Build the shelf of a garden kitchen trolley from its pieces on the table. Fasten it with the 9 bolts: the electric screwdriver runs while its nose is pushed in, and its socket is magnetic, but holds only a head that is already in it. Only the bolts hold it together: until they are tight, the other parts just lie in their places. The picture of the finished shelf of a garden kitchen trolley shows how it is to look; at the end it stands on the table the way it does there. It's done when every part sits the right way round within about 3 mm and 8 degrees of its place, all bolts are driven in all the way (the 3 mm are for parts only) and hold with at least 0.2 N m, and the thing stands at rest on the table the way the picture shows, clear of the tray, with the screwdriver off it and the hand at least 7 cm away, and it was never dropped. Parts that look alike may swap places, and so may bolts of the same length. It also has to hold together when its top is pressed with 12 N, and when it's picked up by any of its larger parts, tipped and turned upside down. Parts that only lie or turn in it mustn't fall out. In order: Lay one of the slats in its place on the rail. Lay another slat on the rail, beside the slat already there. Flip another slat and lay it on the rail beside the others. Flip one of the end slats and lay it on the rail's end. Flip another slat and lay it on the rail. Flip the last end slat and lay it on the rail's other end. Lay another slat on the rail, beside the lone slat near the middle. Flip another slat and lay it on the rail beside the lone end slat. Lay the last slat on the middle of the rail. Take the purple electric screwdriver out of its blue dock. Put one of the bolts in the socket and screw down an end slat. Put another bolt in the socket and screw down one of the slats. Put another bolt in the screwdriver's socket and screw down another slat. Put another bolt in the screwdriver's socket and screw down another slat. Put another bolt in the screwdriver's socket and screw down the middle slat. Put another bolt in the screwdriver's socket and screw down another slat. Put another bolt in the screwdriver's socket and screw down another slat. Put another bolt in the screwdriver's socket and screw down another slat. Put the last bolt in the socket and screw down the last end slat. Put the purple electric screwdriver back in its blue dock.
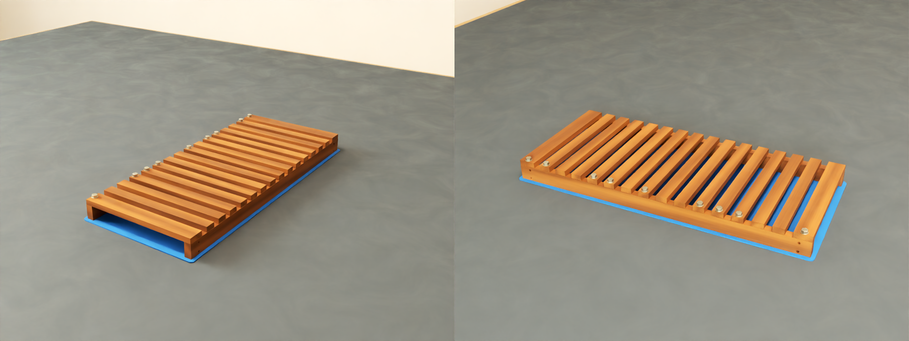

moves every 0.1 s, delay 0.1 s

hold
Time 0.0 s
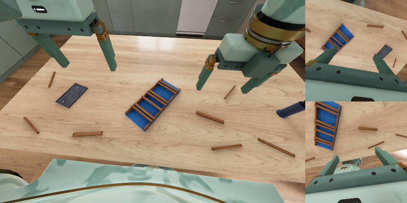C559 R547559295501600501599499489110e615514273 L461545301499600499400499510110e392499285

L500500499
hold
R500499499
hold
hold
L500499500
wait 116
R500497499 L500497499e500495497
R500490499e499488496 L500489498
R500481498501500500500e498478492 L500481497501500500500e501472487
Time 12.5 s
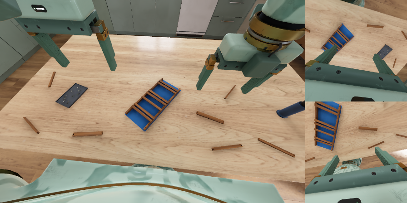C559 R547558295501600500599499489110e615513273 L461544301499600499400499510110e392497283

R499476497e498473491 L500477497e502466485
R500478498e498475492 L500477499e502469488
R500483502e498479494 L500482502e502475492
R500491502499500500500 L500491502
L500498501499500500500e501494498
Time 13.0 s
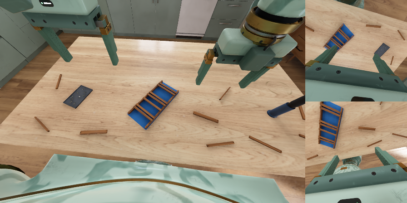C559 R548559300501600501599499489110e615512275 L462545306499600500400499510110e394494284

R500500501
hold
R500499499
hold
hold
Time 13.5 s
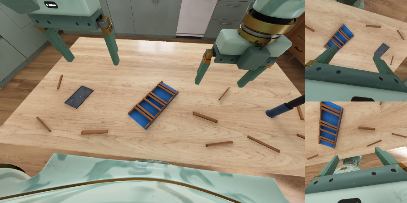C559 R548559301501600500599499489110e615513275 L462545307499600499400499510110e394493283

hold
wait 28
R501502498499502502500
R501506495496506506500e508505493
R501510491493511510500e514508488
R501512488489516514500e519514483 Le500500499
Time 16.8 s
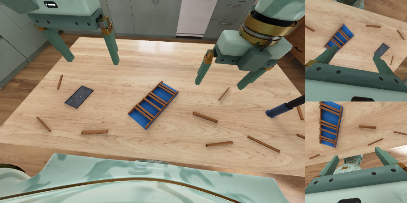C559 R548562299495600496598504483110e618515272 L462545307499600499400499510110e394493283

R499514484485521519500e523519476
R496513484482528523500e526523470
R494507486478535526500e527523462
R493502488474541529500e526526456
R495496496471546531500e524526449
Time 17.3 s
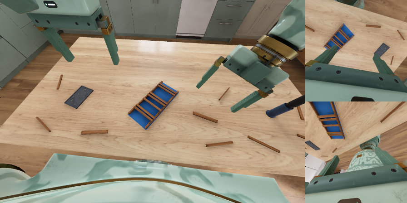C559 R546568292449583479568525431110e632527254 L462545307499600499400499510110e394494283

R501491508467550533500
R511488519464553533500e514522440
R525490525463555533500
R539497528463555532500e503512437
R551506529463552531500
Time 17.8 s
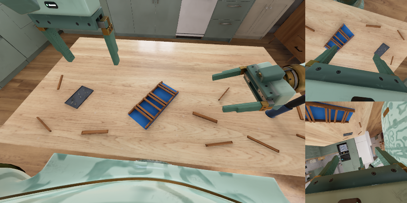C558 R555564301408528527465469412110e638538223 L462545307499600499400499510110e394493284

R558513524466549529500e494509446
R559518514470544526500
R555520505475538523500
R547520500480530518500
R535517498486522513500
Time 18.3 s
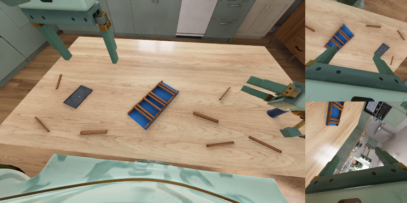C559 R582571307436519575448418477110e634538198 L462543306499600499400499510110e394492282

R521511498492514508500
R509504498497506503500
hold
hold
R499500500500500500500
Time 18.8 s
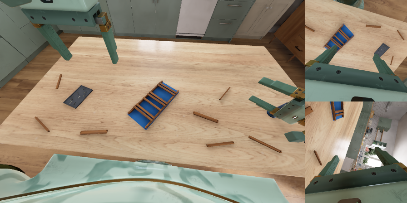C559 R590575306448522583455411495110e632538194 L462543306499600499400499510110e395492282

hold
hold
R500499500
R502499503499502500500
R505499508498504501500
R507498513497507503500
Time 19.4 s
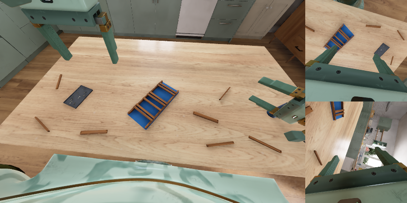C559 R591575308449522583455411497110e633538195 L462543306499600499400499510110e395492282

R510498517496510504500
R511500520494512504500
R513502521492513504500
R514504522490515505500e506497520
R514507521488516505500
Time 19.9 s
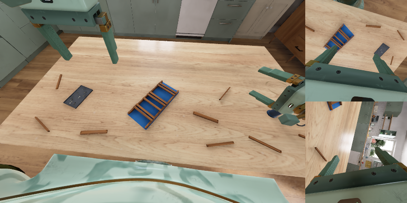C559 R597575318465529589463408515110e636537204 L462543306499600499400499510110e395493282

R514511517485517505500e505501522
R514514513482518504500
R514515507480517503500
R513517500478515501500
R512515493477513500500
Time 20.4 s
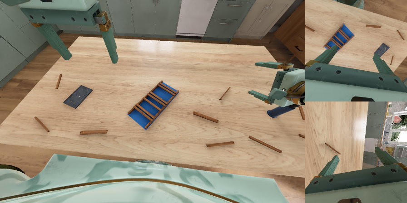C559 R605582326490556583481418553110e638537216 L462543306499600499400499510110e395492282

R509512486476511499500
R505509481475507498500
R501505477475503498500
R498501474475500499500
R495496472476497499500
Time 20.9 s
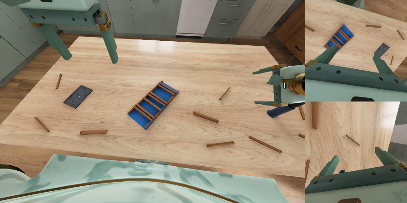C559 R608587315501589545489455589110e638537225 L462543306499600499400499510110e395492282

R493492473478494498500
R493490475480491499500
R494489477483489499500
R494488480486489499500
R496488483488490500500
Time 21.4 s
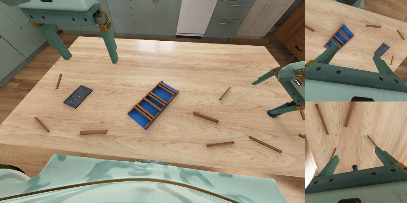C559 R604583302499599515475485596110e638536231 L462543306499600499400499510110e395492282

R497489487490490500500e499502509
R498491490493491500500
R498493494495494500500
R499495496497497500500
hold
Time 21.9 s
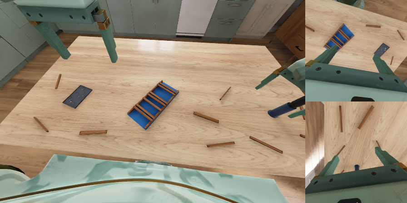C559 R603577296498600500460499592110e638535234 L462542306499600499400499510110e395492282

hold
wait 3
L499500500
L493504501500501500500
L484509502500503500490
L475515503501505500500
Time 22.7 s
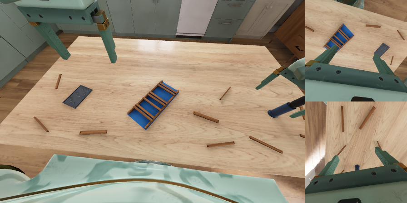C559 R603577296498600500460499592110e638535234 L460544306499600499401499511109e391495281

L467519505501507500477
L463523506500508500500
L461525506500508500477
L460525507500507501500
L460525507500507501491
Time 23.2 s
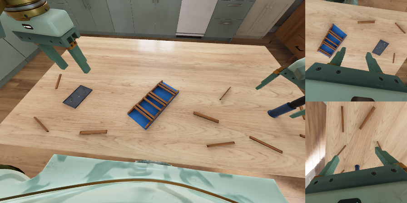C559 R603577296498600500460499592110e638535234 L441556309499600499403500524053e376511274

L460525507500508500500
L460524507501508500500
L461523507501508501500
L463522507500507501500
L470518506500505501500
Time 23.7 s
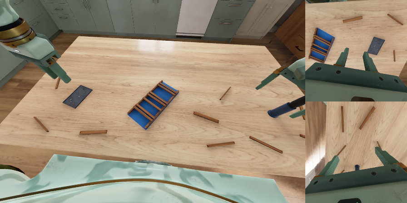C559 R603577296498600500460499592110e638535234 L419569313499600499408500539044e367526263

L478513505501504501500
L488507503
hold
L500500500500500500500
hold
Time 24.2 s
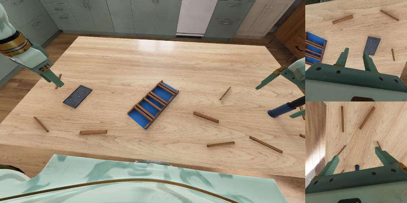C559 R603577296498600500460499592110e638535234 L411575315499600499410499543044e366529260

hold
hold
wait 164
R504505496500503500500
R510512492500508500490
R517521487500513499500
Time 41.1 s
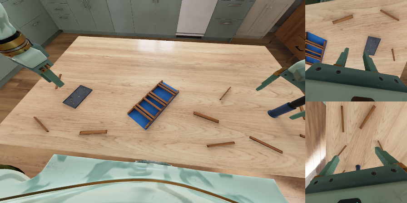C559 R605580295498600500466499594110e638536231 L411575315499600500410499543044e366529260

R522528483500518499466
R524531480500521500500
R525532478501522500460
R526533476501522500460
R525533475500522500474
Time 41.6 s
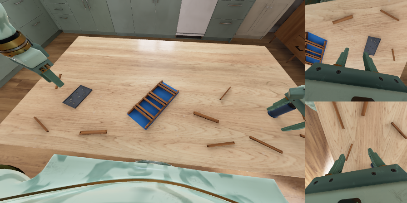C559 R620599282499600501508499600045e638535214 L411575315499600500410499543044e366529260

R525533477500523499500
R525534479500523499500
R523534480500521500500e497501486
R520533482501520500500
R514529487501515499500
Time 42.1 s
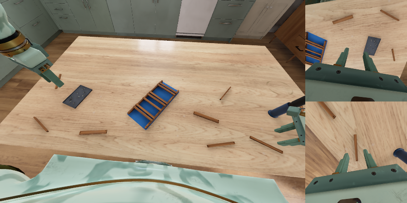C559 R632618272500600502547499588044e636534205 L411574315499600500410499543044e365529260

R507522493500509499500
R502513497500504500500
hold
hold
R500499500
hold
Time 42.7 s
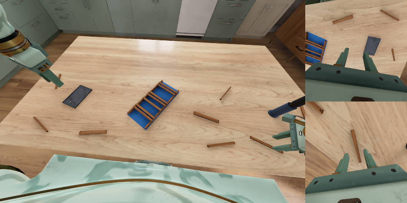C559 R633622271500600502552499585044e636534206 L411574315499600500410499543044e366529260

hold
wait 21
R500501500
R497506502
R494513505500500500493
R494517504
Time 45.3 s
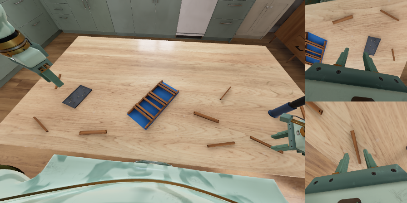C559 R631627272500600501552499586037e637535208 L411574315499600500410499543044e366529260

R496518502500500500497
R498515501
R499511500500501499500
R500506500
R500502500500500500500
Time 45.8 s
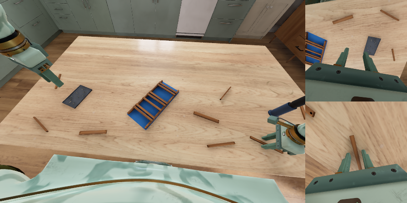C559 R631633272501600501553499585033e638537213 L411574315499600500410499543044e366529260

hold
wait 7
R500499499500500500496
hold
R500500500500500500496
hold
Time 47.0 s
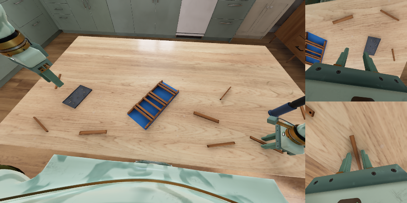C559 R631633272500600501552499585025e638537213 L411574315499600500410499543044e366529260

R500500500500500500496
hold
R500499500500500500496
hold
R500500499500500500496
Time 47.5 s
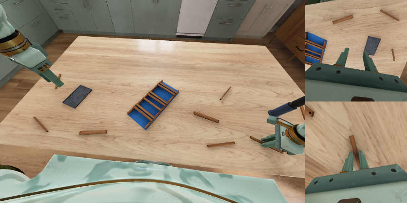C559 R631633273500600501552499585017e638537213 L411574315499600500410499543044e366529260

R500500499
R500500500500500500496
hold
R499499500500500500497
hold
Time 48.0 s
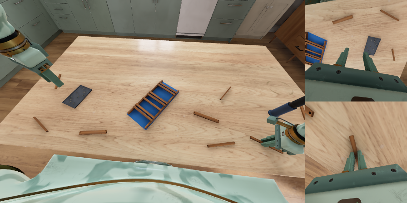C559 R631633273500600501552499585011e638537213 L411574315499600500410499543044e366529260

R500500499
hold
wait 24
R500499500
R500493500
R499484500
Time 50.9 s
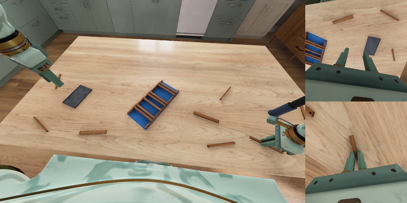C559 R630632272500600501553499585011e637537212 L411574315499600500410499543044e365529260

R491478506
R479475515500501500500
R468479523
R460487526500501500500
R457494526500502500500
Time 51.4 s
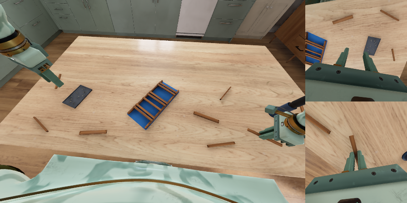C559 R617621281500600501554499584011e638538218 L411574315499600500410499543044e366529260

R457498526
R458499528500501501500e497509544
R458498528500502501500
R459497528
R458498527500501500500
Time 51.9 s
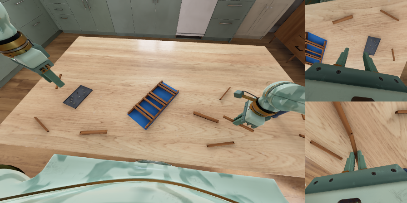C559 R594621297500600501556499583011e636544242 L411575315499600499410499543044e366530260

R458497527500502500500
R458497526
R458497525501501500500e479503543
R459497525501501500500
R460497526500502501500
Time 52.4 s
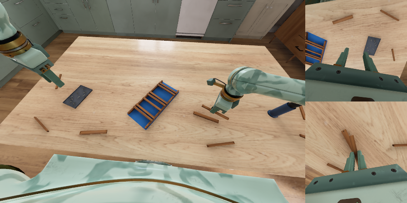C559 R571619312501600501559499581011e625547267 L411575315499600500410499543044e366529260

R459497527
R459497528501501500500
R458498528501501500500
R458498527501502500500
R458497527
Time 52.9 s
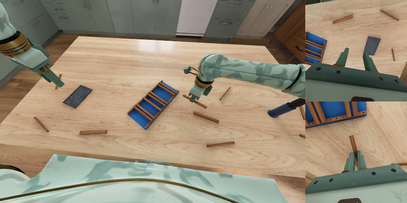C559 R546618329501600501561499579011e606548286 L411575315499600500410499543044e366529260

R458496527501501501500
R458496526501501501500
R458498527501502500500
R458501527
R463507524501501501500
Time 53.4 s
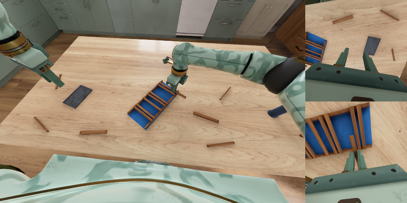C559 R522618343500600500563499577011e580549298 L411575315499600500410499543044e366529260

R470514519501501501500
R481517512
R493516506
R500511502
R502505500
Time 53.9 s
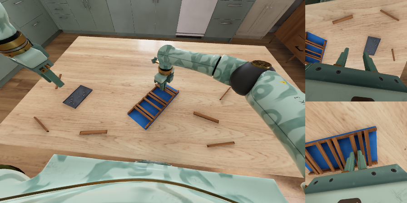C559 R515625348500600501564499577011e567555300 L411575315499600500410499543044e366529260

hold
hold
hold
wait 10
R499500500
R499503501
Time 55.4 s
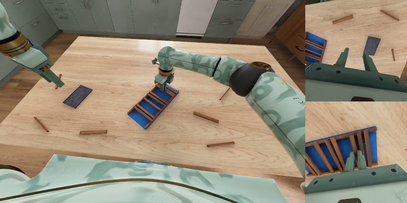C559 R515626348500600501564499577011e567555299 L411575315499600500410499543044e366529260

R499505501500501499500
R500505500
R500505500
hold
hold
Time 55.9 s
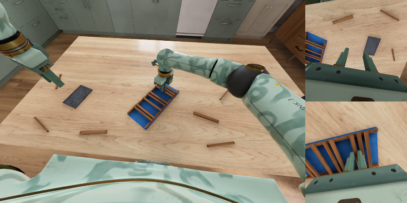C559 R515628348501600501565499576011e566557299 L411575315499600500410499543044e366529260

hold
hold
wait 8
R500499499500500500507
hold
hold
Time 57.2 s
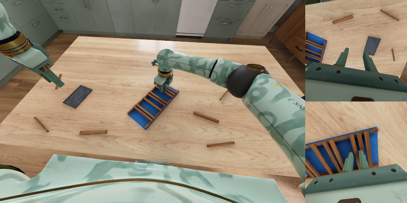C559 R515628348501600501565499576018e566557299 L411575315499600500410499543044e366529260

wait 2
R501497500
R501492500500500500507
R500486500
R500481500500500500511
R500480500
R500482500
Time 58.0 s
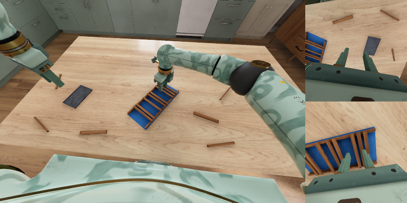C559 R515621349501600501565499576035e568552300 L411575315499600500410499543044e366529260

R500488499
hold
hold
hold
hold
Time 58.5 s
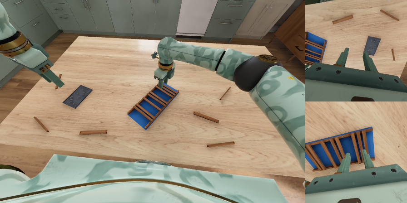C559 R515618349501600501565499576035e568551300 L411575315499600500410499543044e366529260

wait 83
R502493499500499500500
R506484499501497501500
R520483498503491503500e530490497
R536489497505485504504
R546496496506482504500
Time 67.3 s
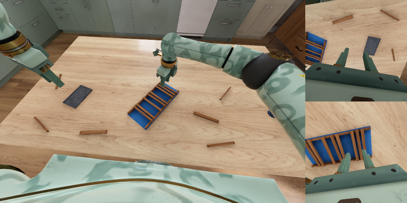C559 R522612348498600505557497582035e581548299 L411575315499600500410499543044e366529260

R549500496506480504500
R550502496506479504500
R550504497507480504500
R550504496508480503500
R551503494509480502503
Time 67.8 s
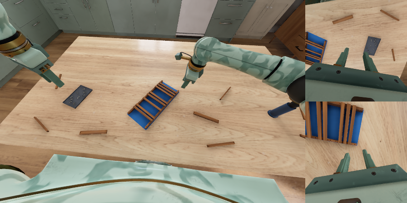C559 R548613346486598515523488597039e608553284 L411575315499600500410499543044e366529260

R551503494509480502500
R550503496509480502500
R550503497510481501500
R550503496510481501500
R550502495511480500500
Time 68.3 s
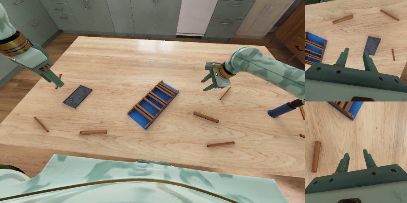C559 R579615343475593526483469594042e624556264 L411575315499600500410499543044e366529260

R549501495512481500504
R549503495512482499500
R549505495512481499497
R548507496512482499500e508499482
R546509497512483498500
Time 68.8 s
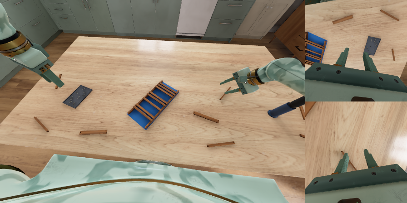C559 R604617341465587535455452575044e631555250 L411575315499600500410499543044e366530260

R535512498510487498500
R520516499506492499500
R508513499503496499500
hold
hold
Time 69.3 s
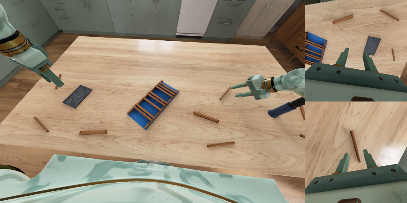C559 R617623340461583539442444560044e631558249 L411574315499600500410499543044e366529260

hold
R500500500
hold
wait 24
R499500500499500499500
R496502502494500495500
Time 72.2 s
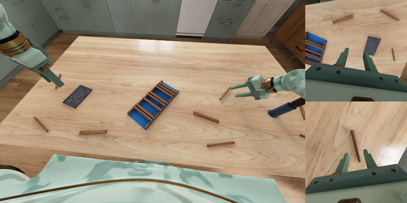C559 R617623340462584539442445560044e631558249 L411574315499600500410499543044e366529260

R492504505490500490500
R489506507486500486500
R488506507484500484497
R489506507483500483507
R490507506484500484496
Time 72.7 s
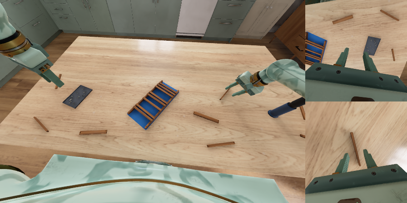C559 R612626343481597518433474570041e623558265 L411574315499600500410499543044e366529260

R492508505487500487500
R495510503491500491500
R497512501496500495500
R498512500
R498507501
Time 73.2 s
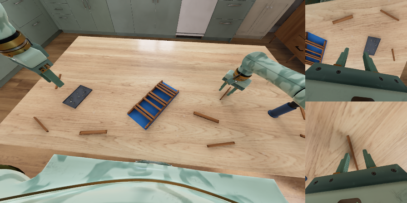C559 R609633345499600500431499572036e615560275 L411574315499600500410499543044e366529260

R498501502500500500497
R497498503
R496497503
R496497503
R497498502
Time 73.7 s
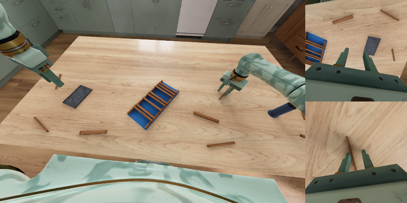C559 R607632346499600500431499572033e613560277 L411574315499600500410499543044e366529260

hold
R502499499
R504500496
R504502495
R503503496
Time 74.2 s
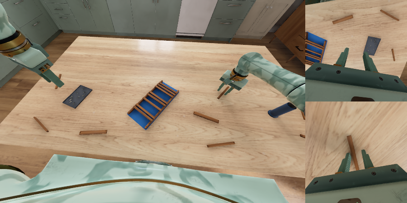C559 R608633346499600500431499572033e614560276 L411574315499600500410499543044e366529260

R502503497
R501502498
R501501499
hold
hold
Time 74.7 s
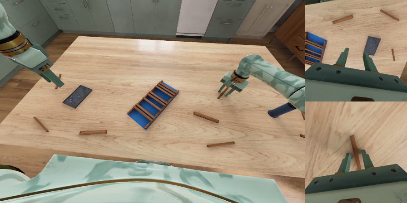C559 R609634345499600500431499572033e614560275 L411574315499600500410499543044e366529260

hold
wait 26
R500499499500501501500
R499499500500503501500
R500499500500503500500
hold
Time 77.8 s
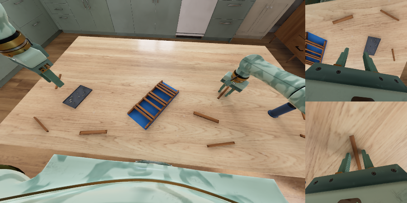C559 R609634345498600500433498574033e614560275 L411574315499600500410499543044e366529260

hold
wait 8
R500499500500500500496
hold
R499499499500500500496
hold
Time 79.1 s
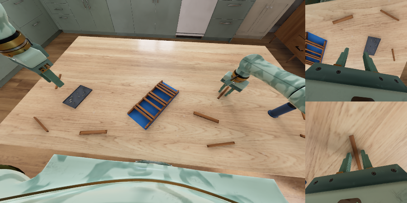C559 R609633345498600500433499574025e614560275 L411574315499600500410499543044e366529260

R500500500500500500496
hold
R500500500500500500496
R500499499
R500499499501500500496
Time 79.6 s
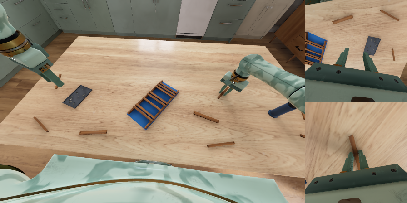C559 R609634345498600500433499574017e614560275 L411574315499600500410499543044e366529260

hold
R500500499500500500496
hold
R500500500500500501497
hold
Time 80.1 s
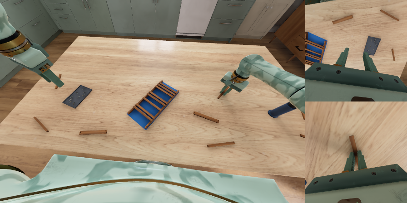C559 R609633345498600501433498574011e615560275 L411574315499600500410499543044e366529260

hold
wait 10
R500499500
R501493500
R501485500e504490500
R501477500
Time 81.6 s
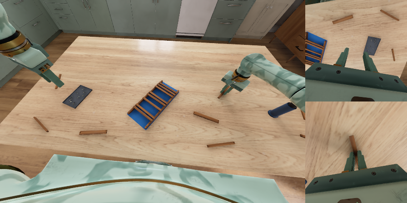C559 R609631345498600501433498574011e615559275 L411575315499600500410499543044e366529260

R500472499
R500475499
R500481500
R499489500
R500496500
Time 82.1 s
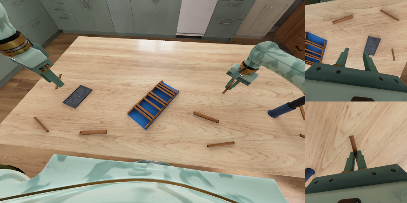C559 R609619345497600501433497574011e618554274 L411575315499600500410499543044e366529260

hold
hold
hold
B500501500
B500507500
B500519500
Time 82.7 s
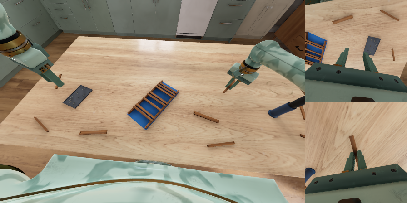C559 R609620345497600501433497574011e617553274 L411574315499600500410499543044e365529260

B500531500
R496498500500500499500 B500540500
B500547500
R500499499 B500551500
B500551500
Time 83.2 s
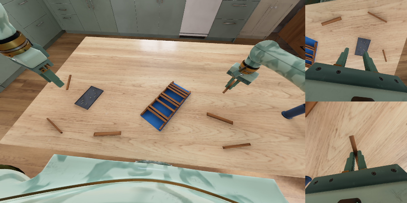C559 R609619345498600501433498574011e618553274 L411575315499600500410499543044e365529260

B500549500
B500543500
B500534500
B500524501
B500512501
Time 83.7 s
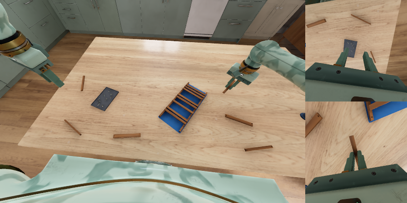C559 R609619345498600501433498574011e619553274 L411575315499600500410500543044e367529260

hold
hold
hold
hold
hold
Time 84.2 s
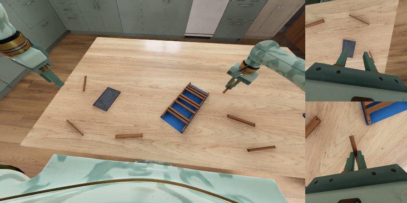C559 R609619345498600501433498574011e618553274 L411575315499600500410499543044e366529260

hold
hold
hold
hold
hold
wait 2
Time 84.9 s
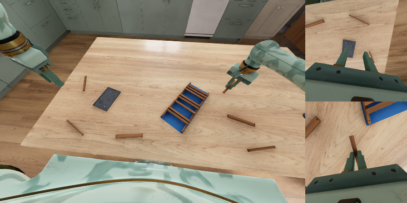C559 R609619345498600501433498574011e618553274 L411575315499600500410499543044e366529260

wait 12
R498496499 L499502502500499500500
R493488499500501500500 L496508508500496500500
R485482499500507500500 L492514515500494500500
R475482498500518500500 L488521523500491500500
R465486496499529500500 L485525529500488500500
R456493495499537500500 L484528532501487500500
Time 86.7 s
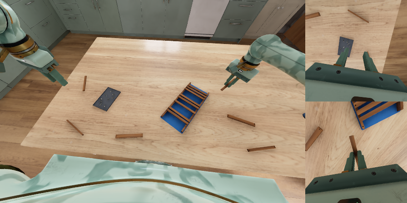C559 R600612345498600502449498586011e618550275 L407582323499600498405500532044e367530265

R450500495499541500500 L484529534501486500500
R449505495499542500500 L484530534501486500500
R450509495500542500500 L484530534501487501500
R451514493500542500500 L483530533501486501500
R455517493499540500500e481500516 L483531532501486500500
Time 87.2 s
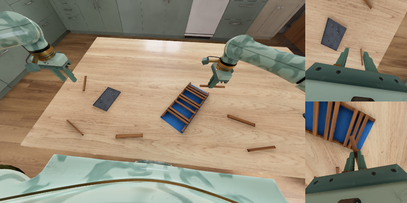C559 R571616342500600502532498595011e611549282 L397601343499600497400499504044e374532278

R463518494499534500500 L484531532502486500500
R473517496500525500500 L486531532502487500500
R483515497500513501500 L487530530501487501500
R491511498500504501500 L489529525501489501500e524514525
R497506499 L494525515501493500500
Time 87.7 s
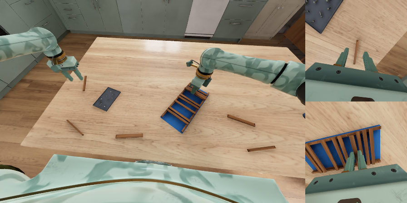C559 R557624340500600501565499576011e604552287 L390618359499600497402499480044e386540292

L497518506501496500500
L498509501
hold
hold
hold
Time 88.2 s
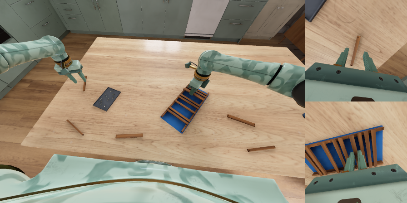C559 R557625340500600501565499576011e603552287 L389623361500600498403499477044e388543294

L500499500
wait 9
R500501500
R501504500
R501507500
R501508500
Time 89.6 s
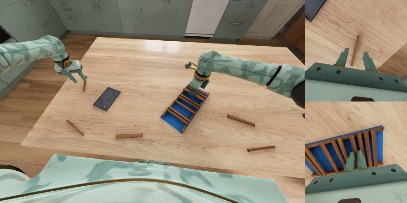C559 R557627340500600501565499576011e603553287 L389623361500600498403499477044e388543294

R501505500
hold
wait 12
R499500499
hold
hold
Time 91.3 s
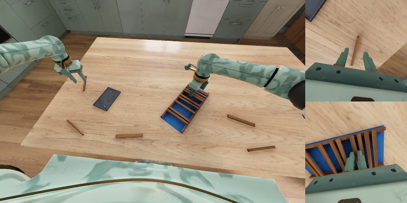C559 R557628340500600501565499576011e603554287 L389623361500600498403499477044e388543294

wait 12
R500500500500500499507
hold
hold
R500499499
hold
hold
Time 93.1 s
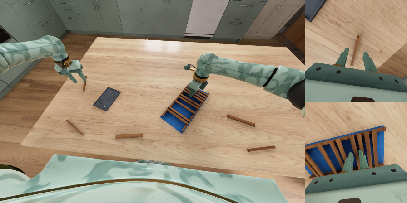C559 R557628340501600501565499576018e602554287 L389623361500600498403499477044e388543294

R500497500
R500493500
R500488500501500500507
R501483500
R501481500500500500511
R500483499
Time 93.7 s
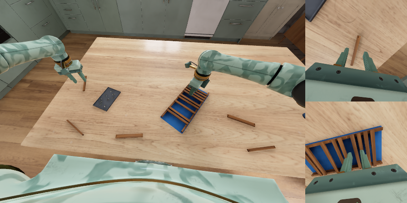C559 R558622341501600502565498576036e604550287 L389623361500600498403499477044e388543294

R500487500
R500493500
hold
hold
hold
hold
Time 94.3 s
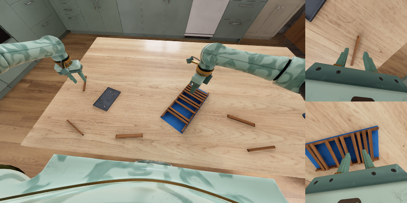C559 R558618341501600501565498576036e604548287 L389623361500600498403499477044e388543294

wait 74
L500502500
L500509501
L500516502501500500493
L500519502
L500517501500500500497
L500512500
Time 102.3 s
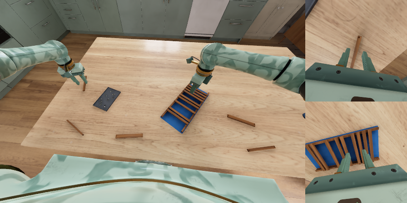C559 R558618341501600501565498576036e604548287 L389631362500600498403499477034e392548296

L500508499
hold
hold
hold
hold
hold
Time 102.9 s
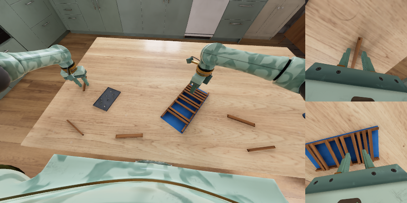C559 R558618341501600501565498576036e604548287 L389633362500600498403499477034e392549297

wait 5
L500500500500500501493
hold
L500499500500500500493
hold
L500499499500500500493
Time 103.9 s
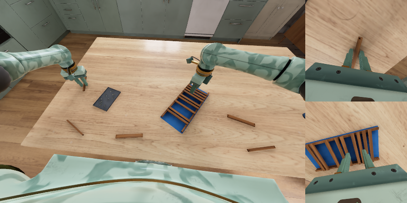C559 R558618341501600501565498576036e604548287 L389633362499600498403499477020e392549297

hold
L500499499500500500495
hold
hold
L500500500
L500500500500500500496
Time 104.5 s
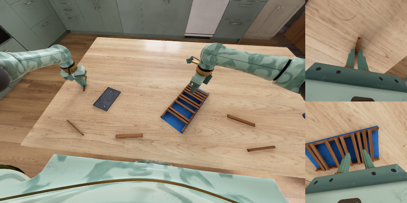C559 R558618341501600501565498576036e604548287 L389633362499600498403499477010e392549297

hold
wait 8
R499496499500500501500 L501495499
R497489498500500503500 L502485499
R494482497501501506500 L508476500
R492476496501502513500 L521470503
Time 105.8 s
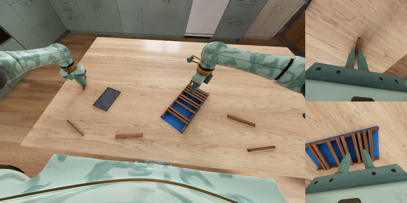C559 R557615340498600501565500576036e606547286 L390629362499600498403499477010e390545296

R489473495501502519500 L532469504
R486471494502502522500 L541473504e506481506
R483470492502502524503 L544477505
R481469490502501524500 L545479506
R480470489501501524495 L546480507
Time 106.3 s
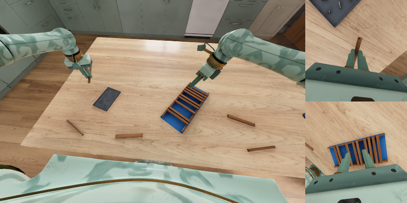C559 R549599337461592506564522574039e617547277 L409615365498600499403498476010e394536300

R479471488501502525500 L545481507
R478472488501502525500 L545481507
R478471488501501524500 L546481507e525487513
R478472487501501524500 L545481507
R477473488501501525500 L544482506500501499500
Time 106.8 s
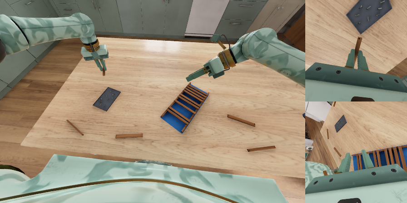C559 R537583331425566509550546573034e623553268 L435604369498600499403498477010e407530307

R475473488501501525500e503515488 L542483505500503495500
R474474488500501525500 L537485505500507490500
R472476488500501525500 L538485505500511484500
R470479490500500525500 L543483504501515480500
R472482492500500523500e485537497 L546480504502516478500
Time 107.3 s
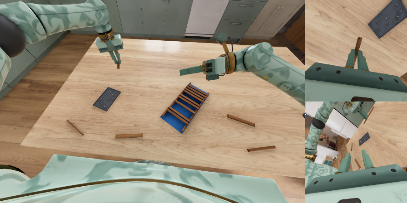C559 R523569324404526511526564573034e622564263 L457595372516599497402516490010e416531310

R476487494501501520500 L547480502503515477500
R478492496501501515500e479535498 L547480497504515477500
R477497497 L545480489506515477500
R481499497500500502500 L540482480507514477500
L533484470508513476500
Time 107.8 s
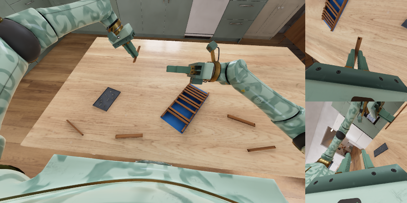C559 R510564322401500512509567573034e613578264 L483585370555584493419555520010e415538310

R498500498 L527486463508512476500
L521488458509511476500
L516490455510510476500
L512490453511509476500
L511490452512508476500
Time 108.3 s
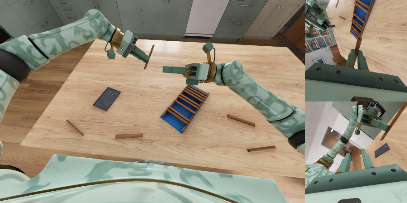C559 R509564322401500512509567573034e613578264 L496579349584553491456577546010e398552300

L511490452513507476500
L511490453513506476500
L510490454513505476500
L509491458512503478500
L508492465510502483500e500535474
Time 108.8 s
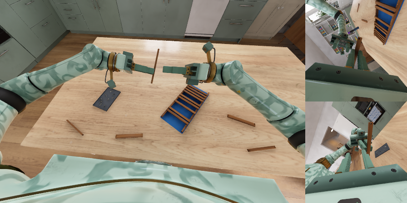C559 R509564322401500512509567573034e613578264 L503573322599511490499572570010e390572285

L505494476507501489500
L502498488503500494500
hold
hold
hold
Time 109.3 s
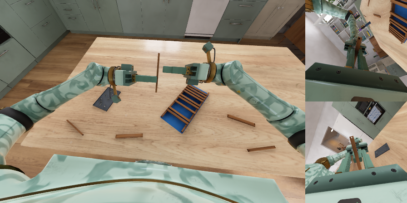C559 R509565322401500512509567573034e613578264 L504572316599501489507567574010e391579280

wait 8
R499499500
R496499499
R493500498
R491501498
R492501498
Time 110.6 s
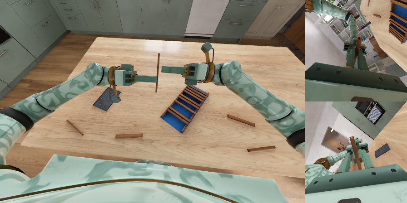C559 R507565322401500512509567573034e612578265 L504572316599501489507567574010e391579280

R495500498
hold
hold
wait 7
R499500500
hold
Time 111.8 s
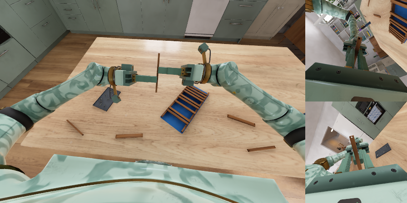C559 R505565321401500512509567573034e611579266 L504572316599501489507567574010e391579280

R499500500500499500500
hold
hold
hold
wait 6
R500499499500500500496
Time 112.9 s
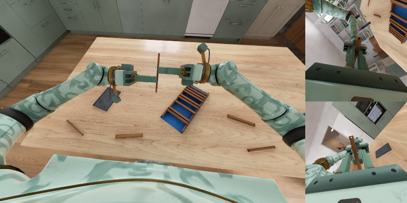C559 R505565321401500511508567573034e611579266 L504572316599501489507567574010e391579280

hold
R500500500500500500496
R500500500
R500500499500500500496
R500499499
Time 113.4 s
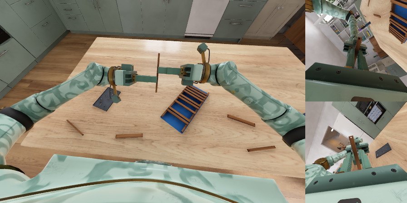C559 R505565321401500511508567573022e611579266 L504572316599501489507567574010e391579280

R500499500500500500496
hold
R500500499500500500496
hold
R500499499500500500496
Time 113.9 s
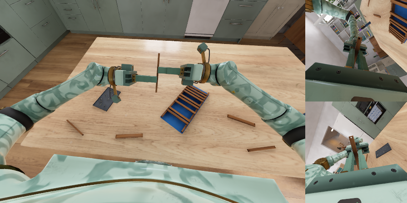C559 R505565321401500511508567573014e611579266 L504572316599501489507567574010e391579280

hold
R500500500500500500497
hold
hold
L500499499500501500500
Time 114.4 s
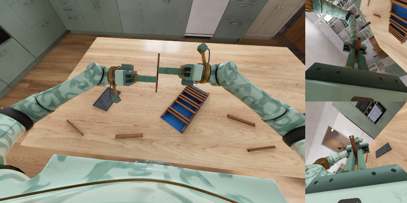C559 R505565321401500511508568573011e611579266 L504572316599501490507567574010e391579280

hold
hold
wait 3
L500499499500500500515
L500499499500500500513
hold
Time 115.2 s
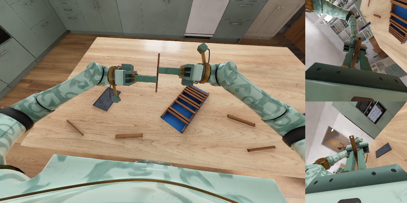C559 R505565321401500511508568573011e611579266 L504572316599501489507567574023e391579280

hold
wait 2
L499500500500500500514
L489500501
L479500502500500500506e490501487
L474500502e490504484
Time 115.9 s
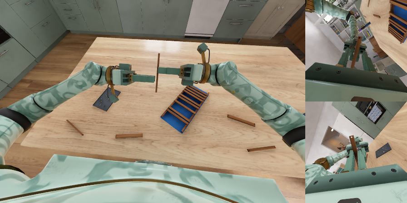C559 R505565321401500511508568573011e611579266 L499572316599501489507567574043e388579277

L476499502e492504485
L486500501
L495500500
hold
hold
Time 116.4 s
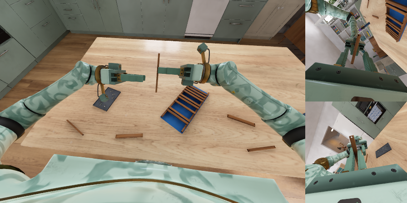C559 R505565321401500511508568573011e611579266 L492572317599501489507567574043e386580273

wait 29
R502500500502500498500 L497500499502500502500
R507502502510500494500 L487503500505500508500
R512505503518499489500 L475505500508501514500
R515510503525497485500 L466506500511502519500
R517515504529496483500 L462507500513502522500
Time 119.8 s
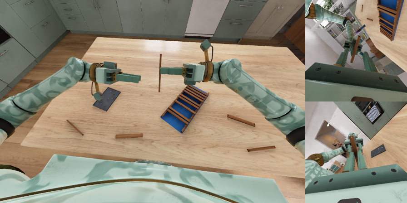C559 R509567322401510511514551585011e613575266 L485573317598517489498561580043e379570272

R517518505529494482500 L460507500513503524500
R517519505529492482500 L458506500513505524500
R517520505529490482500 L458506501513506524500
R516521504528488481500 L458507502512507524500
R516520504527487481500 L456507502511508524500
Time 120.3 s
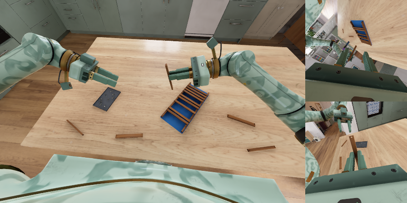C559 R519579325409540509504487599011e615572267 L459577318577564492484531593043e370554268

R516520504526485482500 L455507502510509524500
R516520504525483482500 L455506501509509524500
R517520503524482482500 L455505501509510525500
R517521503523481483500 L455505501508510525500
R516522503522479483500 L455506501507511525500
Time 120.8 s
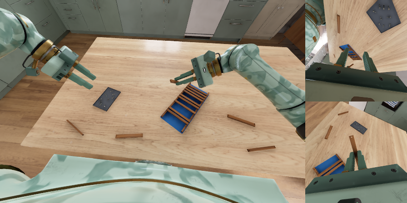C559 R528590327424564507463448577011e614570269 L434580320540592496491508599043e368546266

R516521504521477483500 L455505501506512525500
R517520504520476483500 L457503501504511524500
R517519503518475483500 L463502501503509521500
R517519504516475483500 L472501501502507516500
R518519504515473483500 L485501500501504509500
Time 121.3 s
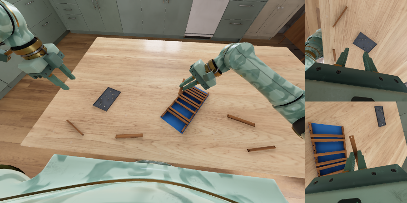C559 R537601329443582504423445533011e612570272 L414581321504600500508500600043e368543266

R518518504514472483500
R518518503512471483500 L500500499
R517518503510471484500
R517519503508470484500
R517519503507469484500
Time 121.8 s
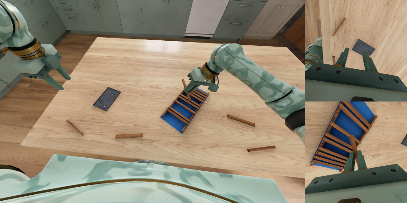C559 R547612331470596501408472474011e608570276 L412582321499600500510500600043e368543266

R516518503505469484500
R516517503503470485500
R514515502501474488500
R512513502500481491500
R509512502500491495500
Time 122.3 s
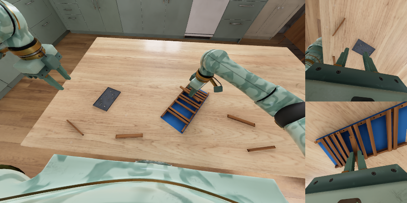C559 R555621333497600498431496427011e603571279 L412582321499600500510500600043e368543266

R507510502500498498500
R504505501
hold
hold
hold
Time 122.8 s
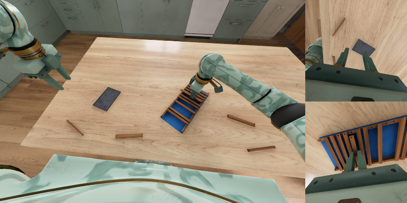C559 R558625334500600498435499424011e603573279 L412582321499600500510500600043e368543266

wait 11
R502501498
R504504496501499500500
R505506495
R503507496
R502506498501500500500
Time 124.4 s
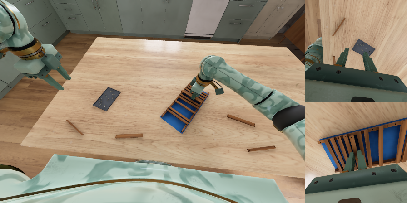C559 R559627333500600499435499424011e605574276 L412582321499600500510500600043e368543266

hold
hold
hold
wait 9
R500500499500500500507
hold
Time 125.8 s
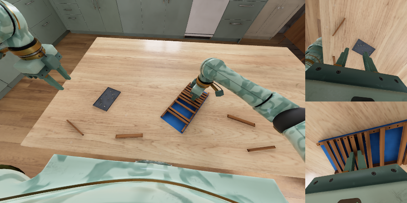C559 R560628332500600500435500424011e605574276 L412582321499600500510500600043e368543266

hold
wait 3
R500499500
R500496500
R500492500500500500507
R500486499
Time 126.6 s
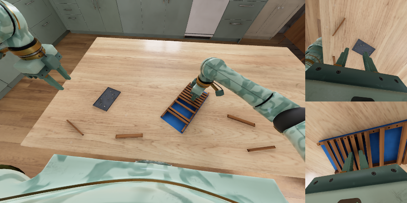C559 R560626332500600499435500424025e605574276 L412582321499600500510500600043e368543266

R499480499500500500511
R499480499
R500483499
R501489499
hold
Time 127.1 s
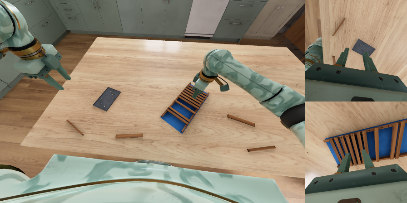C559 R560618332500600500435500424035e607569278 L412582321499600500510500600043e368543266

hold
R500500500
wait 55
R499499499
R494495496500503500500
R487490491500507500500
R476487484500517500500
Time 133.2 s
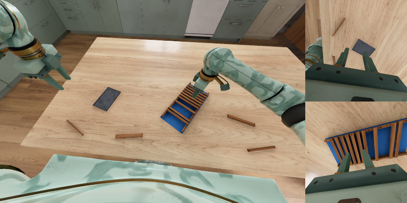C559 R557616330500600499431500427035e607567278 L412582321499600500510500600043e368543266

R466486479500528501505
R459490476500534501500
R456496474500537500500
R456500473499538500500
R456502472499538501500
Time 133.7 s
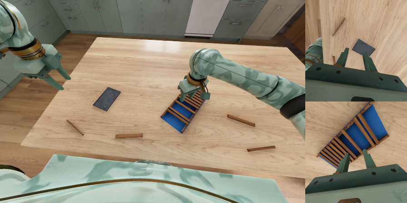C559 R537612319500600500403500475040e600562286 L412582321499600500510500600043e368543266

R455503471500538501500
R454503472500539500503
R455504472499539500500
R456505471500538501500e463498514
R457505472500538501500
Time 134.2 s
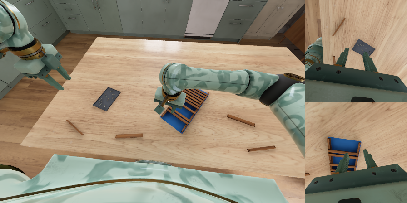C559 R512614303499600500411499546043e582559296 L412582321499600500510500600043e368543266

R457505473500539501500
R457505473500539501500
R457507471499538501500e454499504
R459510473499537500500
R463512476500534500500
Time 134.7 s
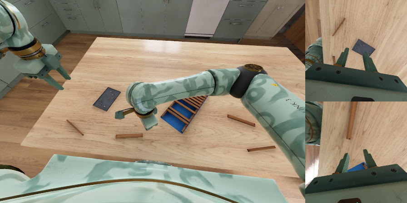C559 R488618288499600500465499594043e557557299 L412581321499600500510500600043e368543266

R471512482500524501500
R480511487500514501500
R489507493500506501500e490509496
hold
hold
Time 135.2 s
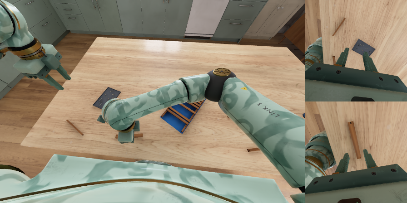C559 R476624280499600501497499600043e546560297 L412581321499600500510500600043e368543266

hold
hold
hold
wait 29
R500504500
R500512501500501500503
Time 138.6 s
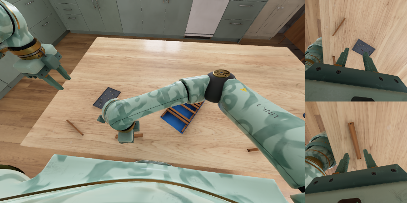C559 R476624281499600501496499600043e547560297 L412581321499600500510500600043e368543266

R500518502
R500519501501500500496
R500516500
R500511500500500500497
R500507500
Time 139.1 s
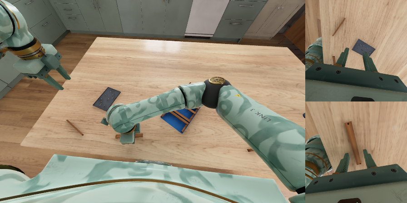C559 R476633281499600501497499600039e547566295 L412581321499600500510500600043e368543266

R500503500
hold
hold
hold
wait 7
R500500499500500500493
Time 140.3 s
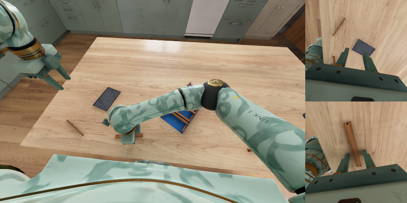C559 R476634282499600501497499600035e547567295 L412581321499600500510500600043e368543266

hold
R500499500500500500493
R500499500
R500500500500500500493
hold
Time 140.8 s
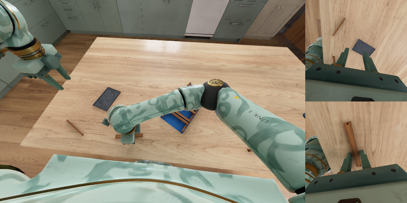C559 R476634282499600501497499600019e546567295 L412581321499600500510500600043e368543266

R500500500501500500493
hold
R500499499
hold
R500499500500500500493
hold
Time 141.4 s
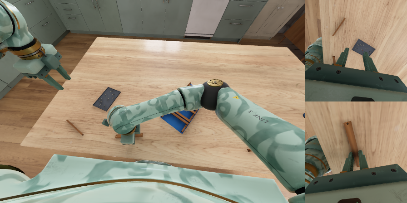C559 R476634282499600502497498600016e546566295 L412581321499600500510500600043e368543266

hold
R500500499
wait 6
R501494500500500501500 L508500500499498497500
R501485501500501502500 L520499500499496491500
R503478504500504506500 L534497500498493484500
R506474507500507513500 L545495500496491479500
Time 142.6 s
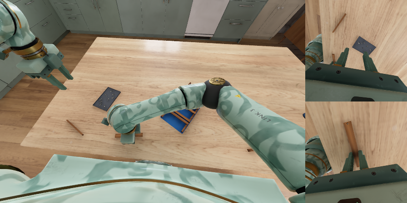C559 R476630282496600502499498600016e550564296 L418581321508600499505500600043e369544267

R509471511500510519500e548504501 L551492501495489477500
R512469514500512523500 L552490501494489476503
R515469516499513524500 L551488501493490475500
R517470518497513524500 L550488501492490475496
R518471519496512525500 L551488502491490475500
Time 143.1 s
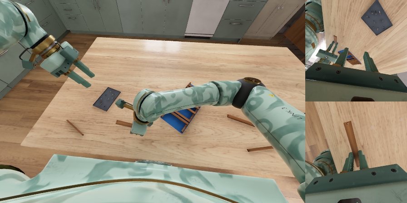C559 R482613289459591506520503598016e580568293 L445577321550586494488514598046e372550272

R519471519495511525500 L552489502490491476495
R520470519494510525500 L552489502490492476500
R521470520494510526500 L551489501489492475500
R521470519493509526500 L550488500488493475500
R521470519492508526500 L549488499488494476500
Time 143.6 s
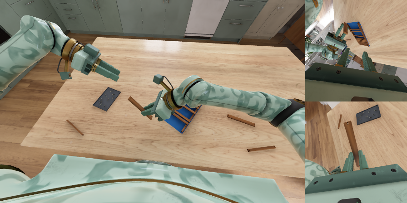C559 R495595301421560509532529590016e607573275 L476571322586550490486543589040e379563278

R521469520491507526500 L548488499487495476500
R521469520490506526500e518509471 L547489500487497476500
R521468520490505526500 L543491499488498478500
R522468520490504526500 L537492499489498480500
R520471518490503524500 L531494498492498486500
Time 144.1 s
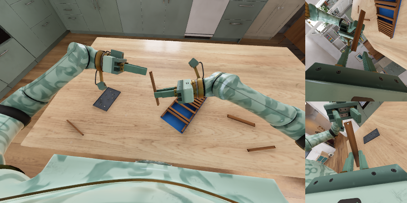C559 R505579311403524511522555580016e616577261 L499567321599512488502564577040e395582281

R518476515491502520500 L526499498496499494500
R513484510495501514500 L518500499499500498500
hold
L501500499e498498502
R500500499499500500500
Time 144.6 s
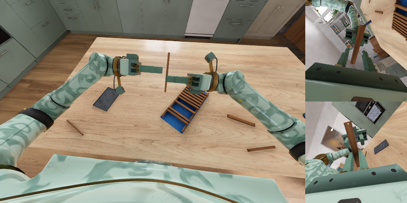C559 R512570316401500512509567574016e614583257 L509566321599502488507567574040e400585283

hold
hold
hold
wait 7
L501499500
L505499500
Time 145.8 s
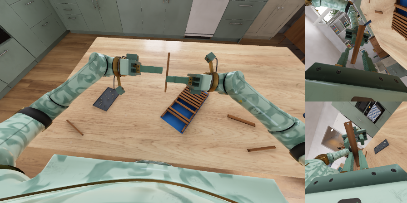C559 R512570316401500512509568573016e614583257 L509566321599502489507567574040e400585283

L508498500
L508498500
L506499500
L503499500
hold
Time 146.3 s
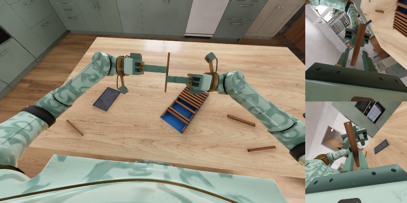C559 R512570316401500512509568573016e614583257 L512565321599502488507567574040e403585285

hold
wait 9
L501499499499499499500
hold
L501500499500500500500
hold
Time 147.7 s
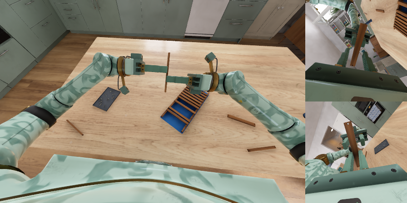C559 R512570316401500512509568573016e614583257 L513565321599501489507568573040e403585285

hold
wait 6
L500499499500500500496
hold
L500499500500500500496
hold
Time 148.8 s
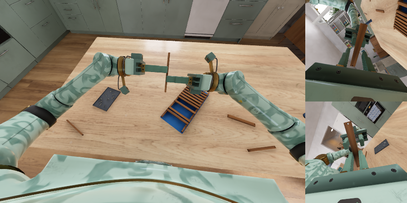C559 R512570316401500512509568573016e614583257 L513565321599501489507568573032e403585285

L500500499500500500496
L500500499
L500500499500500500496
hold
L500499500500500500496
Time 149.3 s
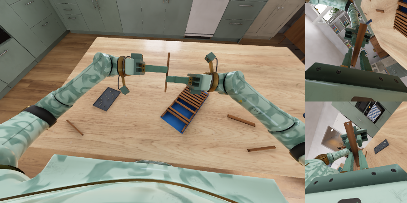C559 R512570316401500512509568573016e614583257 L513565321599501489507568573019e403585285

hold
L500500499500500500496
L500500499
L500500499500500500496
hold
L500499500500500500496
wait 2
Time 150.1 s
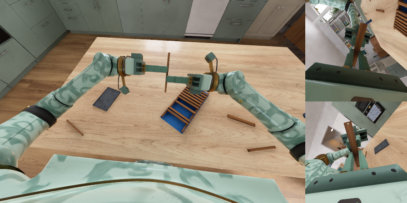C559 R512570316401500512509568573016e614583257 L513565321599501489507568573016e403585285

L500500499
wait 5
R499499500501500500515
R499499500501500500514
R500500500500500500500
hold
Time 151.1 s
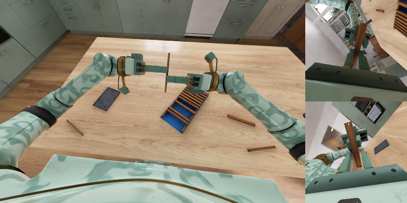C559 R512570316401500512509568573030e614583257 L513565321599501489507568573016e403585285

hold
R500499499
R504499499500500500509
R514500498
R522500497500500500505
R524500496
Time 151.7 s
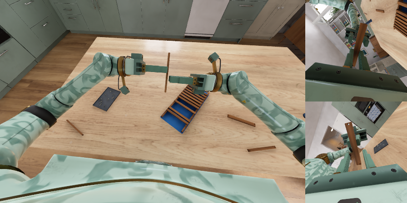C559 R518570316401500512509568573044e617582253 L513565321599501489507568573016e403585285

R521500497
R511499499
hold
hold
hold
hold
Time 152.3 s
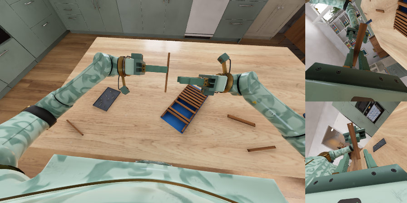C559 R523570315401500512509568573044e619580250 L513565321599501489507568573016e403585285

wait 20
R502500499 L500501499501500501500
R509504495502500496500 L502507496506501505500
R518509490504500491500 L505515492511501511500
R529514485507499487500 L509522488516502516500
R538518482508498483500 L510527486519503519500
R543519480509498481500 L509529486520505520500
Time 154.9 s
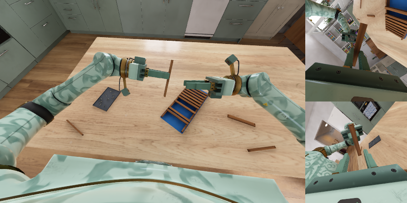C559 R533575310402515512518560578044e628572242 L516573318597521489498553585016e402580289

R544520478509497480500 L508528487520506520500
R544521478509495479500e519458474 L508528487519508521500
R545522479508494479500 L508528487518509521500
R545522479508494479500 L508527486518511521500
R544522479508493479500 L507527486517512521500
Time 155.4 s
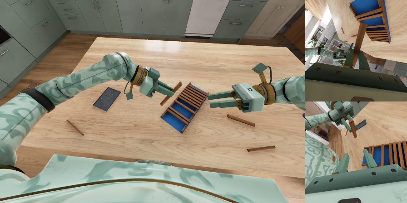C559 R558587299413549511531536588044e637550227 L520589311580560491498517599016e409572299

R545520479507493480500 L506527487516513521500
R547519479506492480500 L506527488514514521500
R548519479506491479500 L506526487513515521500
R548520480506491479500 L506526486512516521500
R548520480505491480500 L505526487511516521500
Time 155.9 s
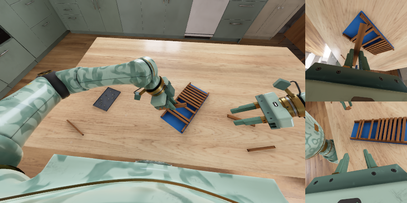C559 R586600287440579508525510596044e638526219 L524606303545589495527492596016e427565308

R549519479504490480500 L504526489509517521500
R550519478503490479500 L503526490507518521500
R550519477502489479500 L503524490506518520500
R549520477501489480500 L501521492505515518500
R547521479501489480500 L500518494503512514500
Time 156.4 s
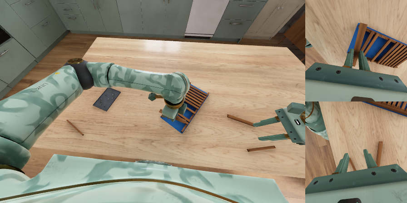C559 R610610276469595504509498600044e635514215 L526618298510599499557495582016e451559310

R544522480500489481500 L500516496501507508500
R540522482500490482500 L500514498
R528522488500493487500 L500509499
R514520494500496492500
R505512498
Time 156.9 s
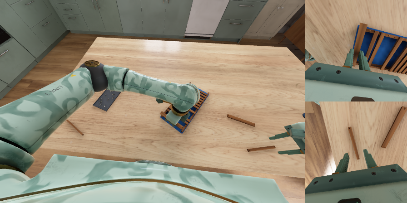C559 R631623267498600501490498599044e635515216 L526626297499600501564500577016e455561309

R501504499
hold
hold
hold
hold
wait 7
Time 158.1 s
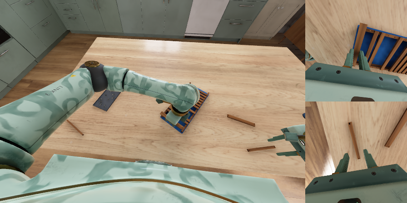C559 R631624267499600502490498599044e635516217 L526625297500600501564500577016e455561309

hold
L501500499
L503501498
L504503497
L504506498
L502506499
L500503499
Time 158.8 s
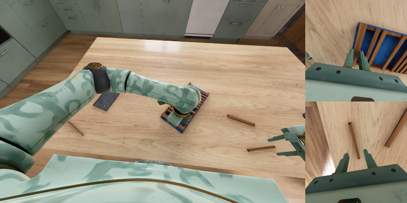C559 R631624267499600502490498599044e635516217 L528628297500600500564500577016e457563308

hold
hold
hold
hold
hold
hold
hold
hold
hold
hold
hold
hold
hold
hold
L500500499
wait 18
L500500500500500499514
L500500500500500499507
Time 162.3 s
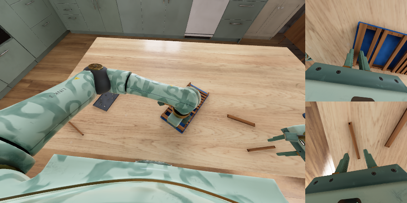C559 R631624267499600502490498599044e635516217 L528628296500600501564500577017e457563308

L500499499500500500496
L500499499
hold
hold
L500498500
L500494500
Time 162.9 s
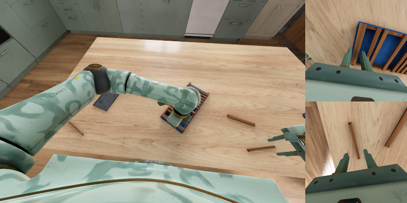C559 R631624267499600502490498599044e635516217 L528628296500600501564499577026e457563308

L500489500500500500505
L500484500e500493503
L500480499500500500510
L500481499
L500485500
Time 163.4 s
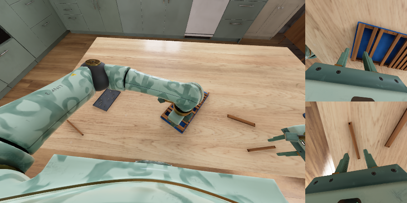C559 R631624266499600501490498599044e635516216 L528620296500600501564499577041e457558309

hold
L500498500
hold
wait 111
R499500500
R499506501
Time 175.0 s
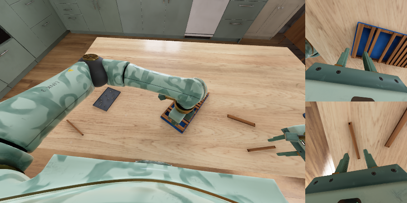C559 R631624267499600502490498599044e635516217 L528617296500600501564499577041e457556310

R499514501500500500493
R500518500
R500518500500500500496
R500515500
R500510500
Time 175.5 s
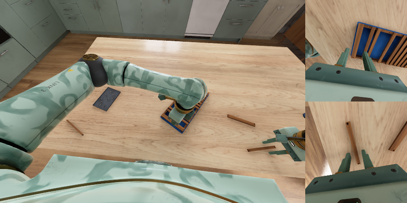C559 R631633267498600501490499599033e637524218 L528617296500600501564499577041e457556310

R499505499
R499502499
hold
hold
R500499500
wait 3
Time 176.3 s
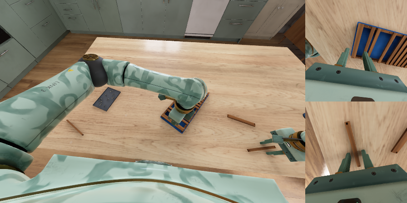C559 R631634267499600501490498599033e637525219 L528617296500600501564499577041e457556310

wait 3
R500500500500500500493
hold
R500499499500500500493
R500499499
R499500500500500500493
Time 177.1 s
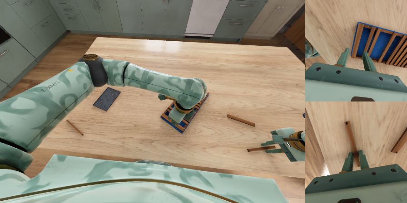C559 R631634267499600501490498599019e637525219 L528617296500600501564499577041e457556310

R499500500
R500499500500500500495
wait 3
R500500500500500500496
hold
hold
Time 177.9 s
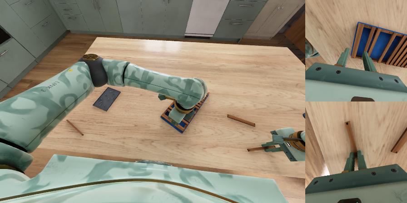C559 R631634267498600501490499599011e637525219 L528617296500600501564499577041e457556310

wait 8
R499499499
R499491499 L499493500500499499500
R498481500500501501500 L499486500500498497500
R486473505500504507500 L497481502499493492500
R472469510500508513500 L495479505497488487500
R460471514500510517500 L492478509495485483500
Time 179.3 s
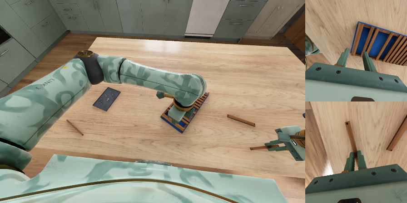C559 R627625269492600502495498600011e636518217 L527611297509600500558495582041e449554312

R454475518500510518500 L490478510494484481503
R451477520499510519500 L489479510493483480500
R451477521499510519500 L487479511492483480496
R450478521498510519500 L486478512490484480500
R449479520497510520500 L487478513488485480496e454521481
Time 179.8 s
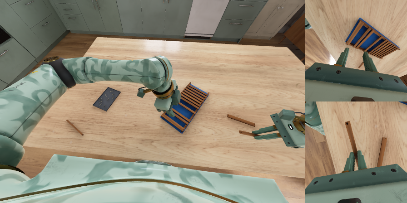C559 R602612279461592505514501599011e637522218 L521599303545589496526491596040e422561308

R449479520497510520500 L487479514487486480500
R449479521496509519500 L486479514487486480500
R450478520495508519500 L486478513486487480500
R452478520495508519500 L486478513484488480500
R453478520495508519500 L486477514483489480500
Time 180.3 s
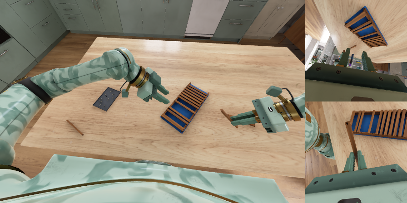C559 R575600290432573508528516594011e638540223 L514587310576565492500512599036e402570296

R452478520494507520500e495541518 L485477514483491480503
R450478519493507520500 L485477514482492480500
R449478520493506519500 L485476514481493480496
R450478520493505519500 L486474514480495480500
R452477521493505519500 L488473515480496480500
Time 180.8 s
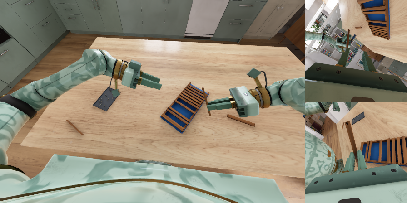C559 R545587302410542510529542586011e633563236 L505573318596526489496550587035e393575285

R454478521492505519500 L495476513483497482500
R454479520492504519500 L503481509486498485500
R455479519492503518500 L512489504490500490500
R457478517492503518500 L517495500496500495503
R465481514493502515500 L513498498
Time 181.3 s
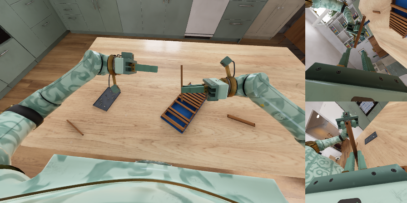C559 R520574313401510511515563577011e618581251 L508565322599501489507567574035e398582284

R475487510495501511500 L505500498
R486493506497501506500 L501500499500500500496
hold
R500500500
hold
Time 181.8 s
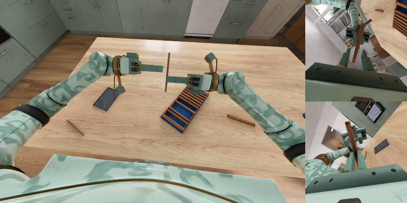C559 R513571316401500512509568573011e612585256 L509565322599501489507567574034e399582284

hold
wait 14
L504500500
L508500500
L509501499499500501500
L508501499
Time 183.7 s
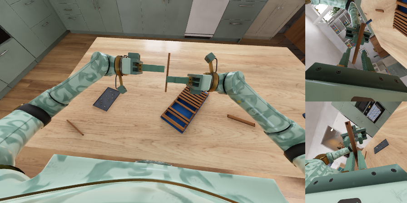C559 R513571316401500512509568573011e612585256 L511565322599501489507567574034e401583286

L505500499
L502500499
hold
hold
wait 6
L500499500500500500496
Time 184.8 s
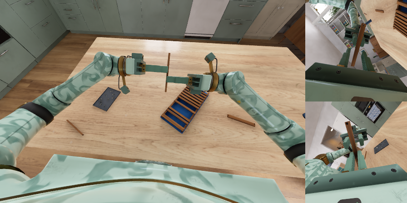C559 R513571316401500512509568573011e612585256 L513566322599502489507568573034e402583286

hold
L500499499500501500496
hold
L500500500500500500496
hold
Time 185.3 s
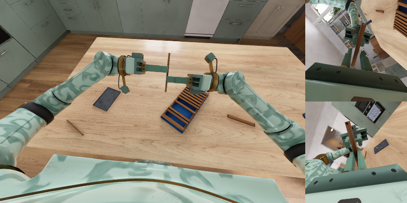C559 R513571316401500512509568573011e612585256 L513566322599502488507568573021e402583287

L500500499500500500496
hold
L500499499500500500496
hold
L500499500500500500496
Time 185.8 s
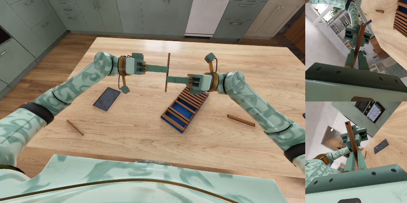C559 R513571316401500512509568573011e612585256 L513566322599502489507568573013e402583287

hold
L500500499500500500497
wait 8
R500499500501500501515
R500499500501500501513
R500499500500500500500
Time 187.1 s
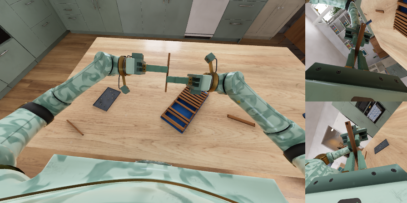C559 R513571316401500511508568573011e612586256 L513566322599502489507568573010e402583287

hold
hold
L500499499500500500500
L500499500
hold
R504500499500500500514
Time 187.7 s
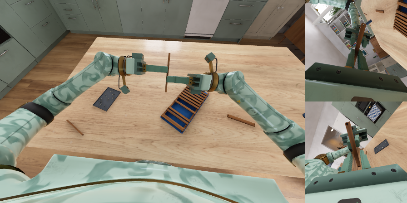C559 R513571316401500511508568573024e612586256 L513566322599502489507568573010e402583286

R514500498
R522499497500500500506
R524499496
R520499497
R511499498e507495494
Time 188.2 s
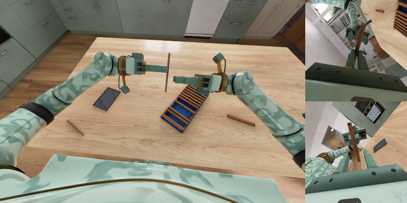C559 R523570315401500512509568573044e617583250 L513566322599502489507568573010e402583287

hold
hold
hold
hold
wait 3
B500496500
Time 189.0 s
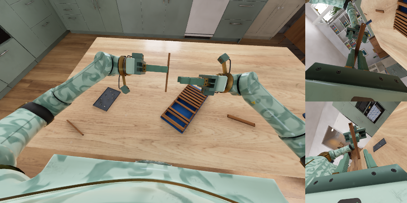C559 R524570315401500511508568573044e618583250 L513566322599502489507568573010e402583286

B500488500
B500479500
B500469500
B500461500
B500455499
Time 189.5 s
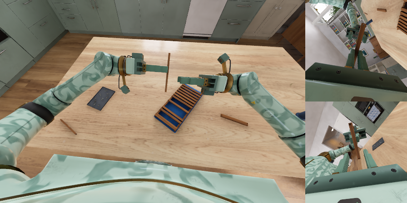C559 R524570315401500511508568573044e618583250 L513566322599502489507568573010e402583286

B500449499
B500445500
B500443500
B500443499
B500445499
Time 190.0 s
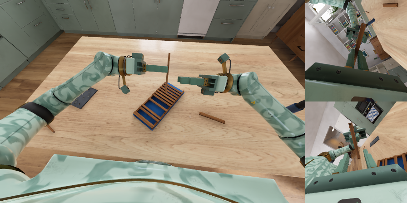C559 R524570315401500511508568573044e618583250 L513566322599502489507568573010e402583287

B500449500
B499454500
B499460500
B500469500
B500478499
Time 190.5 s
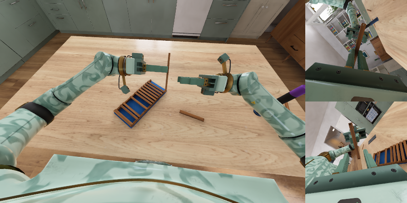C559 R524570315401500511508568573044e616583250 L513566322599502489507568573010e400583287

B500487499
hold
hold
hold
hold
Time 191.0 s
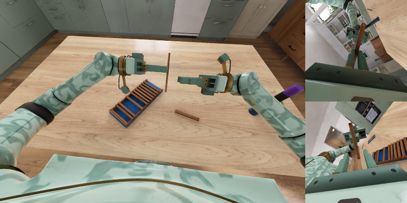C559 R524570315401500511508568573044e618583250 L513566322599502489507568573010e402583286

hold
hold
hold
hold
hold
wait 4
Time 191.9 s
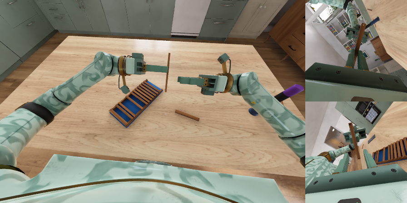C559 R524570315401500511508568573044e618583250 L513566322599502489507568573010e402583287

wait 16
R502504499501500497500 L497503500497500503500
R505511498502500490500 L493510500492500509500
R507518496502499484500 L488517500486499515500
R510523495503499479500 L483523500482497519500
R512526496504499477500 L480526500480495521500
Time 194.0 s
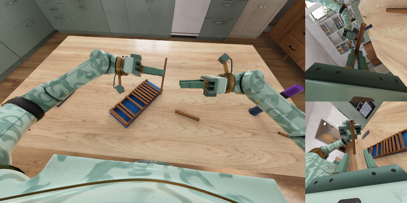C559 R527578314403521511522562576044e622576250 L508573322597520489490581558010e395574288

R514527496504498476500 L479526499480494522500
R515527496503497475500 L479525498481493522500
R516527495503497475500 L479524499481491522500
R516526495503497476500 L478523499482489522500
R515526494503496476500 L478523498483488523500
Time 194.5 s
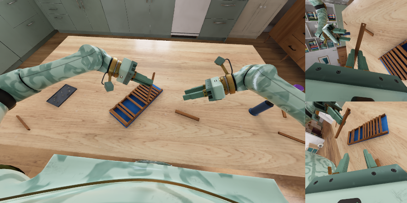C559 R535593311422562509542541581044e626567253 L496587321583554490449583522010e388559290

R515526495502495476500 L477524499484486522500
R516525495501495476500 L477524500485485522500
R516523495501495476500 L477524499486484522500
R516523495501495475500 L477523499487482521500
R516524495500494475500 L477524499489481521500
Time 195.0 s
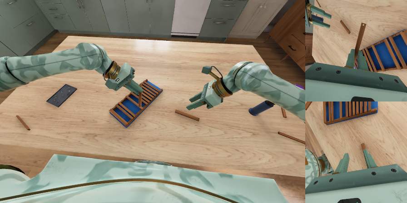C559 R544609309461592505548515586044e624563261 L482601321554584493418552477010e387549293

R516524495500494476500 L477524499490480521500
R516523496500494477500 L477523500492480521500
R513521497499494478500 L478523500493479521500
R509519498499496483500 L479523500495478521500
R505517498499497490500 L479523500497478521500
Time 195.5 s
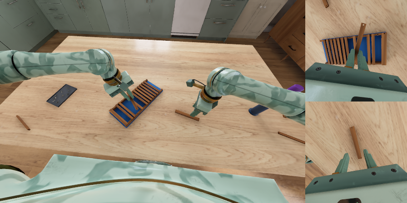C559 R551620307495600502543500591044e617564270 L471613321523597496420517442010e392545297

R503512498499498495500 L483521500499479519500
R501505499 L488519500500482515500
L493516500500488510500
L496515499500495505500
L499511499
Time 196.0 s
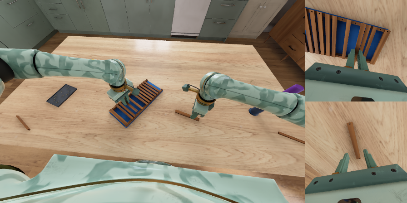C559 R552623307499600501541499591044e615565272 L465624321500600499437499422010e399545302

L500505499
hold
hold
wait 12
L501502500
L502506499500500499500
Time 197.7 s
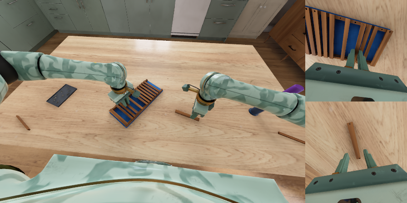C559 R552623307499600502541499591044e615565272 L465625321500600499437499423010e400546303

L502507499
L501506499
hold
L500501500
hold
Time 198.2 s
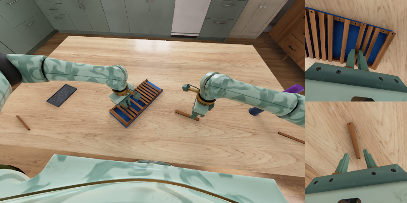C559 R552623307499600502541499591044e615565272 L466628321501600499437499423010e400548303

hold
hold
hold
hold
hold
hold
hold
hold
hold
hold
hold
hold
L499499500
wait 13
L500500500500501500507
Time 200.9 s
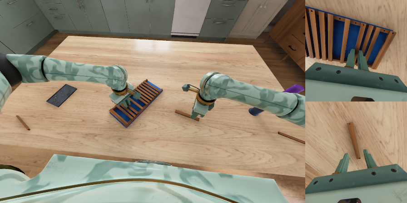C559 R552623307499600501541499591044e615565272 L465628321501600499437499423010e400548302

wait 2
L500499499
hold
L500496499
L500491499500500500507
L500486500
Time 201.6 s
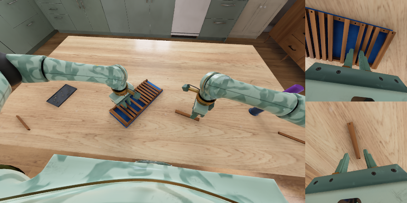C559 R552623307499600501541499591044e615565272 L465627321501600499436499423020e400547302

L500482500500500500511
L500481500
L500484500
L501490500
hold
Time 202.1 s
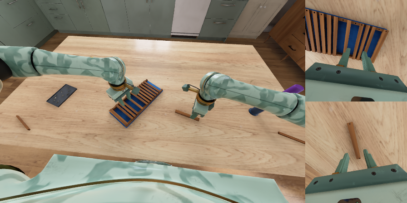C559 R552623307499600502541499591044e615565272 L465618321501600499436500423035e399542302

hold
hold
hold
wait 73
R500504500
R500512500
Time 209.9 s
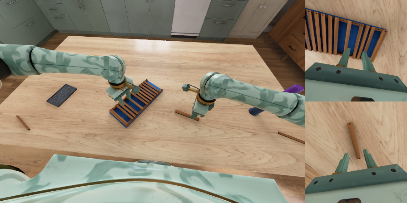C559 R552624307499600502541499591044e615565272 L466618321501600499436499423035e399542303

R500518499500501500497
R500521499501501500507
R500518499
R500513500
R500508500500500501500
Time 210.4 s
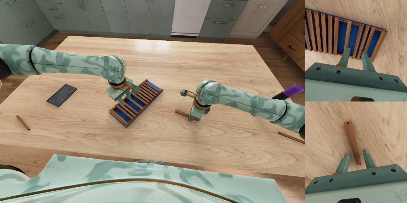C559 R552634307499600502542498591041e614570270 L466618321501600499436499423035e399542303

hold
R501500499500500500503
hold
R500500499500500500496
hold
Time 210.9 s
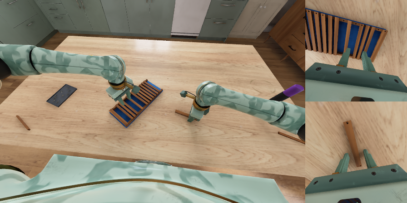C559 R552634307499600502542499591040e614571269 L466618321501600499436499423035e399542302

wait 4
R500500500
R500500500500500500493
hold
R500500500500500500493
hold
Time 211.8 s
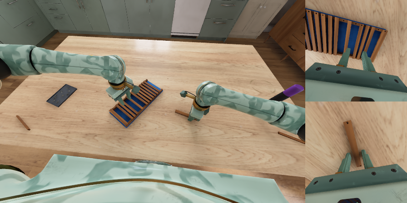C559 R552635307499600502542499591025e614571269 L466618321501600499436499423035e399542303

R500500500500500500493
hold
R500500500500500500493
hold
hold
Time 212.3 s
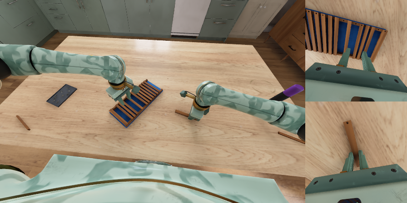C559 R552635307499600502542499591016e614571269 L466618321501600499436499423035e399542303

hold
R500500499501500500493
hold
R500500499500500500500
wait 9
R499493500 L501494500500501498500
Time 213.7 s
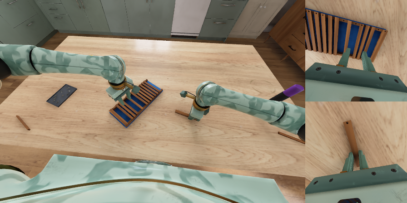C559 R552634307499600502541499591016e614571269 L466618321501600498436500423035e399542302

R498484500500501501500 L502486500500503497500
R496477500500502507500 L504481500500508493500
R494475500501503514500 L507479500501515486500
R492471501501504519500 L509477499502520482500
R490467502501506522500 L510475499503523480504
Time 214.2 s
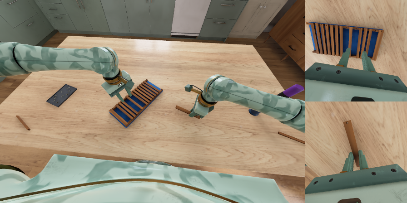C559 R549620307477597504546507588016e620566265 L469607321523597497420517442037e391541297

R487464503500506524500 L513474499505523479500
R485463503500506525500 L514474499506522478500
R483463503500506525500 L515474499508522478500
R481463504499505525500 L516474500510521478500
R480464504498505526500 L517475501512520478500
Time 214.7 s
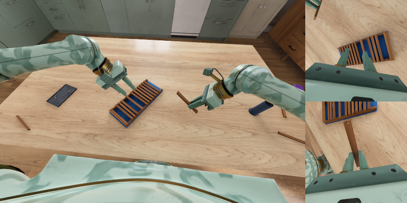C559 R541602309440580508548527584016e626563256 L476594321555583493418553479039e383545289

R478465504498504526500 L517475501513518478500
R476467505498504525500 L517474501515517478500
R474469505497504525500 L516474501516516477500
R472470506497503526500 L517475501517514477500
R471471506497503526500 L518476501518513477500
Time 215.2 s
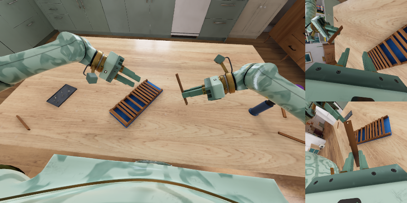C559 R528584312411544510534551579016e625569254 L485580322583555491447582522039e381553285

R472472506496503525500 L519476500519511477500
R472472506496502525500 L520477500520509477500
R474476506497501523500 L522479499521508477500e511527500
R477484506497501519500 L523481498522506477500
R485491504498501512500 L523485498520504479500
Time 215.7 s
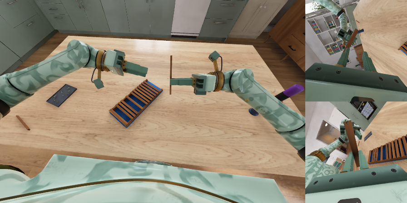C559 R513571316401502511510567573016e614583256 L498567322598516489494577563039e386567284

R494496501499500505500 L521489498517502481500
L521494498512500487500
L522498498506500494500
L516499499
hold
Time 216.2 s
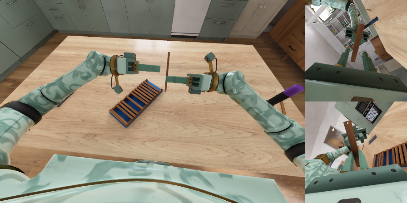C559 R512570316401500511508568573016e612585256 L508565322599502489507567574039e396579286

hold
hold
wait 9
L501499499
L505499498
L508500498499500500500
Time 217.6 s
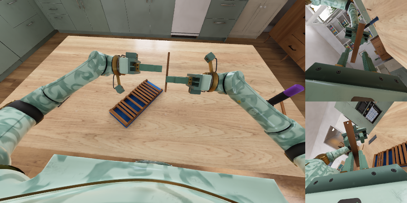C559 R512570316401500511508568573016e613585256 L509565322599502489507567574039e397579286

L510500498
L509499497
hold
L501500499
hold
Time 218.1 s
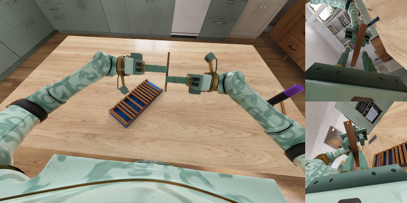C559 R512570316401500511508568573016e613585256 L513565321599502489507568573039e399579287

hold
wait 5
L500499499500500499496
hold
L500499500500500500496
hold
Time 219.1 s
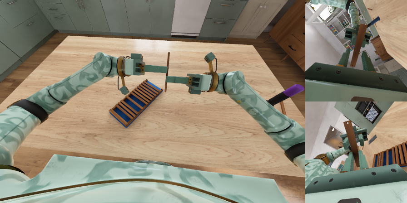C559 R512570316401500511508568573016e613585256 L513565321599501489507568573031e399579287

L500500499500500500496
hold
L500499500500500500496
L500499500
L500500499500500500496
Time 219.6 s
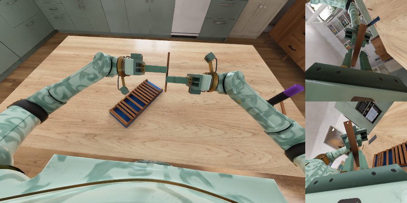C559 R512570316401500511508568573016e613585256 L513565321599501489507568573023e399579287

hold
L500499500500500500496
L500499500
L500499499500500500496
hold
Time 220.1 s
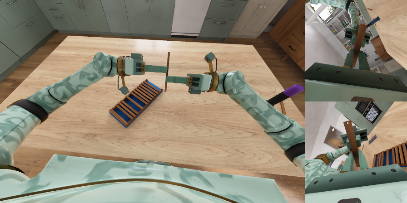C559 R512570316401500511508568573016e613585256 L513565321599501489507568573016e399579287

L500499499500500500496
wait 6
R500500499500500500515
R500500499500500500514
hold
hold
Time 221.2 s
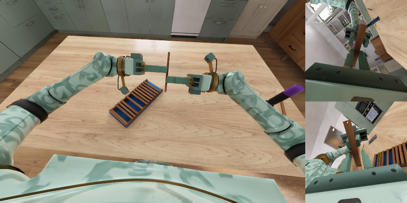C559 R512570316401500511508568573030e613585256 L513565321599501489507568573016e399579287

R500499500500500500509
R507499499 L500500500
R517499498501500500505
R523499498
R524500498500500500500
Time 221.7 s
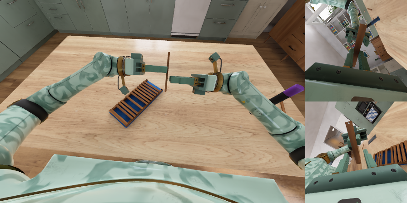C559 R518570315401500511508567574044e615584252 L513565321599501489507568573016e399579287

R517500498
R507500499
hold
hold
hold
hold
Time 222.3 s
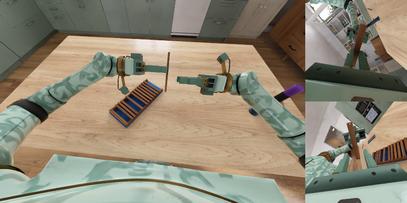C559 R523570315401500511508567573044e617583250 L513565321599501489507568573016e399579287

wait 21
R502500499500500499500 L499501500501500501500
R511502498502500493500 L499508505506500505500
R522504496505500486500 L499515511511501511500
R532506494507499480500 L499522515516502516500
R538508492508497476500 L498526518519503519500
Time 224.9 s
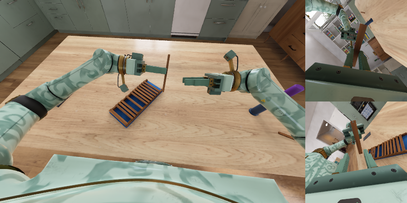C559 R534573313403523511523557579044e625574248 L512573326597521489498553585016e399575291

R541508492509496474500 L497527519520504520500
R542508492509495474500 L496527520519506520500e509478518
R543508492508494474500 L495527520519507521500
R544508493507494474500 L495527521519508521500
R545507493506493474500 L495528521518510521500
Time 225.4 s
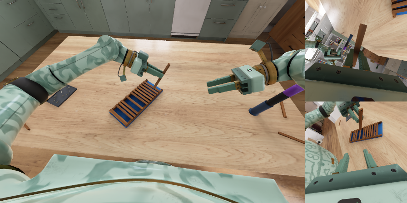C559 R557577309424564510536530588044e633556242 L510588338580559492498517599016e406565300

R545506492506491474500 L495527521517512521500
R545506492505491474500 L494527520516513521500
R545505492504490474500 L493527518515513521500
R545504492503489475500 L494526518513514521500
R544504493502489475500 L495526519512515521500
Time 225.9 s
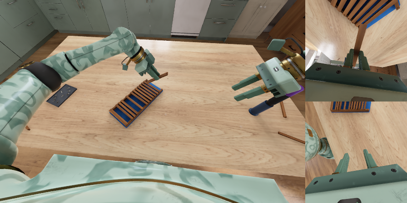C559 R580580305456590506529508595044e636547240 L506602348552585494520495598016e419559308

R545504493501489474500 L495526519511516521500
R543504492500489475500 L494526519510517521500
R538502493499490478500 L493526518508518521500
R531501495499492482500 L493525516507518521500
R518501497499495490500 L495523512505515518500
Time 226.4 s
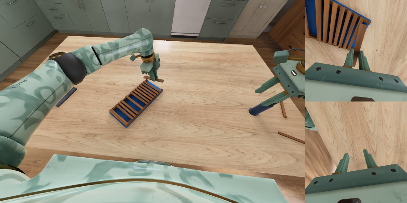C559 R601582302496600502512499599044e636544239 L503616359514599498554494584016e441556312

L496520507503512514500
R500500499500500499500 L498518502502507508500
L500515500501502503500
L501509499
L501503499
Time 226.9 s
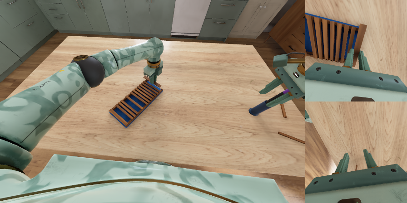C559 R603582301499600502511498599044e637544239 L502625361499600500564500577016e451558310

hold
R499499500
hold
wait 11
L500500499
L503502497
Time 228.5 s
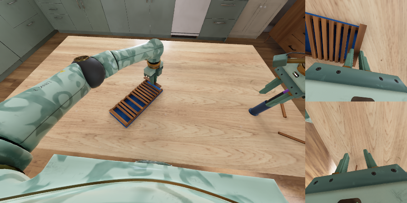C559 R603582302499600502511499599044e636544239 L502625361500600500564500577016e451558310

L505505495
L505507496501501500500
L504508497
hold
hold
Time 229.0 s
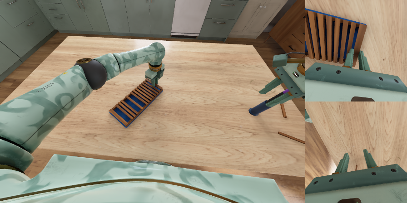C559 R603582302499600502511499599044e636544239 L504628359499600501564500577016e453560310

hold
hold
hold
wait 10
L499499500
hold
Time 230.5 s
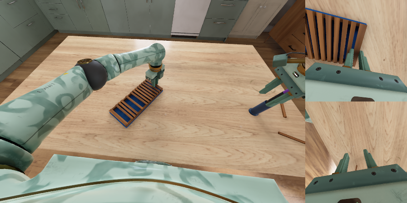C559 R603582302499600502511499599044e636544239 L504628360500600501564499577016e452560310

hold
L500499499
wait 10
L500499500500500500515
L500499500500500500507
L500499500500500500496
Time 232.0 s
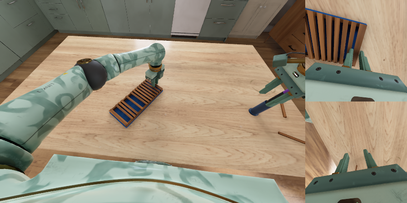C559 R603582302499600502511499599044e636544239 L504628360500600501564499577024e452560310

hold
L499500499500500500497
hold
hold
L500496500
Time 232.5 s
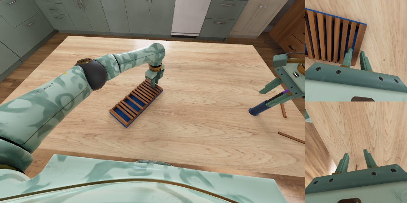C559 R603582302499600502511499599044e636544239 L504628359500600501564500577024e452560310

L500491500500500500507
L500486500
L500482500500500500518
L500480500
L500482500
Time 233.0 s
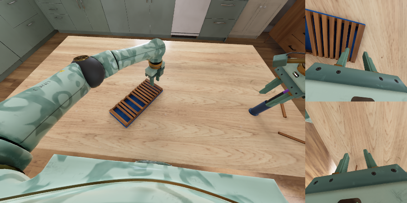C559 R603582302499600502511499599044e636544239 L504621360500600501564499577042e450556311

L500488499e497491502
hold
hold
L500500499
hold
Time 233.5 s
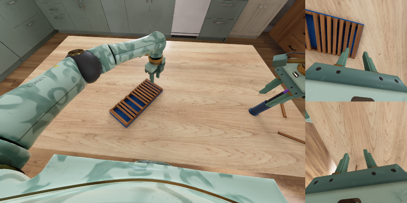C559 R603582302499600502511499599044e636544239 L504617360499600501564500577042e450554312

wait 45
L498495499500499500500
L494487498500496500500
L484483495499490501500
L468486490497482502500
L456493485496476503500
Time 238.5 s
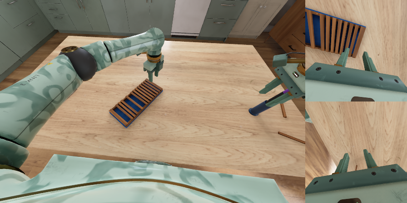C559 R603582302499600502511499599044e636544239 L499612358498600500555501583042e440551313

L449497483496474504500
L447499482496473505500
L448501482496472505500
L449502483496472505500
L448503483496473506500e462489488
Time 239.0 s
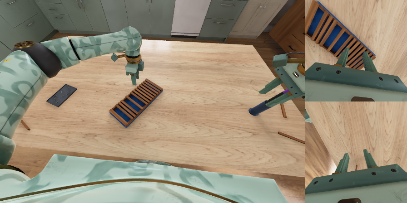C559 R603582302499600502511499599044e636544239 L469611348493599492502508600042e415547309

L448503483497473506500
L448501483498473507500
L448501483498473507500
L449501484498472507500
L449501484498473508504
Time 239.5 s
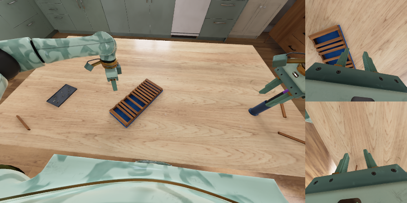C559 R603582302499600502511499599044e636544239 L443613340488598485456509590042e395542300

L449502482498473509500
L449502482499473509497
L448502483499474509500
L447501484500474509500
L448500484501474510500
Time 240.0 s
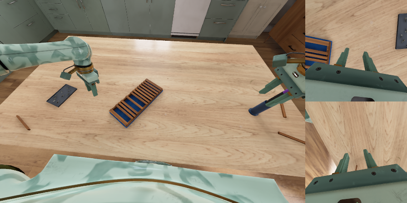C559 R603582302499600502511499599044e636544239 L415614331482595475417499556043e381539288

L448501483500474511500
L448501483500474511500
L449501483501475511500
L451502483502475512500
L452501484502475512500
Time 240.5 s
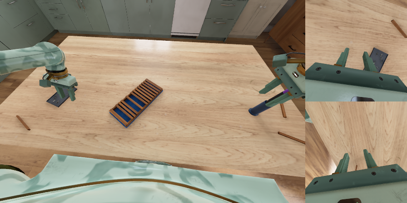C559 R603582302499600502511499599044e637544239 L386614321478592467403480510043e372539275

L451501484502476512500
L449501484502476513500
L449501483503476513500
L449501484503476513500
L448501484503477514500
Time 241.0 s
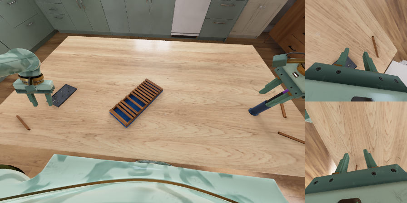C559 R603582302499600502511498599044e637544239 L359615312474588460416459464043e368539267

L449503485504477515500
L453507485504478514500
L462511487503482512500e502502505
L476516492502488509500
L489514497502494505500
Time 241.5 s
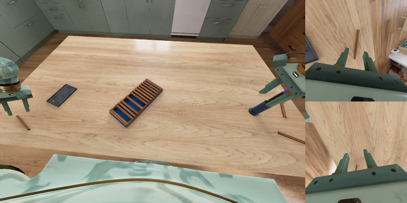C559 R603581301499600502511499599044e637544239 L334619304470583453451445433043e368541268

L496507499
hold
hold
L501500500
hold
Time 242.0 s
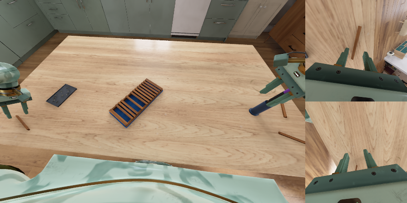C559 R603581301499600502511499599044e637544239 L333621303469583454453444432043e369541268

hold
hold
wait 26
L499500499502500499500
L497502496507500496500
L494505493512500492500
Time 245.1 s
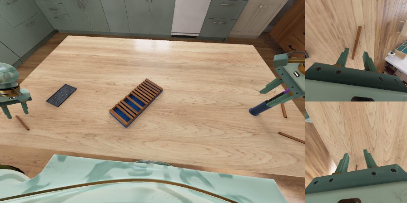C559 R603581301499600502511499599044e636544239 L332622303471586458451449429043e367541265

L491507491516500489500
L491507490519500487497
L491507490519500486507
L492507492518500487496
L494508495515500490500
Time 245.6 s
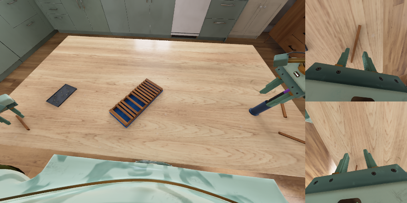C559 R603581301499600502511498599044e637544239 L328627298494599488443487419036e363540248

L497510497511500494500
L498513498506499497500
L498512498
L498506498500500500500
L498501496500501500503
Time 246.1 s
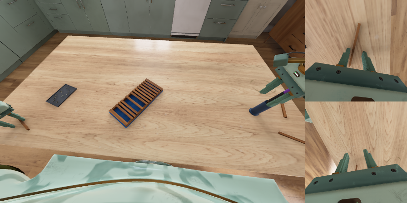C559 R603581301499600502511499599044e637544239 L327632297500600499443499418036e362541247

L498499495500500500500
L498498495500500500496
L498498496
L498498497
L499499499
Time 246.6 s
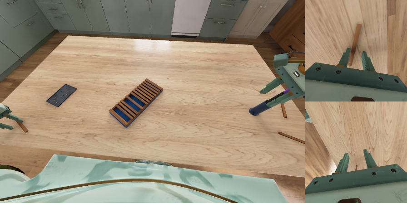C559 R603581301499600502511499599044e637544239 L325632295500600499443499418035e362540245

L501500501
L503501503
L503502504500500500503
L503503504
L502503503500500500495
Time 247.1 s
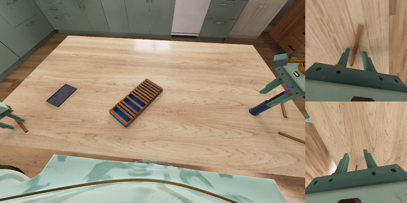C559 R603581301499600502511499599044e637544239 L327633296500600499443499418038e362541247

L501502502
hold
L500500500
hold
L500500499
L500500499
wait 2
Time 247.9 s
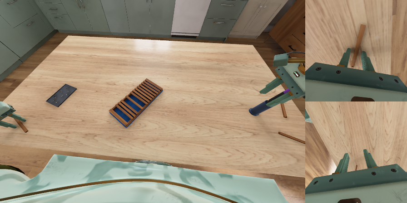C559 R603581301499600502511499599044e637544239 L327633297500600499443499418033e363541248

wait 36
L500499500
L499498501500499500500
hold
hold
hold
L500499499
hold
hold
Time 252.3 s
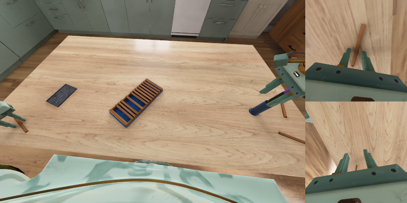C559 R603581301499600502511499599044e637544239 L326633297500600498444499417033e363541248

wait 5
L500500500500500500496
hold
L500499500500500500496
hold
L500500500500500500496
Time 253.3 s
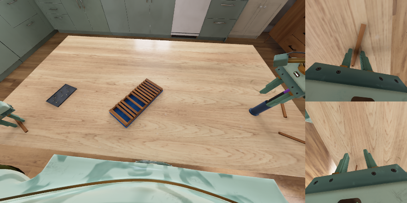C559 R603581301499600502511499599044e637544239 L326633297500600498444499417025e363541248

hold
L500500499500500500496
L500499499
L500499500500500500496
hold
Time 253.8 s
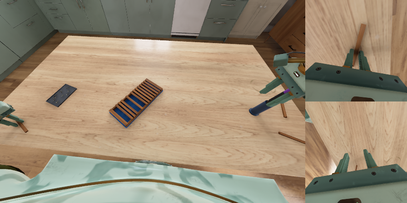C559 R603581301499600502511498599044e637544239 L326633297500600498444499417013e363541248

L500500500500500500497
hold
L500500499500500500497
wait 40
L500499500
L500492499
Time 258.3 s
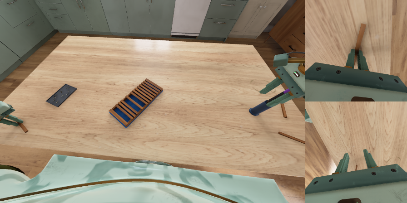C559 R603581301499600502511499599044e637544239 L326633297500600498444499417010e362541248

L501483499500502500500
L512478501500510500500
L526478503500519500500
L537482506500526500500
L545488507499530499500
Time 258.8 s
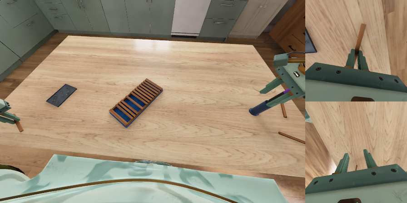C559 R603581301499600502511499599044e637544239 L334623298500600499428499430010e362539238

L549493508499531499500
L550496509500531499500
L551498509500532499500
L551498508500532499500
L550498508500531499500
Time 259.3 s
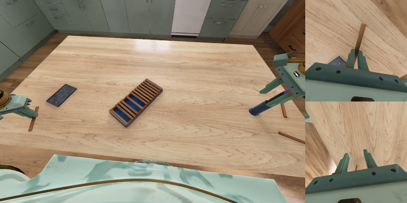C559 R603581301499600502511499599044e637544239 L360620303499600498402499483010e362538237

L549498508500531499500
L548497509500531500500
L547498509500530500500
L548498509499530499500
L549498510499530499500
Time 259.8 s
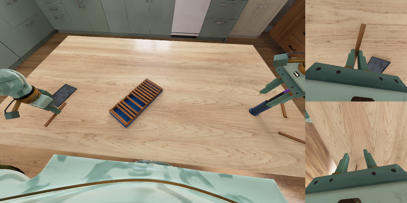C559 R603581301499600502511499599044e637544239 L389619309499600499411499546010e362539248

L550498510500531499500e507500532
L550498509501531499500
L550497507501530499500e511499537
L549497507500530500500
L550496510500531500500
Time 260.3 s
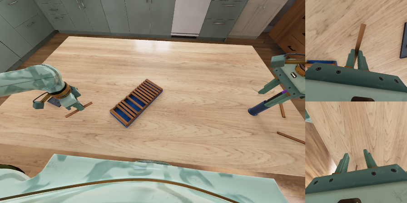C559 R603581301499600501511499599044e637544240 L414618314499600500446500584010e368539267

L552497508500531499500
L551498507500530499500
L550498507500530499500
L549498508501531499500
L548498508501530500500
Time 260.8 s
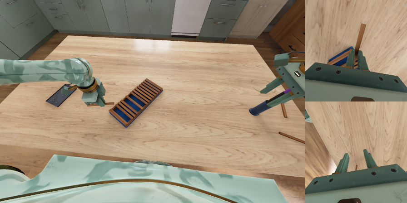C559 R603581301499600502511499599044e636544239 L442617318499600500504500600010e383539289

L548499508500530500500
L549501508500530499500
L543507507501528499500
L533513505501523499500
L519515504501515499500
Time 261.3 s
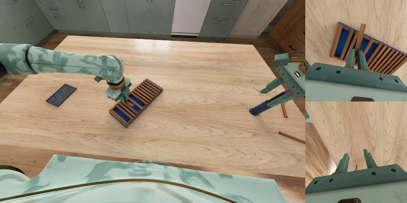C559 R603581301499600502511499599044e636544239 L469620323499600500559500581010e403543304

L506515502
L500511500
hold
hold
L499500500500500500500
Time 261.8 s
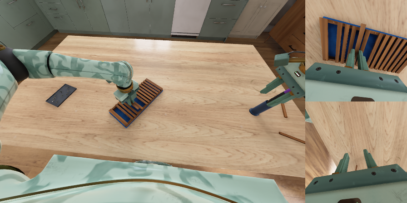C559 R603581301499600502511499599044e636544239 L471624324500600501563499577010e405546305

hold
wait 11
L501500499
L503501497
L505504495
L505506495
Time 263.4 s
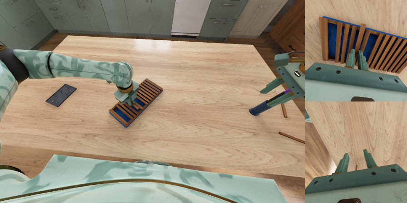C559 R603581301499600502511499599044e636544239 L472625323500600501563499577010e405547305

L503506497
hold
L500501499
hold
hold
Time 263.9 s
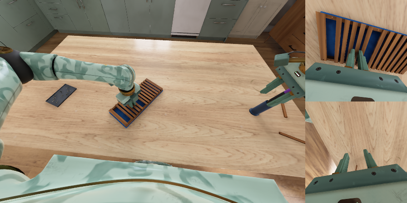C559 R603581301499600502511499599044e636544239 L473627322500600501563499577010e406548306

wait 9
L500499500500500500507
hold
hold
hold
hold
hold
hold
L500497500
L501492500500500500507
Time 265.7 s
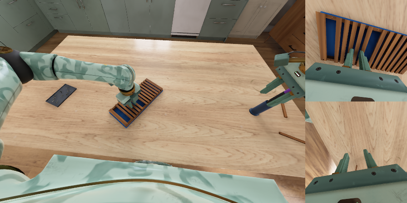C559 R603581301499600502511499599044e636544239 L473627322500600501563500577017e406548306

L500486499
L500481499500500500511
L499480500
L499483500
L499489499
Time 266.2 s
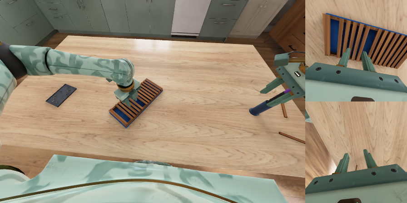C559 R603581301499600502511499599044e636544239 L473618322500600501563499577035e405542306

hold
hold
hold
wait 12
L498500501500500500496
L492502506
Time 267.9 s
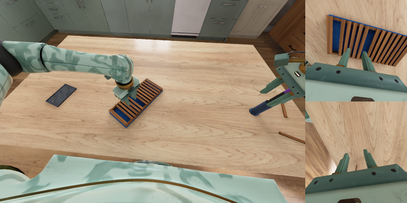C559 R603581301499600502511499599044e636544239 L473617322500600501563500577034e405542306

L486506511500500500496
L480510516500500500496
L477512519500500500496
L479513518501501501496
L483513514501500501496
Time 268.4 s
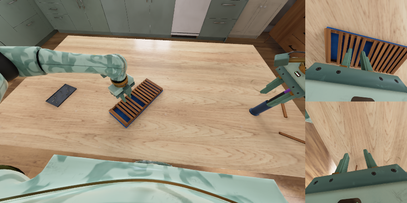C559 R603581301499600502511498599044e637544239 L464622330499600500564500577023e399545302

L490512507500500500496
L496509502500500500496
L499505500501500500496
L500501500501500500496
L500499500500500500496
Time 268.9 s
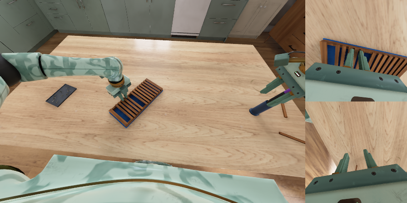C559 R603581301499600502511499599044e636544239 L460627333499600501564500577014e399548302

L500499500500500500496
L500499499500500500497
L500500499500500500497
hold
L500501500500500500497
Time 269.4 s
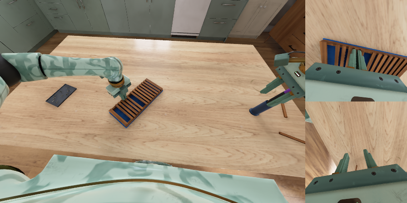C559 R603581301499600502511499599044e636544239 L460627333499600501564500577004e399548302

hold
L500501499
hold
L500501499
hold
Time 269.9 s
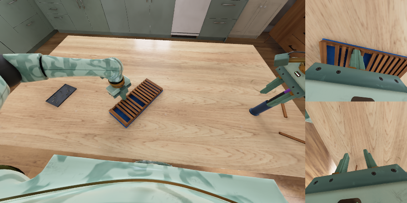C559 R603581301499600502511499599044e636544239 L460627333499600501564500577000e399548302

L500500500
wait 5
L500501499
hold
hold
hold
L501501499
hold
hold
L500501499
hold
L500501500
hold
hold
L501500500
hold
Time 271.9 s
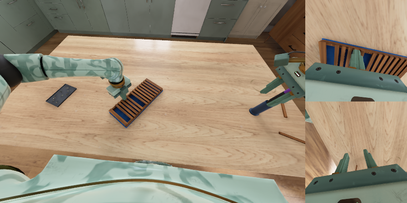C559 R603581301499600502511498599044e637544239 L460627333499600501564500577000e399548302

L501501499
L500501498
hold
L499501499
hold
L498500500
hold
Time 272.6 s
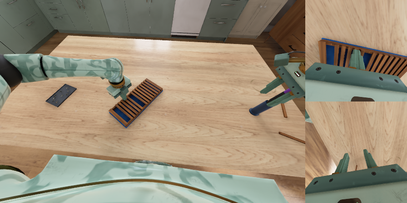C559 R603581301499600502511499599044e636544239 L460627333499600501564500577000e399548302

L499501500
L500501499
hold
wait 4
L503496497
L507487493500500500515
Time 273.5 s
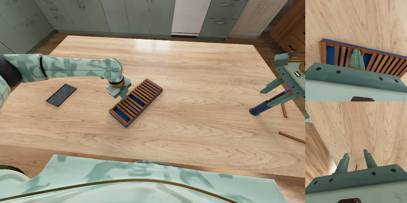C559 R603581301499600502511499599044e637544239 L461627332499600501564500577000e399548302

L516480487
L525478479500500500521
L527481477
L522487481
L513493488
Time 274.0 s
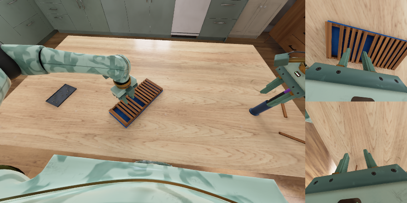C559 R603581301499600502511499599044e636544239 L473617322499600502564499577035e404543305

L505497495
hold
hold
hold
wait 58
R500497499
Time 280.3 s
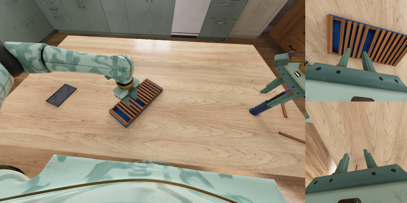C559 R603581301499600502511499599044e636544239 L473617322499600501564500577035e405542306

R500489499
R501481499
R501478499
R500480499
R500488500
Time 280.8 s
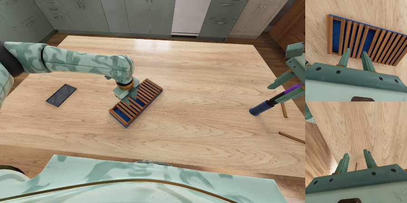C559 R603572301499600502511498599044e636541241 L473617322499600501564500577035e405542306

hold
hold
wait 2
B500498500
B500491500
B500480500
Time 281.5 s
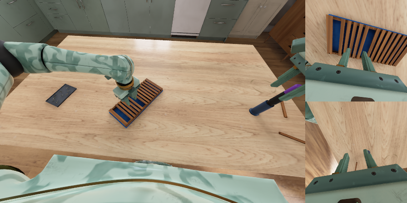C559 R603571301499600502511499599044e638541241 L473617322499600501564499577035e406542306

B500469500
B500460499
B500454499
B500453500
B500456500
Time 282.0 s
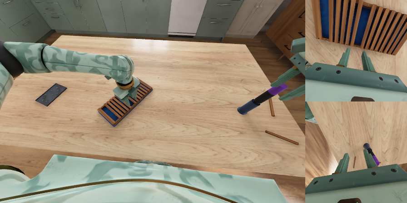C559 R603571301499600502511499599044e636541241 L473617322499600501564500577035e405542306

B500462500
B500471500
B500483499
hold
hold
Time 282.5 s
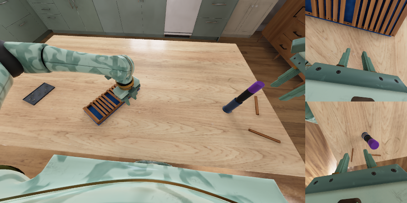C559 R603571301499600502511499599044e636541241 L473616322499600501564500577035e404542306

hold
hold
R501500499
hold
hold
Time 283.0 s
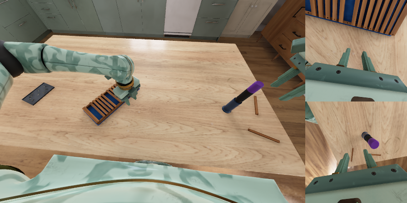C559 R603571301499600502511499599044e636541241 L473617322499600501564500577035e405542306

hold
hold
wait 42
R501500499
R509501496500496500500
R519503491500491500500
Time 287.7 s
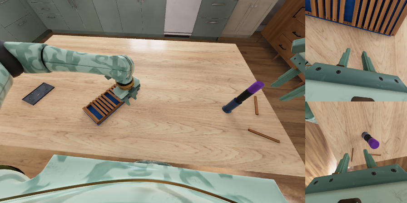C559 R605571300499600501508499600044e637540239 L473617322499600501564500577035e405542306

R530507486500486500500
R537511483500482500500
R542516488500480500500
R544520496500479500500
R540525506500478499500
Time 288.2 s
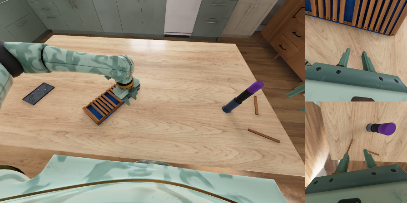C559 R628580295498600501471499596044e638536224 L473617322499600501564499577035e405542306

R535530515501478499500
R529533524501478500500
R524533531501478499500
R520533534500479499500
R517533534500479499500
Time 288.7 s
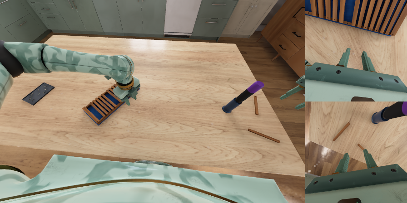C559 R641597308498600500438499578044e637546236 L473617322499600501564499577035e405542306

R516533535501478499500
R516533535502478499500
R515533533501479499500
R513533530501480499500
R508530521501485499500
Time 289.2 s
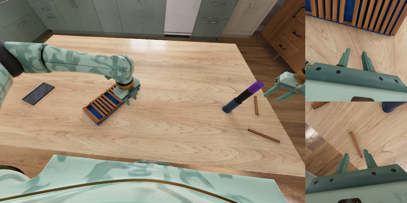C559 R651616325498600499412498548044e627560257 L473617322499600501564500577035e405542306

R503525511501491499500
R500514505
hold
hold
hold
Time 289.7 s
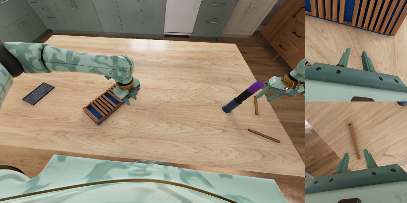C559 R652623328498600500409499541044e624562262 L473617322499600501564500577035e405542306

hold
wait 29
R500502500
R500509501
R500516501500499500493
R499519501
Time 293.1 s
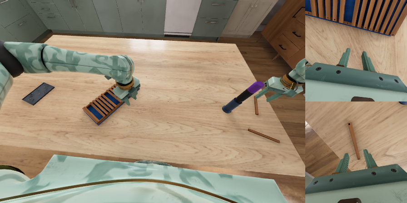C559 R652627329498600500408499540037e622564263 L473617322499600501564500577035e405542306

R499517500500500499496
R499513499
R499509499
hold
hold
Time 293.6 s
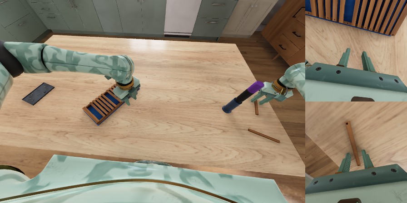C559 R651633329499600500408499540033e620566264 L473617322499600501564500577035e405542306

hold
hold
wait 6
R500500499500500500493
hold
R500499500500500500493
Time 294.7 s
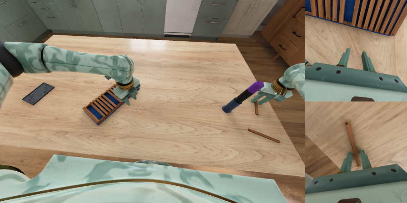C559 R651633328499600500408499540026e620566264 L473617322499600501564500577035e405542306

hold
R499499500500500500493
hold
R500500499500500500495
hold
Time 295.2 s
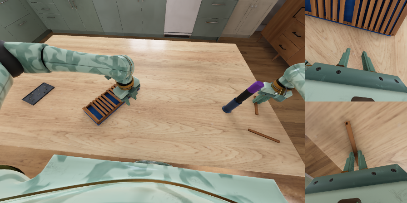C559 R651633329499600500409499540011e620566264 L473617322499600501564500577035e405542306

hold
hold
R500500499500500500496
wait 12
R500496500 L501496500
R499485500 L502488501500499498500
R499472500e509488494 L507478503499495495500
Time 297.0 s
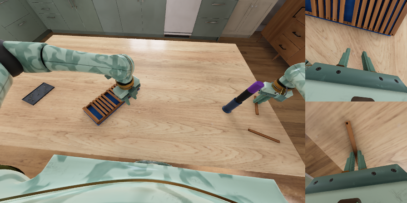C559 R651630328499600500409500540010e621565263 L474614322500600501563499578035e404541305

R500460500 L516470506498490489500
R501453500 L525464512497486483500
R500449500 L530463516495484481500
R500448500 L533462518494483480500
R500449500 L535463519493484479500
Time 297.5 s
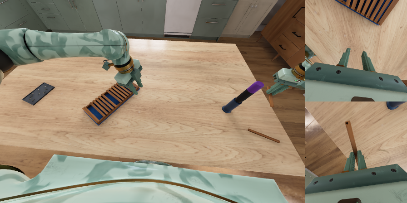C559 R651605329500600500409500540010e626556261 L487596329530595498539490592035e403537305

R499449500 L536464519491484479500
R497449500 L536463519489484480500
R493451498 L536461519489485480503
R485453495 L536461518488486479500
R475457493 L534460514487487479496
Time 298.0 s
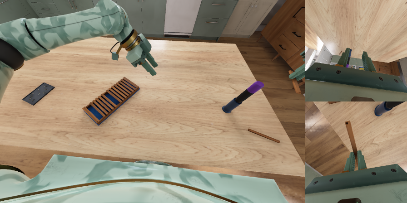C559 R648578328500600500409500540010e628545261 L507575339564576494508501600038e408539307

R465465493 L528456508486488480500
R458475492e507482489 L517455497484489480500e494501498
R454485491500501503500 L498461479483490480500
R454491489500505506500 L482469466483491480500
R455494489499512511500 L474477460482492480500
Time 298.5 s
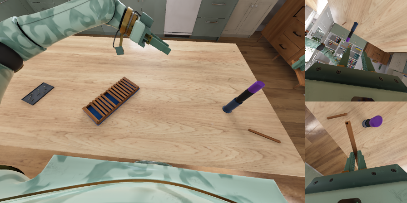C559 R626566323497600501410497543010e632537255 L511553333589545492493531595034e400541303

R455496490499519516500 L472483458482494480503
R452497491498523519500 L474486457481496480500
R448495491496524521500 L479487458481498481496
R446494489494524522500 L490488462483499483500e484530473
R446494489493523522500 L503491470487500487500e497530485
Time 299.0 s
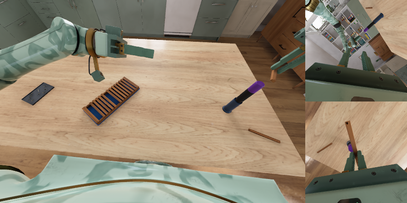C559 R599564318465593503440475576010e634537250 L500545312599508491502563578033e382555285

R447494490491523522500 L514495481493501493500e509521500
R446493491489522522500 L518498491
R447492491487521522500 L511500497
R448491491486520522500
R449490490485519523500
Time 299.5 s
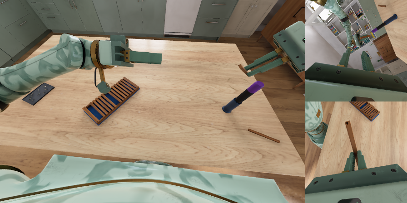C559 R570560313433574506486479597010e635539246 L506544307599502490506567574033e385560287

R449491489484517523500
R449491490483516523500
R449491491481515523500
R450490491480513523500
R450490490479511522500
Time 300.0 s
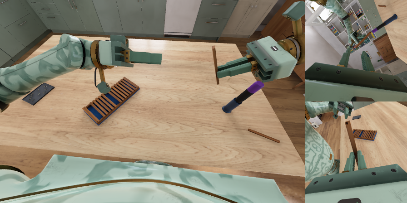C559 R543556308411544509517515597010e635544246 L506544307599502490506567574033e385560287

R449490489478509522500e495511512 L500499499
R449490488478508523500
R451490489479506522500e488528518
R456492490480504520500e484536519
R466494493483503517500
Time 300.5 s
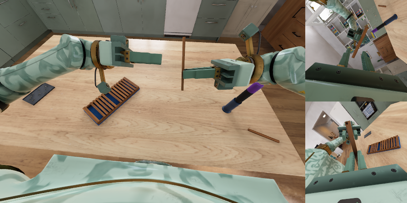C559 R516551302401510510514558580010e629556255 L506545307599502490506567574033e385560287

R477495495489502512500e488525510
R489497497495501506500
hold
hold
hold
hold
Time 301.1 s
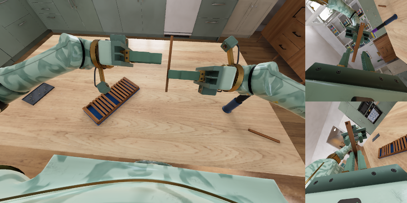C559 R510550301401500511508568573010e626562258 L506544307599502490506567574033e385560287

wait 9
L503500499
L507500498500500499500
L510501497
L510501497
L507500498
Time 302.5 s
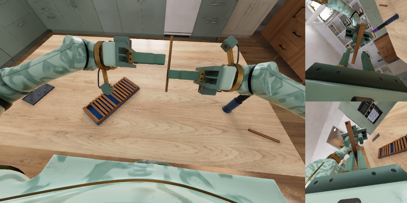C559 R510550301401500511508568573010e626562258 L510545306599501490507567574033e388560289

L503500499
hold
hold
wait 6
L500500499500500500496
hold
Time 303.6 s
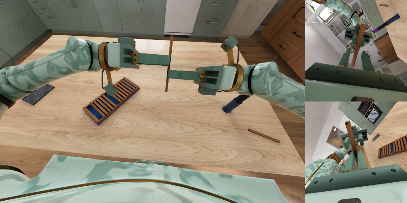C559 R510550301401500511508568573010e626562258 L510545306599501490507567574030e388560290

L500500499500500500496
hold
L500499500500500500496
hold
L500499499500500500496
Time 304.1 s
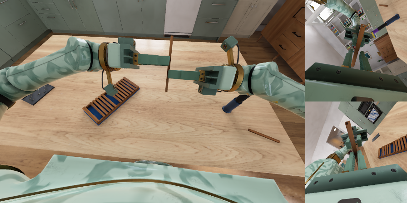C559 R510550301401500511508568573010e626562258 L510545306599501490507567574021e388560290

hold
L500500499500500500496
hold
L500500500500500500496
hold
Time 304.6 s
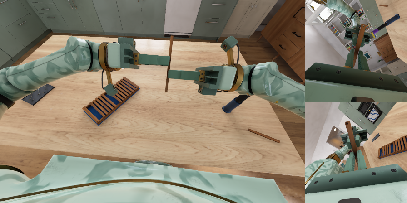C559 R510550301401500511508568573010e626562258 L510545306599501490507567574011e388560290

L500499500500500500497
hold
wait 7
R500500499500499500514
R500500499500499500513
hold
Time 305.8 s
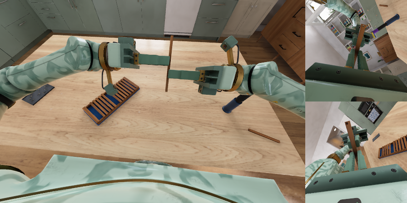C559 R510550301401500511508568573010e626562258 L510545306599501490507567574010e388560290

hold
hold
L500500499
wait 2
R501499500500500500514
R509499499
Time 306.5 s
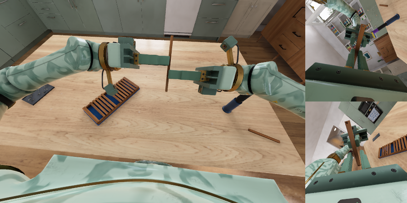C559 R510550301401500510508568573028e626562258 L510545306599501490507567574010e388560290

R519499498500500500516
R525499496e509504476
R525500497
R515500498e504504485
hold
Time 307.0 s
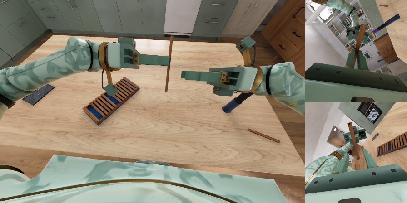C559 R521550300401500511508568573044e630563248 L510545306599501490507567574010e388560290

R500500500500500500500
hold
hold
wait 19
R501501499500500499500 L498501499500500501500
R510507498501500493500 L492507500496500505500
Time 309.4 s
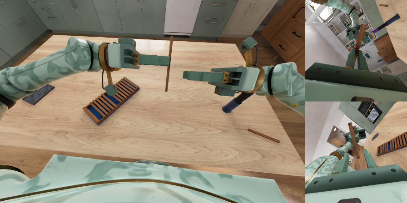C559 R522551300401502511509567573044e630563247 L510546306599502490506568573010e388560290

R520513496502500486500e510485486 L484515501491499510500
R529519495503499480500 L474523502485498515500
R535524494503499476500 L467529502481497519500
R537525493503498474500 L463533502480496521500
R538526493503497474500 L461534502480494522500
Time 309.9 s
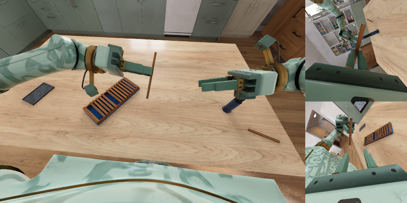C559 R538561297407536510531556577044e636551238 L495559307596528491481584551010e377549281

R539526494503497474500 L459534503480492523500
R540526494502497474500 L459534504481491523500
R540526494502496474500 L459534504481489523500
R540525494502495473500 L458534503482487523500
R540524494501495473500 L458535503484485523500
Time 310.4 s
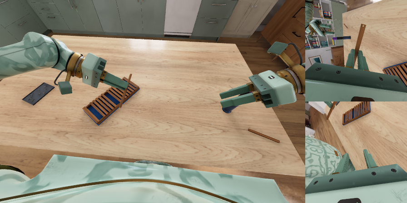C559 R559575294434575508547533582044e638543232 L472577309578562492439579512010e370541271

R541524493501495474500 L457535503485484523500
R542523493500495474500 L457534504486483522500
R542523492500495473500 L458533504487482522500
R542522493500494473500 L457534503489481522500
R542520493499494475500 L456535503491480522500
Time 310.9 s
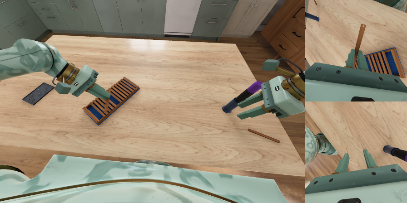C559 R582588290476597504549508587044e638541231 L449596310550586494416546470010e368540266

R537518494498495479500 L456534503492478522500
R533517494498497484500 L456532503494478522500
R536519493499498491500 L457533503496478522500
R541522492 L460534503497478521500
R545524492 L469531502499480518500
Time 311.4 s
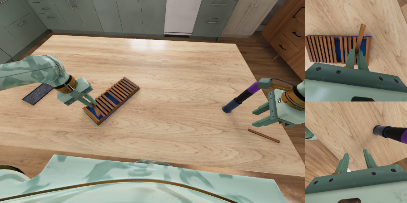C559 R603599287499600501545499589044e638538224 L426614312514599498426509433010e367542265

R547525492 L478528502500484515500e505504511
R546525492 L489523501501491509500
R545525492 L497516501
R543526492 L500509500
R539527492
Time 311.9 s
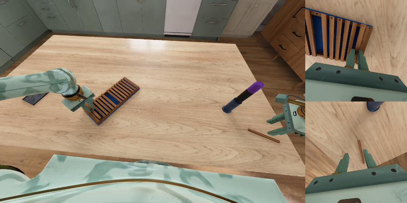C559 R628613283499600501545499589044e638531216 L420625313500600499437500422010e369544269

R526526494
R513523497
R504513499
R501504500
hold
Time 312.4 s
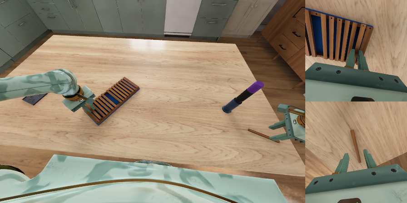C559 R636623281500600501545499589044e638533217 L420625313500600500437500423010e369544269

hold
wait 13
L500501500
L500504501
L500505501499500500500
L500505500
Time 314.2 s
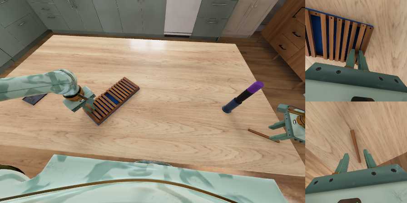C559 R635623281500600501545499589044e638533217 L420626313500600499437500423010e369545269

hold
hold
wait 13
L500500500
L500501500
hold
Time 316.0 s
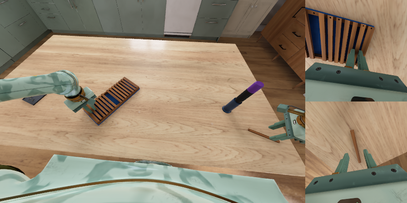C559 R635623281500600501545499589044e638533217 L420627313500600499437499423010e370545270

hold
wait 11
L500500499500500500507
hold
hold
L499499500
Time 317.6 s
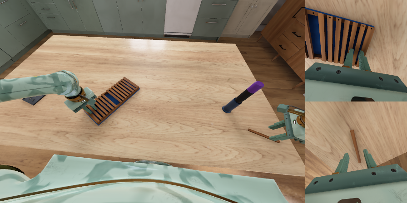C559 R635623281500600501545499589044e638533217 L420628313500600499437499423017e370545270

hold
hold
L500498500
L501494500
L501488500500500500507
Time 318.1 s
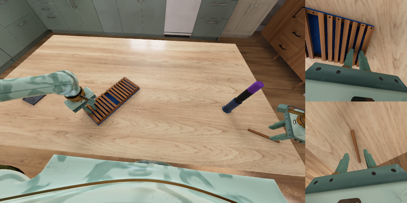C559 R635623281500600501545499589044e638533217 L420626313500600499437499423017e370545269

L501483500
L500482499500500500511
L500483499
L500486500
L500492500
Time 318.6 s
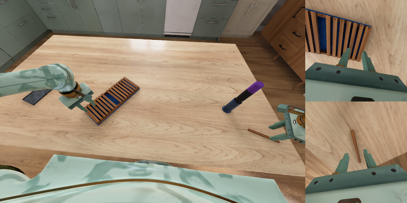C559 R635623281500600501545499589044e638533217 L420618313500600499437499423036e368542268

hold
hold
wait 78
R499502500
R497509502
R495515503500500500493
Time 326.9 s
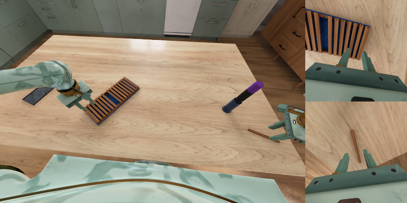C559 R635624281500600501545499589044e638534218 L420617313500600499437499423036e368542268

R495518503
R496517502
R498514501500500500496
R500509501
R500504500
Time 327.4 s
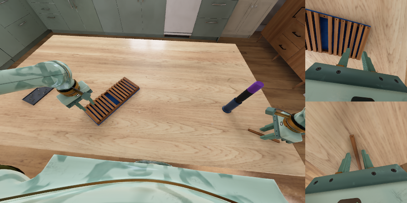C559 R633632283500600501545499589033e638539221 L420617313500600499437499423036e368542268

hold
hold
hold
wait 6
R500500500500500499496
hold
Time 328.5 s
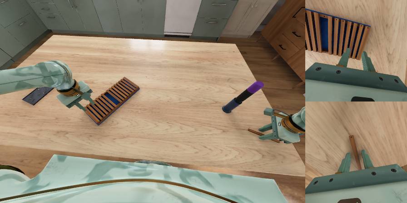C559 R633633283500600501545499589029e638539221 L420617313500600499437499423036e368542268

R500499500500500500496
R500499500500500500496
R500500500500500500496
R500500500500500500496
R500499499500500500496
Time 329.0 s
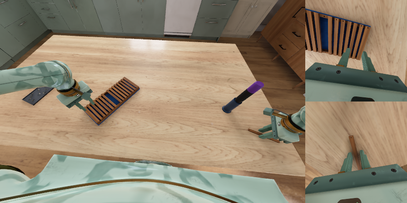C559 R633633283500600501545499589021e638540221 L420617313500600499437499423036e368542268

R500499499500500500496
R500500500500500500496
R500500500500500500496
R500500500500500500496
R500499499500500500496
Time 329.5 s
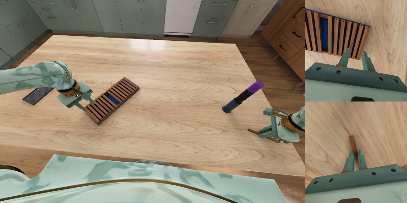C559 R633633283500600501545499589012e638540221 L420617313500600499437499423036e368542268

hold
R500500500500500500497
hold
hold
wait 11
R500496500
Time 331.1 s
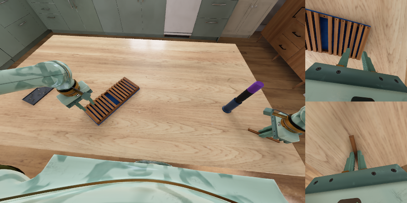C559 R633633283500600501545499589011e638540221 L420617313500600499437499423036e368542268

R500489500
R500481500
R499475500
R500474499
R500478499
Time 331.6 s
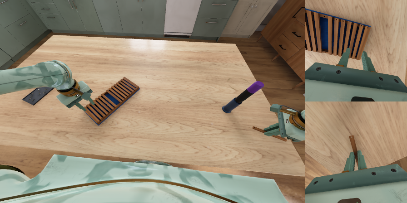C559 R633621283500600501545499589011e638535218 L420617313500600499437499423036e368542268

R499485500
R499493500
hold
hold
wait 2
B500502500
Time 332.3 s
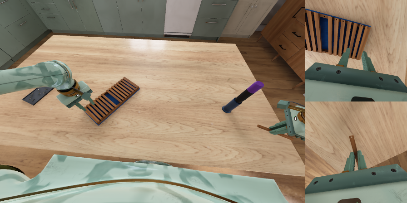C559 R633619283500600501545499589011e638533217 L420617313500600499437499423036e368542268

B500507500
R499499500 B500515500
B500524500
B500532500
B500539500
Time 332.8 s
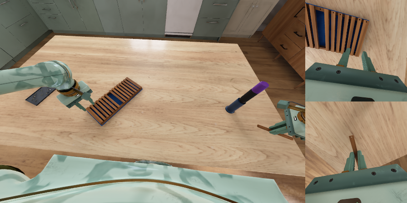C559 R633619283500600501545499589011e636533218 L420617313500600499437499423036e366542268

B499545500
B499550499
B500555499
B500557500
B500559500
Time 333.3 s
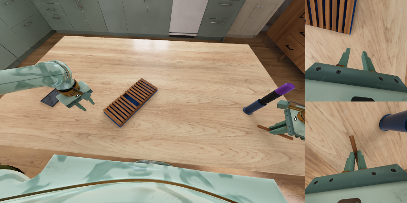C559 R633619283500600501545499589011e635533218 L420617313500600499437499423036e365542268

B500559500
B499557500
B499555500
B500552500
B500546500
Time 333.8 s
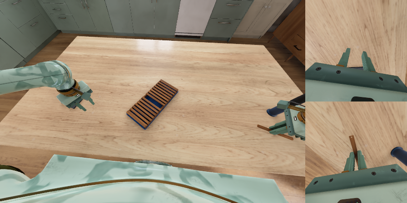C559 R633619283500600501545499589011e638533217 L420617313500600499437499423036e369542268

B500540500
B500533500
B500525499
B500517500
B500508500
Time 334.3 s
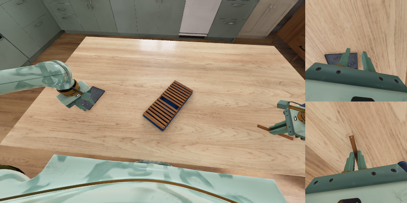C559 R633619283500600501545499589011e638533217 L420617313501600499437499423036e368542267

hold
hold
hold
hold
hold
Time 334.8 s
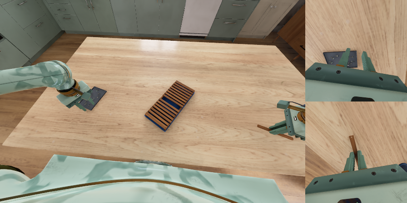C559 R633619283500600501545499589011e638533217 L420617313500600499437499423036e368542267

hold
hold
hold
hold
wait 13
R499498500
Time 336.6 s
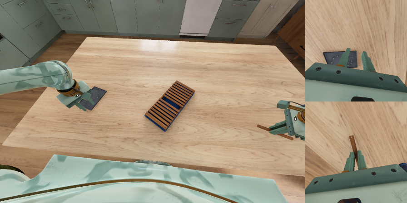C559 R633619283500600501545499589011e638533217 L420617313500600499437499423036e368542268

R493493502500499500500
R485487505500495500500
R475483509500485500500
R467482513500473500500
R460486517500466501500
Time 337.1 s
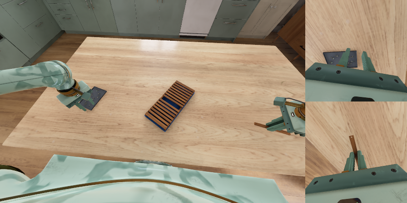C559 R623612287500600501524499597011e638535219 L420617313500600499437499423036e368542268

R455492520500462501500
R451496521500461500500
R449499520500461500500
R450502519500461500500
R451505520500460501500
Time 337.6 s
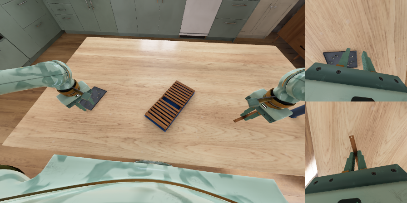C559 R593610299499600500445499583011e636551237 L420617313500600499437499423036e368542268

R452506520500461501500
R452505520500461500500
R451504519500461500500
R450505519500461501500
R450506519500461501500
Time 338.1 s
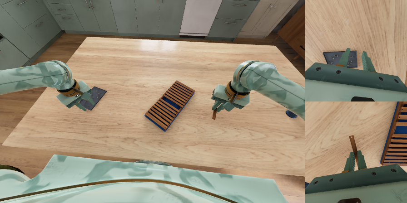C559 R566613310499600498402499522011e622567261 L420617313500600499437499423036e368542268

R451505520501461500500
R452505520501461500500
R453507519501461501500
R453510518501462501500
R453512516501463501500
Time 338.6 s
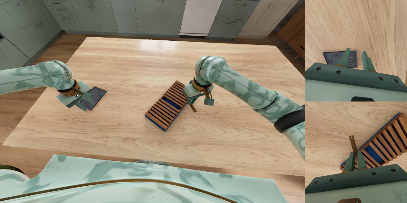C559 R543617320500600498411499455011e600576278 L420617313500600499437499423036e368542268

R460514514500466501500
R470515511500472500500
R480513508501484500500
R488509504
R494505501
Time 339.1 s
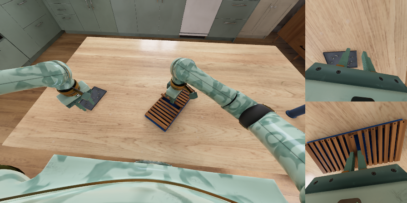C559 R527624325500600498437499423011e584582283 L420617313500600499437499423036e368542267

hold
hold
hold
hold
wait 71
R503501498
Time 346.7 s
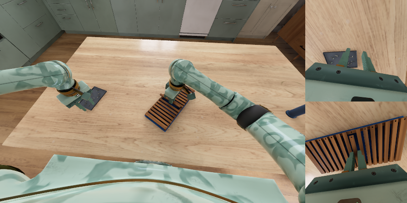C559 R527624325500600499436499423011e584582283 L420617313500600499437499423036e368542267

R505504496
R505506496
R503507497
hold
R501501499
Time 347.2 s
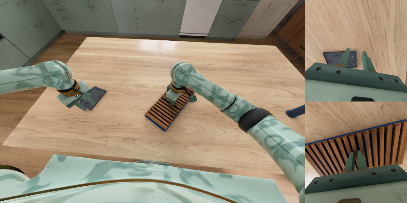C559 R529627324500600499436499423011e585584281 L420617313500600499437499423036e368542267

hold
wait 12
R500500499
R499501499
hold
hold
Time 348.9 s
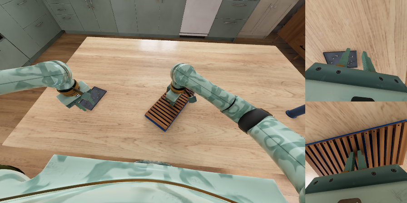C559 R529628324500600499436499423011e585584280 L420617313500600499437499423036e368542267

hold
hold
hold
hold
hold
hold
hold
hold
hold
hold
hold
hold
hold
hold
R501499499
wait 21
R500500500500500500507
hold
hold
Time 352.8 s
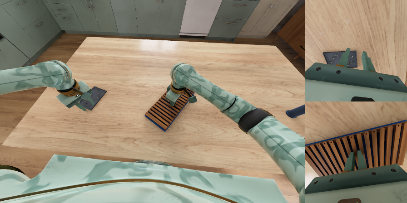C559 R529628324500600499436499423018e585584280 L420617313500600499437499423036e368542267

hold
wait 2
R500497499e499502498
R500493499
R500489499500500500507
R501484499
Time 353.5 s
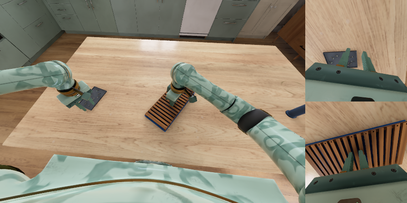C559 R529626323500600499436499423018e585584281 L420617313500600499437499423036e368542268

R501480499500500500518
R501481500
R500486500
hold
hold
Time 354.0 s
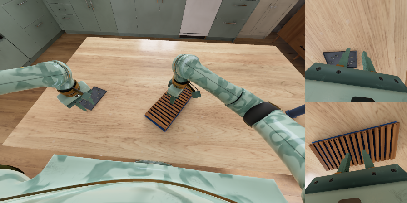C559 R529617323500600499436499423036e587578284 L420617313500600499437499423036e368542268

hold
R500499499
hold
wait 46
B500497500
B500487500
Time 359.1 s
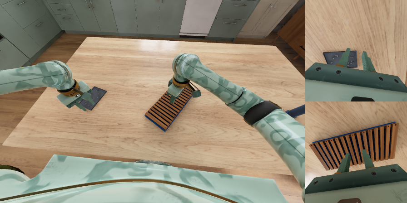C559 R529617323500600499436499423036e588578284 L420617313500600499437499423036e369542268

B500472500
B500462500
B501460500
B501467500
B500481500
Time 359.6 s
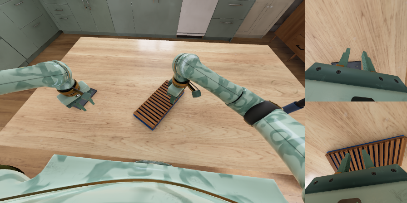C559 R529617323500600499436499423036e587578284 L420617313500600499437499423036e368542268

hold
hold
hold
hold
hold
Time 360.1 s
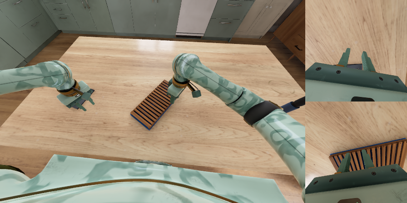C559 R529617323500600499436499423036e587578284 L420617313500600499437499423036e368542268

hold
hold
hold
hold
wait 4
R501497500500501500500
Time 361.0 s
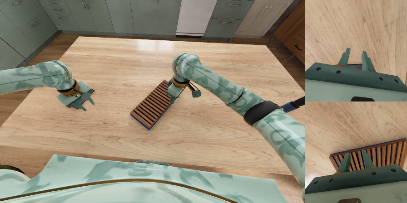C559 R529617323500600499436499423036e588578284 L420617313500600499437499423036e368542268

R502489500500504500500
R507483499500510500500
R517481498500522500500
R526481498500533500500
R533483497500539500500
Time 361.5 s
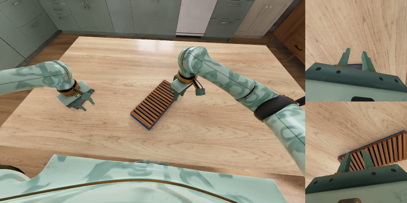C559 R538608323500600499411499454036e596570285 L420617313500600499437499423036e368542268

R537485496500541500504
R539487495499541500500e532482485
R539488495499541500500
R538488496500542500500
R538488497500542500503
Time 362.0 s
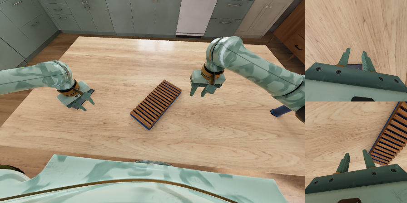C559 R557602321498600500403498525040e613559277 L420617313500600499437499423036e368542268

R538487497499541500500
R537487496499541500505
R537488497500541499500
R537489497500541499505
R537489496500541500500
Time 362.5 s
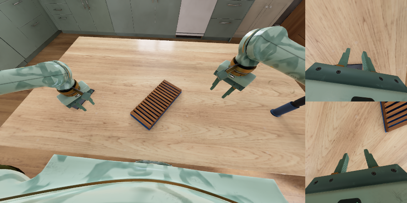C559 R577596319499600501450499587053e625548265 L420617313500600499437499423036e368542268

R538488496500541500505
R539488497499541500500
R539489498499541500504
R538489497500542500500
R538488497500542499504
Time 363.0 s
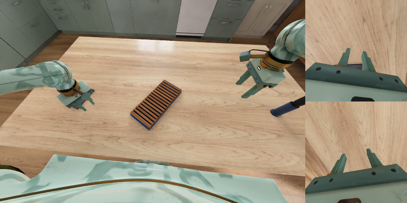C559 R601589318499600502535499593066e632541254 L420617313500600499437499423036e368542268

R537487497500541499500
R537488497500541500503
R537489498500541500500
R538489498500541500500
R539489498500541499500
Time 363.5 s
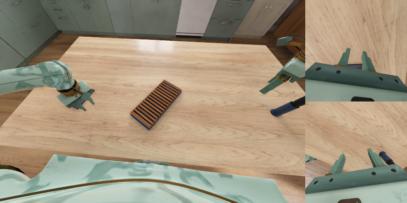C559 R620583317500600502588499547069e635537246 L420617313500600499437499423036e368542268

R539489498500541499500
R537488497500541500500
R536488496500541500504
R537489496500541499500
R538489496500541499500
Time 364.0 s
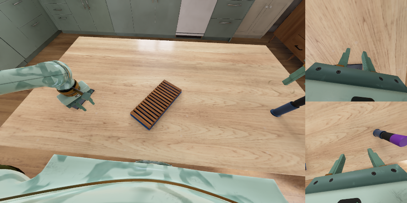C559 R641577315501600501595499470073e636535244 L420617313500600499437499423036e368542268

R538489496500541500497
R538489496500542500500
R538490497500542499500
R538491497500540499500
R537492497500539499500
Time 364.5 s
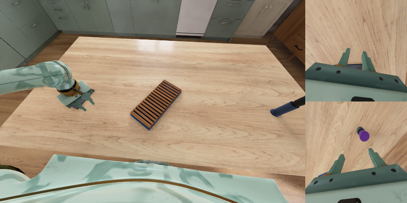C559 R662571313500600500545500411070e634532248 L420617313500600499437499423036e368542268

R532497498500534499500
R522504499500523499500
R512508499500513499500
R505505499
hold
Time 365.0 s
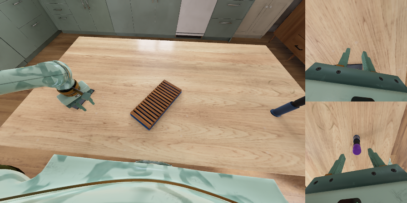C559 R673573312500600499507499400070e632531253 L420617313500600499437499423036e368542268

hold
hold
hold
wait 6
R499507499
R497517498500500500503
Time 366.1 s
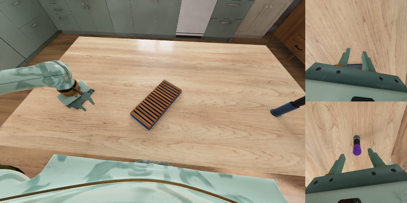C559 R673573312501600499508499400070e633532253 L420617313500600499437499423036e368542268

R496526498
R497532499500500499496
R499536499
R501536500500500500496
R501531500
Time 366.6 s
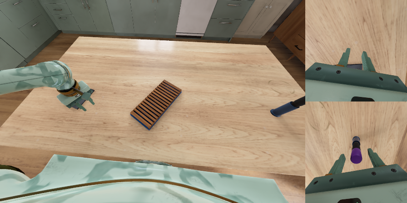C559 R672590312502600499508499400065e634538250 L420617313500600499437499423036e368542268

R500523500501500500496
R499512500
R499503499500500500496
hold
R500500500500500500496
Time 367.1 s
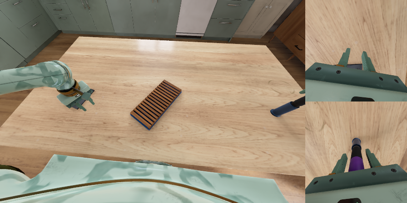C559 R672599312501600499508499400057e634540250 L420617313500600499437499423036e368542268

hold
R500499500500500500495
hold
R499500500
R499501499
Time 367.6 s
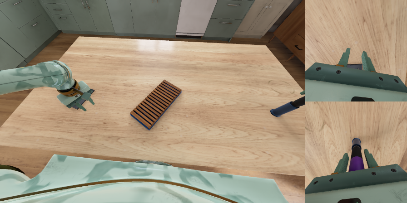C559 R672599312501600499508499400048e634540250 L420617313500600499437499423036e368542268

R499501499
R499501499
R499502499
R500502499
R500502499
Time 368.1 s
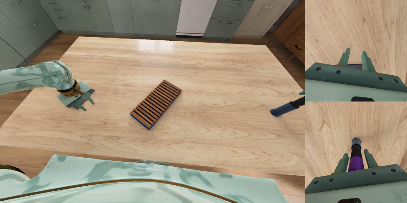C559 R671600312501600499508499400048e634541249 L420617313500600499437499423036e368542268

R499502500
R499502500
R500502499
R500500500
hold
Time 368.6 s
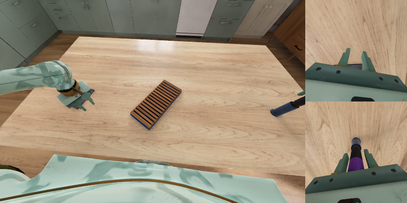C559 R671601312501600499508499400048e634541249 L420617313500600499437499423036e368542268

hold
R500500499
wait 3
R501500500500500500460
R501500500500500500460
R500500500500500500460
R500500499500500500490
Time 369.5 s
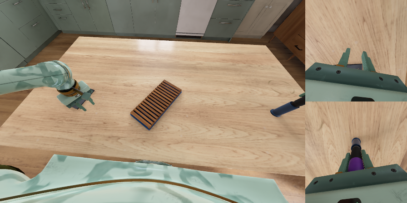C559 R671601312501600499508499400032e634541249 L420617313500600499437499423036e368542268

R500500499500500500490
R500500499500500500490
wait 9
R500499500
R500496500
R499490499
R499482500
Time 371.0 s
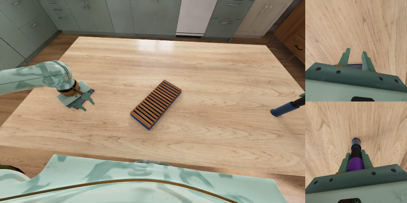C559 R671600312501600499508499400032e634540249 L420617313500600499437499423036e368542267

R499475500
R499469500
R500464499
R500462499
R499463500
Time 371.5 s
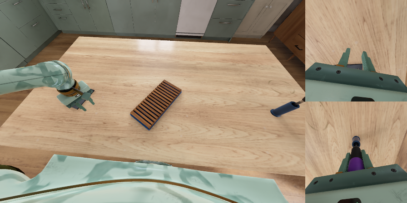C559 R671582312501600499508499400031e634535249 L420617313500600499437499423036e368542268

R499469500
R499477500
R500487499
hold
hold
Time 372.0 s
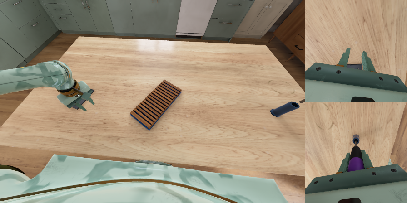C559 R671572312501600499508499400032e633532251 L420617313500600499437499423036e368542268

hold
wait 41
L499498500
L497490502
L492483506500499500496
L480486515
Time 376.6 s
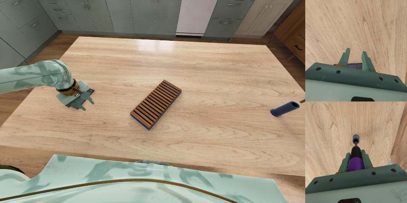C559 R671572312501600499508499400032e633532251 L418613314500600499437499422032e368541267

L469492525500499500496
L463497529500498500500
L461500530500498500496
L461501532501498501500
L461503532501498501496
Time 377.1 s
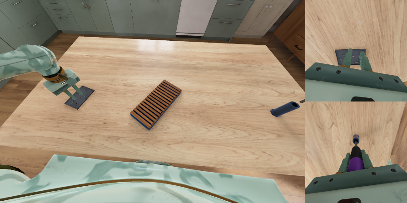C559 R671572312501600499508499400032e633532251 L399612330500600498440499420024e368541268

L462505529501498501500
L465508525501498501496
L475512517
L487514510501499501497
L495508504
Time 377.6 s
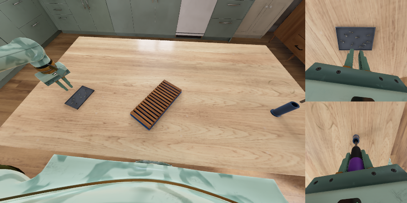C559 R671572312501600499508499400032e633532251 L384616341500600498442499419012e372543274

hold
L500500499500500500500
hold
hold
hold
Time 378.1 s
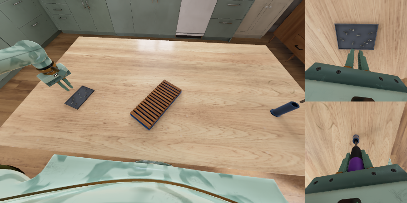C559 R671572312501600499508499400032e633532251 L384618342500600499442499418013e372544274

hold
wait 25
L499495500500502500500
L500488499500504500500
L503488493500513500500
L507494485500526500500
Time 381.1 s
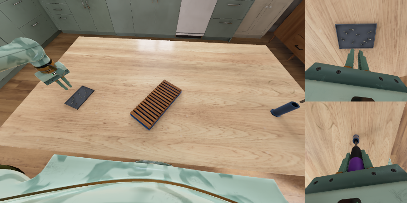C559 R671572312501600499508499400032e633532251 L384614341499600499434499425013e371543273

L509503481500535500500
L508511478500539500500
L508516479500540499500
L507518482500538499500e497500492
L505518488499530500500
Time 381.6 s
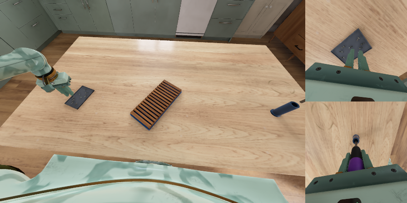C559 R671573312501600499508499400032e633532251 L389622330499600499400499492013e368544266

L504517494500518500500
L502513497500508500500
hold
hold
L500499499500500500500
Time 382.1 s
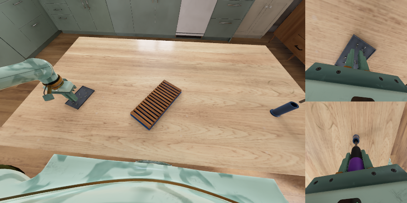C559 R671573312501600499508499400032e633532251 L389626329499600499400499504013e368545266

hold
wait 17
L499500500500500500503
L499502499
L500504498500500500496
L500504498
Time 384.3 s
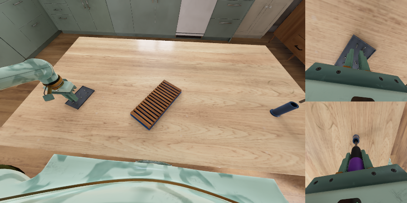C559 R671573312501600499508499400032e633532251 L389627329499600498400499504010e368545266

L500504499
L500505499
L500506498
L500505498
L500505498
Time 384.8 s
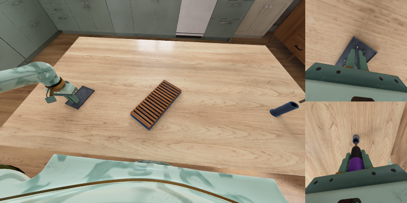C559 R671573312501600499508499400032e633532251 L390630328499600498400499504010e368546267

L500505498
L500506499
L500506499
L500504499
L500502500
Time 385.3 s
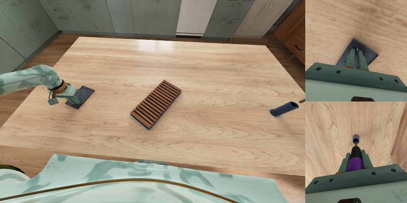C559 R671573312501600499508499400032e633532251 L390633328499600498400499504010e369547267

L500501500
L500501500
L500502499
L500502499
L500500499
hold
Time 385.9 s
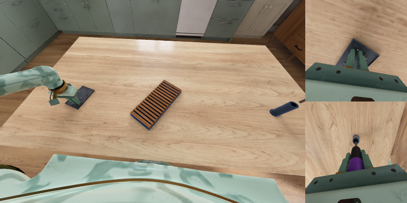C559 R671573312501600499508499400032e633532251 L390634328499600498400499504010e369547267

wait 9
L499500499500500500496
hold
L499500499500500500497
hold
hold
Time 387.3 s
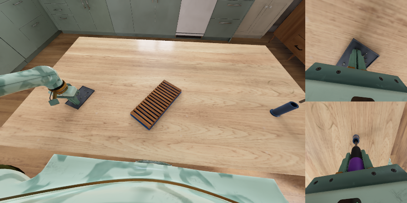C559 R671573312501600499508499400032e633532251 L390634328499600498400499504001e369547267

L500500500500500500497
hold
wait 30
R496498499 L500497499
R486496499500498501500 L500489499
R475493497500495502500 L503482498500497498500
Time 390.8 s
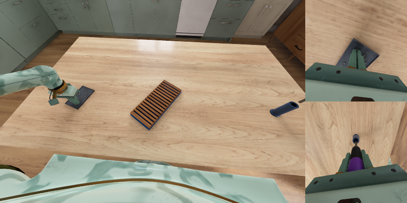C559 R668573312501600499509499400032e634532249 L390631328499600499400499504001e368546267

R462491495501492503500 L512479495499489494500
R452491494501490504500 L522480491498482490500
R447492493500489505500 L532483486496477487500
R446494493500489506500 L539486482495474485500
R447496495501489506500 L542489479493474484500
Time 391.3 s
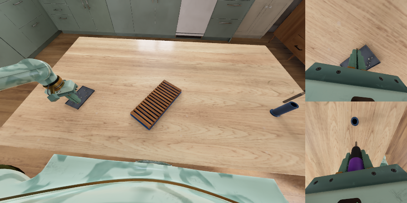C559 R643569309495600500527501404032e637533239 L404622322518598497406516469001e366543262

R447497496501489505500 L543491478491474484500
R447498496501488505500 L544492479489474484500
R446499496502488505500 L545492479488474484500
R446500496502489505500 L545492480486475484500
R446499496502489505500 L544493480485476484500
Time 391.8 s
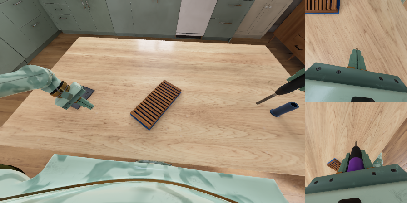C559 R611569307486599501548508413032e637533238 L431617310550586494444527421001e365543258

R445498496502488505500 L544492481484476485500
R445498495502488505500 L543491480482477485500
R446498495503489505500 L541491480481479485500
R446498496503489505500 L538492481482482487500
R446497496503489505500 L530494485486486490500
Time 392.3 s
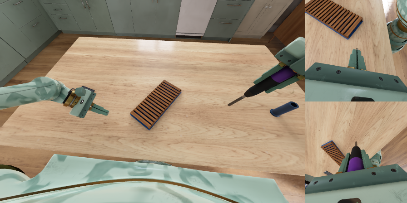C559 R584569305478598502563516424032e635533245 L451613300571570492481508402001e365545258

R445497495503489505500e493496523 L521496490490491492500
R445498495504489505500 L511497494494495496500e501500504
R445498495504489505500
R445498495504489505500
R445498496504489505500
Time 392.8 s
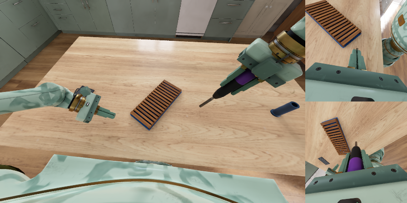C559 R555569302470595503576526440031e629531260 L457611297576564492491499400001e365545259

R445497496504489505500
R445497495504489505500
R445497494505489505500e471505536
R445498494505489505500
R445500495505489505500
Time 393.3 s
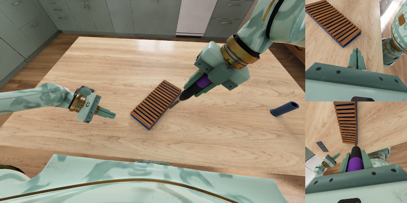C559 R525568300462593504584536459031e614533280 L457612297576564492491499400001e366545260

R446502496506490505500
R447503496506490505500
R448505496506490505500
R449508498506490505500e458518522
R450510498506490505500
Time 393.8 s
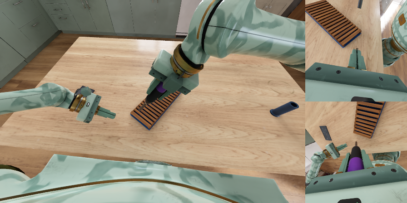C559 R496572299454589505587546480031e592538295 L457612297576564492491499400001e366545260

R454510497505491505500
R462508497504493504500
R473506498
R483504499501499501500
hold
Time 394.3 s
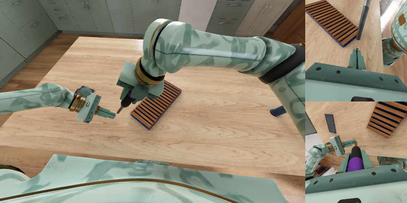C559 R478577298450586505586550492031e577543300 L457612297576564492491499400001e366545260

R498499499
hold
hold
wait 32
R499501499
R498505498
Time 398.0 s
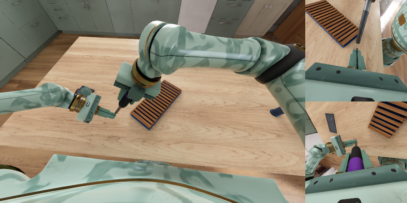C559 R477577298450586505586551492031e576544300 L457612297576564492491499400001e366545260

R497507497
R498506497
R499503498 L500499500
hold
R500499499
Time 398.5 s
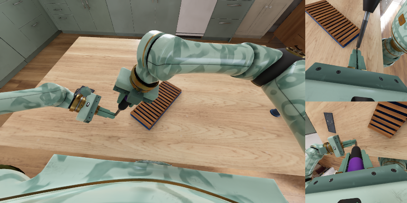C559 R476580297450586505586551492031e575546300 L457611297576564492491499400001e366545260

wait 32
R499499500
R499500500
R498501500
R498502499
R499502499
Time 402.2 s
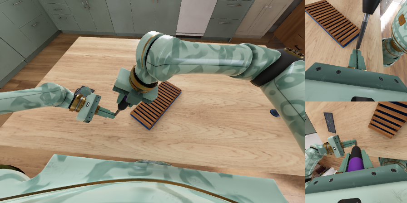C559 R475581297450586505586551492031e574546300 L457611297576564492491499400001e366545260

R499502499
R499502499
R498501498
hold
R498500499
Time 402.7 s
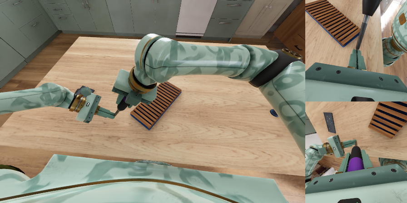C559 R475581297450586506586550492031e574546300 L457612297576565492490499400001e366545260

hold
R498500500
hold
R499501500
R500501501
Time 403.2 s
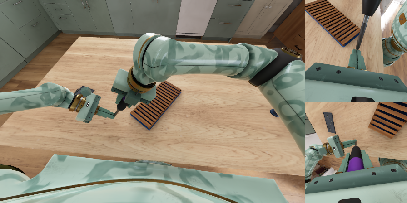C559 R474581297450586505586550492031e574546300 L457612297576565492491499400001e366545260

hold
R500501500
R501501499
hold
R500502499
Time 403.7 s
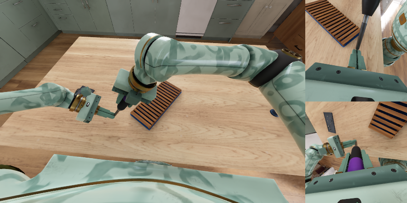C559 R475581297449586505586551492031e574547300 L457612297576565492491499400001e366545260

R500501498
R499501497
hold
R498500498
R498499499 L501498500500500499500
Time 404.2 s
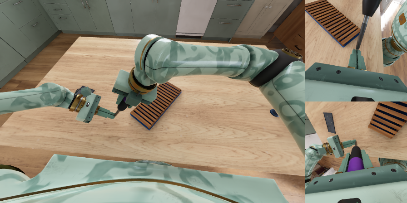C559 R475582297450586506586550492031e574546300 L457612297576565492490499400001e366545260

R497499499
R497500500
R498500501
hold
R499501501 L502498499
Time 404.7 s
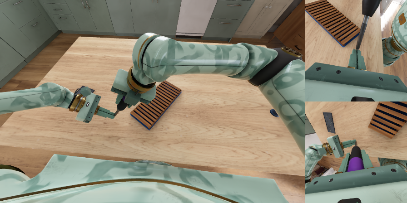C559 R474581297451587505586550492031e573546300 L457612297576565492490499400001e366545260

R499501500
R499502499501500501500e500508499
R499502499506492501500
R499501499511482500500
R499500499518471499500
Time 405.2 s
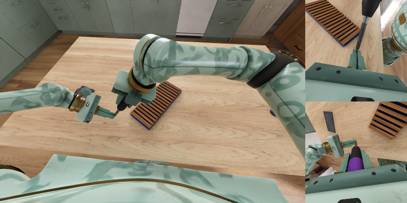C559 R475582297450586505586550502031e574548300 L457612297576565492490499400001e366545260

R498501499523462499500
R498501499526457498500
R498500499528454498500e495512498
R498500498529453498500
R498500498528453498500
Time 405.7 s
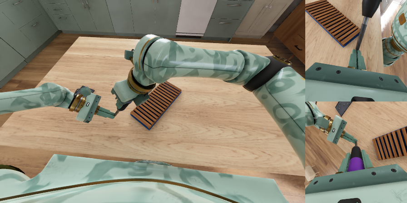C559 R474582297449586506555527579031e572553299 L457612297576565492490499400001e366545260

R498500499525458498500
R499501499521465499500
R499501499513478500500
R499500499
R499500499501498500500
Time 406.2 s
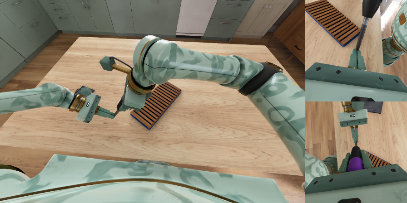C559 R474582296448585506499493600031e571555299 L457612297576565492490499400001e366545260

hold
hold
hold
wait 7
R499500499498504501500
R499500499489518502500e500502499
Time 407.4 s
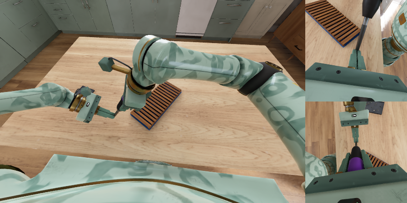C559 R474582296448585506504495600031e571554299 L457612297576565492490499400001e366545260

R499500500480532503500
R499500500476540503500
R500500500475543503500
R500500500474543503500e502496501
R500500500474543503500
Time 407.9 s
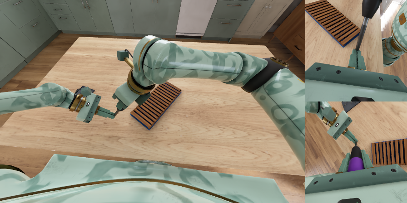C559 R474582297449586506565534568031e573551300 L457612297576565492490499400001e366545260

R500500500475542503500
R500500500478537502500
R500500500487522501500
hold
hold
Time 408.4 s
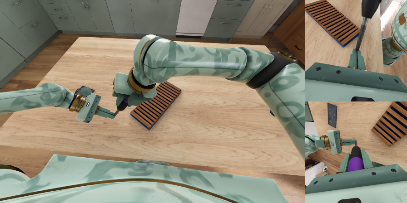C559 R474582297449586505586549515031e573548300 L457612297576564492490499400001e366545260

R500500499500500500500
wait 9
R500499500500501500500
R502496499498504500500
R504494499495508501500
R504493499492513501500
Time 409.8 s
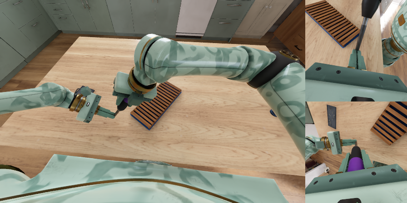C559 R475581297449586506586550507031e574547300 L457611297577564492490499400001e366545260

R503494500492514500500e502496500
R502497500495508500500
hold
hold
hold
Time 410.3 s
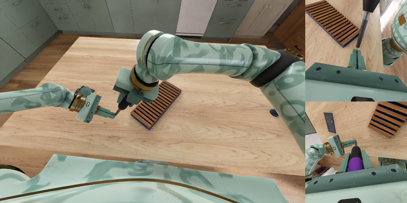C559 R476580297450586505586551492031e575547300 L457612297576564492490499400001e366545260

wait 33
R499499499
R498501499
R498502499
R499502499
R499501500
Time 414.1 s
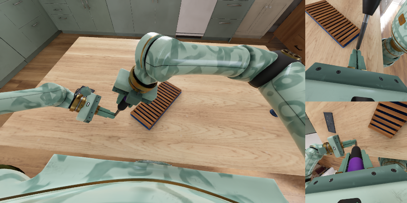C559 R475581297450586505586550492031e574547300 L457612297576564492490499400001e366545260

R499501500
R499501499
R499501498
hold
R498500499
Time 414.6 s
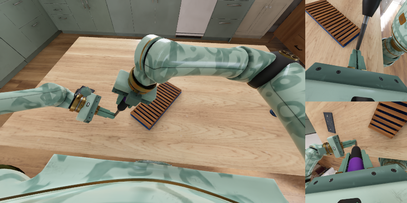C559 R475582297450586505586550492031e574548300 L457612297576565492490499400001e366545260

hold
R498500500
R499501500
R500501500
hold
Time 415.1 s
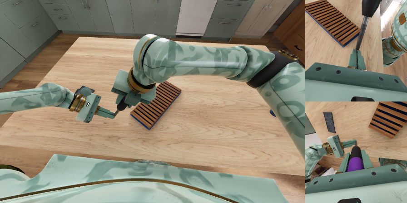C559 R474582297450586505586551492031e574548300 L457612297576565492490499400001e366545260

R501501500
hold
hold
R500501499
R500501498
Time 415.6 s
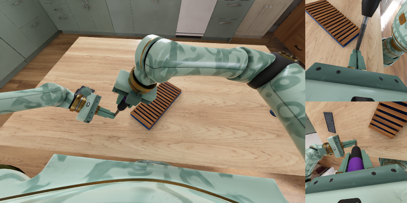C559 R475582297449586505586551492031e574548300 L457612297576565492490499400001e366545260

R500501497
R499500497
hold
R498500498
R498500499
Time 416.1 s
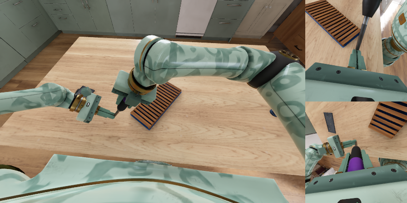C559 R474582297450586506586550492031e573547300 L457612297576564492490499400001e366545260

hold
R498500499
R498500500
hold
R499500500
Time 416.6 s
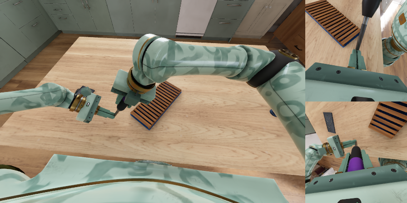C559 R474582297450587505586550492031e573547300 L457612297576565492490499400001e366545260

R499500500
R499500501
R500500501
hold
R501501500
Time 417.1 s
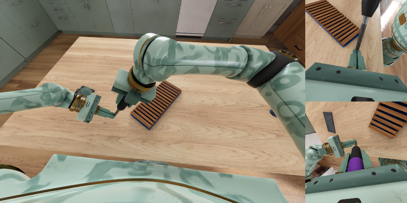C559 R475582297450586505586550492031e573547300 L457612297576565492490499400001e366545260

hold
R501501500
hold
R501501500
R501501499
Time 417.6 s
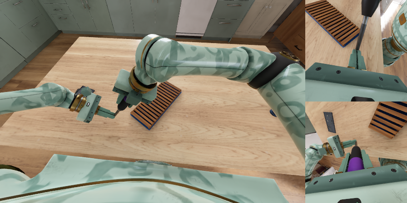C559 R475582297449586505586551492031e574548300 L457612297576564492490499400001e366545260

hold
R500501498
R500501498
R500501498
R499501498
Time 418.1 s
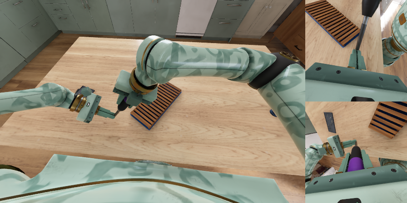C559 R475582297449586505585551492031e575548300 L457612297576564492490499400001e366545260

hold
R499500498
R499500499
R499500500503494499500
R499501500509484499500
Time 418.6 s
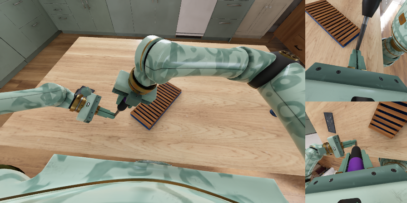C559 R475582297449586506586551496031e574548300 L457612297576565492490499400001e366545260

R498501499516473499500
R498501499522463498500
R498500498526457498500e495510499
R498500498527455498500
R498500498528453498500
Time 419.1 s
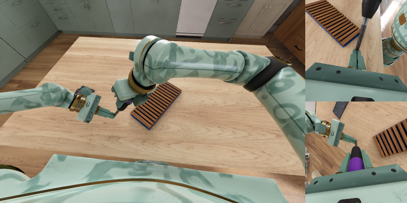C559 R474582297449586506564533569031e573551300 L457612297576564492490499400001e366545260

R498500498528452498500
R498500498526457498500e495511498
R498500498522464498500
R499500498514475499500
R499500499506489500500
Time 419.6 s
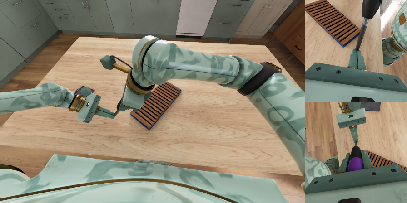C559 R474582296448585506499493600031e571555299 L457612297576564492490499400001e366545260

hold
hold
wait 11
R499500498496506501500
R499500499487521502500
R499500499479534503500
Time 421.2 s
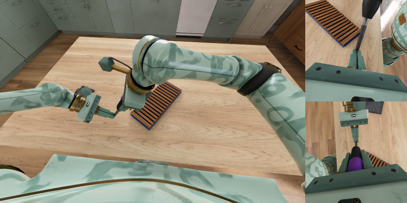C559 R474582296448585506513501599031e572554299 L457612297576564492490499400001e366545260

R499500500475541503500e501496501
R500500500474543503500
R500500500474543503500
R500500500474543503500
R500500499475543502500e500495501
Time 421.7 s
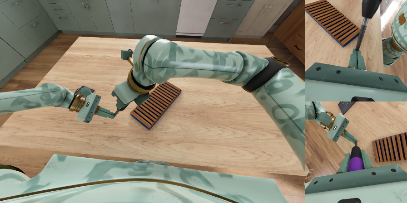C559 R474582297449586506576542550031e573550300 L457612297576564492490499400001e366545260

R499500499479535502500
R499501499489518501500
R499500499497505501500
hold
hold
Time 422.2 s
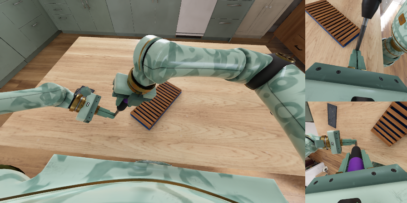C559 R474582297449586506586549515031e573549300 L457612297576564492490499400001e366545260

R499500499500500500500
hold
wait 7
R501499499499501501500
R503496499497504501500
R504494499495509500500
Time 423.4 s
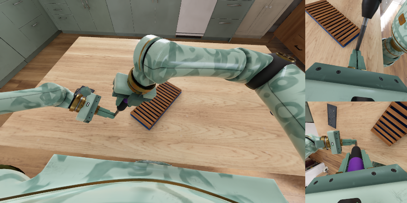C559 R475582297449586506586550512031e574549300 L457611297576564492490499400001e366545260

R503493499492513500500
R503494499492513501500
hold
R501498499499502500500
hold
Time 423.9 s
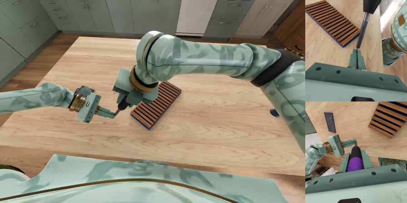C559 R476580297450586506586551492031e575546300 L457611297576564492490499400001e366545260

hold
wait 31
R500499500
R499500500
R498501499
R499502499
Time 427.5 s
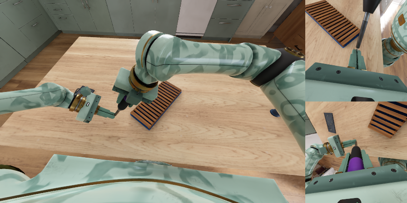C559 R475580297450586505586550492031e574546300 L457611297576564492490499400001e366545260

R499501499
R499501500
R499501500
R499501499
R499501498
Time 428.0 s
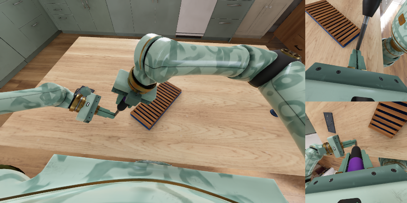C559 R475581297450586506586551492031e574547300 L457612297576564492490499400001e366545260

hold
R499500499
R499500500
R499500501
hold
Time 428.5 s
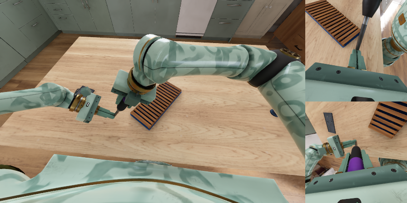C559 R474582297450586506586550492031e573547300 L457612297576565492490499400001e366545260

R500500500
R501500500
R501501500
hold
R501500499
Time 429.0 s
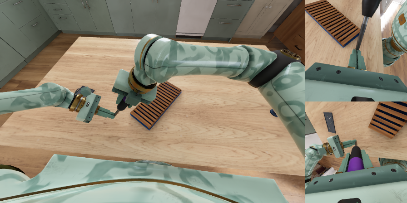C559 R475582297449586505586551492031e574547300 L457612297576565492490499400001e366545260

R501500498
R500501498
R499501498
R499500497
R498499498
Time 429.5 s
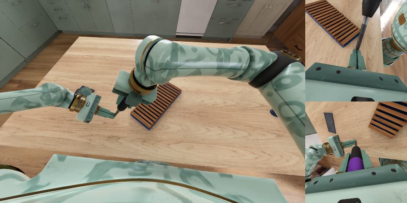C559 R475582296450586506586551492031e574547300 L457612297576564492490499400001e366545260

hold
R498500499
R498500500
R498499500
R498499500
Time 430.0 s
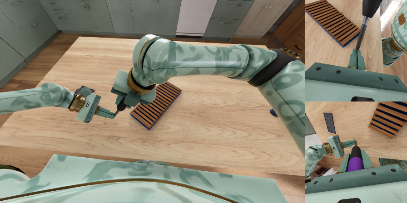C559 R474581297450587506586550492031e573546300 L457612297576565492490499400001e366545260

R499500501
R499500501
R499500501
R499500501
hold
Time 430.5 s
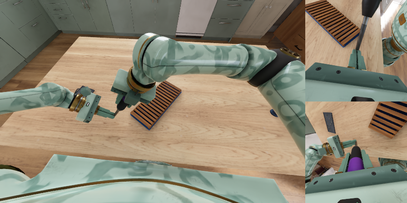C559 R474581297450587505586550492031e573546300 L457612297576565492491499400001e366545260

R500501501
hold
R501501500
R501501500
R502501500
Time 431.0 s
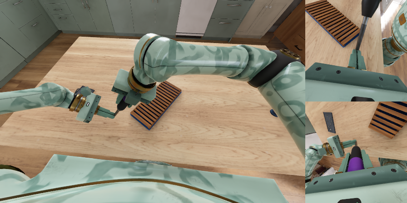C559 R475582297449586505586551492031e574547300 L457612297576565492490499400001e366545260

hold
R501501499
hold
R500501499
R500501498500500499500
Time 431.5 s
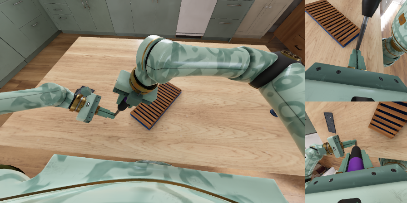C559 R475582297449586505585552492031e575548300 L457612297576564492490499400001e366545260

hold
R499500498
hold
hold
R499501500501497500500
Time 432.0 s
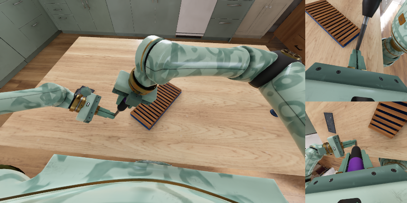C559 R475582296449586506586551492031e574547300 L457612297576564492490499400001e366545260

R498501500506489499500
R498501500512479498500
R498500500519468498500e497509499
R499500499524460498500
R499500499526455498500
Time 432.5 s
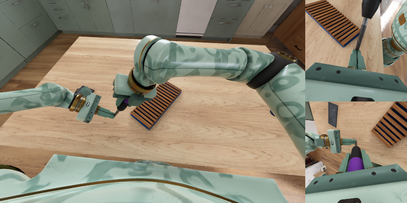C559 R474582297449586506581546536031e573550300 L457612297576564492490499400001e366545260

R499500499528453497500
R499500499528453497500e496511498
R499500498527455498500
R499500498524460498500
R498499499519468498500
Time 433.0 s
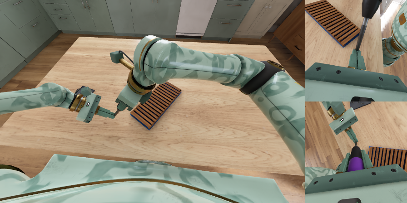C559 R474582296448585506521505598031e572555299 L457612297576564492490499400001e366545260

R498500499510482499500
R499500499
hold
R500500499500500501500
R499500499
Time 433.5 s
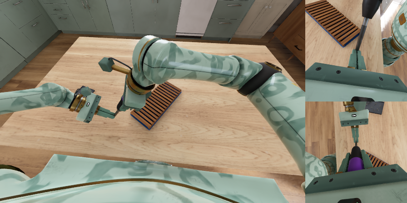C559 R474582296448585506498492600031e571555299 L457612297576564492490499400001e366545260

hold
hold
hold
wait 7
R499500499498502501500
R499500499490516502500
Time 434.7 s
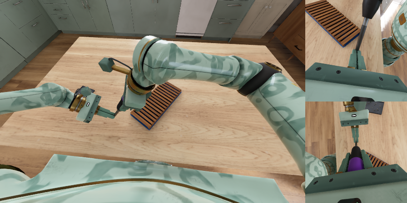C559 R474582296448585506500493600031e571555299 L457612297576564492490499400001e366545260

R500500500481532502500
R500499500476540503500e501496501
R500499500474543503500
R499500500474543503500
R500500500474542503500
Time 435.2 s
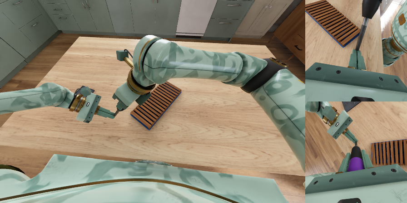C559 R474582297449586506564533569031e572551300 L457612297576564492490499400001e366545260

R500500500475542503500
R500500500477539502500e500496500
R499500500486523501500
R499501500495508501500
hold
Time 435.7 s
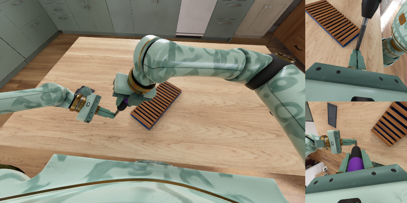C559 R474582297450586505586549514031e573549300 L457612297576564492490499400001e366545260

R500500499
hold
hold
hold
hold
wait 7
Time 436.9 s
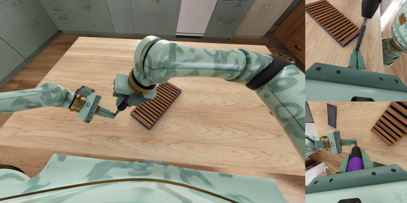C559 R474582297449586505586550514031e573549300 L457612297576564492490499400001e366545260

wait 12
L501499499500500499514
L501499499500500499509
hold
hold
hold
R500497500
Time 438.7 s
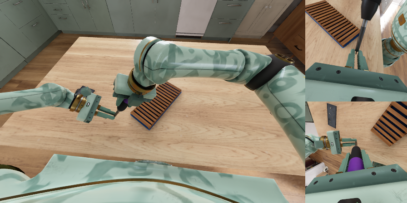C559 R474583297449586505586550514031e573550300 L457612297577564492490499400010e366545260

R501496500
R502496499
R503495499
R504493499500501500500
R504492499499502500500
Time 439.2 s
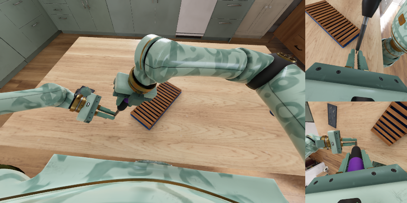C559 R475581297449586505586550514031e574548300 L457612297577564492490499400010e366545260

R504492499498503500500
R505492499497505500500
R505491500497506501500
R505490499497506501500
R505491499497505500500
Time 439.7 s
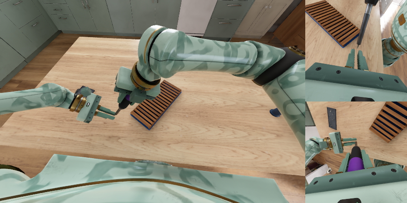C559 R477577297449586506586551504031e577544300 L457612297577564492490499400010e366545260

R505491499497505500500
R505491499497506501500 L500500500
R507493502497505500500
R512498508498502498500
R520502516499500495500 L504500501
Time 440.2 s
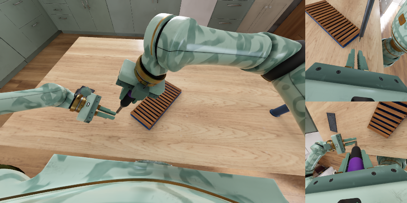C559 R482574298451587505587549493031e580541300 L457612297577564492490499400010e366545260

R529504523500500493500 L513501505500500501500
R535504528500500492500 L524502511
R538505532499500491500 L533503516501500501500
R538505533499500491500e515497495 L539504519501500502503
R538505532500500490500 L542504519
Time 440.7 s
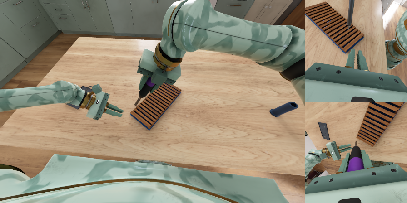C559 R500577314465594503593535493031e590538296 L471614304575566492490499401010e373550274

R538505532500500490500 L544504519500500502496
R538505532500500491500 L544503520
R537505531500500491500 L545503522501499502496
R537504530500501490500 L545503522501499502497
R538503530500501490500 L545504522501500502497
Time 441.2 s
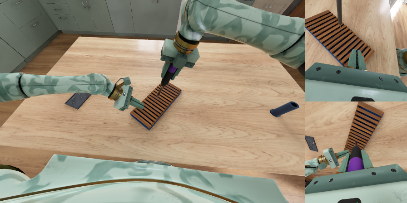C559 R519580330480598503598520493031e594535294 L493616314573568492490499401004e392555295

R538504530499500490500 L545505523
R537506530499500491500 L544506522501499501500
R534509529500500491500 L542508521501499502500
R528513523501500492500 L535511518
R517516514501500495500 L524514511
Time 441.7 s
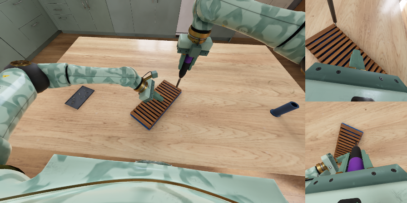C559 R540585347499600501600501492031e592535295 L519621327571570492490499401000e416559307

R507514506500500497500e496512501 L512513505
R502506501 L504507501
R500500500
hold
hold
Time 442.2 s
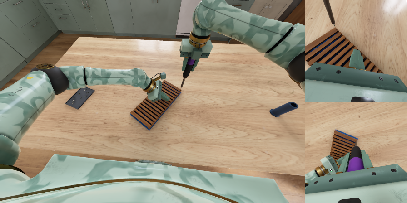C559 R543590349501600501600499492031e591538296 L522625329571570493490500400000e420562307

R499498499
hold
hold
L500499500
hold
hold
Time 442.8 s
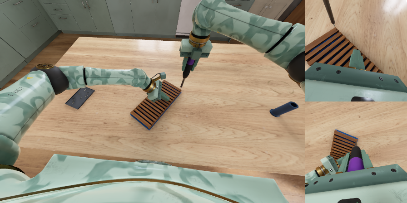C559 R542589349501600501600499492031e591538295 L522625329571570493490500400000e420562307

hold
hold
hold
hold
hold
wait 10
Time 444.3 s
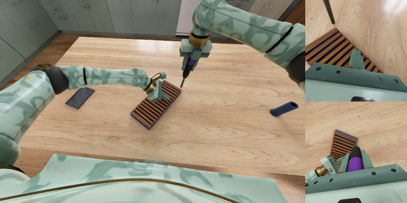C559 R542589349501600501600499492031e591538296 L522625329571570493490500400000e420562307

hold
hold
R500500499 L499500499500500501500
R501505498 L499501498
R502508498 L499501498
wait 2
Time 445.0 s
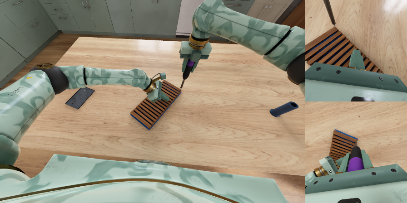C559 R543592349501600501600499492031e592540295 L522625328570571493490500400000e420562307

R500498499
hold
hold
hold
hold
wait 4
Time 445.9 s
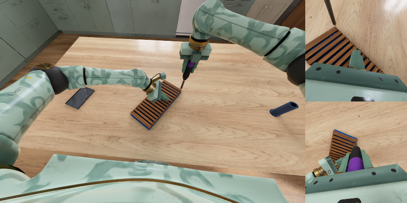C559 R543592349501600501600499492031e592540295 L522625328570571493490500400000e420562307

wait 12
R499499499 L499500499
hold
R499500499 L500500499
R499500499 L500501499
R500501499
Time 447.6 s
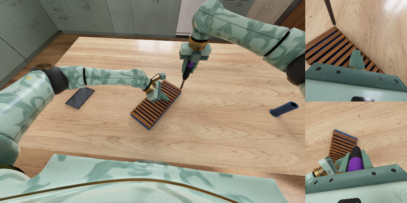C559 R543593349501600501600499492031e592540295 L522626328570571493490500400000e420563307

L499500499
R500500499 L499501499
R500500499
R500501499
R500501499
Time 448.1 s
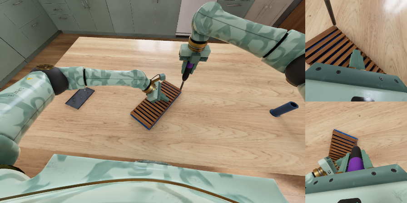C559 R543594348501600501600499492031e592541295 L521626328570571493490500400000e420563307

R500498499
hold
hold
hold
hold
hold
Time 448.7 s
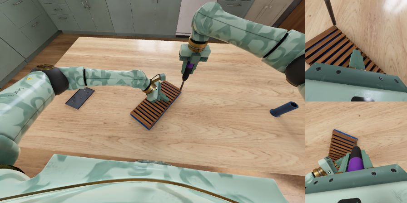C559 R543594348501600501600499492031e592541295 L521626328570571493490500400000e420563307

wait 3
R500499499
R500500500 L500501499
R501500500
L500501500
R500501499 L500501500
R500500499
R500500499
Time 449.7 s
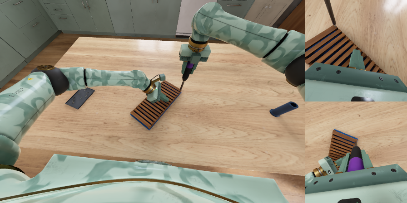C559 R543594349501600501600499492031e592541295 L521627328570571493490500400000e420563307

hold
R499500500 L500501500
hold
R500500501
R501499501
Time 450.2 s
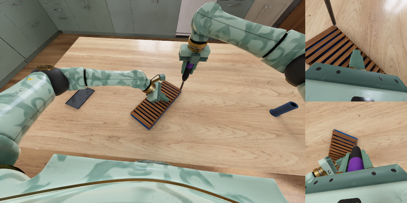C559 R543594349501600501600499492031e592541295 L521627328570571493490500400000e420563307

R501499500
R501500499
R501499499
R501498499
R500499498
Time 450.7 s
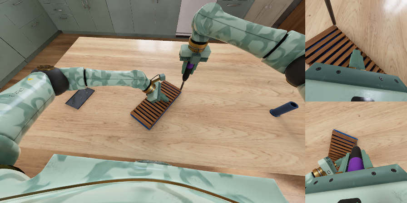C559 R543594348501600501600499492031e592541295 L521627328570571493490499400000e420563307

R499500498
R499500499
R498500500 L500500500
R499501501
L500501499
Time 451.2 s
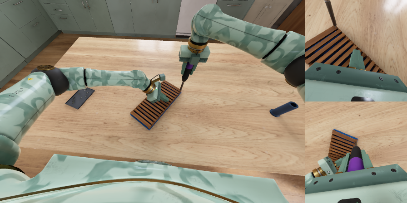C559 R543595348501600501600499492031e592542295 L521627328570571493490499400000e420563307

R500500501
R500500501
R501500500
R502500499
R501500498
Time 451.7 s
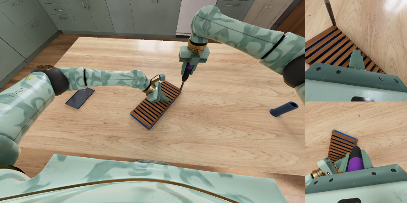C559 R543596349501600501600499492031e592542295 L521627328570571493490500400000e420563307

R501500498
R500500499
hold
R499500500
hold
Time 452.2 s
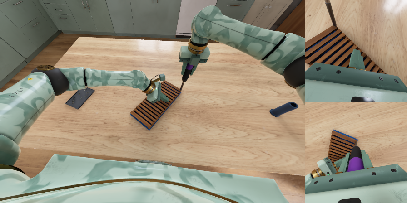C559 R543596349501600501600499492031e592542295 L521627328570571493490500400000e420563307

hold
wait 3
Re501484500 Le497531485
hold
hold
R500501499
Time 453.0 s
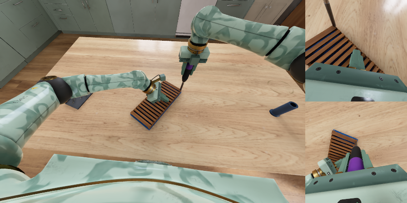C559 R543596349501600501600499492031e592538295 L522627328570571493490500400000e419571303

R500503500 L499502501
L499504501
R500503500
L499505501
R500504500
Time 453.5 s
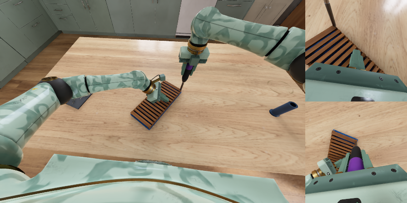C559 R543596349502600501600499492031e592538296 L522627328571570493490500400000e419572303

hold
hold
R500504500 L499506501
hold
hold
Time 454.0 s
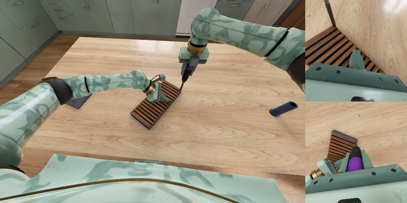C559 R543597349502600501600499492031e592539296 L522627328571570493490500400000e419572303

L499505501
R500504500
hold
L499506501
hold
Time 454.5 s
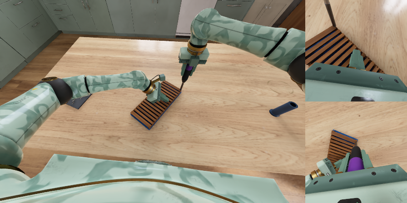C559 R543597349502600501600499492031e592539296 L522627328571570493490500400000e419572303

R500504500
L499505501
R500504500
R500504500
L499506501
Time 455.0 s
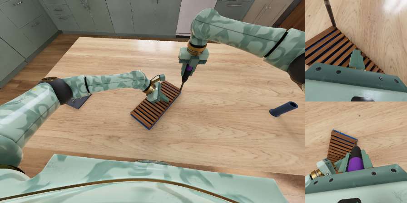C559 R543597349502600501600499492031e592539296 L522627328571570493490500400000e419572303

R500504500
hold
R500504500
L499505501
R500505500
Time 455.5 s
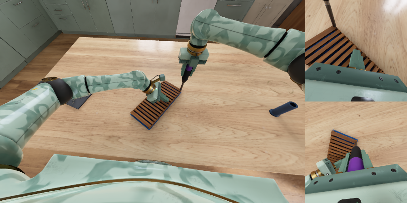C559 R543597349502600501600499492031e592539296 L522627328571570493490500400000e419572303

L499506501
hold
hold
hold
L499505501
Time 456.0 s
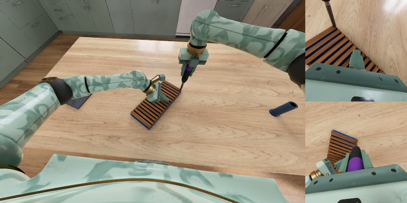C559 R543598349502600501600499492031e592539296 L522627328571570493490500400000e419572303

hold
R500504500 L499506501
hold
hold
R500505500
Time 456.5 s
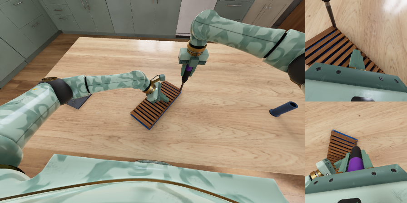C559 R543598349502600501600499492031e592539296 L522627328571570493490500400000e419572303

hold
R500504500 L499505501
hold
R500504500 L499506501
hold
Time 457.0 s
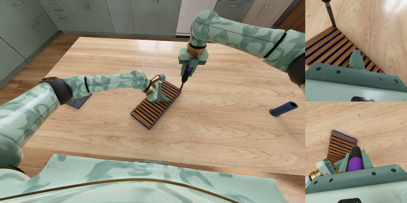C559 R543598349502600501600499492031e592539296 L522627328571570493490500400000e419572303

hold
R500505500
hold
hold
hold
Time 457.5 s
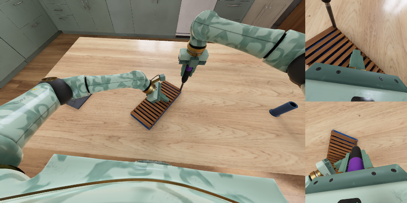C559 R543598349502600501600499492031e592540296 L522627328571570493490500400000e419572303

hold
hold
Re500498500 Le503526486
hold
hold
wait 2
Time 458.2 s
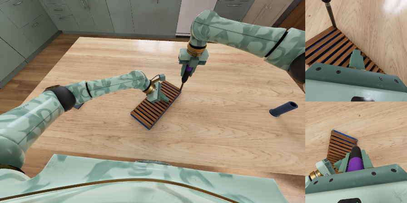C559 R543598349502600501600499492031e592538296 L522627328571570493490500400000e420578300

hold
hold
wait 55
R500503500
R500501500
R500499500
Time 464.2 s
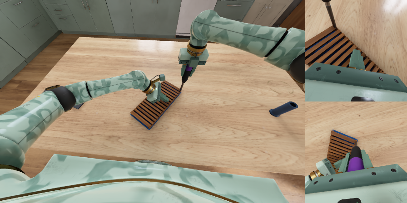C559 R543597349502600501600499492031e592538296 L522627328571570493490500400000e420578300

R500498500
R500495499
R500490499
R500482499 L500503501
R500478500 L499500500
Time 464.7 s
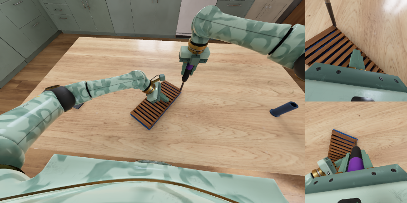C559 R543593348501600501600499492031e593535295 L522627328571570493490499400000e419578300

R500477500 L498493501501501501500
R500476499 L495485501503502501500
R499481498 L484483501508508503500
R499491498 L468487503515515506500
L456492506519521507500
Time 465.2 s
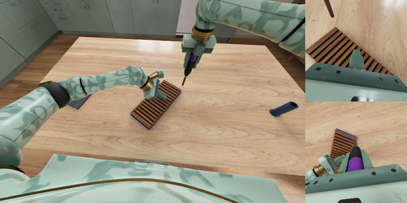C559 R543584348501600501600499492031e592529295 L514621329566575494478511403000e413572300

R500499500 L450495509520524507500
L448498509519526508507
L447501509519527509500
L447502508518527509504
L446502508517528509500
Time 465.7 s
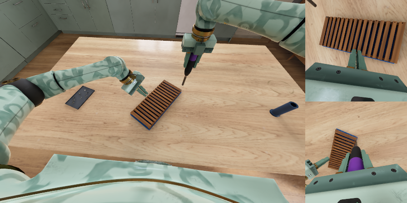C559 R543584348501600501600499492031e592529295 L482620335549587495430536439006e399566296

L445501509516529509503
L445499509514529509500
L445500509513529509500
L445501508513530509500
L445502508512530509504
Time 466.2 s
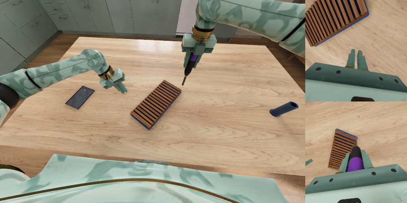C559 R543584348501600501600499492031e592530295 L455621339534594496406533490008e388560289

L446502508510530510500
L446502508509531510500
L446502509508531510500
L445503509507531510500
L445502509506532510500
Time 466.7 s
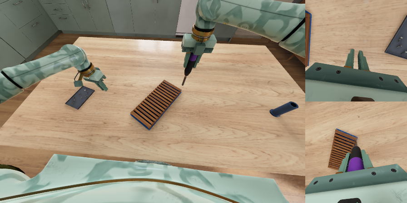C559 R543584348501600501600499492031e592530295 L425622345515599497414514549012e381558284

L447503508504531510500
L449505507503530510500
L460508505503525508500
L475513503502516505500
L487512501501508503500
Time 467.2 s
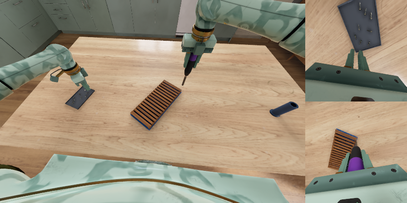C559 R543584348501600501600499492031e592530295 L402626349500600499447501585012e380558281

L496506500
hold
hold
hold
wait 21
L499500499500500500503
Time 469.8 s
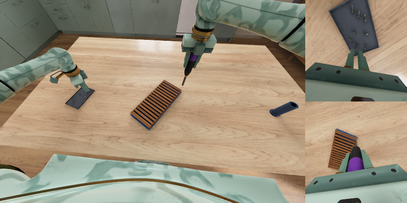C559 R543584348501600501600499492031e592530295 L401627349498600500449500586012e380559281

L499502499500499500500
L498503499500498500494
L498504499500498500500
L499504499500498500500
L499504499500497500500
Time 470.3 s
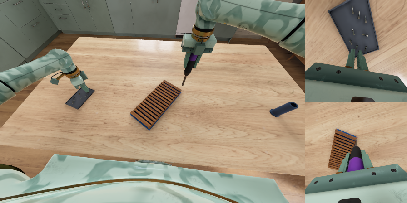C559 R543584348501600501600499492031e592530295 L400630349499600499446500584009e380559281

L499505499500497500500
L499505500500498500500
L500505500500498500500
L500505499500498500500
L499504499500498500500
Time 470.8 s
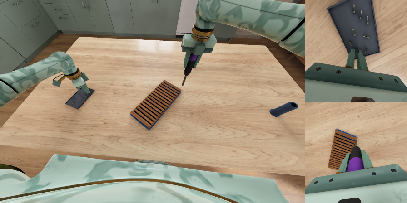C559 R543584348501600501600499492031e592530295 L400633349499600499443500582009e381561281

L499502499
hold
L500501500
L500501500
L500501499
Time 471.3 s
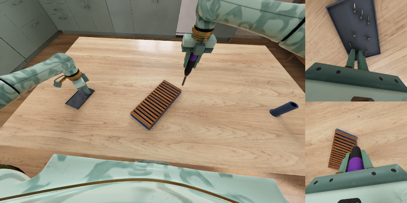C559 R543584348501600501600499492031e592530295 L400634349499600499442500581010e381561281

hold
L500501499
L500499499
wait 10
L500500500500500500497
hold
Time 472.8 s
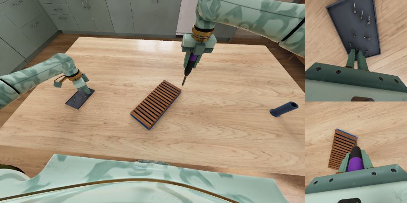C559 R543584348501600501600499492031e592530295 L400634349499600499442500581003e381561281

L500499499500500500497
hold
hold
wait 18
R499496498 L501495500
R497491496500500501500 L501486500501499500500
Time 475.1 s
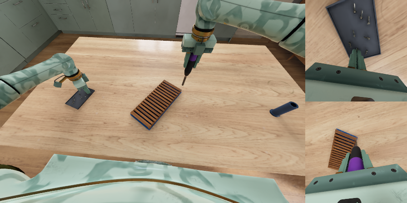C559 R543583348501600501600499492031e592529295 L400633349499600499442500581001e381561281

R492488492500500503500 L503480497500493498500
R485489485500500504500 L509479491499484494500
R479492480501500505500 L516482485497476491500
R475492477501500506500 L522485480496470489500
R472493475500500507500 L526488476494468488500
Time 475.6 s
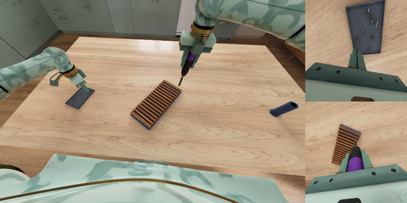C559 R535579341494600502600506492031e595527293 L405624344508600498422508561001e376556277

R471493475500500507500 L528490474493467488500
R471494476500501507500 L530492474491467488500
R471495475500501507500 L530494474489468488500
R471495474500500508500 L529494474488468488500
R471495475500500508500 L529494474487468488500
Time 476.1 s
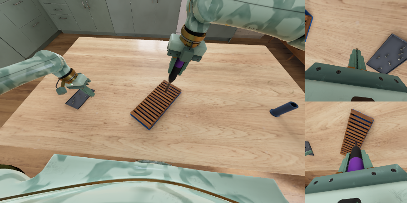C559 R518576326480598503598520491031e594527293 L422619329533594496406533495001e370552269

R471495476501500507500 L529494473485469489500
R471495476501500507500 L529495474484470489500
R471495476500500507500 L528495474482470489500
R472494477500500507500 L529493476481471488500
R472495476500500507500 L529493476480472489500
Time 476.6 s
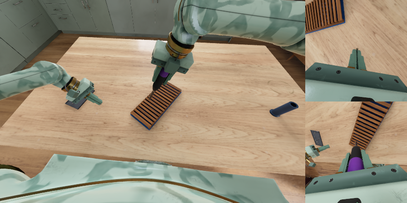C559 R503575314469595504594532491031e590527295 L436617316552585493430539440001e367550262

R472496475500500508500e490507505 L528494475479473489500
R471497476501500508500 L527494474478474489500
R471497477501500507500 L528493474476475489500
R471499478500500507500 L525493476477478491500
R472504481500500507500 L520495480481483492500
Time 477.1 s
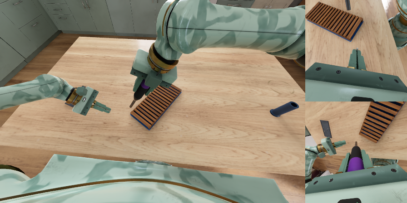C559 R487573302456590505589544492031e583529298 L452613302571570492476514404001e366549258

R476508486501500505500 L513497487487489495500
R482510493500500504500 L506498495494495498500
R488510497
R494509499
R497506500
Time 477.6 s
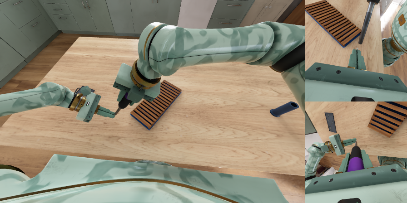C559 R476578296450586504586551492031e576535300 L457611298576564492490499400001e366549257

hold
hold
L500499499
hold
hold
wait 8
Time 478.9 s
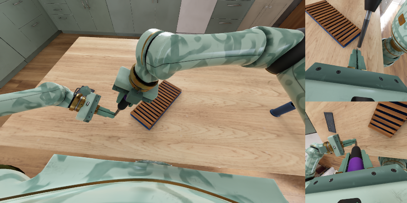C559 R476579297450586505586551491031e576535300 L457611298576564492490499400001e366549257

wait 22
R500499500
R500501501
R499502501
R499502501
R500501500
R499501499
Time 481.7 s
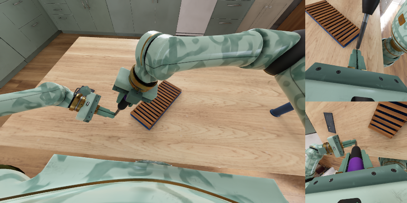C559 R475581297450586505586551491031e576536301 L457611298576564492490499400001e366549257

R499501499
R499501499
R499501498
hold
R498500499
hold
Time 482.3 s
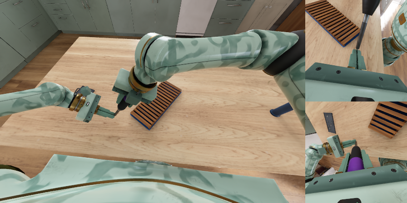C559 R475581297450586505586551491031e575536301 L456612298576565492490499401001e366549257

hold
R500500500
hold
R500501500
R501501500
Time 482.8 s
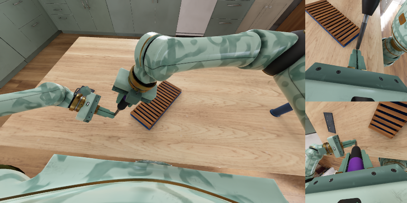C559 R475581297450586505586551492031e575537301 L456612298576565492490499400001e366549257

R501501500
hold
R500501499
R500502498
R500501498
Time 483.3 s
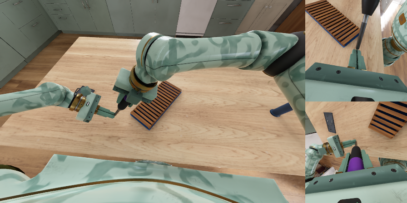C559 R475581297449586505585551491031e576537301 L457612298576565492490499401001e366549257

R500500498
R499500498
hold
R498500499
hold
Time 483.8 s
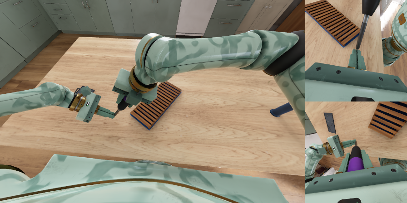C559 R475581297449586505586551491031e575537301 L457612298576565492490499401001e366549257

R498500500
hold
R499500501
R500500501
R500501500
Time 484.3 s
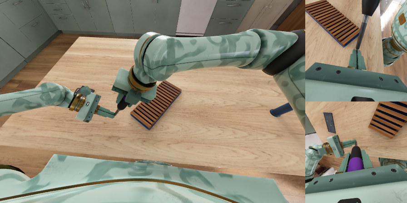C559 R475581298450586504586550492031e575537301 L456612298576565492490499400001e366549257

R500501499502499500500
R499501499507490500500e499507500
R499501499512480499500
R499501499519469498500
R498501499524460498500
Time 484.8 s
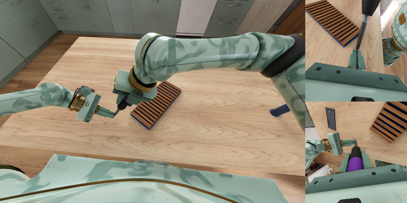C559 R475581297449586505584548525031e575539301 L456612298576565492490499400001e366549257

R498501499526456498500
R499501499528454498500
R499500499528453498500
R499500499528454498500e497513499
R499500499525459498500
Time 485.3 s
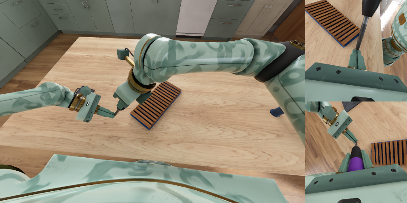C559 R474581297448585506529511595031e574544300 L456612298576564492490499400001e366549257

R500500499519467498500
R500500500511481499500
hold
hold
hold
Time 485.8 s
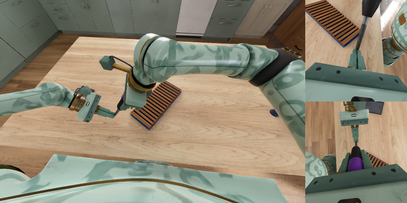C559 R474581297448585505498492600031e574546300 L457612298576564492490499400001e366549258

hold
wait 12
L500499499500500499515
L501499499500500499508
hold
L500500500
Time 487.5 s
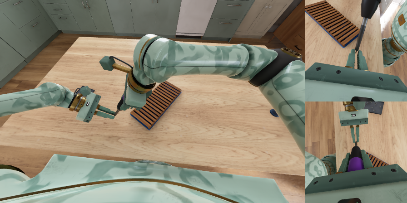C559 R474582297448585506498492600031e574546300 L457611298577564492490499400009e366549257

R500498499
R501497499
R502495499
R503494499499502501500
R504494499496506501500
R505493499490517501500
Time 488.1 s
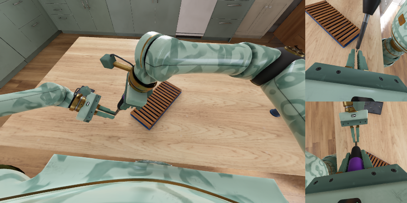C559 R475580297448585505506497600031e575545300 L457612298577564492490499400009e366549257

R505491499483529501500
R505491499478537502500
R505491499475542502500e506487499
R506491499474543502500
R505491499474543503500
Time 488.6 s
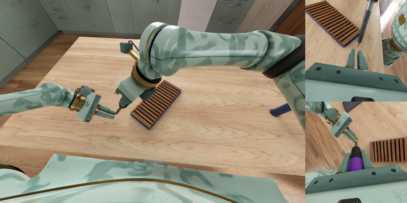C559 R478576297449586506565534569031e578537300 L457612298577564492490499400009e366549258

R505491499474543503500
R505491500475541502500
R509495504483529500500 L506500503
R516500510492513497500 L514501509
R525505520497503493500 L526502516
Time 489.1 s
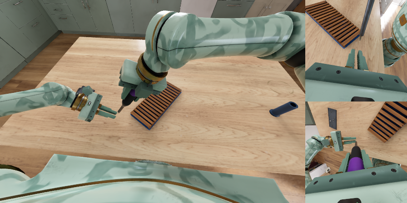C559 R484574300453588504588547505031e582530299 L461613301577564492490499401009e367551260

R535508528499500490500 L537503522501500500503e519521533
R541509532499500488500 L542505525501500500503
R543508533499501487500 L543505525500500501496
R543508533499501487500 L544506525500499502500
R544508533499500487500 L545506526501499502497
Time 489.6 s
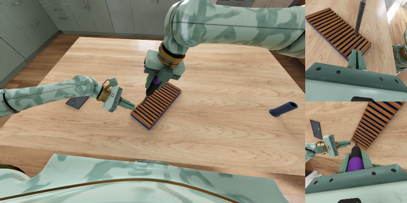C559 R507580318475597502597525503031e590527296 L485616315576565491490499401000e381564280

R544509532499500487500e507500497 L544506526501499503500
R543510532500500487500 L542507526501499504500
R541512530500500487500 L541508526501500504500
R539512530499500488500 L540509524501500503500
R531515523499500490500 L532512519501499503500
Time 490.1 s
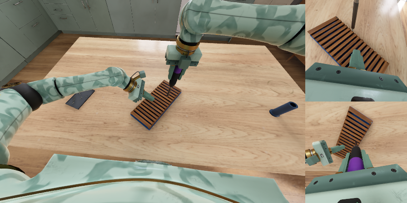C559 R528586334495600499600505502031e592527295 L505620327572569492489499401000e404570297

R518518513500500493500 L521515512
R507513506501500496500 L510512506
R502505501
hold
hold
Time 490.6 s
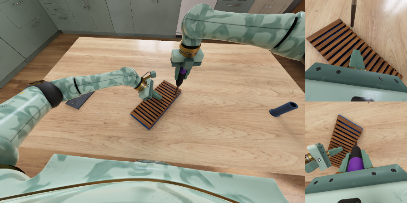C559 R533592337502600500600498502031e591530296 L511625331571570493490499400000e411572300

L500500499
hold
hold
hold
hold
hold
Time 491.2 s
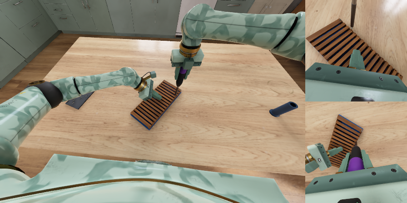C559 R533592337502600500600498502031e591530296 L511625331571570493490500400000e411572299

hold
hold
hold
hold
hold
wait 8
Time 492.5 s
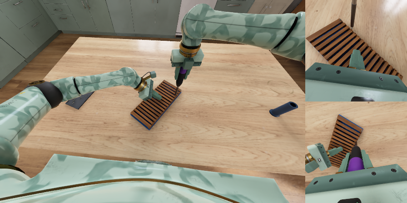C559 R533592338502600500600498502031e591530296 L511625331571570493490500400000e411572299

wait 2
R500499500 L500500500
R501501500 L499500500
R501502499 L499501500
R501501499 L499501500
R500501499 L499501500
R500501499 L499501500
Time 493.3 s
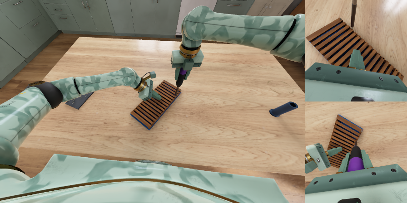C559 R533593338502600499600498502031e591531296 L511626331571570493490500400000e411573299

R500501499 L499501500
R500501499 L499501500
R500501499
L500500500
R500500500
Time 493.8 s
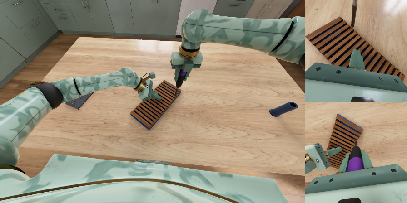C559 R533595337502600500600498502031e591532296 L511627331571570493490500400000e411573299

R499500500
R499500499
R500500499
R500501500
hold
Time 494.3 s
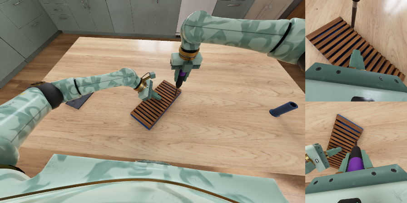C559 R533596338502600499600498502031e591532296 L511627331571570493490500400000e411573299

R500500499
hold
R501500499
R500500500
R500498499
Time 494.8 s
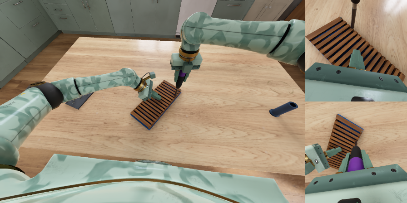C559 R533596338502600499600498502031e591533296 L511627331571570493490500400000e411573299

hold
hold
R500499500
hold
hold
hold
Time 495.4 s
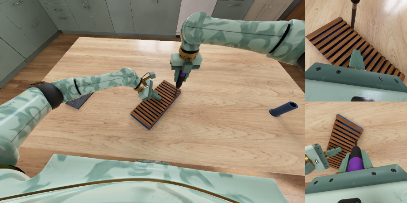C559 R533596338502600499600498502031e591533296 L511627331571570493490500400000e411573299

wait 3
L500501499
R500500499
L500501500
L500501500
hold
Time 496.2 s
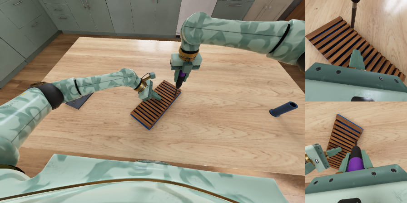C559 R533596338502600500600498502031e591533296 L511627332571570493490500400000e412573299

R500500500
R500500501
R501500500
hold
R501499499
hold
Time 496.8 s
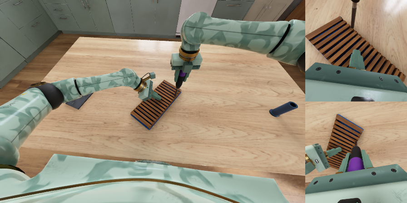C559 R533596338502600500600498502031e591533296 L511627332571570493490500400000e412573299

R500500499
R499500499
R499500500
hold
hold
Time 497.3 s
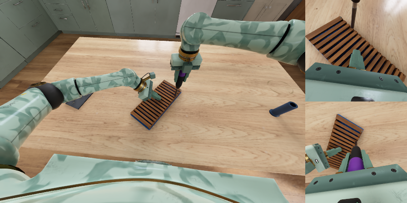C559 R533596338502600500600498502031e591533296 L511627332571570493490500400000e412573299

R501499500
hold
hold
hold
R500500499
hold
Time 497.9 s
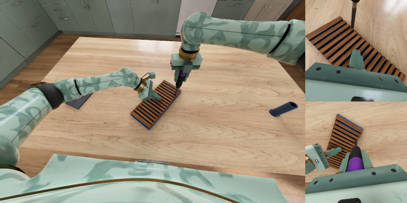C559 R533596338502600499600498502031e591533296 L511627331571570493490499400000e412573299

hold
Re498493501 Le501509495
hold
hold
R500501500 L500502499
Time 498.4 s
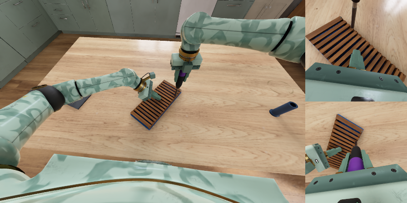C559 R533596338502600500600498502031e591531296 L511627332571570493490500400000e412575298

R500502500 L500504499
R500503500
R500504500 L500505499
hold
L500506499
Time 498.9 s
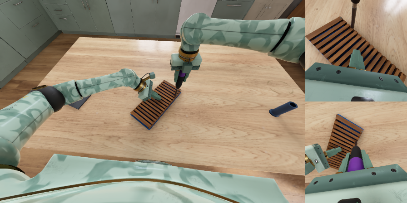C559 R533597338502600500600498502031e590531296 L511627332571570493490500400000e412576298

R501503500
R501504500
hold
R500504500
hold
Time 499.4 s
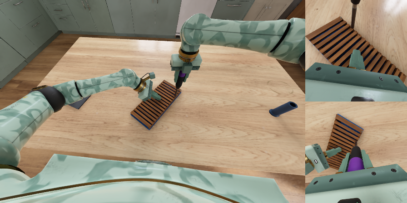C559 R533597338502600500600498502031e590532296 L511627332571570493490500400000e412576298

hold
R501504500
hold
hold
R500504500
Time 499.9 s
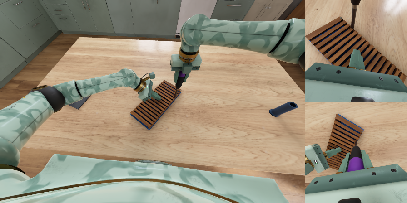C559 R533597338502600500600498502031e591532296 L511627332571570493491500400000e412576298

hold
hold
R501504500
hold
R500505500
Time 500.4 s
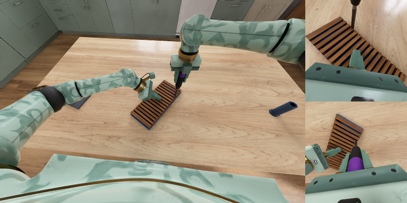C559 R533597338502600500600498502031e591532296 L511627332571570493491500400000e412576298

hold
hold
hold
hold
R501504500
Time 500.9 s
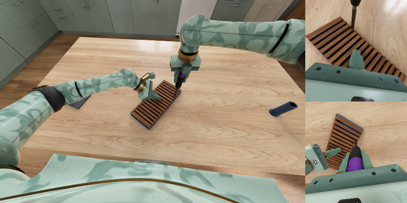C559 R533598338502600500600498502031e590532296 L511627332571570493491500400000e412576298

hold
hold
R500505500
hold
hold
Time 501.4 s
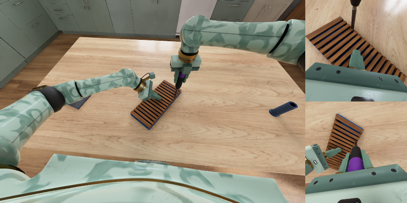C559 R533598338502600500600498502031e590532296 L511627332571570493491500400000e412576298

hold
hold
hold
R501505500
hold
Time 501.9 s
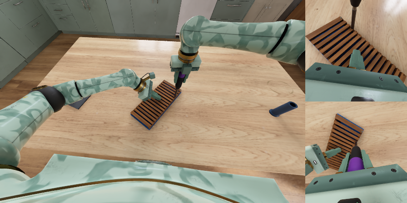C559 R533598338502600500600498502031e590532296 L511627332571570493491500400000e412576298

hold
hold
hold
hold
hold
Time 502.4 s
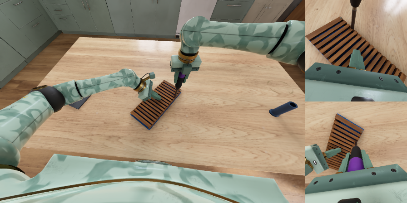C559 R533598338502600500600498502031e591532296 L511627332571570493491500400000e412576298

R500505500
hold
hold
hold
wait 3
Re499497500 Le504513493
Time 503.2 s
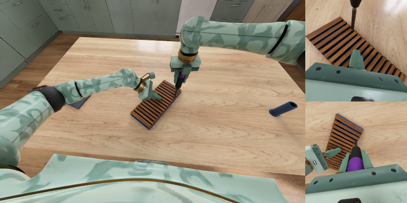C559 R533598338502600500600498502031e590532296 L511627332571570493490500400000e412576298

hold
hold
hold
hold
hold
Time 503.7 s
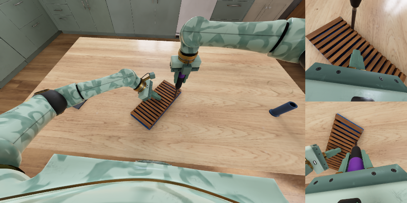C559 R533598338502600500600498502031e590531296 L511627332571570493490500400000e412579296

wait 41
R500503500
R500501501
R500499501
R500496500
R500493500500500500500
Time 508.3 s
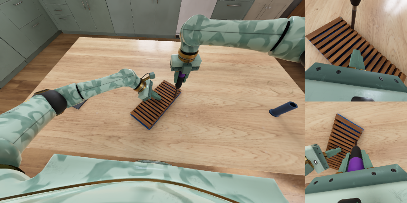C559 R533597338502600500600498502031e590530296 L511627332571570493490500400000e412579296

R501487500
R500481500 L500503499
R500478500 L500499499
R500477500 L498492499502502501500
R500477499 L495485500505505501500
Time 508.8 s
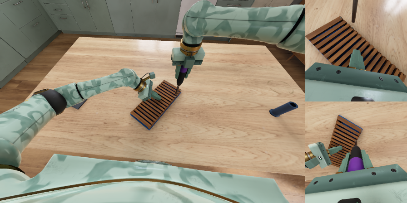C559 R533588338502600499600498502031e590524295 L510626331571570493489501401000e411578296

R500485499 L485484500512512502500
L474488501519520504500
L465492502523526505500
L460496503525530505500
L457498503525531506500
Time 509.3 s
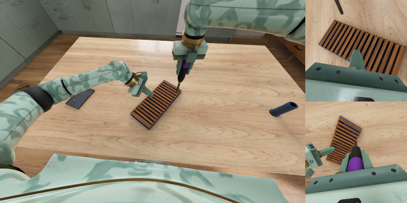C559 R533584338502600499600498502031e590522295 L495620333563578493452532418000e402572294

L456500503524532506514
L457501504523533506507
L458502504522534506500
L459501503522534506500
L458501502521534506509
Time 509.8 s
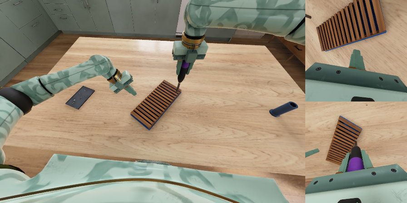C559 R533584338502600499600498502031e590522295 L469621335548587495413548489004e391568289

L457501502519535506500
L457502503518536507506
L458501504517536507500
L459501503516536507500
L459501502515537507500
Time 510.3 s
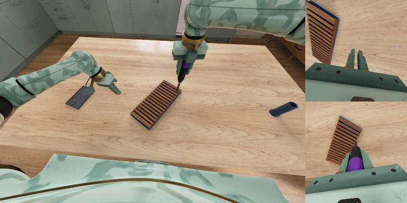C559 R533584338502600499600498502031e590522295 L448621338536593495423532555010e384564283

L459502502514537507500
L459502502513538507500
L459501502512538507505
L458500503511538507500
L458500503509539507497
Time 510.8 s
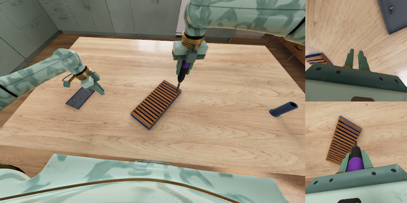C559 R533584338502600499600498502031e590522295 L425622340521598498479507598015e378562277

L458500503508539507500
L458500503508539507500
L458501504507539508500
L458502504505539508500
L459504503504538507500
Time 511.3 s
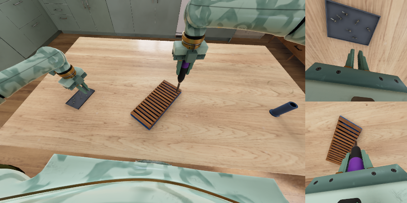C559 R533584338502600499600498502031e590522295 L402622342507600499552497586012e375560274

L462507502503535507500
L473510501502526506500
L486512501501516503500
L495509500500507502500
hold
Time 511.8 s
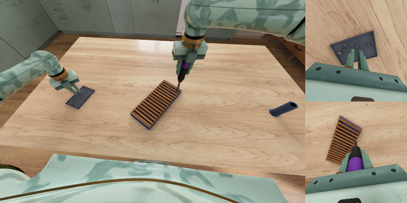C559 R533585338502600499600498502031e590522295 L390628343499600500582501557012e375562272

R500498499 L500499500
hold
hold
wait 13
L500500499500500500503
L500501500
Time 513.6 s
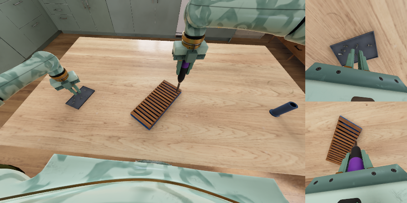C559 R533584338502600499600498502031e590522295 L390628343499600500582501557015e375562273

L499503501500500499495
L499504501
L500505500
L500505500
L500505500
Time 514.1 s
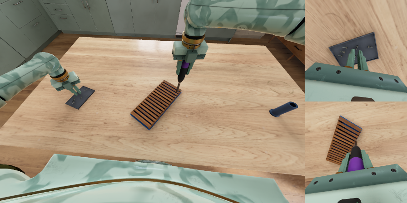C559 R533584338502600499600498502031e590522295 L389630343499600500582500557010e376563273

L500505500
L500505500
L500505500501501500500
L500505500
L499503500500500500500
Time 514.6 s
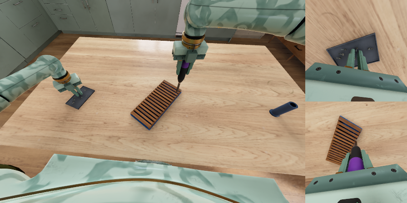C559 R533584338502600499600498502031e590522295 L389633344500600501583500556010e377564273

hold
L500500500
L501501499
L500501499
L500501499
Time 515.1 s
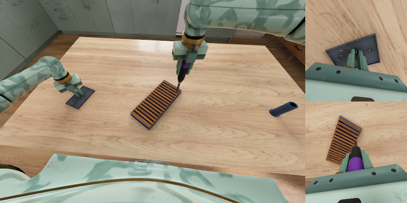C559 R533584338502600499600498502031e590522295 L389634344499600501582500557010e377565274

L500502499
L500499499
hold
hold
hold
hold
L500500500
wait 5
L500500499500500500497
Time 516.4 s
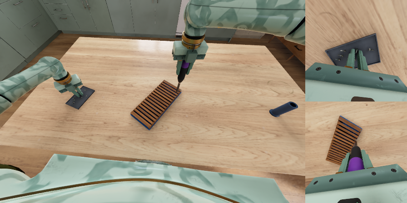C559 R533584338502600499600498502031e590522295 L389634344499600500582500557010e377565274

hold
L500500499500500500497
hold
hold
hold
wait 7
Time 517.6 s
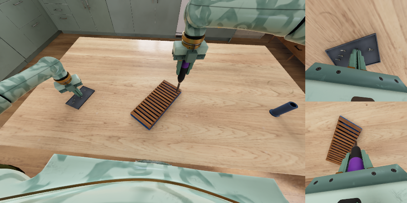C559 R533584338502600499600498502031e590522295 L389634344500600500582500557001e377565274

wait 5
R500498499 L500497499
R499494499 L500490499500499500500
R498491498 L501482498500495499500
R495491495500500502500 L506481495499485496500
R491493492501501503500 L511484492498475494500
R488494489501501504500 L516486489497468493500
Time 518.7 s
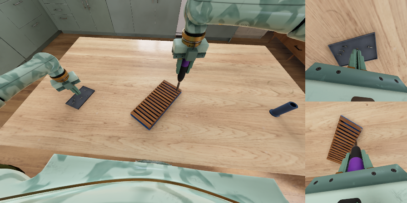C559 R532582336501600499600499502031e590521294 L391628342503600500572498569001e375561272

R485493487500501505500 L520488486496463492500
R483493486500501505500 L522491484494462492500
R481494485500501506500 L523493484493462492500
R480495484500501506500 L524493484492462492500
R481495484501501506500 L525493483491462492500
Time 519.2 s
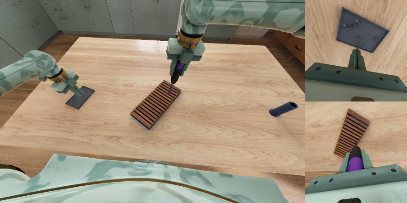C559 R522579329491600500600509500031e591520294 L402622335517599498509500600001e371556267

R481495484501501506500 L525495483489462492500
R481495483500502506500 L525496484488463492500
R481496483500501506500 L524496485487463492500
R481496484500501506500 L524496485486463492500
R481495484500501505500 L523496484485464493500
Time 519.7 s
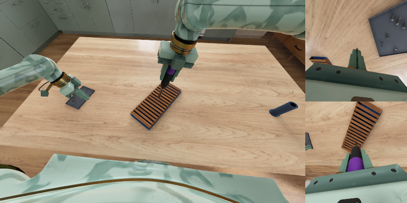C559 R511577320479598502598521497031e591520294 L416620325534594496438526574001e368553263

R481495484500501505500 L523496484484465493500
R481496484500501506500 L523496484483465492500
R481497485501501506500 L523496484482466493500
R481496485500501506500 L524496483480466493500
R481496484500501506500 L524495484479467493500
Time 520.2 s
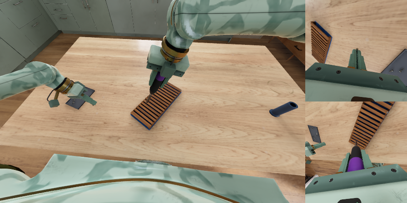C559 R500576311469595503595531496031e588520295 L429618316549587494414550508001e366551259

R481496484500501506500 L524494484479468493500
R481496484500501506500 L524494484478468493500
R481496484500501506500 L523495484476469493500
R481497484500501506500 L523495484475470494500
R481499485500501506500 L523495485475470494500
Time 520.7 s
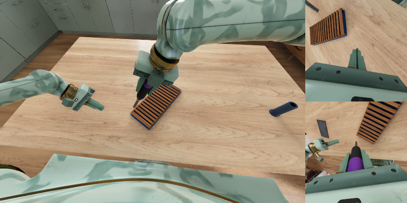C559 R490574304460591504591540494031e584521297 L441616308562578492433548443001e366550258

R480501486500501506500 L523495485474471494500
R481503488500501506500 L523495484472472494500
R483505491500501505500 L522495485473474494500
R487506494500501504500 L519496487476478495500
R491507496 L514497490481484496500
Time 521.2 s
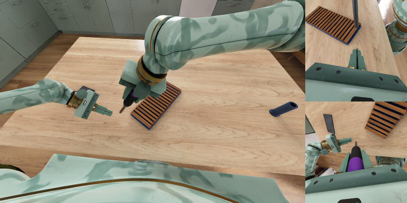C559 R479577297450587505586550492031e579524299 L455613299575566492483508402001e366550257

R494506498 L507498495490492498500
R495505499 L502499498
R496505500
R498504500
hold
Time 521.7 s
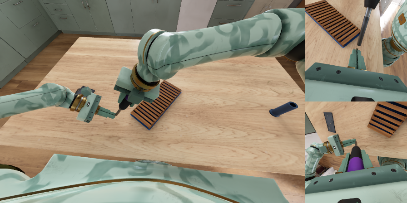C559 R476580297450587504586550492031e576527300 L457612298577564492490499401001e366551257

R500499499501500501500
hold
hold
hold
hold
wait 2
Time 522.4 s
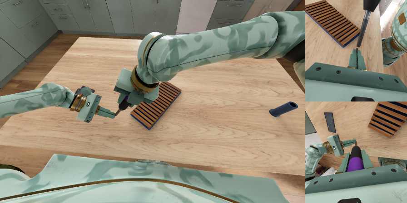C559 R476581297449586505586551492031e576527300 L457612298576564492490499401001e366551257

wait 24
R499500500
hold
R499500500
R499501500
R498501500
R498501500
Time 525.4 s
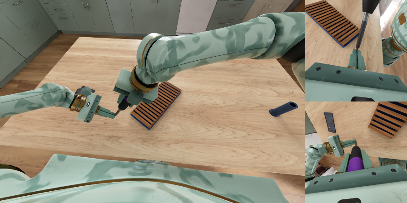C559 R476582297449586505586551492031e576528300 L457612298576564492490499401001e366551257

R499500498
R499500497
hold
R499499499 L500498500500499499500
R499499500
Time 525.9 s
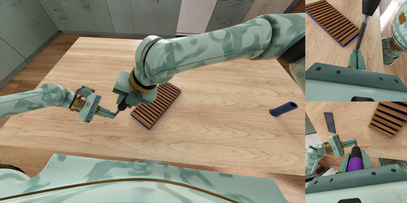C559 R475582297449586506586551492031e575528300 L457612298576564492490499401001e366550257

R499499500499500500500
R500499501
R500500501
R501500501
R501500500 L501499499
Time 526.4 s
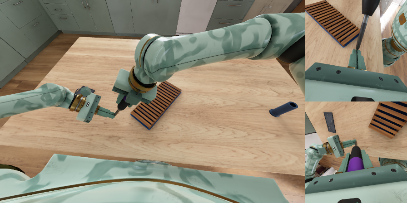C559 R475582298449586505586551492031e575528300 L456612298577564492491499400001e366550257

R501501500
R501501499
hold
R500500498
hold
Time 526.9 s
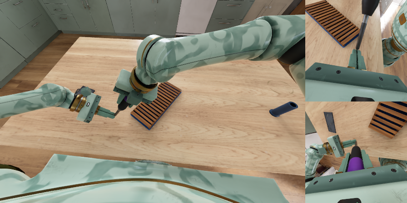C559 R475582297449586505585551492031e576528300 L457612298577564492491499400001e366550257

R499500498
R499500498
R499499498
R498499499
hold
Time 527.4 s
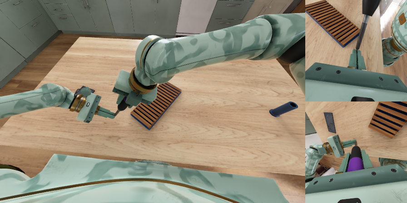C559 R475582297450586505586551492031e575527300 L457612298577564492490499400001e366550257

R499499500
R500499501
hold
R500500501
R500500500
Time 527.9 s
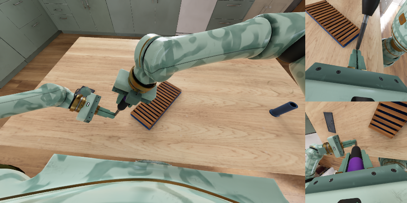C559 R475582297450586505586550492031e575528300 L457612298577564492490499400001e366550256

R500501499503497500500
R500501499508487500500
R500501499514476499500e500510501
R499500499521466498500
R499500499525459498500
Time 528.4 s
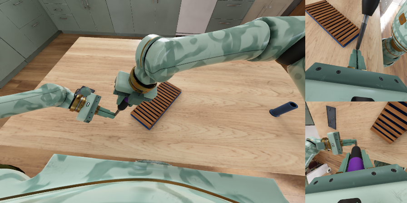C559 R475582297449586505584549522031e575530300 L457612298577564492490499400001e366550256

R499500499527456498500
R500500499528454498500
R500499499528453497500
R499499499527456497500
R499499499523462498500
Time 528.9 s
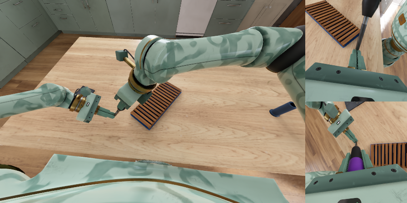C559 R474582297448585506531513594031e575535301 L457612298577564492491499400001e366550256

R500499499517472499500
R500499499509486500500
hold
hold
hold
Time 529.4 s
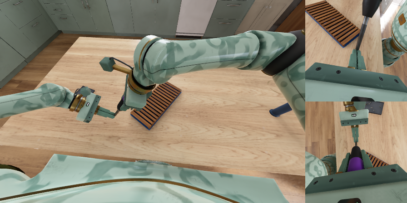C559 R474582297448585506498492600031e575537301 L457612298577563492490499400001e366550256

hold
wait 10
L500500499500500500514
L500500499500500500508
hold
hold
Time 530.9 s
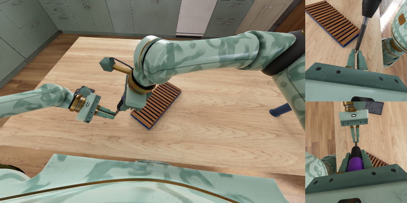C559 R474582297448585506498492600031e575537301 L457612298577563492490499400008e366550256

R501498499
R502497499
R503496500 L501500500
R503494500498503500500
R503492500495508500500
R504492499489519501500
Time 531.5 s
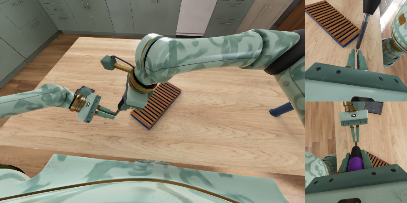C559 R475580297448585506502494600031e576535301 L457612298577563492490499400008e366550257

R505492499482531502500
R505491500477538503500
R505491499474541503500e506488498
R506491499474543502500
R506490500474544502500
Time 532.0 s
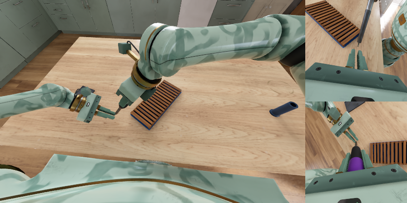C559 R478575296449586506567535566031e579527299 L457612297577563492490499400008e365550256

R505490499475543503500
R506492499476540502500
R511496505484526499500 L508500504
R517501512494510496500 L518500510e508512515
R525506520498502493500 L529502517
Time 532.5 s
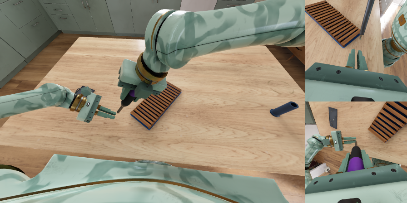C559 R483573298452587505588548506031e583519297 L459612299577563492490499400008e367553260

R533508525499500490500 L537504521501500501503
R538509529499500488500 L541505524500500501503
R541509530499500487500 L543505526500500500496
R541510530499500487500 L544506526501500501500
R541509531500500487500 L544505526501499503497
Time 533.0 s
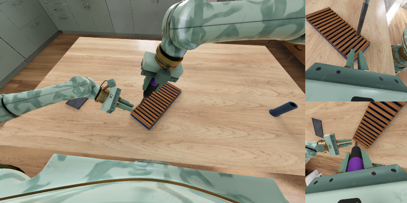C559 R504580315473596502596527504031e589519295 L483616313576564491490499401004e382568278

R540508531500501487500 L543505527501499504500
R540508530499501487500 L542506528501499504500
R539511528499500487500 L541509527501500503500
R537515525500500488500 L540511525501500503500
R527517518500500491500 L531513519501499503500
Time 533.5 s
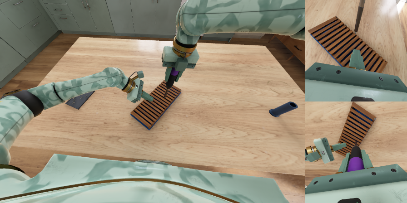C559 R526587331496600500600504502031e590520294 L506621328572569492489499401000e406575295

R516517510500500495500 L518515511
R506511503500499497500 L507511505
R501503500
hold
L500499499
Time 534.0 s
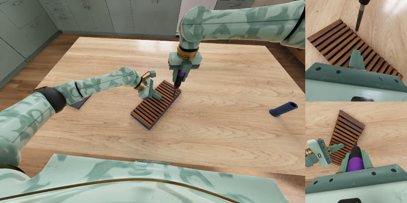C559 R530592334502600500600498503031e589522295 L511625331571570493490500400000e412577297

hold
R500499499500501500500
hold
hold
R500498500
hold
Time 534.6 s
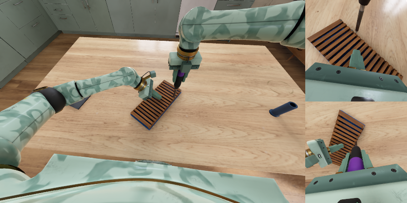C559 R530592334502600500600498502031e589522295 L511625331571570493491500400000e412577297

hold
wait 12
R500500499 L500500499
R500501499 L500501499
R500501500 L499502499
R500501500
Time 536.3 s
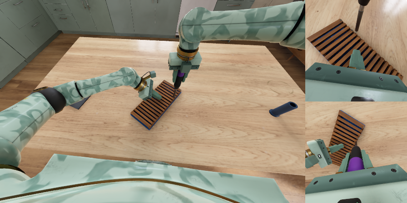C559 R530593334502600500600498502031e589523295 L511626331571570493490500400000e412577297

R500501499 L499501500
R500501499 L499502500
R501501500 L499502499
R500501500 L500501499
R500500499
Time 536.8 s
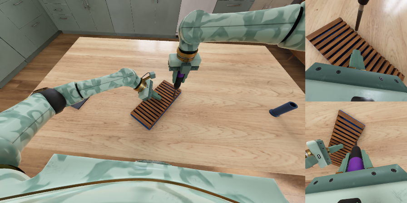C559 R530594334502600500600498502031e589524295 L511627331571570493491500400000e412578296

R500500499 L500500499
R500498499
L500499500
hold
hold
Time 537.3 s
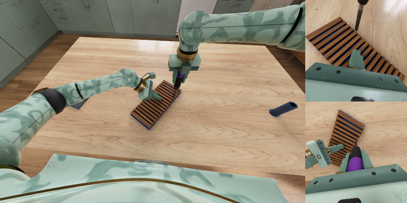C559 R530594334502600500600498502031e589524295 L511627331571570493491500400000e412578296

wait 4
R500499499
L500500499
R500500499 L500501499
hold
R500500499 L500501500
hold
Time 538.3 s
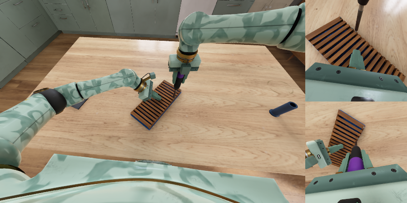C559 R530595334502600500600498502031e589524295 L511627331571570493491500400000e412578296

R500500499 L500501499
R499500499
R499500499
R499500500
R500500501
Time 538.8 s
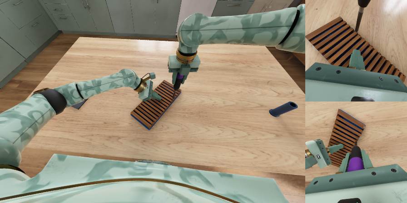C559 R530596334502600500600498502031e589524296 L511627331571570493491500400000e412578296

hold
R501500500
hold
R501500499
R501500499
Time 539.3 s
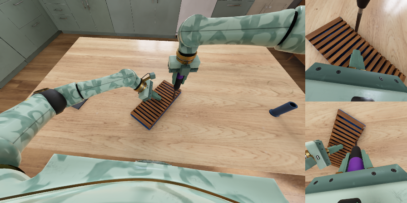C559 R530596334501600500600499502031e589525296 L511627331571570493491500400000e412578296

R501500498
R500501498
R499500499
R499500499
R498500499
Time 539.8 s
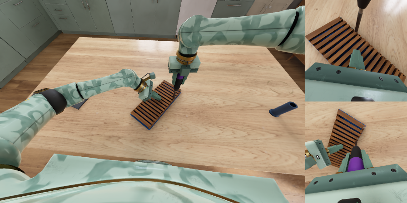C559 R530596334502600500600498502031e589525296 L511627331571570493491500400000e412578296

R499500500
R499500501
R500500501
R501499501
hold
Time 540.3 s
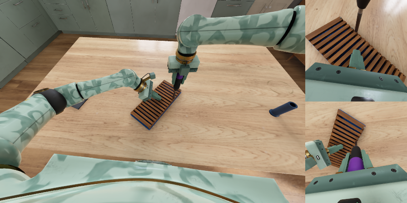C559 R530596334502600499600498502031e589525296 L511627331571570493491500400000e412578296

R502499500
R501500499
R501500498
R500499499
R499500500
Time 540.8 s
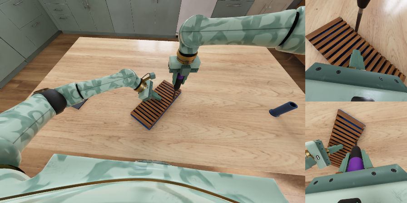C559 R531596334501600500600499502031e590525296 L511627331571570493491500400000e412578296

hold
hold
hold
hold
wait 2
Le501505497
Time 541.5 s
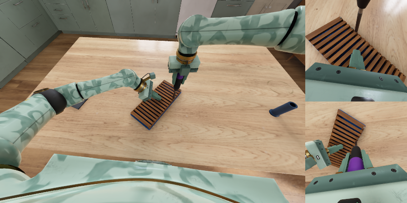C559 R530596334502600500600498502031e589525296 L511627331571570493491500400000e412578296

hold
hold
R500501499 L500503499
R500503499 L500504499
L500505499
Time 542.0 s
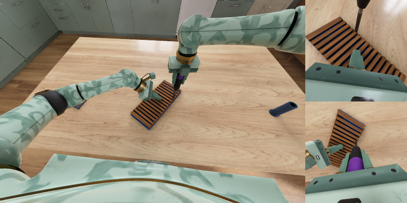C559 R530597334502600500600498502031e589525296 L511628332571570493491500400000e412579296

R500503500
L500506499
R500503500
R500504500
hold
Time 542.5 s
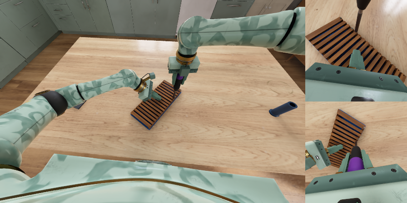C559 R530597334502600500600498502031e589525296 L511628332572569493491500400000e412580296

hold
R500503500 L500505499
R500504500
L500506499
hold
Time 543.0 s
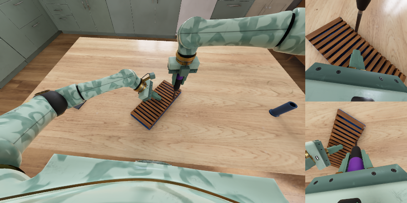C559 R530597334502600500600498502031e589526296 L511628332572569493491500400000e412580296

R500504500
hold
hold
R500504500
hold
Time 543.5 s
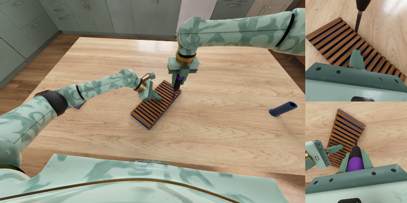C559 R530598334502600500600498502031e589526296 L511628332572569493491500400000e412580296

hold
R500504500
hold
R500504500
hold
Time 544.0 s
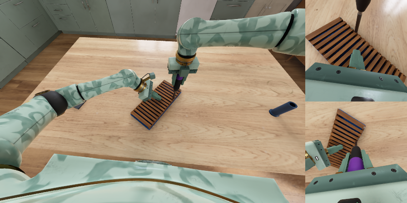C559 R530598334502600500600498502031e589526296 L511628332572569493491500400000e412580296

R500504500
hold
R500505500
hold
hold
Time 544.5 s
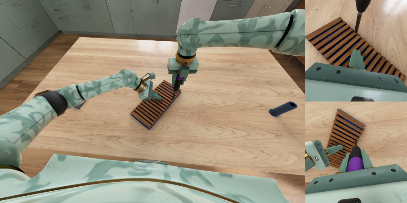C559 R530598334502600500600498502031e589526296 L511628332572569493491500400000e412580296

hold
hold
hold
hold
hold
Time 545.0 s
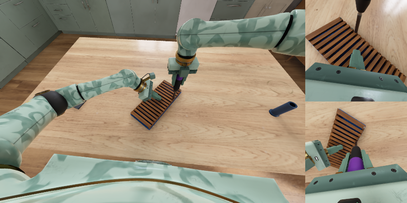C559 R530598334502600500600498502031e589526296 L511628332572569493491500400000e412580296

R500504500
hold
hold
R500504500
hold
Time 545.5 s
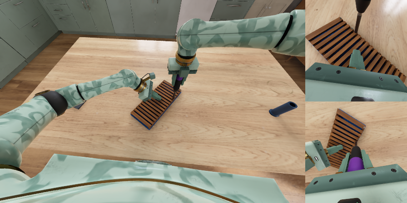C559 R530598334502600500600498502031e589526296 L511628332572569493491500400000e412580296

R500505500
hold
hold
hold
hold
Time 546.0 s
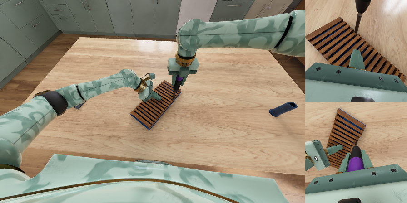C559 R530599334502600500600498503031e589526297 L511628332572569493491500400000e412580296

hold
hold
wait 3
Re502508500 Le502505497
hold
hold
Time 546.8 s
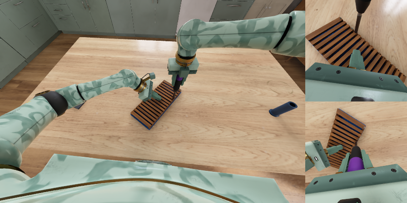C559 R530599334502600500600498502031e589528297 L511628332572569493491500400000e413581295

hold
hold
hold
hold
hold
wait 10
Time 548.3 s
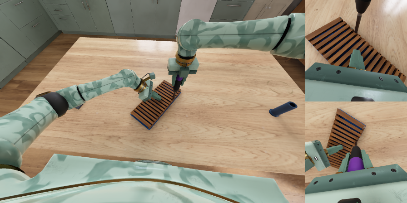C559 R530599334502600500600498502031e589528297 L511628332572569493491500400000e413581295

hold
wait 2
R500503500
R500501500
R500500500
R500498500
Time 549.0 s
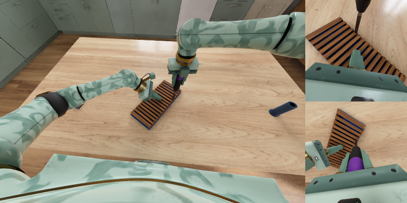C559 R530598334502600500600498502031e589527296 L511628332572569493491500400000e413581295

R500495499
R500491499
R499484500 L499505499
R499480500 L499502499
R499478500 L498497499
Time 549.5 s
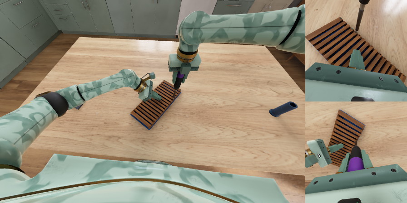C559 R530592334502600500600498502031e590524295 L511627331572570493491500400000e413580295

R500476500 L497490499502502501500
R500479500 L494485500507506501500
R500488499 L486486499514515502500
L477490500521523503500
L470494500525527504500
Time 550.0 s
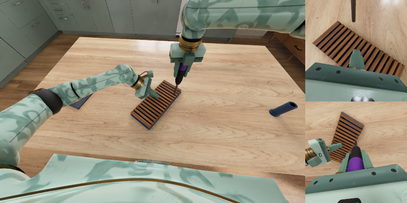C559 R530584334502600500600498502031e589519294 L504622331568573493470519407000e408576295

L467496500526530504500
L467498500525531504500
R500499500 L467499500525532504500
L467501500524532504500
L466502501523533505507
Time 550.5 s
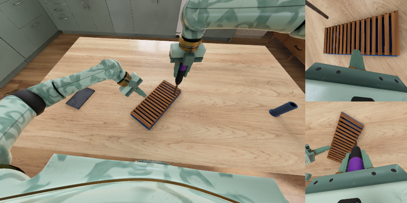C559 R530584334502600500600498502031e589519294 L486621332558581493425550457000e397573291

L466502500523534505500
L467501500522534504500
L466501500520534504500
L466501500520535505504
L466501501520535505500
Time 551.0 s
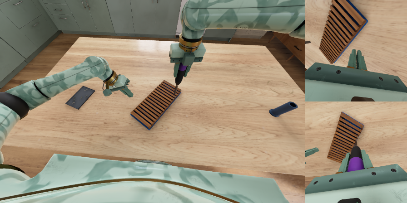C559 R530584334502600500600498502031e589519294 L465622333545589494420544541006e389570286

L466501501518536505503
L467500500517536505500
L467500500517537505500
L466500501516537505500
L466501501515537505504
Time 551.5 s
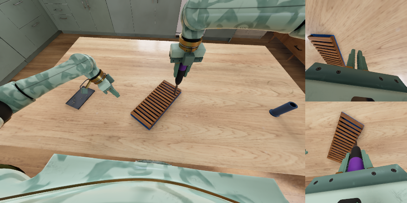C559 R530584334502600500600498502031e589519294 L446622334534594496467516593012e383566280

L466500501515538505500
L466500500514538506500
L466501500512538506500
L467501500511538506500
L466500500511539505500
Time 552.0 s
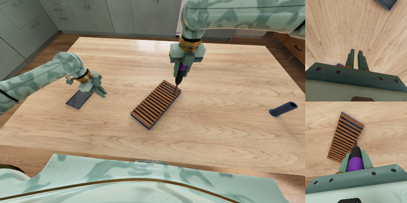C559 R530584334502600500600498502031e589519294 L430622335523597498531495595012e378564275

L466500499510540505500
L466499500509539506500
L467500500508539506500
L467500501507540506500
L468501500505537506500
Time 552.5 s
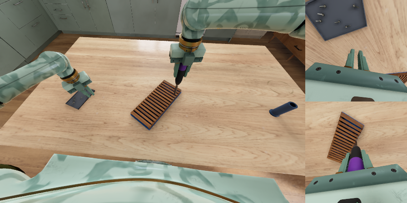C559 R530584334502600500600498502031e589519294 L411622335512599500588489546012e374561270

L474501500504530505500
L481501500503523503500
L484501500502520503500
L483501500502519503500
L484502500502519503500
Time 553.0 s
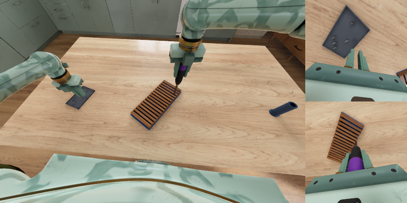C559 R530584334502600500600498502031e589519294 L399623335505600501600495496012e372560267

L485503499501518503500
L486503499501518503500
L487504500501517503500
L490508500501514503500
L494511500500510502500
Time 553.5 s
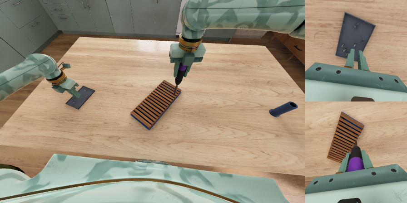C559 R530584334502600500600498502031e589519294 L393626335501600501595500468012e372560266

L497507500
L500501499500501500500
L500499499
hold
hold
hold
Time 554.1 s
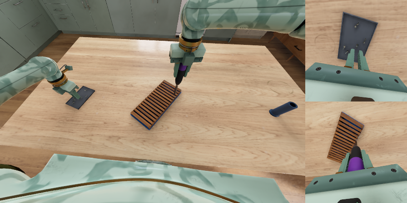C559 R530584334502600500600498502031e589519294 L392628335500600501593500464012e372561266

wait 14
L500500500500500500503
L501503500500501500500
L501505500500502500495
L500505500
L500504501500501500500
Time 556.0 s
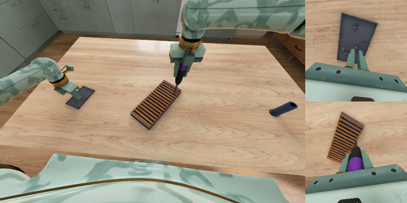C559 R530584334502600500600498502031e589519294 L392630335500600501593500462010e373562267

L501505500500501500500
L501505500500502500500
L500505500
L499505500500501500500
L499504500500501500500
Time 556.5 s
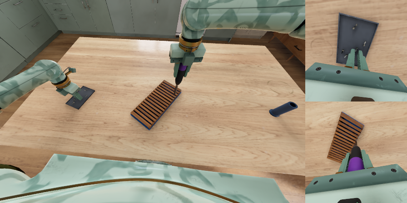C559 R530584334502600500600498502031e589519294 L392633336500600500592500460010e374564267

L500503500
hold
L501501499
L500501499
L500502499
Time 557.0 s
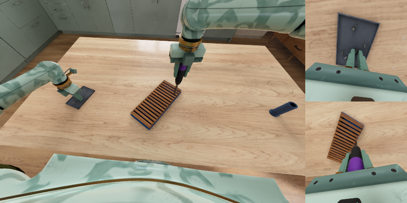C559 R530584334502600500600498502031e589519294 L392634336500600500591500459010e374565268

L500502499
hold
L500499499
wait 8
L500500500
hold
L501499500500500500496
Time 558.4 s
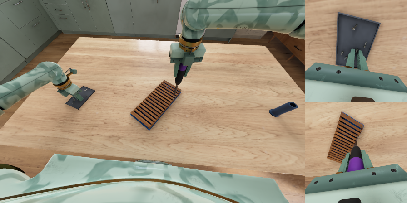C559 R530584334502600500600498502031e589519294 L392634336500600500591500459010e374565268

hold
L500500499500501500497
hold
hold
hold
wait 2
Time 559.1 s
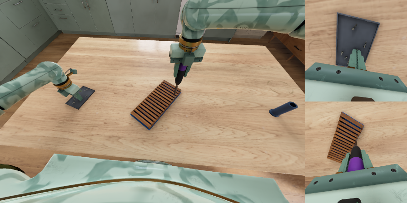C559 R530584334502600500600498502031e589519294 L392634336500600500591500459001e374565268

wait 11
R500497499 L500495499500499500500
R500494499 L501486499500498500500
R498493498 L503482498500491499500
R496493496500500502500 L505484496500480497500
R493494494500501503500 L510487494499470495500
R491494493500501503500 L514488492497464494500
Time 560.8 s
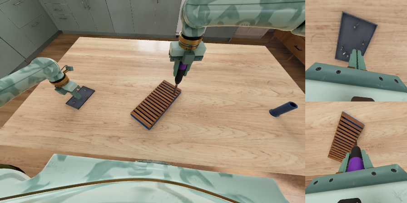C559 R529582333500600500600500502031e590518294 L394628335503600501598497480001e372561266

R489494491501501503500 L517490491496461493500
R487494489501501504500 L518492490495461493500
R486494488500501505500 L519493489494461494500
R486495488500501505500 L518494489493461494500
R485495488500501505500 L518494489492461494500
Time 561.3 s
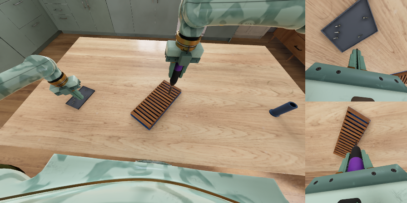C559 R522580328493600501600507500031e590517293 L403623330515599499585488552001e369557264

R484494487500501505500 L518495489491461494500
R484495487501501505500 L518495490490461494500
R485496487501501505500 L518496489489461494500
R485496487500501505500 L518496489488462494500
R485495488500501505500 L518496489487463494500
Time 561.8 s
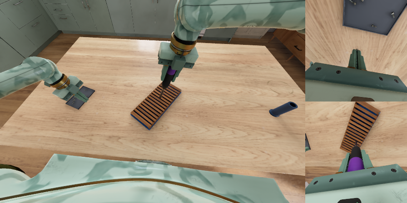C559 R513578321483599502599517498031e590516293 L413621324527596497525496597001e368554261

R484496488500501505500 L518496489486463494500
R483496488500501505500 L518496489485463494500
R483496487500501505500 L518496489484463495500
R484497487500500505500 L518496488483464495500
R485497487500501505500 L518496488482464495500
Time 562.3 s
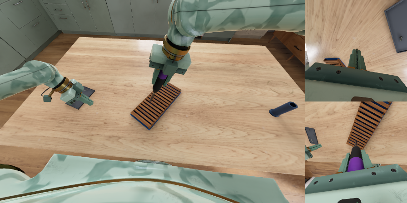C559 R503576314473596502596527496031e588517294 L424619318541591494451527583001e367552259

R485497487500501505500 L519496489482465495500
R484496486501501505500 L519496489481465495500
R484495487500501505500 L518496489479466494500
R484495487500501505500 L518496489479466494500
R484497488500501505500 L518497489478467495500
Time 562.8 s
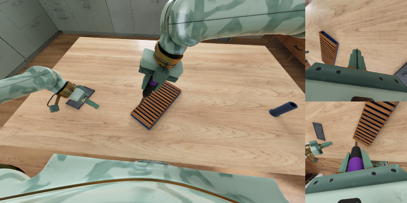C559 R494575307465594503593535494031e586517295 L434617311553584493418554520001e366550257

R484498488500501505500 L518496489477468495500
R484498488500501505500 L518495489476468495500
R484499488500501505500 L518496489475468495500
R484499488500501506500 L519496489475469495500
R486500490500500505500 L517496491477474496500
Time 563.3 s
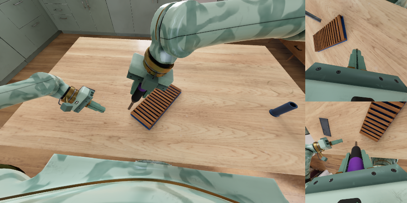C559 R486575301457590504590543492031e582518297 L443616306564576492430554453001e366550256

R490501493500500503500 L513496493481480497500
R493501496500500502500 L510497495485484498500
R494501496500500502500 L509498495487486498500
R494501496500501503500 L510498494487486497500
R495501496 L510498494486486497500
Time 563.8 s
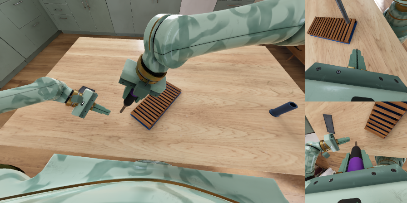C559 R481576298452588504587548492031e579520298 L450614302570571492456535417001e366550256

R496501497500500502500 L509497494485487498500
R495502498 L509497494485487498500
R496502498501500501500 L508498495487488498500
R497502499 L506498495489490498500
R498503499500500501500 L505498495490491498500
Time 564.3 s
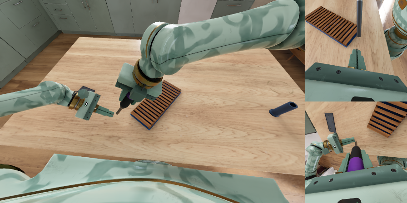C559 R478577297450586505586550492031e578521299 L455613299575565492480511403001e366551256

R498503499 L505499496491492499500
R498503499 L505499497493494499500
R498503500
R498503500
R498502500
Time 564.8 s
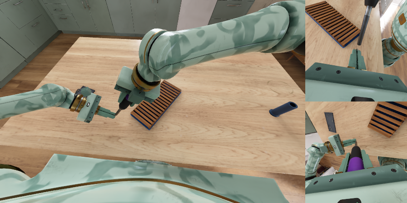C559 R477580297449586505586551492031e577523299 L457612298577563492490500400001e366551256

R498501500
L500499500
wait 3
L500499499
hold
hold
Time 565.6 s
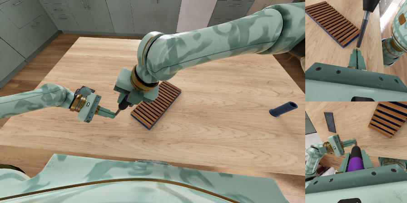C559 R476581297449586505586551492031e576523299 L457612298577563492490500400001e366551256

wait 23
R500499499
R499501500
R498502500
R499501500
R499501499
R499501499
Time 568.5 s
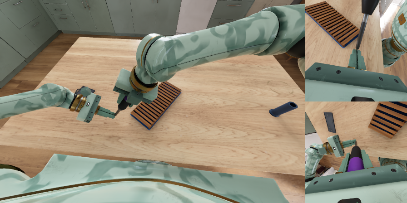C559 R475582297449586505586551492031e575524300 L457612298577563492490500400001e366551256

R499501499
R499501498
hold
R499499498
R499499499
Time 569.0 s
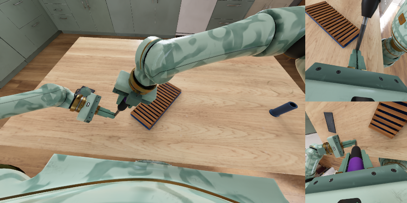C559 R475583297449586505586551492031e574524300 L457612298577563492490500401001e366551256

hold
R500499500
R501499501
hold
hold
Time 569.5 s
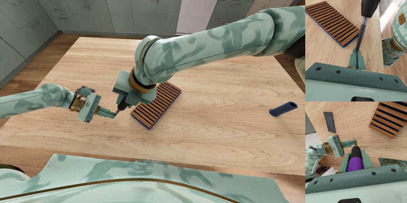C559 R475583298449586505586551492031e575525300 L457612298577563492490500400001e366551256

R501500500
hold
R501500499
R501500498
hold
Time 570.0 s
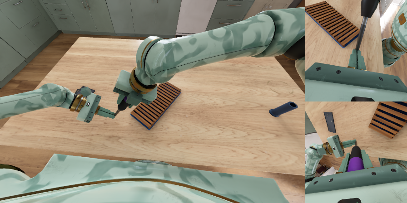C559 R475583297449586505585552492031e575525300 L457612298577563492490500400001e366551256

R500500498
R500499498
R499499498
R499498498
R499498499
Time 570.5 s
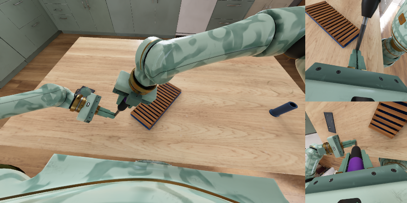C559 R475583297449586506586551492031e574524300 L457612298577563492490500401001e366551256

R499498500499500500500
hold
R500499501
hold
R501499501
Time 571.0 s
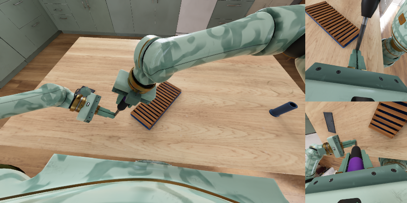C559 R474582298450586505586551491031e574524300 L457612298577563492490500400001e366551256

R501500500
R501500499503496500500
R500500499508487499500
R500500499514477498500
R499500499520467498500
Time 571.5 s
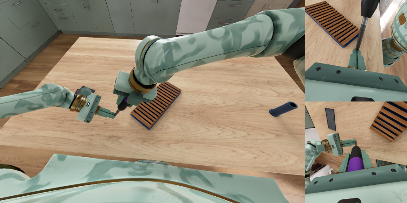C559 R475583297449586505586550514031e574526300 L457612298577563492490500400001e366551256

R499500499525459498500
R500500499527455498500
R500500500528454498500
R500500500528453497500
R500500499527456497500
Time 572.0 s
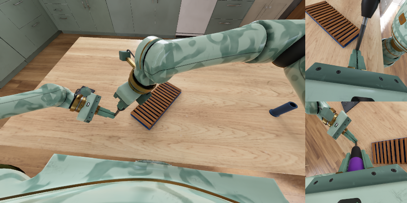C559 R474583297448585505539518590031e575531301 L457612298577563492490500400001e366551256

R499500499523462498500
R499499499517472498500
R500499499509486499500
hold
R500500500
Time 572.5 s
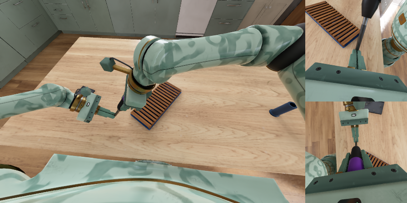C559 R474582297448585505498492600031e575534301 L457612298577563492490500400001e366551256

hold
hold
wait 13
L501499500500500500514
L501499500500500500508
L500500499
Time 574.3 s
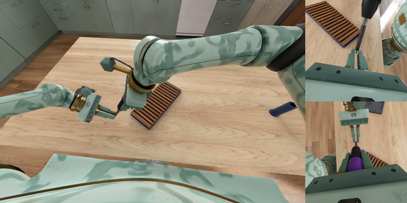C559 R474583297448585505498492600031e574534301 L457612298577563492490500400010e366551256

hold
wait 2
R501497500
R502496500
R503494500500501500500
R503493499498504501500
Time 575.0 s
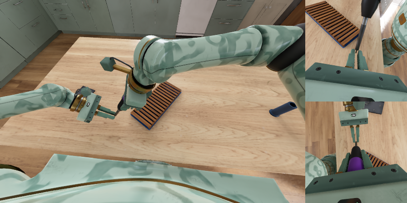C559 R475582297448585506499493600031e575533301 L457612298577563492490500400009e366551256

R503493499494510501500
R504492499487521501500
R505491500481532502500
R505491500477540502500
R506491499474543502500
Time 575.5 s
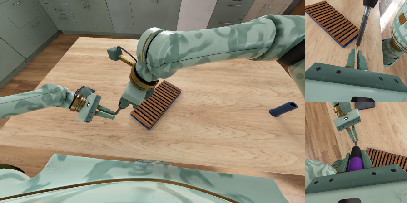C559 R477578297448585506537516592031e577526300 L457613298577563492490500400009e366551256

R505492499474543503500e506487497
R505492499474543503500
R506491499475542502500
R507491500477538502500 L501499500
R511496504486523499500 L508500504
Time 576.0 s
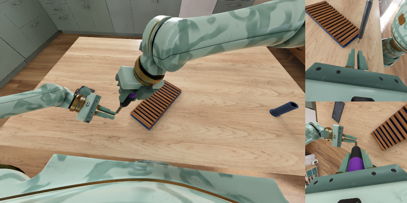C559 R480573297450586505586550513031e580517297 L457612298577563492490500400009e366551256

R518502511495508495500 L517502509e508513514
R526506519499501492500 L527503514
R531508523499500490500 L534503517500500500503
R536509525499500488500 L537505519500499500503
R539509527499500487500 L539506521500499501496
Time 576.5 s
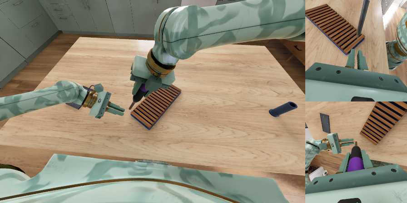C559 R495578308464593503593535504031e586516295 L472615306577563492490499400012e374563268

R540509528499500487500 L540506521501500502500
R540509527499500487500 L540507520501500503497
R540510527500500487500 L540507521501499504500
R539512527500501487500 L539507520501499504500
R537514524499501488500 L536508519501500503500
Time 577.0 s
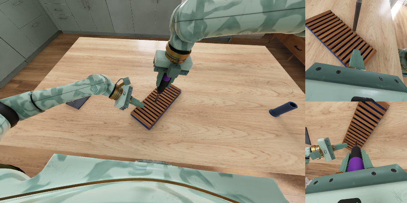C559 R515583321486599501599514503031e589516294 L492618317574567492490499400000e392574286

R533515521499500489500 L533509517501500503500
R523517514500500491500 L523512511
R512516507500500495500 L512514506501499501500
R504509503500499498500 L504510503
hold
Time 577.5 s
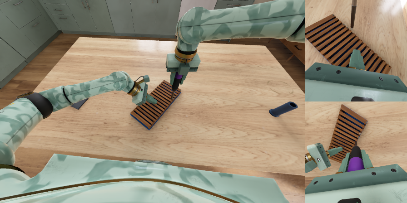C559 R527592330500600499600500502031e588519295 L505625323571570493490500400000e404578292

R500499499
hold
hold
hold
hold
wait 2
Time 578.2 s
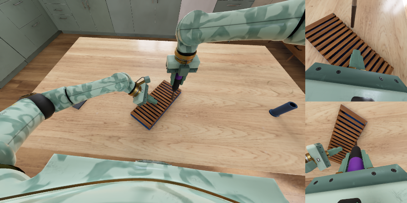C559 R527593330501600500600499503031e588520295 L505625323571570493491500400000e404578292

hold
hold
hold
hold
hold
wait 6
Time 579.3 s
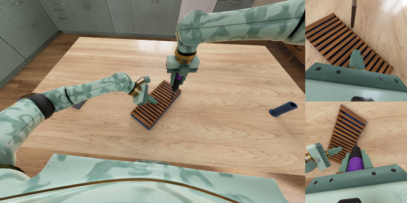C559 R527593330501600500600499503031e588520295 L505625324571570493491500400000e404578292

hold
hold
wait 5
R500500500 L500500500
L499501501
R500501500
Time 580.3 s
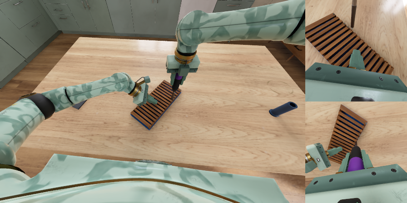C559 R527593330501600500600499503031e588520295 L505626324571570493491500400000e404578292

R501501500 L500501500
L500502500
R500499500 L500502500
R500500500 L499501501
L499501501
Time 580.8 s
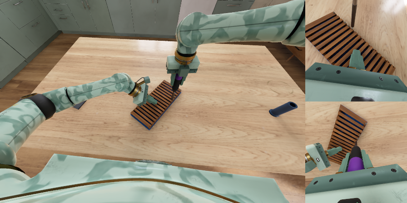C559 R528594330501600500600499503031e588521295 L505627324571570493491500400000e404579291

R500500499
R500500499 L500500499
R500501499
hold
R500500499
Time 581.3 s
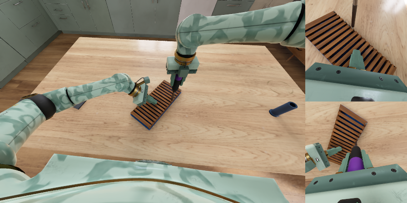C559 R528595330501600500600499503031e588521295 L505627324571570493491500400000e404579291

R499500499
R499500499
R500500499
R500500499500501500500
R500500500
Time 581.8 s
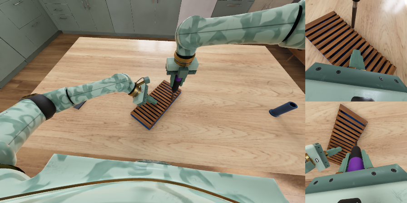C559 R528596330501600500600499502031e588522295 L505627324571570493491500400000e404579291

R500500500
R500500499
R500500499
hold
R500499499
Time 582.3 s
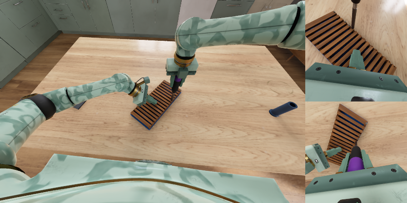C559 R528596330501600500600499502031e588522296 L505627324571570493491500400000e404579291

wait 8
R500499500
L500500499
L500501500
R500500499 L500501500
L500501499
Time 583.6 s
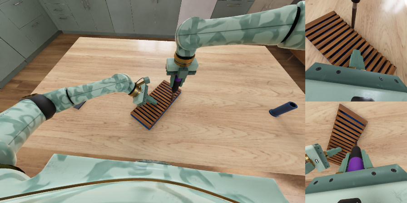C559 R528596330501600500600499502031e588522296 L505628325571570493491500400000e404579291

R499499499 L500501499
R499500500
hold
R500500500
R501499500
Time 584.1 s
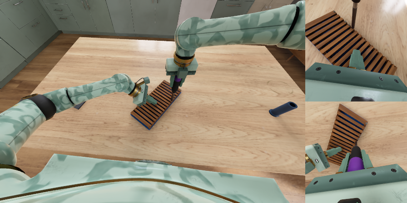C559 R527596330501600499600499502031e588522296 L505628325571570493491500400000e404579291

hold
R501500499
R500500499
R499499499
hold
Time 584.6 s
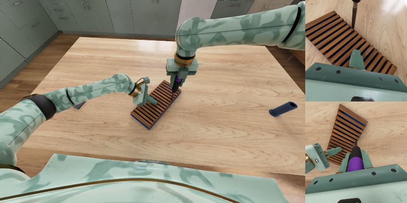C559 R528596330501600500600499502031e588522296 L505628325571570493491500400000e404579291

R499500500 L500502499
L500501499
hold
R500499500
hold
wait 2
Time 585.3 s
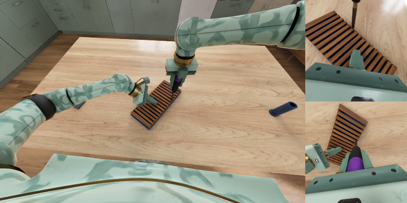C559 R527596330501600499600499502031e588522296 L505628325571570493491500400000e404579291

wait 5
R500500499 L500502499
R500501499 L500503499
R500503500 L500504499
L500505499
R500503500
R500503500 L500506499
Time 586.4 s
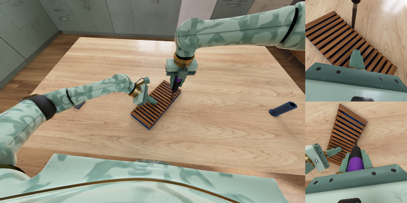C559 R527597331501600500600499502031e588522296 L505628325572569494491500400000e404579291

R500504500
hold
hold
R500503500
R500504500
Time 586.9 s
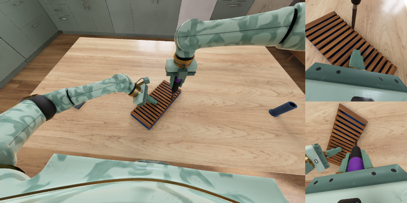C559 R527597331501600500600499502031e588522296 L505628325572569494491500400000e404580291

hold
hold
hold
R500504500
hold
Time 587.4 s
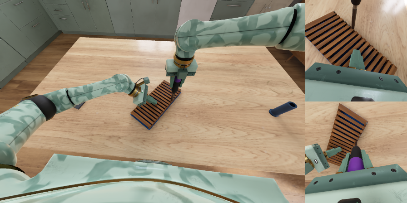C559 R527598331501600500600499502031e588523296 L505628325572569494491500400000e404580291

hold
hold
R500504500
hold
hold
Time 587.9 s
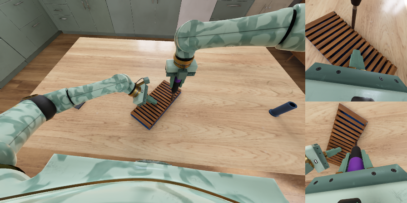C559 R527598331501600500600499502031e588523296 L505628325572569494491500400000e404580291

R500504500
hold
hold
R500504500
hold
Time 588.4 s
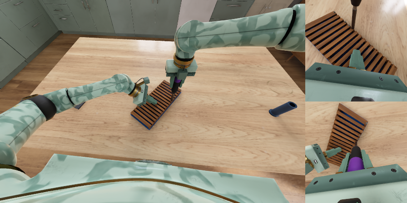C559 R527598331501600500600499502031e588523296 L505628325572569494491500400000e404580291

R500504500
hold
R500504500
R500505500
hold
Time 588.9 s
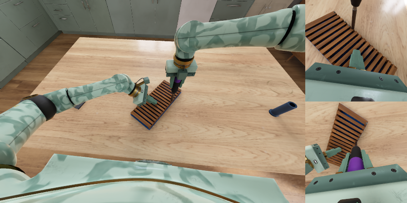C559 R527598331501600500600499502031e588523296 L505628325572569494491501400000e404580291

R500504500500500500500
hold
hold
hold
hold
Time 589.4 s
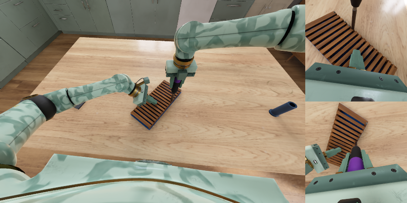C559 R527598331501600500600499502031e588523296 L505628325572569494491500400000e404580291

R500505500
hold
hold
hold
hold
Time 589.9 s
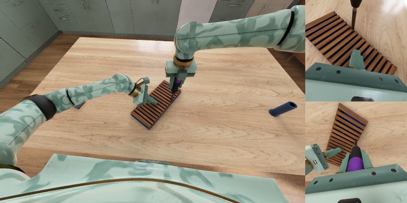C559 R527599331501600500600499502031e588523296 L505628325572569494491500400000e404580291

hold
hold
hold
R500505501 L499507499
hold
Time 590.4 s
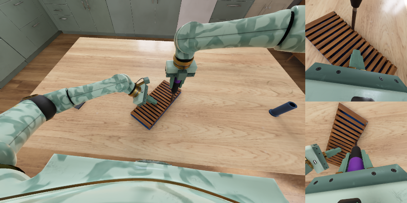C559 R527599331501600500600499502031e587523297 L505628325572569494491501400000e404580291

hold
hold
hold
Re504511500
hold
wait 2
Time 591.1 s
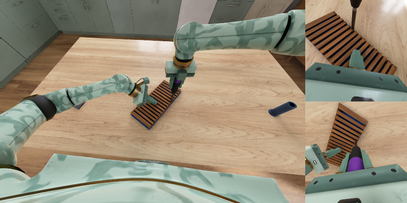C559 R527599331501600500600499502031e588526297 L505628325572569494491501400000e404580291

hold
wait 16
R500504500
R500502500
R501499501
R501498501
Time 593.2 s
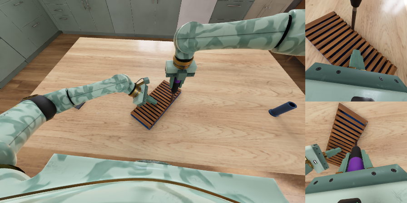C559 R527598331501600500600499502031e588525297 L505628325572569494491500400000e404580291

R500495501
R500490501
R500483500 L499505499
R501479499 L499502499
R501477499 L498496499501501502500
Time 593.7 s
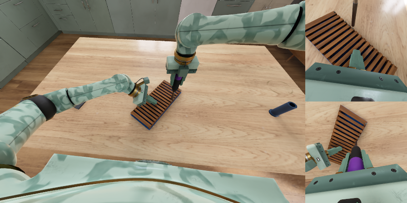C559 R528591330501600500600499502031e589521295 L504628325571570493490500400000e404579291

R500476500 L496488500502502502500
R500481499 L487483502505506503500
R500490499 L471486505511512506500
L459491507515516508500
L452495509516519509500
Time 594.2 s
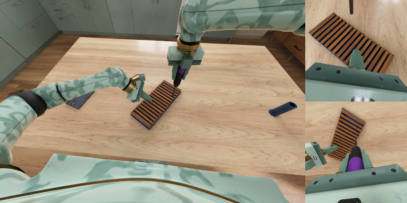C559 R528584330501600500600499502031e589517294 L493621327564576494474514404000e397572291

L449498509516521510507
L448501509515522510500
L447502509514522510506
L447502508514523510500
L448501508513523510500
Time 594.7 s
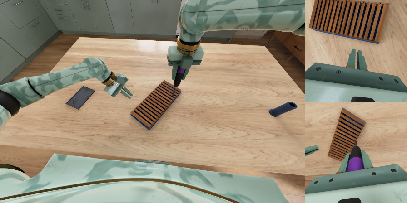C559 R528585330501600500600499502031e589517294 L461622332545589495431531434006e386564286

L448501509511523511500
L448502509510524511503
L448502509510525511500
L448501508509525511500
L447501509507525511500
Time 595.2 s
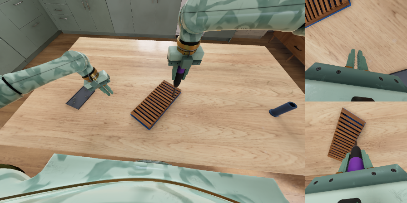C559 R528585330501600500600499502031e589517294 L435622337526596496407524473009e380559281

L448502509506525511500
L448502509505525511500
L448502508504525511500
L450504508504524511500
L459509507503520509500
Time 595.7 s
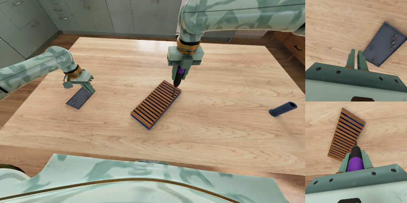C559 R528585330501600500600499502031e589517294 L407623343505600497403506522009e377557278

L474514505501514506500
L487513502500508504500
L495507500
hold
hold
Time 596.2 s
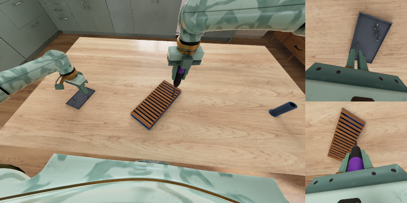C559 R528585330501600500600499502031e589517294 L399628344499600497406500535009e378558278

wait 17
L500501499
L500503499501501500500
L500504498
L500504498501501500500
L500505498
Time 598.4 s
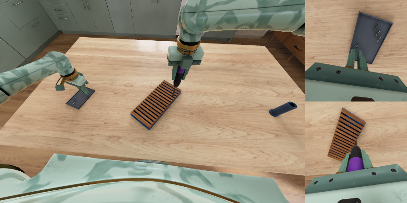C559 R528585330501600500600499502031e589517294 L399630344499600498407499536009e377559277

L499505498500501500500
L500505498500502500500
L501505499501502500500
L501504499
L500504499501501500500
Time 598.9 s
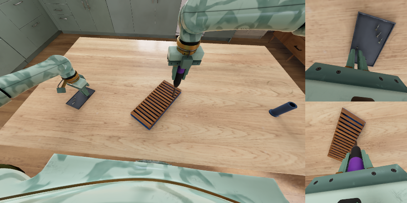C559 R528585330501600500600499502031e589517294 L399633343499600499408499538009e377560277

L500504500
L500503500
L500501499
L500501499
L500501499
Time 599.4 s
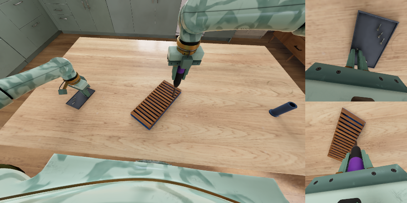C559 R528585330501600500600499502031e589517294 L399635343499600500408499539009e378561277

L500501499
L499502499
L500499499
hold
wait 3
L500500500
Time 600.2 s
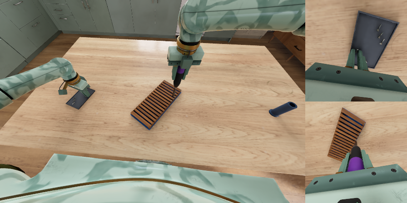C559 R528585330501600500600499502031e589517294 L399635343499600499408499539009e378561277

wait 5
L500499500500500500497
hold
L499500499500500500497
hold
hold
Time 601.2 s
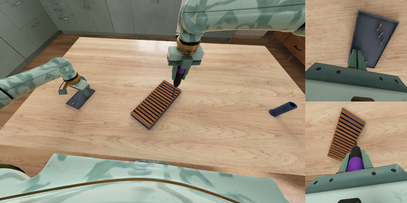C559 R528585330501600500600499502031e589517294 L399635343499600499408499539002e378561277

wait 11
L500499500
R498495498 L501492500
R496491497500500501500 L503483499500498499500
R491489492501501504500 L508478494499490495500
R485490487501501506500 L516479487498480490500
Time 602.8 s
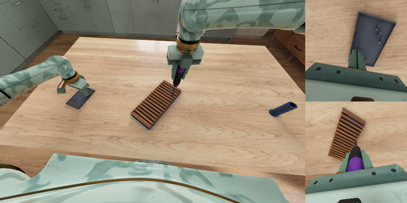C559 R526583330500600500600500502031e589515293 L400630343500600499407500536001e376558276

R478491484500501507500 L525482479496473487500
R474491482500502508500 L532485473494470485500
R473492480501502509500 L536488471492468484500
R472492479501502509500 L537489470489468484500
R472493479500502509500 L537491470487469484500
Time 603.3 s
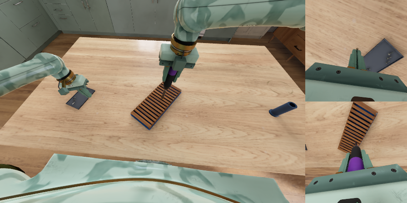C559 R513579320485599502599515498031e589514293 L416622330526597497405525482001e370553267

R472493479500502509500 L536493471486469485500
R472494479500502509500 L536492472484470485500
R472494479500502510500 L537492472483471485500
R472495480500502510500 L537492471481471485500
R472496481500501509500 L536492471479472485500
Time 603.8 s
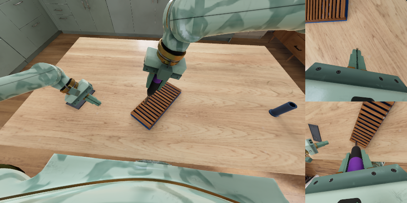C559 R496576308467594503594533494031e586515295 L438617313556583494445531422001e367550261

R471497480500501509500 L536492471478474486500
R471498479500502509500 L536492472477476486500
R474500482500502509500 L531493477479480488500
R476504487500501508500 L524494482483484491500
R481508492500501506500 L515496489489491494500
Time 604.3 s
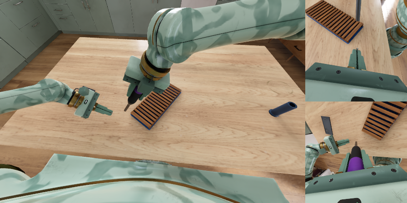C559 R481576299452588504587548492031e579517298 L455613300576565493488503401001e366550258

R487511496 L505498495
R492510499
R495507500501500501500
R498503499
R500501499
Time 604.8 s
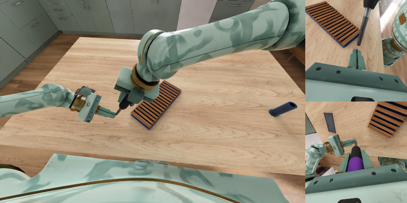C559 R476581298450586505586551492031e576521299 L457613298577563492490500401001e366550257

hold
hold
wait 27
R500499499
R498500500
R498501500
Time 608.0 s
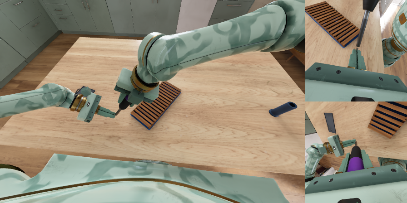C559 R476581298450586505586551492031e575521299 L457613298577563492490500401001e366550257

R498501500
R498501500
R499501499
R499501499
hold
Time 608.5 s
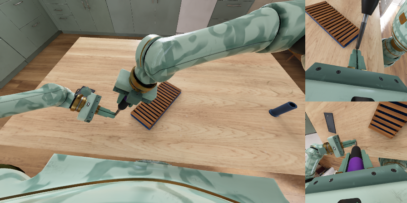C559 R475582298449586505586551492031e574522300 L456613298577563492490500401001e366550257

R499500498
hold
hold
R499499500
hold
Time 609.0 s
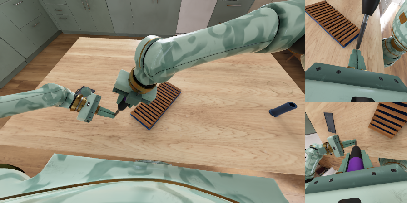C559 R475582298450586505586551492031e574522300 L456613298577563492490500401001e366550257

hold
R500500500
R500500501
hold
R501501500
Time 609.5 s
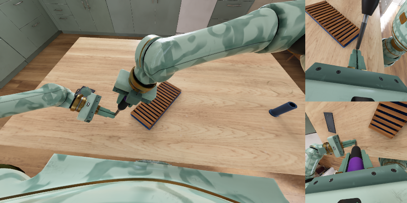C559 R475582298450586505586551492031e574522300 L456613298577563492490500400001e366550257

hold
R501501499
R500500498
hold
R499500498
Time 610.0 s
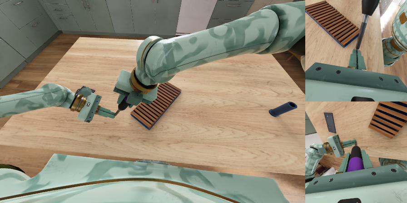C559 R475583298449586505586551492031e575522300 L457613298577563492490500401001e366550257

R498500498
hold
R498499499
hold
R498500500499500501500
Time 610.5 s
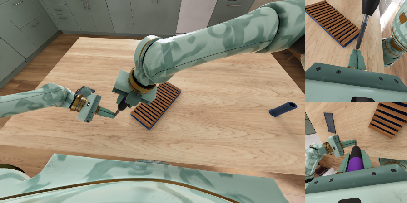C559 R475582298450586506586550492031e574522300 L456613298577563492490500401001e366550257

R498500501
R499500501
hold
R500500500
R500501499502497500500
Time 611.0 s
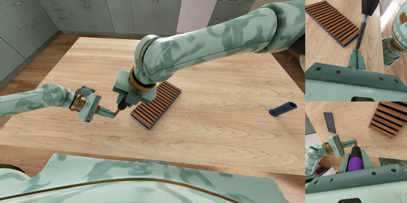C559 R475582298450586505586551491031e574522300 L456613298577563492490500401001e366550257

R500501499507488500500
R499501499513478499500
R499500499520467498500
R499500500525459498500
R499500500526456498500
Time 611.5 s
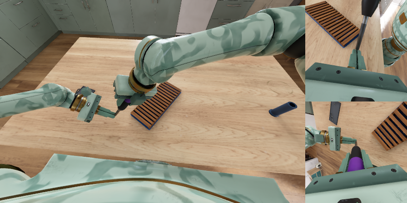C559 R475583298449586506577543547031e574526300 L457613298577563492490500401001e366550257

R499500500528454498500
R499500499528453498500
R499499499527455498500
R500499499524461498500
R500500499518471499500
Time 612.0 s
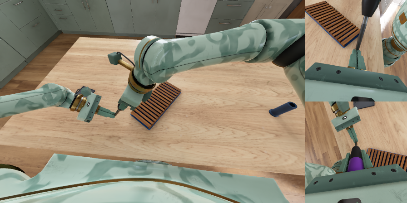C559 R474583297448585506507497600031e575531301 L457613298577563492490500401001e366550257

R500500500509485499500
hold
hold
R500499499500500500500
hold
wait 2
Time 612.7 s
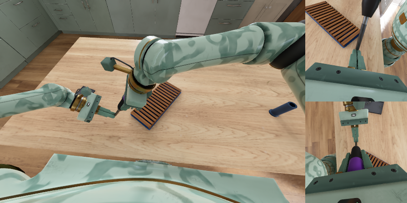C559 R474583297448585506499493600031e575532301 L457613298577563492490500401001e366550257

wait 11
L500500500500499500515
L500500500500499500509
hold
R500499500
hold
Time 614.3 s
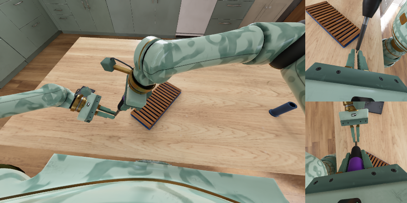C559 R474583297448585505499493600031e574532301 L457613299577563493491500400010e366550257

R501498499
R501497499
R501495499
R502494500499501501500
R504493499497505501500
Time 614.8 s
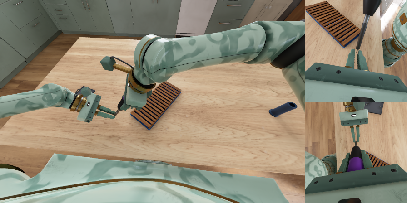C559 R475581297448585505499493600031e575531301 L457613299577563493491500400010e366550257

R505493499493513501500
R505492499485525501500
R505491499478535502500
R505491499476541502500
R505491499475543502500
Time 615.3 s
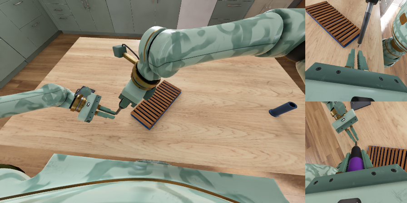C559 R478577297449586506555527579031e578524299 L457613298577563493491500400010e366550257

R504491499474543502500
R504491499474543503500
R505491500475542503500
R508494501480534501500 L504500500
R513499505489518497500 L514502504500500501500
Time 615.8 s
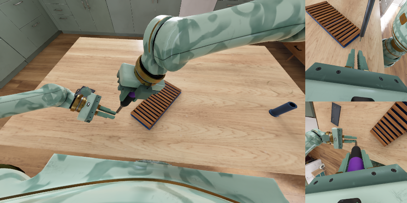C559 R481574298451587505587549507031e580515297 L458613299577563493491500400010e366551258

R520504509496505493500 L525504509500500502503
R528508514499500489500 L537506514501500502500
R534511518499501486500 L545508516501500503495e524526536
R538513521498501485500 L548508516500500503500
R540513523499500484500 L547509517501500503497
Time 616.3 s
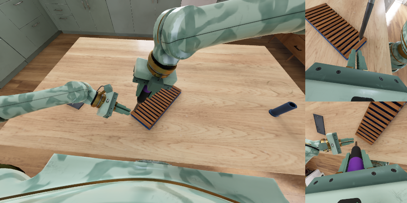C559 R496580306470595503595530503031e583512295 L478617306574566492490499400006e377564274

R541514524499500484500 L546511517501500503500
R539514523499500484500 L541514515501499503500
R536516520499500485500 L527517511
R529518515499500487500 L513516506500500501500
R517518509500500491500 L504509502500500501500
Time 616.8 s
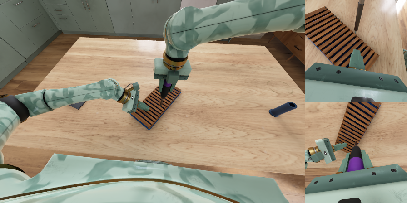C559 R517590318499600500600501502031e583512295 L496626313571570492490500401000e393573286

R508514505
R503506501500500499500
hold
R500499499
hold
hold
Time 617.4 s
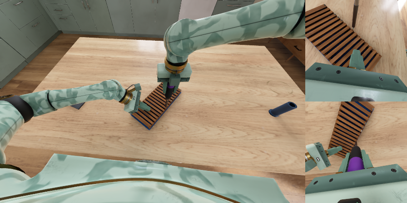C559 R518593319501600500600499502031e583514296 L496626313571570493490500400000e393574286

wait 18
R500499500
R501500501 L501501499
R501500502
R501501502 L500501499
L499501499
R500500500 L499502499
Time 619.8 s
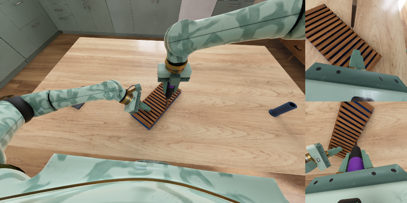C559 R519594320501600500600499502031e583515296 L496627313571570493490500400000e393574286

R500500499
L501501499
R500500499 L501501499
R500500500
R500500500
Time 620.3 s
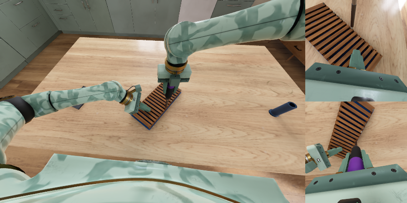C559 R519595320501600500600499502031e583516296 L496627313571570493490500400000e393575286

R500500500
R500501500
R500499499
hold
hold
R500499500
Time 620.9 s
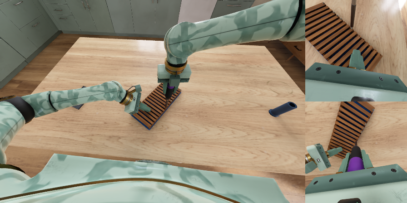C559 R519595320501600500600499502031e583516296 L496627313571570493490500400000e393575286

hold
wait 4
R500499499
L500501500
R500500499
L500501499
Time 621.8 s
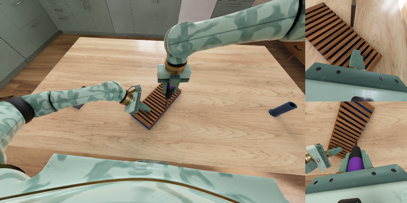C559 R519595320501600500600499502031e583516296 L496628313571570493490500400000e393575286

R500500498 L500501499
hold
L500501499
R499499500
hold
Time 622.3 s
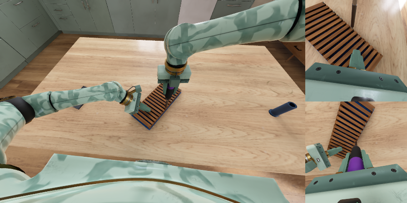C559 R518595319501600500600499502031e583516296 L496628313571570493490500400000e393575286

R499499501
R500500501
R501500500
hold
R501500499
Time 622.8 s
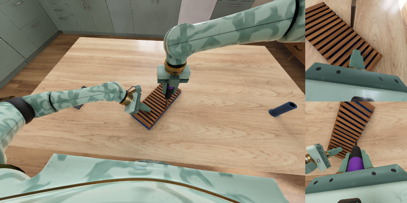C559 R519596320501600500600499502031e583516296 L496628313571570493490500400000e393575286

R501500499
R501500499
R500500498
R499500498
R499500499
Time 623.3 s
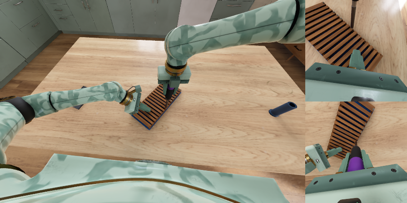C559 R519596319501600500600499502031e583517296 L496628313571570493490500400000e393575286

R498500500
hold
R499500501
R501500502
hold
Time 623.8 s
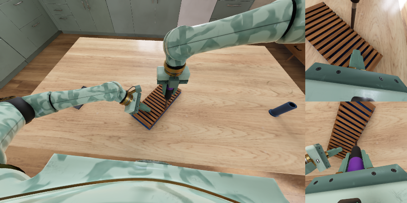C559 R518597320501600499600499502031e582517297 L496628313571570493491500400000e393575286

R502500500
hold
R502499499
R501500499
R500500499
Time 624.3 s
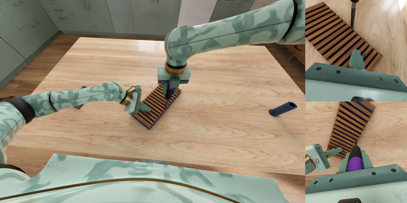C559 R519597319500600500600500502031e583517296 L496628313571570493491500400000e393575286

R499500499
R499500500
hold
hold
hold
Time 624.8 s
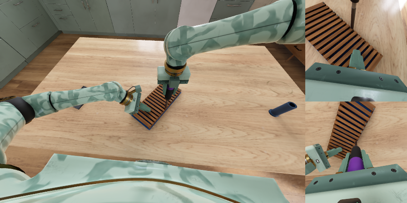C559 R519597319501600499600499502031e583517296 L496628313571570493491500400000e393575286

hold
hold
Le501507495
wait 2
R500501500 L500502500
R500502500 L500504500
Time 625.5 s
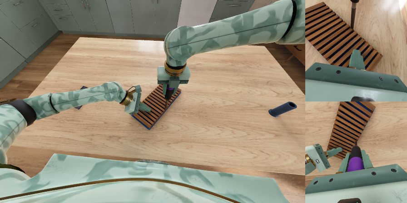C559 R519597320501600499600499502031e583517297 L496628313571570493490500400000e394577285

R500503500
L500505499
R500503500
hold
R500503500 L500505500
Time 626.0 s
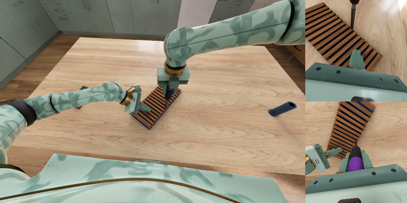C559 R518598320501600500600499502031e582518297 L496628313572569493491500400000e394577285

hold
R500503500
R500503500
hold
R500504500
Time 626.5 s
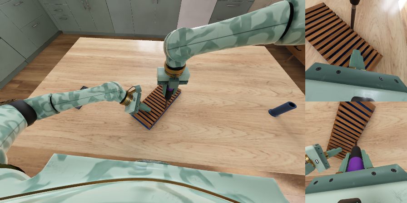C559 R518598320501600500600499502031e582518297 L496628313572569493491500400000e394577285

hold
hold
hold
hold
hold
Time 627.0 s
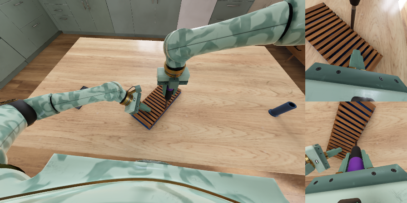C559 R518598320501600500600499502031e582518297 L496628313572569493491500400000e394577285

R500504500
hold
hold
L499506500
hold
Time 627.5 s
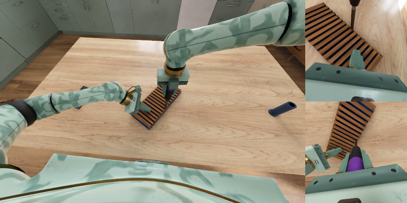C559 R518598320501600500600499502031e582518297 L496628313572569493490500400000e394577285

R500504500
R500504500500500500500 L500505499
hold
hold
hold
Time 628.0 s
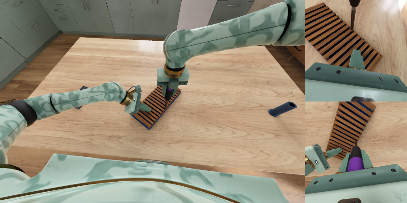C559 R518599320501600500600499502031e582518297 L496628313572569493491500400000e394577285

R501504500 L499506500
hold
hold
L500505499
hold
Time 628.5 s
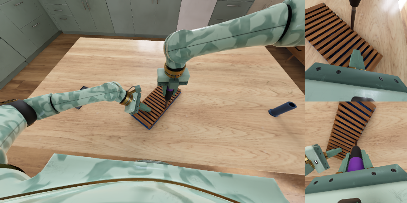C559 R519599320501600500600499502031e582518297 L496628313572569493491500400000e394577285

R500504500
hold
L499506500
hold
L499505500
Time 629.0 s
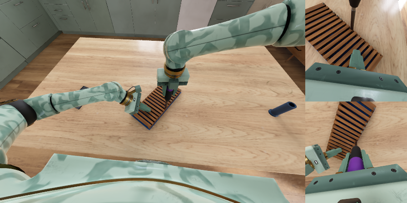C559 R518599320501600500600499502031e582518297 L496628313572569493490500400000e394577285

R500504501
hold
R501504500 L500506500
hold
hold
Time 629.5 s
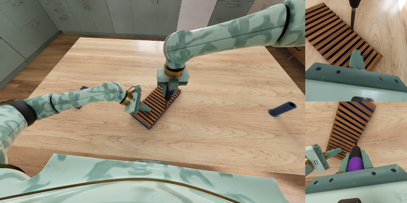C559 R518599320501600500600499503031e582519297 L496628314572569493491500400000e394577285

R500504501 L499505499
hold
hold
L500505500
hold
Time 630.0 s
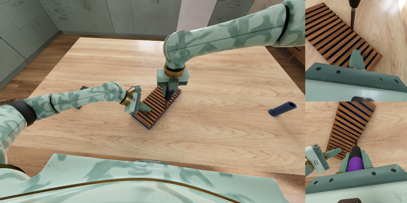C559 R518599320501600500600499502031e582519297 L496628313572569493491500400000e394577285

hold
Le502507497
hold
hold
hold
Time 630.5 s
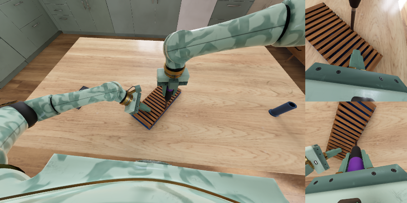C559 R518599320501600500600499502031e582518297 L496628313572569493491500400000e394578284

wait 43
R501502500
R501500501
R500498501
R500496500
R500493500
R501488500
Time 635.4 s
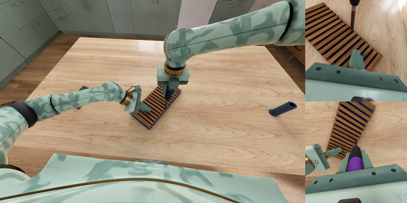C559 R518597319501600500600499502031e582517296 L496628313572569493490500400000e394578284

R500482500 L500502499
R500479500 L499498499
R500476501 L498491501501501501500
R499476500 L495484502503503501500
R499483499 L483484506509510504500
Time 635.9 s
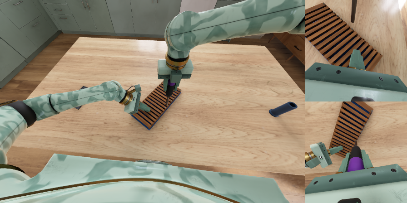C559 R519587320501600500600499502031e583510294 L495625313571570493489501401000e392576284

L469488513517518506500
R500498500 L459493517520523508500
L454498519521526509507
R500499499 L451500521521528509500
L450500522520529509509
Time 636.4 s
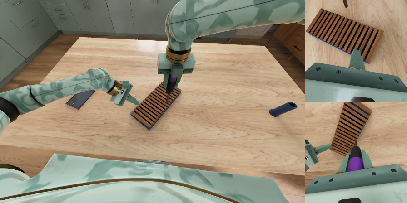C559 R518584320501600500600499502031e583509294 L475621322559581493451528418004e385566283

L450501521519530510500
L451502520518531510503
L451502520517531510500
L451502521515531511500
L452502521514532511500
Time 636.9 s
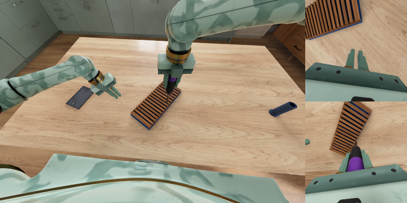C559 R518584319501600500600499502031e583509294 L445622335537593494409535478011e381561281

L451502520512533511500
L450502519511534511500
L450501519510534511506
L449501519508534511500
L449500520507534511497
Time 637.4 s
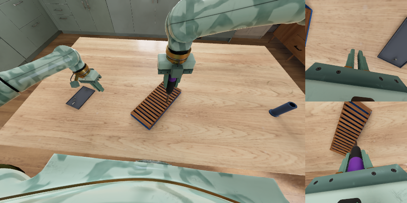C559 R518584319501600500600499502031e583509294 L418622346516599496411516543017e381560282

L451502520506533511500
L453506519504532511500
L465510514502524509500
L481513508501514506500
L492511503501507503500
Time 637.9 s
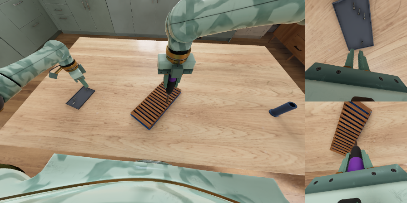C559 R518584319501600500600499502031e583509294 L398625355500600497440502580014e384561285

hold
hold
hold
hold
hold
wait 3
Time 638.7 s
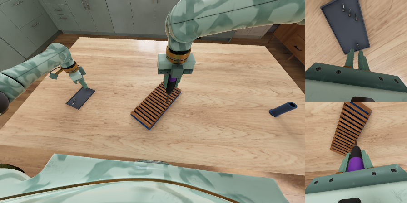C559 R518584319501600500600499502031e583509294 L396627355498600498443500582014e385562285

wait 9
L500500499500500500503
L499502498
L497503497501500500495
L496503497501500500493
L496502497
L496502497
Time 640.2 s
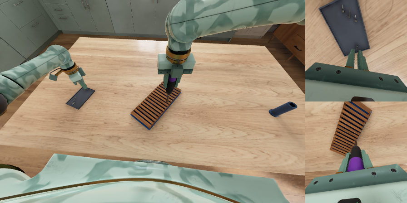C559 R518584320501600500600499502031e583509294 L395629354498600499444500583010e384562284

L496503497
L497503497
L497503497
L497503497
L497504497
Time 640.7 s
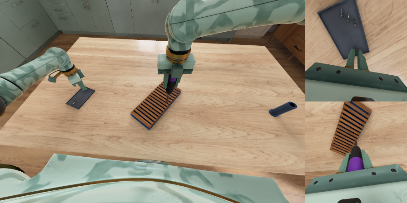C559 R518584319501600500600499502031e583509294 L393631353498600499444500583010e383563283

L497504497
L497504498501500500500
L498504499
L499504499
L500504500
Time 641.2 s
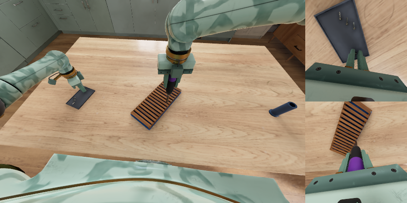C559 R518584320501600500600499502031e583509294 L392633352498600499444499583010e383563282

L500503499
L500502499
L500501499
L500501500
L500502500
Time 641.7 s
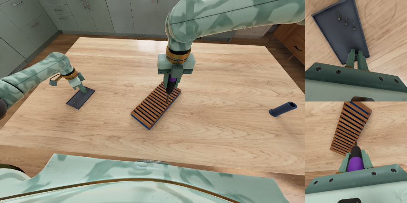C559 R518584320501600500600499502031e583509294 L392635352498600500444499583010e383564282

L500499499
hold
L500500500
hold
hold
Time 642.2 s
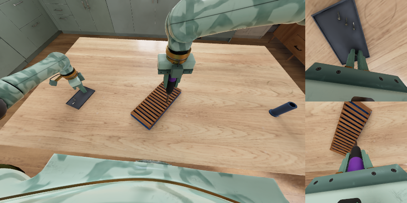C559 R518584320501600500600499502031e583509294 L392635352498600499444499583010e383564282

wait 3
L500499500500500500497
hold
hold
L501500499
L501500499500499500497
hold
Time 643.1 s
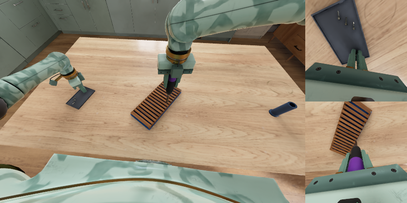C559 R518584320501600500600499502031e583509294 L392635352498600499443499582006e383564282

hold
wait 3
L499499499
L499498496
L498497493
L497498492
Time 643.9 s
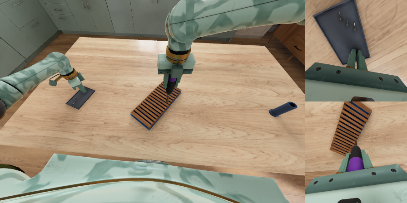C559 R518584319501600500600499502031e583509294 L391634351498600499443499582006e382564281

L498500492500500500504
L499501495
L500500498
L503499502
L507499504
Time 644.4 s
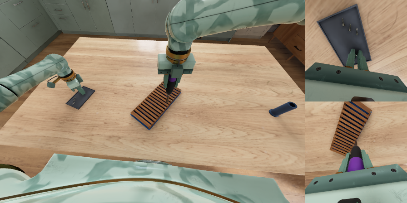C559 R518584320501600500600499502031e583509294 L392635349498600499443500582010e381563280

L508500505
L507500505
L505500503
hold
hold
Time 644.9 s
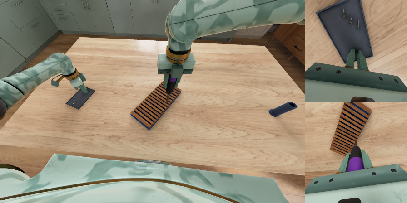C559 R518584320501600500600499502031e583509294 L394635351498600499443500582010e383564282

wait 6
L500499499501500500496
hold
L500499500500500500497
hold
hold
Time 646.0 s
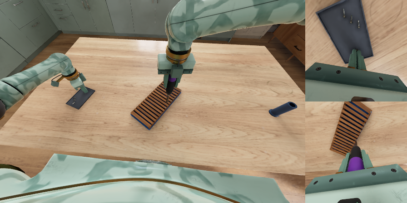C559 R518584320501600500600499502031e583509294 L394635351498600500443499582001e382564282

hold
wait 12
R500496499 L500494499
R499493499 L501486498500499499500
R496491497500500502500 L505480495499493497500
R492491494500501504500 L512479490498483494500
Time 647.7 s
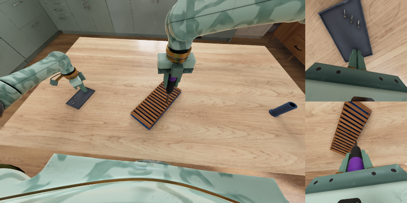C559 R518583319501600500600499502031e583508293 L395631351499600500441500581001e381562281

R489492492501501505500 L518482484497475491500
R485493491501501506500 L524485478496470489500
R481493489500502507500 L529488475494467487500
R480493487500502508500 L531491474492466487500
R479493486501502508500 L532493474490467487500
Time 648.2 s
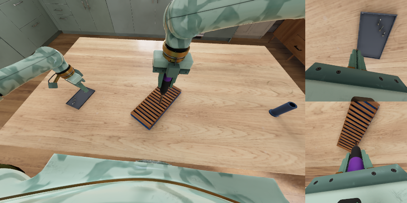C559 R510579315490599501599510499031e583508293 L407623340518598497410517540001e374557273

R479494486501502508500 L533494473489467487500
R479495486501501508500 L533494473488468488500
R479495486500501509500 L533495473486468488500
R480495487500502509500 L532495473484469488500
R479495487500502508500 L531494472483469488500
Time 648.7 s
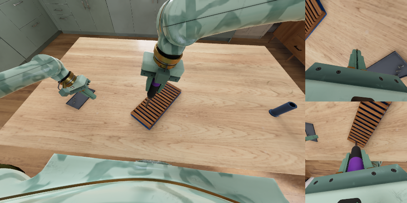C559 R497577307472596503596528496030e582508294 L426620324543590494414540469001e369553265

R478495487500502508500 L531493473482470489500
R478495487500502509500 L531493474481471489500
R479496488500501509500 L532493474479472489500
R480498488500501508500 L532494473478473489500
R480501489500502508500 L531494473477474489500
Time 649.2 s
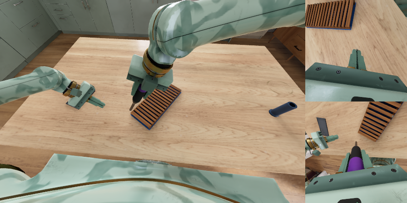C559 R485575300458591504590542493031e579510295 L444616309563577493453531417001e367551260

R481503491500502507500 L530494474476475489500
R485505494500501506500 L527494477477478490500
R489507497500500505500 L522494480481483492500
R493507499 L513496487488489495500
R495506500 L505498494
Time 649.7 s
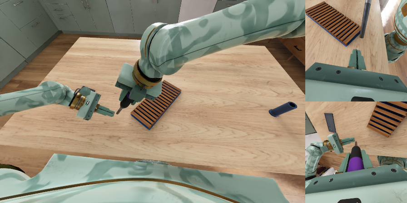C559 R477579297449586504586551491031e576514297 L457613298577563493490501401001e366550257

R496505500
R497505499
hold
R500500499
hold
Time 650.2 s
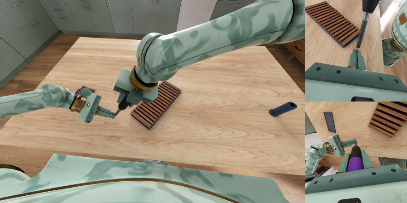C559 R476581297450586504586551491031e574516298 L457613298577563493490500400001e366550257

hold
hold
L500499500499500500500
hold
hold
hold
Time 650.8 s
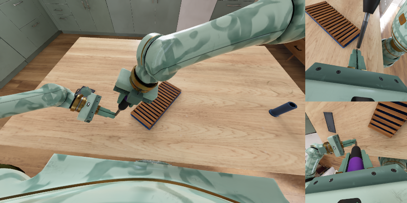C559 R476581298450586504586551491031e574516298 L457613298577563492490499400001e366550257

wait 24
R500499500
R500501500
R499501500
R499501500
R499501499
R499501499
R499501499
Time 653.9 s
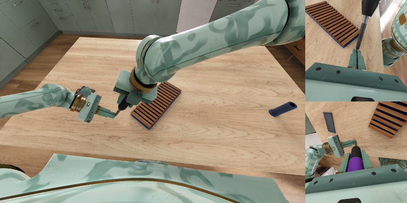C559 R475583298450586504586551491031e573516298 L457613298577563492490499400001e366550257

R499501498
hold
R499500498
R498499499500500500500
hold
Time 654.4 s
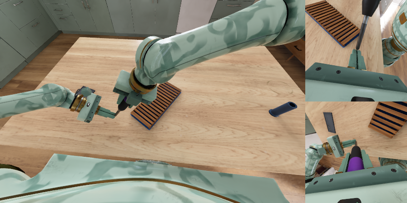C559 R475583297450586505586550491031e572516298 L456613298577563492490499400001e366550257

R499500500500500501500
R500500501
hold
R500500501
R500501500
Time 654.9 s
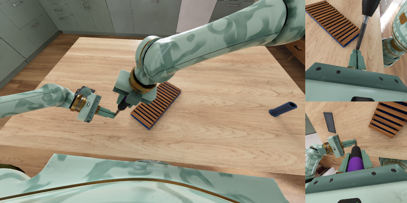C559 R475583298449586505586551491031e573517299 L456613298577563492490499400001e366550257

R501501499
hold
R501501499
R500501498
R499500497
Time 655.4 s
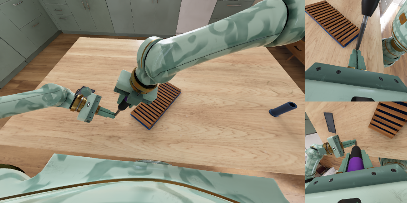C559 R475583298449586505585551491031e574517298 L457613298577563492490499400001e366550257

hold
R498500498
R498500499
R498499499
R498499500
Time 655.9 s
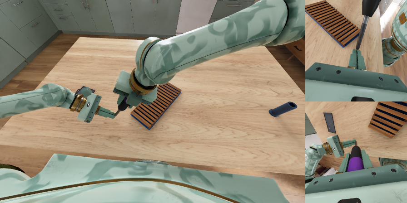C559 R475583297450586505586551491031e573516298 L457613298577563492490499400001e366550257

hold
R499500501
R499500502
R499500501
hold
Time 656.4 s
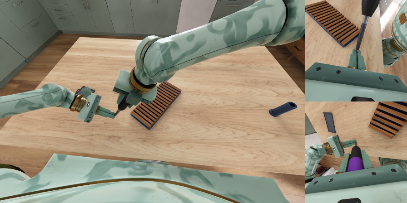C559 R475583298449586504586551491031e573517299 L457613298577563492490499400001e366550257

R500501499504494500500
R500501498510484499500
R499501498517473499500
R499501499522463498500
R499501499525457497500
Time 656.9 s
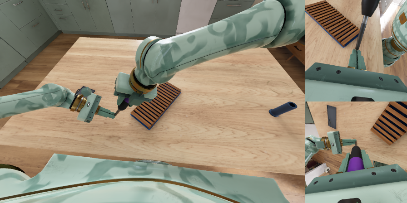C559 R475583298449586506583548527031e574519299 L457613298577564492490499400001e366550257

R499501499527454497500
R499501499528453498500
R499501499528453498500
R499500499526457498500
R499500499522463498500
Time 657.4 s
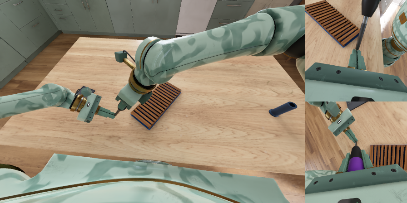C559 R474583297448585506521506598031e574526300 L457613298577564492490499400001e366550257

R499501499515475498500
hold
hold
R500501499500499500500
hold
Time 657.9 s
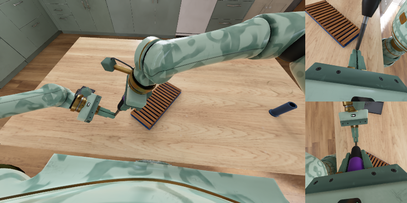C559 R474583297448585506499493600031e575527300 L457613298577564492490499400001e366550257

hold
hold
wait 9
R501499499498503500500
R502496499496507500500
R502496499491514500500
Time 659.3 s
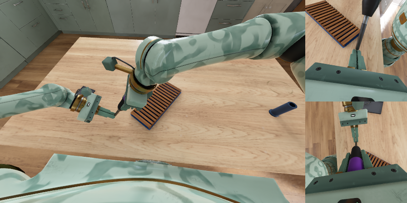C559 R475582297448585506506497600031e575526300 L457613298577563492490499400001e366550257

R501497499486523501500
R501498500483529502500
R501498500481532502500
R501498499480532502500 L500500499
R501498499481532502500
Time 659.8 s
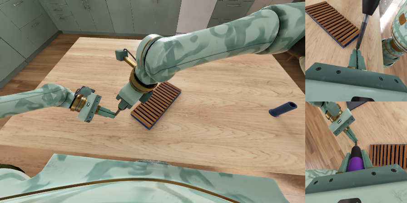C559 R475582297449586505558530575031e575522300 L457613298577563492490499400001e366550257

R501497500481533502500
R501497500480533502500
R501498499480533502500
R501498499481532502500
R501498499483529502500
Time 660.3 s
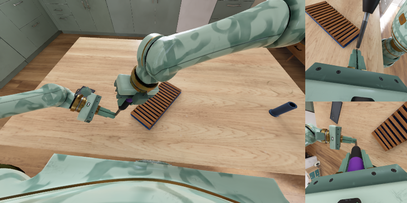C559 R476581297449586505586550513031e574517298 L457613298577563492490499400001e366550257

R501498500486524501500
R500498500491515501500
hold
hold
R501498499500500500500
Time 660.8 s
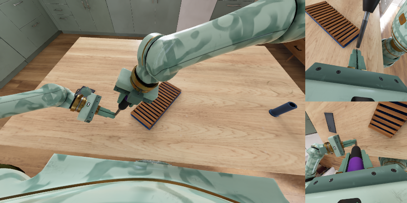C559 R476581297449586505585551491031e574515298 L457613298577563492490499400001e366550257

hold
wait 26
R500499500
R499501500
R499502499
R499502499
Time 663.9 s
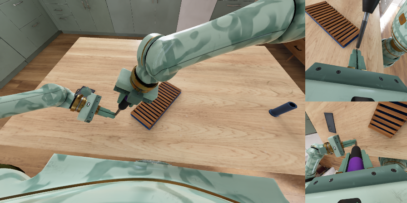C559 R476582297449586505586551491031e574515298 L457613298577563492490499400001e366550257

R498501499
R498501500
R498501500
R499501499
R499501498
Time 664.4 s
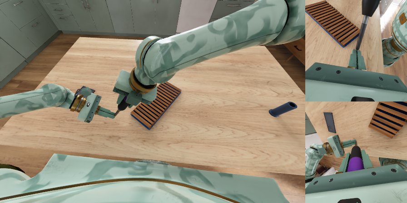C559 R475583297449586505586551491031e573516298 L457613298577563492490499400001e366550257

hold
R498500499
R498500500
hold
R499500501
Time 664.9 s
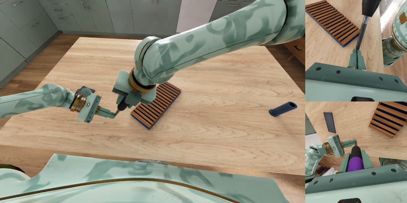C559 R474583297450586505586551491031e572516298 L456613298577564492490499400001e366550257

R500501501
hold
R501501500
hold
R501501499
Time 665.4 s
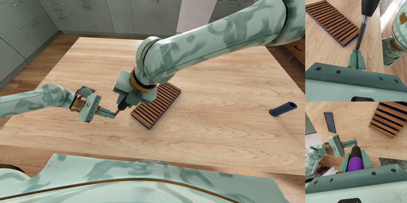C559 R475583298449586505585551491031e573516299 L456613298577564492490499400001e366550257

R500501498
hold
R499500497
R498500497
hold
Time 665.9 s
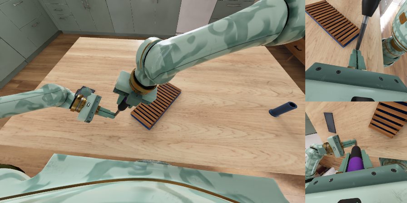C559 R475583297449586505586551491031e572516298 L457613298577563492490499400001e366550257

hold
R498500499
hold
hold
R499500500
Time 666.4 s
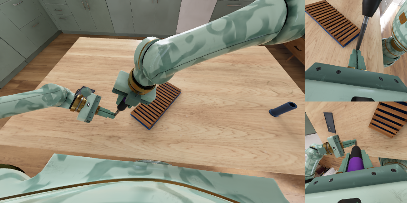C559 R474583297450586505586551491031e572515298 L456613298577564492490499400001e366550257

R499500501
R499500501
R499500501
R500500501
hold
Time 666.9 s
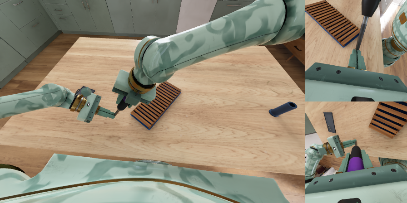C559 R474583298449586504586551491031e572516299 L457613298577563492490499400001e366550257

R501501501
hold
R501501501
R501501500
R501502500
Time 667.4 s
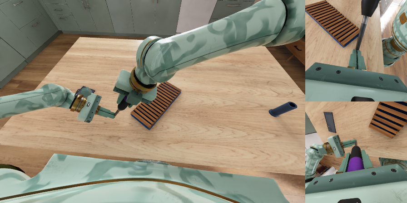C559 R475583298448586504585552491031e573517299 L457613298577563492490499400001e366550257

R501502499
hold
R501501499
R501501498
R501501498
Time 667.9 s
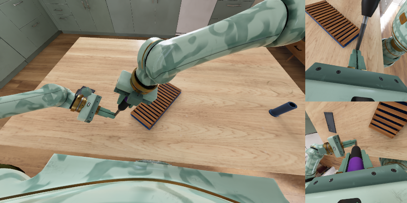C559 R475583298448585505585552491031e574517298 L457613298577563492490499400001e366551257

hold
R500501498
R499501498
R499501499
R499501500500498499500
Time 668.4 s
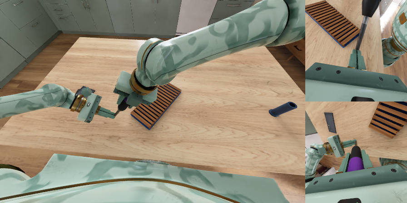C559 R475583297448586505585552491031e573516298 L457613298577563492490499400001e366550257

R499501500505490498500
R499501500512480498500
R499501499519469498500
R499501499524460498500
R499500499527456497500
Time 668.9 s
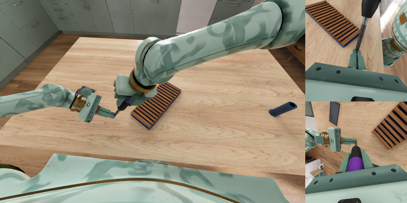C559 R474583298449586506579545543031e573520299 L457613298577563492490499400001e366550257

R499500500528454497500
R499501500528453497500
R499501499527454498500
R500501499524460498500
R500501499520468498500
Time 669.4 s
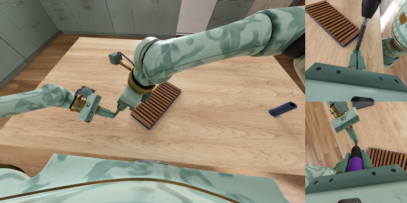C559 R474583297448585506509499600031e574526300 L457613298577563492490499400001e366550257

R500501499511481499500
hold
hold
hold
hold
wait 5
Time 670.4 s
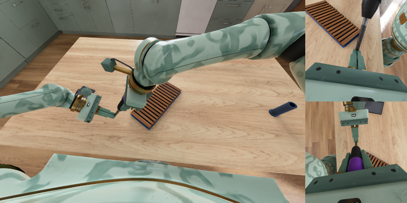C559 R474583297448585505499493600031e574527300 L457613298577563492490499400001e366550257

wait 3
R500500500499503500500
R500500500490516501500
R500500500481531501500
R500500500476540502500
R500500500475543502500
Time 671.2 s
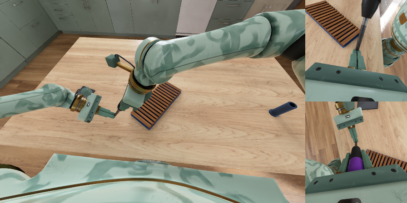C559 R474583297448585505530512595031e574524300 L457613298577563492490499400001e366550257

R500500500475543502500
R500500500474542502500
R500500500475542502500
R500500499477538502500
R500500499486523501500
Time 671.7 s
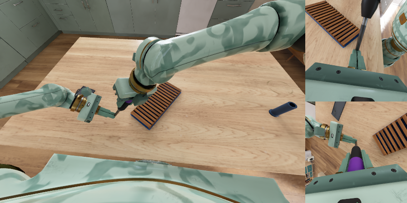C559 R474583298449586505583548529031e573519299 L457613298577563492490499400001e366550257

R500500499495508500500
hold
hold
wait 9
R500499500499502500500
R502496499498504500500
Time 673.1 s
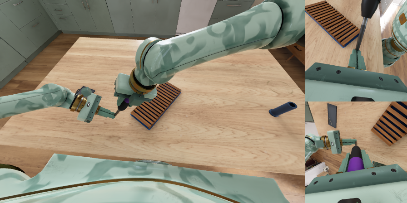C559 R475583298449586505586550511031e573518299 L457613298577563492490499400001e366550257

R503494499495509500500
R503494499492514500500
R503494500492513501500
R503495500496507501500
R501497500499502500500
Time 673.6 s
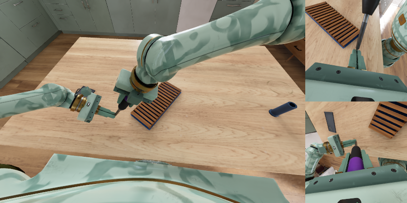C559 R476581298449586505585551491031e574516298 L457613298577563492490499400001e366550257

R500499499
hold
hold
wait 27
R500500500
R499501500
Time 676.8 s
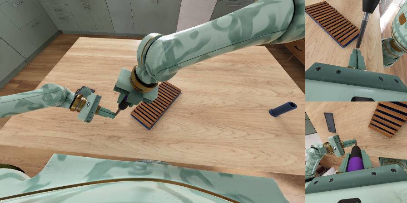C559 R476582298449586505586551491031e574516298 L457613298577563492490499400001e366550257

R499502499
R499501499
R499501499
R499501499
R499500498
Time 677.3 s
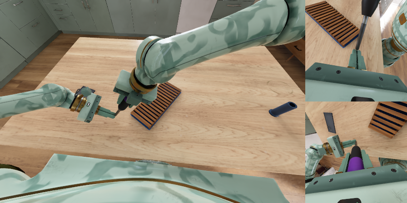C559 R475583298449586505586551491031e573516298 L457613298577563492490499400001e366550257

R499500498
R498500499
hold
R499499500
hold
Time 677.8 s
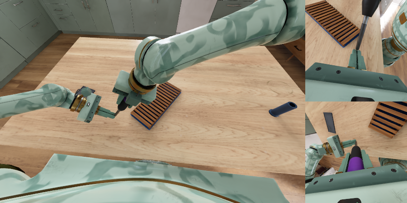C559 R475583297450586505586551491031e572516299 L457613298577563492490499400001e366550257

R501500500
R501500501
R501500501
R501500500
R501501499
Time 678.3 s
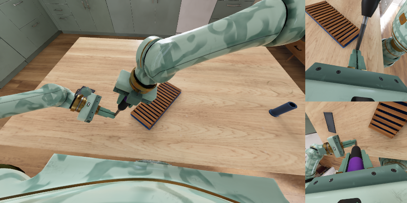C559 R475583298449586505585551491031e573517299 L457613298577563492490499400001e366550257

hold
R500500499
R499500498
R498500497
hold
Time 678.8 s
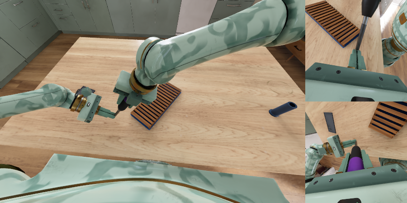C559 R475583297449586506586551491031e573516299 L457613298577563492490499400001e366550257

R498499498
hold
R498499499
R499499500
R499499500
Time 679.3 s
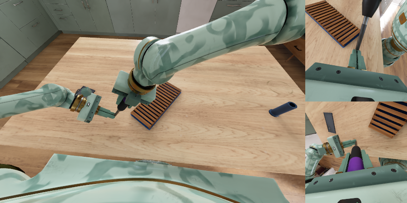C559 R474583297450586505586550491031e572516298 L457613298577563492490499400001e366550257

R499499501
hold
R499499501
R500499501
hold
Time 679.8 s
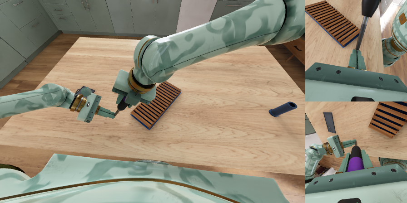C559 R474583298450586505586550491031e572516299 L457613298577563492490499400001e366550257

R501500501
hold
R501500501
R501500500
hold
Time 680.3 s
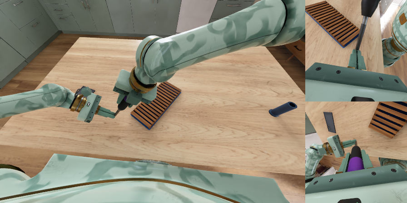C559 R475583298449586504585551491031e573517299 L457613298577563492490499400001e366550257

R501501500
R501501500
R501501499
R501500498
R501500498
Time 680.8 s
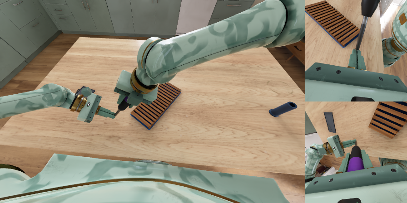C559 R475583298448586505585552491031e574517299 L457613298577563492490499400001e366551257

R500500498
R500500498
R499500498
hold
R499500499
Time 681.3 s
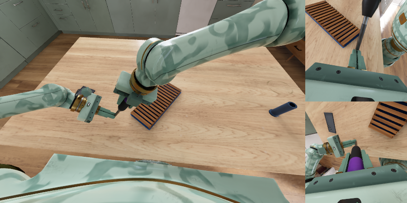C559 R475583297449586506585551491031e573516299 L457613298577563492490499400001e366550257

R499500500502495499500
R499500501508486499500
R499500500514475499500
R499500499521465498500
R499500499525459498500
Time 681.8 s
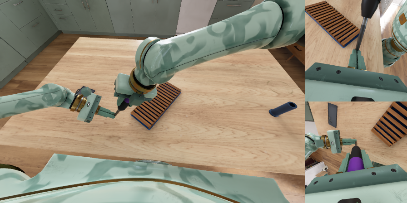C559 R474583298449586505582547532031e573519299 L457613298577563492490499400001e366550257

R499500499527455497500
R500500499527454497500
R500500499527454498500
R500500499526456498500
R500500499523462498500
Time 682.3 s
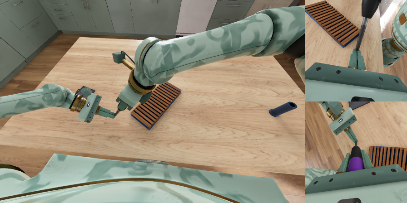C559 R474583297448585506523508597031e574525300 L457613298577563492490499400001e366550257

R500500499516473498500
R500500499507487499500
hold
R500500499500500500500
hold
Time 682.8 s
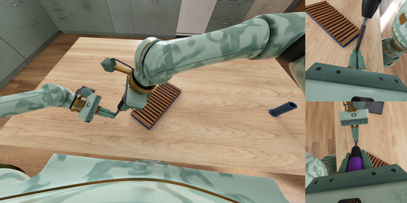C559 R474583297448585506499493600031e574527300 L457613298577563492490499400001e366550257

hold
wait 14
L501499500501500500514
L501499500501500500508
L500500499500500500500
R500497500
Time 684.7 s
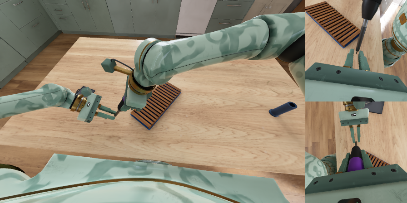C559 R474583297448585505499493600031e574527300 L457613298577563492490500400015e366550257

R501497500
R502496500
R503495499
R503493499498504500500
R504493500494510501500
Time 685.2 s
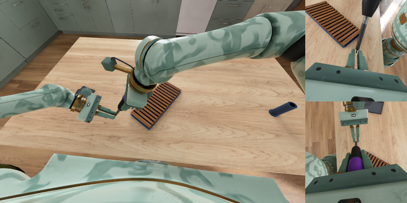C559 R475582297448585505500493600031e575526300 L457613298577563492490500400009e366550257

R504492500487521501500
R505492499480533502500
R505491499476540502500e503480495
R505491499475542502500
R505491500475543502500
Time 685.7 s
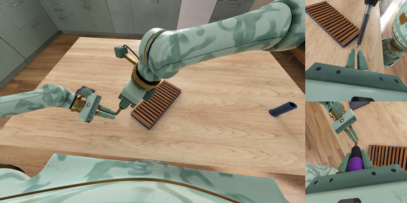C559 R478578297449586505558530576031e577518298 L457613298577563492490500400009e366551257

R505491500474543503500
R505491499475542503500
R506492499477538501500 L502500500
R512498503486523497500 L509501502
R519505509495508492500 L518504505500500501503
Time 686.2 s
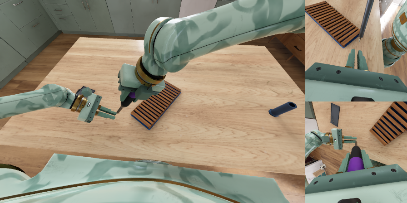C559 R481575298451587505587549508031e579509295 L458613298577563492490500400009e366552258

R530511514498502487500 L531506509500500502503
R538513518498500483500 L540508512500500503495e520525532
R542515519499500481500 L544509514501500504500
R542518519499500480500 L545509514501500504497
R539520517498501480500 L544511513501499503500
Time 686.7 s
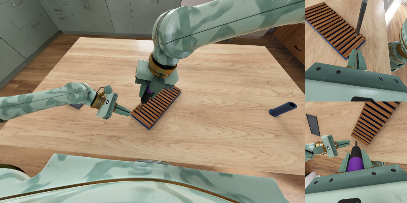C559 R499582306478597502598522503031e580506293 L477618304574567492490500401000e378565275

R533520514498501482500 L539514512501499503500
R521517509499500487500 L527516508
R510515504500499493500 L515516504
R503509500 L506510501
hold
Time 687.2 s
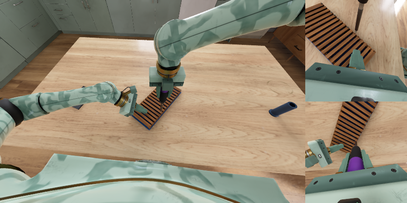C559 R512592312502600499600498502031e575508295 L493626309572569493490500400000e390574283

L500500499
R500498500 L500500499500500501500
hold
hold
hold
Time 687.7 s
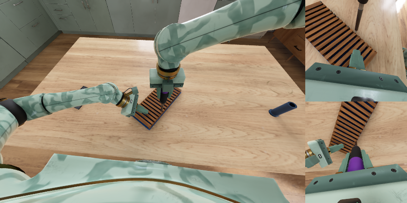C559 R512593312502600500600498502031e575508295 L493626309571570493490500400000e390574283

hold
hold
hold
R500499499
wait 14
R500500500 L500500500
R500501500
R501502499 L500501500
R501502499 L499501500
R500501499
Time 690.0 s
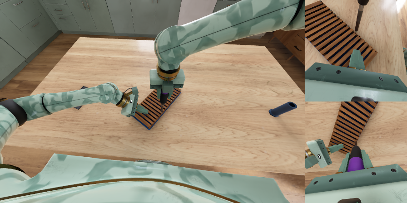C559 R512594312502600500600498502031e575509295 L493627309571570493490500400000e390574283

R500500500 L500501500
R500500500
R500500500 L500501499
R500501499
R500501499
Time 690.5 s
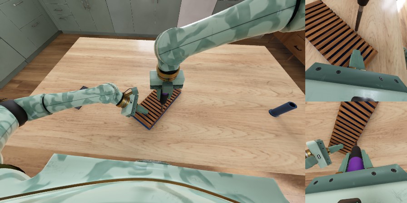C559 R512595312502600500600498502031e575509296 L493627309571570493490500400000e390574283

R500501499
R500501499
hold
R500500499
hold
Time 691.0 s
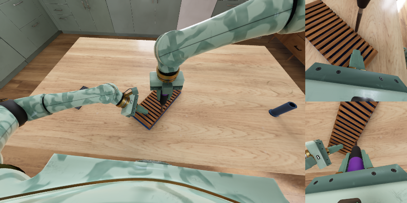C559 R512596312502600500600498502031e575510296 L493627309571570493490500400000e390574283

R500500500
R500500500
R500500499
R500500499
R500500499
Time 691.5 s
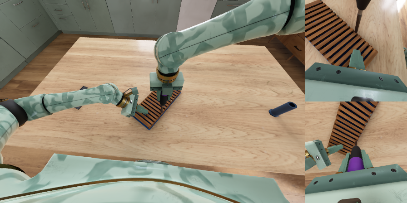C559 R512597312502600500600498502031e575510296 L493627309571570493490500400000e390574283

R500501500
R500499500
hold
R500499499
hold
hold
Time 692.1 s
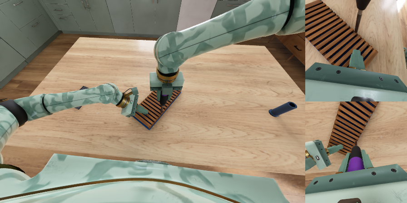C559 R512597312502600500600498502031e575510296 L493627309571570493490500400000e390574283

hold
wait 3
R500501499 L500502500
R500502499 L500504500
R500503500 L500505499
R500503500 L500505499
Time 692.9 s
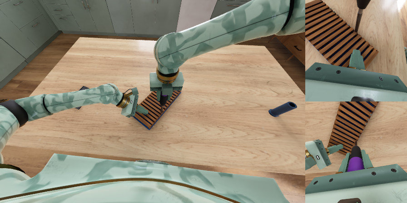C559 R512597312502600500600498502031e575510297 L493628310571570493490500400000e390575283

R500503500 L500506499
hold
R500503500 L500505499
hold
R500503500
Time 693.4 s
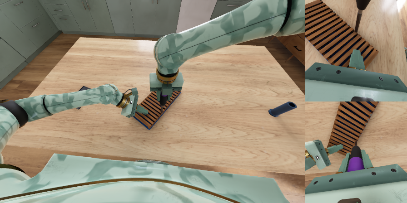C559 R512598312502600500600498502031e575511297 L493628310572569493490500400000e390575283

R500503500
hold
R500503500
hold
R500504500 L500504500
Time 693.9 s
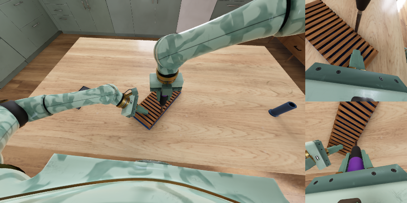C559 R512598312502600500600498502031e575511297 L493628310572569493490500400000e390575283

hold
L500505500
hold
hold
hold
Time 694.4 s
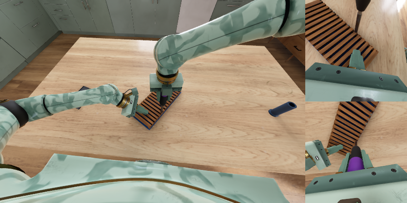C559 R512598312502600500600498502031e575511297 L493628310572569493490500400000e390575283

R500504500
hold
hold
hold
hold
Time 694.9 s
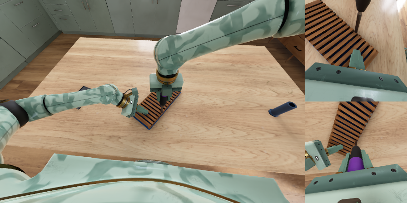C559 R512598312502600500600498502031e574511297 L493628310572569493490500400000e390575283

hold
R500504500
hold
hold
hold
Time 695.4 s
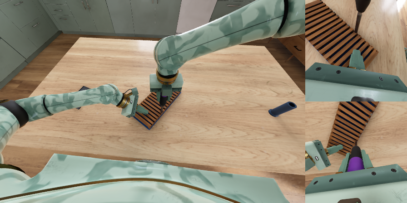C559 R512598312502600500600498502031e574511297 L493628310572569493490500400000e390575283

hold
R500504500
hold
hold
hold
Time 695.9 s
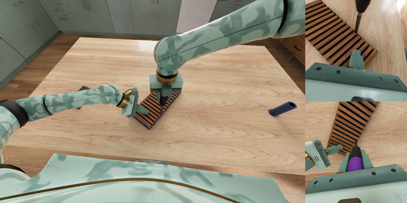C559 R512599312502600500600498502031e574512297 L493628310572569493490500400000e390575283

hold
R500504500
hold
hold
hold
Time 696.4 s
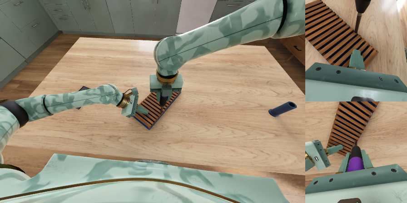C559 R512599312502600500600498502031e574512297 L493628310572569493490500400000e390575283

R500504500
hold
hold
hold
hold
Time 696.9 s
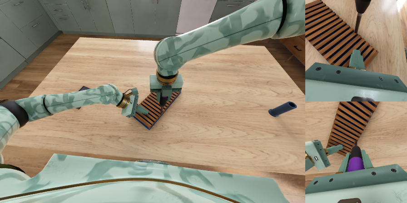C559 R512599312502600500600498502031e574512297 L493628310572569493490500400000e390575283

hold
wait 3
Le502510494
hold
hold
hold
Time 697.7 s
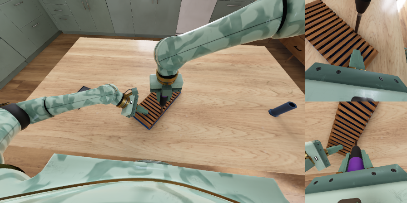C559 R512599312502600500600498502031e574512297 L493628310572569493490500400000e390577282

hold
hold
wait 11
R500502500
R500500500
R500498500
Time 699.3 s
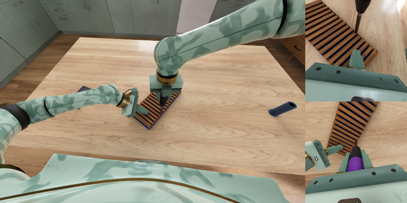C559 R512599312502600500600498502031e575511297 L493628310572569493490500400000e390577282

R500496500
R500493500
R499487500
R499482500 L499503499
R500479500 L499499498
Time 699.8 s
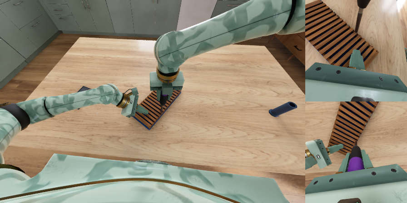C559 R512594312502600500600498502031e575508296 L493628310572569493490500400000e390577281

R500477500 L497491499500500502500
R501477500 L494483500500499502500
R501483500 L481483503499498504500
L465488507498497507500
L456493510497497509500
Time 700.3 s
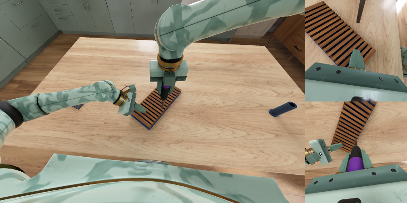C559 R512584312502600500600498502031e576503293 L486622310568573494493499400000e384570281

L453497512497497510507
R500499499 L451500512498496511500
L450501512498496511504
L449502512497496510500
L450501512498495510503
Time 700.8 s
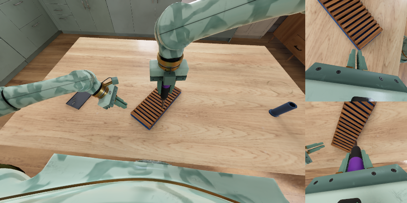C559 R512584312502600500600498502031e577503293 L457621318552585495502493400006e375559275

L450500512498495510500
L450500512498495511503
L450501512499495511500
L449503511499495510500
L449503512499496510500
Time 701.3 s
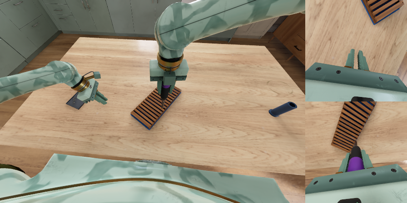C559 R512584312502600500600498502031e576503293 L429622324535594497513491401011e371552269

L449501512500496511500
L449500512500495511500
L449501512500495510505
L449501512500495510500
L449500513500494511496
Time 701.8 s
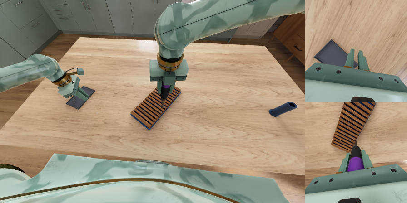C559 R512584312502600500600498502031e577503293 L401622331517599498523494403016e369550267

L451501512500494511500
L454504511501495510500
L465509508501497508500
L479514505501498505500
L491512503501499503500
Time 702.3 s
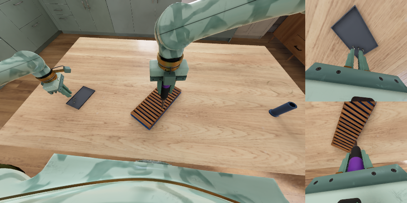C559 R512584312502600500600498502031e577503293 L381625336503600499531498405013e370551269

hold
L499500499
hold
hold
hold
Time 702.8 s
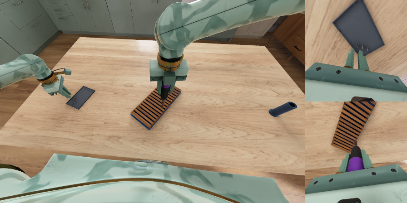C559 R512585312502600500600498502031e576503293 L379628337501600500532500405013e370551269

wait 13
L501500500
L503502501500499500500
L504503502
L505503502500499500503
L505503501
L504503501500499500495
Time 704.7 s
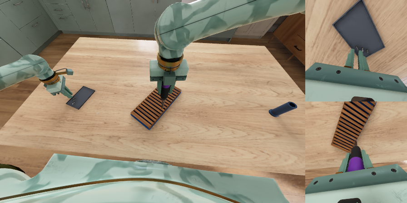C559 R512585312502600500600498502031e576503293 L381629338501600500533499406016e371553270

L504502501
L504503501500499501500
L504504501
L503504501500499500500
L502504500
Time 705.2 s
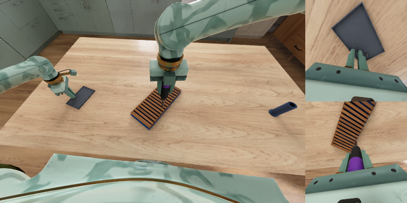C559 R512585312502600500600498502031e576503293 L383631339500600500535499406010e372554272

L502504500500499500500
L501504500
L500504500500499500500
L500505500500499500500
L501503500500499500500
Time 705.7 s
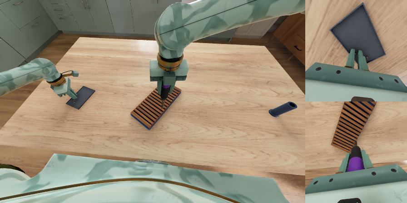C559 R512585312502600500600498502031e576503293 L384634339500600499537499407010e373555272

L501502500
hold
L500501499
L500502499
L500499500
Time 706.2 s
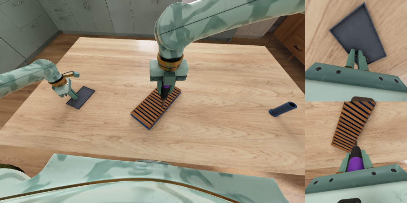C559 R512585312502600500600498502031e576503293 L384635339501600500537499407010e373556273

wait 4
L500500499
hold
hold
L500499499500500500497
hold
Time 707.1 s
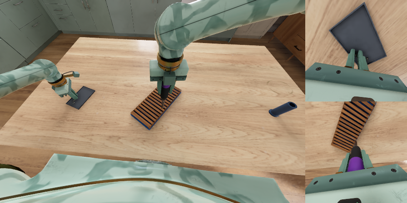C559 R512585312502600500600498502031e576503293 L384635339500600499537499407010e373556273

L500500499500500500497
hold
hold
L500499500500500500507
hold
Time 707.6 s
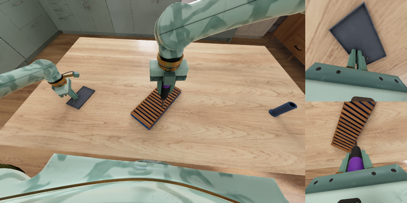C559 R512585312502600500600498502031e576503293 L384635339500600499537499407006e373556273

hold
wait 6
L501500499
L505499501
L511498503
L515499505
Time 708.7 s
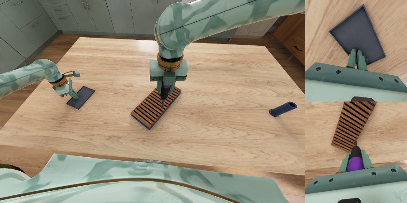C559 R512585312502600500600498502031e577503293 L387635340500600499537499407006e374556273

L516500505500500500515
L511500503500500500504
L504499501500500500497
L498499498
L493500497500500500497
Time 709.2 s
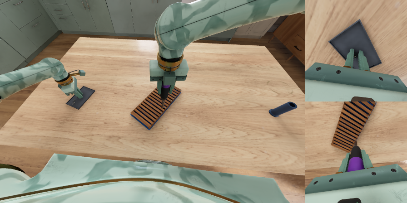C559 R512585312502600500600498502031e576503293 L390635341500600499537499407014e375557275

L491500496
L491500496
L494500497
hold
L499500499
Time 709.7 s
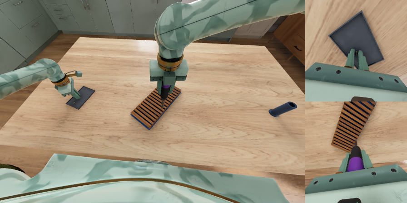C559 R512585312502600500600498502031e576503293 L387635340501600499537499407011e374556274

L499500499500500500503
L499500499500500500503
L500500500500500500503
L500500500500500500497
hold
hold
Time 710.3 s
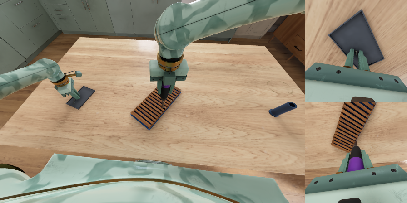C559 R512585312502600500600498502031e576503293 L387635340501600499537499407011e374556274

hold
L500500500500500501496
hold
L501500499500500500497
hold
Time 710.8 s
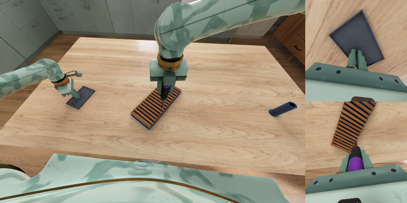C559 R512585312502600500600498502031e576503293 L387635340500600499537499407006e374556274

hold
hold
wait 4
L500500500500500500515
L500500500500500500504
L500500500500500500493
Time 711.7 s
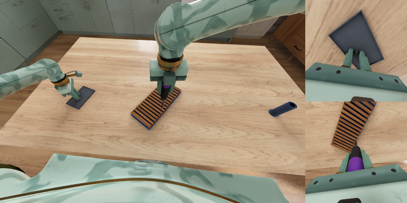C559 R512585312502600500600498502031e576503293 L387635340500600499537499407011e374556274

hold
L500500500500500500496
hold
L500500499
L500495499
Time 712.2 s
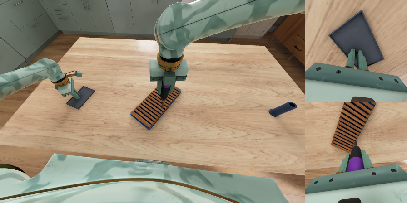C559 R512585312502600500600498502031e576503293 L387635340500600499537499407010e374556274

L500488499
L500482499
L500482500
L500488500
hold
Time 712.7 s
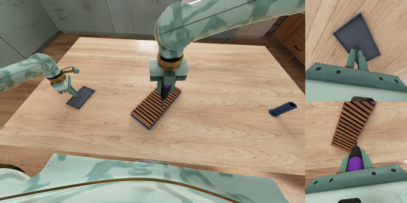C559 R512585312502600500600498502031e576503293 L387628340500600499537499407010e373553273

hold
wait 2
L500499499500500500504
L500493499
L499486499
L493488497
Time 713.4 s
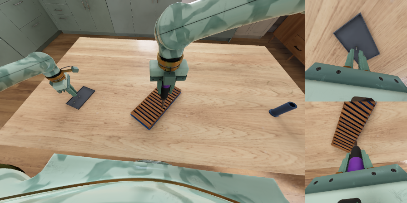C559 R512585312502600500600498502031e577503293 L387626340500600499537499407014e372552272

L488495495501500499500
L490505496
L495512498
L499511500
hold
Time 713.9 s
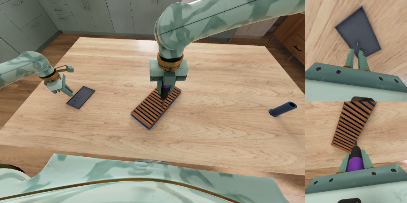C559 R512585312502600500600498502031e577503293 L383627339501600500537499407014e371552270

hold
hold
hold
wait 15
L501500499500500500497
L502502500500498500507
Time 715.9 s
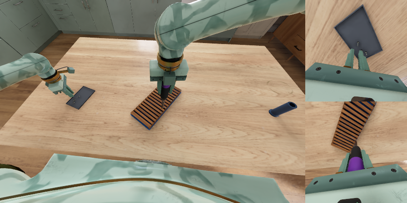C559 R512585312502600500600498502031e576503293 L383627339501600500537500407013e371552270

L503503500500496500500
L503504500500496500500
L504504500500497500500
L503504499500497500500
L503504499500496500503
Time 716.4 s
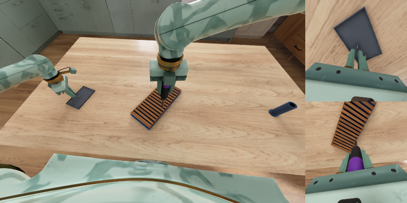C559 R512585312502600500600498502031e576503293 L384630339501600500543499410011e372554271

L503504500500496501500
L502504500500496501496
L501504500500497500500
L501504500500497500500
L501505499500496500500
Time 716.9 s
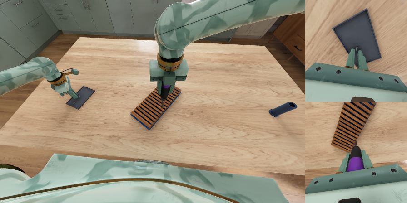C559 R512585312502600500600498502031e576503293 L385632339500600500549499413010e373555272

L501505499500496500500
L500503499
L500502499
hold
L501501500
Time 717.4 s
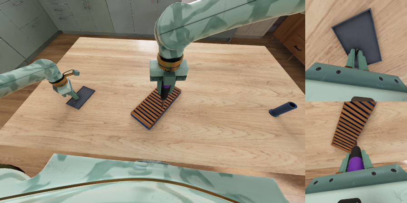C559 R512585312502600500600498502031e576503293 L386635339500600499553499415010e373556272

L501502499
hold
L500499499
hold
hold
hold
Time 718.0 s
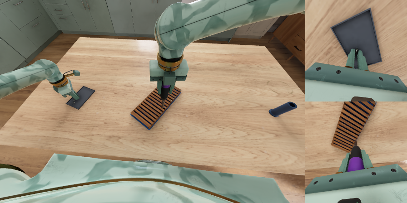C559 R512585312502600500600498502031e576503293 L386635339500600500552499415010e373556272

hold
hold
hold
hold
hold
hold
hold
L500500499500500500496
hold
L500499499500500500497
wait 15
R500496499 L501492499
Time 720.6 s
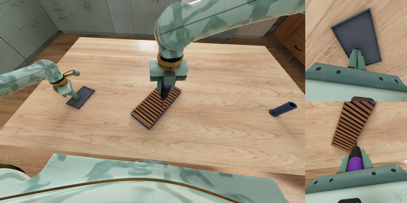C559 R512585312502600500600498502031e576503293 L386635339500600499552499415001e373556272

R499492498500500501500 L503483498500501499500
R495490496500501503500 L513477493500504494500
R491491495501501505500 L525476487499508489500
R486491493501501507500 L536479480499510486500
R483491491501502508500 L543484476500511484500
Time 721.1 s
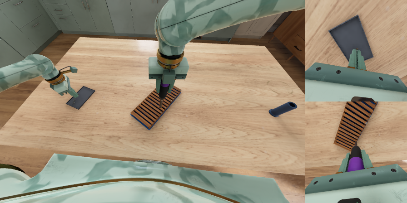C559 R509581311496600501600504501031e578502292 L394625335511599499545494411001e370551267

R480492489501502509500 L545489473501511484500
R477491488500502511500 L546492473501511483500
R476492488500502511500 L546493473502511483500
R476493488501502511500 L546493474502511483500
R476493487501502511500 L546493474503511483500
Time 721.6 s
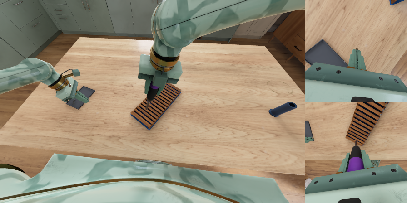C559 R497577305477597502597523497031e578502292 L418620320539592496522487403001e366548260

R476493487500502511500 L545492474504510483500
R476495488500503511500 L545491473505509483500
R476497489500502511500 L545491473505509483500
R478500492500502511500 L544491474506509483500
R481503494500502509500 L542491476506508484500
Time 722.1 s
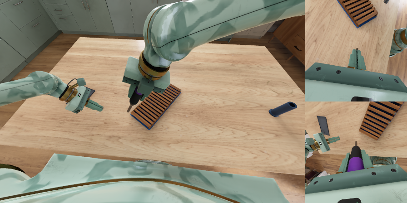C559 R483575299458591504590542493031e576505294 L443616306565576494500491400001e365548257

R486505496500501507500 L535493480505506487500
R490507497500501505500 L526495484504505490500
R493508498500501503500 L515497491502503494500
R495507499 L506499497
R496506500 L501499499
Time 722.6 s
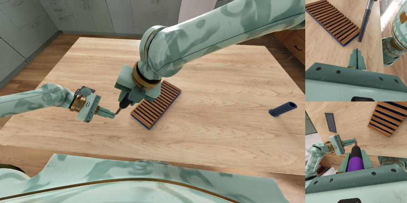C559 R477579297449586505586551491031e573508296 L456613298577564492490499400001e366550257

R497504500
R498502499 L500499499
hold
hold
hold
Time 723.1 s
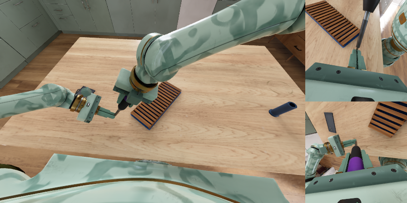C559 R476581297449586505586551491031e572509296 L457613298577563492490499400001e366550257

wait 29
R500500499
R500501499
hold
R500500500
R499501500
R499501500
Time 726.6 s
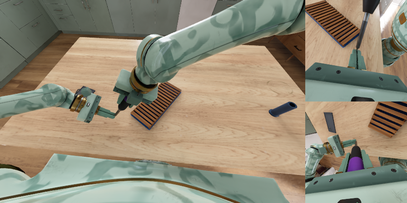C559 R475582297449586505586551491031e571510297 L457613298577563492490499400001e366550257

R499501499
R500500498
R499499498
hold
hold
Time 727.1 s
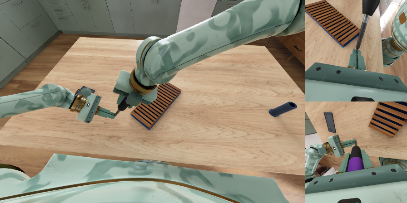C559 R475582297449586505586551491031e571510297 L456613298577564492490499400001e366550257

R500499500
R500499501
R500500501
R501500501
hold
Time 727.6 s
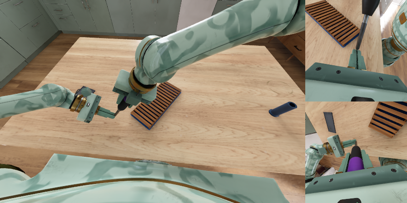C559 R475583297449586504586551491031e571510297 L456613298577564492490499400001e366550257

R502500500
R502501499501500500500
hold
R501500498
R500500498
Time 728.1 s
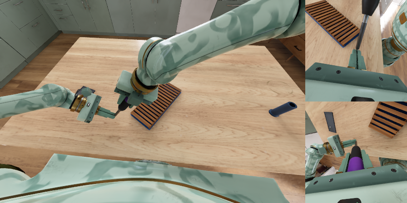C559 R475583297448585505585552492031e572511297 L457613298577564492490499400001e366550257

R499499498
R499499498
R499499498
R499499499
R499498500
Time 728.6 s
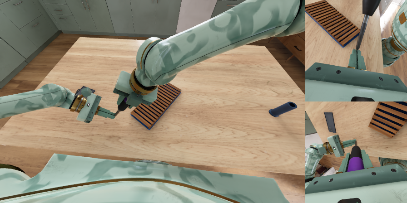C559 R475583297449586506585551492031e571510297 L456613298577564492490499400001e366550257

R499499500
R499499501
R500500501
hold
hold
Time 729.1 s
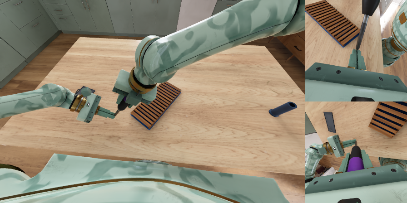C559 R475583297449586505586551492031e571510297 L456613298577564492490499400001e366550257

R500500499501499500500
R500501499506490500500
R500501499513480499500
R500500499519469498500
R500500499524461498500 L501498500501500499500
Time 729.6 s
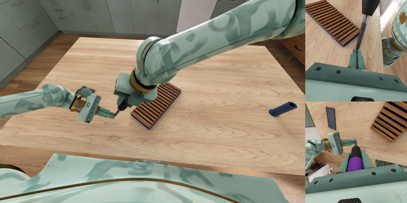C559 R475583297449586505584548526031e572513298 L457613298577564492490499400001e366550257

R500499500526456498500
R500499499527454497500 L500499499
R499500499528454497500
R500500499527454498500
R500499500524460498500
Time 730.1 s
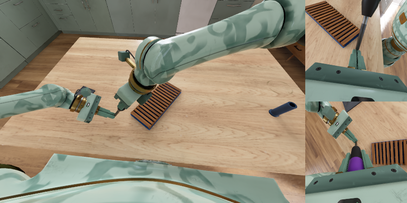C559 R474583297448585506536516592031e574520299 L457613298577563493490500400001e366550257

R500499500519468498500
R500499500511482499500
R500499499504494500500
hold
hold
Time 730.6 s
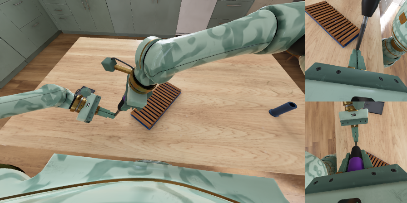C559 R474583297448585505498493600031e574523300 L457613298577563493490500400001e366550257

hold
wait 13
L500500500500500500514
L500500500500500500509
hold
hold
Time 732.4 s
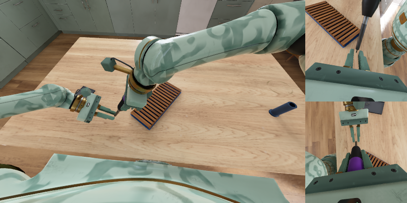C559 R474583297448585505498493600031e574522300 L456613298577563492490500400010e366550257

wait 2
R501498499
R502497499
R503495499500501500500
R503493499498504500500
R503492499495509501500
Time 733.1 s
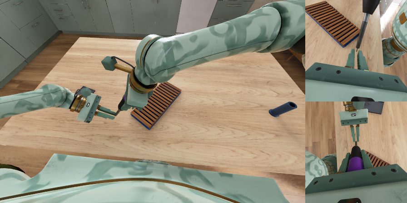C559 R475581297448585505501494600031e575521299 L456613298577563492490500400010e366550257

R504492500488520502500 L500500499
R505492500481531502500
R505492499476539502500
R505492499475542502500e502478493
R505492499474543502500
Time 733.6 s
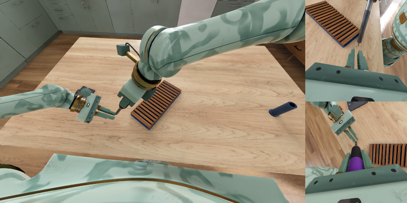C559 R478578297449586505562533571031e577514297 L457614298577563492490500400010e366551257

R505491499474544502500
R505492499475542502500
R506492500477538502500 L501499501
R511497502485525498500 L509501503500500501500
R518504505494509492500 L519504506500500501503
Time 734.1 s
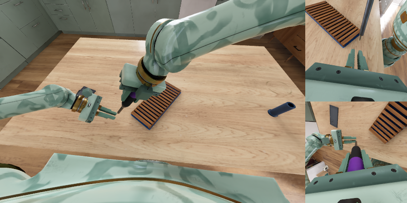C559 R482576298451587505587549507031e578505294 L458615299577564492490500400010e367552259

R526511510498502486500 L530506510500500502500
R533515514499501482500 L538507512500500503496
R537517516499500480500 L542509512501500503500e522526534
R539519515498500479500 L544510513501500503497
R535519514498501480500 L542511513501499503500
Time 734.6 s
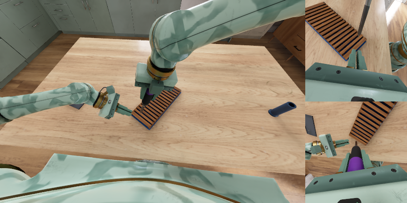C559 R502584305486599501599514502031e576502292 L481619306573568492490499401000e378565274

R529518512499501482500 L539512512501499503500
R519517506499500488500 L529515508
R509516502500499494500 L517516504500500502500
R504510500 L507511501
R501502499500500499500 L502503500
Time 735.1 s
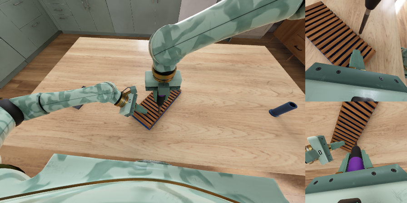C559 R509592308502600500600498502031e571503294 L492626309571570492490499400000e389573283

hold
hold
hold
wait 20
R500500499 L500500500
R501502500e498499500 L501501500
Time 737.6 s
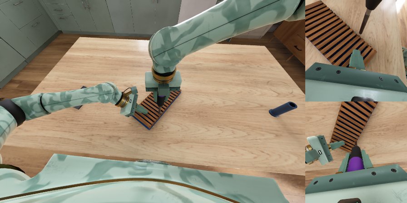C559 R509593308502600500600498502031e570503294 L492626309571570493490499400000e389573283

R501503500
R501502500 L501501499
R500501499 L501502499
R500500499 L501501500
R500500499 L501500500
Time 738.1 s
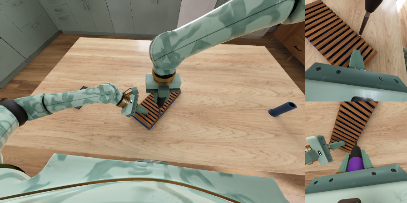C559 R509595308502600500600498502031e570504295 L493627310571570493490499400000e390574283

R500500500 L501500500
R500500500
R500500500
R500500499
R500501499
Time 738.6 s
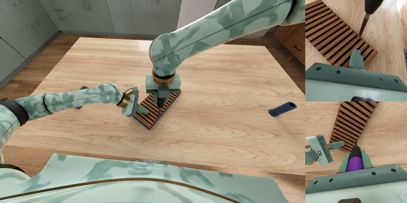C559 R509596308502600500600498502031e570505295 L493627310571570493490499400000e390574284

hold
R500500499
R499500499
R500500499
R500500500
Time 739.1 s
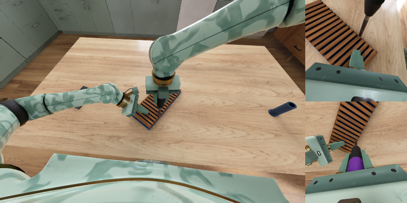C559 R509597308502600500600498502031e569505295 L493627310571570493490499400000e390574284

R500500500
R500500499
R500501499
R500499499
hold
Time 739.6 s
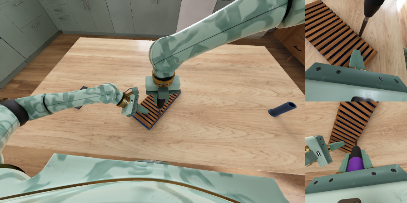C559 R509597308502600500600498502031e569505295 L493627310571570493490500400000e390574284

hold
hold
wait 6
L500501499
hold
R500500499 L500501500
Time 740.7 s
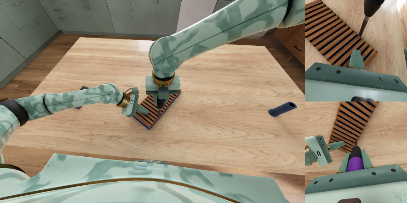C559 R509597308502600500600498502031e569505295 L493628310571570493490500400000e390574283

L500501500
hold
R500500500 L500501499
hold
L500501500
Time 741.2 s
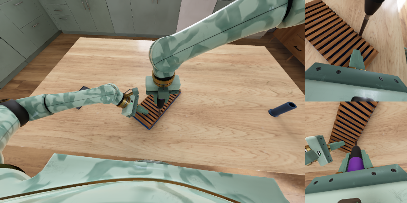C559 R509597308502600500600498502031e569505295 L493628310571570493490500400000e390575283

R501500500
hold
R501499499
R500500498
R499500499
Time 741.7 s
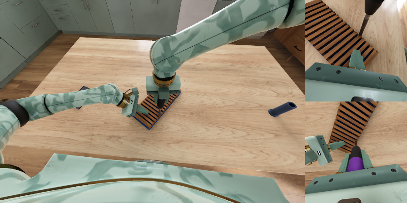C559 R509597308502600500600498502031e570505295 L493628310571570493490499400000e390575283

hold
R499499501
R500500500
hold
hold
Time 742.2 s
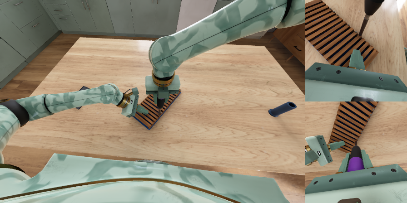C559 R509597308502600500600498502031e569505295 L493628310571570493490499400000e390575283

R501499500 L500500500
hold
hold
hold
hold
Re502504502 Le501505497
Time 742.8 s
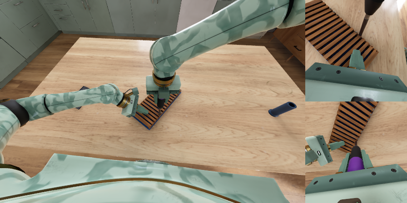C559 R509597308502600500600498502031e570505295 L493628310571570493490499400000e390575283

hold
hold
R500501499 L500501499
R500502499 L500503499
R500503500 L501504499
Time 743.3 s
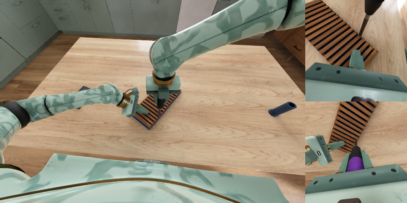C559 R509597308502600500600498502031e570507296 L493628310571570493490500400000e391576283

R500503500
R500503500
L500505499
R500503499
hold
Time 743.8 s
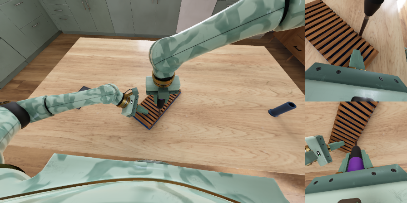C559 R509598309502600500600498502031e570507296 L493628310571570493490500400000e390576283

R500503500
R500503500 L501504499
hold
R501504500 L501505499
hold
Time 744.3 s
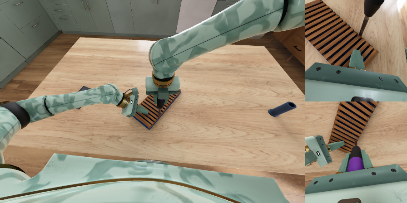C559 R509598309502600500600498502031e570507296 L493628310571570493490500400000e391576283

hold
hold
L500504499
R500503500
hold
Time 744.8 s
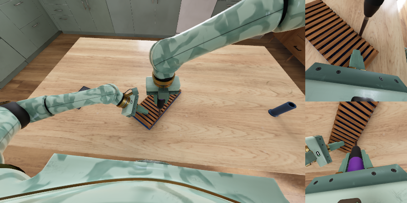C559 R509598309502600500600498502031e570507296 L493628310571570493490500400000e390576283

R500504499 L501505499
hold
hold
hold
hold
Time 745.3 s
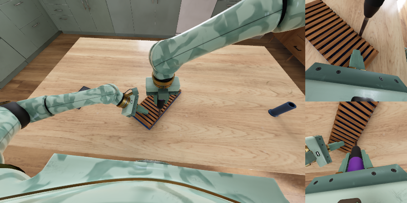C559 R509598308502600500600498502031e570507296 L493628310571570493490500400000e391576283

hold
hold
R500504500
L501504499
hold
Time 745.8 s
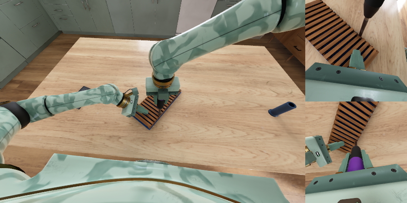C559 R509599309502600500600498502031e570508296 L493628310571570493490500400000e391576283

L501505499
hold
hold
R501504500
hold
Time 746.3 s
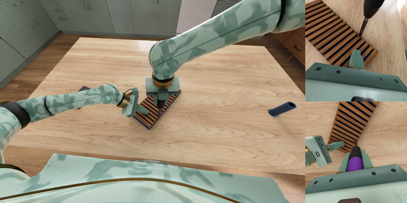C559 R509599309502600500600498502031e570508297 L493628310571570493490500400000e391576283

hold
hold
hold
R500504500
hold
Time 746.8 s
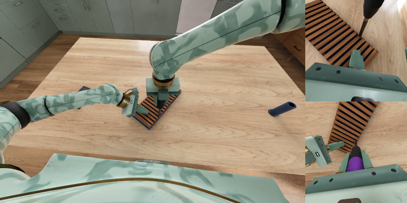C559 R509599309502600500600498502031e570508297 L493628310571570493490500400000e391576283

hold
hold
hold
hold
R500504500
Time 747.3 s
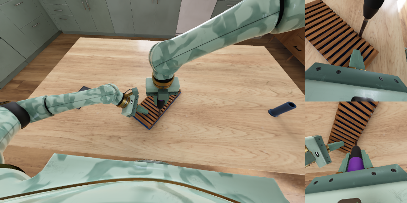C559 R509599309502600500600498502031e570508297 L493628310571570493490500400000e391576283

hold
hold
hold
hold
hold
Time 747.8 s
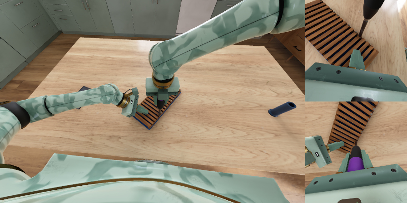C559 R509599309503600500600497502031e570508297 L493628310571570493490500400000e391576283

Re503507502 Le502507496
hold
hold
hold
hold
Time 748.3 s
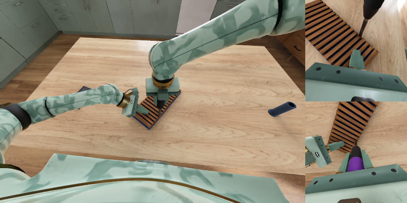C559 R509599309503600500600497502031e570509297 L493629310571570493490500400000e391577282

hold
hold
hold
hold
hold
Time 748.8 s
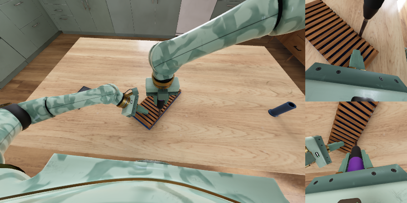C559 R509599309503600500600497502031e570509297 L493629310571570493490500400000e391577282

hold
hold
hold
hold
hold
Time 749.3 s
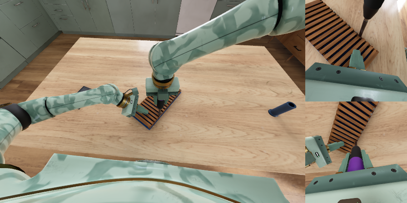C559 R509599309503600500600497502031e570509297 L493629310571570493490500400000e391577282

hold
hold
hold
hold
hold
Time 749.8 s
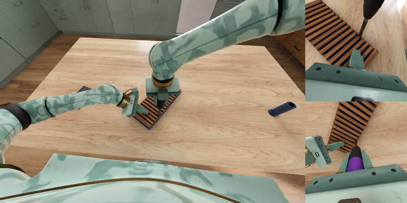C559 R509599309503600500600497502031e570509297 L493629310571570493490500400000e391577282

hold
hold
hold
hold
hold
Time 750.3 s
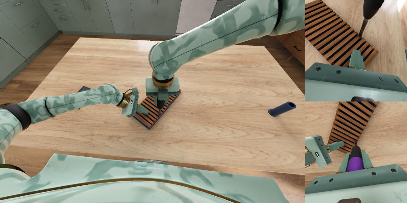C559 R509599309503600500600497502031e570509297 L493629310571570493490500400000e391577282

hold
hold
hold
hold
hold
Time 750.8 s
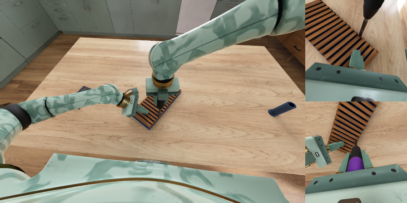C559 R509599309503600500600497502031e570509297 L493629310571570493490500400000e391577282

hold
hold
hold
hold
hold
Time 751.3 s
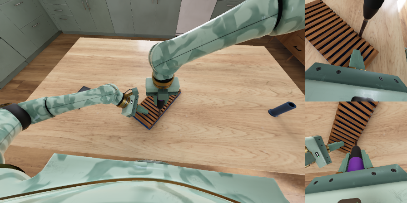C559 R509599309503600500600497502031e570509297 L493629310571570493490500400000e391577282

hold
hold
hold
hold
hold
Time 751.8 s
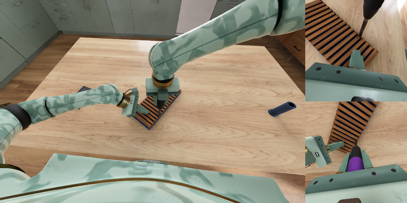C559 R509599309503600500600497502031e570509297 L493629310571570493490500400000e391577282

hold
hold
hold
hold
hold
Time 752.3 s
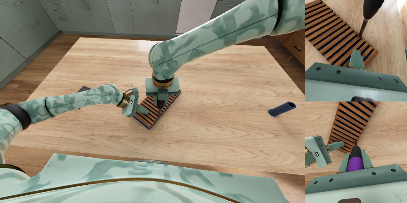C559 R509599309503600500600497502031e570509297 L493629310571570493490500400000e391577282

hold
R501502500
R501501500
R500499500
R500497500
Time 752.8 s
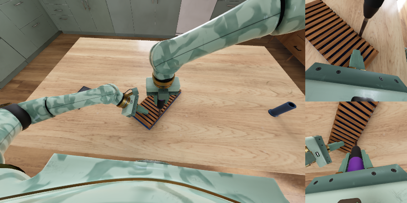C559 R509599309502600500600498502031e571509297 L493628310571570493490500400000e391577282

R500494500
R500489500
R500482499 L500502499
R501479499 L501498499
R501477500 L500492499501501501500
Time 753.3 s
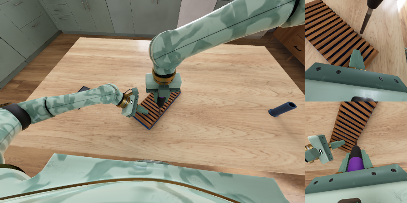C559 R509592308502600500600498502031e572504294 L493628310571570493490499400000e391577281

R500477500 L498486500503503501500
R499483500 L491485501510510501500
R500493500 L484487502518519502500
R500498500 L476491504523525503500
L472495504526529504500
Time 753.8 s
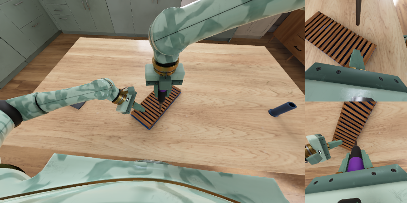C559 R509585308502600500600498502031e573501292 L484621311566575493460527413000e386571281

L470498504526531504500
L470499504525532504500
L470500504525532504500
L470501503524533504507
L469501503523533505500
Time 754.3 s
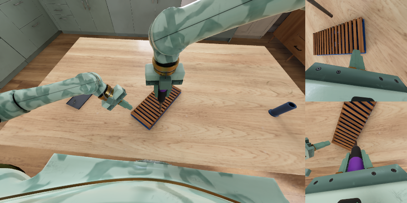C559 R509585308502600500600498502031e573501292 L467621314555583493419552472004e379565276

L468501504523534505500
L469501504522535504500
L469500503521535504505
L469500503520535505500
L469500504519536505500
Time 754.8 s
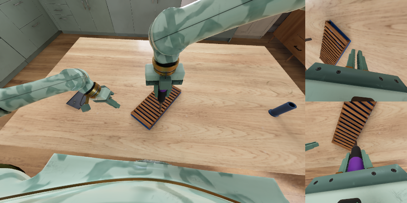C559 R509585308502600500600498502031e573501293 L449622316544589494423541548008e374560271

L469501504518536505500
L469501504517536505503
L469501504517537505500
L469501505516538505500
L470502504515538506500
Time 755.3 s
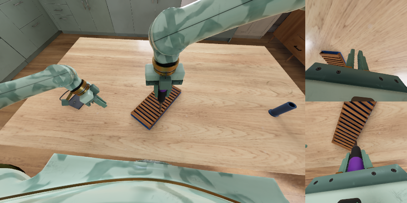C559 R509585308502600500600498502031e573501293 L434622319534594496468516593011e370556266

L470502504514538506500
L469501504513538505500
L469500504512539505505
L469500504512539506500
L467500504511539506497
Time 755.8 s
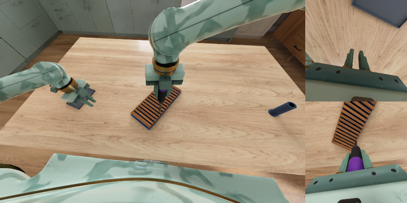C559 R509585308502600500600498502031e573501292 L416623322521598498547491588014e368553262

L467499504509539506500
L468498504508540506500
L469499504507540506500
L469500504507540506500
L473501503505535505500
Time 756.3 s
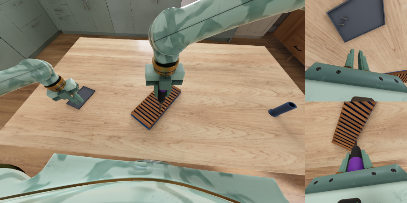C559 R509585308502600500600498502031e573501292 L400622324511599500593490536013e366550259

L480501502503526504500
L484501502502521503500
L484501502502520503500
L484502502502520503500
L486503501502519503500
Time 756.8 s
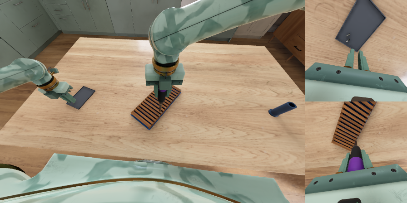C559 R509585308502600500600498502031e573501292 L390623325505600500600495493013e366550259

L488503501501518503500
L488502502501518503500
L489505502501515503500
L492510500501512502500
L496509500500508501500
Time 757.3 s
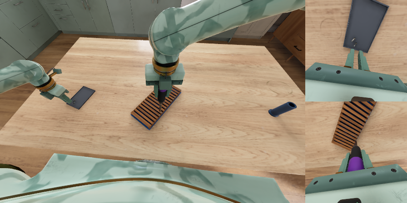C559 R509585308502600500600498502031e573501293 L384627326501600501593499463013e366551259

L498504500
hold
hold
hold
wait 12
L500500500500500500503
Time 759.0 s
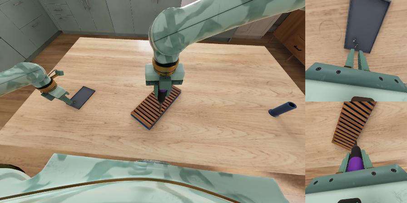C559 R509585308502600500600498502031e573501293 L384628326500600500592500460013e367552259

L501503501
L501504501500500500495
L501505501
L501505501
L501505501
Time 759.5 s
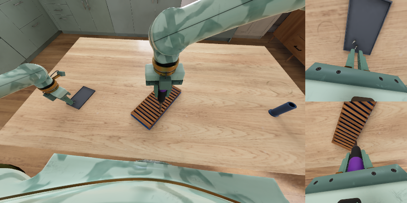C559 R509585308502600500600498502031e573501293 L384630327501600500592500460011e367554260

L500505501
L501505501
L501505501
L500505500
L500506500
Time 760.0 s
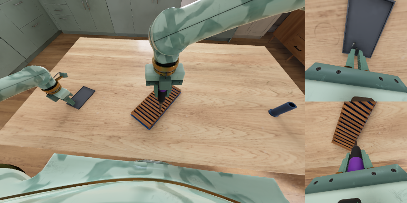C559 R509585308502600500600498502031e573501292 L384634328500600500592500460011e368556261

L500505500
L500503500
hold
L500501500
hold
L500499500
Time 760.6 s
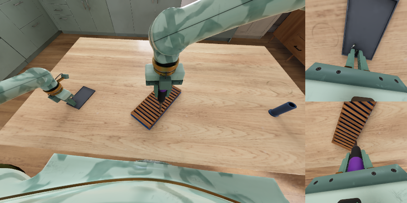C559 R509585308502600500600498502031e573501293 L384635328500600500592500460011e369557262

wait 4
L500500499
hold
hold
L500499499500500500497
hold
L500500500500500501497
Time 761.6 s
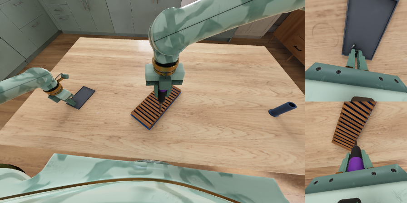C559 R509585308502600500600498502031e573501293 L384635328500600500592500460006e369556261

hold
L500499500500500500500
L500500500500500500507
hold
L501499499
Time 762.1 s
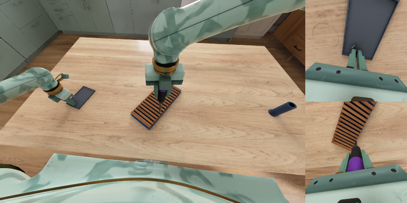C559 R509585308502600500600498502031e573501293 L384635328500600500592500460006e369557262

hold
hold
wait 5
L500498500
L500494500
L502491500
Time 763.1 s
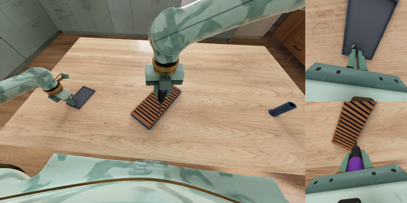C559 R509585308502600500600498502031e573501292 L384634328500600500592501460006e368556261

L507494500
L509499500
L506505499
L503508499500500499515
L501505499500500499504
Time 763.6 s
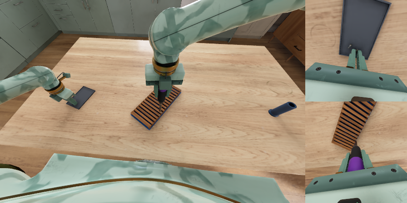C559 R509585308502600500600498502031e573501292 L387635328500600500592500460020e369557262

L500501499500500500497
hold
L500499500500500500497
hold
L500499499
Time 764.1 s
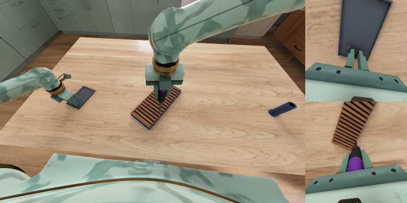C559 R509585308502600500600498502031e573501293 L387635328500600500592500460012e369557262

L499500498
hold
hold
L500500500500500500503
hold
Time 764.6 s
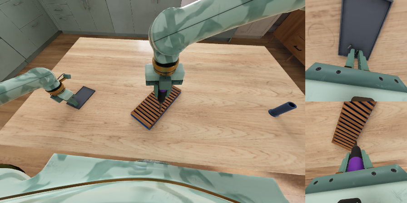C559 R509585308502600500600498502031e573501293 L387635328500600500592500460015e369557262

L501500499500500500497
hold
hold
L500500500
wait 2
L500500500500500500503
L500500500500500500503
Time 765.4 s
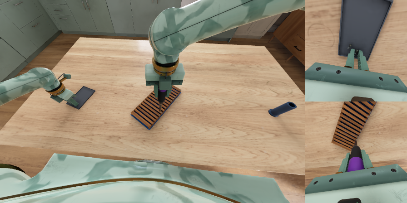C559 R509585308502600500600498502031e573501293 L387635328500600500592500460012e369557262

L500500499501500500497
hold
hold
hold
L499499498
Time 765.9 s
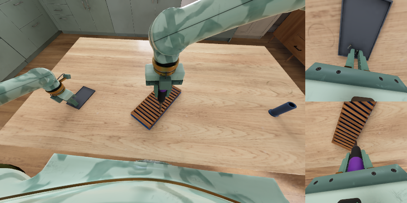C559 R509585308502600500600498502031e573501293 L387635328500600501592500460012e369557262

L499499497
L500499498500500500503
L500500499500500500503
L500500499500500500503
L500499499500500500497
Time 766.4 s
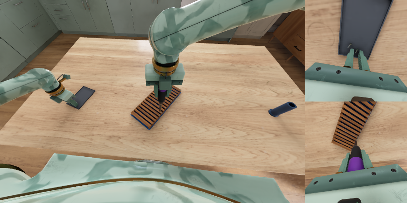C559 R509585308502600500600498502031e573501293 L387635327500600501592500460012e368556261

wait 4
L500500500
L500500500500500500503
hold
L500499500500500500497
hold
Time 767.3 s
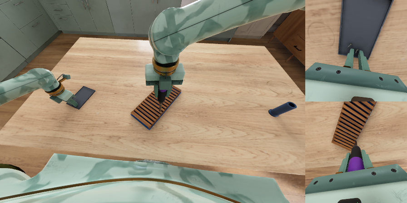C559 R509585308502600500600498502031e573501293 L387635327500600500592500460013e368557261

hold
L500500499500500501495
hold
L501499499500500500497
hold
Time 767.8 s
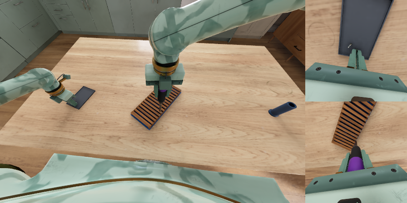C559 R509585308502600500600498502031e573501293 L387635327500600500592501460001e368557261

hold
hold
hold
hold
L500500500
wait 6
R500497499 L500493499500499500500
R500496499 L501484499500497499500
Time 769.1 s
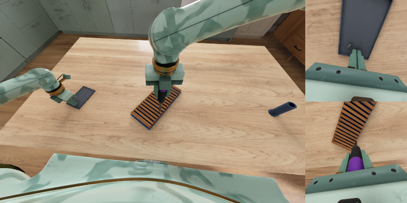C559 R509585308502600500600498502031e573501292 L387635327500600500592500461001e368556261

R500495499 L504481498500489498500
R499494499500500501500 L508484498499478496500
R498494499500500502500 L511488496498468495500
R497494498500501503500 L514489494497463494500
R495494497501501503500 L517490492496461493500
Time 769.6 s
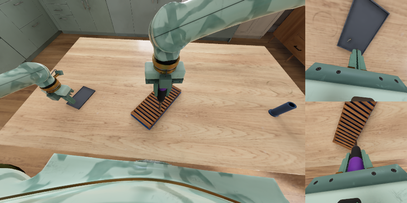C559 R509583308500600500600500502031e574500292 L391627326506600500600494499001e367552259

R494494496501501503500 L519491492495461493500
R492495496500501504500 L519494492494461494500
R491495496500501505500 L520495492493461494500
R490495495500501506500 L520495491492461494500
R489495494501501506500 L519495491491461494500
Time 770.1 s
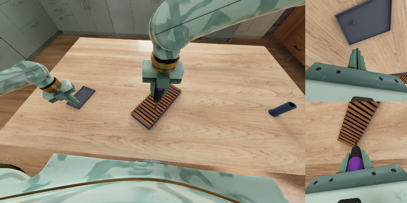C559 R504581306492600501600508499031e575500291 L401623322518598499572488568001e366549257

R489494494501501506500 L520495491490462494500
R489494495500501506500 L520496492489462494500
R488494495500501507500 L520496492488462494500
R488494495500502507500 L521496492487463494500
R488495494500502506500 L521496491486463494500
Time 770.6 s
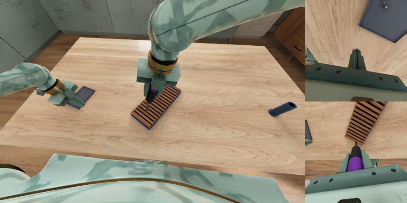C559 R497578303479598502598521497031e577500291 L412621317531595496499504600001e365548256

R487495494500501506500 L521497491485463494500
R487495494501501506500 L520497492484464494500
R488496494501501507500 L520497492483464494500
R488496495500501507500 L520497491482464495500
R487497495500501506500 L519497491481465495500
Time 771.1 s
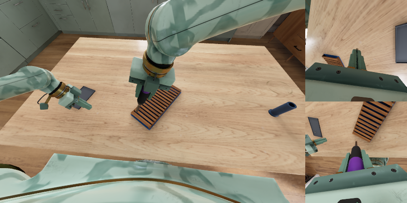C559 R491576301469595503595531495031e577501292 L422620313543590494443532575001e365547256

R487497494500501506500 L519496492480466495500
R487498494500501507500 L520495492480466495500
R488498496500502507500 L521495492479467495500
R489499496500501506500 L521496492478467494500
R490500496500501505500 L520496492477467495500
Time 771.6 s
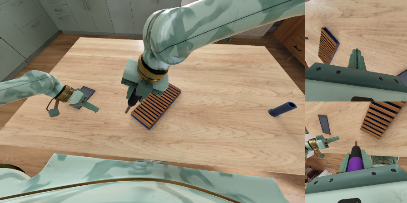C559 R483576298458591504590543493031e575503293 L433618308555583492417555509001e365548256

R491501497500501505500 L519496492476468495500
R493502498500501504500 L519496492475469495500
R494503499500501504500 L519496492475470495500
R495502499 L516497493478475496500
R498501499500500502500 L513497495483482497500
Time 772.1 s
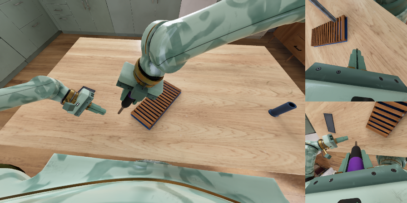C559 R479577297451587504586549491031e574505294 L444616303566575492438549438001e365549256

R499500499 L511497496485485498500
R499500499 L510497496486486498500
R498501499500500501500 L510497495487486497500
R498501499 L510498495486486497500
R499501499 L510498496486487498500
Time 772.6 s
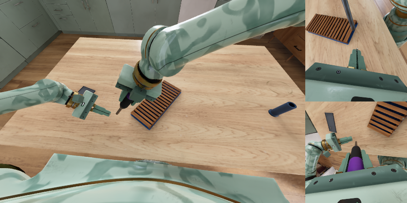C559 R478579297449586504585551491031e574506295 L451615301572568492465527410001e366550256

R499501500 L510498496486487498500
R499501500 L509498496487488498500
R499501499 L507498496489490498500
R499500499 L506498497491492499500
R499500500 L506498497491492499500e500498503
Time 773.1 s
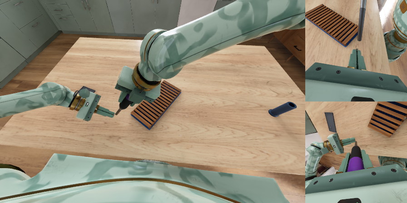C559 R477580297449586504585551491031e573507295 L455614299576565492484507402001e366551257

R499501500 L505498498493494499500
R499501500
R499501499
R499502499
R499501500 L500499499
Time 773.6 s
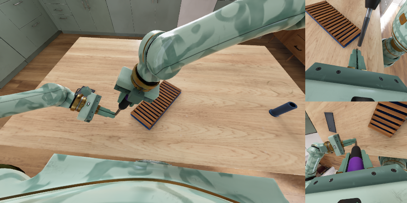C559 R476580297449586504585551491031e572507296 L457613298577563492490499400001e366550257

hold
hold
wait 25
R500499499
R499500500
R499502500
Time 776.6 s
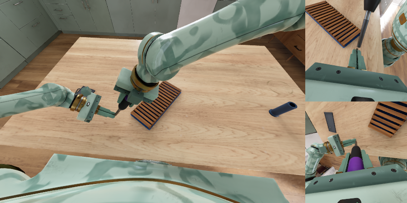C559 R476581297449586504585551491031e572508296 L457613298577563492490499400001e366550257

R499502500
R498502500
R498502500
R499501499
R499501499
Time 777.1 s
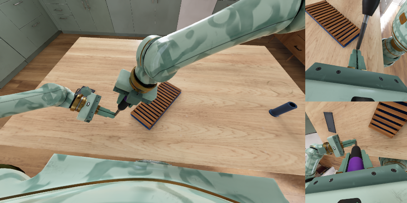C559 R475582298449586504585551491031e571509296 L456613298577564492490499400001e366550257

R499501498
L501498500
R499500499
R499500500500500500500
hold
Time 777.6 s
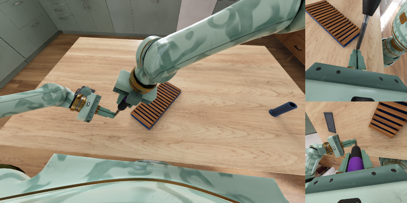C559 R475583298449586505586551491031e570508296 L456613298577564492490499400001e366550257

R499500500
R500500501
R500501501
R500501501
R501501500
hold
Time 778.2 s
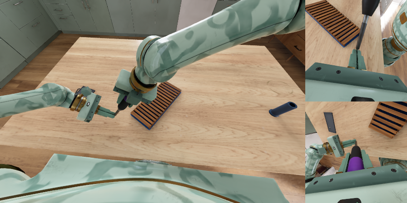C559 R475583298449586504585551491031e571509296 L456613299577564492490499400001e366550257

R501501499
hold
R500500498
R500500497
R499500497
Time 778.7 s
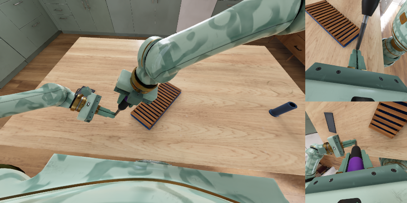C559 R475583298448586505585552491031e571508296 L457613298577564492490499400001e366550257

R498500498
hold
R498500499
R498500500
hold
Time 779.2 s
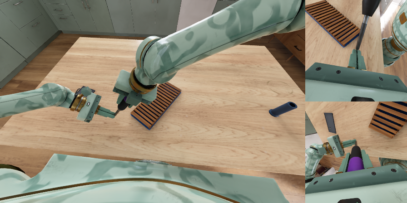C559 R475582298449586505586551491031e570508296 L456613298577564492490499400001e366550257

R499500500
R499500501
R500501500
R500502499501498500500
R500501499506490500500
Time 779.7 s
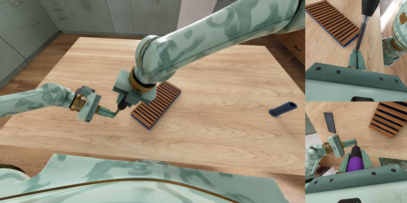C559 R475583298449586505586551492031e570509296 L456613298577564492490499400001e366550257

R499501499512480499500
R499501499519469498500
R499501499524460498500
R500500499526456498500
R500500499527454497500e502512503
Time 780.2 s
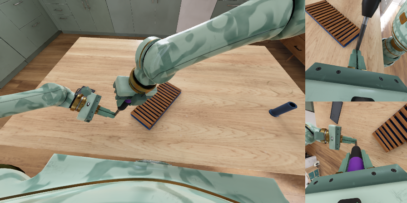C559 R474583298449586506575542551031e572515298 L456613298577564492490499400001e366550257

R499500499528453497500
R499500499527454497500
R499501500523460498500
R499500500519468498500
R500500499511481499500
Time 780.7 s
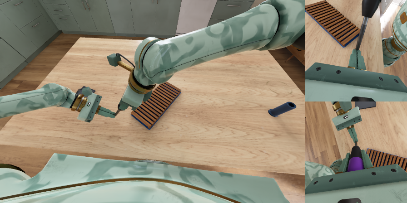C559 R474583298448585505504496600031e573521300 L456614299577564492490499400001e366551258

hold
hold
hold
R499500499500500500500
hold
hold
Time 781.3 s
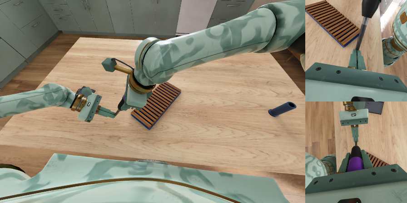C559 R474584298448585506498493600031e573521300 L456614299577564492490499400001e366551258

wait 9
L501499499500500500514
L501499499500500500508
hold
hold
hold
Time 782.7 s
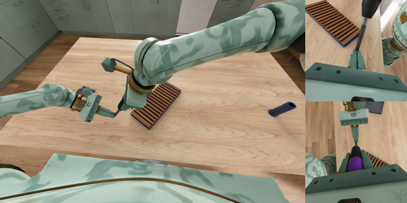C559 R474584298448585505498493600031e573521300 L457614299577564492490499400001e366551258

hold
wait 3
R501498499
R502497499
R502496499 L500500500
R503494500499502500500
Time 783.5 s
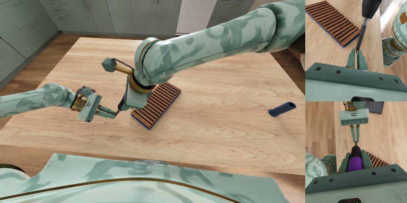C559 R475583298448585505498493600031e574521300 L457613299577564492490499400008e366551258

R504493500496506500500
R504492499491515501500
R505491499484528502500
R505491499478537502500
R505491499475541502500e502480494
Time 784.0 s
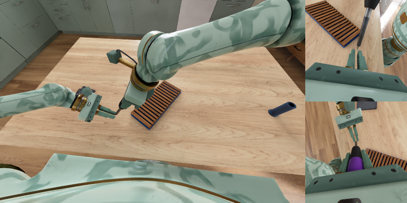C559 R477579298448586506537517591031e576516298 L457614299577564492490499400008e366551258

R505492499474543503500
R505491500474543503500
R505491500475542502500
R505491499475541502500
R507496498481532499500 L506500501
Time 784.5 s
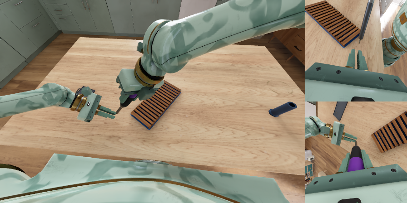C559 R480575297449586505585549520031e577504293 L457613299577564492490499400008e366551258

R513503498491515493500 L516502505500500501500
R519510499497503487500 L527505510500500502503
R524515500498500483500 L538507514501500502503
R527518499498500481500 L546508516501500503496
R528518499498500480500 L549509518501500503500
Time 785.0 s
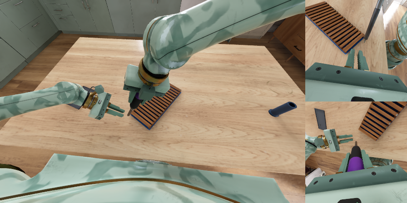C559 R489580297469595502595531503031e572499291 L471616304575566492490499401009e374563270

R525517499499500481500 L548511519501499503497
R520517500499500483500 L546512519501499503500
R514517500499500486500 L537514515501500503500
R507515499499500492500 L523517508
R502510499500500497500 L511514504500499501500
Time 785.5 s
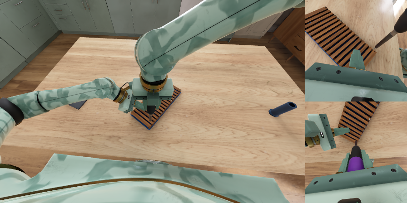C559 R500591297501600499600499502031e562498292 L495624313571570492490499401000e392574285

R501504499 L504506501
hold
hold
hold
hold
hold
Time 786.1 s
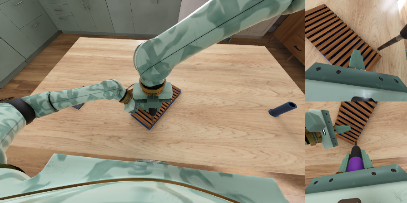C559 R500593297501600499600499502031e561499292 L496626313571570493491499400000e393575286

hold
hold
hold
hold
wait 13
R500500500 L500500499
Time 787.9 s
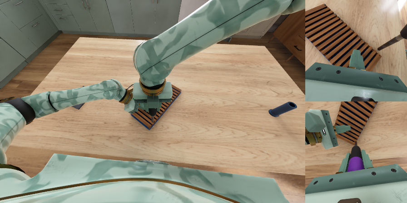C559 R500593297501600499600499502031e561499292 L496626314571570493491499400000e393575286

R499501501 L499501499
R499501501 L499502499
R500501500 L500502499
R500502499 L501501499
R500501499 L501501499
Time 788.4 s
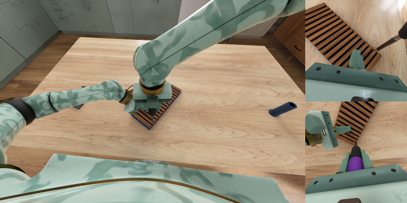C559 R500594297501600499600499502031e561500293 L496627313571570493491499400000e393576285

R500500500 L500501499
R500500500 L500501499
R500500500
R500500500 L500500499
R500500499
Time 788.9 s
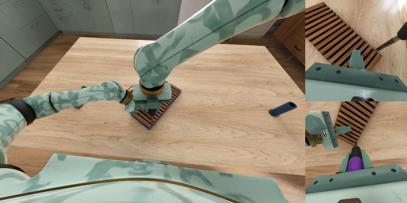C559 R500595298501600499600499502031e560500293 L496627313571570493491499400000e393576285

R500499499
hold
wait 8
R501499499 L500500500
L500501500
R501500499
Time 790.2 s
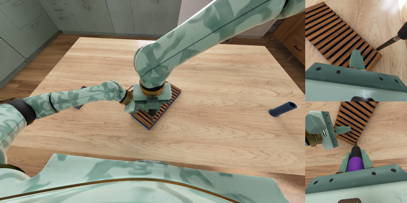C559 R500595297501600499600499502031e561500293 L496628313571570493491499400000e394576285

L500501499
L500501499
R500500499 L500501499
R499500499
R499500500
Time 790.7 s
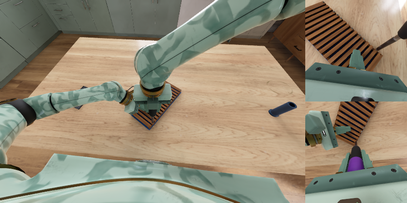C559 R500595297501600499600499502031e560500293 L496628313571570493491499400000e394576285

hold
R500500500
R501500501
R501500500
R501500499
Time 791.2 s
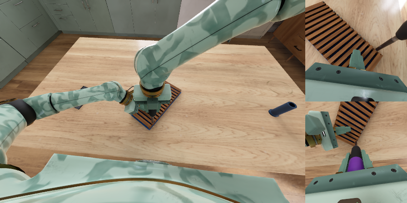C559 R500596298501600499600499502031e560501294 L496628313571570493491499400000e393576285

R501500499
R501500499
R500500498
hold
R499500498
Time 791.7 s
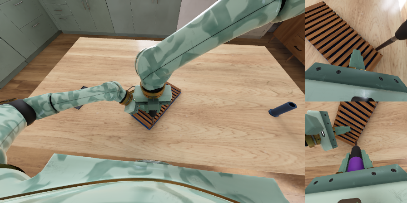C559 R500597297501600500600499502031e560501294 L496628313571570493491499400000e394576285

R498500499
R499500500
R499500501
R500500502
hold
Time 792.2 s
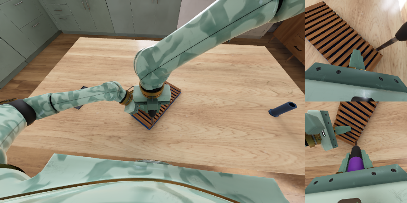C559 R500597297502600499600498502031e560501294 L496628313571570493491499400000e393576285

R502499501
R502499500
R502499499
R501500498
R500500499
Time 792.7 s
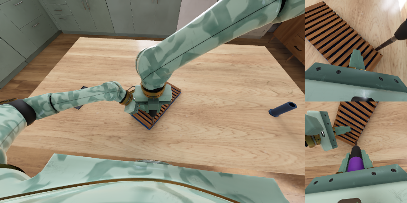C559 R501597297501600499600499502031e561501294 L496628313571570493491499400000e394576285

R499500500
R499500500
hold
hold
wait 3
Le501504498
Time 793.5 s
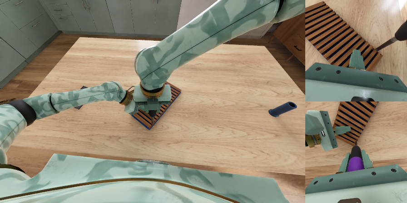C559 R500597297501600499600499502031e560501294 L496628313571570493491499400000e394576285

hold
hold
L501502500
R500501500 L501503500
R500502500 L500504500
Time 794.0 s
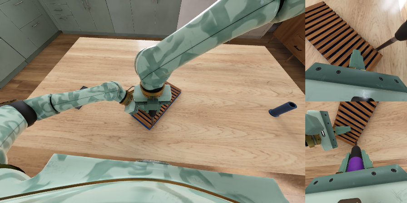C559 R500597297501600499600499502031e560501294 L496628313571570493491499400000e394577285

R500503500
R500503500
L500505500
R500502500
R500503500
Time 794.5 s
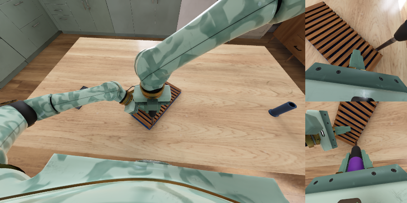C559 R500597298501600500600499502031e560502294 L496628313572569493491499400000e394578285

hold
R500503500
hold
L500505499
R500503500
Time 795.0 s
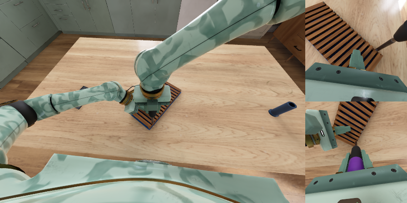C559 R500598297501600500600499502031e560502294 L496628313572569493491499400000e394578284

hold
hold
hold
R500503500
hold
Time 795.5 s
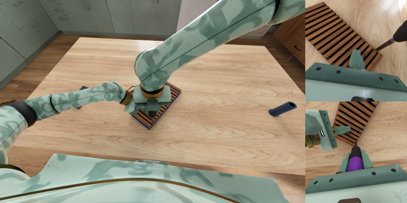C559 R500598297501600500600499502031e559502294 L496628313572569493491500400000e394578284

hold
R500503500
hold
R500503500
hold
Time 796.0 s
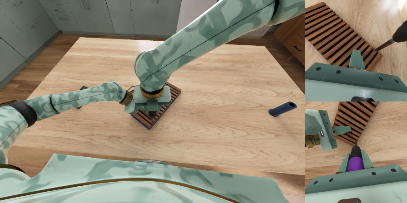C559 R500598297501600500600499502031e559502295 L496628313572569493491500400000e394578284

R500503500
L500506500
R500503500
L500505499
hold
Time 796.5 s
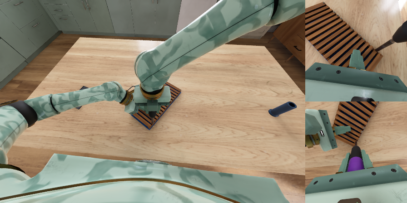C559 R500598297501600500600499502031e559502295 L496628313572569493491499400000e394578285

R500503500
hold
R500503500
hold
R500504500
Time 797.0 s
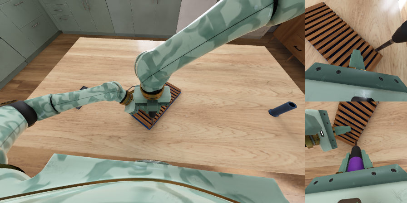C559 R500598297501600500600499502031e559502295 L496628313572569493491500400000e394578285

L499506500
hold
hold
L500505499
hold
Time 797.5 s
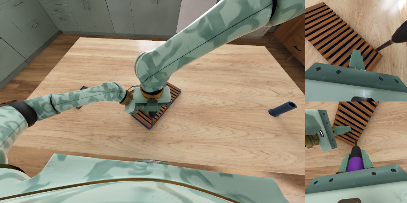C559 R500599297501600500600499502031e559502295 L496628313572569493491499400000e394578285

hold
hold
R500503500
L499506500
hold
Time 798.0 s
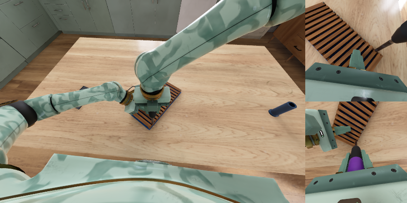C559 R500599297501600500600499503031e559503295 L496628313572569493491500400000e394578285

R500504501
L500505499
hold
hold
hold
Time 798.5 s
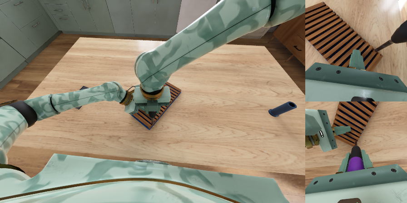C559 R500599298502600499600499502031e559503295 L496628313572569493491500400000e394578285

hold
Re502507503
hold
hold
L499505500
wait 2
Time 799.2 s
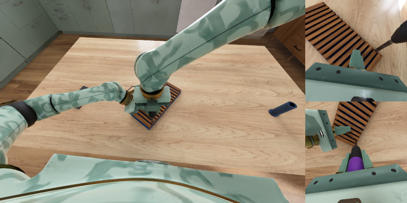C559 R500599297502600499600499502031e560504295 L496628313572569493491500400000e394578285

hold
hold
hold
hold
hold
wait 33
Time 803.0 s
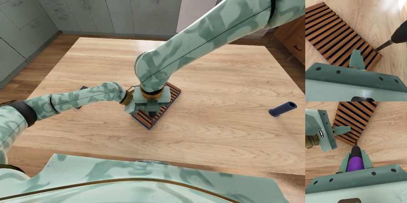C559 R500599297502600499600499502031e560504295 L496628313572569493491500400000e394578285

R500502500
R500501500
R500499500
R500497500
R500494500
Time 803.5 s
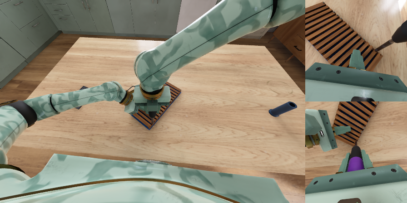C559 R500598297502600499600499502031e560503295 L496628313572569493491499400000e394578284

R500489500
R500483500 L499503499
R500479500 L499499499
R500477500 L498493500
R499476500 L495484500
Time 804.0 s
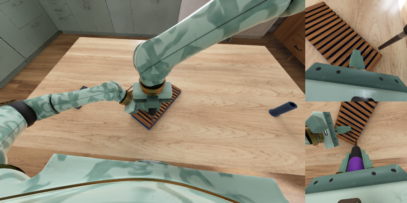C559 R500589297501600499600499502031e563498292 L495627313571570493491499400000e393577284

R500482499 L485482502
R500491499 L469486505
L457491506
L452495506
L451498507500500500507
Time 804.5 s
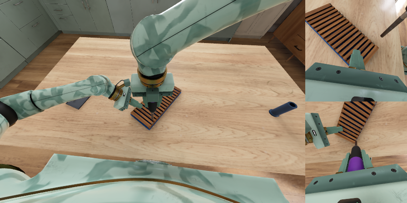C559 R500584297501600499600499502031e564495290 L480620315571570493491499400000e381568278

L450500509
L450501509500501500506
L450501509
R500499500 L453501508498498503503
L457502507496495508500
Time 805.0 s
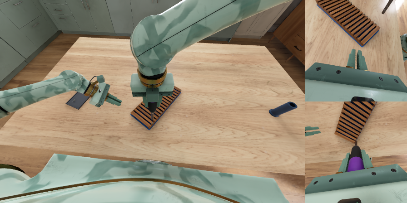C559 R500584297501600499600499502031e564495290 L450620321570571493492498400009e372560268

L456502507495493513500
L451501509494491516500
L448501509494489518503
L447502508494488519500
L446502508495487519500
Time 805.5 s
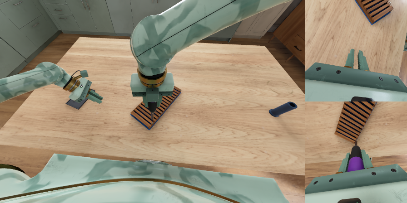C559 R500584297501600499600499502031e564495290 L423621325548588495512488401012e369552265

L445502508496487518500
L445502507497487518500
L445502507498487519500
L447503507499487519500
L449505508500487518500
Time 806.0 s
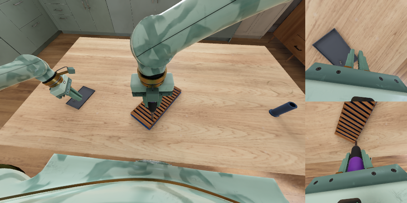C559 R500584297501600499600499502031e564495290 L393622330517599498540492409012e367548263

L459509508500489514500
L475514505500493509500
L488513502501496506500
L496506501
hold
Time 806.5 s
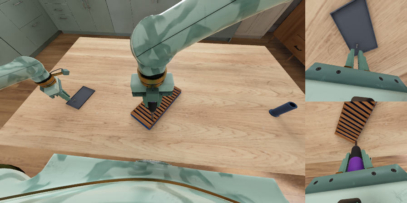C559 R500584297501600499600499502031e564495290 L380627332501600500551499414012e368550265

hold
hold
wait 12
L500500499500500500503
L501503500
L502504500500500500496
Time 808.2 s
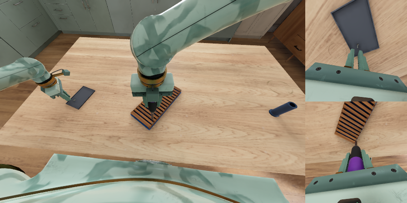C559 R500584297501600499600499502031e564495290 L380628332501600500551500414015e368550265

L502505500499501500500
L502505500
L502505500
L501505499
L501505499
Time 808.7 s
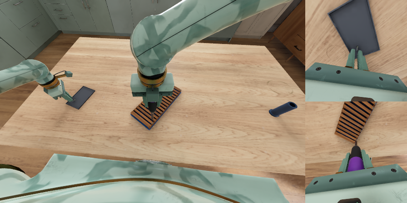C559 R500584297501600499600499502031e564495290 L381631332501600499551499414009e369552266

L501505499500501501500
L501505499
L501505499
L500504500
L500502500
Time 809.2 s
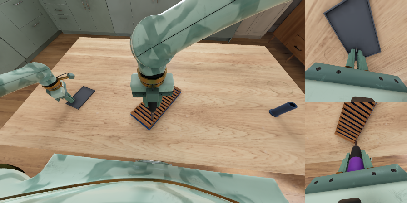C559 R500584297501600499600499502031e564495290 L382634332500600499550499413009e370553267

hold
L500501499
hold
L500501500
L500499500
hold
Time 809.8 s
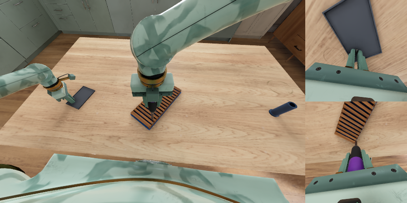C559 R500584297501600499600499502031e564495291 L382635332500600499550499413009e370554267

hold
hold
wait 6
L500500499500500500497
hold
L500499500500500500497
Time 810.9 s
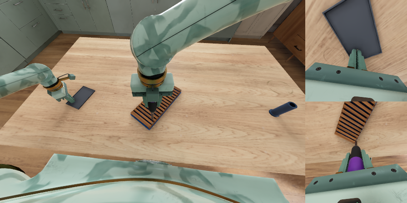C559 R500584297501600499600499502031e564495290 L382635332500600499550499413002e370554267

hold
hold
L500500499
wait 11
R500498499 L500497499
R500495500 L501489499500501499500
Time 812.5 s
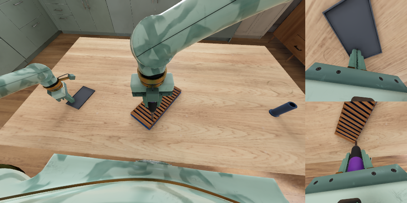C559 R500584297501600499600499502031e564495290 L382634332500600499550499413001e370553267

R499492500500500501500 L506480497500502497500
R497491499501501504500 L519477490500505493500
R495491498501501506500 L533477485500508488500
R491491499501501507500 L542481480499510485500
R488491499500502509500 L547486478500511484500
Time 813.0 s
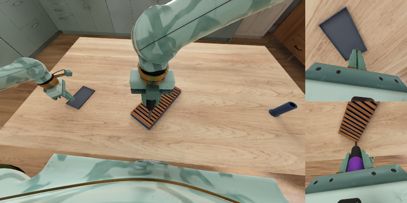C559 R497580297492600501600508500031e567494290 L397623325519598498537491407001e367548261

R486491499500503510500 L549491479501511483500
R485491499501503511500 L550493479501510483500
R483492499501502512500 L549493479502510483500
R483493499501502512500 L547492478503510483500
R483494499501502511500 L547491477503510483500
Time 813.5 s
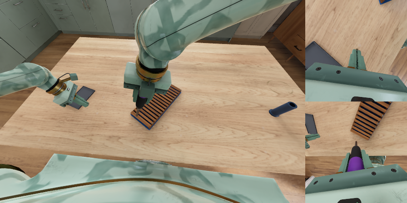C559 R488576297471596503595530496031e571496290 L423619313547588495515487402001e365546257

R483495499500502511500 L548491477504510483500
R483498499500502511500 L548492477504509483500
R484502500500503511500 L548492477505508483500
R487503500500502510500 L546492479506508483500
R491504499500501508500 L542492481505507485500
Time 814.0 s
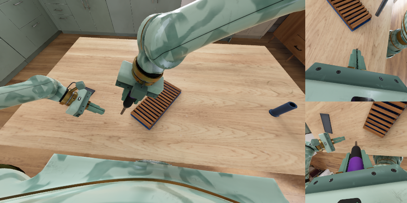C559 R480576297454589504588546492031e573501293 L446615302569572493497494400001e365547256

R493504499500501505500 L534493485504505488500
R495505499500501503500 L523495490503504492500
R495506500 L511497495502502496500
R496506500
R497504500
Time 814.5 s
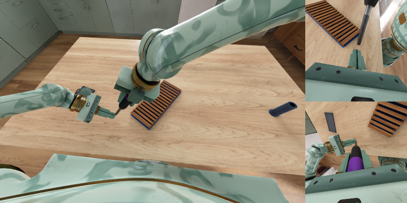C559 R476580297450586505586551491031e571503294 L457613298577564492490499400001e366550257

R498503500
hold
hold
R500499499501500501500
hold
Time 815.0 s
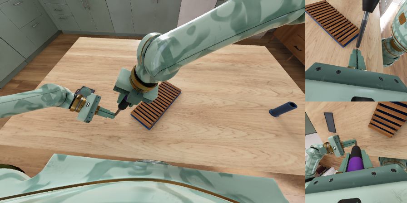C559 R476581297449586505585551492031e570504294 L456613298577564492490499400001e366550257

R501498500500500500500
hold
hold
R500499499
hold
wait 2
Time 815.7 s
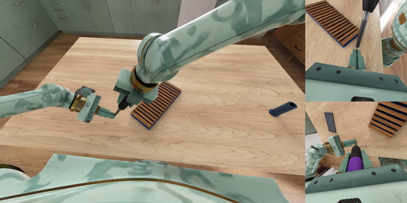C559 R476581297449586505586551491031e570504294 L456613298577564492490499400001e366550257

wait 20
R500499499
R499501498
R498501498
R499501499
R499501500
R499501500
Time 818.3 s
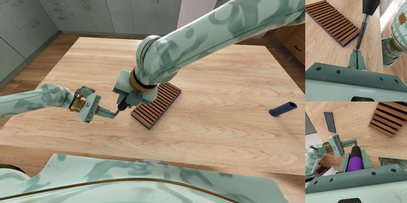C559 R475582297449586505586551492031e569504295 L456613298577564492490499400001e366550257

R499501499
R499501498
R499500498 L501498499500500499500
hold
R499500499
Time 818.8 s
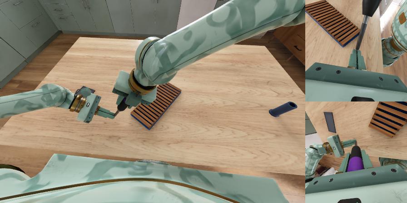C559 R475582297449586505586551492031e568504295 L456613298577564492490499400001e366550257

R499500500
R499500501
hold
R500501501
hold
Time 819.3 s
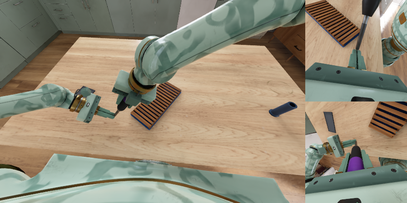C559 R475583297449586505586551492031e569505295 L456613298577564492491499400001e366550257

R501501500
R501501500
R501501499
hold
R500501498
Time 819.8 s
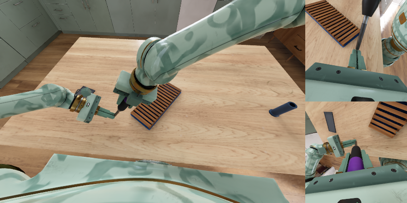C559 R475583297449586505585552492031e569505295 L456613298577564492490499400001e366550257

R500501497
R499501497
hold
R498500499
R498500500
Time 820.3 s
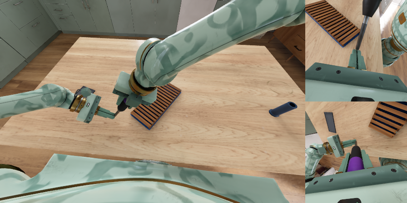C559 R475583297449586506586551491031e568504295 L456613297577564492490499400001e366550257

R498500500
R498500500
R499500501
hold
R500501501
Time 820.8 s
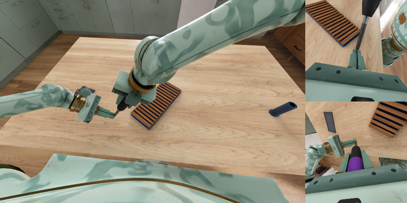C559 R474582297449586505586551492031e568505295 L456613298577564492490499400001e366550257

R500501500
R500501500504495500500
R500501499509485499500
R499501499516474499500
R499501500522465498500
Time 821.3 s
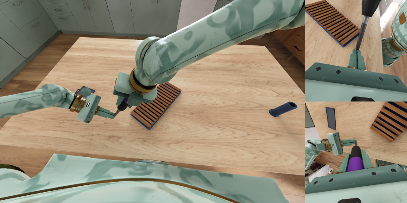C559 R475583297449586505585550517031e570507296 L456613298577564492490499400001e366550257

R499500500525458498500
R499501499527454498500
R499501499528453498500
R499500499528453498500
R499500499526456498500e501510503
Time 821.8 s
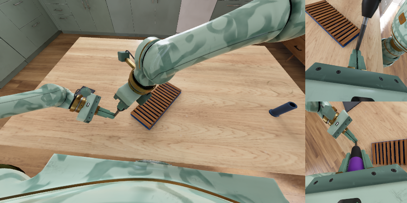C559 R474582297448585505529512595031e572515298 L456612298577564492490499400001e366550257

R499500499522463498500 Le500499501
R499500500515474499500
R499499499507488500500
hold
hold
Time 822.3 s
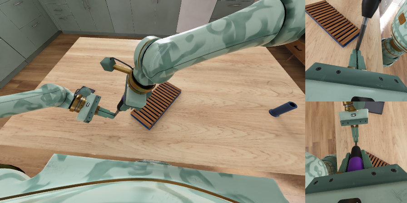C559 R474582297448585505498493600031e572517299 L456613298577563492490499400001e365550257

hold
hold
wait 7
R500500499499501500500
R500501499492513501500
R500501499483529502500
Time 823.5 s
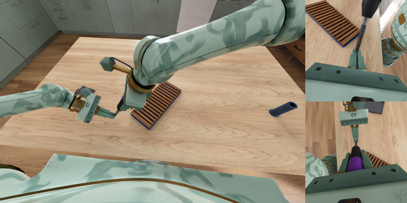C559 R474583297448585505512502599031e572516299 L456613298577564492490499400001e366550257

R500500500477538502500
R499500499474542502500
R500500499474543502500
R500500499475543502500
R500500499475542502500
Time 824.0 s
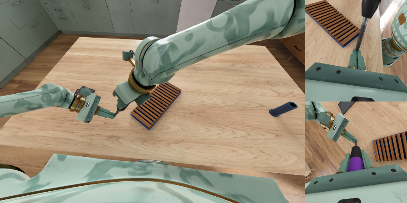C559 R474583297449586505572539557031e571510297 L456613298577563492490499400001e366550257

R500500499476540502500
R500500499484527502500
R500499499494511501500
hold
hold
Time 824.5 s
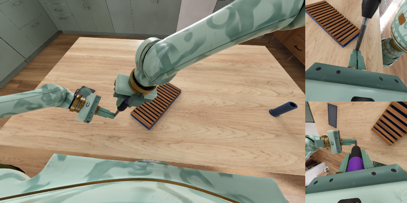C559 R474583297449586505585550514031e569506296 L456612298577563492490499400001e366550257

hold
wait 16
L500500500500500500514
L500500500500500500509
hold
R500499500
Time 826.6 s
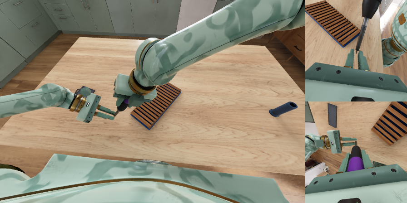C559 R474583297449586505585550514031e569506296 L456613298577563492490499400010e366550257

hold
R501498499
R501497499
R502496499
R502496499
R503494499
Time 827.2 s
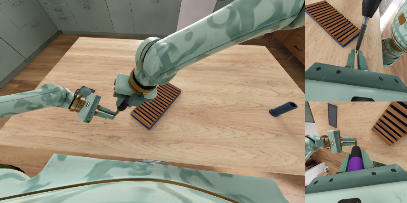C559 R475582297449586505585550514031e570506295 L456613298577563492490499400010e366550257

R504492500499501500500
R505492500498503500500
R505491499497505500500
R505491498497505501500
R505491498497505501500
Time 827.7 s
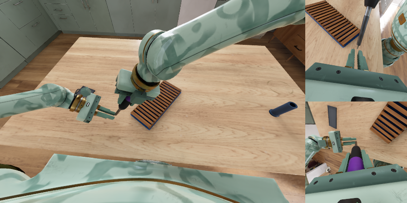C559 R477578297449586505586551506031e573503294 L456613298577563492490499400010e366550257

R505491499497506500500
R505491500497506500500
R505492499497506501500
R505493499497505499500 L503500500
R509500498497502494500 L511502503500500501500
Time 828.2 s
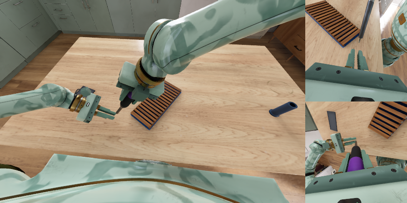C559 R480574296449586506586551495031e575500291 L457613298577563492490499400010e366550257

R513508496498500489500 L521504506500500501503
R518514495499500485500 L532506509500500502500
R521517495498500482500 L540507511501500503495
R522518495498500480500 L544509513501500503500
R521518495498500480500 L545510514501499503497
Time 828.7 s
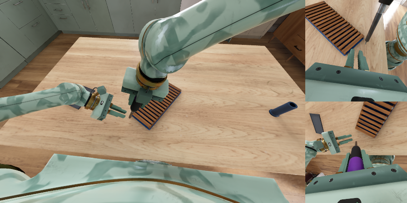C559 R489581294474597502596526492031e567496291 L473616302575566492490499401006e375563271

R518519496498500482500 L544511514501499503500
R514517497499500485500 L539513512500499503500
R509514498500500490500 L527515509500500503500
R504511499500500495500 L515515505501500502500
L506509502
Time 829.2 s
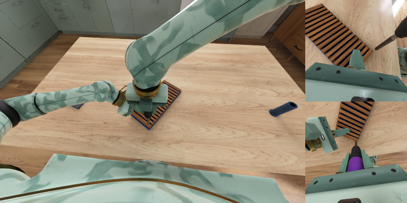C559 R497592293502600500600498492031e556496291 L493624309571570492490499401000e390574283

R500500499
R500499499
hold
hold
hold
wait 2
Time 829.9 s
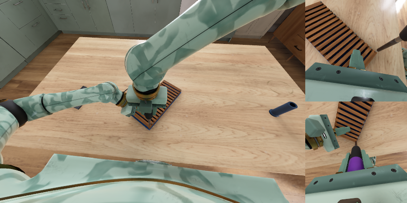C559 R497592293502600500600498492031e556496291 L493625309571570493490499400000e390574283

hold
hold
hold
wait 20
R500500500 L500501499
R500501500 L500502500
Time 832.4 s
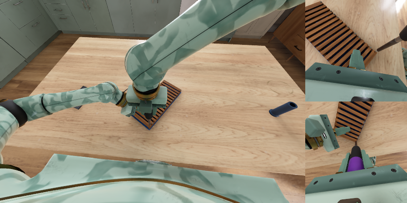C559 R497592293502600500600498492031e556497291 L493625309571570493490499400000e390574283

R500502500 L500502500
R500502500 L500502500
R500502499 L500502500
L500501500
R500500499 L500501500
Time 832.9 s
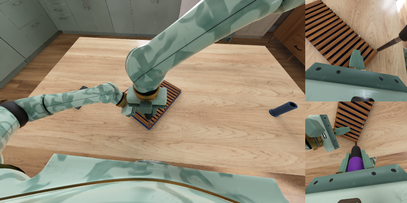C559 R497594293502600500600498492031e556498292 L493627309571570493490499400000e390575283

R500501499 L500501500
hold
R500499499
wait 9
R501499499 L500500499
L500501499
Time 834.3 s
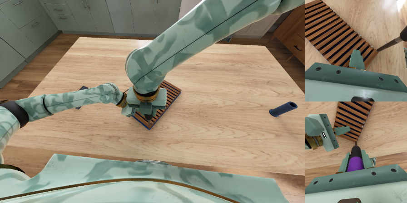C559 R496594293502600500600498492031e556498292 L493627309571570493490499400000e390575283

R501500500
R500500500 L500501500
R500500499 L500501500
hold
R499500499
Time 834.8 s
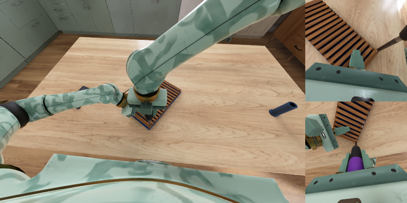C559 R497595293502600500600498492031e556498292 L493628309571570493490499400000e390575283

R499500500
R500500501
R501500501
R501500501
R501500500
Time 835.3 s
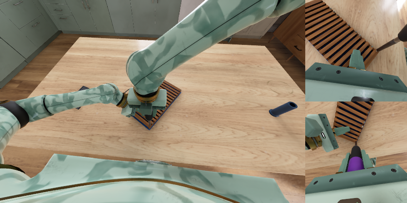C559 R497595293502600499600498492031e555499292 L493628309571570493490499400000e390575283

R501500499
hold
R500500498
hold
R500500498
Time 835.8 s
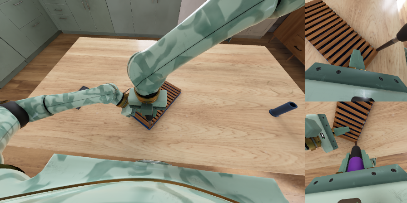C559 R497596293502600500600498492031e555498292 L493628309571570493490499400000e390575283

R499501499
R499500500
R499500501 L500502500
R499500501 L500501500
R500499501
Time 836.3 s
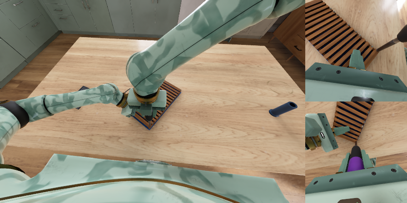C559 R497596293502600499600498492031e555499293 L493628310571570493490499400000e390575283

R501499501
R501500501
R502500500
hold
R501500499
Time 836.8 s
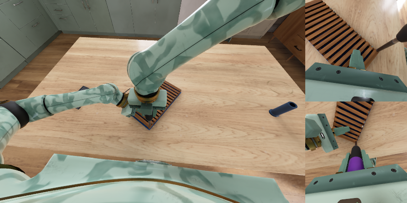C559 R497596293501600499600499492031e556499293 L493628310571570493490499400000e390575283

hold
R499500499
hold
hold
hold
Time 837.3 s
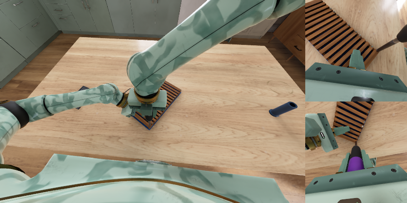C559 R497596293501600500600499492031e555499292 L493628310571570493490499400000e390575283

hold
hold
hold
Le501505497
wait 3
R500501500 L500502500
R500503500 L500504500
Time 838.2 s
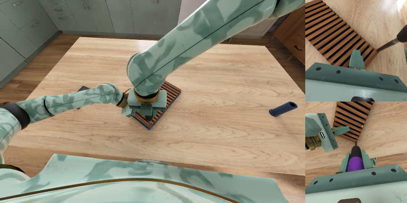C559 R497596293501600500600498492031e555499293 L493628310571570493490499400000e390577282

hold
hold
R500503500 L500505500
hold
hold
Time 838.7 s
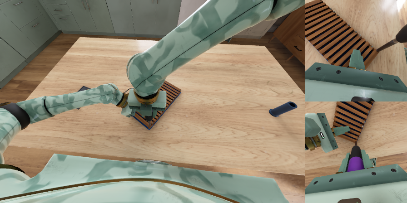C559 R497597293502600500600498492031e555499293 L493628310572570493490499400000e390577282

hold
R500503500
hold
R500503500
hold
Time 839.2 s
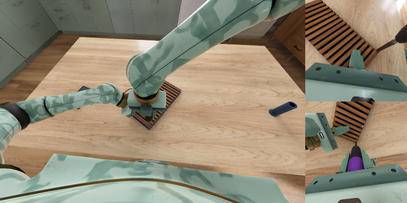C559 R497597293502600500600498492031e554499293 L493628310572569493490499400000e390577282

hold
R501503500
hold
R500503500
hold
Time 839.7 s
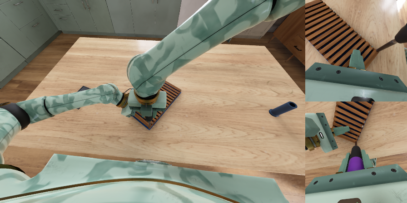C559 R497597293502600500600498492031e554499293 L493628310572569493490499400000e390577282

R500503500
hold
hold
R500503500
hold
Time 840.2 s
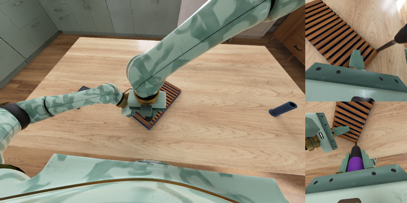C559 R497598293502600500600498492031e554499293 L493628310572569493490499400000e390577282

hold
R501503500
hold
R500503501
hold
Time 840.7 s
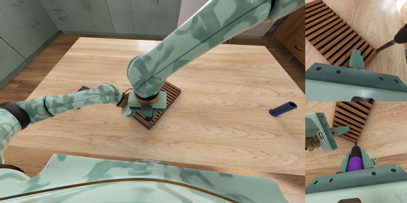C559 R497598293502600500600498492031e554500293 L493628310572569493490499400000e390577282

R500503500
hold
hold
R500503500
R500504500
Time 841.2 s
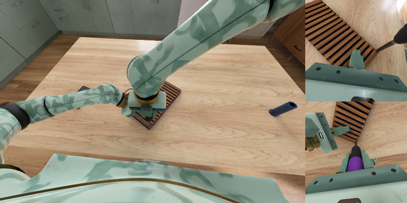C559 R497598293502600500600498492031e554500293 L493628310572569493490499400000e390577282

hold
hold
hold
hold
hold
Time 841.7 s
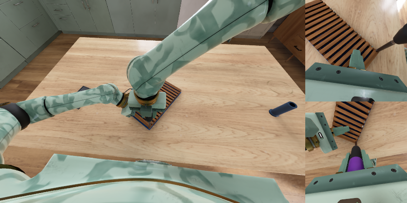C559 R497598293502600500600498492031e554500293 L493628310572569493490499400000e390577282

hold
hold
R500503500
hold
R500503501
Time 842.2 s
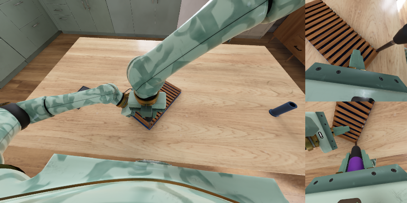C559 R497598293502600500600498492031e554500293 L493628310572570493490499400000e390577282

hold
hold
hold
hold
hold
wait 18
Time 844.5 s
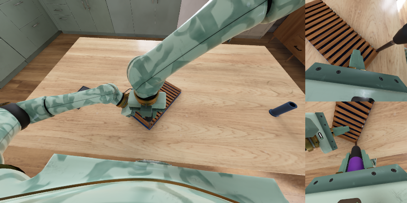C559 R497598293502600500600498492031e554500293 L493628310572570493490499400000e390577282

hold
hold
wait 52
R501501500
R501499500
R500497501
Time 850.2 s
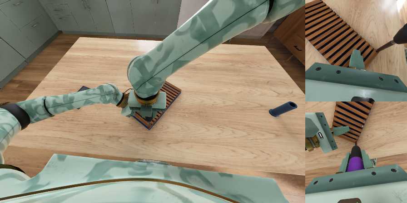C559 R497598293501600500600499492031e555500293 L493628310572569493490499400000e390577282

R500494501
R501490500
R501484500 L500504500
R500481500 L501501499
R499478500 L500495500501501501500
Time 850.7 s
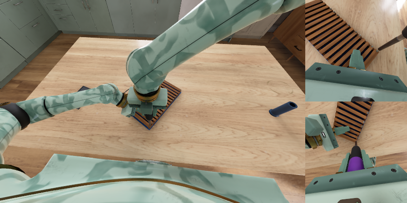C559 R497592293502600500600498492031e557496291 L493628309571570493490499400000e390577282

R500476500 L500487500502502501500
R501475499 L495480501507507502500
R502476499 L486478501514515504500
R509477501 L478476502520522506507
R526479503 L472476502524527507500
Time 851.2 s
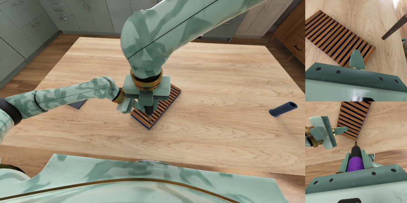C559 R500578293501600500600499492031e562490287 L486616310564576493464522409004e387569283

R541483504 L469477502524530507506
R548490505 L467478502523532508500
R550495507 L466480503522533508509
R551498507 L465480504521533508500
R551498506 L464480504520534508509
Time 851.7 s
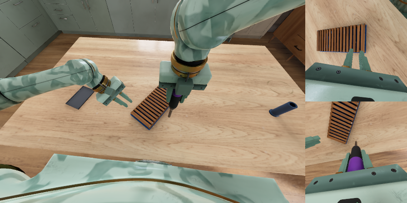C559 R527574296501600500600499492031e588489280 L466605313548587494418543462028e378557280

R551498505500501500500 L464480504518535508500
R552498504 L463480504517535509507
R553498504 L464480504516535509500
R553498504 L464480503514536509505
R552498504e540525472 L463480504513537509500
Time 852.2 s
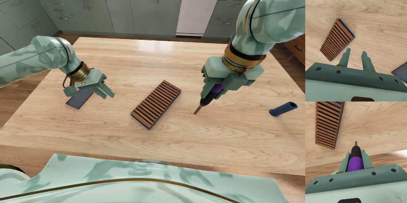C559 R552573299500600500600500491031e613497265 L448595315532595496409532527040e373549274

R552499505 L463480504512537509500
R552501506 L464480503511537509500
R551501507e527530473 L463480503509538509500
R551499507 L462480503507538510500
R552499506 L463480504506538510500
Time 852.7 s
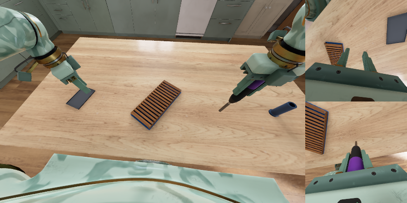C559 R581573302500600500600500491031e630513250 L428584318514599498448509585040e369543269

R552497506 L463479505505539510500
R552497506 L465480504504537509500
R552498506 L471483503502530508500
R553499505e507519485 L479488502501522506500
R553499505501501499500 L490494501500511503500
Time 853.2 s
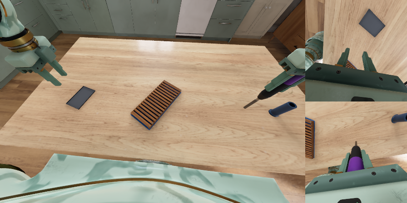C559 R609572306500600500600500491031e636523238 L412574320499600501506499600040e368539266

R552499506 L497498500500503501500
R552498507
R551498506
R552498506
R553498505
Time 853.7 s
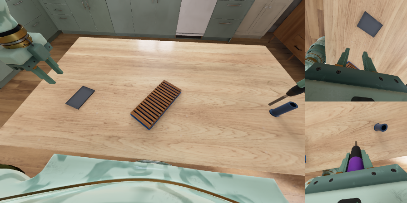C559 R638571309500600501600500490031e637526237 L411573320498600501509499600040e367539266

R553498505
R552499506
R550501506e494493521
R545503505
R534504504
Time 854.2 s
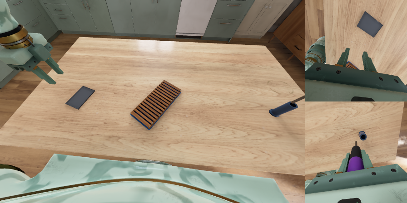C559 R665573312500600501600500490031e634524247 L411573320498600501509500600040e367539266

R521505502
R509502501
R502499500
hold
hold
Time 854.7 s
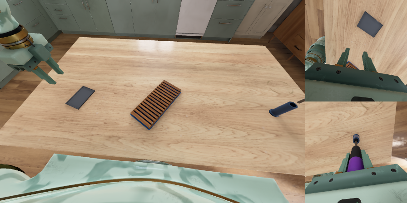C559 R671574312501600501600499490031e633524250 L411573320498600501509500600040e367539266

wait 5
R500499500
R500505501
R500513502
R501519502
R501521501
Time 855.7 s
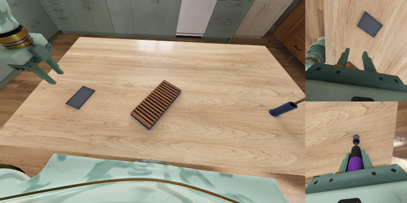C559 R671580313501600501600499490031e633526251 L411573320498600501509500600040e367539266

R500522499
R499522498
R499521499
R500521500
R500518500
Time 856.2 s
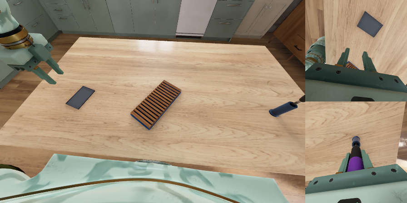C559 R671594313501600501600499490031e633531251 L411573320498600501509500600040e367539266

R500513499
R500506499
hold
hold
hold
hold
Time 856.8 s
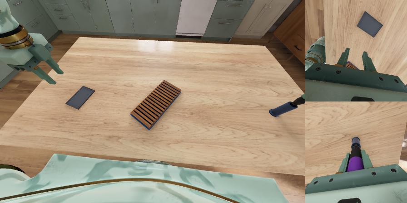C559 R671597313501600501600499490031e633533252 L411573320498600501509500600040e367539266

hold
R500500500
R499502500
R499503500
R500504499
R500503499
R499503499
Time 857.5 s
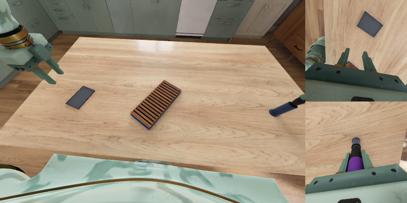C559 R671600313501600501600499490031e633534252 L411573320498600501509500600040e367539266

R499502499
R500502500
R500502500
R500502501
R500502501 L500500500
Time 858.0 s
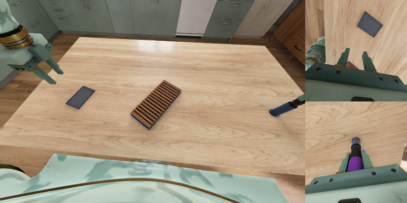C559 R671601313501600500600499490031e633534252 L411573320498600501509499600040e368539266

R500498501
hold
hold
hold
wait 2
R500499501501500500519
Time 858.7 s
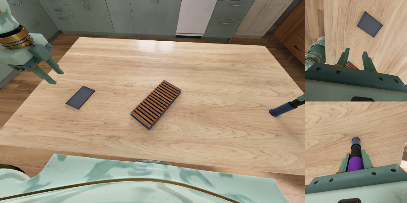C559 R671601313501600500600499490031e633534252 L411573320498600501509500600040e368539266

hold
hold
hold
L500499499
hold
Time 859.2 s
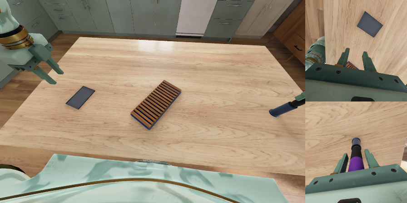C559 R671601313501600501600499490050e633534252 L411573320498600501509500600040e368539266

hold
R500496500
R500492500500500500505
R500486500
R500480500500500500511
R499473500
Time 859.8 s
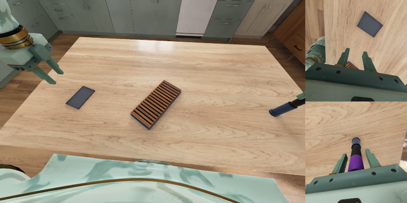C559 R671595314501600501600499490061e633533252 L411573320498600501509500600040e368539266

R499466499
R499462499
R499463501
R500469501
R501475500
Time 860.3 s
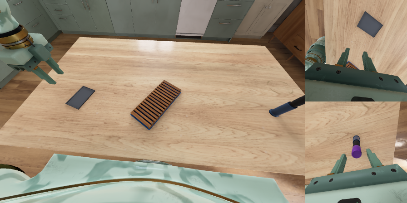C559 R671577314501600501600499490061e633527252 L411573320498600501509500600040e368539266

R501485500
hold
R500499500
hold
hold
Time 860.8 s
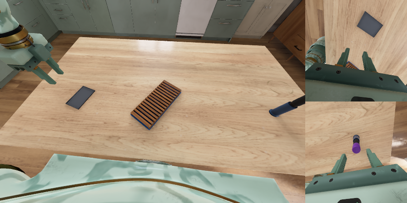C559 R671573314501600501600499490061e632525253 L411573320498600501509500600040e368539266

hold
hold
hold
hold
hold
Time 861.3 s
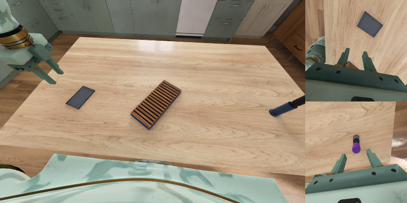C559 R671573314501600501600499490061e632525253 L411573320498600501509500600040e368539266

hold
hold
hold
hold
hold
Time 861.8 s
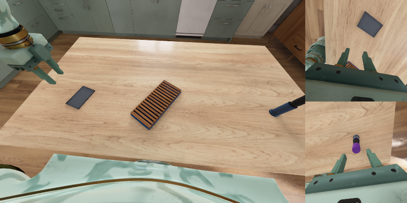C559 R671573314501600501600499490061e632525253 L411573320498600501509500600040e368539266

done
